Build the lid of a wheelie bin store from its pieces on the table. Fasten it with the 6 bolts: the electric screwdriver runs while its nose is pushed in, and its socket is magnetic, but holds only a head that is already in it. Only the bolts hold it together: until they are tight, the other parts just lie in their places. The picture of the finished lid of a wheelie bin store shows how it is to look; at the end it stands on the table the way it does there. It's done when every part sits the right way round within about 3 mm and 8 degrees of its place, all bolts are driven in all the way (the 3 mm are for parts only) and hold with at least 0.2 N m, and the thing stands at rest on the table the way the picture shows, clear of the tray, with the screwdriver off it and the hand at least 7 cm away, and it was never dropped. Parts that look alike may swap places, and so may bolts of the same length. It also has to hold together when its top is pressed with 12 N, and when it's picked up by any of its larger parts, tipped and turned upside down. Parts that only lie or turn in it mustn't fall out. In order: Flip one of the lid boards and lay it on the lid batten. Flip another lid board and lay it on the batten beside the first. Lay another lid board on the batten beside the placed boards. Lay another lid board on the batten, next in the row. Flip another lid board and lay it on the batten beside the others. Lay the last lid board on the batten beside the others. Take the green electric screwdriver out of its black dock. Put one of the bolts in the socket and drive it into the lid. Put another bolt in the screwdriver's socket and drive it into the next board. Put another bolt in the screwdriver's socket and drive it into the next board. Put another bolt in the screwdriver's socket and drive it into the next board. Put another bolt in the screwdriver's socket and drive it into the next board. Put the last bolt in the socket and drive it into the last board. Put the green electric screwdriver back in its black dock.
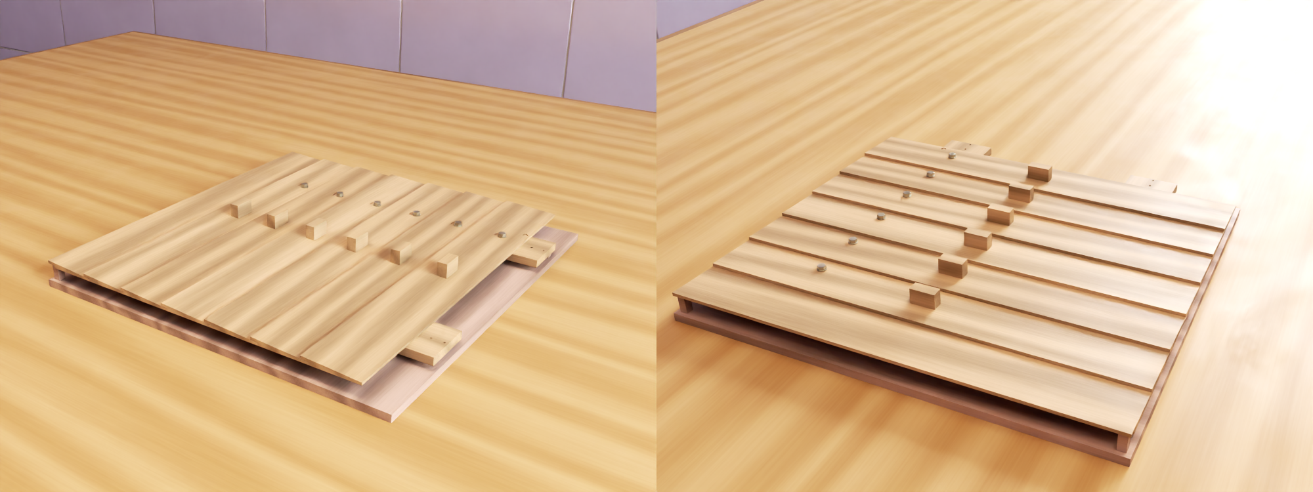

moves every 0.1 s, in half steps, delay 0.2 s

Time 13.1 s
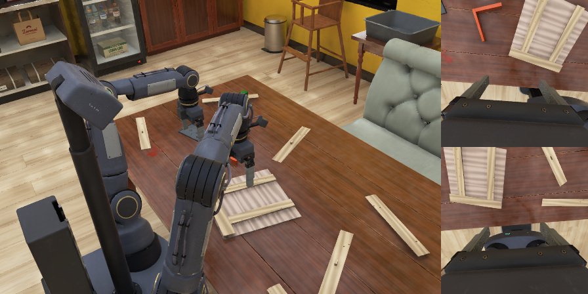C535 R492695500500600499551499414110e470637425 L454710581500600500551500414110e392640535

R499498497 L499498497
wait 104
R499490497e500490500 L499488497e500490500
R499474497e500476500 L499474497e500476500
R498460499e500460500 L498458499e500460500
R497450498e500448500 L498448499e502448501
R499440497e500438500 L499440497e502438501
R499436497e502432501 L499438497e501432503
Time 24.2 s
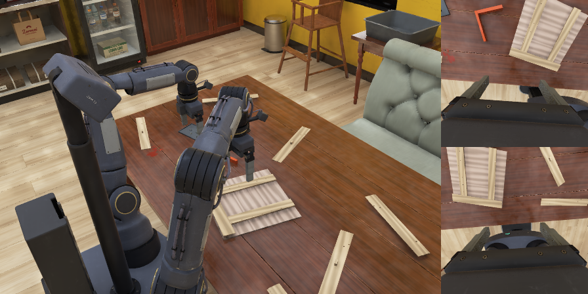C535 R492689500500600500551499414110e470633425 L454704581500600500551500414110e392636535

R499438497e503428499 L499436497e500428504
R499444497e504426500 L499442497e499428506
R499454497e506432499 L499454497e498434508
R499468497e506444499 L499468497e499446509
R499486497e506462499 Le498462508
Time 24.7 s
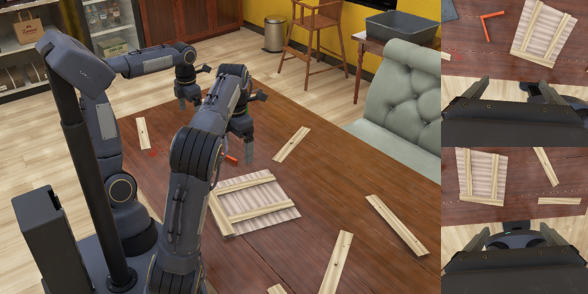C535 R492673500500600500551500414110e470620425 L454688581500600500551500414110e392623534

L498496499
hold
hold
hold
hold
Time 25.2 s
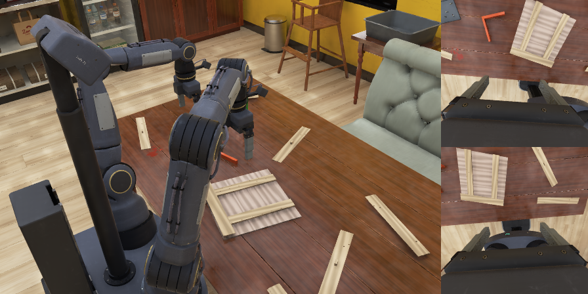C535 R492671500500600499551499414110e471612425 L454685581500600499551500414110e392616535

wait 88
R499498497500500500460
R500504493500498500460
R502512485500494500460
R510528473500488500500
R521546459500480500500
R528560447500474500500
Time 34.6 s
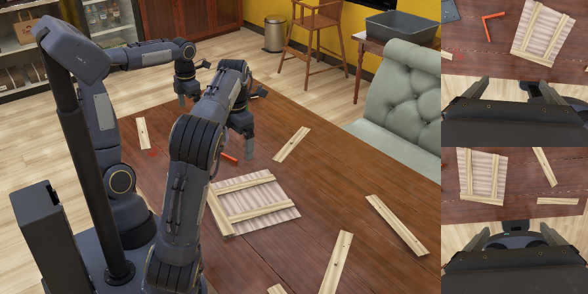C535 R492672499500600499553499415110e471612424 L454685581500600500551500414110e392616535

R529566438500470500500
R528570435501468498500
R529570438503466499469
R529572438500466500500
R528576435500468500500 L499498497
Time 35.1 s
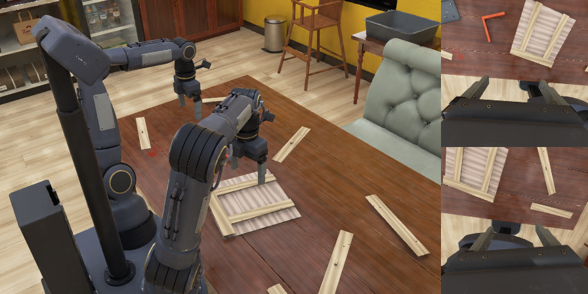C535 R499688486500600500572499430083e472612414 L454685581500600499551500414110e392616535

R528578435500468500500
R529574438500468500500
R530574436500466500500
R530574436501468498500
R527574437501468498500
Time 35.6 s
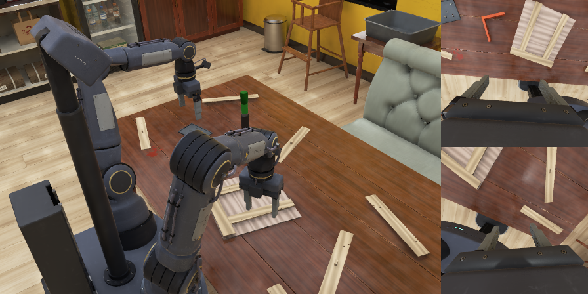C535 R507708470500600500590500455066e474613409 L454685581500600500551500414110e392616535

R529574433500466500500
R530572436500468500500
R533570438498468499500
R533572436499466497500
R531572434501466498500
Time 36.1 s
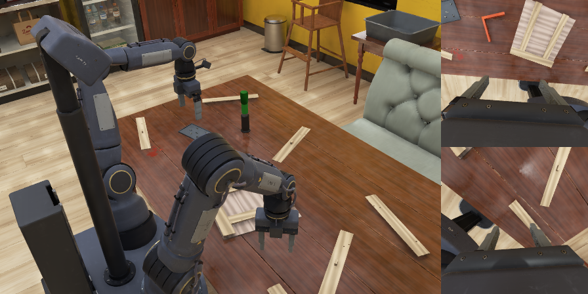C535 R515728453499600500599501484066e480615409 L454685581500600500551500414110e392616535

R529572433500468500500
R531576434500468500500
R533576438501468498500
R533574438501468498500
R527568444498468499500
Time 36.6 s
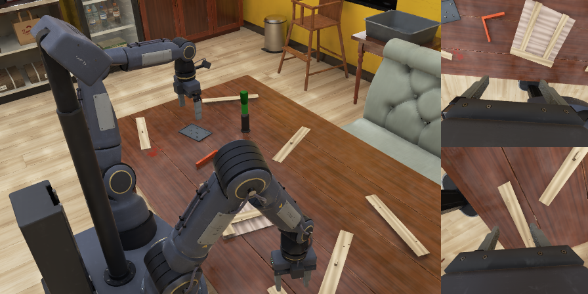C535 R524748436499600500599501515066e494622410 L454685581500600500551500414110e392616535

R523566451498470499500
R516552463501478498500
R510534473501486498500
R504518486
R502506497
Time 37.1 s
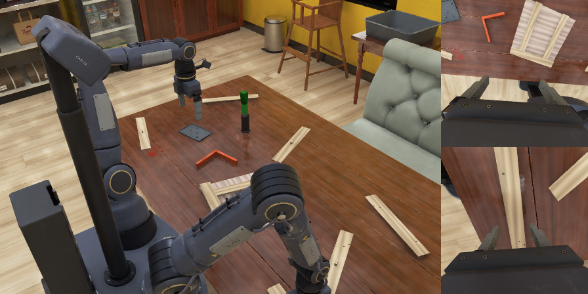C535 R531767423499600501591501540066e508635407 L455685581500600500551500414110e392616535

hold
R498498499500500500500
hold
hold
hold
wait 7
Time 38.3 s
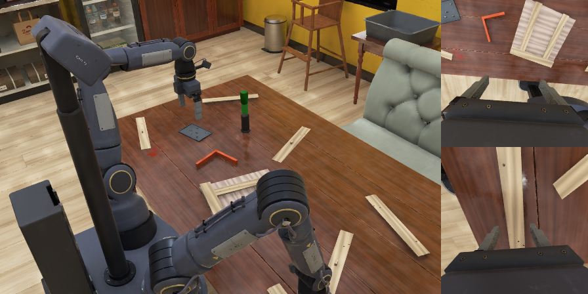C535 R532769421500600501590500543066e510637406 L454685581500600500551500414110e392616535

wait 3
R498502499
R502514497
R504528493498500499500
R505534491
R504534493
R503528495
R499520497
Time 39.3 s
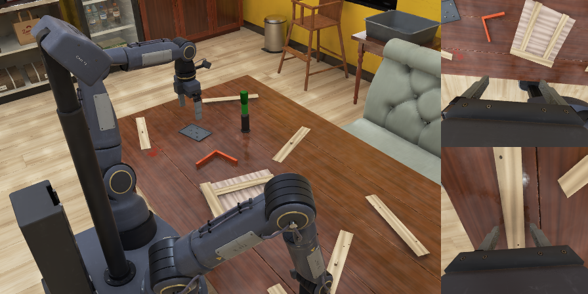C535 R533775420500600500590500543066e514641407 L455685581500600500551500414110e392616535

R498510499
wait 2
R498498499500500500460
R498498499500500500460
R500498500500500500460
hold
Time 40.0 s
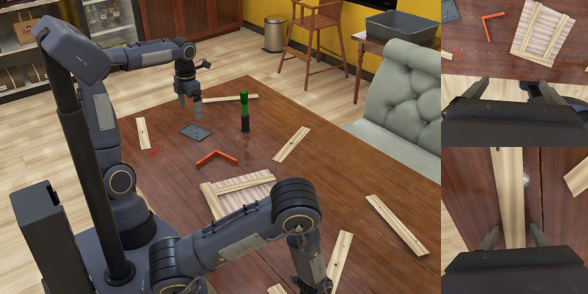C535 R533779419500600500590500543066e517644408 L454685581500600500551500414110e392616535

R498500499
R498500499501500498460
R498500499500500500490
R498500499500500500490
R498500499500500500490
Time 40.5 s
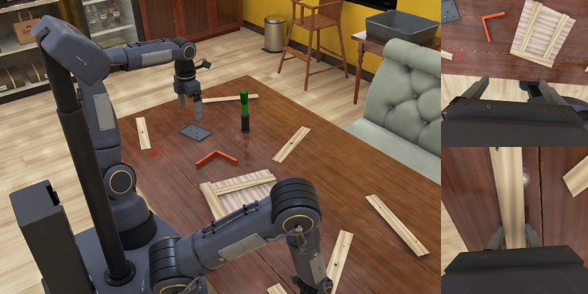C535 R534779419500600500590499543044e517644408 L454685581500600500551500414110e392616535

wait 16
R498498499 L498500499500500500460
R497490498 L501502494497502498460
R496478500 L507506485491504495460
R493458512507504504500 L519516469484506488460
R488442530515512509500 L534526453474510482460
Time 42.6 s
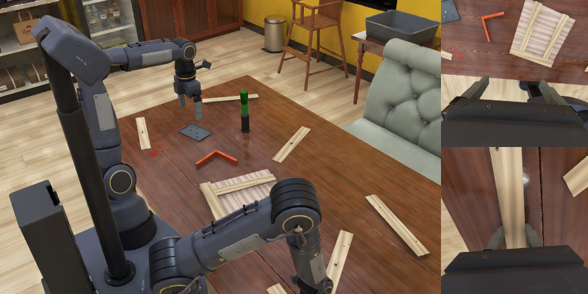C535 R533778419500600500590500543044e516643408 L455686580501600498551498414100e392616535

R482426545526520518500 L549534436464514475460
R475418560534524525500 L559536426458516469460
R473412570538526530500 L563538421455518466473
R472408577540528534500 L561540416455518463500
R475406579541528537500 L561542413454516460500
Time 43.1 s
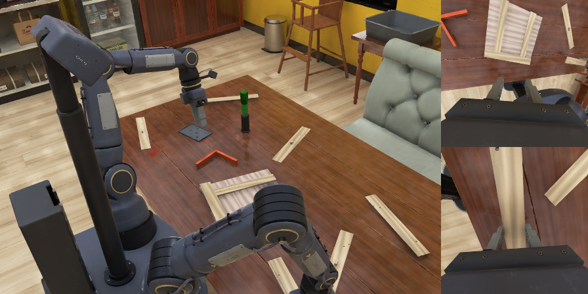C535 R530763428489598517595505532044e507636394 L465693567516595472539468414039e394617538

R478410578538528537500e484494483 L561538413455514458500
R476416581536526541500 L562536414456514457500
R471422590536524545500 L562534414456512454500
R465434596536522548500 L559530416457510455500
R461442598534520547500 L556528420460508454500
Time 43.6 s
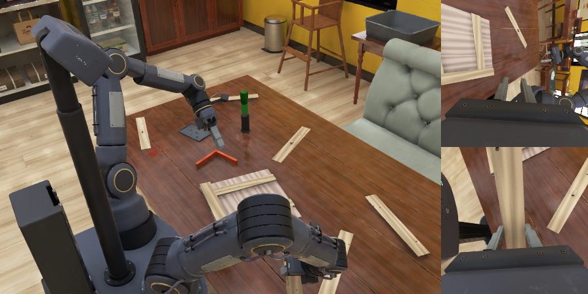C535 R523739448469579552595529513044e500634387 L482703545539565435508427432026e403623549

R458452603533518549500 L557530422460506454500
R459462604531516549500 L555528430462504455500
R460468607530514551500 L551522433466502463500
R465472603528510550500 L543512437476500474500
R465474596527508547500 L534506445487500483500
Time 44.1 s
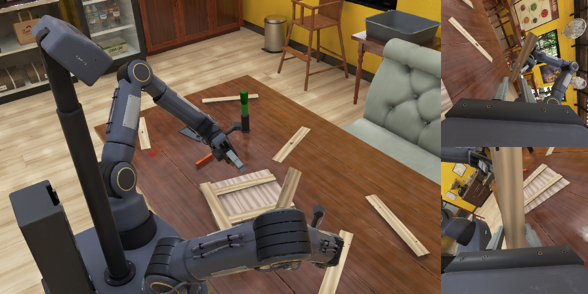C535 R513725475453542578576564512044e509643386 L498711524550518416470412464026e416643569

R467476581521506541500 L521502461495500490500
R472480560516502531500 L511498479
R479488541511500521500 L502498492498500499500
R489494521507502511500
R496498507
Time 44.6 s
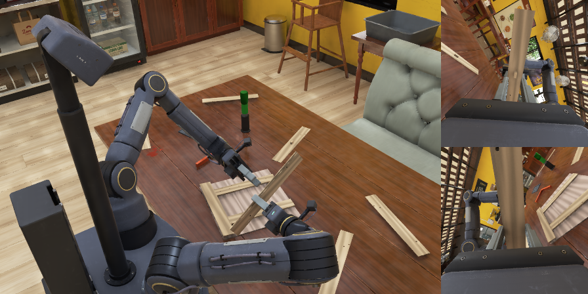C535 R505718498448505585548585524044e523663391 L506713513552500414457413474026e424655574

R497500501500500500500
hold
hold
R498498499
hold
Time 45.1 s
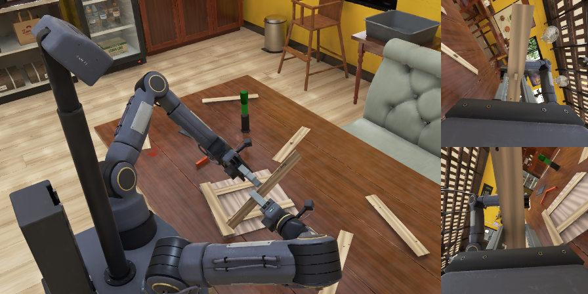C535 R504718501448500586543586526044e525666392 L507713513552500414458413474026e424655574

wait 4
L500498493
L503498483503500499500
L508498472504498500500
L512496465
L512496465503498499500
L511496471
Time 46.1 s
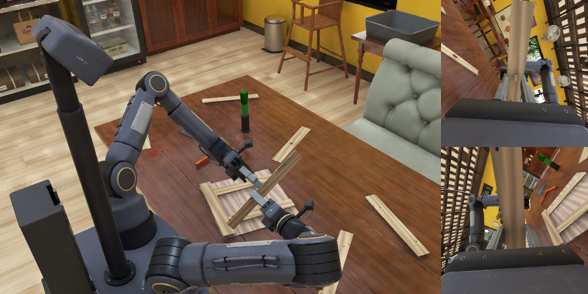C535 R504718501448500586543586526044e525666392 L508713510552501415458413473026e425655573

L507498481
hold
L499498497
L498498499500500500474
hold
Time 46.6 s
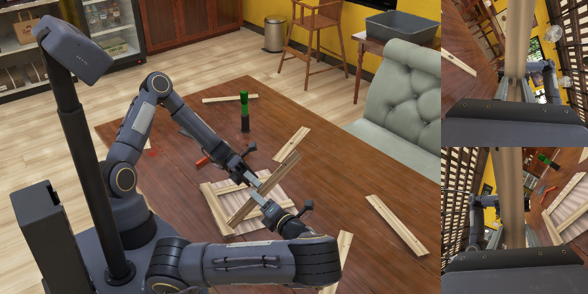C535 R504718501448500586543586526044e525666392 L511713504553502415458414472026e428655573

hold
hold
hold
hold
hold
hold
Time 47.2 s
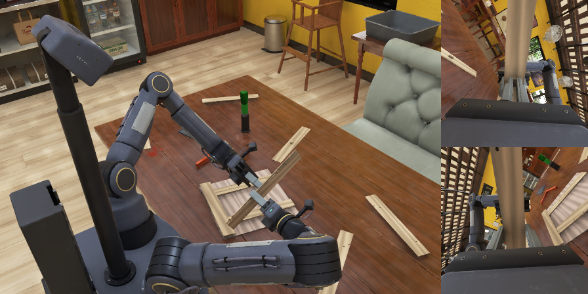C535 R504717501448500586543586526044e525666392 L511713504553502415458414472007e428655573

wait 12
R498500499500500500522
hold
hold
hold
hold
R502498492
R510496483498500499500
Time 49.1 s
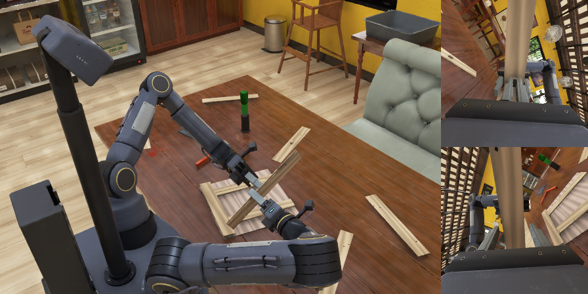C535 R504718501448500586543586526066e525666392 L511713504553502415458414472007e428655573

R521496461493500496500 L495502504506500499500
R532496440488500493500 L494506510514500497500
R537496424476500485500 L487510520528502496500
R542494413459500475500 L479518534545504495500
R540490412447500468500 L470522545558508493500
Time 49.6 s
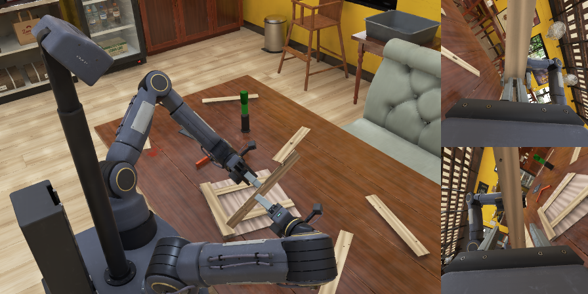C535 R511717489449512585548586517066e518656387 L510714506552510415456418463007e426651571

R540486412442498464500 L466522555566512491500
R540488412440498463500 L465524556568518493500
R542486409438500464500 L466526559567522494500
R541482403436500463500 L464532562568526497500
R540478400439500462500 L462538566567528499500
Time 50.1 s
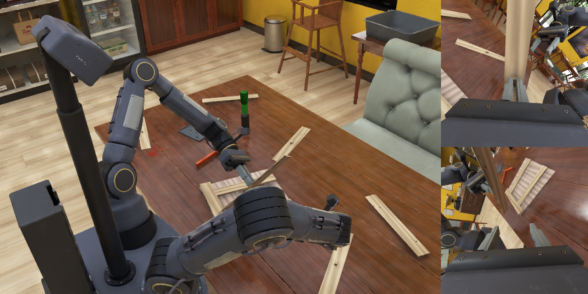C535 R522715467459562568571568481066e499632390 L502720518545550426446449433007e420637562

R543478400439498462500 L459550566564532502500
R545478401438498464500 L457564565561534504500
R544480410443500467500 L458580564556536509500
R537482424454500472500 L460588562550534510500e547508484
R527488444466500479500 L461592560547534512500
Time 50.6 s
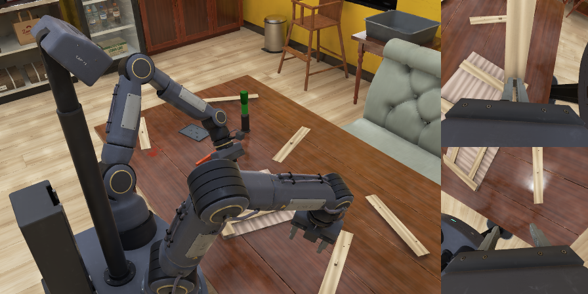C535 R533710441486597522586523454066e481619394 L492734536528585455426489434007e420629553

R517492466478500486500 L464592555544534513500
R508494484488498493500 L466590555540534515500
R501496494495498497500 L465588553539534517500
L471574543531526514500
L478560531521518511500
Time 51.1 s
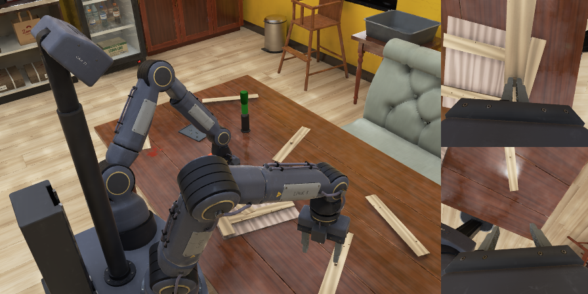C535 R539707431500600500588500452066e476617394 L483757552507599487409501459007e434633550

L486546519512510507500
L493536507
L497522501
hold
L497500498
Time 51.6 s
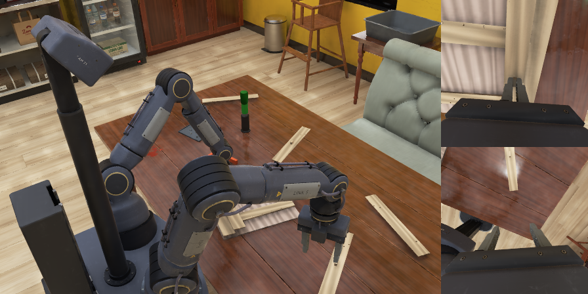C535 R539707431500600500588499452066e476617394 L479771558499600500404499470007e447641547

hold
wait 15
L498502499
L499508497
L498510499
L497508498
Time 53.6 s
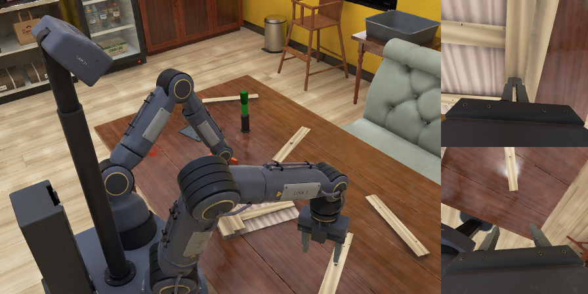C535 R539707431500600500588500452066e476617394 L479772558499600500405499470007e448642547

L498506499
L498506499
L497506501
L498510499
hold
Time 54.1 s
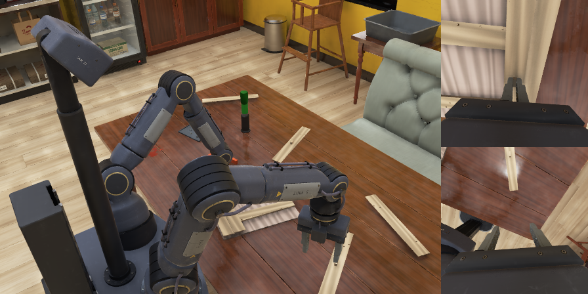C535 R539707430500600500588500452066e476617394 L479774557499600500404499470007e449643548

hold
L498510499500502500500
hold
hold
hold
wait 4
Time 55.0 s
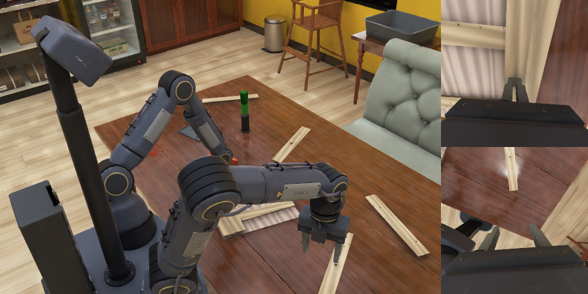C535 R539707430500600500588500452066e477617394 L479774557500600500404500471007e449643548

hold
hold
L497502498
L498498499
L498496499
hold
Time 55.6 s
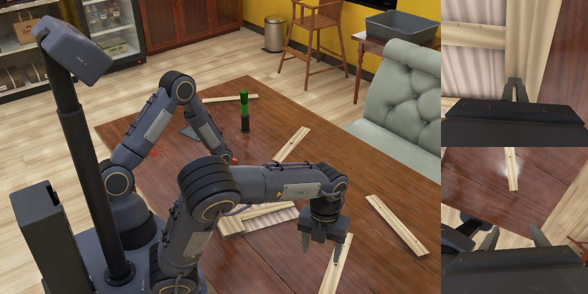C535 R539707431500600500588500452066e476617394 L479774557500600500404500471007e449644548

L497498501
L497502501
L497506501
L498506499
L498506499
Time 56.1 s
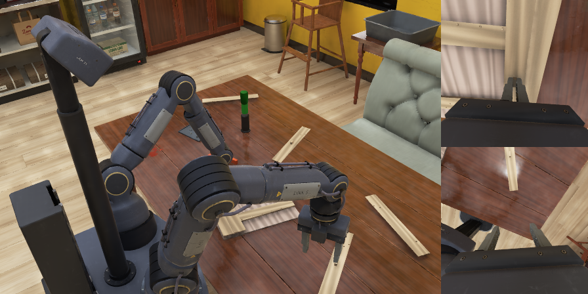C535 R539707431500600500588500452066e476617394 L479774557500600500404500471007e449643548

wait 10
L498506499500500500514
L498504499500500500510
hold
hold
hold
hold
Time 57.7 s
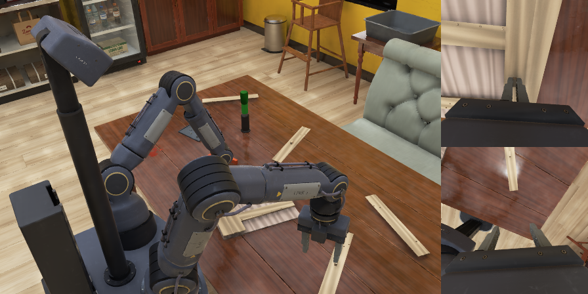C535 R539707431500600500588500452066e476617394 L479774557500600500404500471013e449644548

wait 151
R498500499500502500500 L498496499
R501506503500508500500 L498486499
R506512509500518500500 L497470501
R519522519500532500500 L490452505
R531534526500546500500 L479436511e457454490
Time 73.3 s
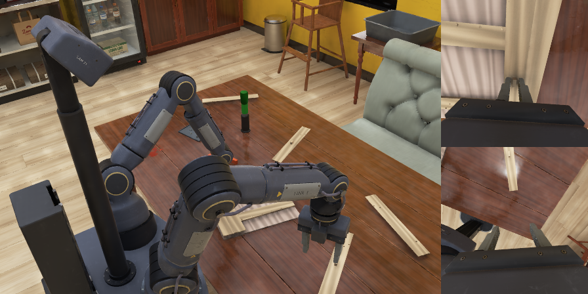C535 R539708431500600500586500450066e477617394 L479774557499600500404500471017e449643548

R541546532500558500500 L470424519
R546554536501568498500 L462416524
R550558538501572498500 L459412529
R549556535501572498500 L459412529
R546554536500572500500 L462414528
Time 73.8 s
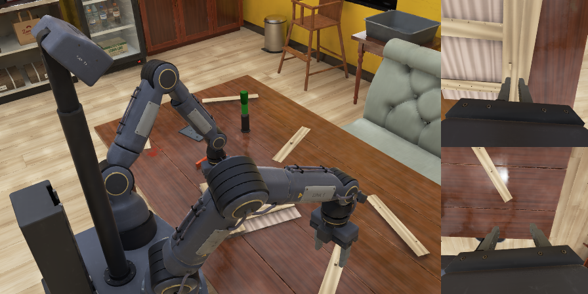C535 R548718438500600500556500417066e491622400 L474756561500600500404500471017e435631546

R544556539500572500500 L460412527
R546560540499572497500 L460412527
R550562538499572497500 L458412526
R552562537501574498500e554556550 L458412526
R553562535501572498500 L459414524
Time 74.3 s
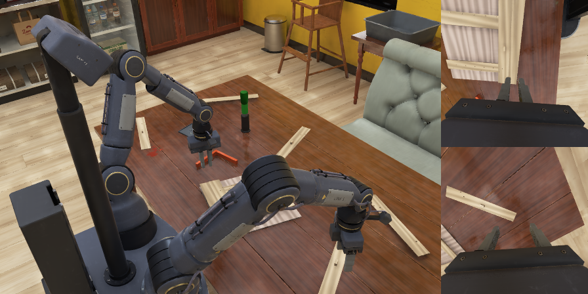C535 R561734448500600499493499400066e506632412 L463733568500600500404500471017e413620542

R551560536501572498500 L461420521
R550560540501572498500 L464428520
R550558538501570498500 L473452514
R549558535500570500500 L482468510
R543546529500562500500
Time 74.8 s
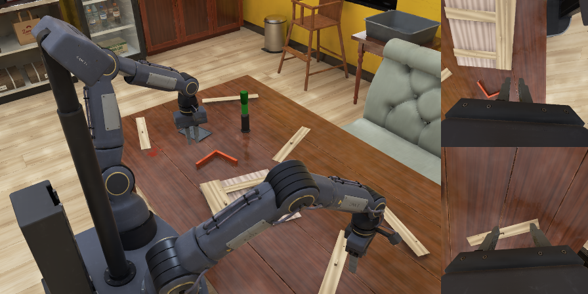C535 R575751458500600500433499426066e519647426 L453712575500600500404500471017e396616535

R534538525501552498500 L497496501
R523524519501536498500
R513512510501520498500
R505504503501510498500
hold
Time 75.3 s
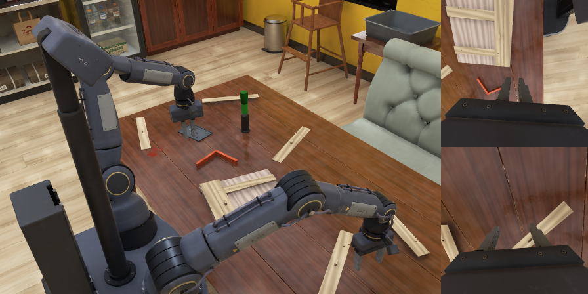C535 R586763466499600500405499469066e525663437 L451708576500600500404500471017e394615534

hold
hold
hold
B502501500
B508504500
B518510500
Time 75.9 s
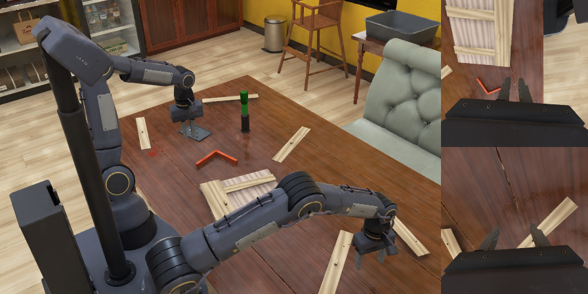C535 R587763467500600500404500474066e525664438 L451708576500600500404500471017e394615534

B529516500
L500502504 B538521500
B546525500
B552528500
B555530500
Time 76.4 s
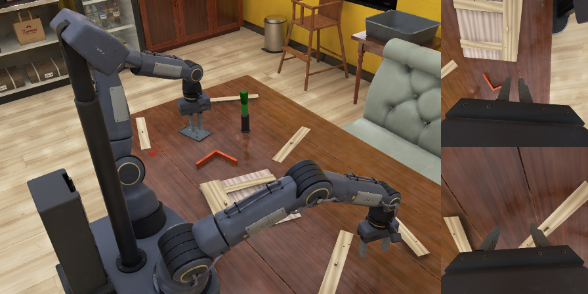C535 R595764480500600500404500473066e532665449 L459708590500600500404500471017e401615546

B558532500
B558531501
B556530501
B551528500
B544524500
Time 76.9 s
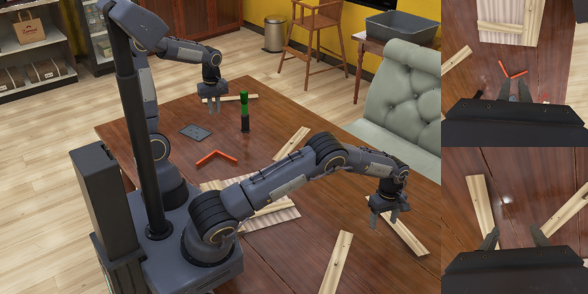C535 R612763510500600500404500473066e549664478 L476708619500600500404500471017e417615574

B535519500
B525514500
B516509500
hold
hold
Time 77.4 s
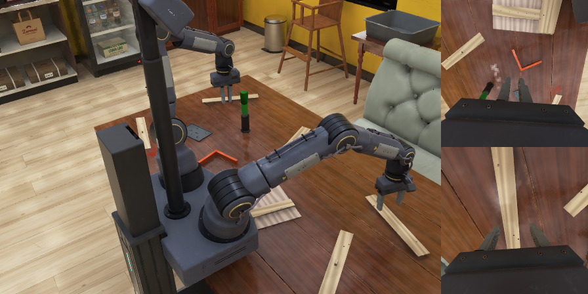C535 R623763529500600500404500473066e561664499 L487708638500600500404499471017e429615595

hold
hold
hold
hold
hold
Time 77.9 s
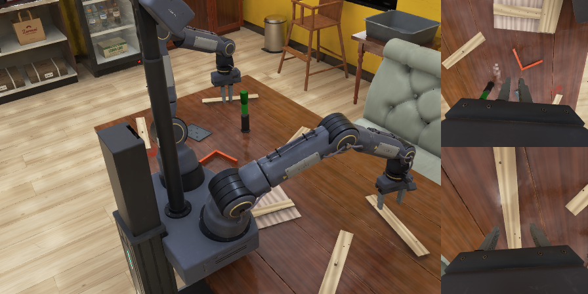C535 R624763529500600500404500473066e562664501 L488708638500600500404500471017e430615596

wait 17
R498504499
R501514498
R504530498
R507548497
R506554494
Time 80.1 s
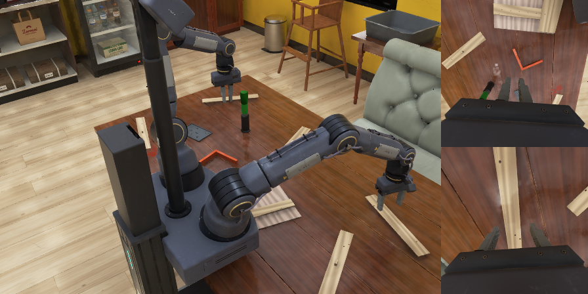C535 R624767529499600500404500473066e563667501 L488708638500600500404500471017e430615596

R505546496
R504530498
R501524498
R499516497
hold
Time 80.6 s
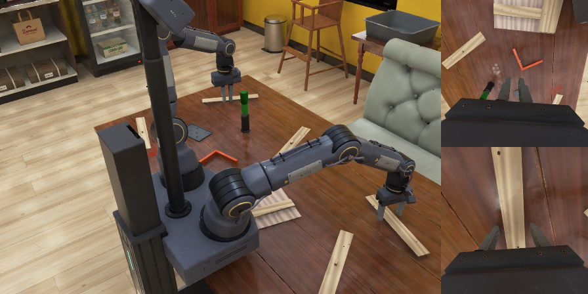C535 R626777528499600500404499473066e565675502 L488708638500600500404500471017e430615596

hold
R498498499498500499460
R498498499498500499460
R498498499500500500460
hold
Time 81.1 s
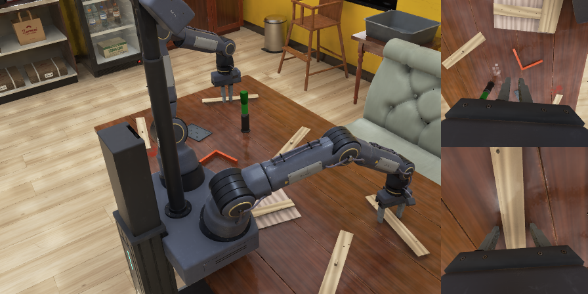C535 R626779528500600499404500473066e566677502 L488708638500600500404500471017e430615596

R498498499500500500460
R498498499500500500490
R498498499500500500490
R498498499500500500490
hold
hold
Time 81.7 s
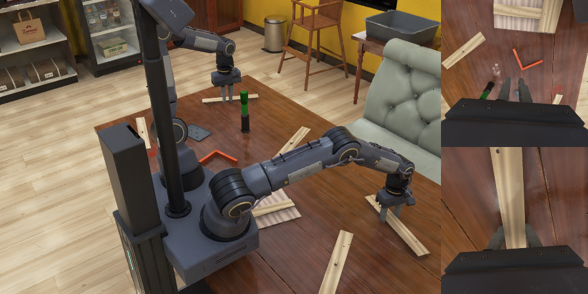C535 R626779528499600499404499473044e566677502 L488708638500600500404500471017e430615596

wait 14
L498498499500500500509
R498490499 L503498492497496498500
R497478501 L511498483493492496500
R490458501506492501500 L523496470484482492500
R479440504513482506500 L537494455474472489500
R469424509521470511500 L551494440466464486500
R460414515529458513500 L561492427456456484500
R453408518538450511500 L569490423449452487500
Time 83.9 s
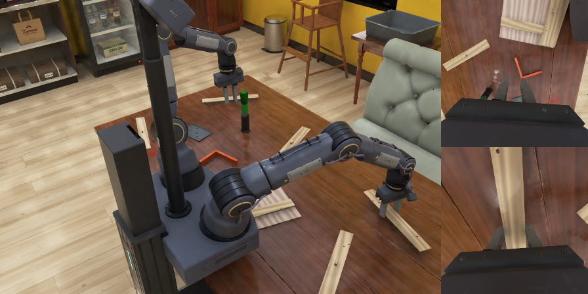C535 R624771529498600504405499468044e565670499 L493707633505599489409500459026e432615597

R447406521543446510500 L571488419445452490500
R448406520544448508500 L568486420445454494500
R447400517548450506500 L567482419440456498500
R448398515548452502500 L567482419438460502500
R450400516550454498500e487486433 L564482420439464504500
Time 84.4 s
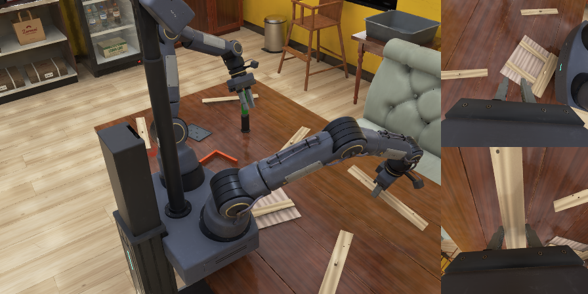C535 R612748534482593532428509431044e562656482 L511705613527584454433482428026e438617601

R448400520553454495500 L563482417436466508500
R443402519556456492500 L559484416434470508500
R435412521557460488500 L556488421434474511500
R426424520560462487500 L557490423432478515500
R417440524559466485500 L556488424432484515500e568538528
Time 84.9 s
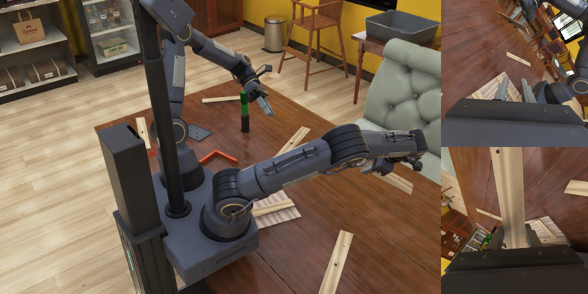C535 R599722539465572559462547420044e557651465 L528700591543551426459438433026e448621607

R407450529563470482500 L559484428432488515500
R398458531564474481500 L556484431442492514500
R397464530563478478500 L551488437459494510500
R396468527561482477500e498544442 L536492449475498506500
R398470524561486477500 L522494464486500503500
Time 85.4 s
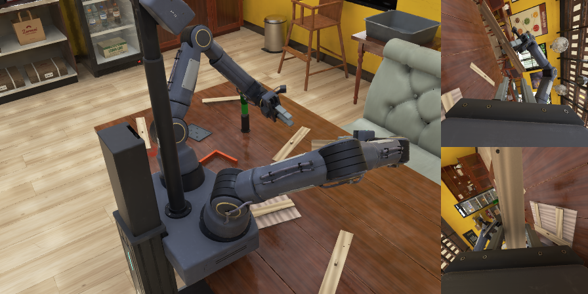C535 R576706546453540579493587451044e552651449 L544697572550510414478405476026e465631614

R410472520555492480500 L509496482
R425478515547496482500 L501500494498498499500
R444484510534496486500
R463490507523498493500 L497500501500500500500
R481494505511500497500 L497498501
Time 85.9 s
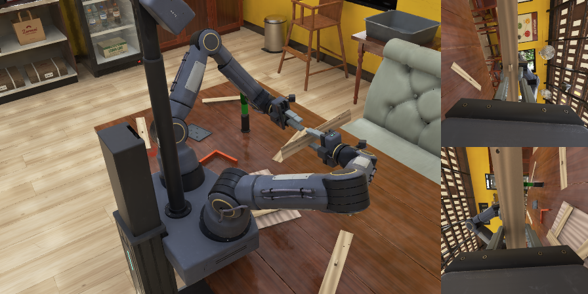C535 R552699552449507586516599501044e552664436 L551696564551500414481403488026e471635614

R492498502504500498500
hold
hold
hold
hold
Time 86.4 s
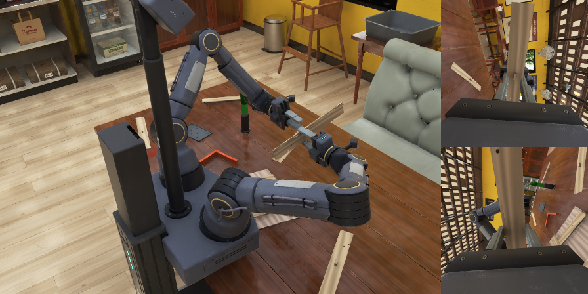C535 R548698553448500586520597512044e552669434 L551696564551500414481403488026e471635614

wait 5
L499498494
L505498484
L510498473501498498500
L513496471
L512496472503498499500
L509498477
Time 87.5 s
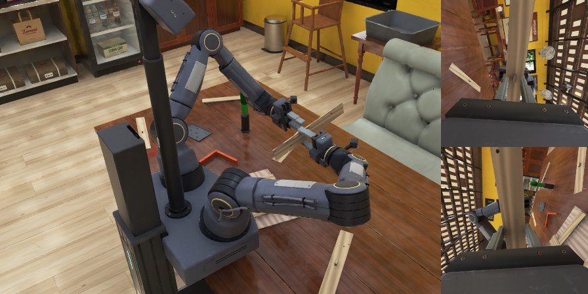C535 R548698553448500586520597512044e552669434 L553696559552500414480403488026e472635613

L506498483
hold
hold
L497498501500500500474
hold
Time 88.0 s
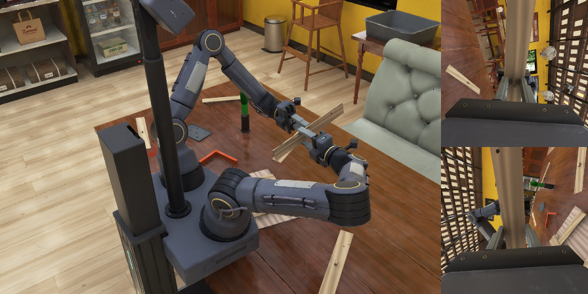C535 R548698553448500586520597512044e552669434 L555696556552501415481403486026e474634611

hold
hold
hold
hold
hold
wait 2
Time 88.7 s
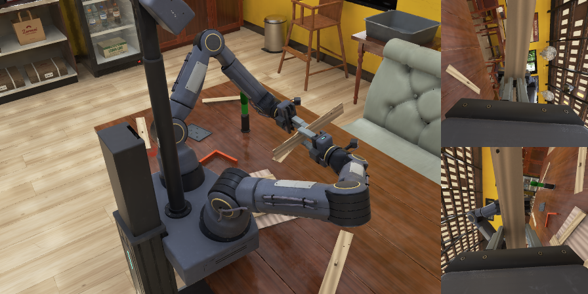C535 R548698553448500586520597512044e553669434 L555696556552501415481403487007e474634611

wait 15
R497498501500500500522
hold
hold
hold
hold
hold
R498500499
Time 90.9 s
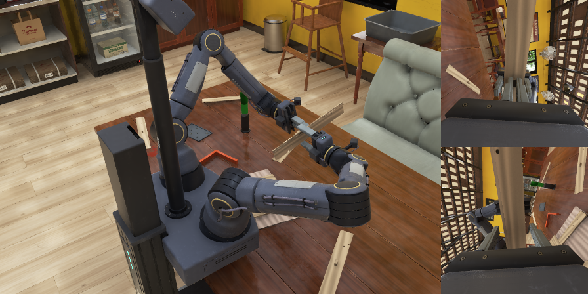C535 R548698553448500586520597512066e553669434 L555696556552502415481403486007e474634611

R502500489
R510500476498500499500
R521500454491500495500 L496502500506500499500
R532502433485500491500 L497504498515500495500
R533506424469500481500 L495510497534502490500
R531514420454500472500 L495518497551506487500
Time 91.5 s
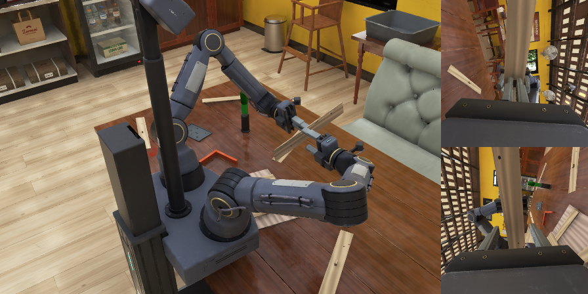C535 R551698545448505586522597508066e550666432 L555696556552504415480403484007e474634611

R527516422442498464500 L496522500561510486500
R528516424438500464500 L497524501568514485500
R531512423436500463500 L496522502569518487500
R533512419436498463500 L494522501567522487500
R535510421437498461500 L493528500566526489500e499476445
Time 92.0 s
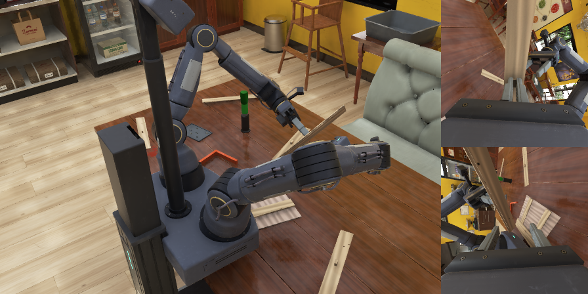C535 R560702525457555572547581466066e533640435 L554702555547540421465426442007e469626603

R534508418437500461500 L493538503565532491500
R534504415437500461500 L492554502563536494500
R535502416438500464500 L492572505560538497500
R531500430447500467500 L495586504557538500500
R525500445457498474500 L498598503550538503500
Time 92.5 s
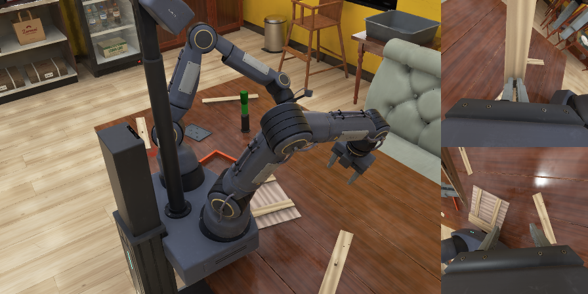C535 R570705503484595527567531433066e518623447 L553713556533576444441471425007e469621590

R514508466473498483500 L496600502546536505500e566530435
R505518484485500491500 L492602502543536506500
R499516494 L490604501541538509500
L491606504538538511500
L494598506535536512500
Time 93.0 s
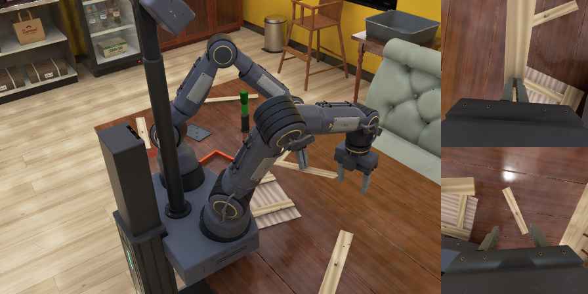C535 R575707492500600500570500428066e514620450 L552739556515596475417498444007e485627574

L497582505529530511500e553558434
L497558505521522508500
L495538504513516506500
L496516502507508504500
L494506501
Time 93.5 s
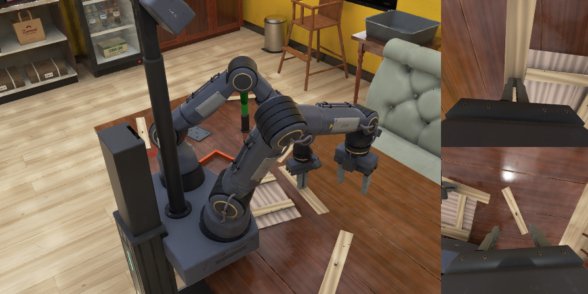C535 R575708492500600500570500428066e515620450 L552761557501600498405500469007e500641558

hold
L497498501
hold
B499501500
B494504500
B484511500
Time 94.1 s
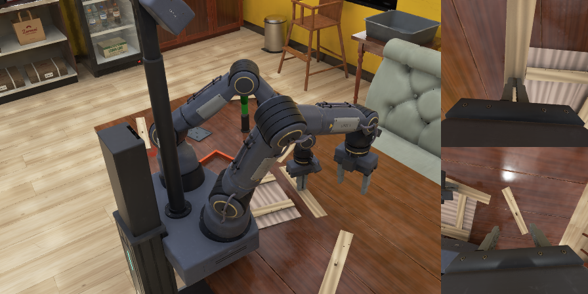C535 R575708492500600500570500428066e515620450 L551762558499600500404499471007e501643556

B472519500
B463525501
B455530501
B449534501
B447535500
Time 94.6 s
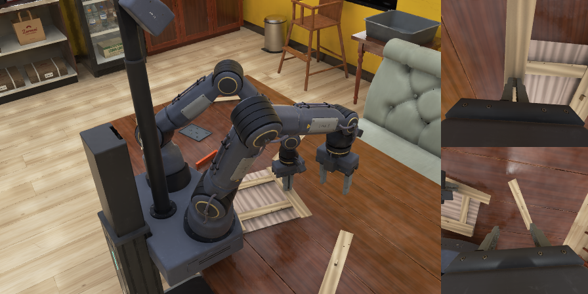C535 R559707493500600500570500428066e501620451 L535762559499600500404499471007e488643557

B447535501
B450534501
B455531501
B463525500
B471519500
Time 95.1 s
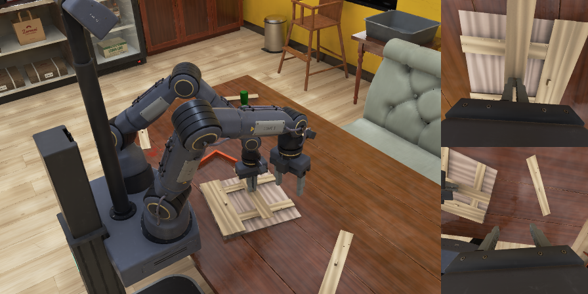C535 R526707495500600500570500429066e469620453 L502762561499600500404500470007e455643559

B482512500
B492505500
hold
hold
hold
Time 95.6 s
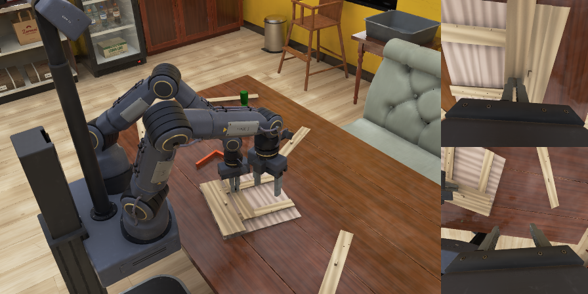C535 R513707496500600500570500429066e454620453 L489762561499600500404500470007e440643560

hold
hold
hold
hold
hold
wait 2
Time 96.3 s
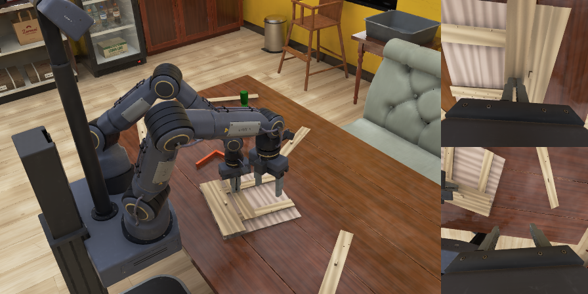C535 R514708496500600500570500429066e454620453 L490762561499600500404499470007e440643560

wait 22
L496506500
L492516497
L490530496
L493540496
L496536500
L497526501
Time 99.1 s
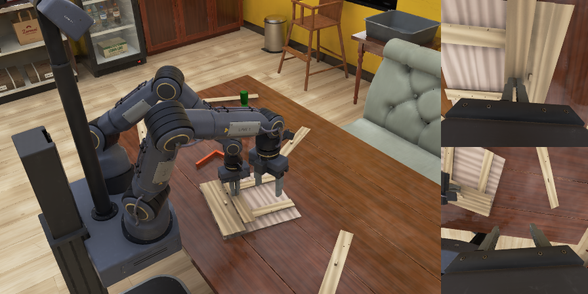C535 R514708496500600500570500429066e454620453 L489767560499600500404499470007e441645559

L497514501
L497504501
hold
hold
hold
hold
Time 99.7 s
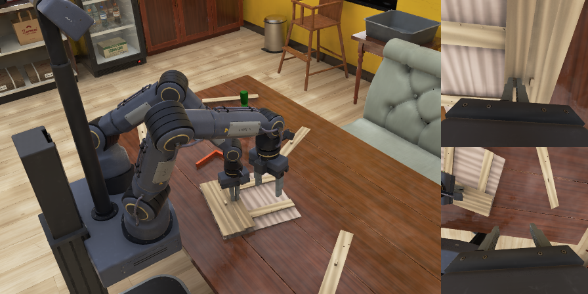C535 R514708496500600500570500429066e454620453 L489772560499600500404499470007e444649559

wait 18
L500502500
L498504499
L498502499
L498502499
L498504499
L497506501
L497504501
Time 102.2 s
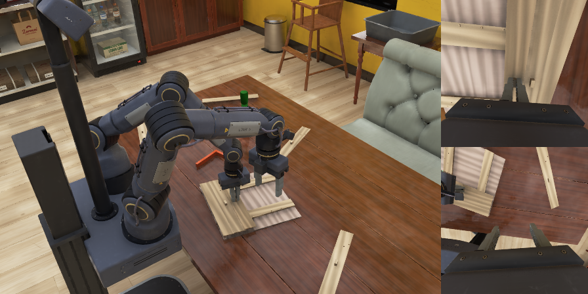C535 R514708496500600500570500429066e454620453 L489773560499600500404499470007e444650559

L498506499
hold
hold
hold
hold
hold
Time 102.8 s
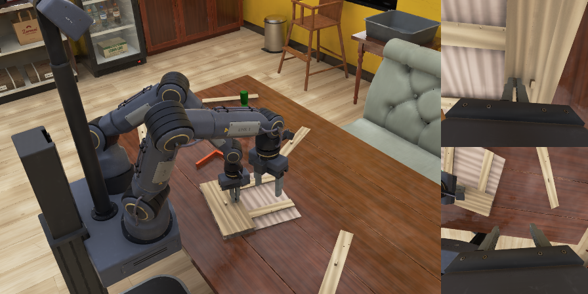C535 R514708496500600500570500429066e454620453 L489774560499600500404499470007e445651559

hold
hold
hold
hold
hold
hold
L500502500500500500515
L500502500500500500510
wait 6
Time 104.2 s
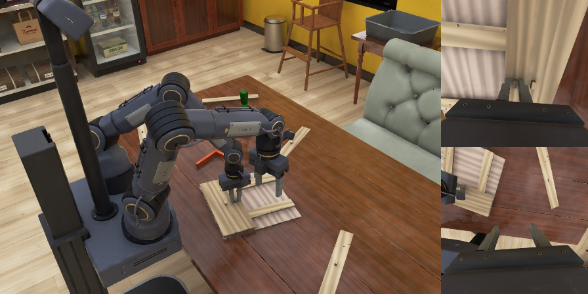C535 R514708496500600500570500429066e454620453 L489774560499600500404499470017e445651559

L497498501
hold
hold
hold
hold
hold
hold
hold
hold
hold
hold
hold
hold
hold
L497498501
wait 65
L497496501
L496484502
L495470504498500499509
L494460506
L491458511
L479462522
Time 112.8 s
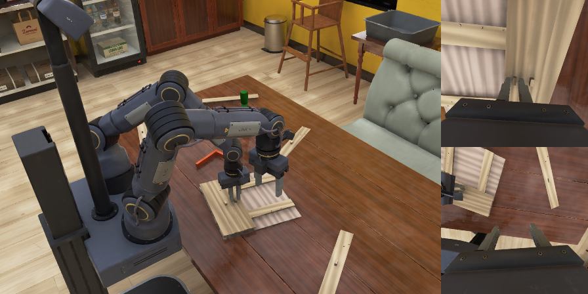C535 R514708496500600500570500429066e454620453 L489771560499600500404499470017e443648560

L467470538
L451480564500502500500e477468533
L443490580
L437496586
L434500586
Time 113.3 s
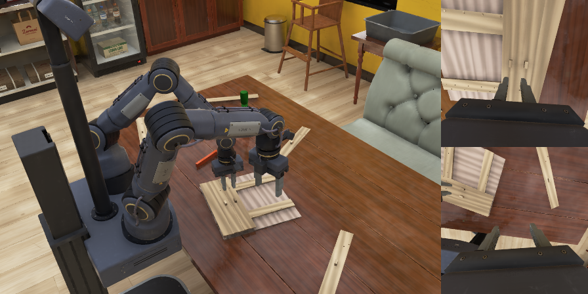C535 R514708496500600500570500429066e454620453 L482763569500600500404499471026e437640566

L430500586
L428500585503502499500
L429502583
L429504588500502500500
L429502588
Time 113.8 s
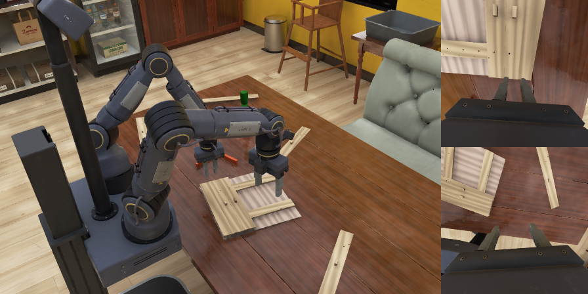C535 R514708496500600500570500429066e454620453 L465763592500600500404500472026e431634583

L429502588
L433502585e463498559
L435504585
L433502588500502500500
L435500589
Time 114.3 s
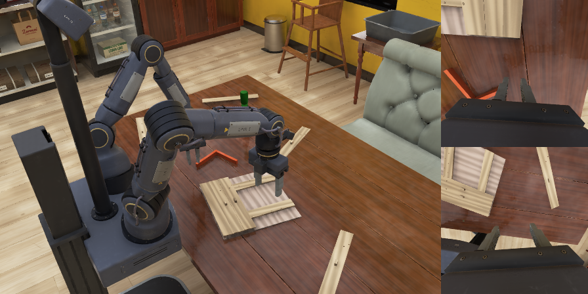C535 R514708496500600500570500429066e454620453 L447764614500600499404500473026e421632601

L434498591
L429498590
L431498589502502501500
L433500588
L434498586e453512537
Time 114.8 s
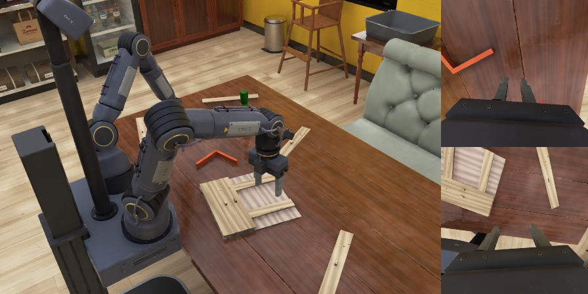C535 R514708496500600500570500429066e454620453 L429764638500600499404500474026e406633618

L432494587
L430492586501502498500
L431496584
L432498587
L431500591e467530534
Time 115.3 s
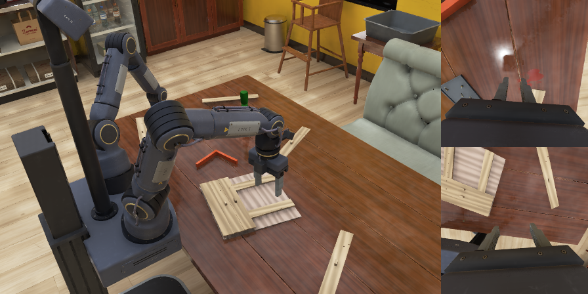C535 R514707496500600500570500429066e454620453 L411763661500600499403500475026e391637628

L432500590
L434500586500502500500
L434498584
L433498581
L435506577
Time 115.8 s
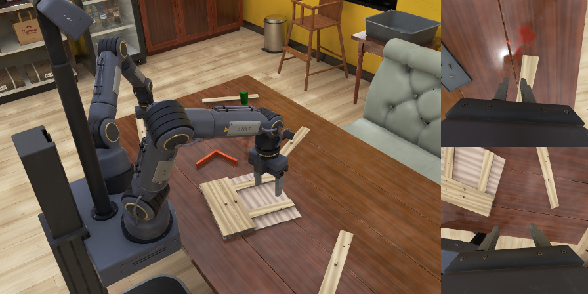C535 R514707496500600500570500429066e454620453 L393763685500600499403500476026e381644637

L442514570
L460522548
L479522529
L493514512
L499504502502502501500
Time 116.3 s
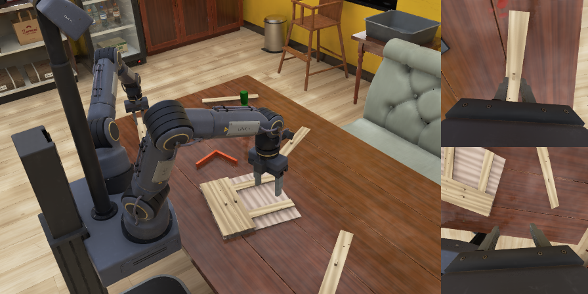C535 R514707496500600500570500429066e454620453 L378766704500600499403500476026e373657645

L499498497
hold
hold
hold
hold
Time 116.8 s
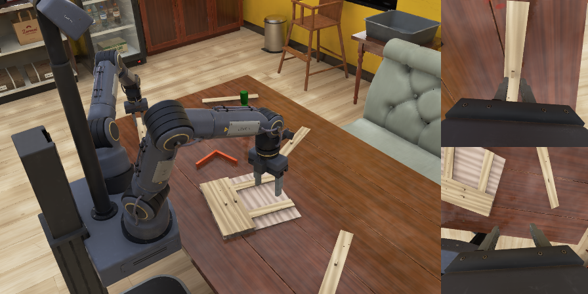C535 R514707496500600500570500429066e454620453 L377768706500600499403500477026e373659646

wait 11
L501504498
L503516499
L506528499
L506534499
L503534499
L503528499
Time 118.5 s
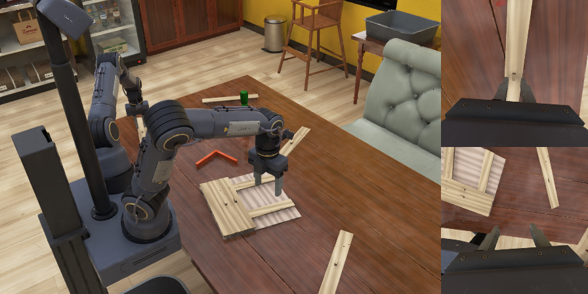C535 R514707496500600500570500429066e454620453 L378773706500600499403500477026e374662647

L500518500501498498500
hold
L498500499
hold
L501498498500500500474
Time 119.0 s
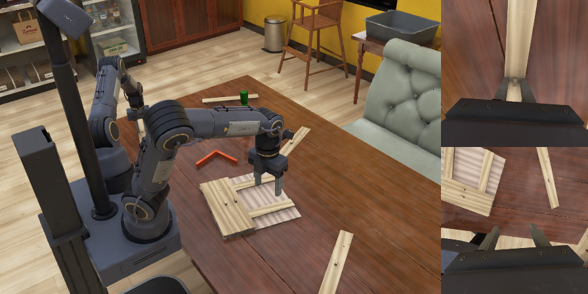C535 R514707496500600500570500429066e454620453 L379778706500600499403500476026e374666649

hold
hold
hold
hold
hold
hold
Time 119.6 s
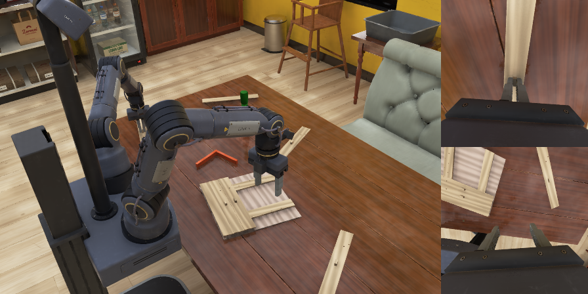C535 R514707496500600500570500429066e454620453 L379778706500600499403500476007e374667649

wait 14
L499492497
L501478498
L504460493
L510442480
L523438463e518436471
L540454447
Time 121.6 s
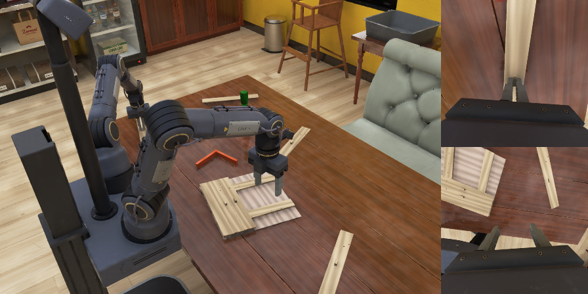C535 R514707496500600500570500429066e454620453 L379775706500600499403500476007e374663648

L555474435
L564490424
L568496417500498500500
L571500412
L568498413
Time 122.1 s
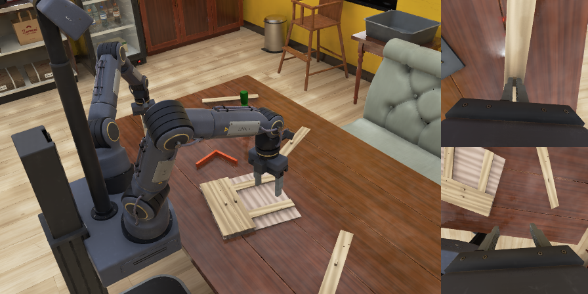C535 R514707496500600500570500429066e454620453 L391765692500600500403500476007e380648640

L568498410499500502500
L568496410
L567498412500498500500e551478463
L566500416
L568502417
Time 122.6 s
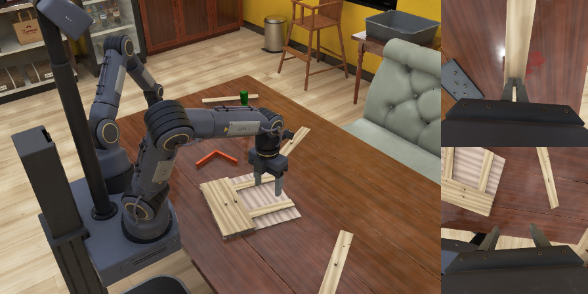C535 R514707496500600500570500429066e454620453 L409765669499600500403499475007e391640631

L570502419
L571502417
L571500412
L570500414500498500500e563494448
L571498410
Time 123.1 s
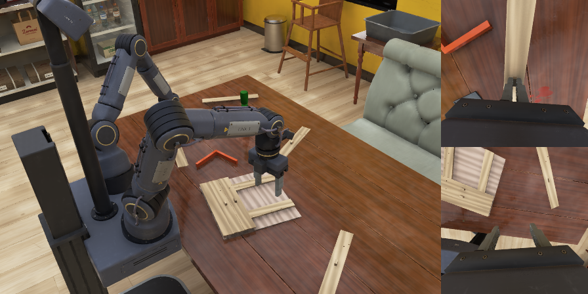C535 R514707496500600500570500429066e454620453 L428765647500600500403500474007e405636622

L571498410
L567498412
L567498415
L569496416498498499500
L569496416e545506431
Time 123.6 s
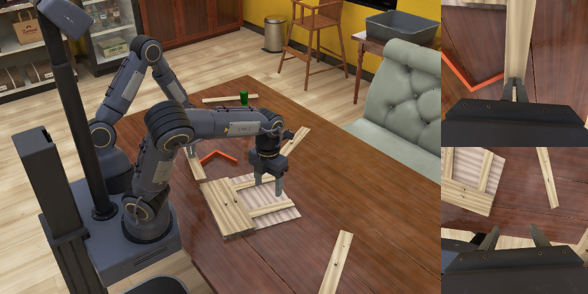C535 R514708496500600500570500429066e454620453 L449765621499600501404500474007e423635603

L567496415
L566496414500500500500
L567496415
L566496416
L569496416500498500500
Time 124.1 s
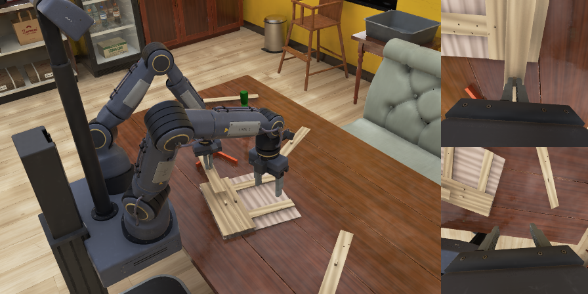C535 R514708496500600500570500429066e454620453 L467765599499600500404499472007e433637585

L568496417
L565498418
L564502420
L560504422e525534445
L552504436
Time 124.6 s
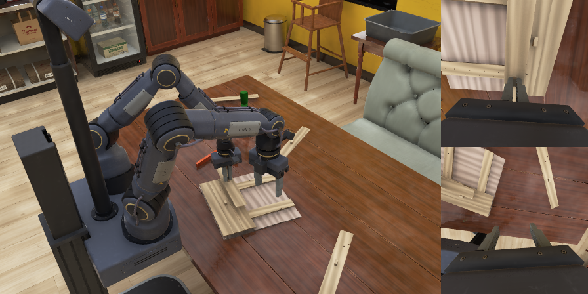C535 R514708496500600500570500429066e454620453 L484764578499600501404499471007e439642572

L539508453
L521520473498498499500
L510530487
L504532498
L502526501
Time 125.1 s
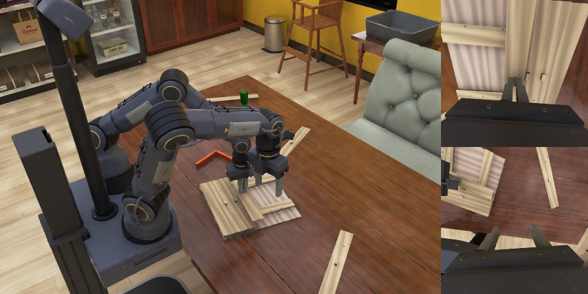C535 R514708496500600500570500429066e454620453 L497767563499600501404499471007e445650562

hold
hold
L497498501
hold
hold
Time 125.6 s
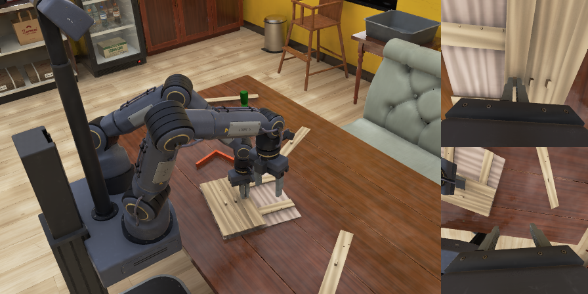C535 R514708496500600500570500429066e454620453 L498773563499600500404499471007e447654562

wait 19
L500500504
L500500507
L499500506
L497502505
L496504502
L497504501
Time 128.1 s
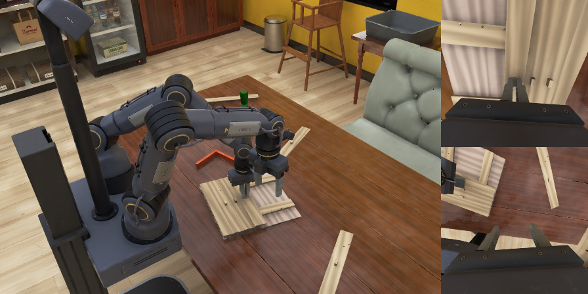C535 R514708496500600500570500429066e454620453 L498773564499600500404499471007e447654563

L498504499
L499506502
hold
hold
hold
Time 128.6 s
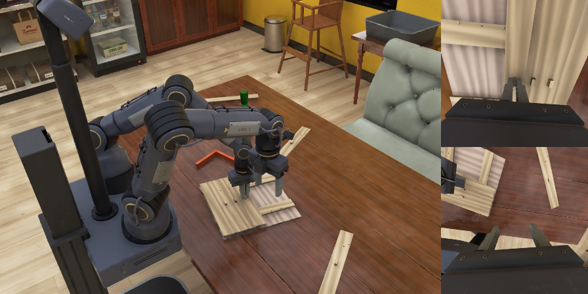C535 R514708496500600500570500429066e454620453 L498774564499600500404499471007e448655563

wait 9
L497504501
L496500500
hold
L496500500502498501500
L496500500
L497504501
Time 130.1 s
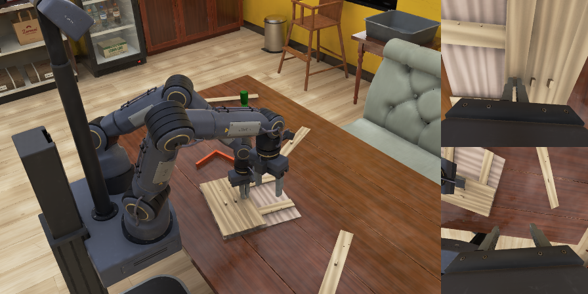C535 R514708496500600500570500429066e454620453 L498774564499600500404499471007e447655563

L497506501
L498508499
L498510499
hold
hold
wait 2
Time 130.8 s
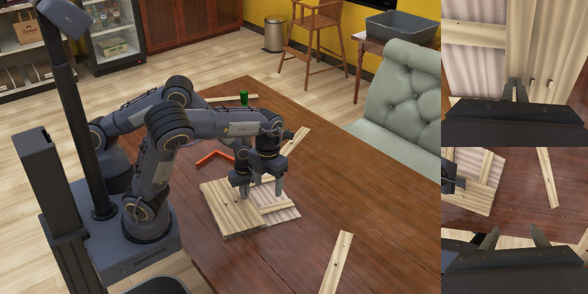C535 R514708496500600500570500429066e454620453 L498774564499600500405499470007e448655562

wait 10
L498504499
L498500499
hold
L497500501
L497502501
L497504501
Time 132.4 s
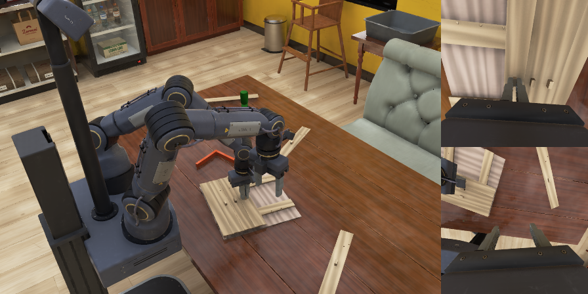C535 R514708496500600500570500429066e454620453 L498774564499600500405499470007e448655562

L497506501
L497508501
hold
hold
hold
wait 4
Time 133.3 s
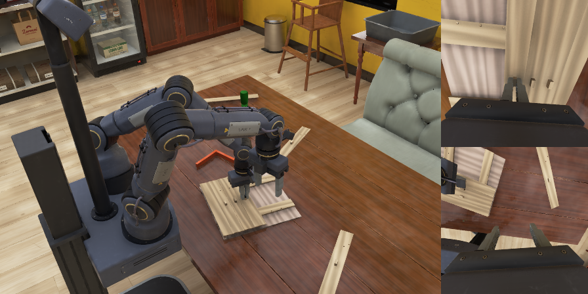C535 R514708496500600500570500429066e454620453 L498774564499600500405499470007e448655563

hold
hold
hold
hold
L497508501500500500515
L497504501500500500510
L497502501
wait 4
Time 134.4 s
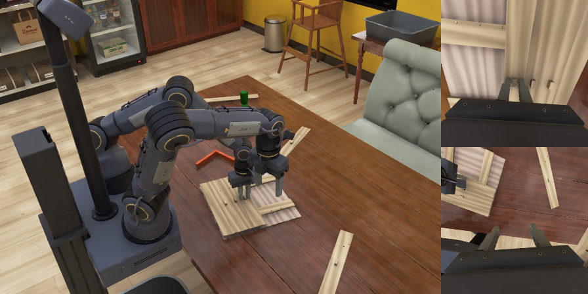C535 R514708496500600500570500429066e454620453 L498775564499600500405499470017e448656563

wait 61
R497498501500500500460 L499496502
R503504499500508500500 L499486502
R508510498500518500500 L496472502
R519524496500534500500 L489452507e480464497
R529536492500550500500 L478434517
R536548487500564500500 L462428535
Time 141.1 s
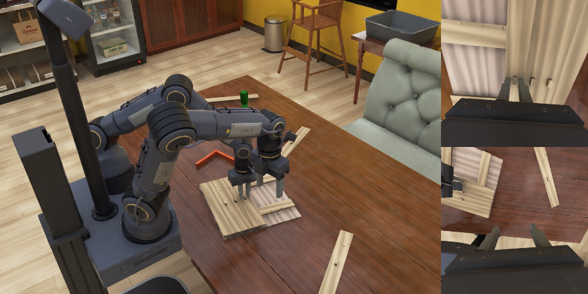C535 R515709495500600500565500424066e455621453 L498772564499600500405499470017e447654563

R541552488498570499500 L446434556
R543552487498574499500 L440440566
R546554486501576498500 L438442570
R547554489501574498500e552538504 L442448567
R549556490498576499500 L442450570
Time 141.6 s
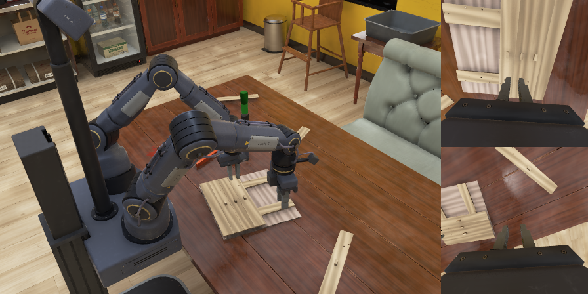C535 R525721492499600499513499401026e468627453 L488755575500600500405500470017e436637569

R550554491498576499500 L441450572e444458536
R549550490501576498500 L436448573
R549552486501578498500 L429446572
R546550486498574499500 L432450568500500500500
R548550487498574499500e544544516 L433452569
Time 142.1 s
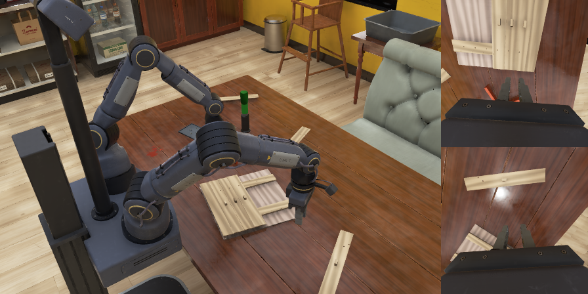C535 R539736489499600500446499416026e481637455 L472741593499600500405500470017e420625580

R549550490501576498500 L432452571
R547554489501576498500 L431450570
R549554490498574499500 L433450569e431482520
R550556489498574499500 L432450571
R550556489499576497500 L431446573
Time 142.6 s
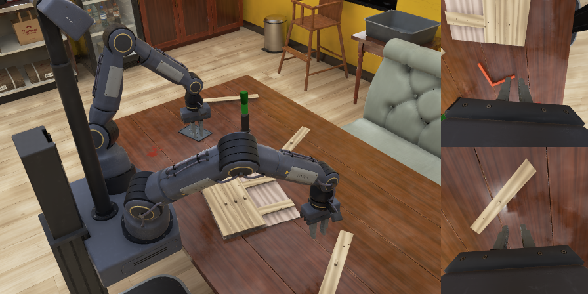C535 R554752486499600500403499476026e495651462 L453727613500600500405500470017e396616591

R541550490501568498500 L433448574
R533544492501560498500 L435452575
R523536493498546499500e520542510 L438454572500500500500
R514522497498528499500 L444458564
R505508496501514498500 L457470542
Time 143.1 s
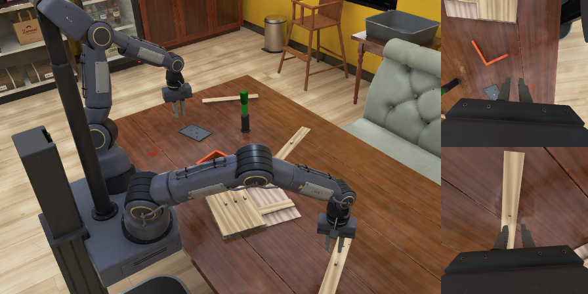C535 R565765483499600501406499534026e502663467 L437715631500600500405500470017e381614595

R501500498501504498500 L470482526
L485490512
L494496506
hold
hold
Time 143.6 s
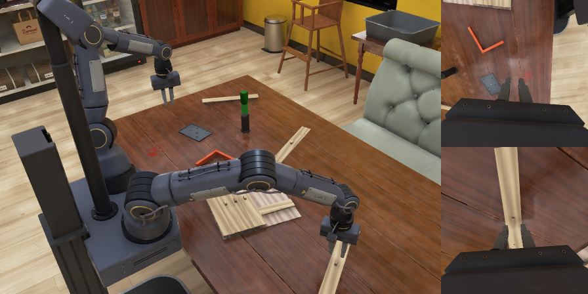C535 R567768483499600500411499546026e503666467 L427708641500600500405500470017e374614596

hold
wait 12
R497500501
R497508498
R498520496
R497530493
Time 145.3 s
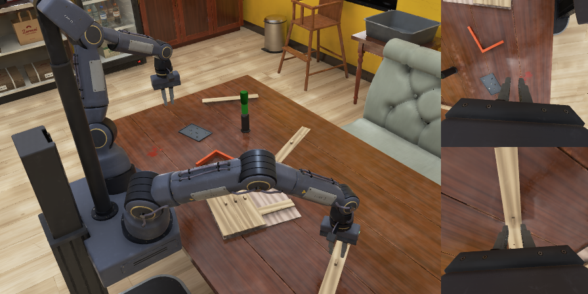C535 R567769483500600500411499546026e503666467 L427708641500600500405500470017e374614596

R498536492498500499500
R497530493
R498524496
R497512498
R498504499
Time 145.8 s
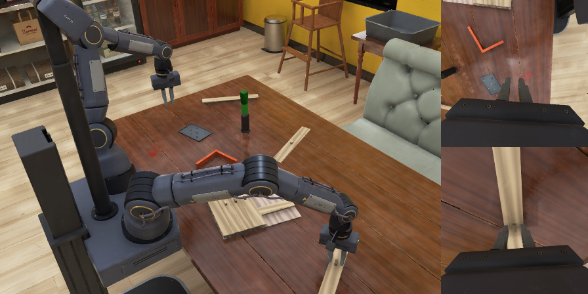C535 R566777481500600500411500546026e505671467 L427708641500600500405500470017e374614596

hold
R499498502500500500474
hold
hold
hold
hold
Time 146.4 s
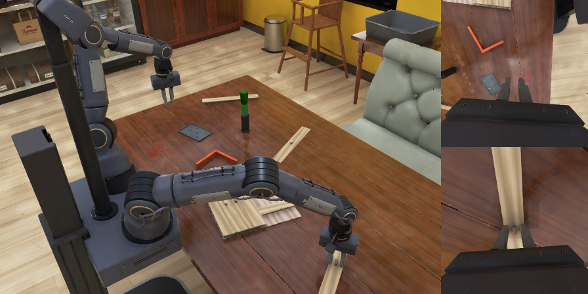C535 R567778481500600500411500546026e505672467 L427708641500600500405500470017e374614596

hold
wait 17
R498494499
R498480499
R496460502500498500500
R489438514500494500500
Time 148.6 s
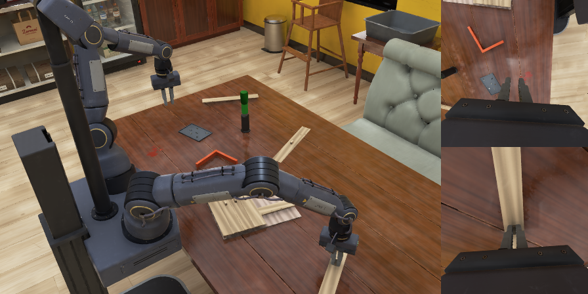C535 R567778481500600500411500546007e505672467 L427708641500600500405500470017e374614596

R479430529500488500500
R464448550500482500500
R450474568500480500500
R441488583502478501500e487468525
R437492590502478501500
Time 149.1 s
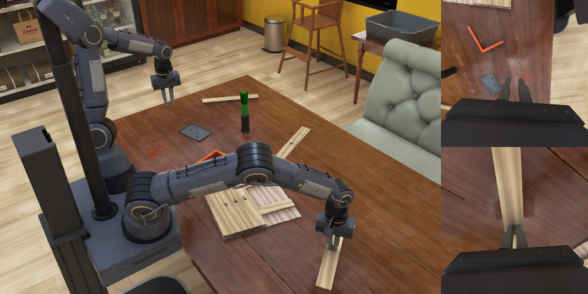C535 R562765487500600500408500538007e501660469 L427708641500600500405500470017e374614596

R433496592500478500500
R432498590500478500500e495478539
R434498586500478500500
R435496585500478500500
R435496585500478500500
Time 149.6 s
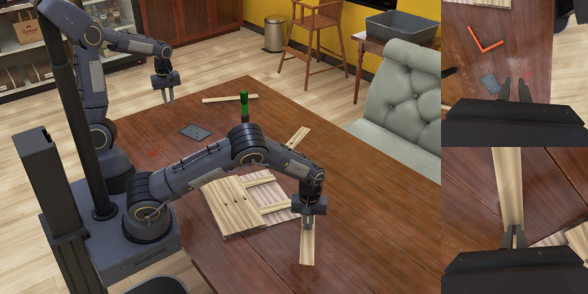C535 R546763511500600500402500519007e498652478 L427708641500600500405500470017e374614596

R434496586502476501500e494492543
R433498588501476503500
R435498589500478500500
R433502592500478500500e492504559
R435502594502478501500
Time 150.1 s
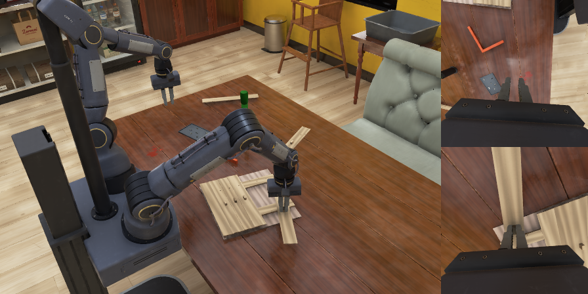C535 R529763534500600500400500498007e496648490 L427708641500600500405500470017e374614596

R436500592502478501500
R442498582500478500500
R448500569500480500500
R463506548501486498500
R480520528503492499500e504520524
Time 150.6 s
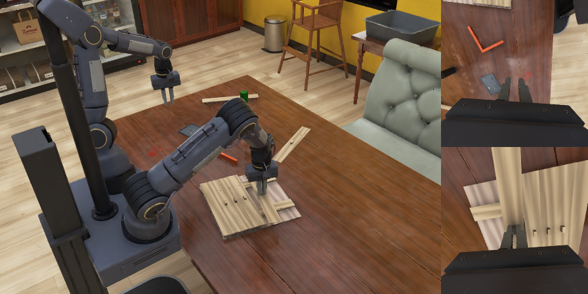C535 R512764558499600500403499477007e493649506 L427708641500600500405500470017e374614596

R490532513502496501500
R495536504
R497530501
R498516499
hold
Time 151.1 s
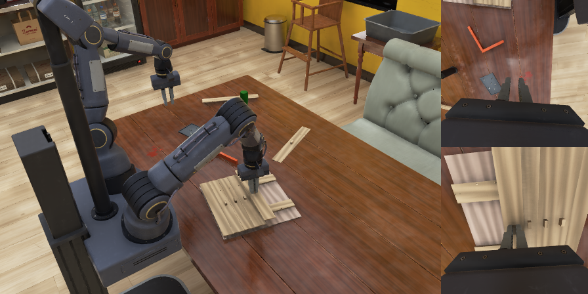C535 R507770566499600500405499470007e493654513 L427708642500600500405500470017e374614596

hold
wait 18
R501502498
R503504499
R502506501
R502506501
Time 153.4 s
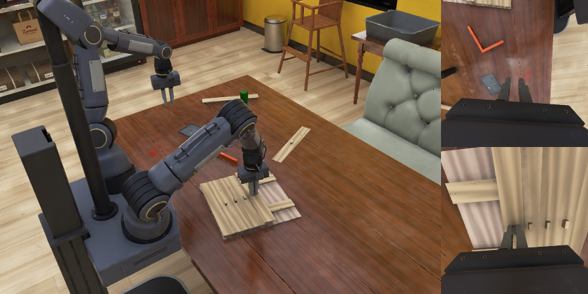C535 R507772566499600500405499470007e493655514 L427708642500600500405500470017e374614596

R500506500
R501506498
R500506500
R500506500
hold
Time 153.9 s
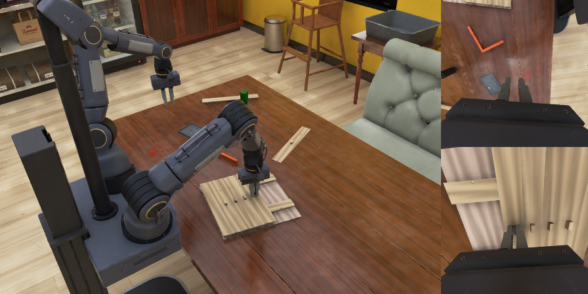C535 R508774566499600500404499470007e494657515 L427708641500600500405500470017e374614596

hold
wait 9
R500506500501500498515
R500504500501500498510
R500502500
hold
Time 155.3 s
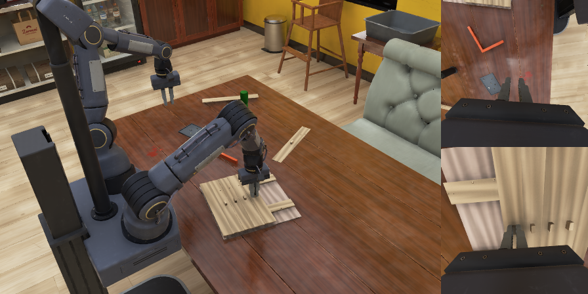C535 R508774566500600500404500470007e493657516 L427708641500600500405500470017e374614596

R498502499
hold
hold
hold
hold
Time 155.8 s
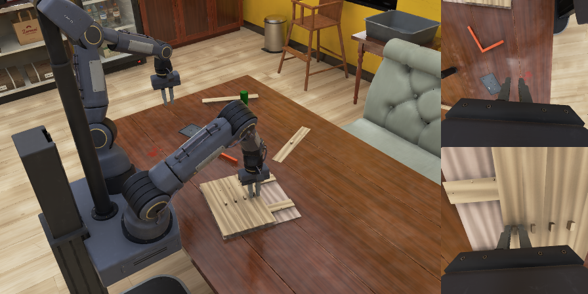C535 R508774566500600500405500470017e493657516 L427708642500600500405500470017e374614596

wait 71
R499494497 L501500498501498498540
R499482497 L509508501501494498540
R499464494e500482481 L520520505500486500540
R500446486 L536536513500474500540
R503432469 L551550520500462500540e595518510
R503424450 L561564524500456500530
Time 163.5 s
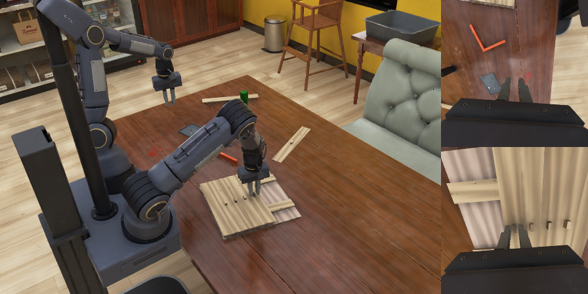C535 R508769565500600500405500470017e493652512 L430711643500600500407500463029e381614597

R504424434499500502500 L566570527502452501500
R506428426 L567574532502450501500
R508430420 L569572536501448498500
R508434415 L569570533501450498500
R506436414 L567566528501450498500
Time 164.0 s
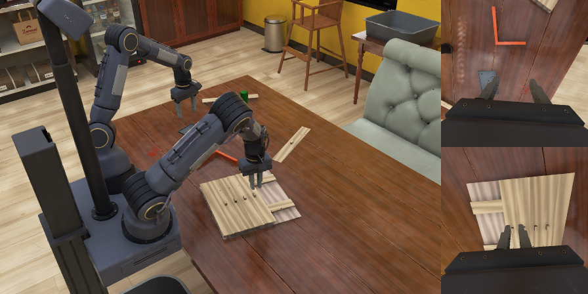C535 R509752552500600500405500470017e488640498 L446727650499600500427499431066e405622601

R506438414 L568570526501450498500
R506438414e458466427 L572572528501450498500e581584518
R506440414 L574572529501450498500
R505442416 L570566527501452498500
R502438421 L563562528501454498500
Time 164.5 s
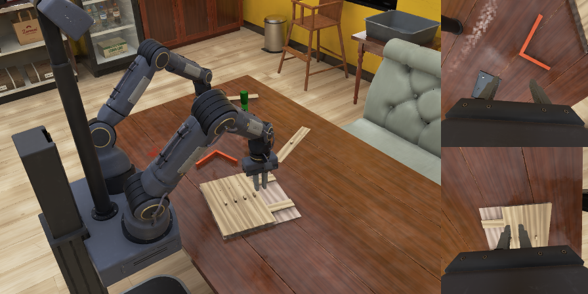C535 R511735530500600500405500470017e477628477 L464747658499600500466500406066e427642607

R500436425 L550552522501464498500
R499436422 L533536516501476498500
R500436420 L516520508501486498500
R501440423 L505506503
R502448436
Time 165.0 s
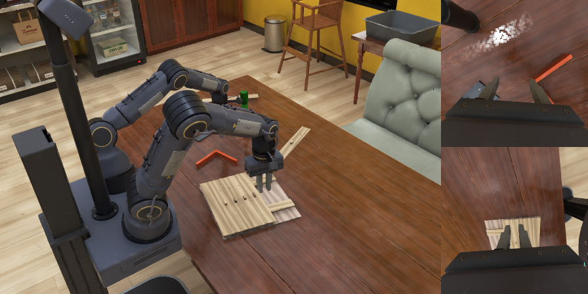C535 R512719509500600500405500470017e461620464 L479762664499600500501500400066e439662611

R504462455
R505478477
R501492491
hold
R498498499
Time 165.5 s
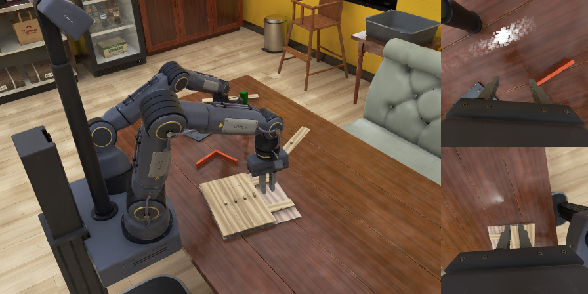C535 R513707494499600500405499470017e450617460 L480763665499600500504501400066e439663611

hold
hold
B501502500
B505507500
B510514500
B515523500
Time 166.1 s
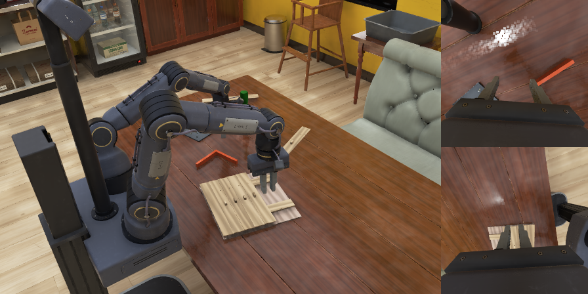C535 R513707494499600500405499470017e450617460 L480763665499600501504501400066e439663612

B520530500
B525537499
B529543499
B532548500
B535552500
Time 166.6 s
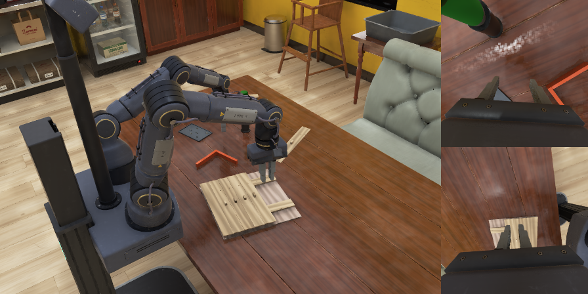C535 R514707510499600500405499470017e451617475 L481763680499600501504501400066e440664627

B537555500
B538557499
B540560499
B540559500
B539558500
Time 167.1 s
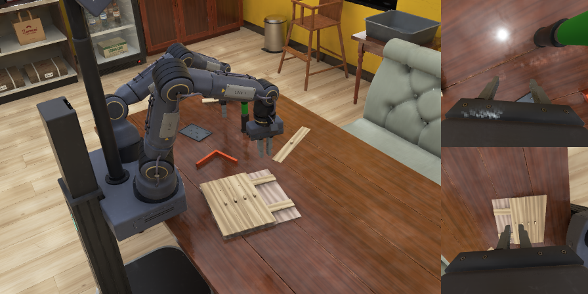C535 R516707547499600500404499471017e453617516 L484763717499600501503501400066e442663668

B537556499
B535552499
B533548500
B529543500
B526538500
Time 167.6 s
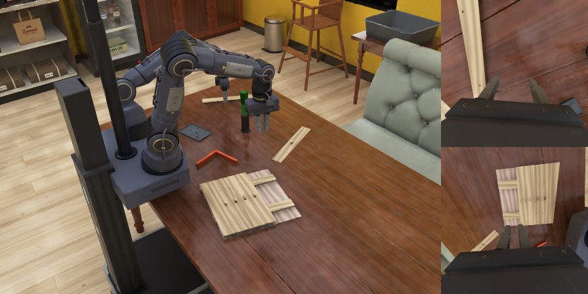C535 R517707579499600500404499471017e454617545 L485763750499600500503500400066e444663697

B521531500
B516524500
B511517500
L499498497 B506508500
hold
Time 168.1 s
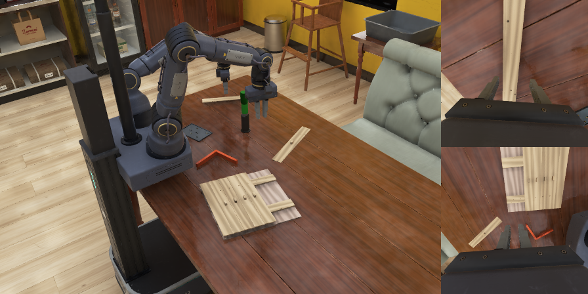C535 R519707603499600499404499471017e455617570 L487763774499600500503500400066e445663721

hold
hold
hold
hold
hold
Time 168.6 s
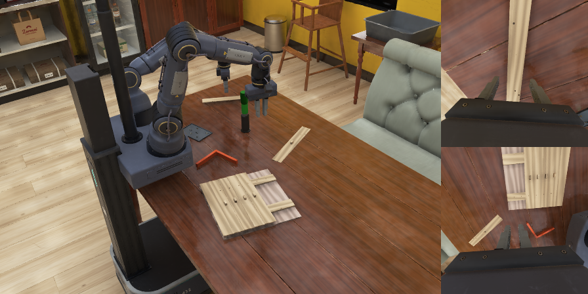C535 R519707604499600500404499471017e456617570 L487763775499600501503501400066e446663722

hold
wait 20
L496506500
L491516499
L488534497500498500500
L487552494498496499500
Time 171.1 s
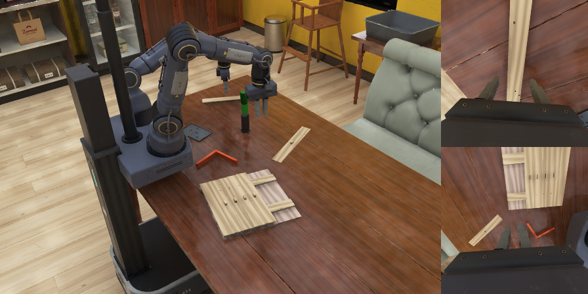C535 R519707604499600500404499471017e456617570 L486765775499600501503501400066e446664722

L489554495
L492544498
L497532498
L497524498
L498514499
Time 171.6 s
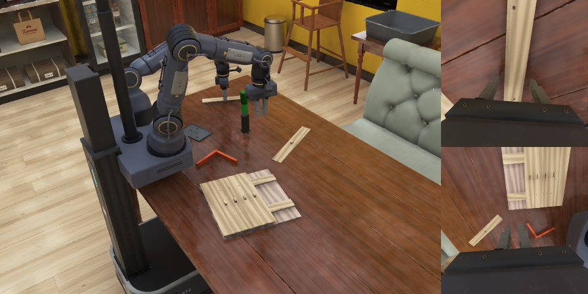C535 R519707604499600500404499471017e456617570 L484776774500600500505500400066e447669724

hold
hold
L498498499500500500460
L498498499500500500460
L498498499500500500460
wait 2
L497498501500500500460
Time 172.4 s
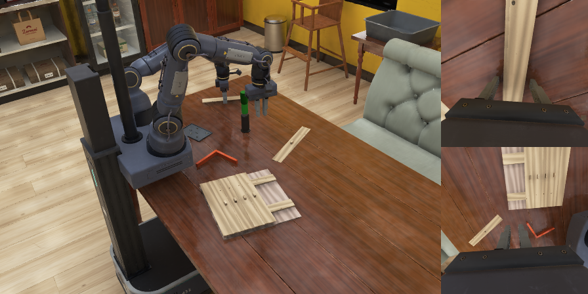C535 R519707604499600500404499471017e456617570 L484779774500600500505500400066e447672725

L497500501500500500460
L498500499500500500490
L498500499500500500490
L498500499500500500490
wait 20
R497500501500500500509 L498498499
R493502507505498503500 L498488499
R487506520513496506500 L497476498498498499500
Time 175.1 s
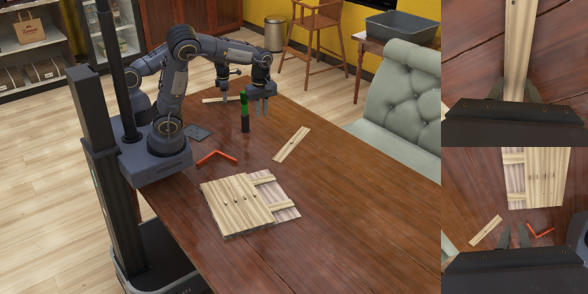C535 R519707604499600500404499471017e456617570 L484779774500600500505500400044e447672725

R477514545523490512500 L496456488493490496500
R466522566533486518500 L496440476486482492500
R458526587547482522500 L495428455474470489500e472440499
R452526597558480524500 L492422434463458487500
R446526598562480524500 L491418424458454488500
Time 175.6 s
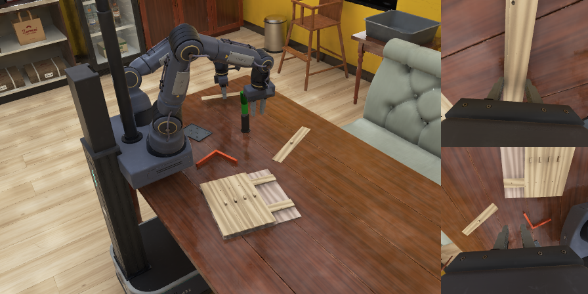C535 R514711616488597519407496462026e460618570 L484769771504600493514492401044e443661724

R441528600567480525500 L492414422452452489500
R440526597569482521500 L492412425450454493500
R440524597570484520500e587568476 L492410425448454496500
R442522598569486517500 L491412419444456499500
R445520597568488516500 L490420414442458502500
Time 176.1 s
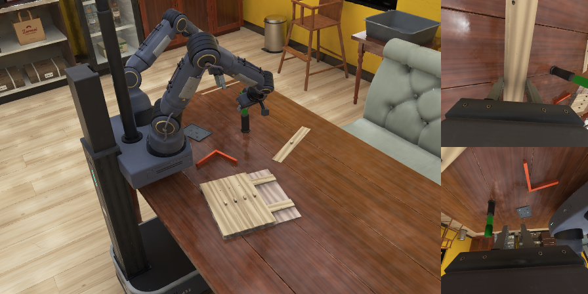C535 R501718639464572560415502447026e473625569 L482750753521591464547458422044e433647725

R446518596569492514500 L488432408440460505500e468472499
R452516590567496513500 L488444406438464509500
R454512582555498510500e582654492 L486454400437468511500
R458504573538500507500 L484464401438472513500
R464502558523500505500 L483470398437476515500
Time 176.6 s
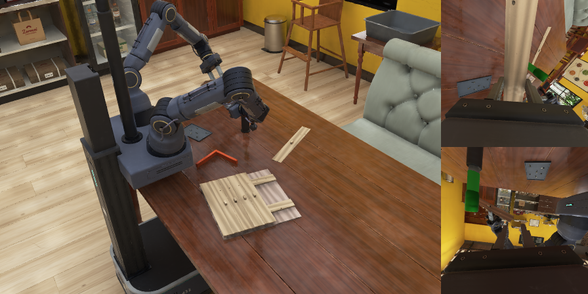C535 R487723665450519584419524446026e499656563 L480730730539564434570433475044e422637725

R474502538511500502500 L482472395436480517500
R486500519504500500500 L483472393437484518500
L484476396439488519500e516520505
L485478406445492518500
L487478426454496514500
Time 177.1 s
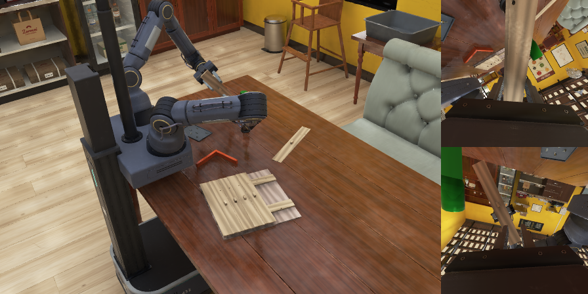C535 R480724678449500586418531452026e508675566 L476722703549528417579445528044e420637727

L489484449469498509500
L491492469480498506500
L495496485489500503500
hold
hold
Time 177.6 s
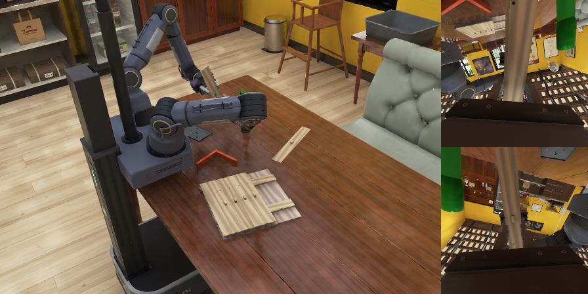C535 R480724678449500586418531452026e508675566 L474718685551502414582469548044e424641729

hold
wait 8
R495500509
R489504521499500502500
R483506532
R481504535499500502500
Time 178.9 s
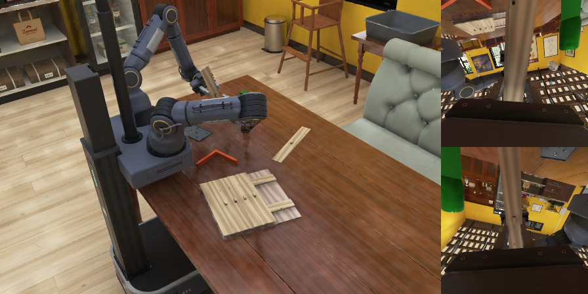C535 R480724678449500586418531452026e508676566 L474718685551500414582470548044e424642729

R483502532
R485502524
R489500514
R494498506
hold
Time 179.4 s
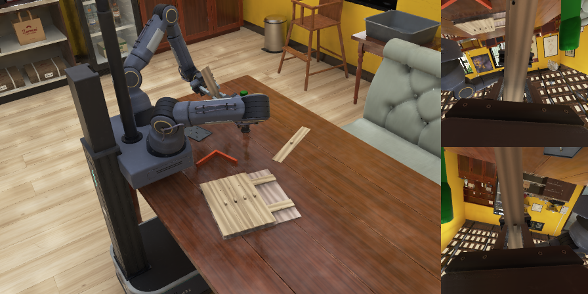C535 R476726686449500586418530451026e511680572 L474718685551500414582470548044e424642729

R498500499500500500474
hold
hold
hold
hold
R500498500500502500500
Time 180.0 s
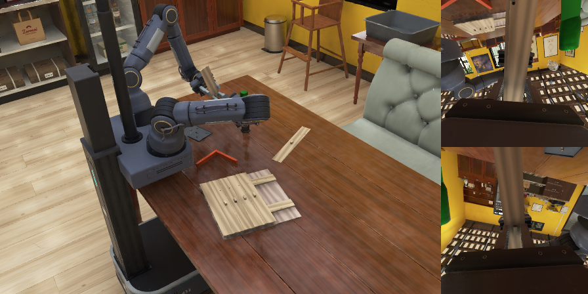C535 R475725687449500586418530451016e511681573 L474718685551500414582470548044e424642729

hold
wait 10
L497500498500500500522
hold
hold
hold
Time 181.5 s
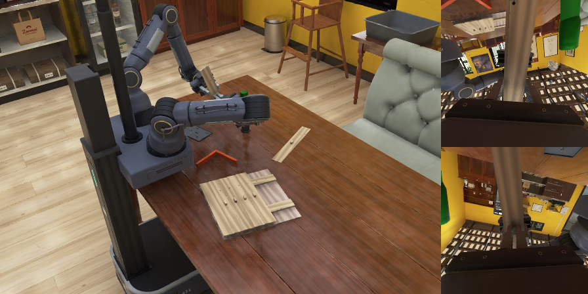C535 R475726687449500586418530451007e511681573 L474718685551500414582470548044e424642729

hold
hold
L496498502
L491498511502500501500
R498500496 L484498526503500502500
R501502487494500499500 L470498549507500504500
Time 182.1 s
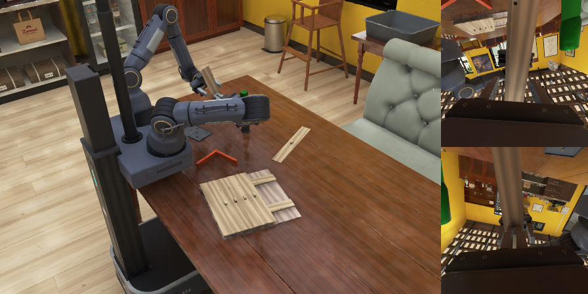C535 R475725687449500586417529452007e511681572 L474718685551500414582470548066e424642729

R506506471488500497500 L456498567516500508500e467474501
R516512444475500494500 L451494580533500518500
R523518420466500493500 L452490581547500527500
R530522401457502490500 L449488586557500533500
R532524398454504491500 L445492586560500537500
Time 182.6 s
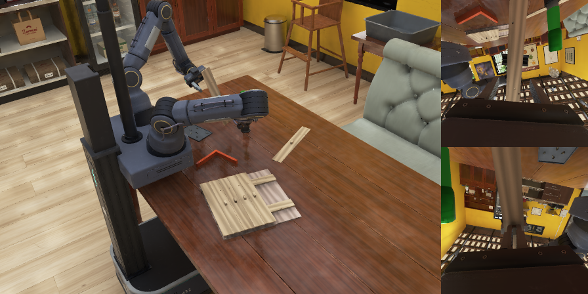C535 R477727681450509586418526449007e509673570 L466718699550515415584470544066e416635728

R536522395452504489500 L444490587561500538500
R537522391452506489500 L443484589564502537500
R538520389452506487500 L444482587562502536500
R537520391453508488500 L444482583561500535500e451472451
R541524391453510488500 L446480587562500536500
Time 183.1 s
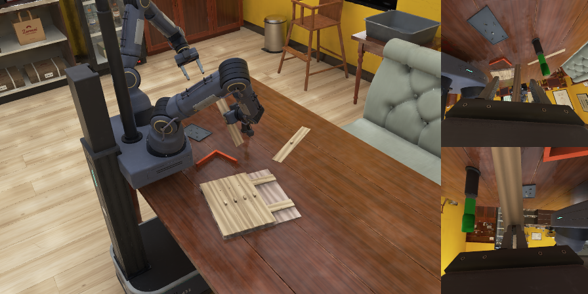C535 R487734654456547576417512445007e492643566 L451715722535571439593479530066e396618713

R540530393456510487500 L449478586561500535500
R540536393459508486500 L455478580554500531500
R537540394461508488500 L464482567544500525500
R536544395462510486500 L474484545530500516500
R535548397465510485500 L483488527519502512500
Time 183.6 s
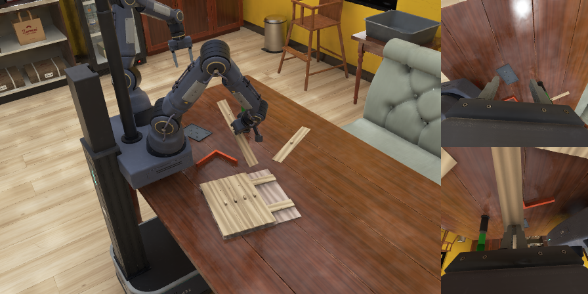C535 R497741625468578554414500450007e480630568 L437709745509598485597495523066e386613704

R538550401466510486500e512508500
R541554399466510486500 L498498503503500502500
R541550396466512486500
R535546397467512485500
R531546397468510483500
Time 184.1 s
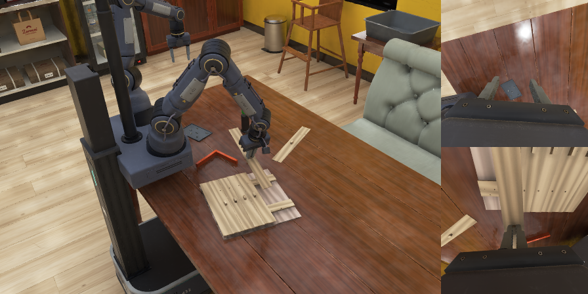C535 R508754598483594529409496459007e481630569 L434707752500600500597500522066e385612702

R524548404470510484500
R520544425475508487500
R517540449482506491500
R511536474490502494500
R505530491
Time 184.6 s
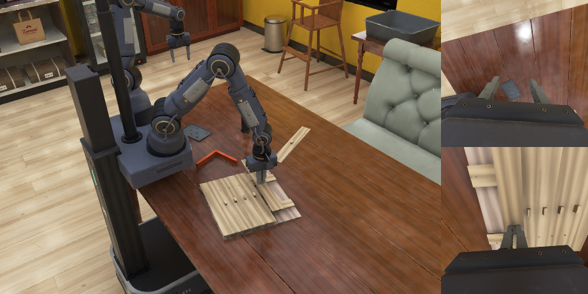C535 R515766573497600504405499469007e487635572 L434707752500600500597500522066e385612702

R499516497
hold
R497498501
hold
hold
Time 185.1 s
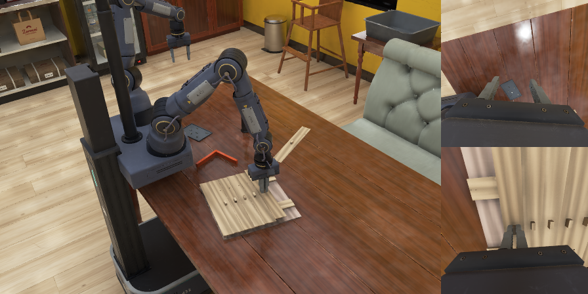C535 R517772570500600500405500470007e492640573 L434707752500600500597500522066e385612702

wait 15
R498502496
R497504493500502500500
R497504493
R498504496
R498504499
R497504501
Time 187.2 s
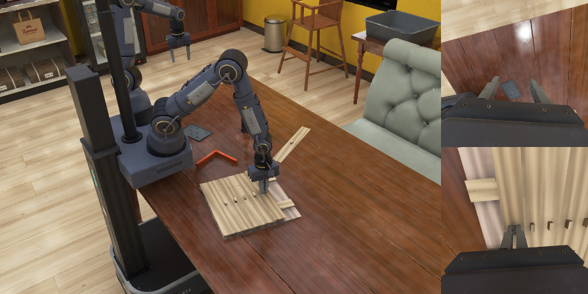C535 R517773569500600500404500471007e492640572 L434707752500600500597500522066e385612702

R499506502
R498506499
R498506499
hold
hold
hold
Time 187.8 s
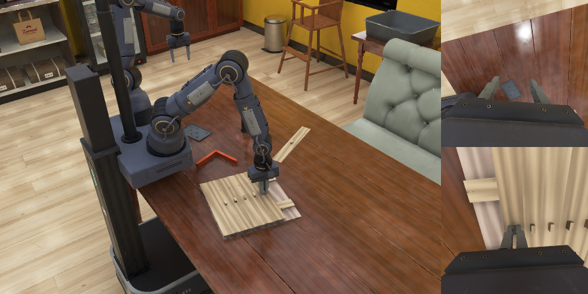C535 R517774569500600500404500471007e493641572 L434707752500600500597500522066e385612702

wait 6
R498506499500500500514
R498504499500500500510
R498502499
R498500499
hold
hold
hold
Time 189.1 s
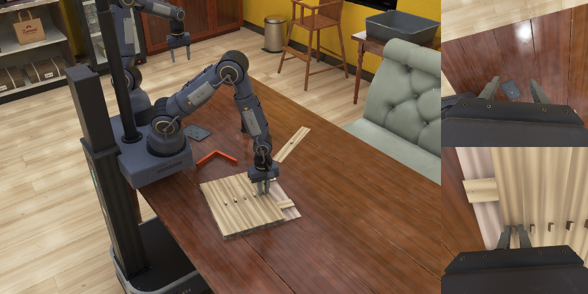C535 R517775569500600500404500471017e493641572 L434707752500600500597500522066e385612702

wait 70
R498494499
R499480502
R500466504500502500509
R502458508500504500500
R505460515500508500500
R510466530500512500500
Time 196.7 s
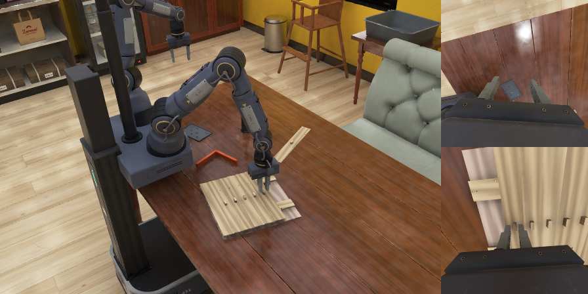C535 R517769570500600500404500472017e489637573 L434707752500600500597500522066e385612702

R517476548500516500500
R530488573500520500500
R538498591500524500500e519508561
R543500602500526500500
R544498600500528500500
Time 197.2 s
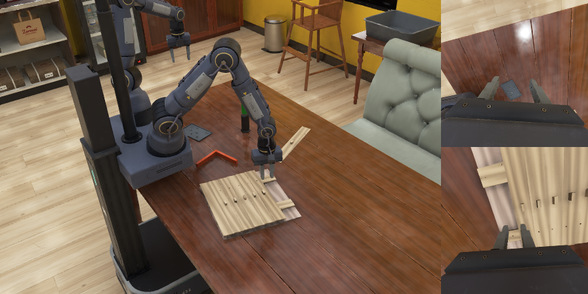C535 R523764582500600500401500485026e489634581 L434707752500600501597500522066e385612702

R543498597501528498500
R543500597501528498500
R546500594500526500500
R548498598500526500500
R546496597501526498500
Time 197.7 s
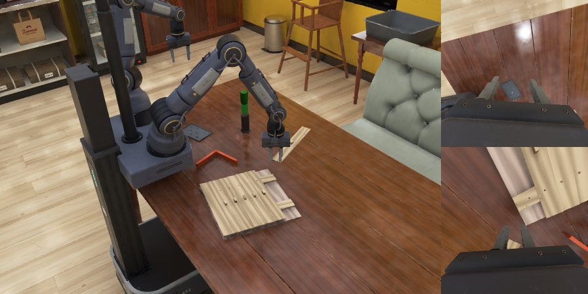C535 R536764611500600500401500514026e494639604 L434707752500600501597500522066e385613702

R545496598501528498500
R543498602500528500500
R542498603500526500500
R544498604501526498500
R544500600501526498500
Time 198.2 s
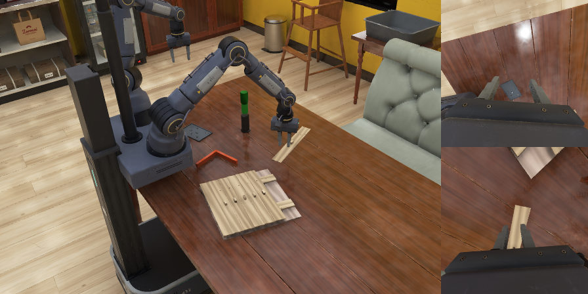C535 R547763635499600500407499536026e495646620 L434707752500600500597500522066e384613702

R540508588501526498500
R531514571501522498500
R519520545500516500500
R509520520500510500500
hold
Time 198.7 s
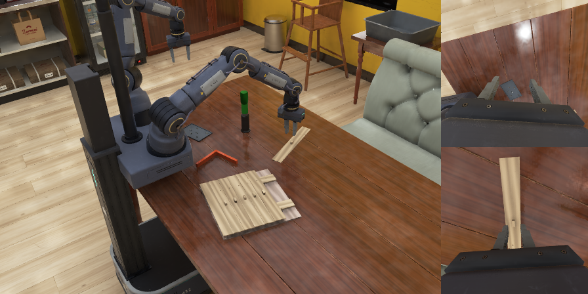C535 R557766658500600500417500555026e496661635 L434707752500600500597500522066e384613702

R500502500
hold
hold
hold
hold
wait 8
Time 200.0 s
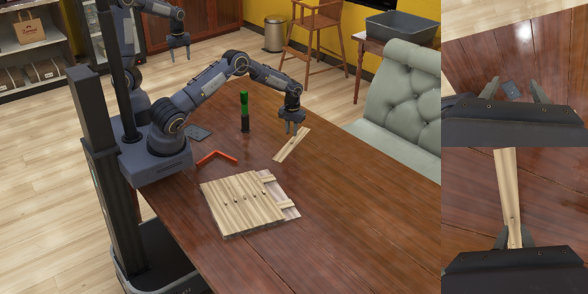C535 R558768660500600500419500558026e497665636 L434707752500600500597500522066e384613702

R499504497
R500516493
R502528489
R502536489
R501538491503498499500
R499534494
R498524496500500500500
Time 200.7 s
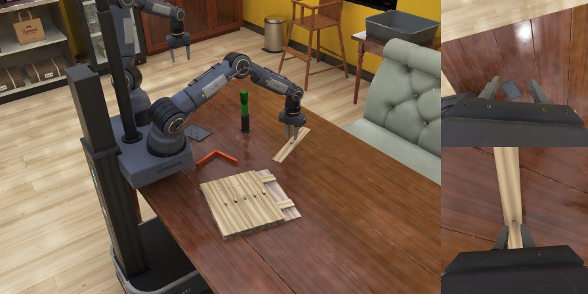C535 R559773658499600500419500558026e499669636 L434707752500600500597500522066e384613702

hold
hold
R498498499501500498474
hold
R498498499500500500500
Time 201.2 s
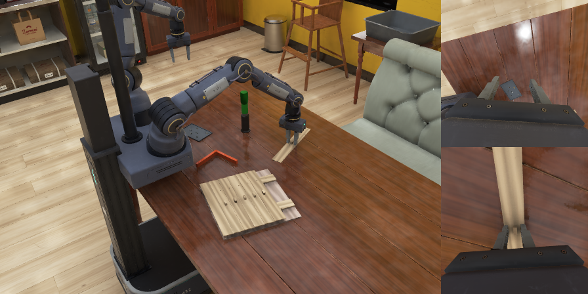C535 R559779658500600500418499558026e500672636 L434707752500600500597500522066e384613702

hold
hold
hold
hold
hold
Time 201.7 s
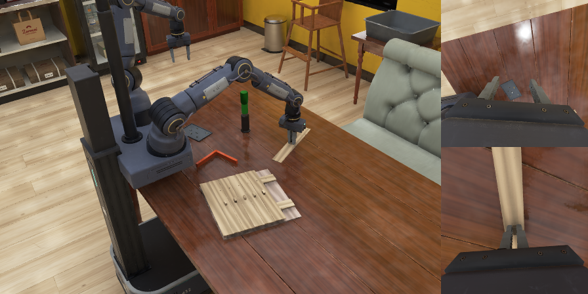C535 R559779658500600500418500558007e500672636 L434707752500600500597500522066e384613702

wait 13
R500494500
R498482499
R500464493500498500500
R497446482500492500500
R494442468500484500500
R491448450500476500500e498446461
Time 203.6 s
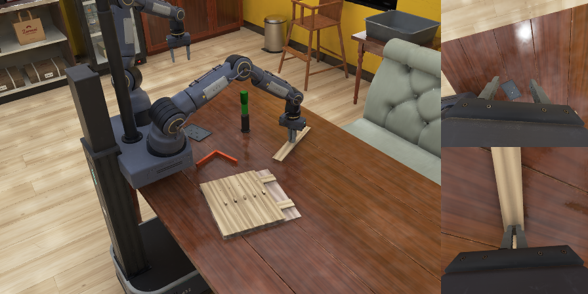C535 R559775657500600500418500557007e499669636 L434707752500600500597500522066e384613702

R488466432500470500500
R486482412500468500500
R485494402499468502500
R486498400499468502500
R485498395500466500500
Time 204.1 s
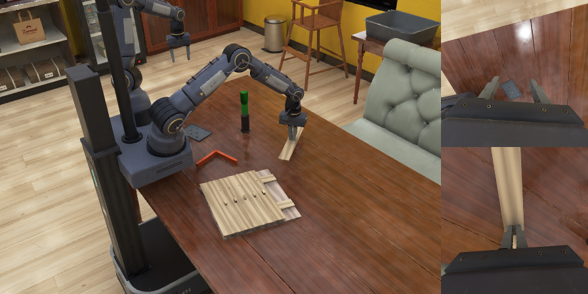C535 R556764642500600500407500537007e499655625 L434707752500600500597500522066e384613702

R484494396500466500500
R484494401500468500500
R485496402499468502500
R486500404499468502500
R486500404500468500500
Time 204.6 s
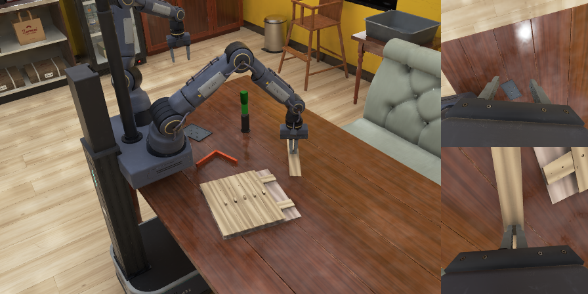C535 R553764616500600500400500507007e500648607 L434707752500600500597500522066e385613702

R486498404500468500500
R485496413500472500500
R487496429500476500500
R493494451500484500500
R497494475500492500500
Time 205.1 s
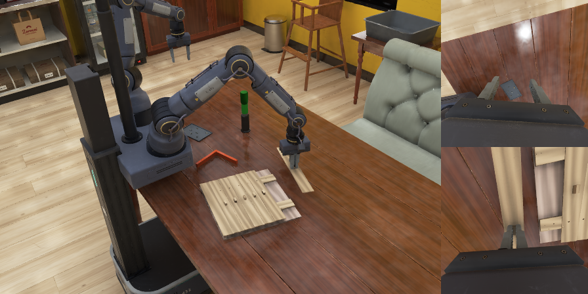C535 R550764591499600500402499479007e499645590 L434707752500600500597500522066e385613702

R499496490
hold
hold
hold
hold
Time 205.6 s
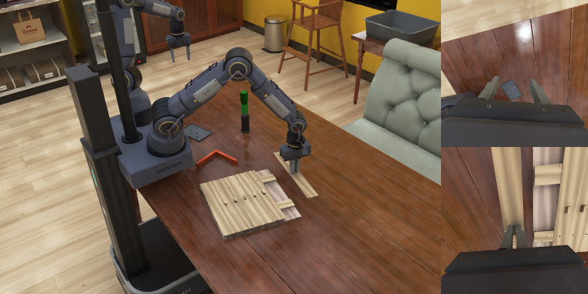C535 R549763584499600500404499471007e499644586 L434707752500600500597500522066e385613702

B495500500
B482500500
B466501500
B454501500
B451501501
R499500502500498500500 B455500501
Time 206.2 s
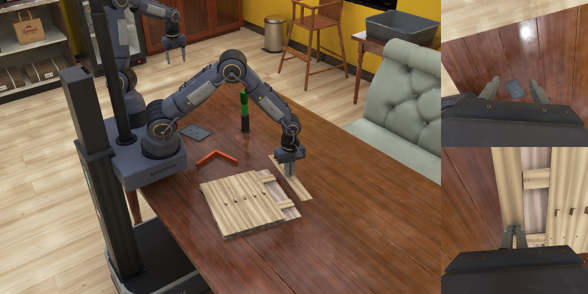C535 R541763579499600500404499471007e492644582 L425707747499600500597501522066e377612698

B465500500
B483500500
hold
hold
hold
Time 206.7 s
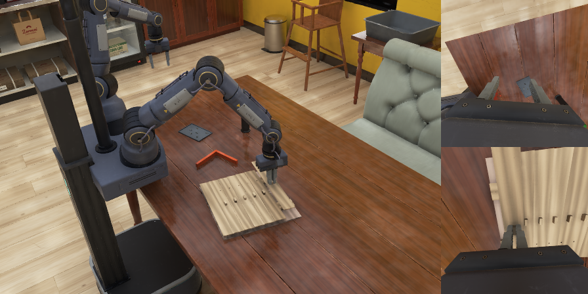C535 R525763570500600500405500470007e475645572 L409707738500600501597500523066e361613688

hold
hold
hold
hold
hold
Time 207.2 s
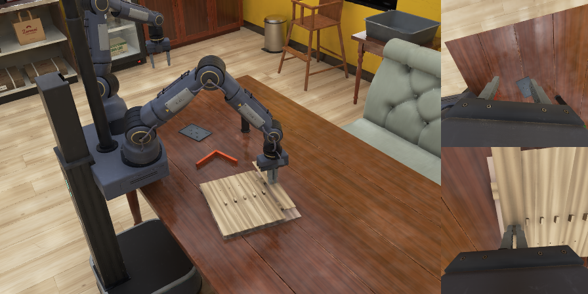C535 R526763571499600500405499470007e475644572 L410707738500600500597500523066e361613688

R498498499
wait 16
R499502502
R501510503
R502522504
R502532504
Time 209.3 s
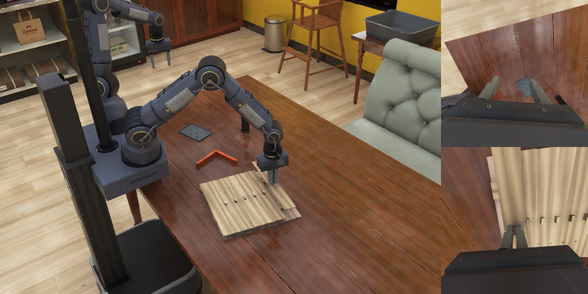C535 R526764571499600500405499470007e475645572 L410707738500600500597500523066e361613688

R501536503
R497530501
R498518499
hold
hold
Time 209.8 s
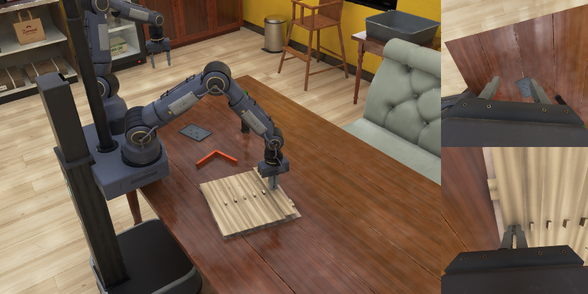C535 R526772572499600500405499470007e479650573 L410707738500600500597500523066e361613688

R497498501
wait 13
R498500499
R497502501
R499504502
R499504502
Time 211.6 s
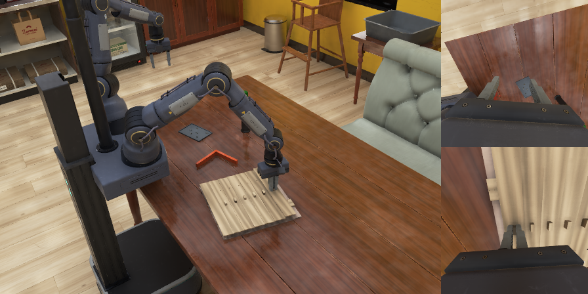C535 R526773572499600500405499470007e480651573 L410707738500600500597500523066e361613688

R499504502
R498504499
R498504499
R500506500
hold
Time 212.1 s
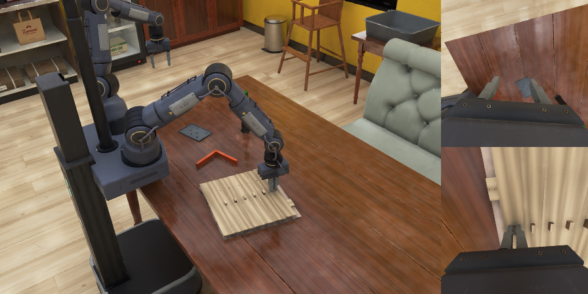C535 R527774572499600500405499470007e480652573 L410707738500600500597500523066e361612688

R500504500
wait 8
R500502500501500498514
R499500502501500498510
R497496501
hold
hold
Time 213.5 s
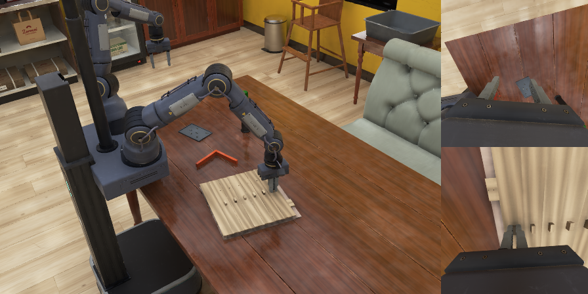C535 R526774572499600500405500470007e480652573 L410707738500600500597500523066e361613688

hold
hold
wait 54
R498488499
R500474500500500500540
R496454510498494499540
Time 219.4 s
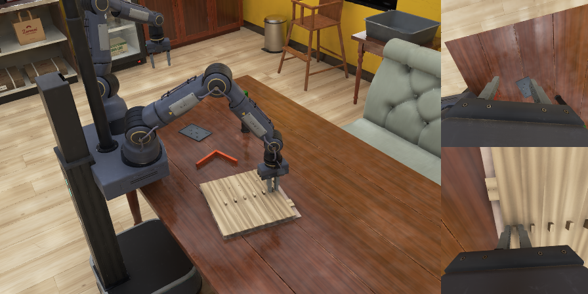C535 R526774572500600501405500470017e480652573 L410707738500600500597500523066e361613688

R494434525498486499540
R492420540500476500540
R492410551500468500540
R486410553499466502528
R485404554500466500500
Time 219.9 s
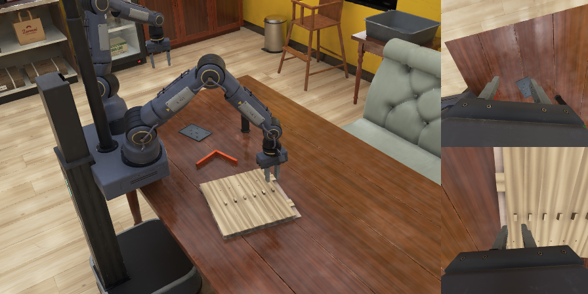C535 R526761577500600500408500461036e474642575 L410707738500600500597500523066e361613688

R485406552500466500500
R486408553500464500500
R489410556499464502500
R489412556499466502500
R488416565500464500500
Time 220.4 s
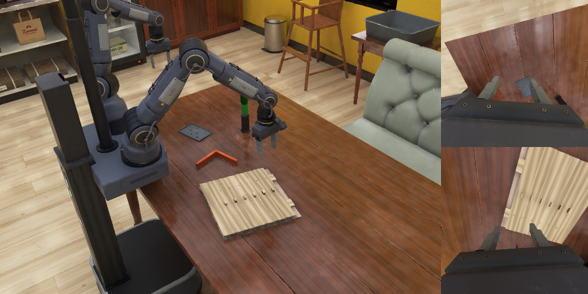C535 R523736591501600500425500434064e462629576 L410707738500600500597500523066e361613688

R489424575500462500500
R487442586500462500500
R484462594500462500500
R481476599500462500500
R481486603500464500500
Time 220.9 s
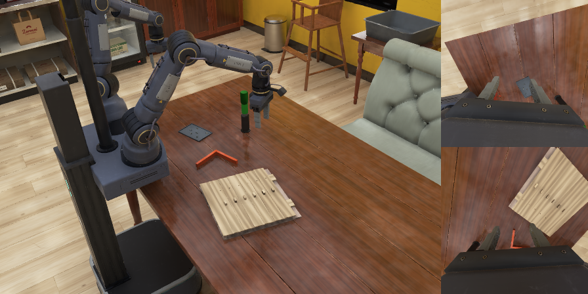C535 R520716609501600499451500413064e455624579 L410707738500600500597500523066e361613688

R483494603500466500500
R485498604502466501500
R486502602500466500500e523526550
R485504604500464500500
R483504600500466500500
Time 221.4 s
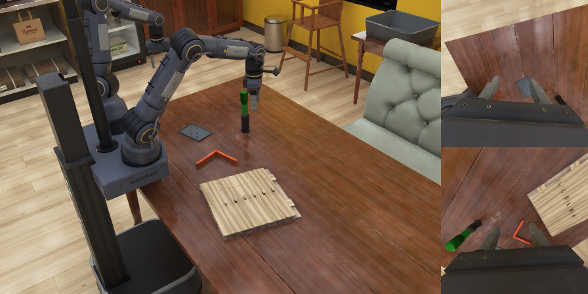C535 R516713636500600499482499402064e458627590 L410707738500600500597500523066e361613688

R479504598500466500500
R478502600503464499500
R481500599503466499500
R482498602500466500500
R481498603500464500500
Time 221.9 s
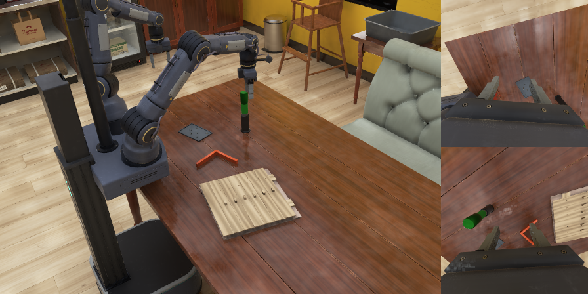C535 R511714663500600499515499401064e462635606 L410707738500600500597500523066e361613688

R482502594500468500500
R486508583501470498500
R490514562501476498500
R492516535500484500500
R495512511
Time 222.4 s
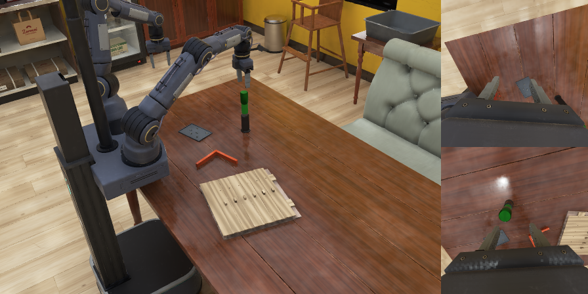C535 R507715691501600499546499411064e462651628 L410707739500600500597500523066e361613688

R499506502503498499500
R499498497503500499500
hold
R499498497
hold
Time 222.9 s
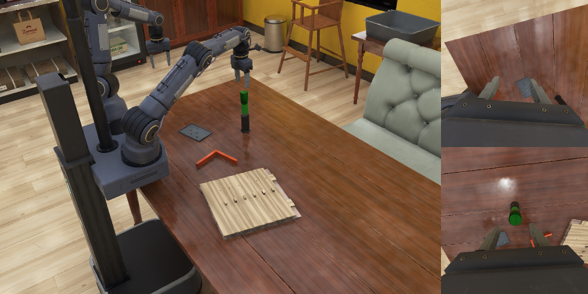C535 R506717695501600500550499414064e462653629 L410707739500600500597500523066e361613688

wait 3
R499504497
R500512496
R502530497
R504550500
R504566500
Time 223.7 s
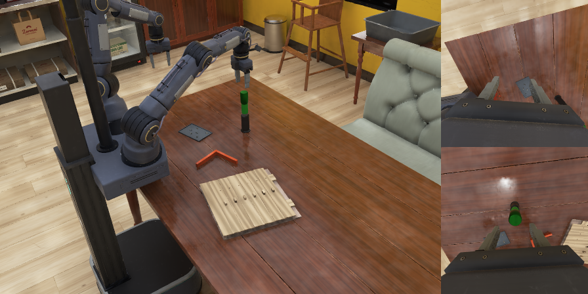C535 R506718695500600500550500414064e462653629 L410707739500600500597500523066e361613688

R503570499
R501568498
R498568499
R498552499
R497536498
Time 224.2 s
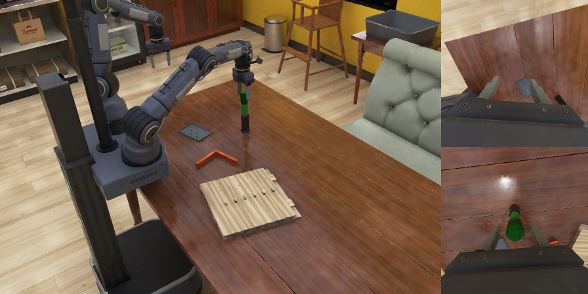C535 R508735695500600500550499414064e465659631 L410707739500600500597500523066e361613688

R499516497
hold
hold
R498498499500500500460
R498498499500500500460
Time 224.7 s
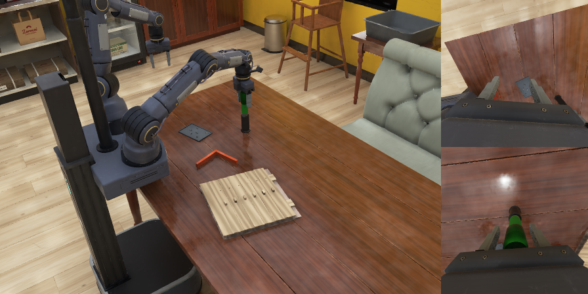C535 R508744695500600500550500414064e466662632 L410707739500600500597500523066e361613688

R498498496500500500460
R498498496
R499498497500500500460
R499498497500500500460
R497500501500500500490
R497500501500500500490
R498500499503500499490
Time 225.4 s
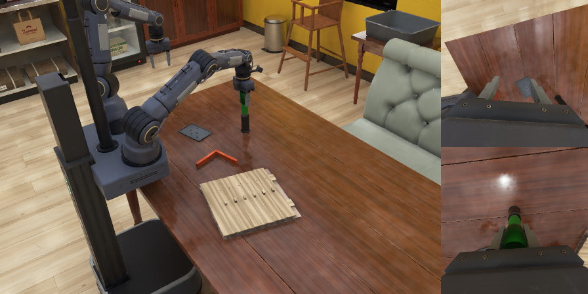C535 R508744695501600499550499413037e466662632 L410707739500600500597500523066e361613688

hold
hold
hold
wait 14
R498496499 L499500497500502500460
R498484499 L505508491500506500460
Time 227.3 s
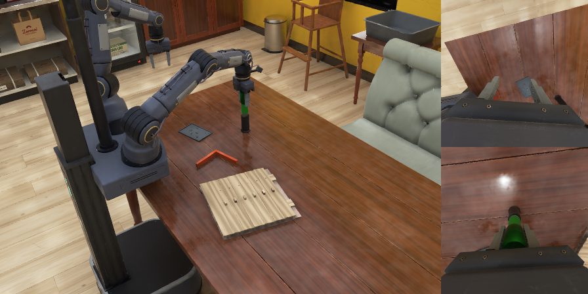C535 R508744695501600499550499413037e466662632 L410707738500600500597500523066e361613688

R498466499 L514518485500510500460
R499436497 L528532470500520500500
R499414494 L540546459500532500460
R499404494 L548556452501540498464
R497400493 L553564453501544498500
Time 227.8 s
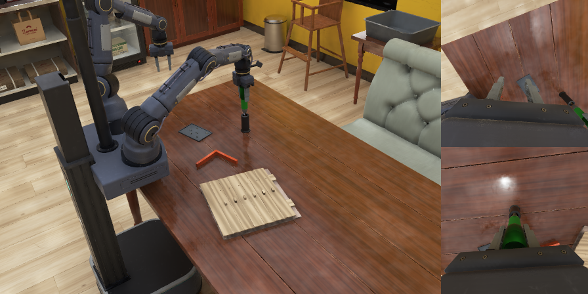C535 R507732695501600500550500413037e464657630 L416714733499600500600501507031e368613688

R496402483 L554570451500546500500
R495414466500498500500 L555572449500546500500
R492444436 L554568451500546500500
R488464413499498502500 L554566451499546497500
R487474396e499434407 L553566448499546497500
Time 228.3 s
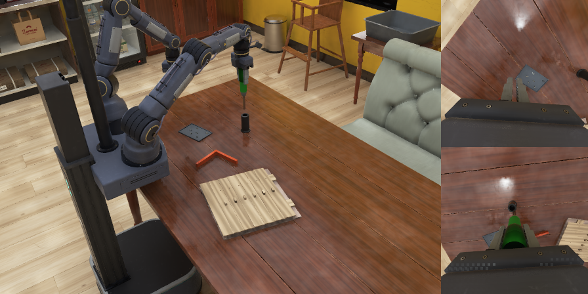C535 R507712690501600500551500414037e462649626 L429731722499600501596501470008e382617688

R486476397500498500500 L550564449500546500500
R485480394500498500500 L552568450500546500500
R483482398499498502500 L550566453499544497500
R479480400499498502500 L549558460499540497500
R478476402 L543546465501534498500
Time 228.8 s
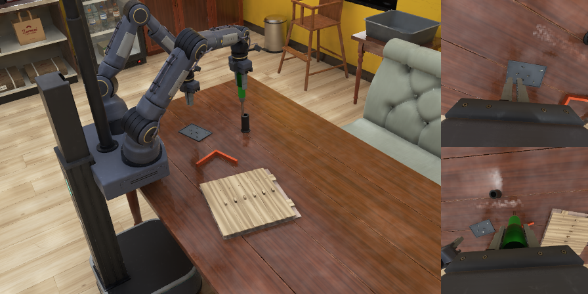C535 R503706663501600500552500415037e459631603 L444749709499600500575501433008e400626689

R481480406500498500500 L529532473500524500500
R486486416 L515520483498516499500
R489490439499498502500 L506510494
R493494463
R496496483
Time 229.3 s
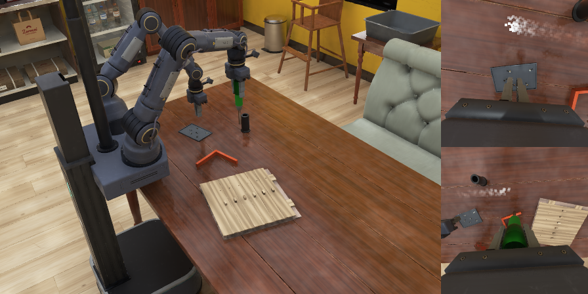C535 R499702639500600500554500416037e451621583 L452759702499600500556500417008e411634689

hold
hold
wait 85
L497500498500498500500
L496504495500492500500
L495510490503482499500
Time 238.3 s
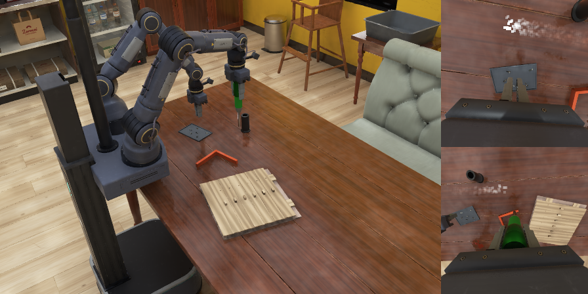C535 R499702636500600500554500416037e449621580 L452760702500600500557500418008e411635689

L492520479503468499500
L491530469500456500500
L486538461500444500500
L486542458500438500500
L488540459500444500500
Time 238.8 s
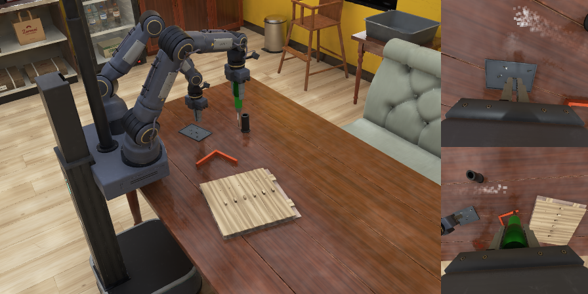C535 R499702636500600500554500416037e449621580 L451765697500600500577501436008e415637684

L492532467501452498500
L495522478501466498500
L495512485500480500500
hold
hold
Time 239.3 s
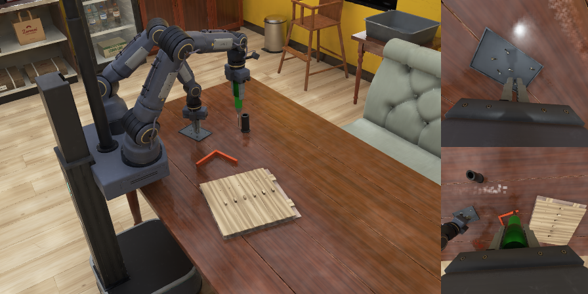C535 R499702636500600500554500416037e449621580 L449774688499600501597501475008e422643674

hold
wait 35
L499504502
L499508502
L500510500
L501508498
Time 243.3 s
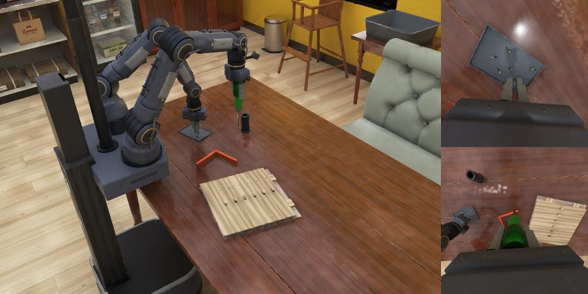C535 R499702636500600500554500416037e449621580 L449774688499600501597501476008e423643674

L501510498
L500510500
L500510500
L500508500
hold
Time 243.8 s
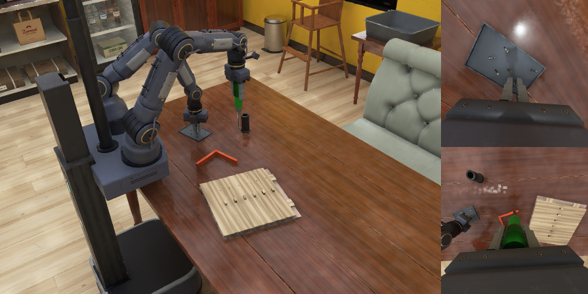C535 R499702636500600500554500416037e449621580 L449778688499600501597501476008e425646675

L497502501500502500500
L497502501
L496502502
L497502501
L497502501
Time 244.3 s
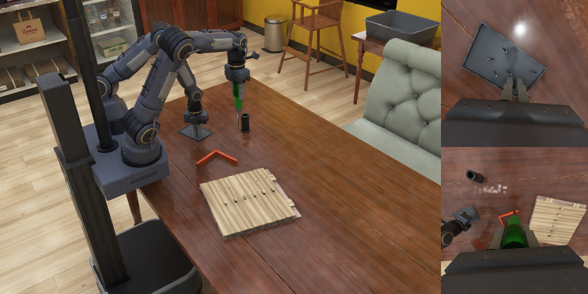C535 R499702636500600500554500416037e449621580 L449779688499600501597501475008e425647675

L497502501
L497498501
hold
hold
L498500499
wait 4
L498498499500500500492
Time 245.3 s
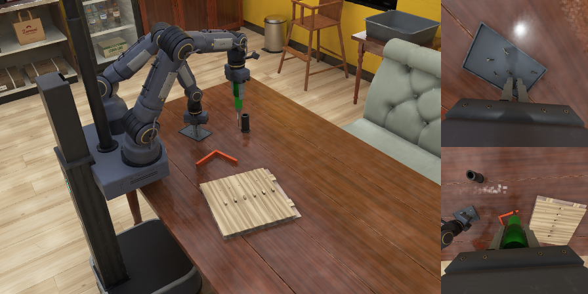C535 R499702636500600500554500416037e449621580 L449779688499600501597501475008e425647675

hold
hold
hold
hold
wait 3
L497500501
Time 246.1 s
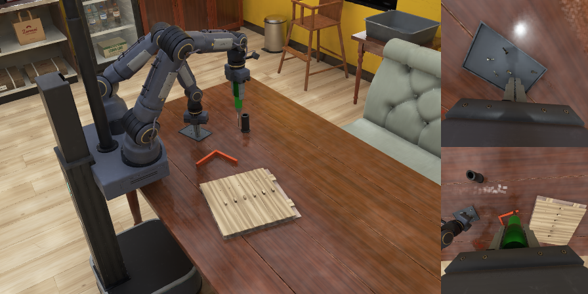C535 R499702636500600500554500416037e449621580 L449779688499600501597501475002e425647675

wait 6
R495496504 L499494502
R488496516 L499482502
R478498536 L501468498501496498500
R465500561 L508458495501490498500
R459508571 L516454489493482496500
R469522558499500497500 L527456479477474488500
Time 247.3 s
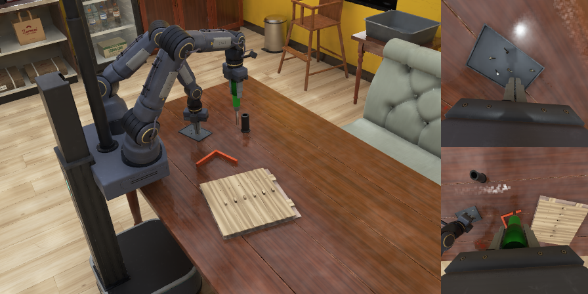C535 R496702641500600500554500416037e449621581 L450775688500600501597501477002e424644674

R479532538 L535458470462470481500
R487534518 L542460467451468477500
R492526505 L548462464443468474500
R497512498 L553466460438470475500
R498502499 L555470457435470479500
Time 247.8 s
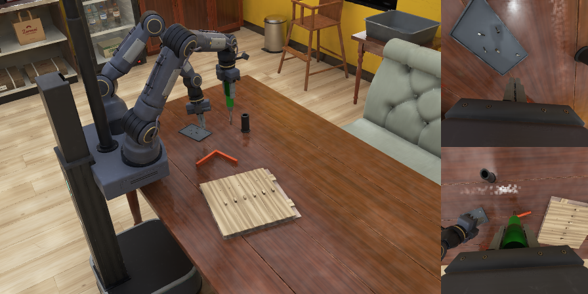C535 R490710652501600499554499416037e451622590 L458764681516595474599485504002e415638689

L553478455434472481500
L553480455431474483500
L553478460431478486500
L555476461432480488500
L557478453436484489500
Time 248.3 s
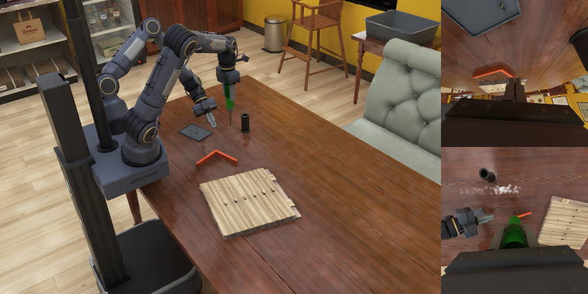C535 R490711652501600500554499416037e452623590 L473758670541563434590483539002e405655723

L557482446444488491500
L549486441463494496500
L539492442478496498500
L524496454489498498500
L513498471494498499500
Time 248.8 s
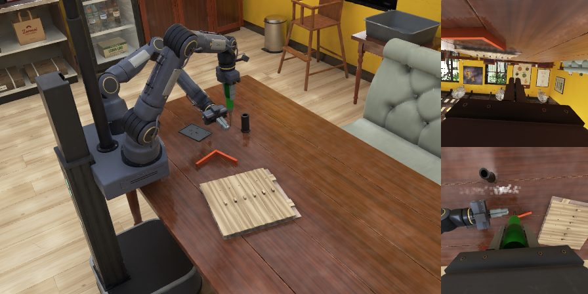C535 R490711653501600499554499416037e452623590 L487753657552525418585499553002e407682732

L506498487
hold
hold
hold
hold
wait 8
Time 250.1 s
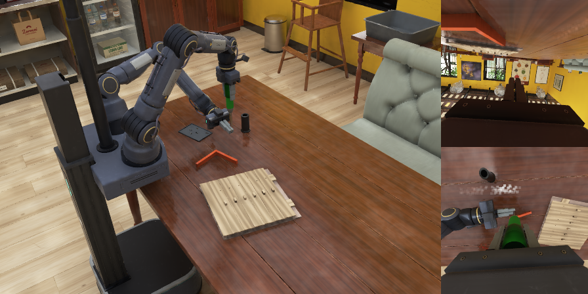C535 R490711652501600499554499416037e452623590 L490753652553521418584501554002e410687730

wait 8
R497500498
R496506495
R497510493
R498508496
R498504499
R498502499
R498502499500492500500
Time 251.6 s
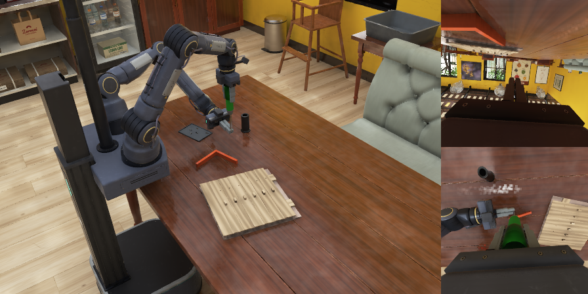C535 R490714652501600499554499416037e452623590 L490753651553521418584501554002e410687730

R498500499500478500500
R498498499500468500500
R498498499500464500500
R498498499500464500500
R498498499500464500500 L498498499
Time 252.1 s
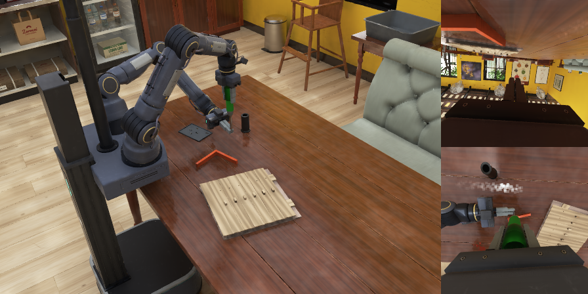C535 R490714652501600499565499424037e453624590 L490753652553521418584501554002e410687730

R498498499500466500500
R498498499500466500500
R498500499500464500500
R498500499500464500500
R498498499500466500500
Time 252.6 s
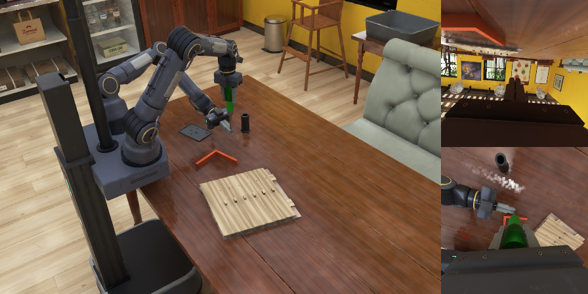C535 R490715652500600500586499449037e455625589 L490753651553521418584501554001e410687730

R495498497501466498500
R497498498501464498500
R498498499500464500500
R498500499500466500500
R498500499500466500500
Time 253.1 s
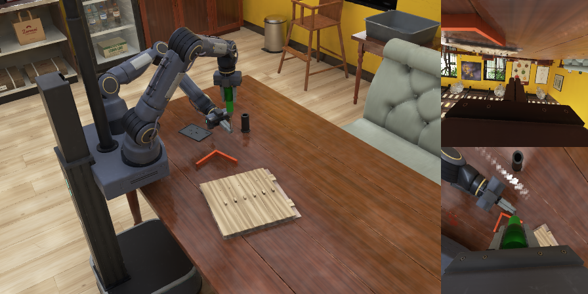C535 R490715652501600500598499480037e456625587 L490753651553521418584501554001e410687730

R498498499500466500500
R498498499500464500500
R498498499500478500500
R498500499500496500500
R498500499500506500500
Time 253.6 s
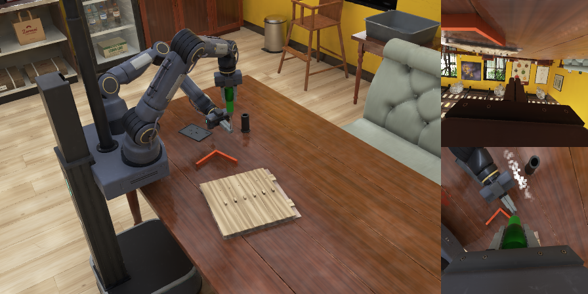C535 R490715652500600500599500512037e458626586 L490753651553521418584501554001e410687730

hold
R498498499
hold
hold
Re488494511
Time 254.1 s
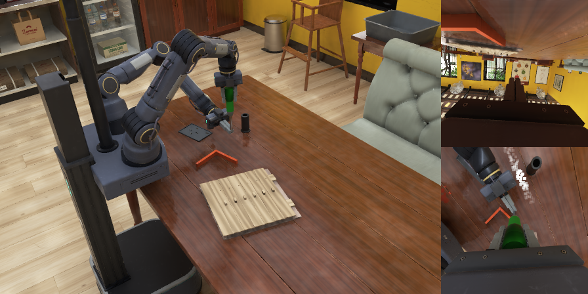C535 R490715652500600500599500513037e458626586 L490753651553521418584501554001e411687730

hold
hold
hold
hold
hold
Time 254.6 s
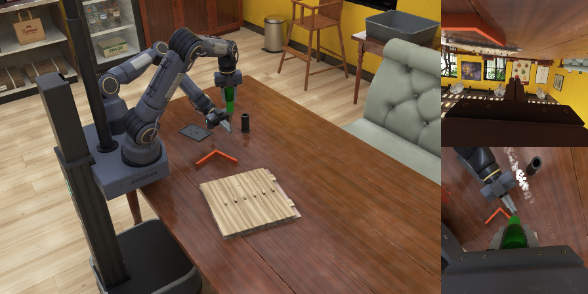C535 R490715652500600500599500513037e456625588 L490753651553521418584501554001e410687730

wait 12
L498500499500500500514
L498500499500500500508
hold
hold
hold
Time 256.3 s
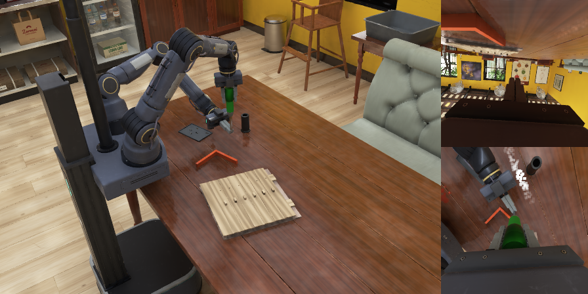C535 R490715652500600500599500513037e456626588 L490753651553521418584501554001e411687730

hold
L496498502
L490498513
R498496496 L478498529504500500500
R494498487500504500500 L461500549511500505500
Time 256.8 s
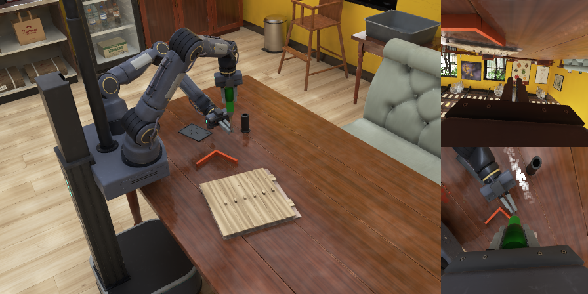C535 R490715652500600500599500513037e456626588 L490753652553521418584501554008e410687730

R492502471500512500500 L444502560520502510500
R488504448501522498500 L430510567538504519500
R486506428501532498500 L418514567557506526500
R482510407500540500500 L411516565565506531500
R482514397499542502500 L408516565566506534500
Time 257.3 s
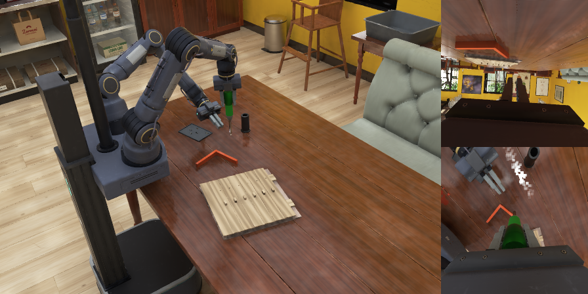C535 R488717644501600500600499501037e454624584 L476755667548543424585498553008e403673733

R480512396499544502500 L409518568568508535500
R476510398500544500500 L414522567566510534500
R474510397500544500500 L421536564565510536500
R474510397500544500500 L427546561562510536500
R478512399497546501500 L433550555557508533500
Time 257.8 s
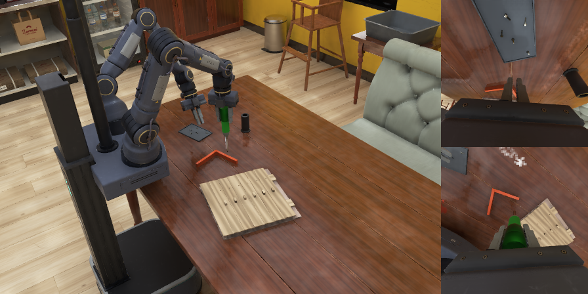C535 R483721617501600501593499462037e442618569 L453760685524590462590495544008e403639710

R480512403497544501500 L447544545545506526500
R482512397500544500500 L467538527527506517500
R482512397500542500500 L485532512515504509500
R483510414500536500500 L495518504
R484512443498528499500
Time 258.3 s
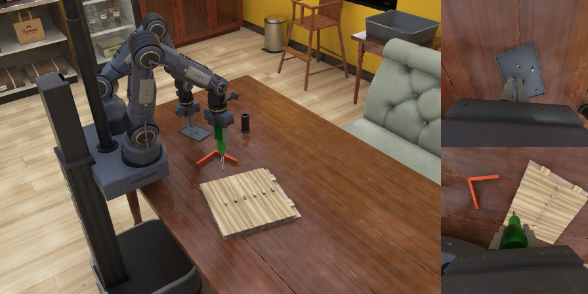C535 R478725590501600500569500428037e429615558 L440772696501600498593500538008e418639681

R487520468498518499500
R492526486499510502500
R496530495
R494526499500502500500
hold
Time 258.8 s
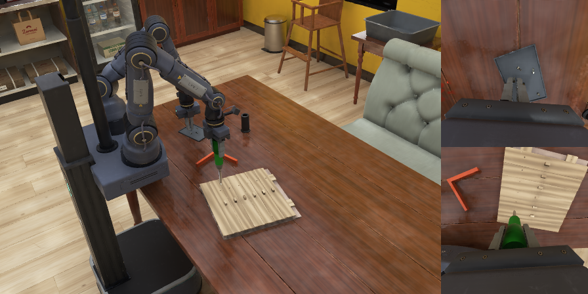C535 R476731578500600500554500416037e425615556 L440773696500600500593500537008e420641679

R496500500
hold
hold
hold
hold
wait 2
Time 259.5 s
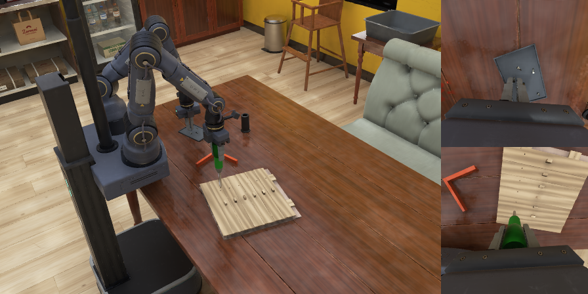C535 R475734578500600500554500416037e428616557 L440773696500600500593500537008e420641679

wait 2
R497498501
R496502502
R494506501
R494506501
R496504500
R496504500
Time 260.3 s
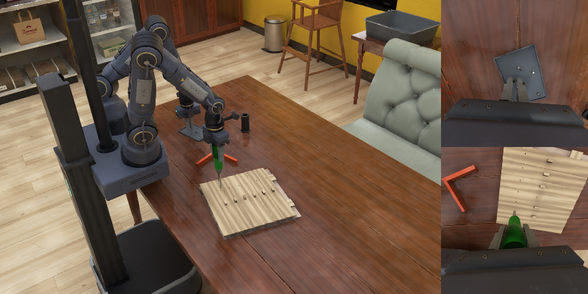C535 R475735578500600500554500416037e430616558 L440773696500600500593500537008e420641679

R496504500
R497504501
R497504501
R499502502
R497496501
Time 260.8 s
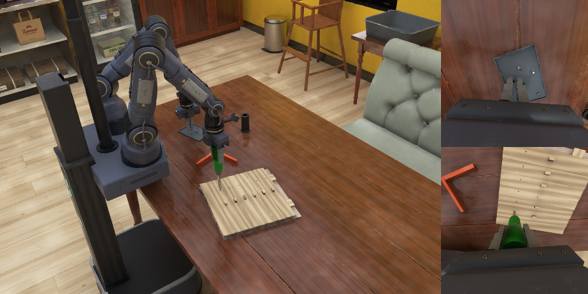C535 R475737578500600500554500416037e431616558 L440773696500600500593500537008e420641679

hold
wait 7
R498492499
hold
R496494500
R496500500
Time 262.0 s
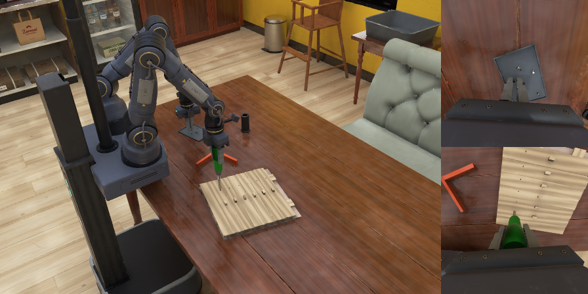C535 R475737578500600500554500416037e431616558 L440773696500600500593500537008e420641679

R497502501
R498502499
R498502499
R498502499
R497502501
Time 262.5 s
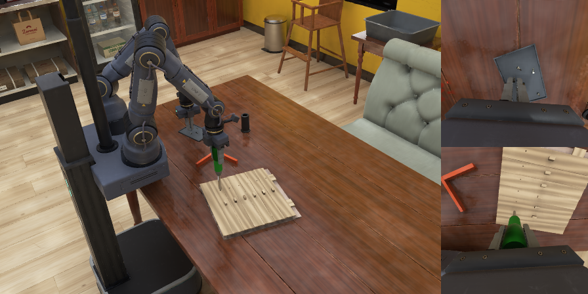C535 R475738578500600500554500416037e432616558 L440773696500600500593500537008e420641679

R497500501
R497500501
R497496501
hold
hold
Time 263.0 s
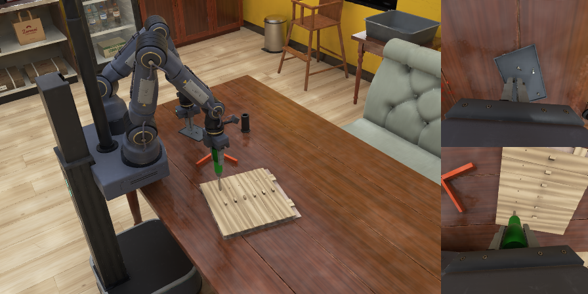C535 R475739578500600500554500416037e433616559 L440773696500600500593500537008e420641679

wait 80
R494500501
R492502502
R492504502
R493506500
R496506500
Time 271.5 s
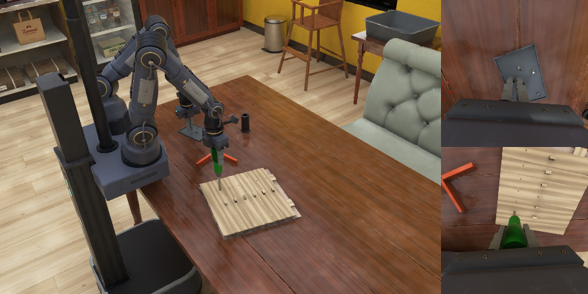C535 R474739578501600500554499416037e432616558 L440773696500600500593500537008e420641679

R498504499
R500502500
hold
hold
hold
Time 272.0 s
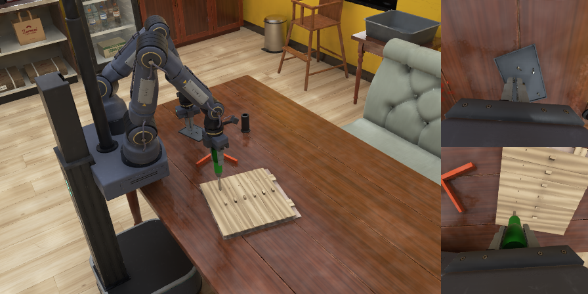C535 R474739578501600500554499416037e433617559 L440774696500600500593500537008e420641679

hold
R497504501
L497502501500498500500
L497506501500496500500
R496504500 L497508501500494500500
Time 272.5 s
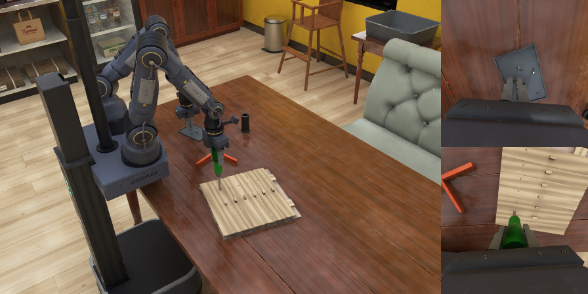C535 R474739578501600500554499416037e433617559 L440773696500600500593500537008e420641679

L496510502500494500500
L494510501500496500500
R497504501 L497510501500496500500
L497510501500496500500
R497506501 L497508501
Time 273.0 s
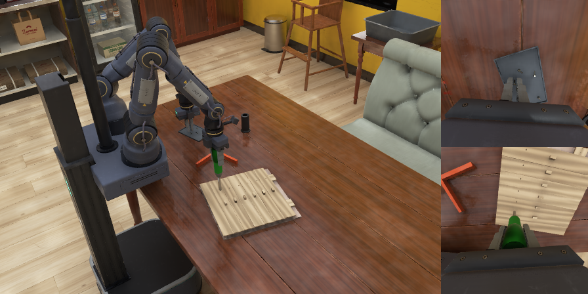C535 R474740578501600500554499416037e433617559 L439776696499600500591501541008e421643680

L497508501
L499510502
hold
L500502500
L498500499
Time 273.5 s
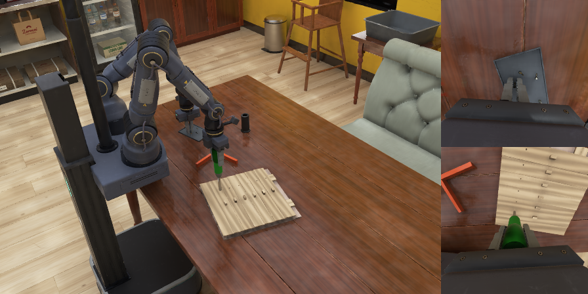C535 R474740578501600499554499416037e434617559 L439779697499600500590501543008e423645681

L498502499
R497506501
L500502500
L498500499
hold
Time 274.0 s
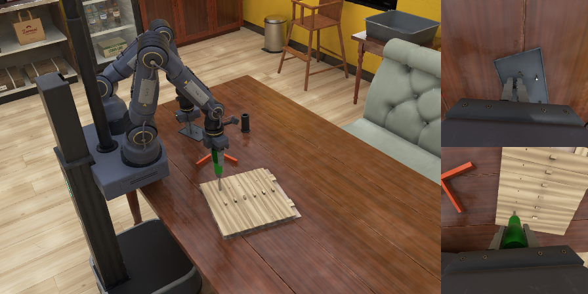C535 R474740578501600499554499416037e434617559 L439779697499600500590501543008e423646681

hold
hold
hold
hold
hold
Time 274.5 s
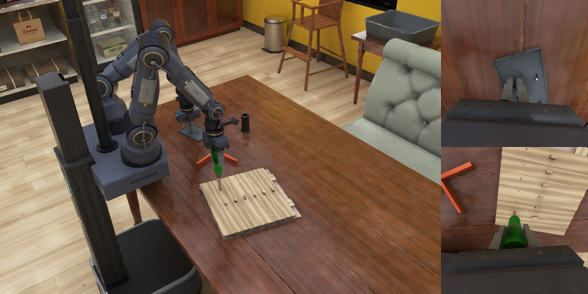C535 R474740578501600499554499416037e434617559 L439779696499600501590501543008e423646681

hold
L500500500500498500492
R496504500
hold
R498506499
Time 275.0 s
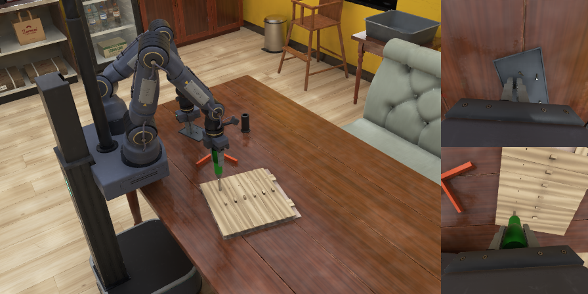C535 R474740578501600499554499416037e434617559 L439779696499600500590501543008e423646681

L497500501
hold
R496504500
hold
hold
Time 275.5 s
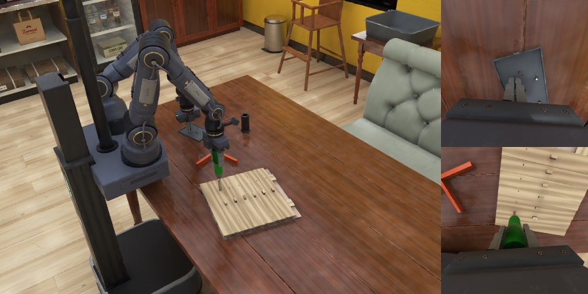C535 R475741578500600500554500416037e435617559 L439779696499600500590501544002e423646681

hold
hold
hold
R497502501 L497498501
R497498498 L497492501
R497496498500498500500 L497488501
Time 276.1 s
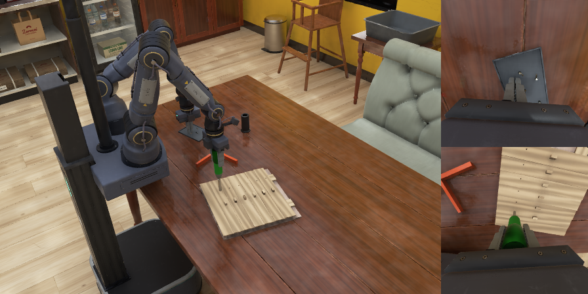C535 R474741578501600500554499416037e435617559 L439779696499600500590501544002e423646681

R497496498500496500500 L500484500
R498494499 L500482500
R498484499 L499480502
R497476501 L499484502
R496482502498498499500
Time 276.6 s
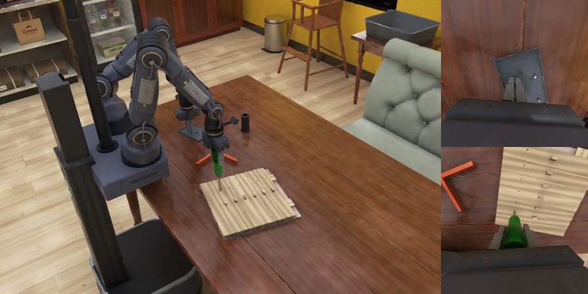C535 R474740578501600500556500417037e433617559 L439776697499600501590501544002e422643680

hold
hold
hold
hold
hold
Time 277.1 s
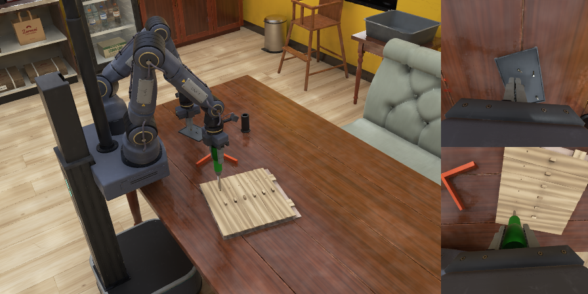C535 R474737578501600499556499417037e431616558 L439774697499600501590501544002e421642679

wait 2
R497488501 L498492499
R499474502 L498480499
R502462515 L507470493
R506454539 L520468482498498499500
R510452563500502500500 L541468469483496489500
R516456585 L556464455461496476500
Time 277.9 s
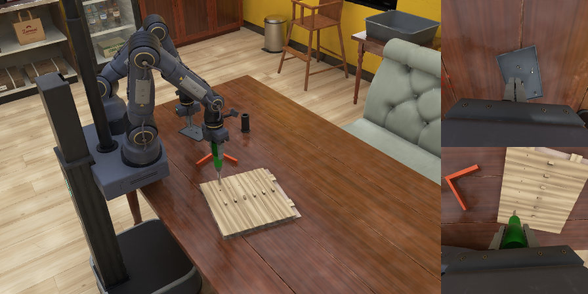C535 R475732580501600499556499417037e428615557 L441770695499600500590500544002e419639677

R516458599 L568462448442494464500
R517460602 L571464445437494461500
R517460602 L576466441434494459500
R513462600503502499500 L578468438434496459500
R514462598 L582470440433496461500
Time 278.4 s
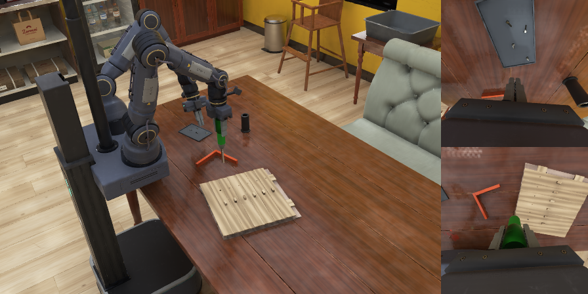C535 R480721604500600499555499417037e432616561 L457762682523589461588498548002e409638700

R518458596 L585472439433494461500
R520456593 L578478442438494464500
R518454593 L572482441445496468500
R518456593500502500500 L561486439456498475500
R516458592 L551492437471498482500
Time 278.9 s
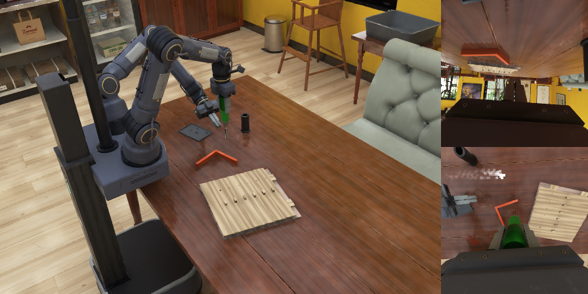C535 R485710630501600500555499416037e441617571 L478756666548542423585499553002e404667730

R514476579 L537496443483498489500
R513504560 L526496455491498495500
R508526536 L515498472
R503532514
R499526502
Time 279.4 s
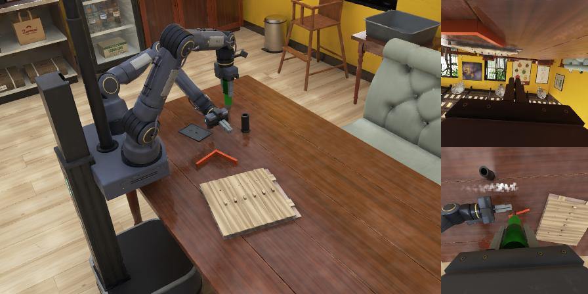C535 R489707651500600499554499416037e451622588 L490754652553521418584500554002e410688731

hold
hold
R499496497 L498498499
hold
hold
hold
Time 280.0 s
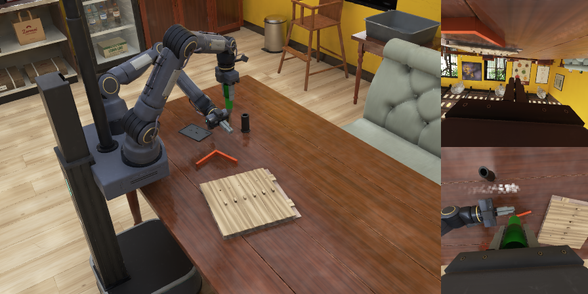C535 R489711651500600500554500416037e452623589 L490754652553521418584500554002e410688731

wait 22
R498498499
R499504502
R502514504
R502518504
R499514502
R498508499
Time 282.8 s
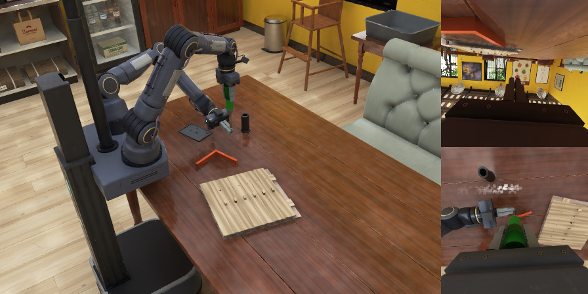C535 R490714652500600500554500416037e453624590 L490754652553521418584500554002e410688731

R498504499
R498502499500488500500
R498500499500472500500 L498496499
R498500499500466500500
R497500498500466500500 L498496499498500499500
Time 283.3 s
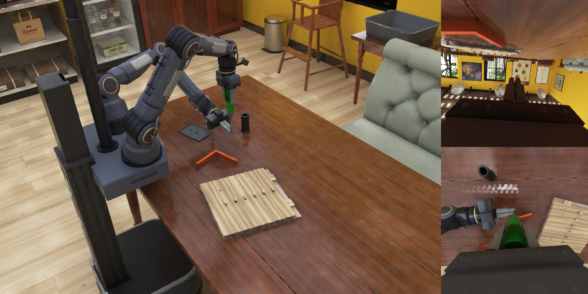C535 R490715652500600500559500419037e453624590 L490754652553521418584500554002e410688731

R497500498500464500500
R497498498500464500500 L498496499
R498498499500464500500
R498498499500466500500
R498498499500466500500
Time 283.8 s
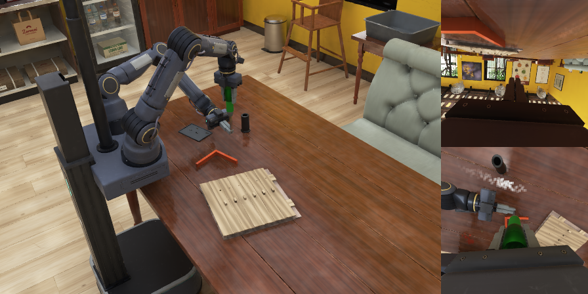C535 R490715652500600500582500443037e455625589 L490754652553521418584500554002e410688731

R497498498501464498500
R498498499500464500500
R498498499500464500500
R498500499500466500500
R498500499500466500500
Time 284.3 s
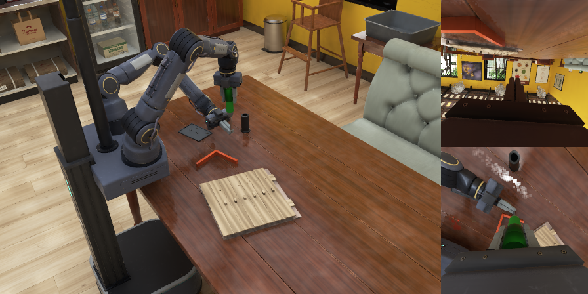C535 R490716652500600500596500472037e456626588 L490754652553521418584500554001e410688731

R499500497500466500500
R499500497500464500500
R494500499499464497500
R497500501498468499500
R498498499500484500500
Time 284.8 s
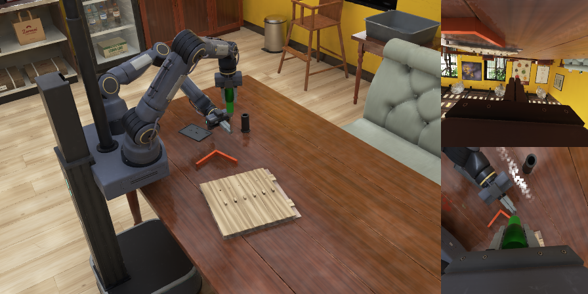C535 R490716652500600500600500508037e458627586 L490754652553521418584500554001e410688731

R498500499500500500500
R499498497500506500500
hold
hold
hold
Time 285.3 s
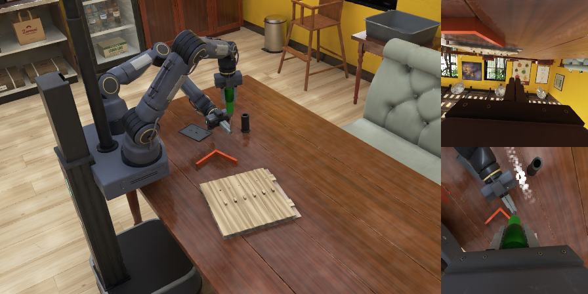C535 R490716652500600500599500513037e459627586 L490754652553521418584500554001e410688731

Re487492513
hold
hold
hold
hold
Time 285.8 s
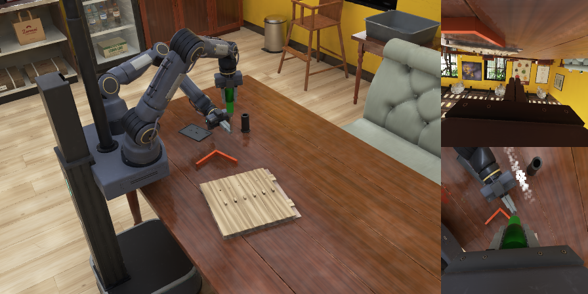C535 R490716652500600501599500513037e457626587 L490754652553521418584500554001e410688731

hold
hold
hold
hold
hold
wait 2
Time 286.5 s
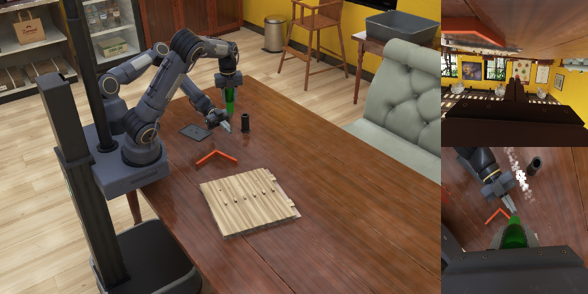C535 R490716652500600501599500513037e457626587 L490754652553521418584500554001e410688731

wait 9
L498496499500500500514
L498498499500500500508
hold
hold
hold
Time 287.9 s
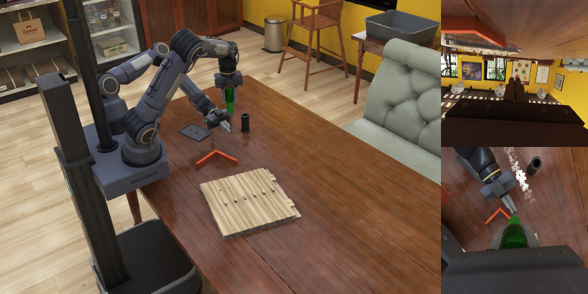C535 R490716652500600500599500513037e457626588 L490754652553521418584500554002e410688731

L494498506
L486498515503500499500
R497498493500502500500 L473500535509502496500
R496498483500508500500 L460502560518504490500
R493500463501516498500 L453502565534510483500
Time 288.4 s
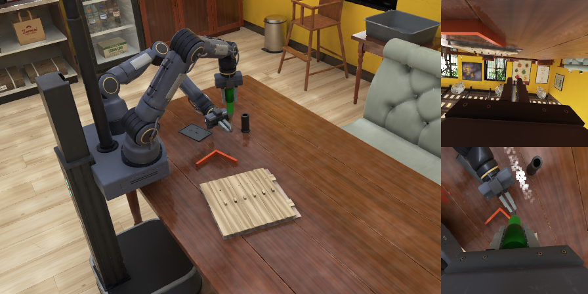C535 R490717652500600500599500513037e457626588 L488754654553522418584499554009e409687731

R491502438501526498500 L449504556551516478500
R493506416500536500500 L450506542561522474500
R496510404499542502500 L451508538563528473500
R495514398497546501500 L454508537562532475500
R490514398498546499500 L455508538561534477500
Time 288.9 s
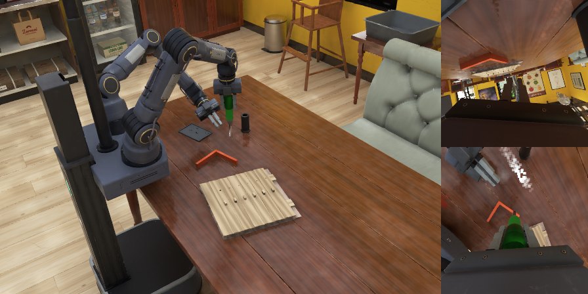C535 R489719634500600500599500486037e451622577 L475756670547548426587460530009e399669734

R490512395498546499500 L453506542562540480500
R491508393500544500500 L453506542557542484500
R491508393500546500500 L453506542558546486500
R491510400500546500500 L454506540554548489500
R493512409497546501500 L456508541553550490500
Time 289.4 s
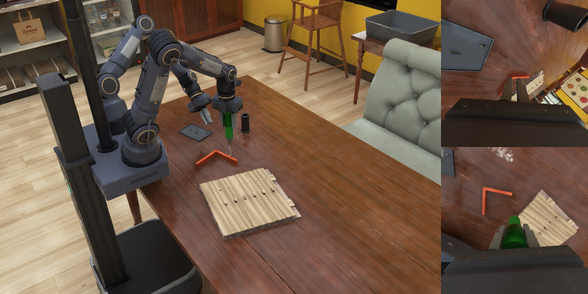C535 R487722609500600500587500450037e442618567 L464758680536574443579444477009e397653728

R496510408497544501500 L455514543551554494500
R493508420498538499500 L456518541548556499500
R493508435500530500500 L455524543547558501500
R493514458500520500500 L456530541545560504500
R495522478500512500500 L458532537541560509500
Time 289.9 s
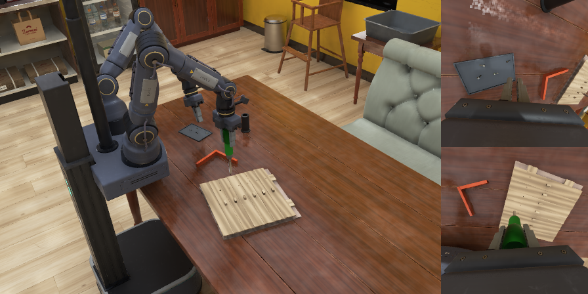C535 R486726586500600499561499421037e433616559 L452761691519593468550463421009e399640715

R494528491498508499500 L461530532538556512500
R495528497 L463530529534554514500
R496518500500500500500 L473530521523538512500
R497506501 L484530511515522507500
L492524505506510501500
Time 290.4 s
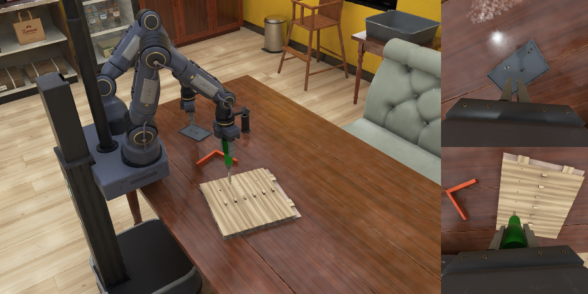C535 R485733582500600499554499416037e435617560 L443769700502600496503496400009e409638701

L494510501502504501500
hold
hold
hold
hold
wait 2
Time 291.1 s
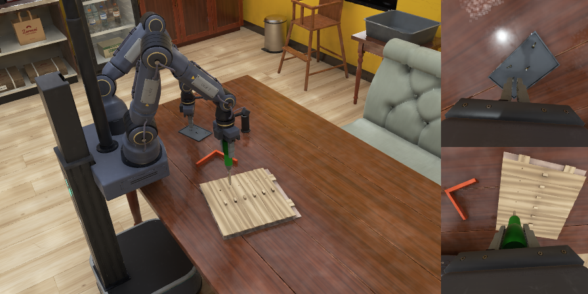C535 R485734582500600499554499416037e436617560 L441773701499600500496500400009e414641697

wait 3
R498498499
R496502500
R494504499
R494506499
R495506497
R496508500
R497508501
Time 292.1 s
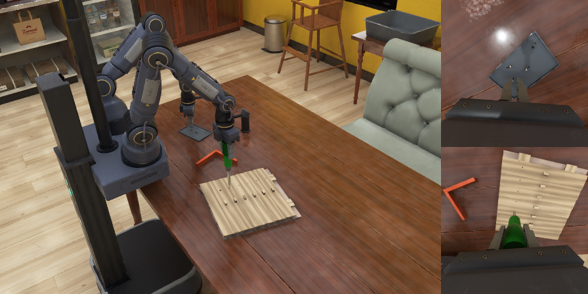C535 R484735581500600499554499416037e437618560 L441773701499600500496500400009e414641697

R497504501
R497502501
R497502501
R497502501
R498500499
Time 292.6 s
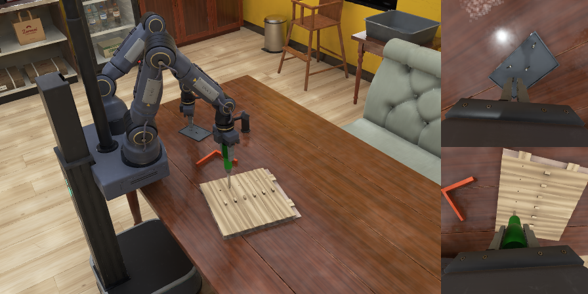C535 R484738581500600499554499416037e439618561 L441773701499600500496500400009e414641697

R498500499
R497500501
R497500501
R497496501
hold
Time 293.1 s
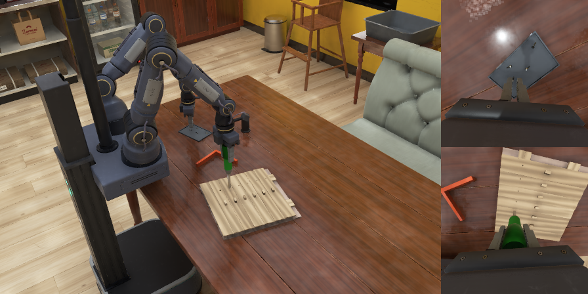C535 R484739581500600499554499416037e440618561 L441773701499600500496500400009e414641697

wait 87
R497498501
R494500501
R493504503
R493506503
hold
R497504501
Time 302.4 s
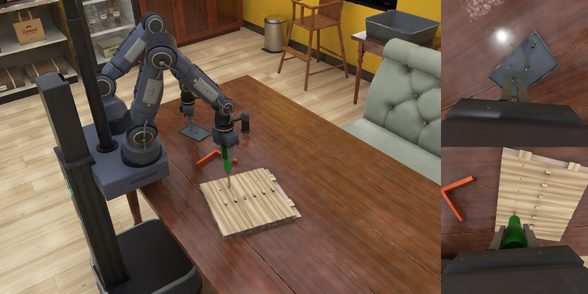C535 R484739582501600499554498416037e440618561 L441773701499600500496500400009e414641697

R498504499
hold
hold
hold
hold
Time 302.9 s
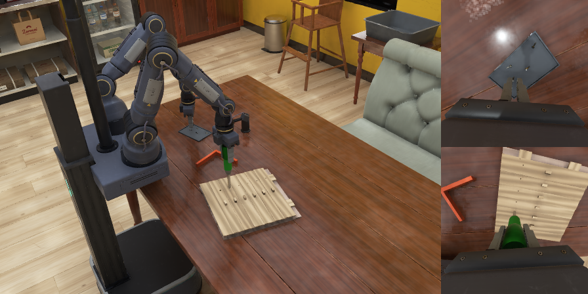C535 R484739581500600499554499416037e440619561 L441773701499600500496500400009e414641697

hold
L498500499500502500500
R497504501 L499504502500510500500
L499508502500518500500
R497504501 L500508500500520500500
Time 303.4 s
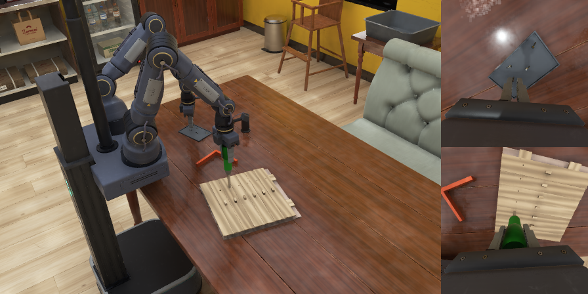C535 R484739581500600499554499416037e440619561 L441773701499600500495500400009e414641697

L500508500500520500500
L502508501500520500500
R497506501 L502510501500516500500
L500510500500512500500
L500510500501508498500
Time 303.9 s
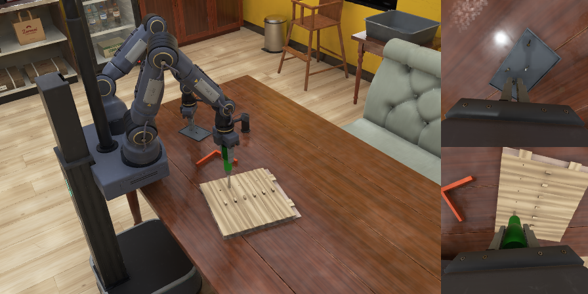C535 R484740582500600499554499416037e441619561 L442776702499600500477500403009e415644699

L499508502
L497508501
hold
L498502499
R496506500 L500502500
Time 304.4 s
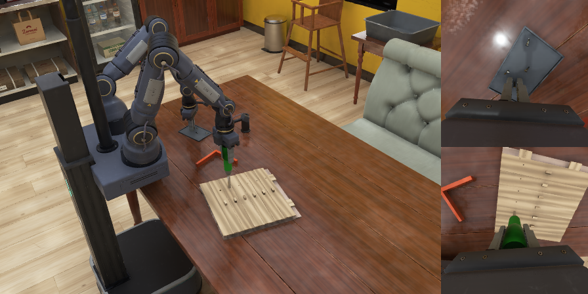C535 R484740582500600498554499416037e441619562 L442779702499600501472500404009e416646700

L498504499
hold
L498502499
hold
L498498499
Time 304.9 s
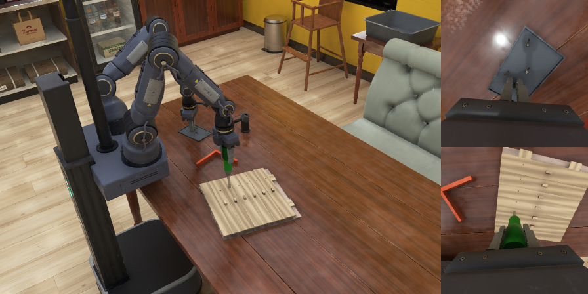C535 R484740581501600499554498416037e441619562 L442779702500600501473501404009e417646700

hold
R497504501
hold
hold
hold
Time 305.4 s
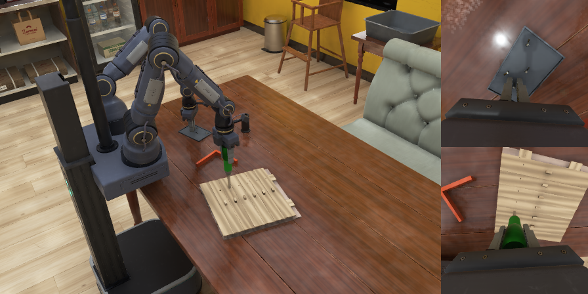C535 R484740582500600499554499416037e441619562 L442779702499600501473500404009e417646700

hold
R497504501
L498500499500500500491
hold
R496506500
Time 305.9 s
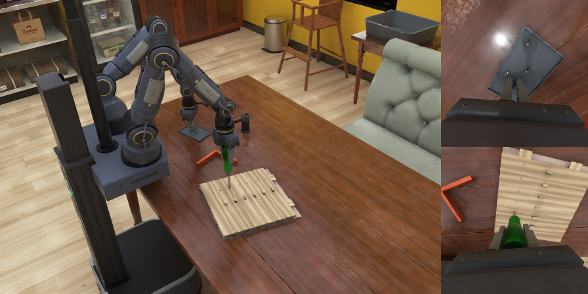C535 R484740582500600498554499416037e441619562 L442779702499600501473500404009e417646700

hold
hold
hold
hold
hold
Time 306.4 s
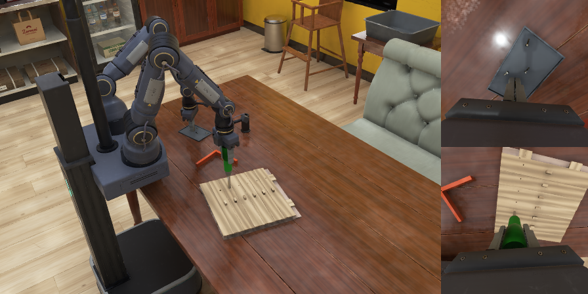C535 R484741581501600499554498416037e441619562 L442779702499600501473500404002e417646700

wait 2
R497504501
R498500499 L498494499
R498498499 L498490499
R496498500501498498500 L499486502
R498496499500496500500 L499484502
R497486501500496500500 L497480501
R497480501 L496480500
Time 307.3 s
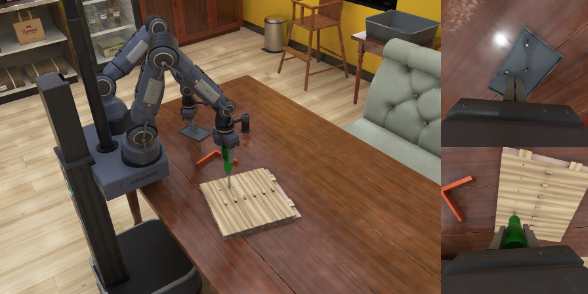C535 R484740581501600499554499416037e441619561 L442778702499600501473500404002e416645700

R494480501 L496486500
hold
hold
hold
hold
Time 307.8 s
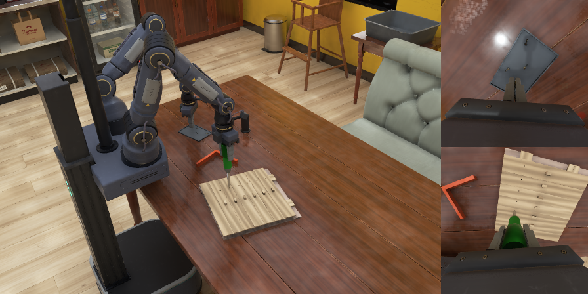C535 R484737581501600499556499417037e438618560 L442774702499600501473500404002e414642699

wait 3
R498492499 L498496499
R497480501 L500486500500498500500
R499468509 L504478498498492499500
R501456529 L510476492498478499500
R502452553 L518476486498464499500
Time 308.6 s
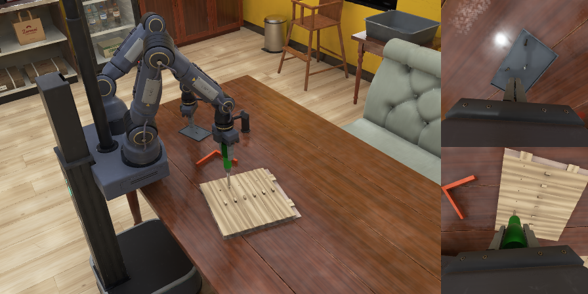C535 R484736581500600499556499417037e437618560 L442773702499600501473500404002e413641699

R505452579 L525476478492450497500
R510454591502502501500 L531476472485442493500
R509458595 L533476469476440490500
R508462594 L532478468467444489500
R507462596 L531482465460444489500
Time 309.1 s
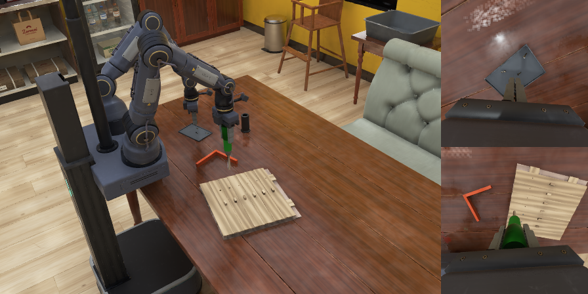C535 R485725597500600499555499417037e435617562 L448767697503600495509495401002e411638697

R504462596501502498500 L532484463459442491500
R502462595 L533484462457444494500
R503462594 L535486463454446498500
R507460599 L537488464452446501500
R509458600 L537488464450448504500
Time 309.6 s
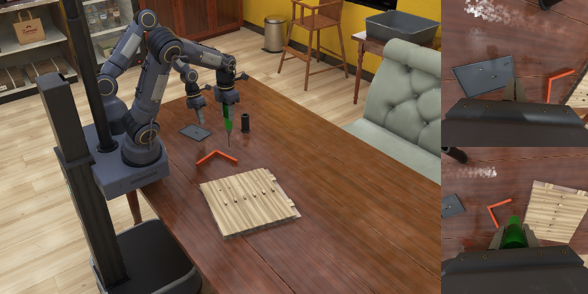C535 R487715622500600499554499416037e442618571 L457762687520593468555462425002e404641711

R508458594 L538488462448452508500
R507468580 L539488463449454511500
R506496555503502499500 L537488464447458514500
R504518535 L537486464443460516500
R500528514 L537488464442462518500
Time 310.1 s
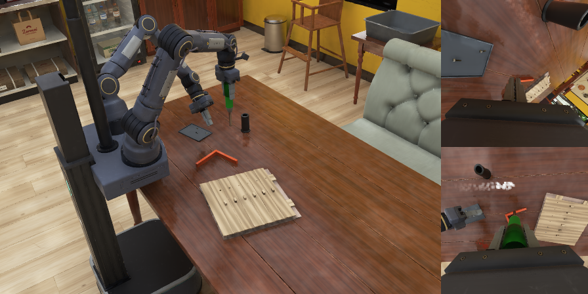C535 R490706647500600499554499416037e449621585 L467760678536574443581445480002e400654726

R499524502 L535488463443466519500
R498514496 L535488463440470521500
L535486463441474523500
L540486459443478524500
L545488450451484522500
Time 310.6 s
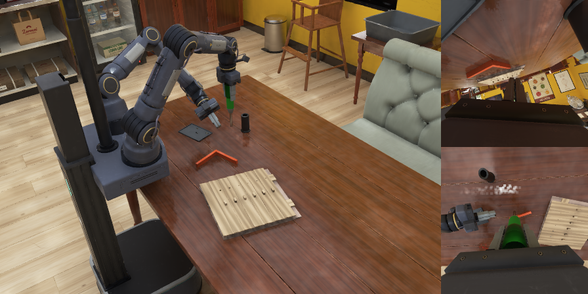C535 R490711651500600500554500416037e452623589 L477757668547546425587465534002e401672734

L545492443464490516500
L539496444478494510500
L527496453487496506500
L515494469494498501500
L506496487
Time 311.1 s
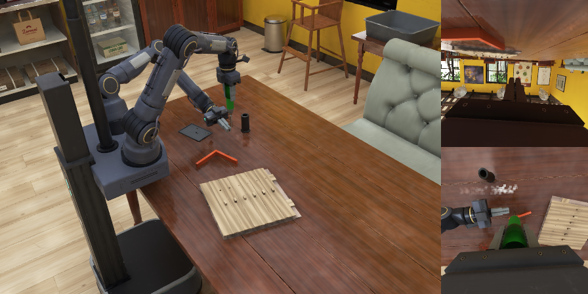C535 R490711651500600500554500416037e452623589 L489754655552523418585498553002e409686732

L500498496498500499500
hold
hold
hold
hold
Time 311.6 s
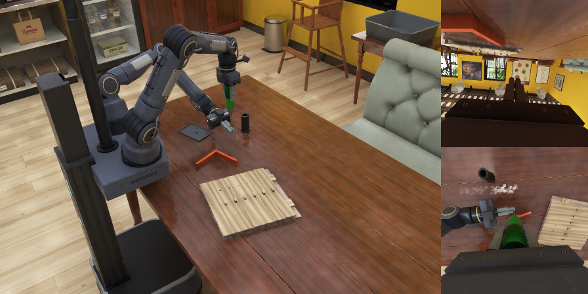C535 R490711651500600500554500416037e452623589 L491754651552521417584500554002e411689730

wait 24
R500500500
R502508501
R502512501
R500512500
R498508499
R497504498
R498502499500490500500
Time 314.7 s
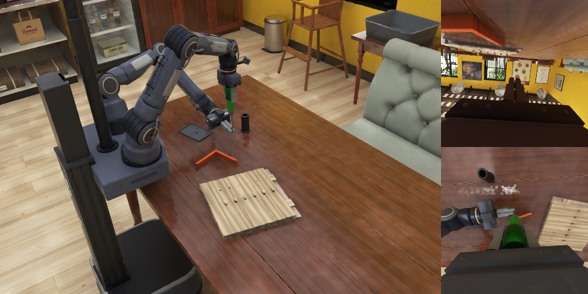C535 R491714652500600500554500416037e453624590 L491754651552521417584500554002e411689730

R498500499500476500500
R500500500500468500500 L498496499
R499498502498464499500 L498496499500500500500
R500498500500466500500
R497498498501464498500
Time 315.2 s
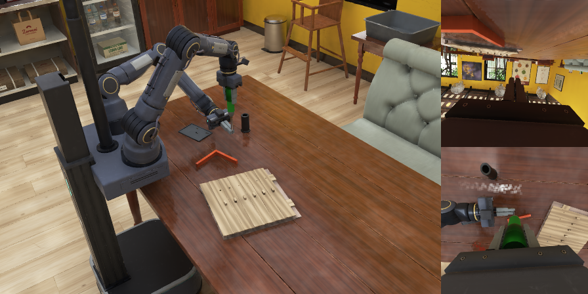C535 R491715652500600500565500424037e454624590 L491754652552521418584500554002e411689730

R497500498501464498500
R500498500500466500500
R500498500500466500500
R498498499501464498500
R498498499501464498500
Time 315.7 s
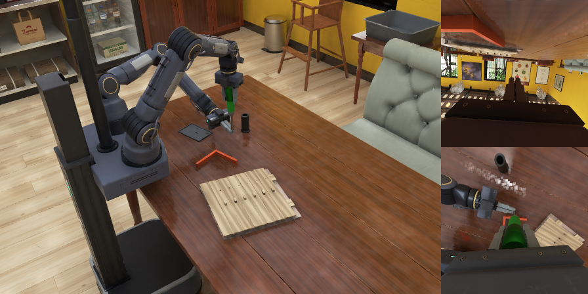C535 R491715652500600500586500449037e455625589 L491754651553521418584500554002e411688730

R500498500500464500500
R500500500500466500500
R498500499501466498500
R498500499501464498500
R498498499501464498500
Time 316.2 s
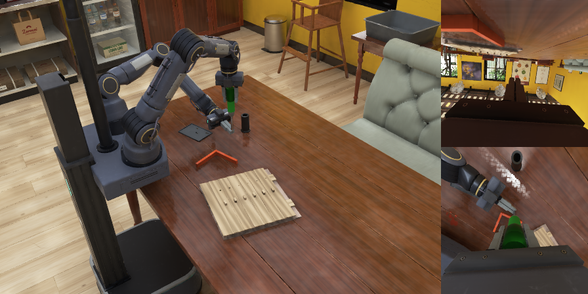C535 R491716652499600500598501479037e457626588 L491754652553521418584501554001e411688730

R498498499501464498500
R498498499501466498500
R498498499501478498500
R502498501500496500500
hold
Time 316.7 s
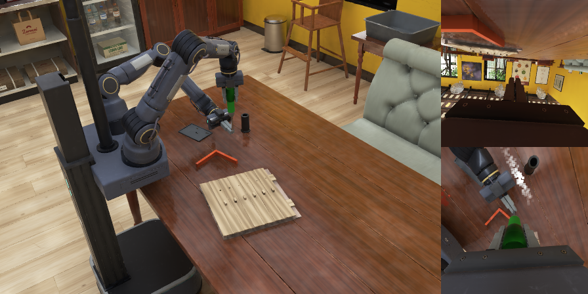C535 R491716652500600500599500514037e459627586 L491754652553521418584501554001e411688730

R497498501499504497500
hold
hold
hold
Re491494511
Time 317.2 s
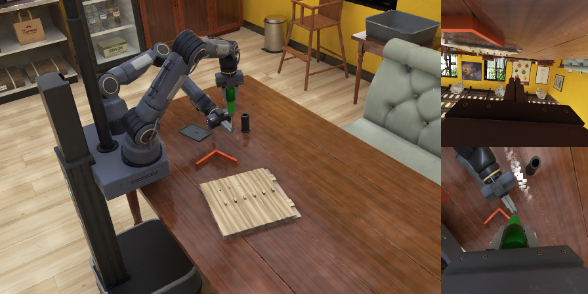C535 R491716652500600500599500513037e459627587 L491754652553521418584501554001e411688730

hold
R498498499501500498500
hold
hold
hold
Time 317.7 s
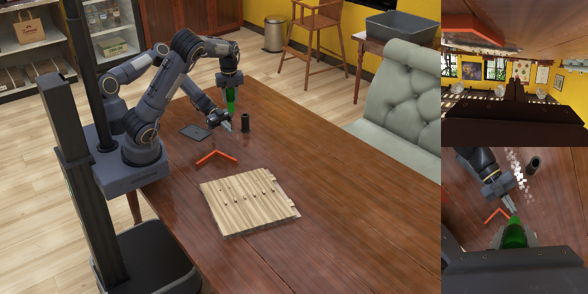C535 R491716652500600500599500513037e457626588 L491754652553521418584501554001e411688730

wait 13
L498498499500500500514
L498498499500500500508
hold
hold
hold
hold
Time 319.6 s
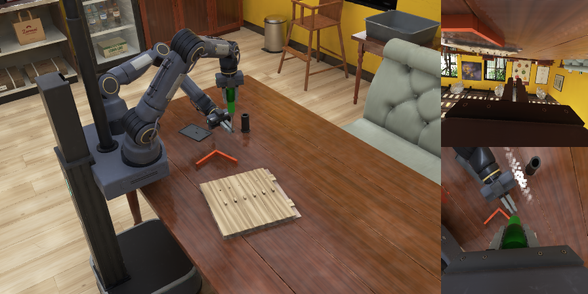C535 R491716652500600500599500513037e457626588 L491754651553521418584501554008e411688730

L495498504501500498500
L489498514
R499496497 L478498531505502496500
R500498488500506500500 L462498550515504491500
R501500472500512500500 L451498559527508484500
R498506450500522500500 L452504550540514473500
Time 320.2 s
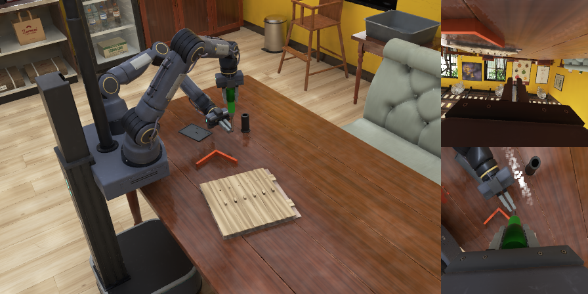C535 R491716652500600500599500513037e457626588 L489754655552522418584499553008e409687732

R498508431500532500500 L463508533551518468500
R498510412500540500500 L468508525557524465500
R500512401500544500500 L469508523557528465500
R501514395500548500500 L469508523557532465500
R501514400498548499500 L472506523555534468500
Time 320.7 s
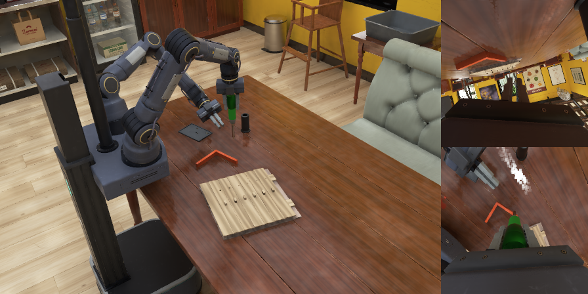C535 R492719635500600500599500485037e451622576 L478755667548542423585456529008e399673736

R502512402498546499500 L470506522554536470500
R505510404500546500500 L467506522553538472500
R504508406500546500500 L466504524552542473500
R501508407500546500500 L467504527551546475500
R500508406500544500500 L465504526549548478500
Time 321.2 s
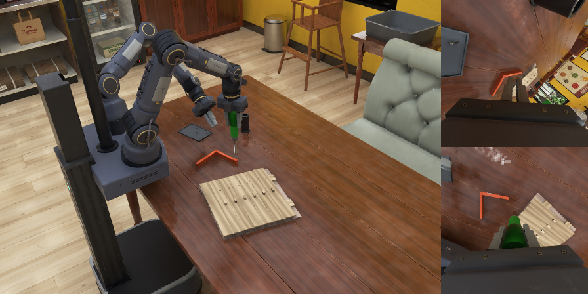C535 R493723609501600500583500445037e443619566 L470757674541565436568432473008e397659731

R500508413500540500500 L466504524548550480500
R498510435498532499500 L469506523547552482500
R501512456498524499500 L471508524546554483500
R502520471500516500500 L470510526543556487500
R501526487500508500500 L471512524541558490500
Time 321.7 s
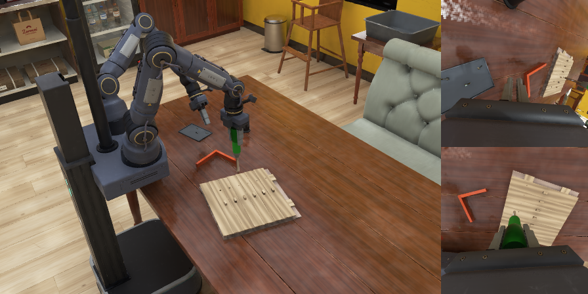C535 R493726589501600500560499420037e438618561 L462759680531582451534442426008e398649724

R498528496 L472516523542560493500
R499524502 L471522520540562496500
R499512502500500500500 L473524521536562499500
L472526523535564500500
L472524523533564504500
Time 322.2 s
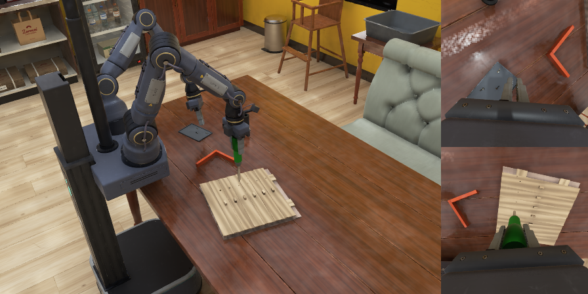C535 R494733585501600500554499416037e442619562 L455763686517594472482475405008e403642713

L473524521531564507500
L476524520525560509500
L480522518521550508500
L486524510513530506500
L491522504508516503500
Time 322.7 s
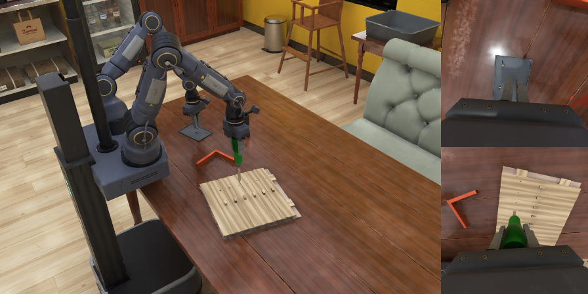C535 R494734585501600500554499416037e443619562 L448770692503600494431497428008e411642703

L496512500
L497502501
hold
hold
hold
hold
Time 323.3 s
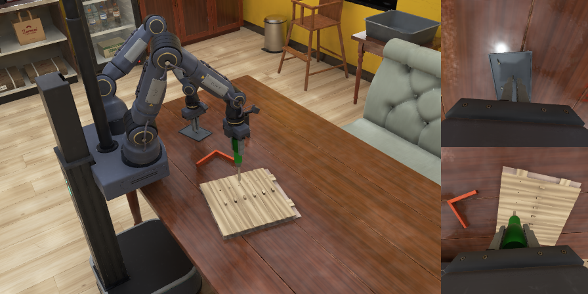C535 R494734585501600500554499416037e443619562 L447774693499600500421500439008e415644700

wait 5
R497500498
R493504496
R491506495
R492504497
R496504500
R498504499
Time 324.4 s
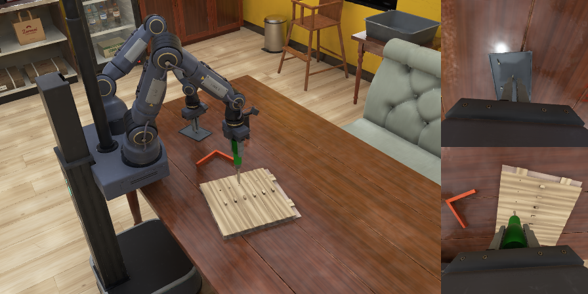C535 R493736584501600500554499416037e443620562 L447774693499600500421500439008e415644700

R500504500
R500502500
R498500499
R498500499
R497502501
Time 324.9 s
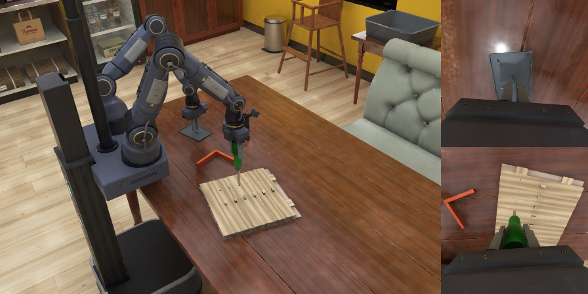C535 R494737584501600500554499416037e445620563 L447774693499600500421500439008e415644700

R497496501
hold
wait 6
R497494501
R496492500
R494492501
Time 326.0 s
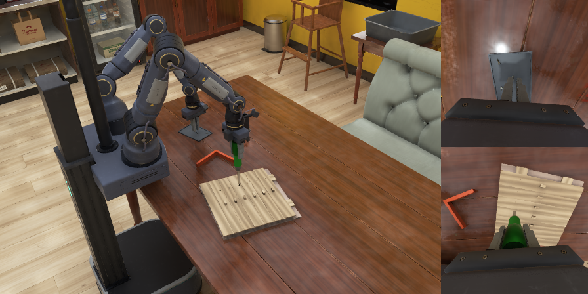C535 R494737584501600500554499416037e445620563 L447774693499600500421500439008e415644700

R494496501
R494498501
R497502501
hold
R498502499
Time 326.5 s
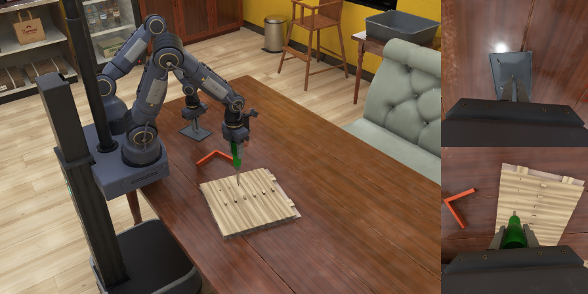C535 R493737584501600500554499416037e444620563 L447774693499600500421500439008e415644700

R498502499
R497502501
R497500501
R497500501
R497500501
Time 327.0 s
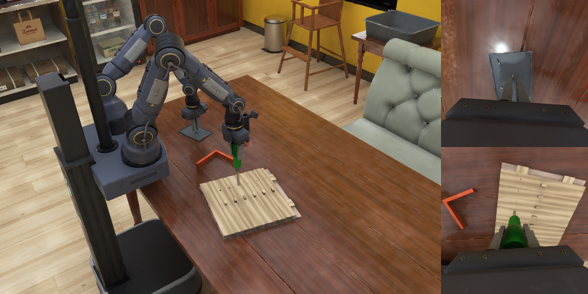C535 R493739584501600500554499416037e445621563 L447774693499600500421500439008e415644700

R497496501
hold
hold
hold
hold
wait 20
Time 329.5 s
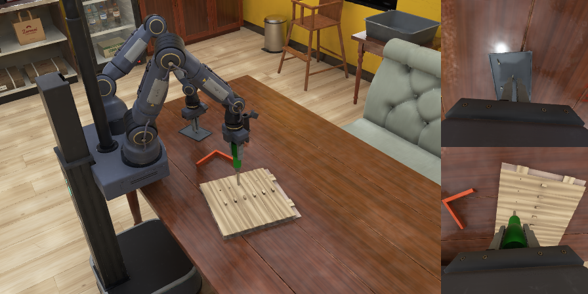C535 R493739584501600500554499416037e445621563 L447774693499600500421500439008e415644700

hold
hold
hold
hold
hold
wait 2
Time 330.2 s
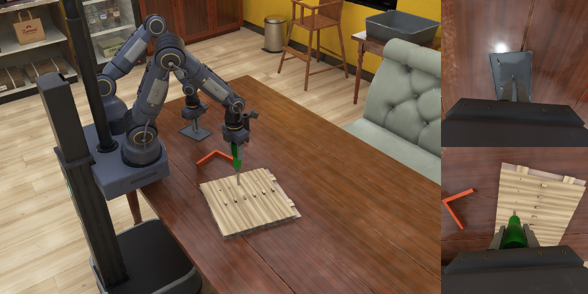C535 R493739584501600500554499416037e445621563 L447774693499600500421500439008e415644700

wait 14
R497498501
R497502501
R497504501
hold
hold
hold
hold
R497504501
L501500498
L504504498500498500500
R497504501 L505508496
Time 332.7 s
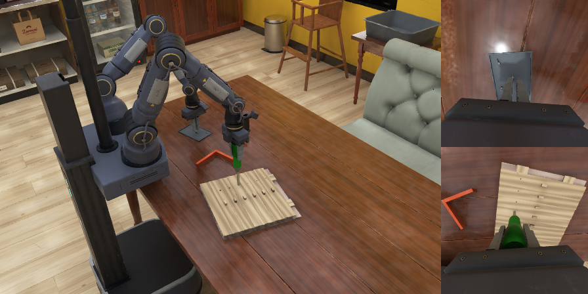C535 R493739584501600499554499416037e446621563 L447774693499600500421500439008e415644700

L505508496500498500500
L504508498500496500500
L504508498
R497504501 L504508498
L501508498
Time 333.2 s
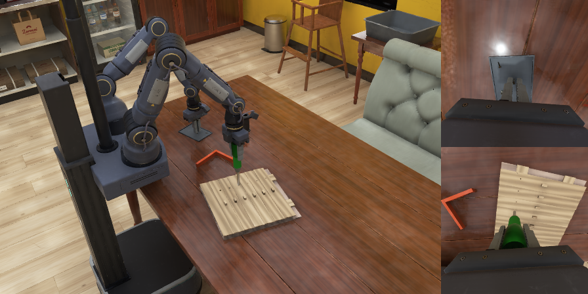C535 R493739584501600499554499416037e446621564 L448776693499600500422499437008e417646699

L498510499
R497504501 L497508501
L499506502
hold
L498502499
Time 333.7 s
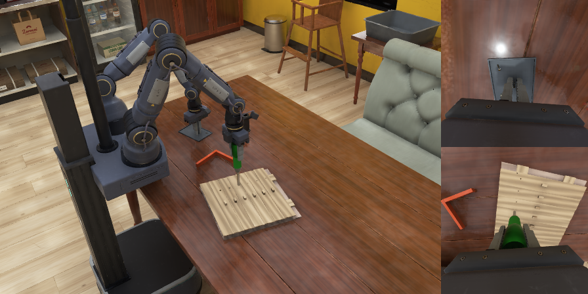C535 R493740584501600499554499416037e446621564 L449779692499600500422499437008e419648699

R496504500
L498502499
hold
R497504501 L498498499
hold
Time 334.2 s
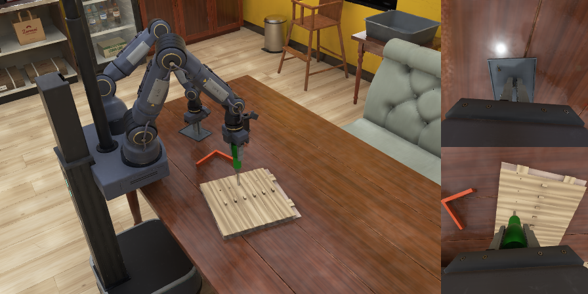C535 R493740584501600499554499416037e446621564 L449779692499600500422499437008e419648699

hold
L497500501
hold
hold
hold
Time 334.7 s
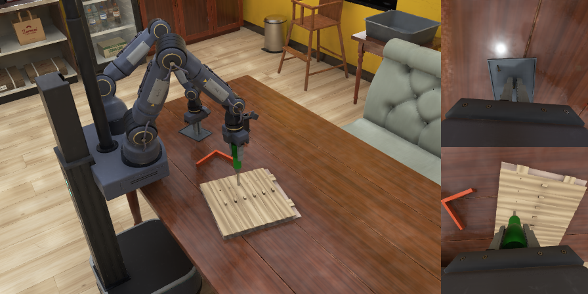C535 R493740584501600499554499416037e447621564 L449779692499600500422499437008e419648698

R497504501
L499498502500498500492
hold
R497504501
L498500499
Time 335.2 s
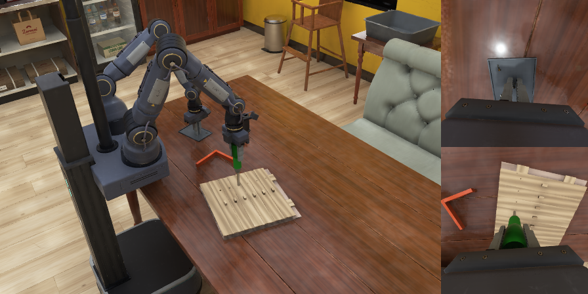C535 R493740584501600499554499416037e447621564 L449779692499600500423499437007e419648699

hold
hold
R497504501
hold
R496504500
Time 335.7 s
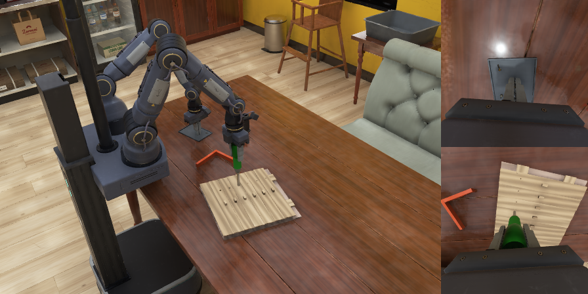C535 R493740584501600499554499416037e447621564 L449779692499600500423499436002e419648699

hold
hold
R497504501
R497506501
hold
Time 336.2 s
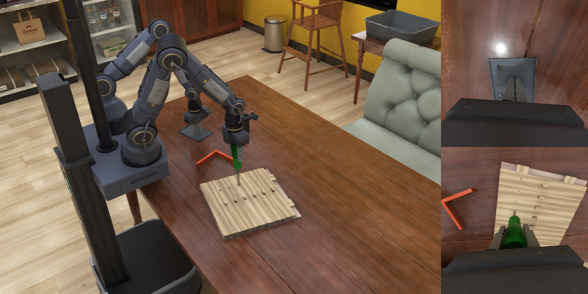C535 R493740584501600499554499416037e447621564 L449779692499600500423499436002e419648699

hold
hold
hold
hold
hold
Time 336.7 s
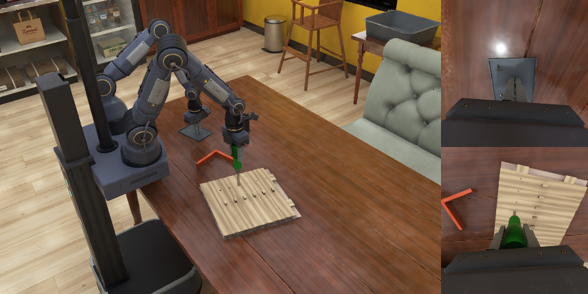C535 R493741584501600499554499416037e447621564 L449779692499600500423499436002e419648699

hold
hold
R496502500 L498498499
R496498500 L498494499
R494496499 L498488499
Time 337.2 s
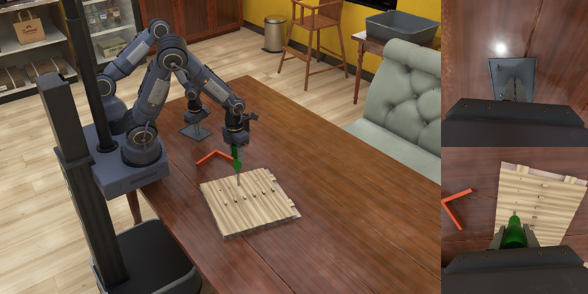C535 R493741584501600499554499416037e447621564 L449779692499600500423499436002e419648699

R497498498502498501500 L500484500
R495492497502496501500 L500482500
R494482499 L498480499
R493478500 L498482499
L497490501
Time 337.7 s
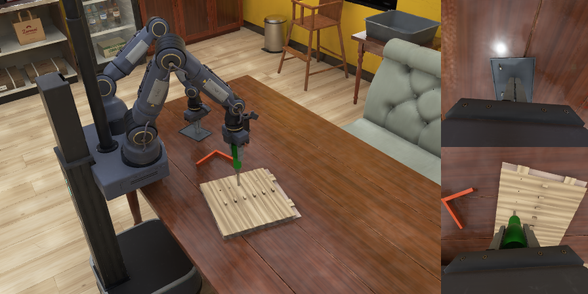C535 R493739584501600501556500417037e446621563 L449776692499600500423499436002e417646699

R499494502
hold
hold
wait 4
R498488499 L497492501
R498476499 L497482498501496498500
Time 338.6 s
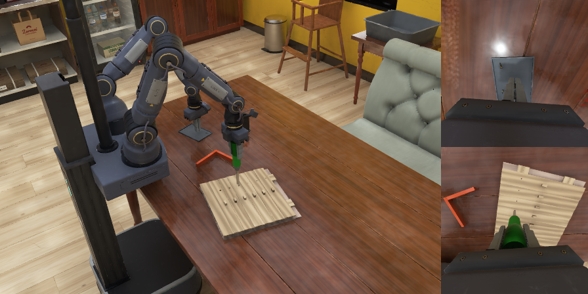C535 R493737584501600500556500417037e444620562 L449774692499600500423499436002e416645699

R499462513 L500476496501484498500
R497454538498500499500 L507478493500468500500
R497452562 L515480491497452501500
R498456579 L517480487492440497500
R498458586 L518478483485436493500
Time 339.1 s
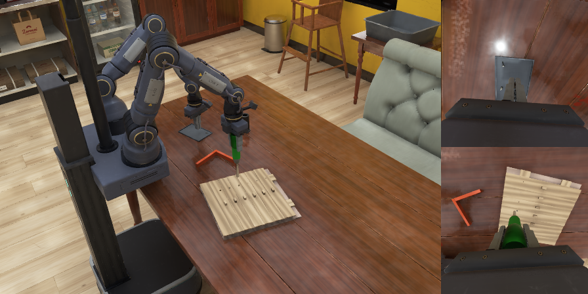C535 R493730589501600499556499417037e440618562 L450770691499600500434500425002e415642697

R494458590 L522478480476434490500
R493458592 L523478479469434490500
R494458593500502500500 L523478479465436492500
R496458594 L524478477463436496500
R494458593 L522480476461436499500
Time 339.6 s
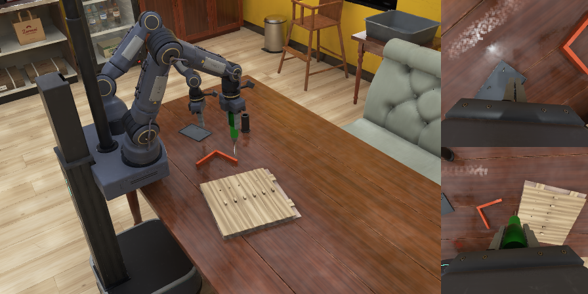C535 R492719612501600499555499417037e441618567 L456764686510598483488484402002e411640701

R494460593 L523484474460438501500
R498464591 L525490475456440503500
R498464591 L526492474453442508500
R495462588501502498500 L527494475450444512500
R491476575 L529492473451446514500
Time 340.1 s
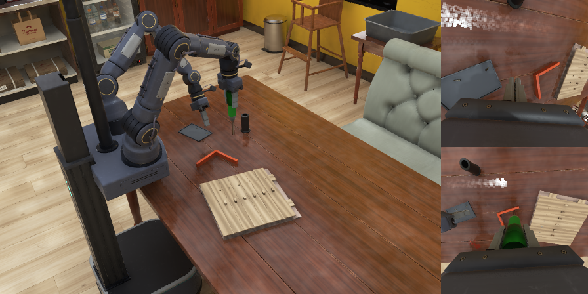C535 R492709636501600499555499416037e447619578 L463761680526587458541451423002e404644715

R492502551 L526490474450450516500
R495522527 L527488475448452520500
R497528512 L527490475447454521500
R498522503 L526490474446458523500
L525490475442460525500
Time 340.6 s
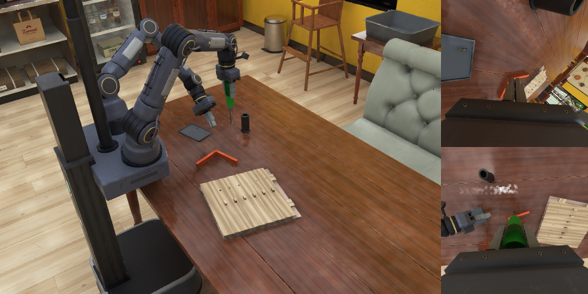C535 R490709651501600499554498416037e450622589 L471759673538568437575438479002e401657728

L527488475440464529500
L527488475442468530500
L531488470441472531500
L533488462441476531500
L536490454450482528500
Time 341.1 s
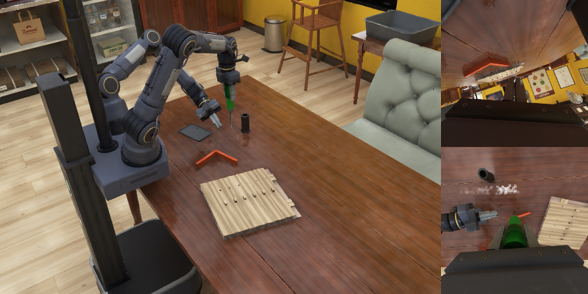C535 R490711652501600499554499416037e451622590 L479756666548542423587465535002e401673735

L537490443460488522500
L535492444474492515500
L526496457487496506500
L515498476494498501500
L505498489
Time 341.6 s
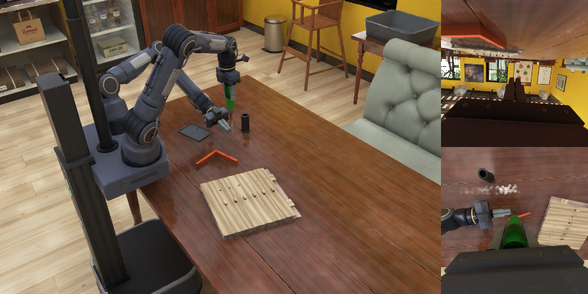C535 R490711651501600499554499416037e451622590 L488754653551522417585499553002e408687732

L500498496
hold
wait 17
R497498498
R496504500
R493512500
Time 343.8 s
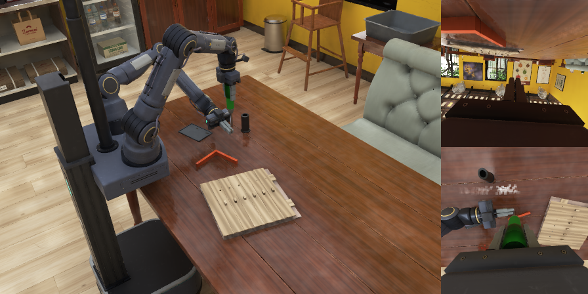C535 R490711652501600499554499416037e451622590 L490754651552521417585500553002e410689731

R493514500
R496512500
R497508498
R498504499500498500500
R498500499500486500500
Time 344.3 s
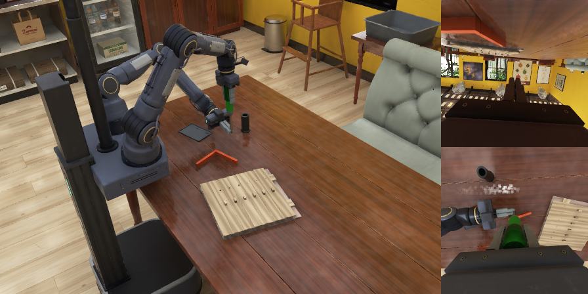C535 R490715652501600499554499416037e452623591 L490754651552521417585500553002e410689731

R499500497500474500500
R499498497500468500500 L498496499500500500500
R499498497500464500500
R499498497500464500500
R498498499500464500500
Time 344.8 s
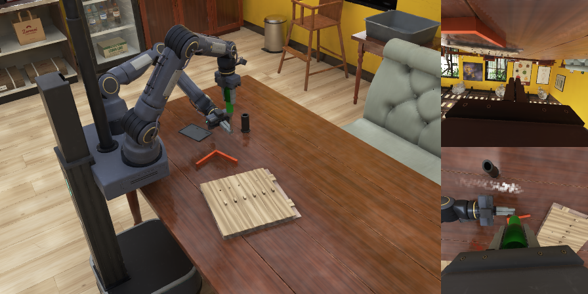C535 R490716652501600500571499430037e453624590 L490754651552521417585500553002e410688731

R497498501498464499500
R497498501498466499500
R499498497500466500500
R499498497500464500500
R499498497500464500500
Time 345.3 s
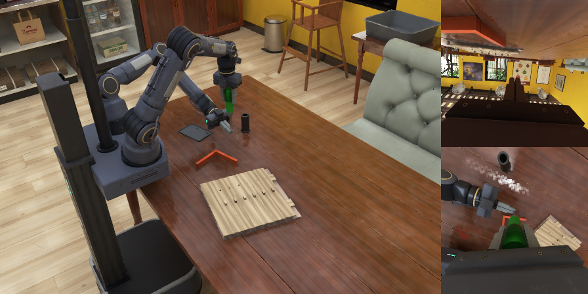C535 R490716652501600500589499454037e454624589 L490754651552521417585500553001e410688731

R499498497500464500500
R496498495501466498500
R494498499499466497500
R498498499498466499500
R501500498499464502500 L497498501
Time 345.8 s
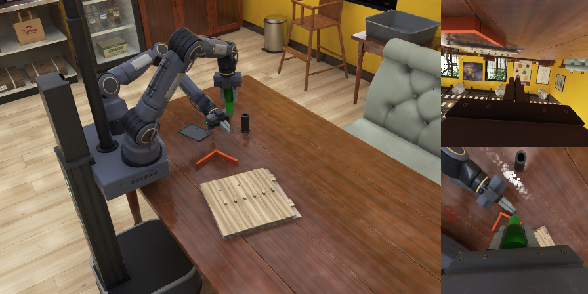C535 R490716651501600501599499485037e456625587 L490754651552521417585500553001e410688731

R499500497500466500500
R498500499498466499500
R498498499498482499500
R498498499498500499500
hold
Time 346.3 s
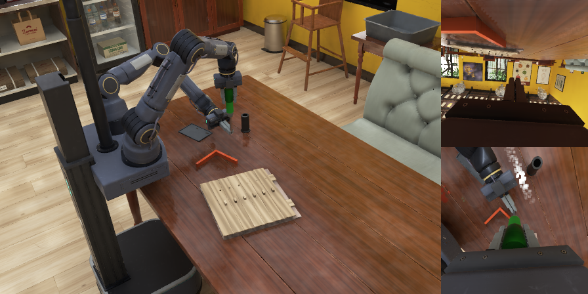C535 R490716651500600501599500516037e457626586 L490754651552522417585500553002e410688731

hold
hold
hold
Re491494511
hold
hold
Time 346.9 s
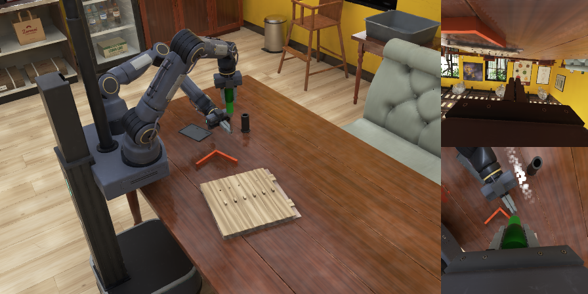C535 R490716651500600501599499514037e457626586 L490754651552522417585500553002e410688731

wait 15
L498498499500500500514
L498498499500500500508
hold
hold
hold
hold
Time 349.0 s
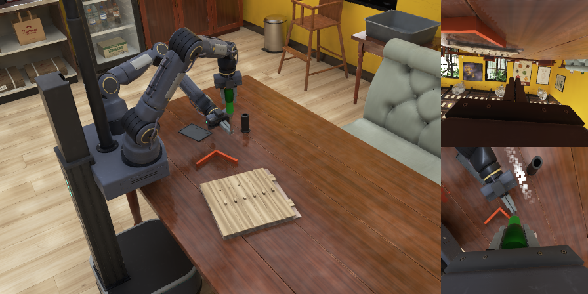C535 R490716651501600500599499514037e456625587 L490754651552522417585500553007e410688731

L496498502
L491498511
R498498499500502500500 L481498526502500501500
R499498490500506500500 L467502550509500505500
R503500476500514500500 L452506569518500509500
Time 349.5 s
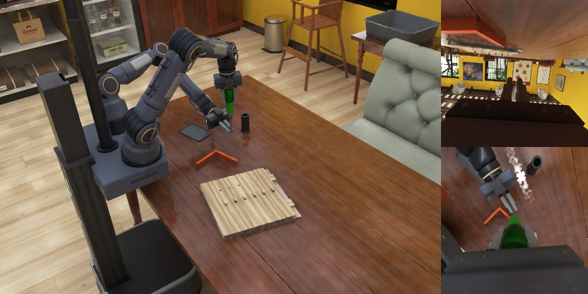C535 R490716651501600500599499514037e456625587 L489754652552522417585500553009e410688731

R506502449501526498500 L439510580536502518500
R515506427500536500500 L431512582553504528500
R518510403500544500500 L427512584562504533500
R520512392500550500500 L425514587565504536500
R521512393500552500500 L424516592567504537500
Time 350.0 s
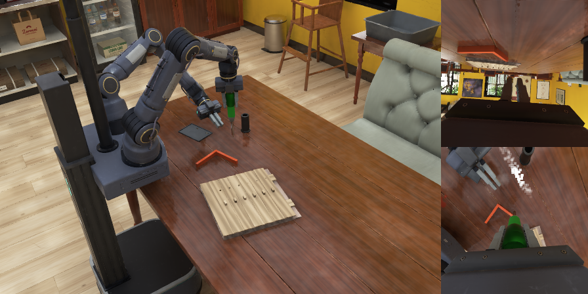C535 R492718642501600500600499496037e454623582 L476756670546548425586498552009e402667731

R528512395499554502500 L425522599568506538500
R525514395499554502500 L428536594567506537500
R519514397500552500500 L436546585564506537500
R514514398498552499500 L442548570557506533500
R515514399498552499500 L451546557547506527500
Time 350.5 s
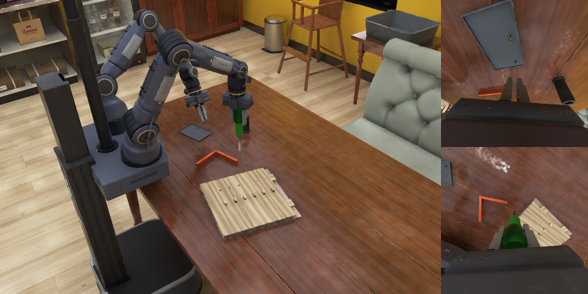C535 R499723611500600500584500446037e447620569 L455763697518594471589497546009e410639701

R514512417500542500500 L467540534529504518500
R513512437500532500500 L483532516515502509500
R507518462498522499500 L494520506
R502524482498514499500
R499526494 L497500501
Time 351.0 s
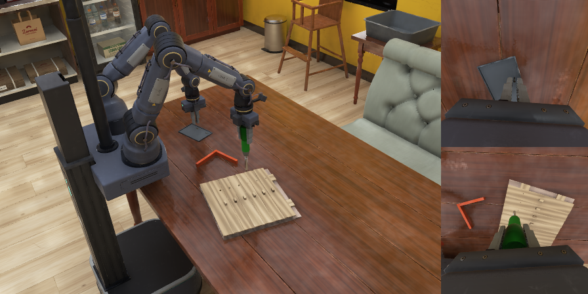C535 R503727590500600500559500419037e445620565 L446773707500600499590500543009e420643687

R501528498500502500500
R500518500
hold
hold
hold
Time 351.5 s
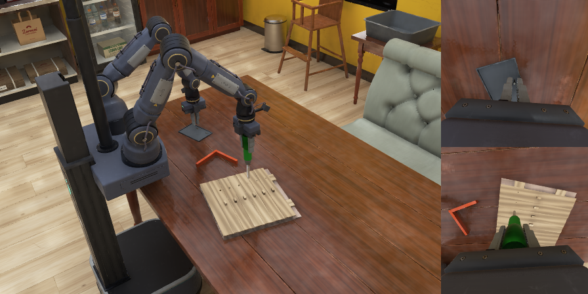C535 R504734588500600499553499415037e450622566 L446774707500600500590500543009e421644687

hold
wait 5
R496498500
R494502499
R493504496
R491506495
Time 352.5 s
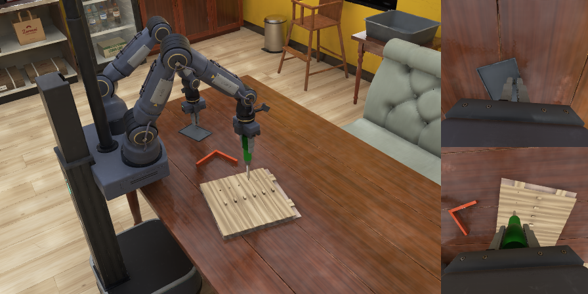C535 R504734588500600499554499416037e450622566 L446774707500600500590500543009e421644687

R492506497
R496504500
R498504499
R498502499
R498502499
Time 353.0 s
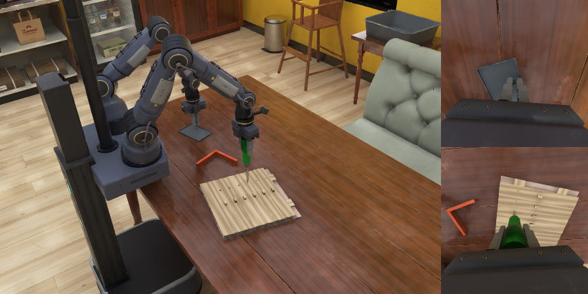C535 R503737587500600499554499416037e450623566 L446774707500600500590500543009e421644687

hold
R497500501
R497500501
R497502501
R497500501
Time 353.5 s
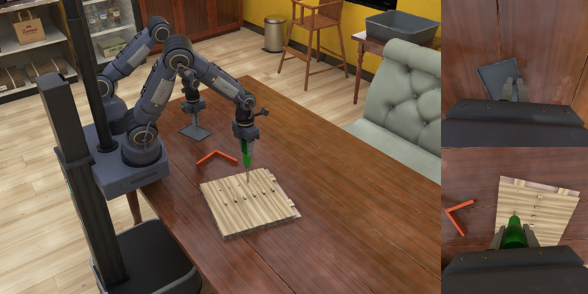C535 R503738587500600499554499416037e451623566 L446774707500600500590500543009e421644687

R497500501
R497500501
hold
R497496501
hold
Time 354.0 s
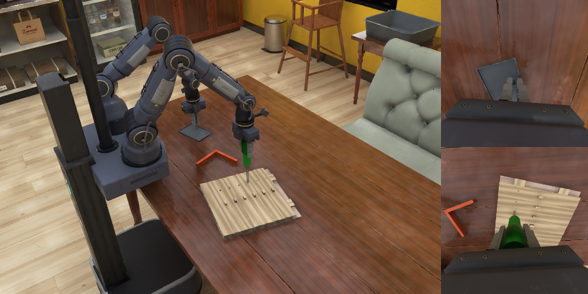C535 R503739587500600499554499416037e452624566 L446774707500600500590500543009e421644687

hold
hold
hold
hold
hold
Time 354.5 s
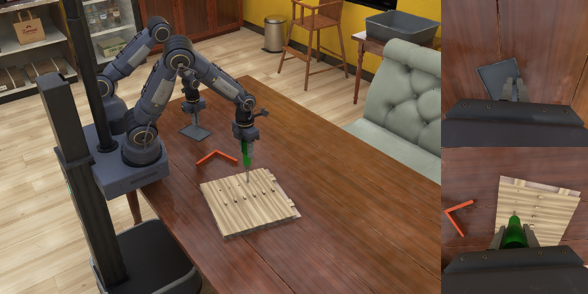C535 R503739587500600499554499416037e452624566 L446774707500600500590500543009e421644687

hold
hold
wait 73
R498498499
R498502499
R497504501
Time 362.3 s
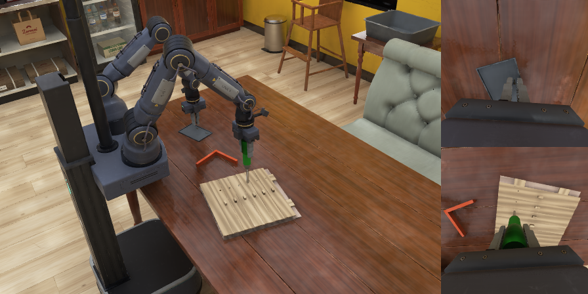C535 R503739587500600499554499416037e452624566 L446774707500600500590500543009e421644687

hold
hold
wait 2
R497504498 L498498499500500500505
L499500497
L500502496500498500500
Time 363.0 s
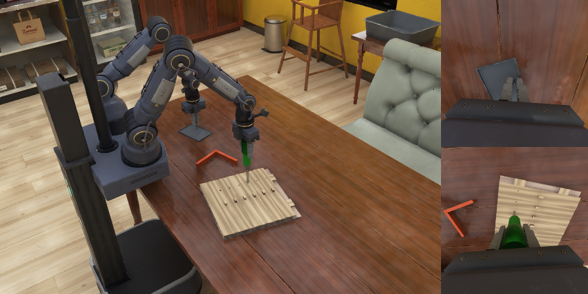C535 R503739587500600499554499416037e452624566 L446774707500600500590500543009e421644687

R497504501 L503504492500496500497
L503504492500496500500
L503504492500496500500
R497504498 L503504492500494500500
L505504491
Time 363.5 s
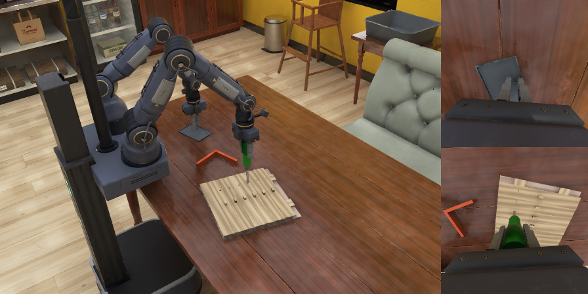C535 R503739587500600499554499416037e452624567 L447775706499600500589501545011e422645686

R497506501 L505506491501496498500
L503506492501496498500
L503506492500496500500
L501506494
R497504498 L500508496
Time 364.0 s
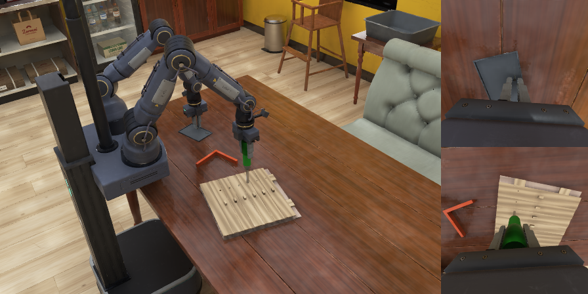C535 R503740587500600499554499416037e453624567 L448777704500600500588500548011e423646684

L498508499
L498506499
R497504501
L497500501
L497502501
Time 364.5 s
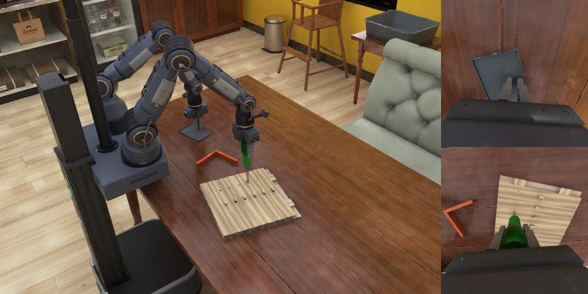C535 R503740587500600499554499416037e453624567 L449779703500600500587500549011e425648683

R497504498
L498502499
hold
R497506501 L498498499
hold
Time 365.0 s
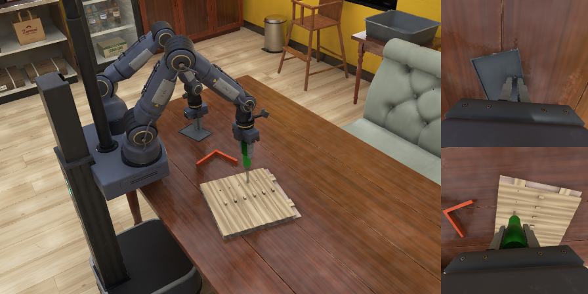C535 R503740587500600499554499416037e453624567 L449779703500600500587500549011e425649684

hold
L497500501
hold
hold
hold
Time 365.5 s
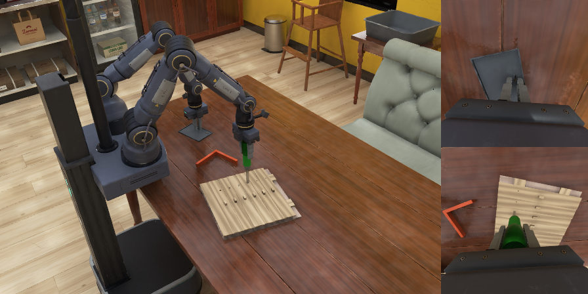C535 R503740587500600499554499416037e453624567 L449779703500600500587500549011e425648683

L497498501500500500489
hold
hold
R497506498 L500500500
hold
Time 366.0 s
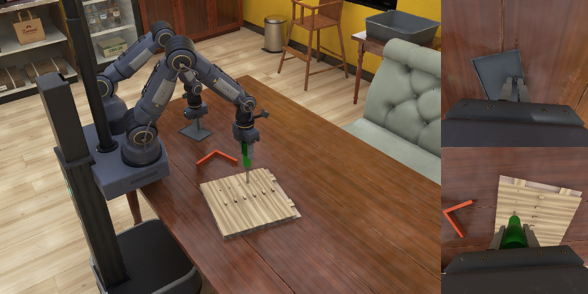C535 R503740587500600499554499416037e453624567 L448779703499600500587500549011e425648684

hold
R498504499500502500500 L496500500
L489498498
L485496498
R496504500 L489496498
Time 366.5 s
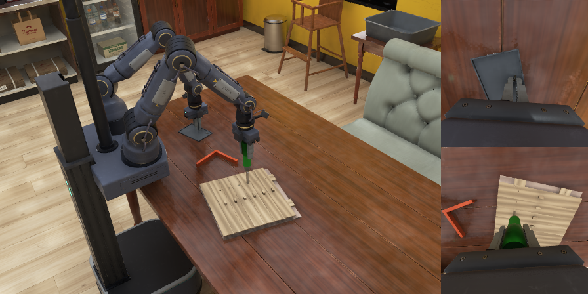C535 R503741587500600499554499416037e453624567 L448779703499600500587500549006e425648683

L494498499500500500515
L498500499500500500505
hold
R497506498
hold
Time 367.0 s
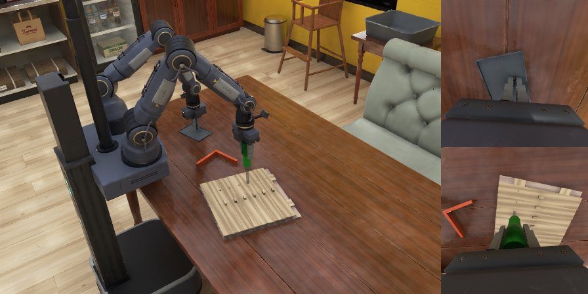C535 R503741587500600499554499416037e453624567 L447779702500600500587500549006e424647684

hold
hold
hold
L495498504
L487500520
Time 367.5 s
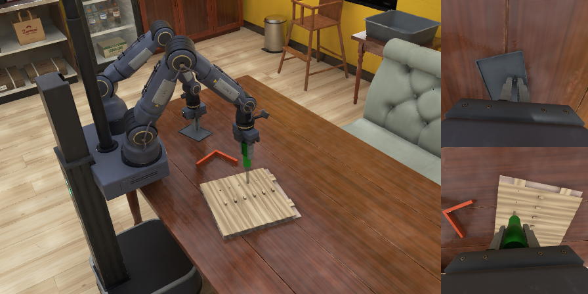C535 R503741587500600500554500416037e453624567 L447779702500600500587500549011e424648684

L481500531
L486502519
hold
L498500499
L500500500500500500489
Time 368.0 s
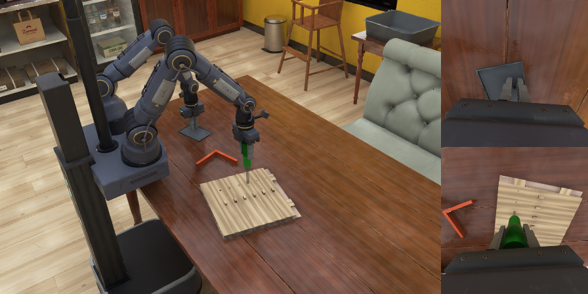C535 R503741587500600500554499416037e453624567 L444779707500600500587500549011e423648688

hold
hold
hold
hold
hold
hold
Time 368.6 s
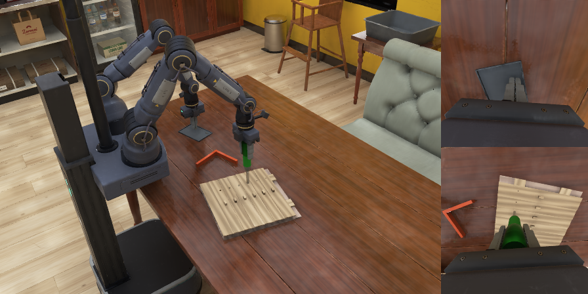C535 R503741587500600500554499416037e453624567 L444779707500600500587500549001e423648688

hold
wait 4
R497502501 L497498501
R497498501 L498494499
R497496501 L498488499
R497496501500496500500 L498482499
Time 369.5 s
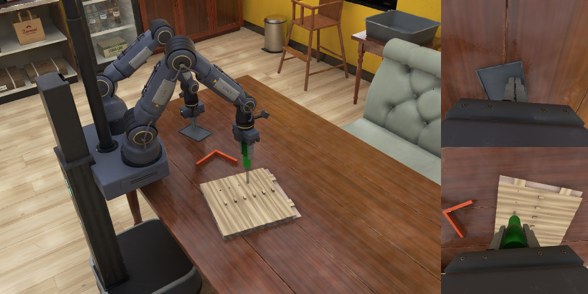C535 R503741587500600499554499416037e453624567 L444779707499600500587500549002e423648688

R497492501 L498480499
R497482501 L497480501
R496478502 L497484501
R496484502
R497494501500498500500
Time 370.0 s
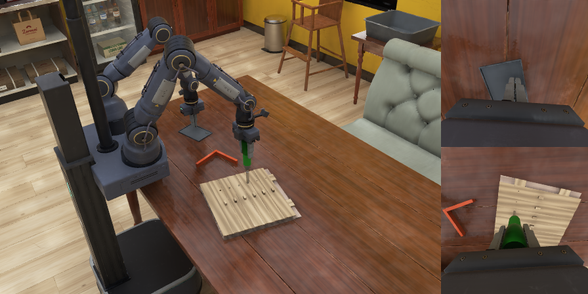C535 R503739587500600499555499416037e452624566 L444775707499600500587500549002e421644686

hold
hold
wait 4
R497486501 L498490499
R499472502 L500480496
R493456519501500498500 L509470485498498499500
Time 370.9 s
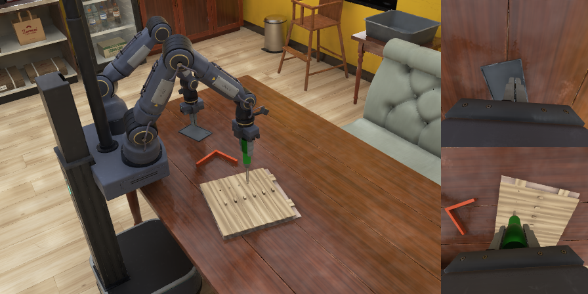C535 R503737587500600499556499417037e451623566 L444774706499600500587500549002e421644686

R486448545 L521464473
R483444577500502500500 L537462455480498487500
R481450592500502500500 L550462439456498473500
R476454603 L560464434440498463500
R476458603 L563466429438498459500
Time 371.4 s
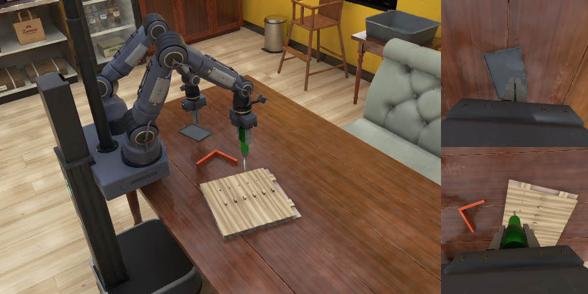C535 R501727596500600500555499417037e446620567 L449767700503600494586500550002e417639684

R481460599 L570470426436496458500
R483460595 L574474426435496460500
R482458597 L577478425434498459500
R482456594503502499500 L574478426434498459500
R482456594 L568476429439496462500
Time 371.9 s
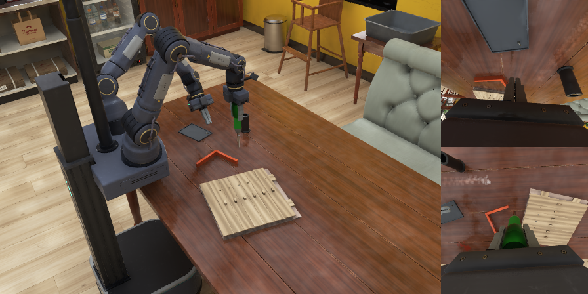C535 R496716623501600499555499416037e446619575 L467760680534576444585500552002e404649719

R480456593 L560478429449496468500
R479476579500500500500 L553482429463498477500
R483504558 L548486431474498484500
R490524531 L536490442486498492500
R495528511 L525496456493498496500
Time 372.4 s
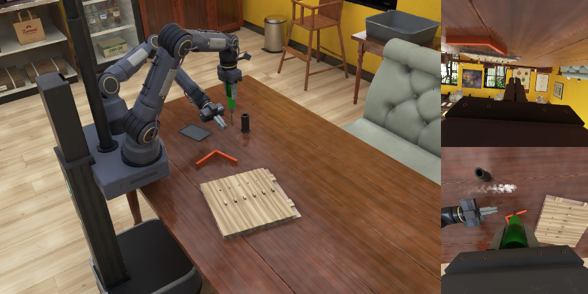C535 R491707647501600500554500416037e449621586 L484755661551529419585501553002e405682734

R497518501 L514498473
hold
L497498498
hold
hold
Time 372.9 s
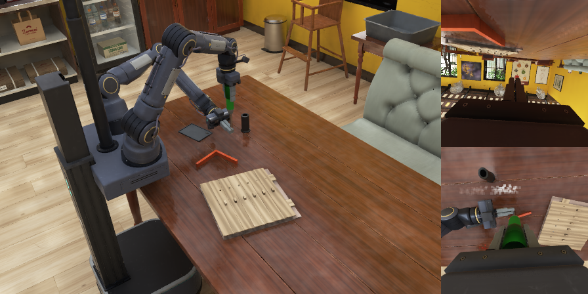C535 R490712652501600500554500416037e451622591 L490754652553521418584501554002e409689732

R498498499
hold
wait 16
R497500501
R497506501
R496508500
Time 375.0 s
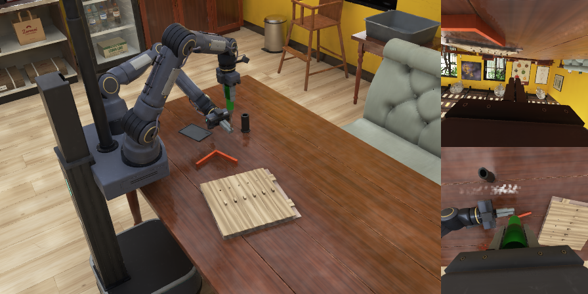C535 R490712652501600500554500416037e451622591 L490754652553521418584501554002e409689732

R497508501
R497506501
R498504499
R498500499500490500500
R498500499500476500500
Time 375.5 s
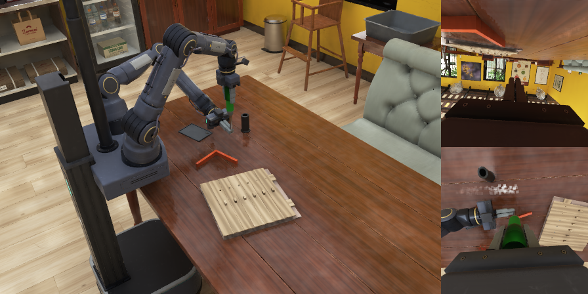C535 R490715652501600500554500416037e451623592 L490754652553522418584501554002e409689732

R498498499500466500500
R495498497501464498500
R497498498501464498500
R497498501500464500500
R500498500499464502500
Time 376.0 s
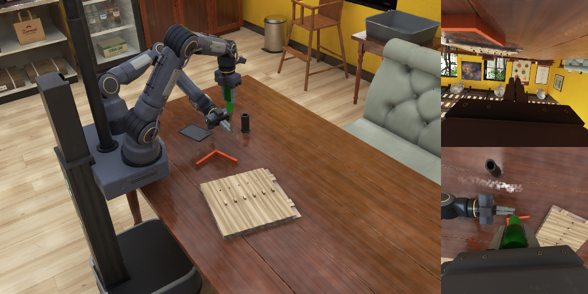C535 R490715652501600500573499431037e452623591 L490754652553521418584501554002e409689732

R499498497502466501500
R500498496502466501500
R498498499500464500500
R497500501498464499500
R498500499500464500500
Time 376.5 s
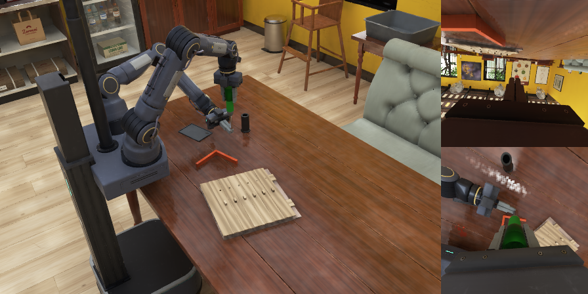C535 R490715652500600501591500458037e454624589 L490754652553521418584501554001e409689732

R498498499500466500500
R498498499500466500500
R497500498501464498500
R497500498501464498500
R498498499500466500500
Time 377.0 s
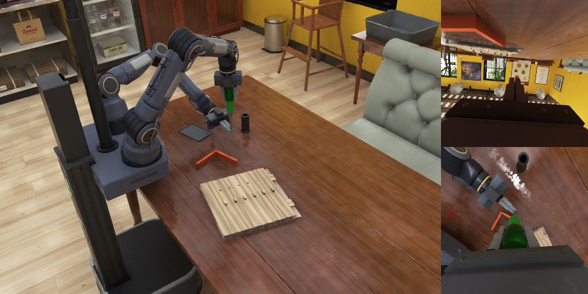C535 R490715652500600501599500490037e455625588 L490754652553521418584501554001e409689732

R498498499500466500500
R498500499500478500500
R498500499500496500500
R498500499500506500500
hold
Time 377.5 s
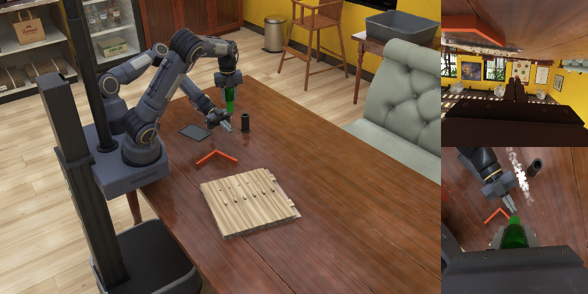C535 R490715652500600501599500516037e457626587 L490754652553522418584501554002e409689732

hold
hold
Re494496510
hold
hold
hold
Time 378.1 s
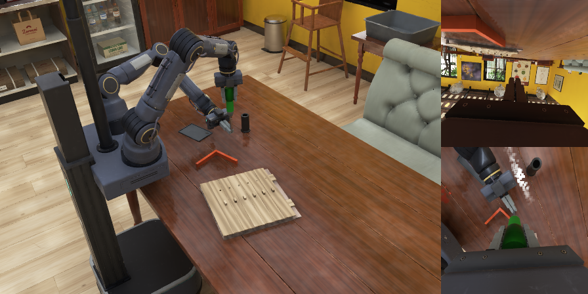C535 R490715652500600501599500513037e456625587 L490754652553522418584501554002e409689732

hold
hold
R498498499
hold
R499498497
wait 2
R498500499
R497500501498512499500
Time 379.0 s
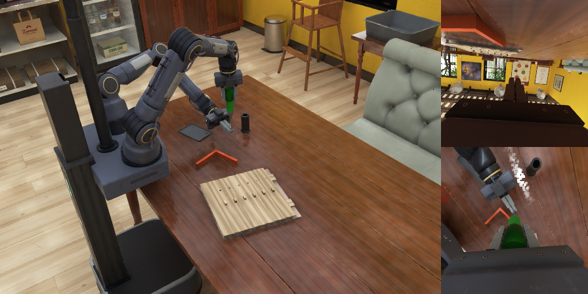C535 R490715652500600501599500513037e456625588 L490754652553522418584501554002e409689732

R497500501498526499500
R499498497500534500500
R499498497500536500500
R499498497500536500500
R494500499499534497500
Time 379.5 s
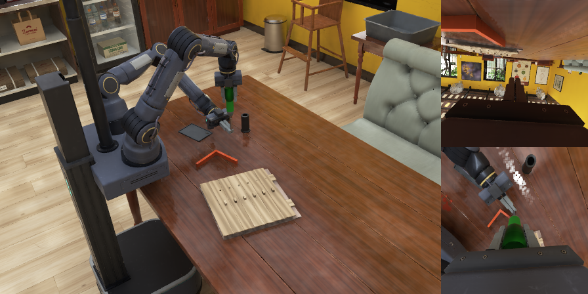C535 R490715652500600501600500498037e455625589 L490754652553522418584501554001e409689732

R494498499499536497500
R497498498500536500500
R500498500499534502500
R501500498499534502500
R498498499500536500500
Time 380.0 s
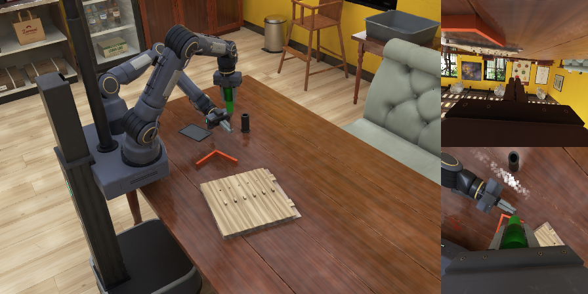C535 R490715652501600501594500465037e453623589 L490754652553521418584501554002e409689732

R498498496500536500500
R496498500498534499500
R497500501498536499500
R498500499500536500500
R498498499500536500500
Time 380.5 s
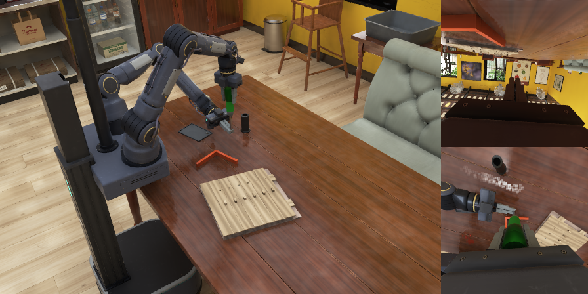C535 R490715652501600501578500437037e451623591 L490754652553521418584501554002e409689732

R498498496500534500500
R497498498500532500500
hold
R496498500498502499500
R498500499500496500500
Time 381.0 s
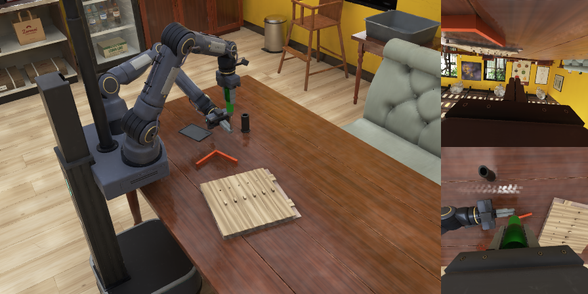C535 R490715652501600501554500416037e450622592 L490754652553521418584501554001e409689732

hold
R499498497
hold
R497498498e498500511
hold
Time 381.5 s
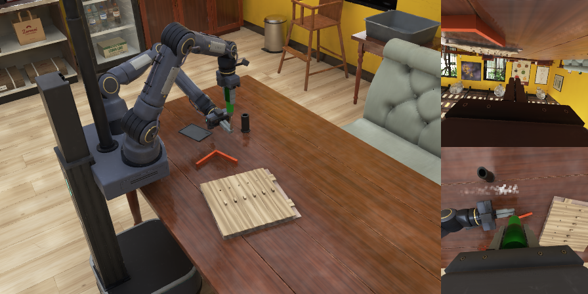C535 R490715652501600501553500415037e450622592 L490754652553521418584501554002e409689732

L498498499498500499500
hold
hold
hold
hold
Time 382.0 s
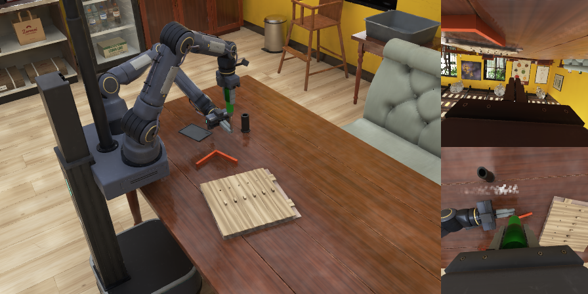C535 R490715652501600501553500415037e449622593 L490754652553521418584501554002e409690732

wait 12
L498496499500500500514
L500498500501500498508
hold
hold
hold
L492500505
L486500515503502499500
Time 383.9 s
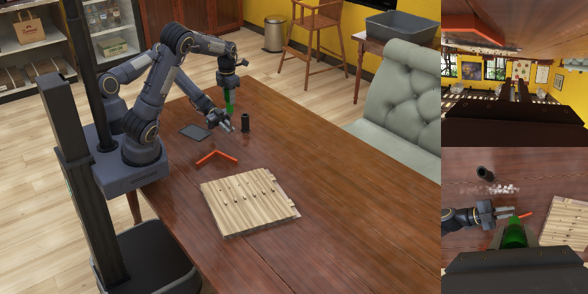C535 R490716651501600500553500415037e449622593 L490754652553521418584500554009e409689732

R501498491 L474502534508502495500
R505498480 L466502552515504491500
R515502457 L462502557528508485500
R526508431 L467502546545514476500
R532512414498498499500 L473506533556520471500
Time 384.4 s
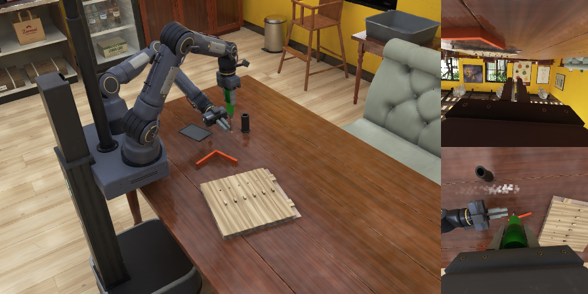C535 R490716650501600501554500416037e449621592 L486754659553524418585494553009e405686735

R533512405 L477506526557526469500
R533514405 L480506525556528471500
R538516401499500502500 L480506525557530472500
R539516402 L479506522556534474500
R539516407 L480506525554538477500
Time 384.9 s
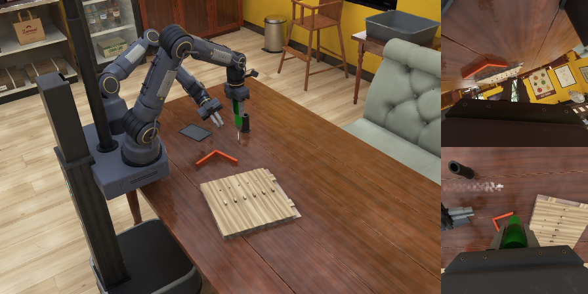C535 R500720626501600500554499416037e450621579 L478756669546551427585450519009e401668733

R535516406 L477504526553542479500
R532516407 L476504527550544479500
R528514414498500499500 L478506529549546481500
R524510428 L479508527547546485500
R517514447 L480510525548550487500
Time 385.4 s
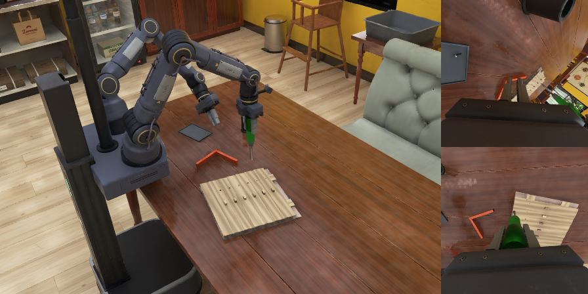C535 R510726601500600500554500416037e452622572 L473758676535574443568438461009e403654724

R506522471 L478512524547552489500
R500528488 L479516522545556492500
R498528496 L481520523541556495500
R496520500 L485524521540558496500
L484526518538558500500
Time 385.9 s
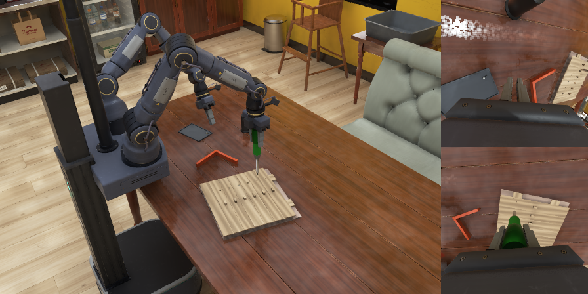C535 R513732591500600499554499416037e455625571 L468761683521591464530459414009e408645711

L482524517537558504500
L483524520535558508500
L485524521532558508500
L486524519527552510500
L487522513518538509500
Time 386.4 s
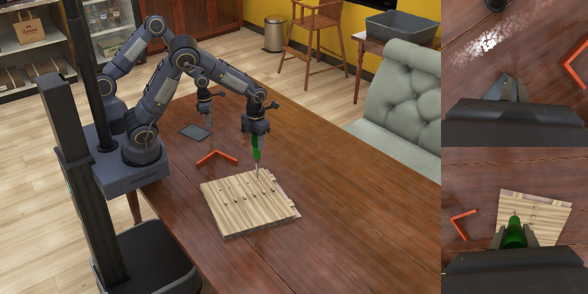C535 R513734591500600499554499416037e455625571 L465767688507599487483488402009e415645701

L491524506510522506500
L493520503
hold
hold
hold
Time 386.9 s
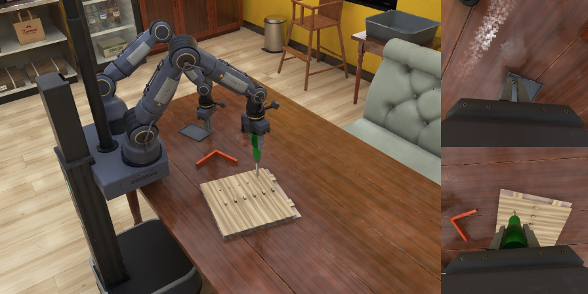C535 R513734591500600499554499416037e455625571 L462774691499600501455500411009e421648694

hold
L498498499500502500500
hold
hold
hold
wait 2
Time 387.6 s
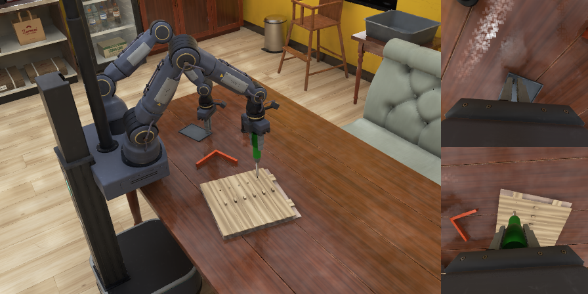C535 R513734591500600499554499416037e455625571 L462774691499600501455500411009e421648694

R496500500
R495504497
R495504497
R495504497
R496504500
R496504500
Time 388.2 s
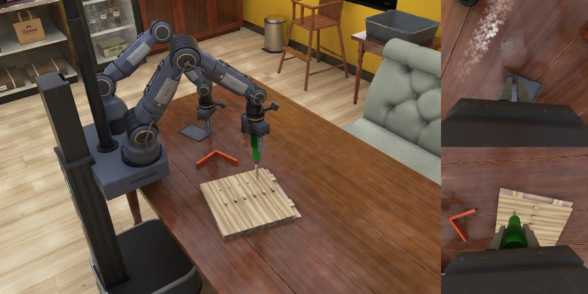C535 R513735590500600499554499416037e456625571 L462774691499600501455500411009e421649694

R496504500
R497502498
R498502499
R497502501
R497502501
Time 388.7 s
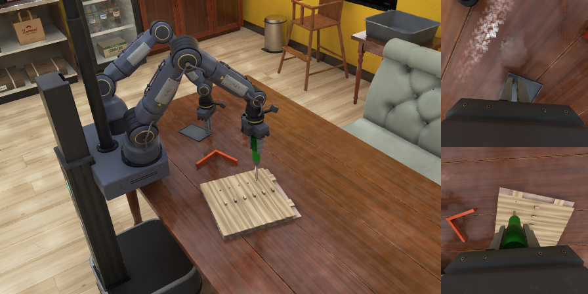C535 R512738590500600499554499416037e457626571 L462774691499600501455500411009e421649694

R497500501
R497498501
R497498501
R497500501
hold
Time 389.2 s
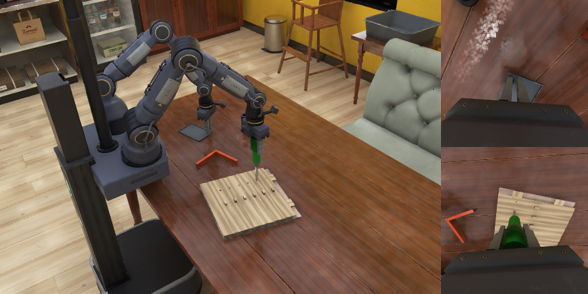C535 R512739590500600499554499416037e457626571 L462774691499600501455500411009e421649694

R497496501
hold
hold
hold
hold
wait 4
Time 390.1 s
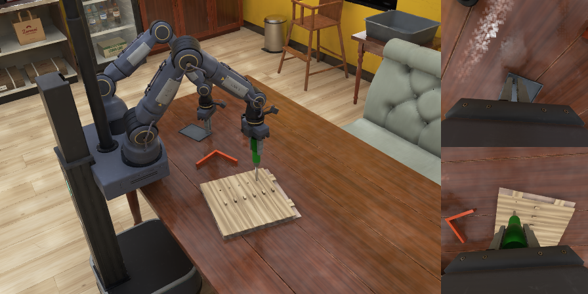C535 R512739590500600499554499416037e457626571 L462774691499600501455500411009e421649694

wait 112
R497498501
R497502501
R497504501
hold
hold
hold
hold
L497498501500500500505
R497504501 L494502501500502500500
R497506501 L491504504500504500500
L490506505500504500500
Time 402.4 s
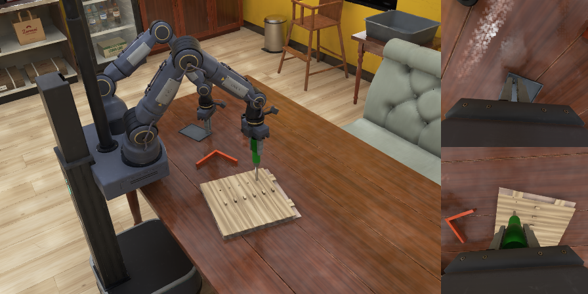C535 R512739590500600499554499416037e458627571 L462774691499600501455500411009e421649694

L490506505500504500497
L491506504500504500500
L491504504
R497506501 L490504505500504500500
L490506505
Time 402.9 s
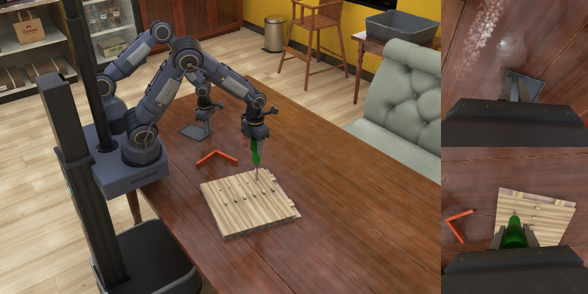C535 R512739590500600499554499416037e458627572 L460776692498600501452500413011e421649695

L493508503500504500500
L494508501
L497508501
R498504499 L497506501
L500504500
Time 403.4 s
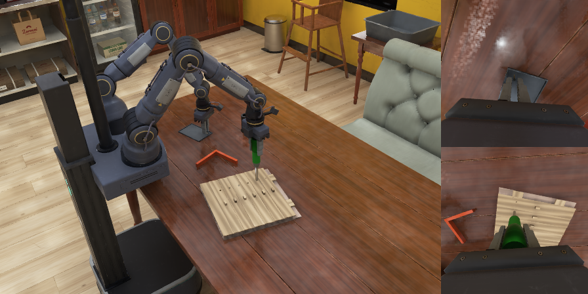C535 R512740590500600499554499416037e458627572 L459778693498600501449500414011e422650696

R497506501
L499502497
R497504501 L498502499
L500502500
L499502502
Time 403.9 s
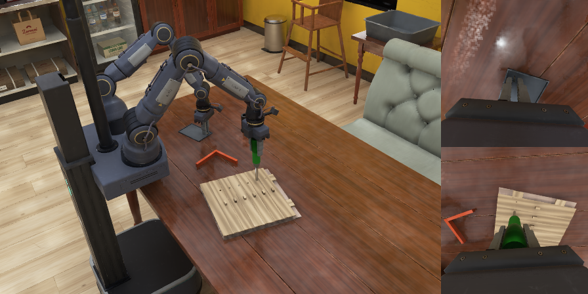C535 R512740590500600499554499416037e458627572 L459779693498600501449500414011e422651696

L498498499
R497506501
hold
L497500501
hold
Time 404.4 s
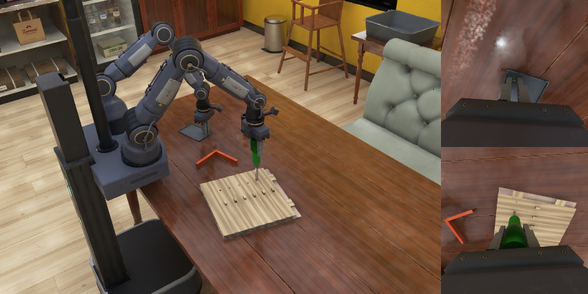C535 R512740590500600499554499416037e458627572 L459779693498600501449500414011e422651696

hold
hold
hold
L499498502500500500489
R498504499
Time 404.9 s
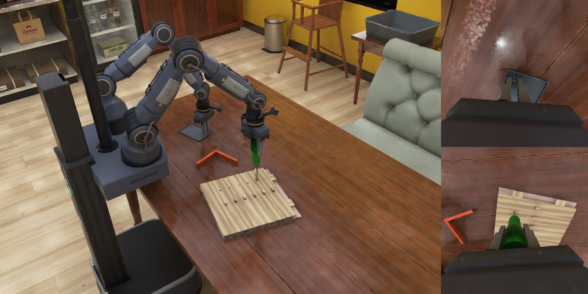C535 R512740590500600499554499416037e458627572 L459779693498600501449500414011e422651696

R498506499
L498500499
R497504501
hold
R497504501 L496500500
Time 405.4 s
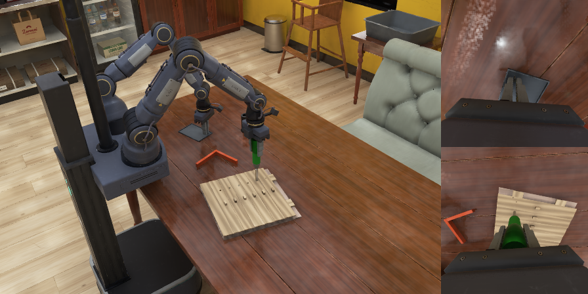C535 R512741590500600499554499416037e459627572 L459779693498600501449500414006e422651696

L488500504
R497506501 L480500509
L484500507
L493500503500500500514
L497500501501500498505
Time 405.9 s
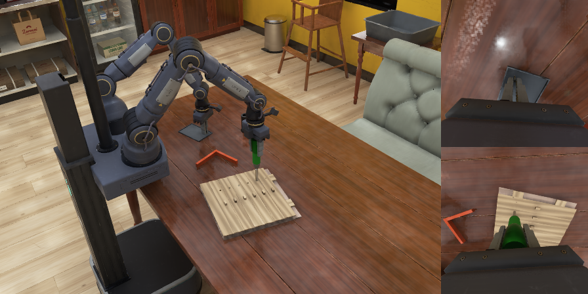C535 R512741590500600499555499416037e459627572 L457779693498600501449500414006e422651697

hold
L497500501500500500500
hold
hold
hold
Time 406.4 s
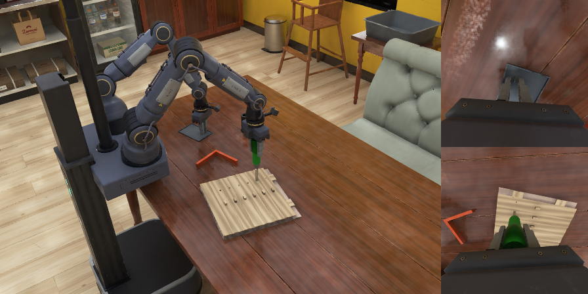C535 R512741590500600499554499416037e459627572 L456779694499600501449500414020e421650697

hold
L503498499
L515498491
L527498484
L519500488
L505500496500500500489
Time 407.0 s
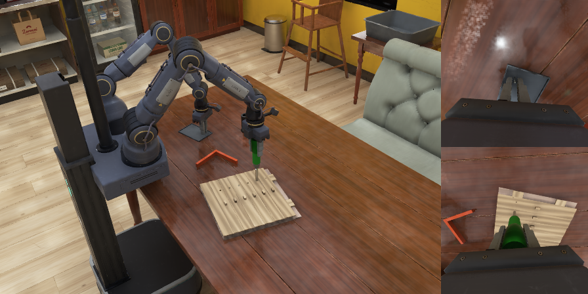C535 R512741590500600499554499416037e459627572 L457779693498600501449500414011e422651697

L497500501
hold
hold
hold
hold
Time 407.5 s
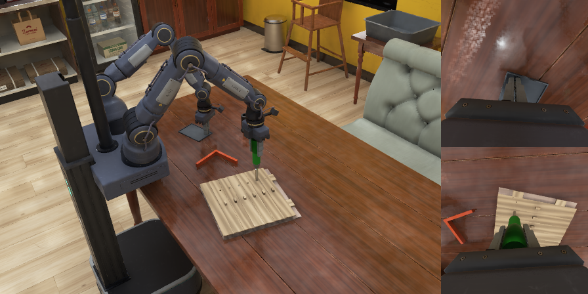C535 R512741590500600499554499416037e459627572 L460779692498600501449500414002e423652696

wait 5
R497500498 L498496499
R495498497 L498490499
R497496498500498500500 L497484501
R497494498500494500500 L496480500
R496488500 L497480501
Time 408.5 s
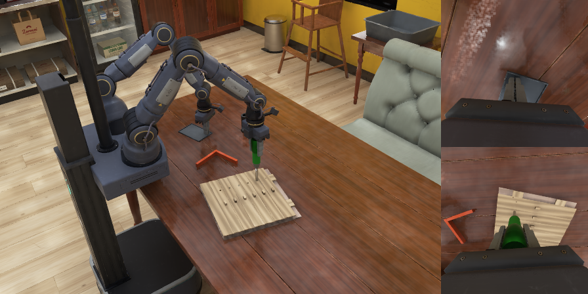C535 R512740590500600499554499416037e458627571 L460779692498600501449500414002e423651695

R494480501 L498480499
R496480502
L497496501
hold
hold
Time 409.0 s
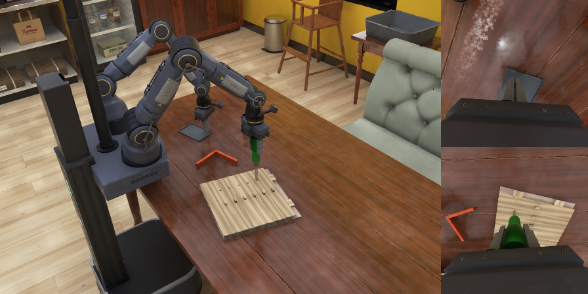C535 R512737590500600499557499418037e457626571 L460774692498600501449500414002e420648695

L497498501
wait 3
R497494501 L497498501
R496480502 L500488500500498500500
R495466509 L501478498500492500500
R486454531 L504476493501476498500
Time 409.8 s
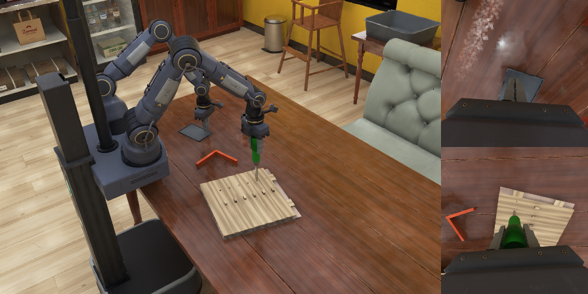C535 R512737590500600499557499418037e457626571 L460774692498600501449500414002e420648696

R477450556500502500500 L506480490498460499500
R469450580 L508480486493448496500
R468456593 L511480486485440493500
R467456599 L513478482476436490500
R466458597500502500500 L515478479469436490500
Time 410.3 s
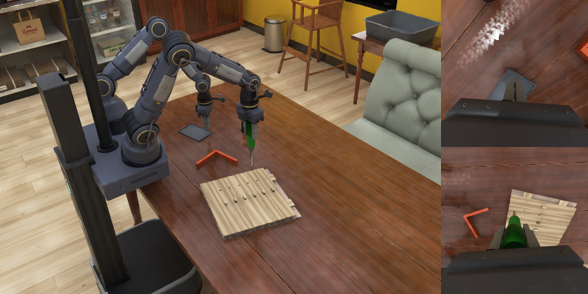C535 R507726603500600499556499417037e451622572 L462768689501600498480498402002e419644693

R465454598 L516478477464438490500
R463450597501502498500 L517478476460438492500
R460450595 L517478476458440495500
R460454591 L519482474456442499500
R466458585502502501500 L519484474453444504500
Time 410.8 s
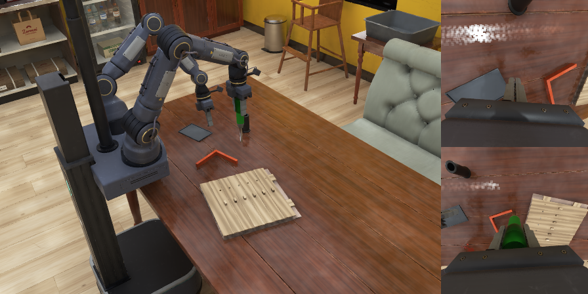C535 R499714629501600499555499416037e448620580 L467763683517595472535468412002e412643704

R467460583 L521486473451444507500
R475484567 L522488471450446509500
R482510548 L521490470448448512500
R492524524 L521490470446452516500
R497524508 L521488470445456517500
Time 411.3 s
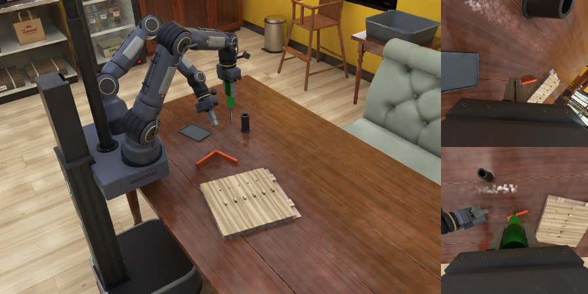C535 R490708651500600499554499416037e448620591 L473759676534576445575443467002e405654722

R499516497 L521488470442458521500
L520488475441462523500
L520490475438466525500
L520488472439470526500
L522488464441474527500
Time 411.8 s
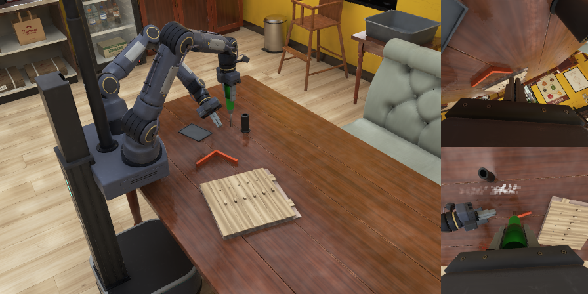C535 R490712652500600500554500416037e449621593 L478757669545552428587455521002e402667732

L527490456441478527500
L533492447453484523500
L535490444469490516500
L528492451482494510500
L518498467491498504500
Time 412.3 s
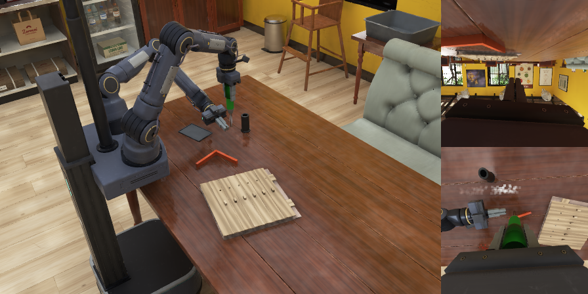C535 R490712652500600500554500416037e449621593 L486754658551525418585495552002e405685734

L509500482
hold
hold
hold
hold
hold
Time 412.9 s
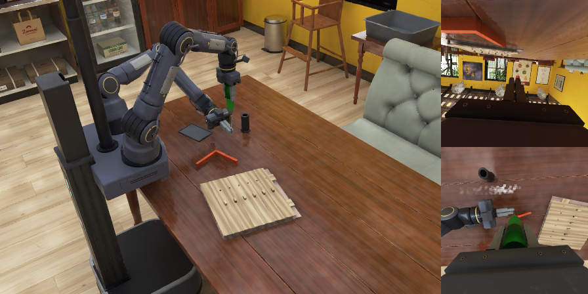C535 R490712652500600500554500416037e449621593 L490754652552521417585501553002e409689732

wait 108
R497498501
R494504501
R494510501
R496512500
R498508499 L498498499
R498504499
R498500499500496500500
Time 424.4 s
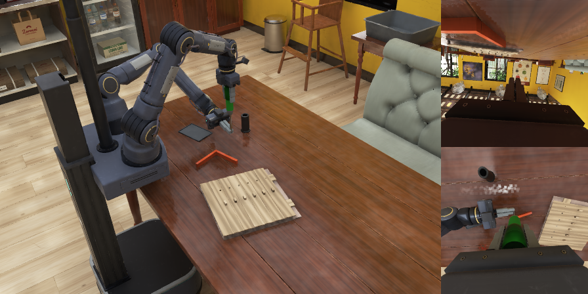C535 R490714652500600500554500416037e449622594 L490754652552521417585501553002e409689732

R498500499500482500500
R498500499500470500500
R498498499500464500500
R498498499500464500500
R495498497501466498500
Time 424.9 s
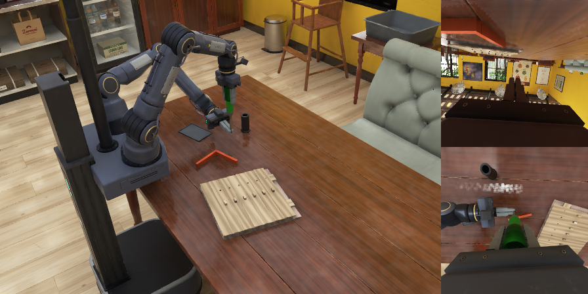C535 R490715652500600500566500425037e450622593 L490754652552522417585501553002e409689732

R495498497501464498500
R498498499500464500500
R500500500499466502500 L498496499
R497498501500466500500
R498496499500466500500
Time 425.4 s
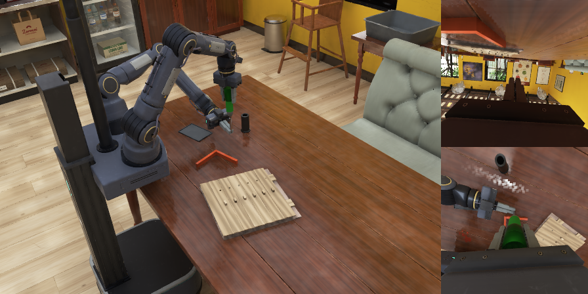C535 R490715652501600500585499448037e451623592 L490754652552521417585501553002e409689732

R498498499500464500500
R498500499500464500500
R498498499500466500500
R498498499500466500500
R498498499500464500500
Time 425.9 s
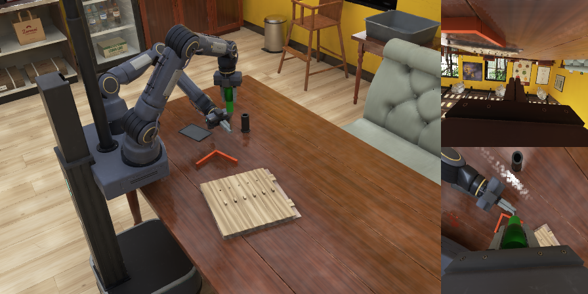C535 R490716652500600500598500478037e453624591 L490754652552522417585501553001e409689732

R495500497501464498500
R498500499500466500500
R498498499500472500500
R498498499500490500500
R498498499500504500500
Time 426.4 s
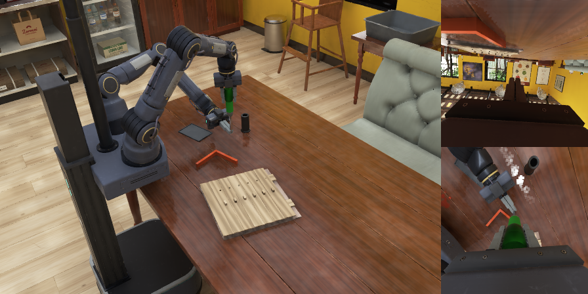C535 R490716652500600500600500510037e455624589 L490754652552522417585501553001e409689732

hold
hold
hold
hold
hold
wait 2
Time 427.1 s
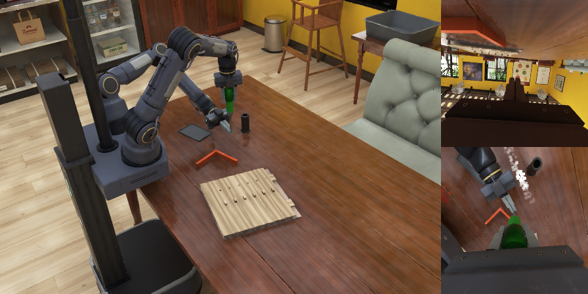C535 R490716652500600500599500513037e455625589 L490754652552522417585501553001e409689732

hold
hold
hold
hold
hold
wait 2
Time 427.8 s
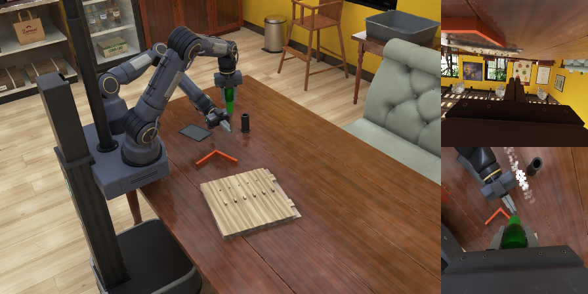C535 R490716652500600500599500513037e455625589 L490754652552522417585501553001e409689732

hold
hold
hold
hold
L498500499500498500514
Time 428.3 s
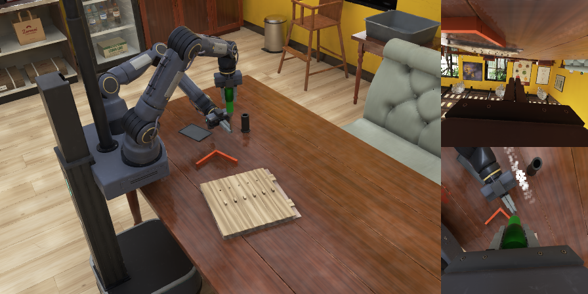C535 R490716652500600500599500513037e455625589 L490754652552522417585501553002e409689732

L498500499500498500508
L498500499500500500500
hold
hold
hold
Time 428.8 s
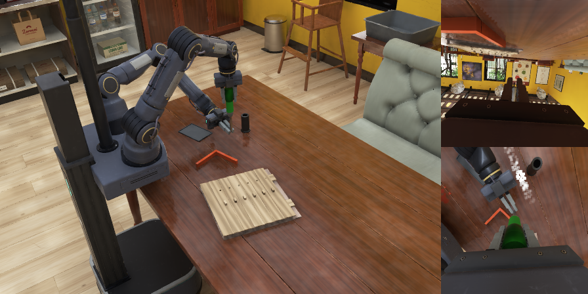C535 R490716652500600500599500513037e455625589 L490754652552521417584501554009e409689732

L497498501
L491498511
L484498523503500499500
R501498491501504498500 L470496545507500500500
R507498481501512498500 L456490560512502500500
R519502462500522500500 L444480571522504502500
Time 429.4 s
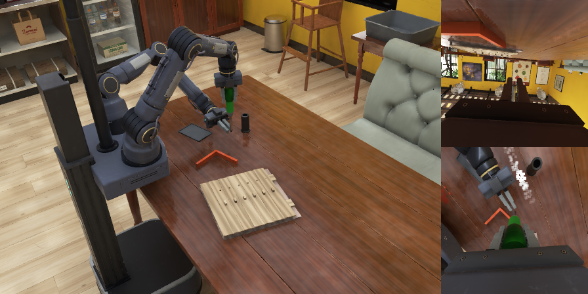C535 R490716652500600500599500513037e455625589 L488754655552523418584500554009e408688733

R526504446500530500500 L440472571531506503500
R535508428500538500500 L435464570536506503500
R540510417500544500500 L431460566537508504500
R546512411500546500500 L432458564539510505500
R548514407500546500500 L436456562539512505500
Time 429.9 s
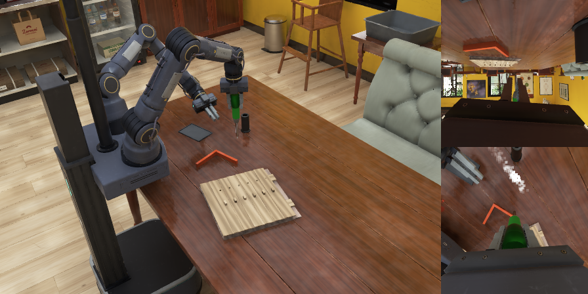C535 R497718639500600500599500486037e454624584 L472748675549543424586489549009e396666736

R548514412498546499500 L437456564539512505500
R548516412498546499500 L432456568541514506500
R547514416500546500500 L432460568537514509500
R549514413500548500500 L431458573539516510500
R544516417499546497500 L428456571539516510500
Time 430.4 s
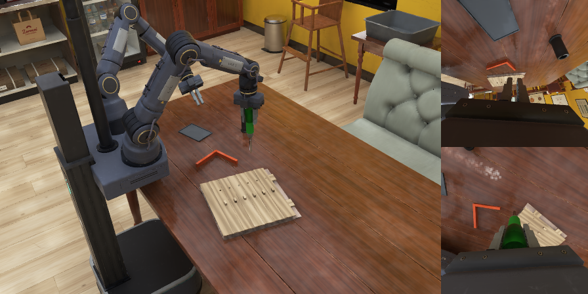C535 R511723613500600500582500443037e455624575 L453735694537572442592478532009e379634721

R541516422499540497500 L424454566536516510500
R536510438500534500500 L425454569536518510500
R524508454500526500500 L430456572535518512500
R512516477498516499500 L433456574535518515500
R505522489498510499500 L431454573535518515500
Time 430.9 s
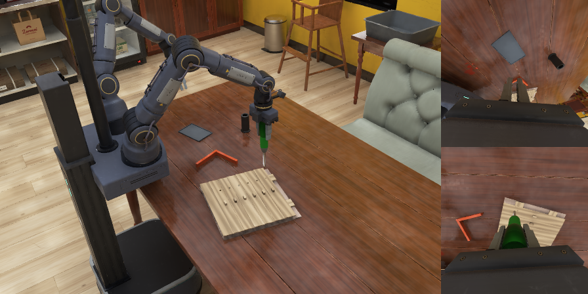C535 R521727596500600500559500419037e458627573 L436725711525589462597479513009e368623710

R500526496 L433452574534520514500
R498522496 L434452572533520516500
R497512498 L436454566530518516500
R496502500 L441460553526516516500
L456470541519512512500
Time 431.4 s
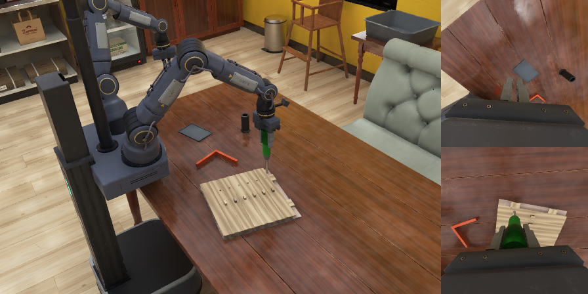C535 R523734593501600499554499416037e461629573 L419713730508599488599491492009e356617701

R497496501 L471480527512508507500
L487490513
L495496504
L497498501502500501500
hold
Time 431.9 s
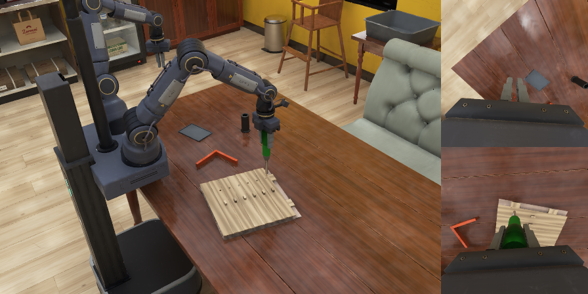C535 R523734593501600499554499416037e462629573 L411707738500600499599499483009e351616698

hold
L498500499
hold
hold
hold
hold
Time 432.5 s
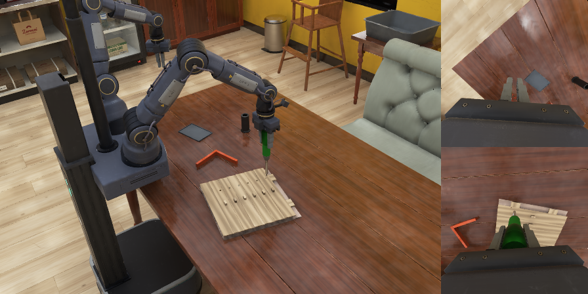C535 R522734593501600499554499416037e462629573 L411707738500600500599500483009e351616698

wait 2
R496498500
R494502499
R494504499
R495504497
R497504498
R497504501
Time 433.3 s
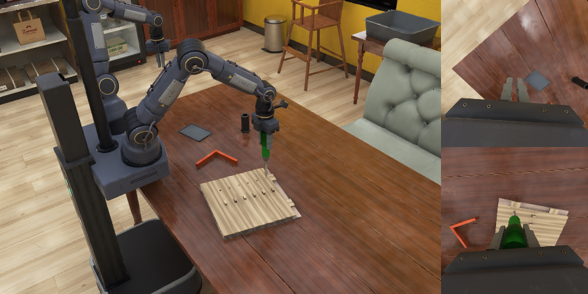C535 R522735593501600499554499416037e462629573 L411707738500600500599500484009e351616698

R497504501
R497502501
R498502499
hold
R498500499
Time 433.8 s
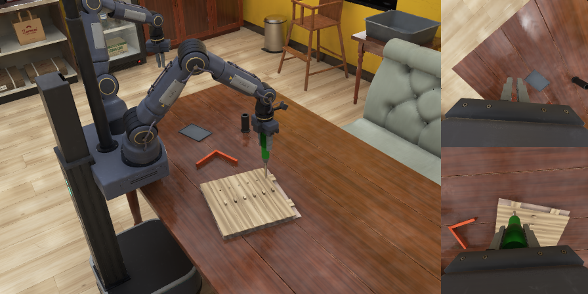C535 R522737593501600499554499416037e462630573 L411707738500600500599500484009e351616698

R498500499
R498502499
R498502499
hold
R499500502
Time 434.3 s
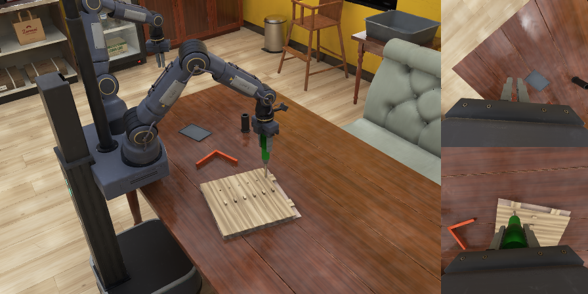C535 R522738593501600499554499416037e463631574 L411707738500600500599500484009e351616698

R499500502
R498496499
R498496499
hold
hold
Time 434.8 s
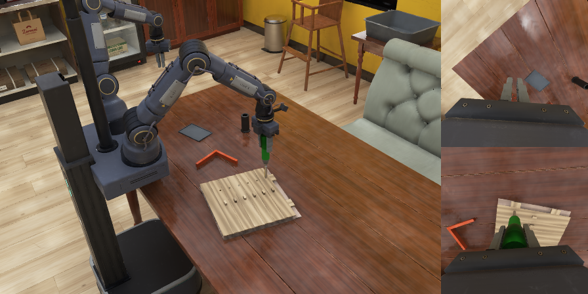C535 R522739593501600499554499416037e463631574 L411708738500600500599500484009e351616698

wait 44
R498500496503500499500
R496504495
R494508494
hold
hold
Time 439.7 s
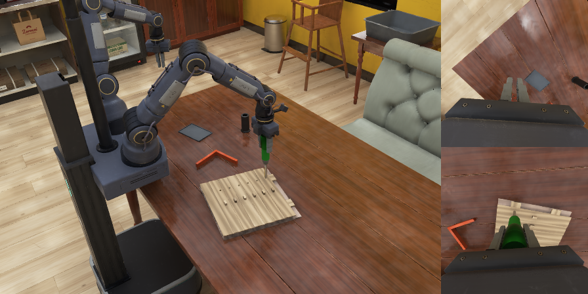C535 R521739593501600500554500416037e463631573 L410707738500600500599500484009e351616698

R498504499
R499506502
hold
hold
R498506499
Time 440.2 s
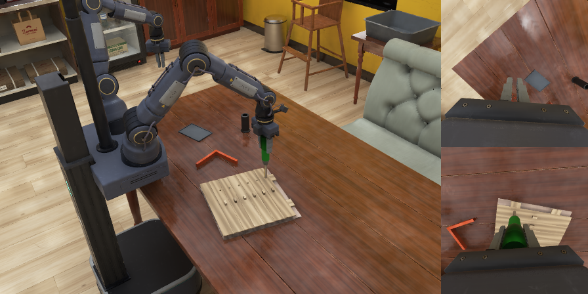C535 R522739593501600500554499416037e463631573 L411708738500600500599500484009e351616698

hold
R498506499
hold
hold
R498506499
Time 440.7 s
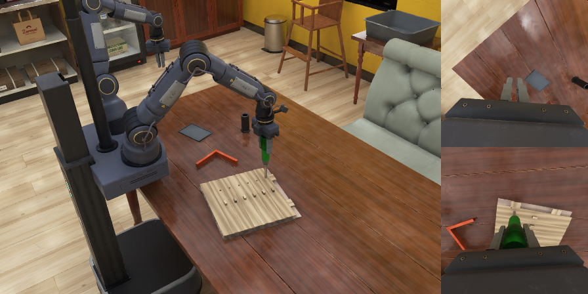C535 R522740593500600500554500416037e464631573 L411707738500600500599500484009e351616698

hold
R498506499
hold
R497506501
hold
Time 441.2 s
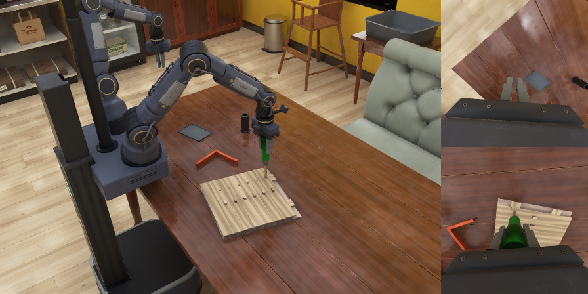C535 R522740593500600500554500416037e464631573 L411707738500600500599500484009e351616698

R498508499
hold
R498506499
hold
hold
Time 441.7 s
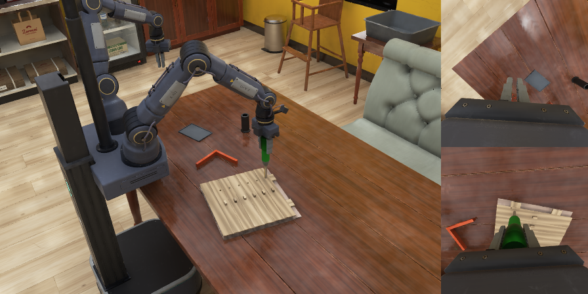C535 R522740593500600500554500416037e464632573 L410707738500600500599500484009e351616698

R498506499
hold
R498508499
hold
hold
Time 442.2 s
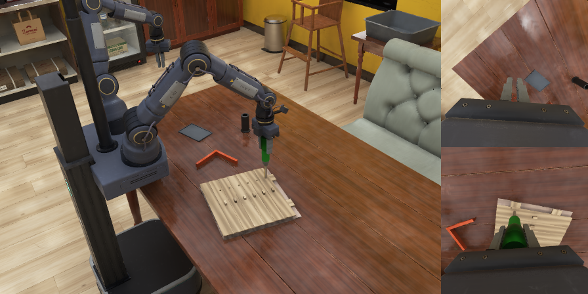C535 R522740593500600500554500416037e464632573 L411707738500600500599500484009e351616698

hold
hold
hold
hold
R497506501
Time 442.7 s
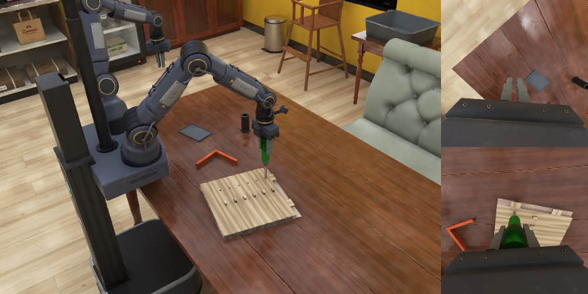C535 R522740593500600500554500416037e464632573 L411707738500600500599500484009e351616698

hold
R498508499
hold
hold
hold
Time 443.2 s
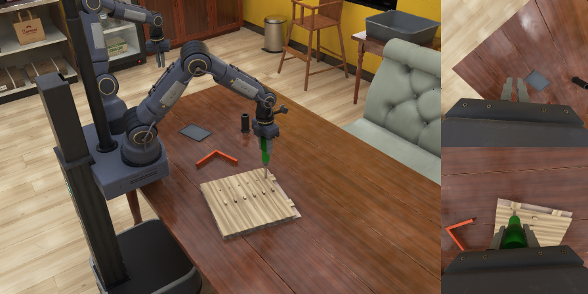C535 R522741593500600500555500416037e464632573 L411707738500600500599500484009e351616698

hold
hold
hold
hold
hold
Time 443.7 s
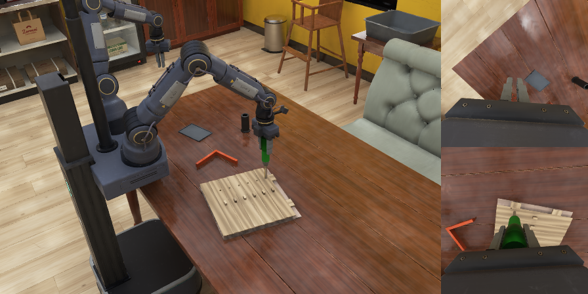C535 R522741593500600500554500416037e464632573 L410707738500600500599500484009e351616698

R496504500
R494500499
R496498500500498500500
R496498500500496500500
R496492500500496500500
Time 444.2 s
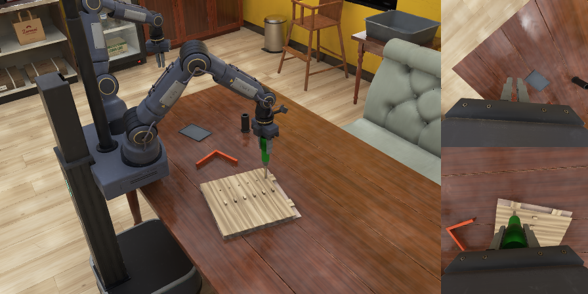C535 R521740593501600500554499416037e464631573 L411707738500600500599500484009e351616698

R496484500
R494480501
hold
hold
hold
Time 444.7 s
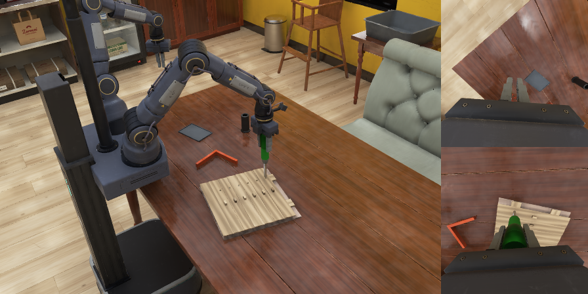C535 R521738593501600500556499417037e462630573 L411707738500600500599500484009e351616698

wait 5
R498488499
R498474499
R499454509
R498440522
R495444546
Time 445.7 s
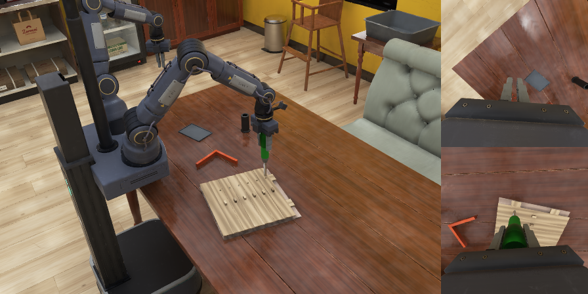C535 R521735593501600500556499417037e460628572 L411707738500600500599500484009e351616698

R490460569
R485474589
R484482598
R485484601
R485480604
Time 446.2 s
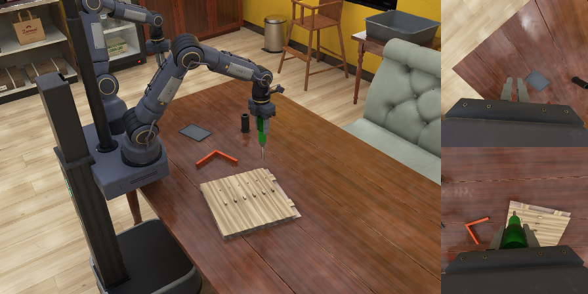C535 R519724607501600500556499417037e458626577 L411707738500600500599500484009e351616698

R482478604
R481478606
R483480600
R486482599
R486482599
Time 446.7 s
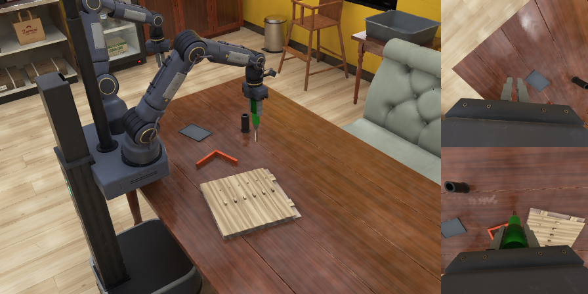C535 R515720635501600499556499417037e459628590 L411707738500600500599500483009e351616698

R483482603
R486482602
R490484600
R492486601502500501500
R488490603
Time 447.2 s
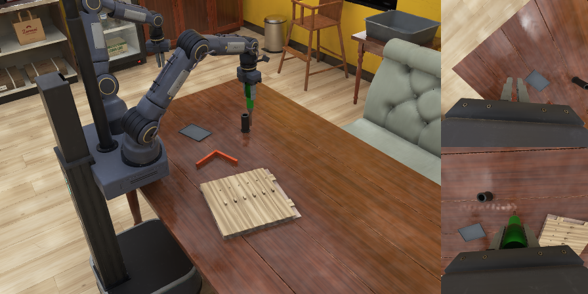C535 R512716662501600499556499417037e461634607 L411707738500600500599500484009e351616698

R487490598
R485488592
R488486573
R490488546
R494490522
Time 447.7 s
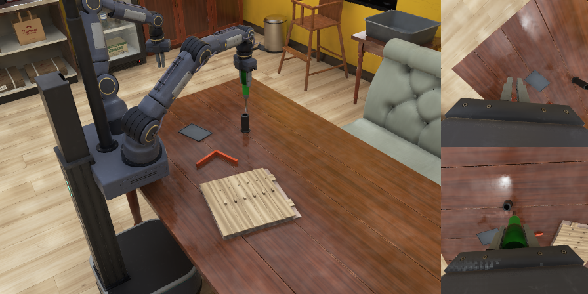C535 R509713688500600500555500417037e461648626 L410708738500600500599500484009e351616698

hold
hold
hold
hold
hold
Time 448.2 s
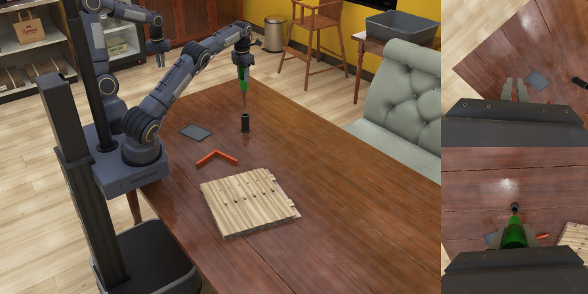C535 R508712695500600500555500417037e460653632 L410708738500600500599500484009e351616698

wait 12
R498498496
R498508496
R497520493
R498538492
R497554489
R498566492
R499572494
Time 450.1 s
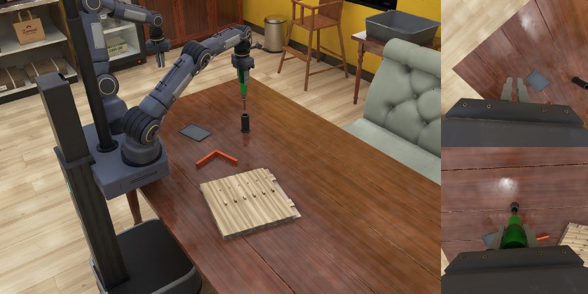C535 R508717695500600500555500417037e461653631 L410708738500600500599500484009e351616698

R497568498
R496556500
R498538499500500500500
R497524498
R499510497
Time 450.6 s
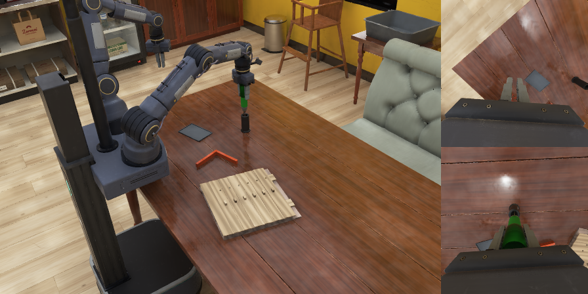C535 R507735694500600500555500417037e463657632 L411708738500600500599500484009e351616698

hold
R499496497
hold
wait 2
R500500500
R502504501
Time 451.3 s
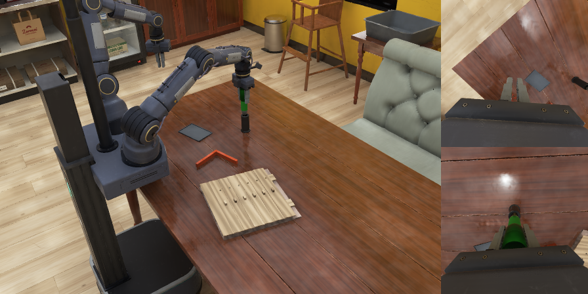C535 R507739694500600500555500417037e463658633 L410708738500600500599500484009e351616698

R501508498
R499508497
R499508497
R499508497
R500510496
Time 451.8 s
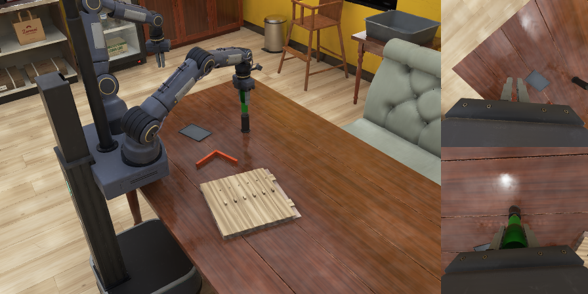C535 R507742695500600500555500417037e463660633 L410708738500600500599500484009e351616698

R499508497
R499504497
R499496497
hold
hold
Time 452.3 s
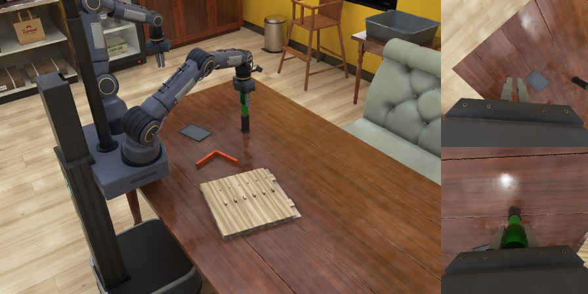C535 R508744695500600500555500417037e464661634 L410708738500600500599500484009e351616698

hold
hold
hold
hold
R498500499500500500527
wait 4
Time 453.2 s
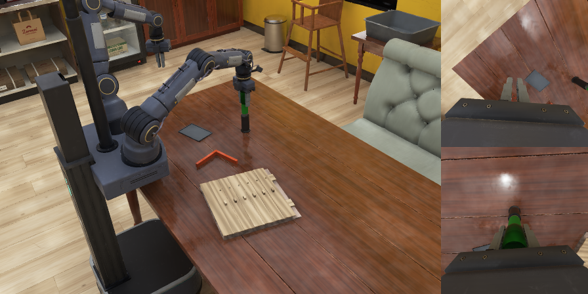C535 R508744695500600500555500417037e464661634 L410707738500600500599500483009e351616698

R499498497
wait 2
R499492497
R499480497
R499460497
R498438496
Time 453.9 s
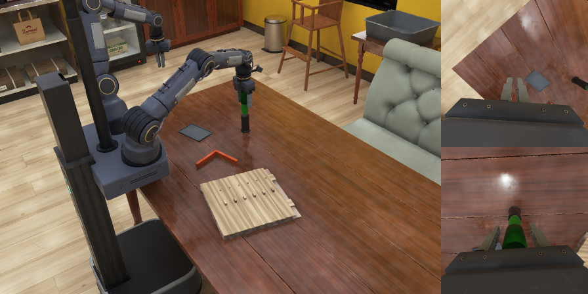C535 R508743695500600500555500417064e464661634 L410708738500600500599500484009e351616698

R499420494
R500408493
R490416489
R474432481
R451458469
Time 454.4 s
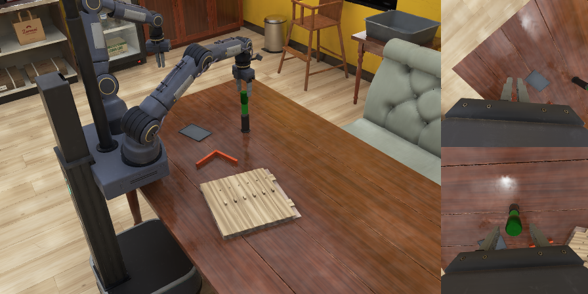C535 R508727694500600500555500417064e462655632 L410708738500600500599500484009e351616698

R431476460
R420486455
R422490452
R439492462
R458494476
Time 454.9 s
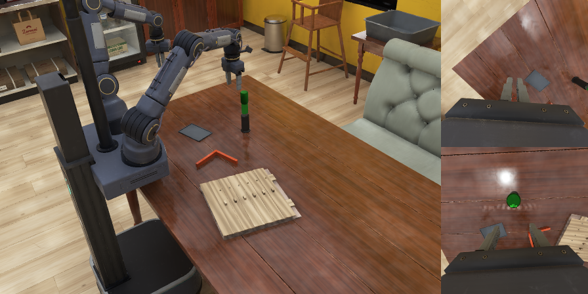C535 R492716685500600500556500417064e452634619 L410708738500600500599500484009e351616698

R475496487
hold
hold
hold
hold
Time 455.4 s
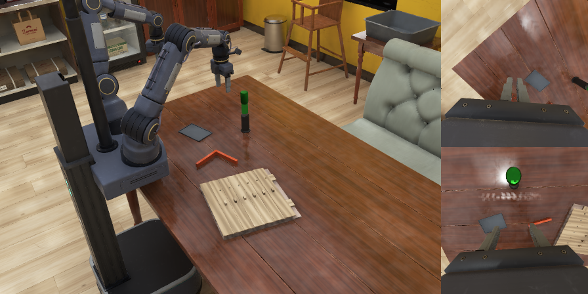C535 R484715681500600500555500417064e450630615 L410708738500600500599500484009e351616698

hold
hold
hold
hold
hold
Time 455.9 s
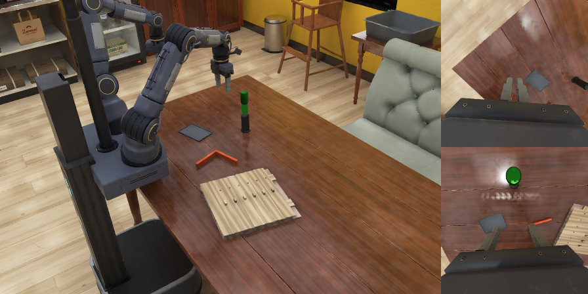C535 R484715681500600500556500417064e450630616 L410708738500600500599500484009e351616698

hold
hold
hold
hold
hold
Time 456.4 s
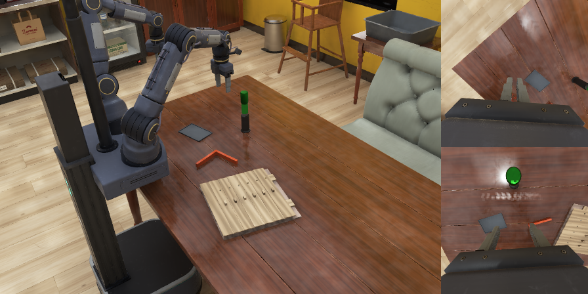C535 R484715681500600500556500417064e450630616 L410708738500600500599500484009e351616698

done
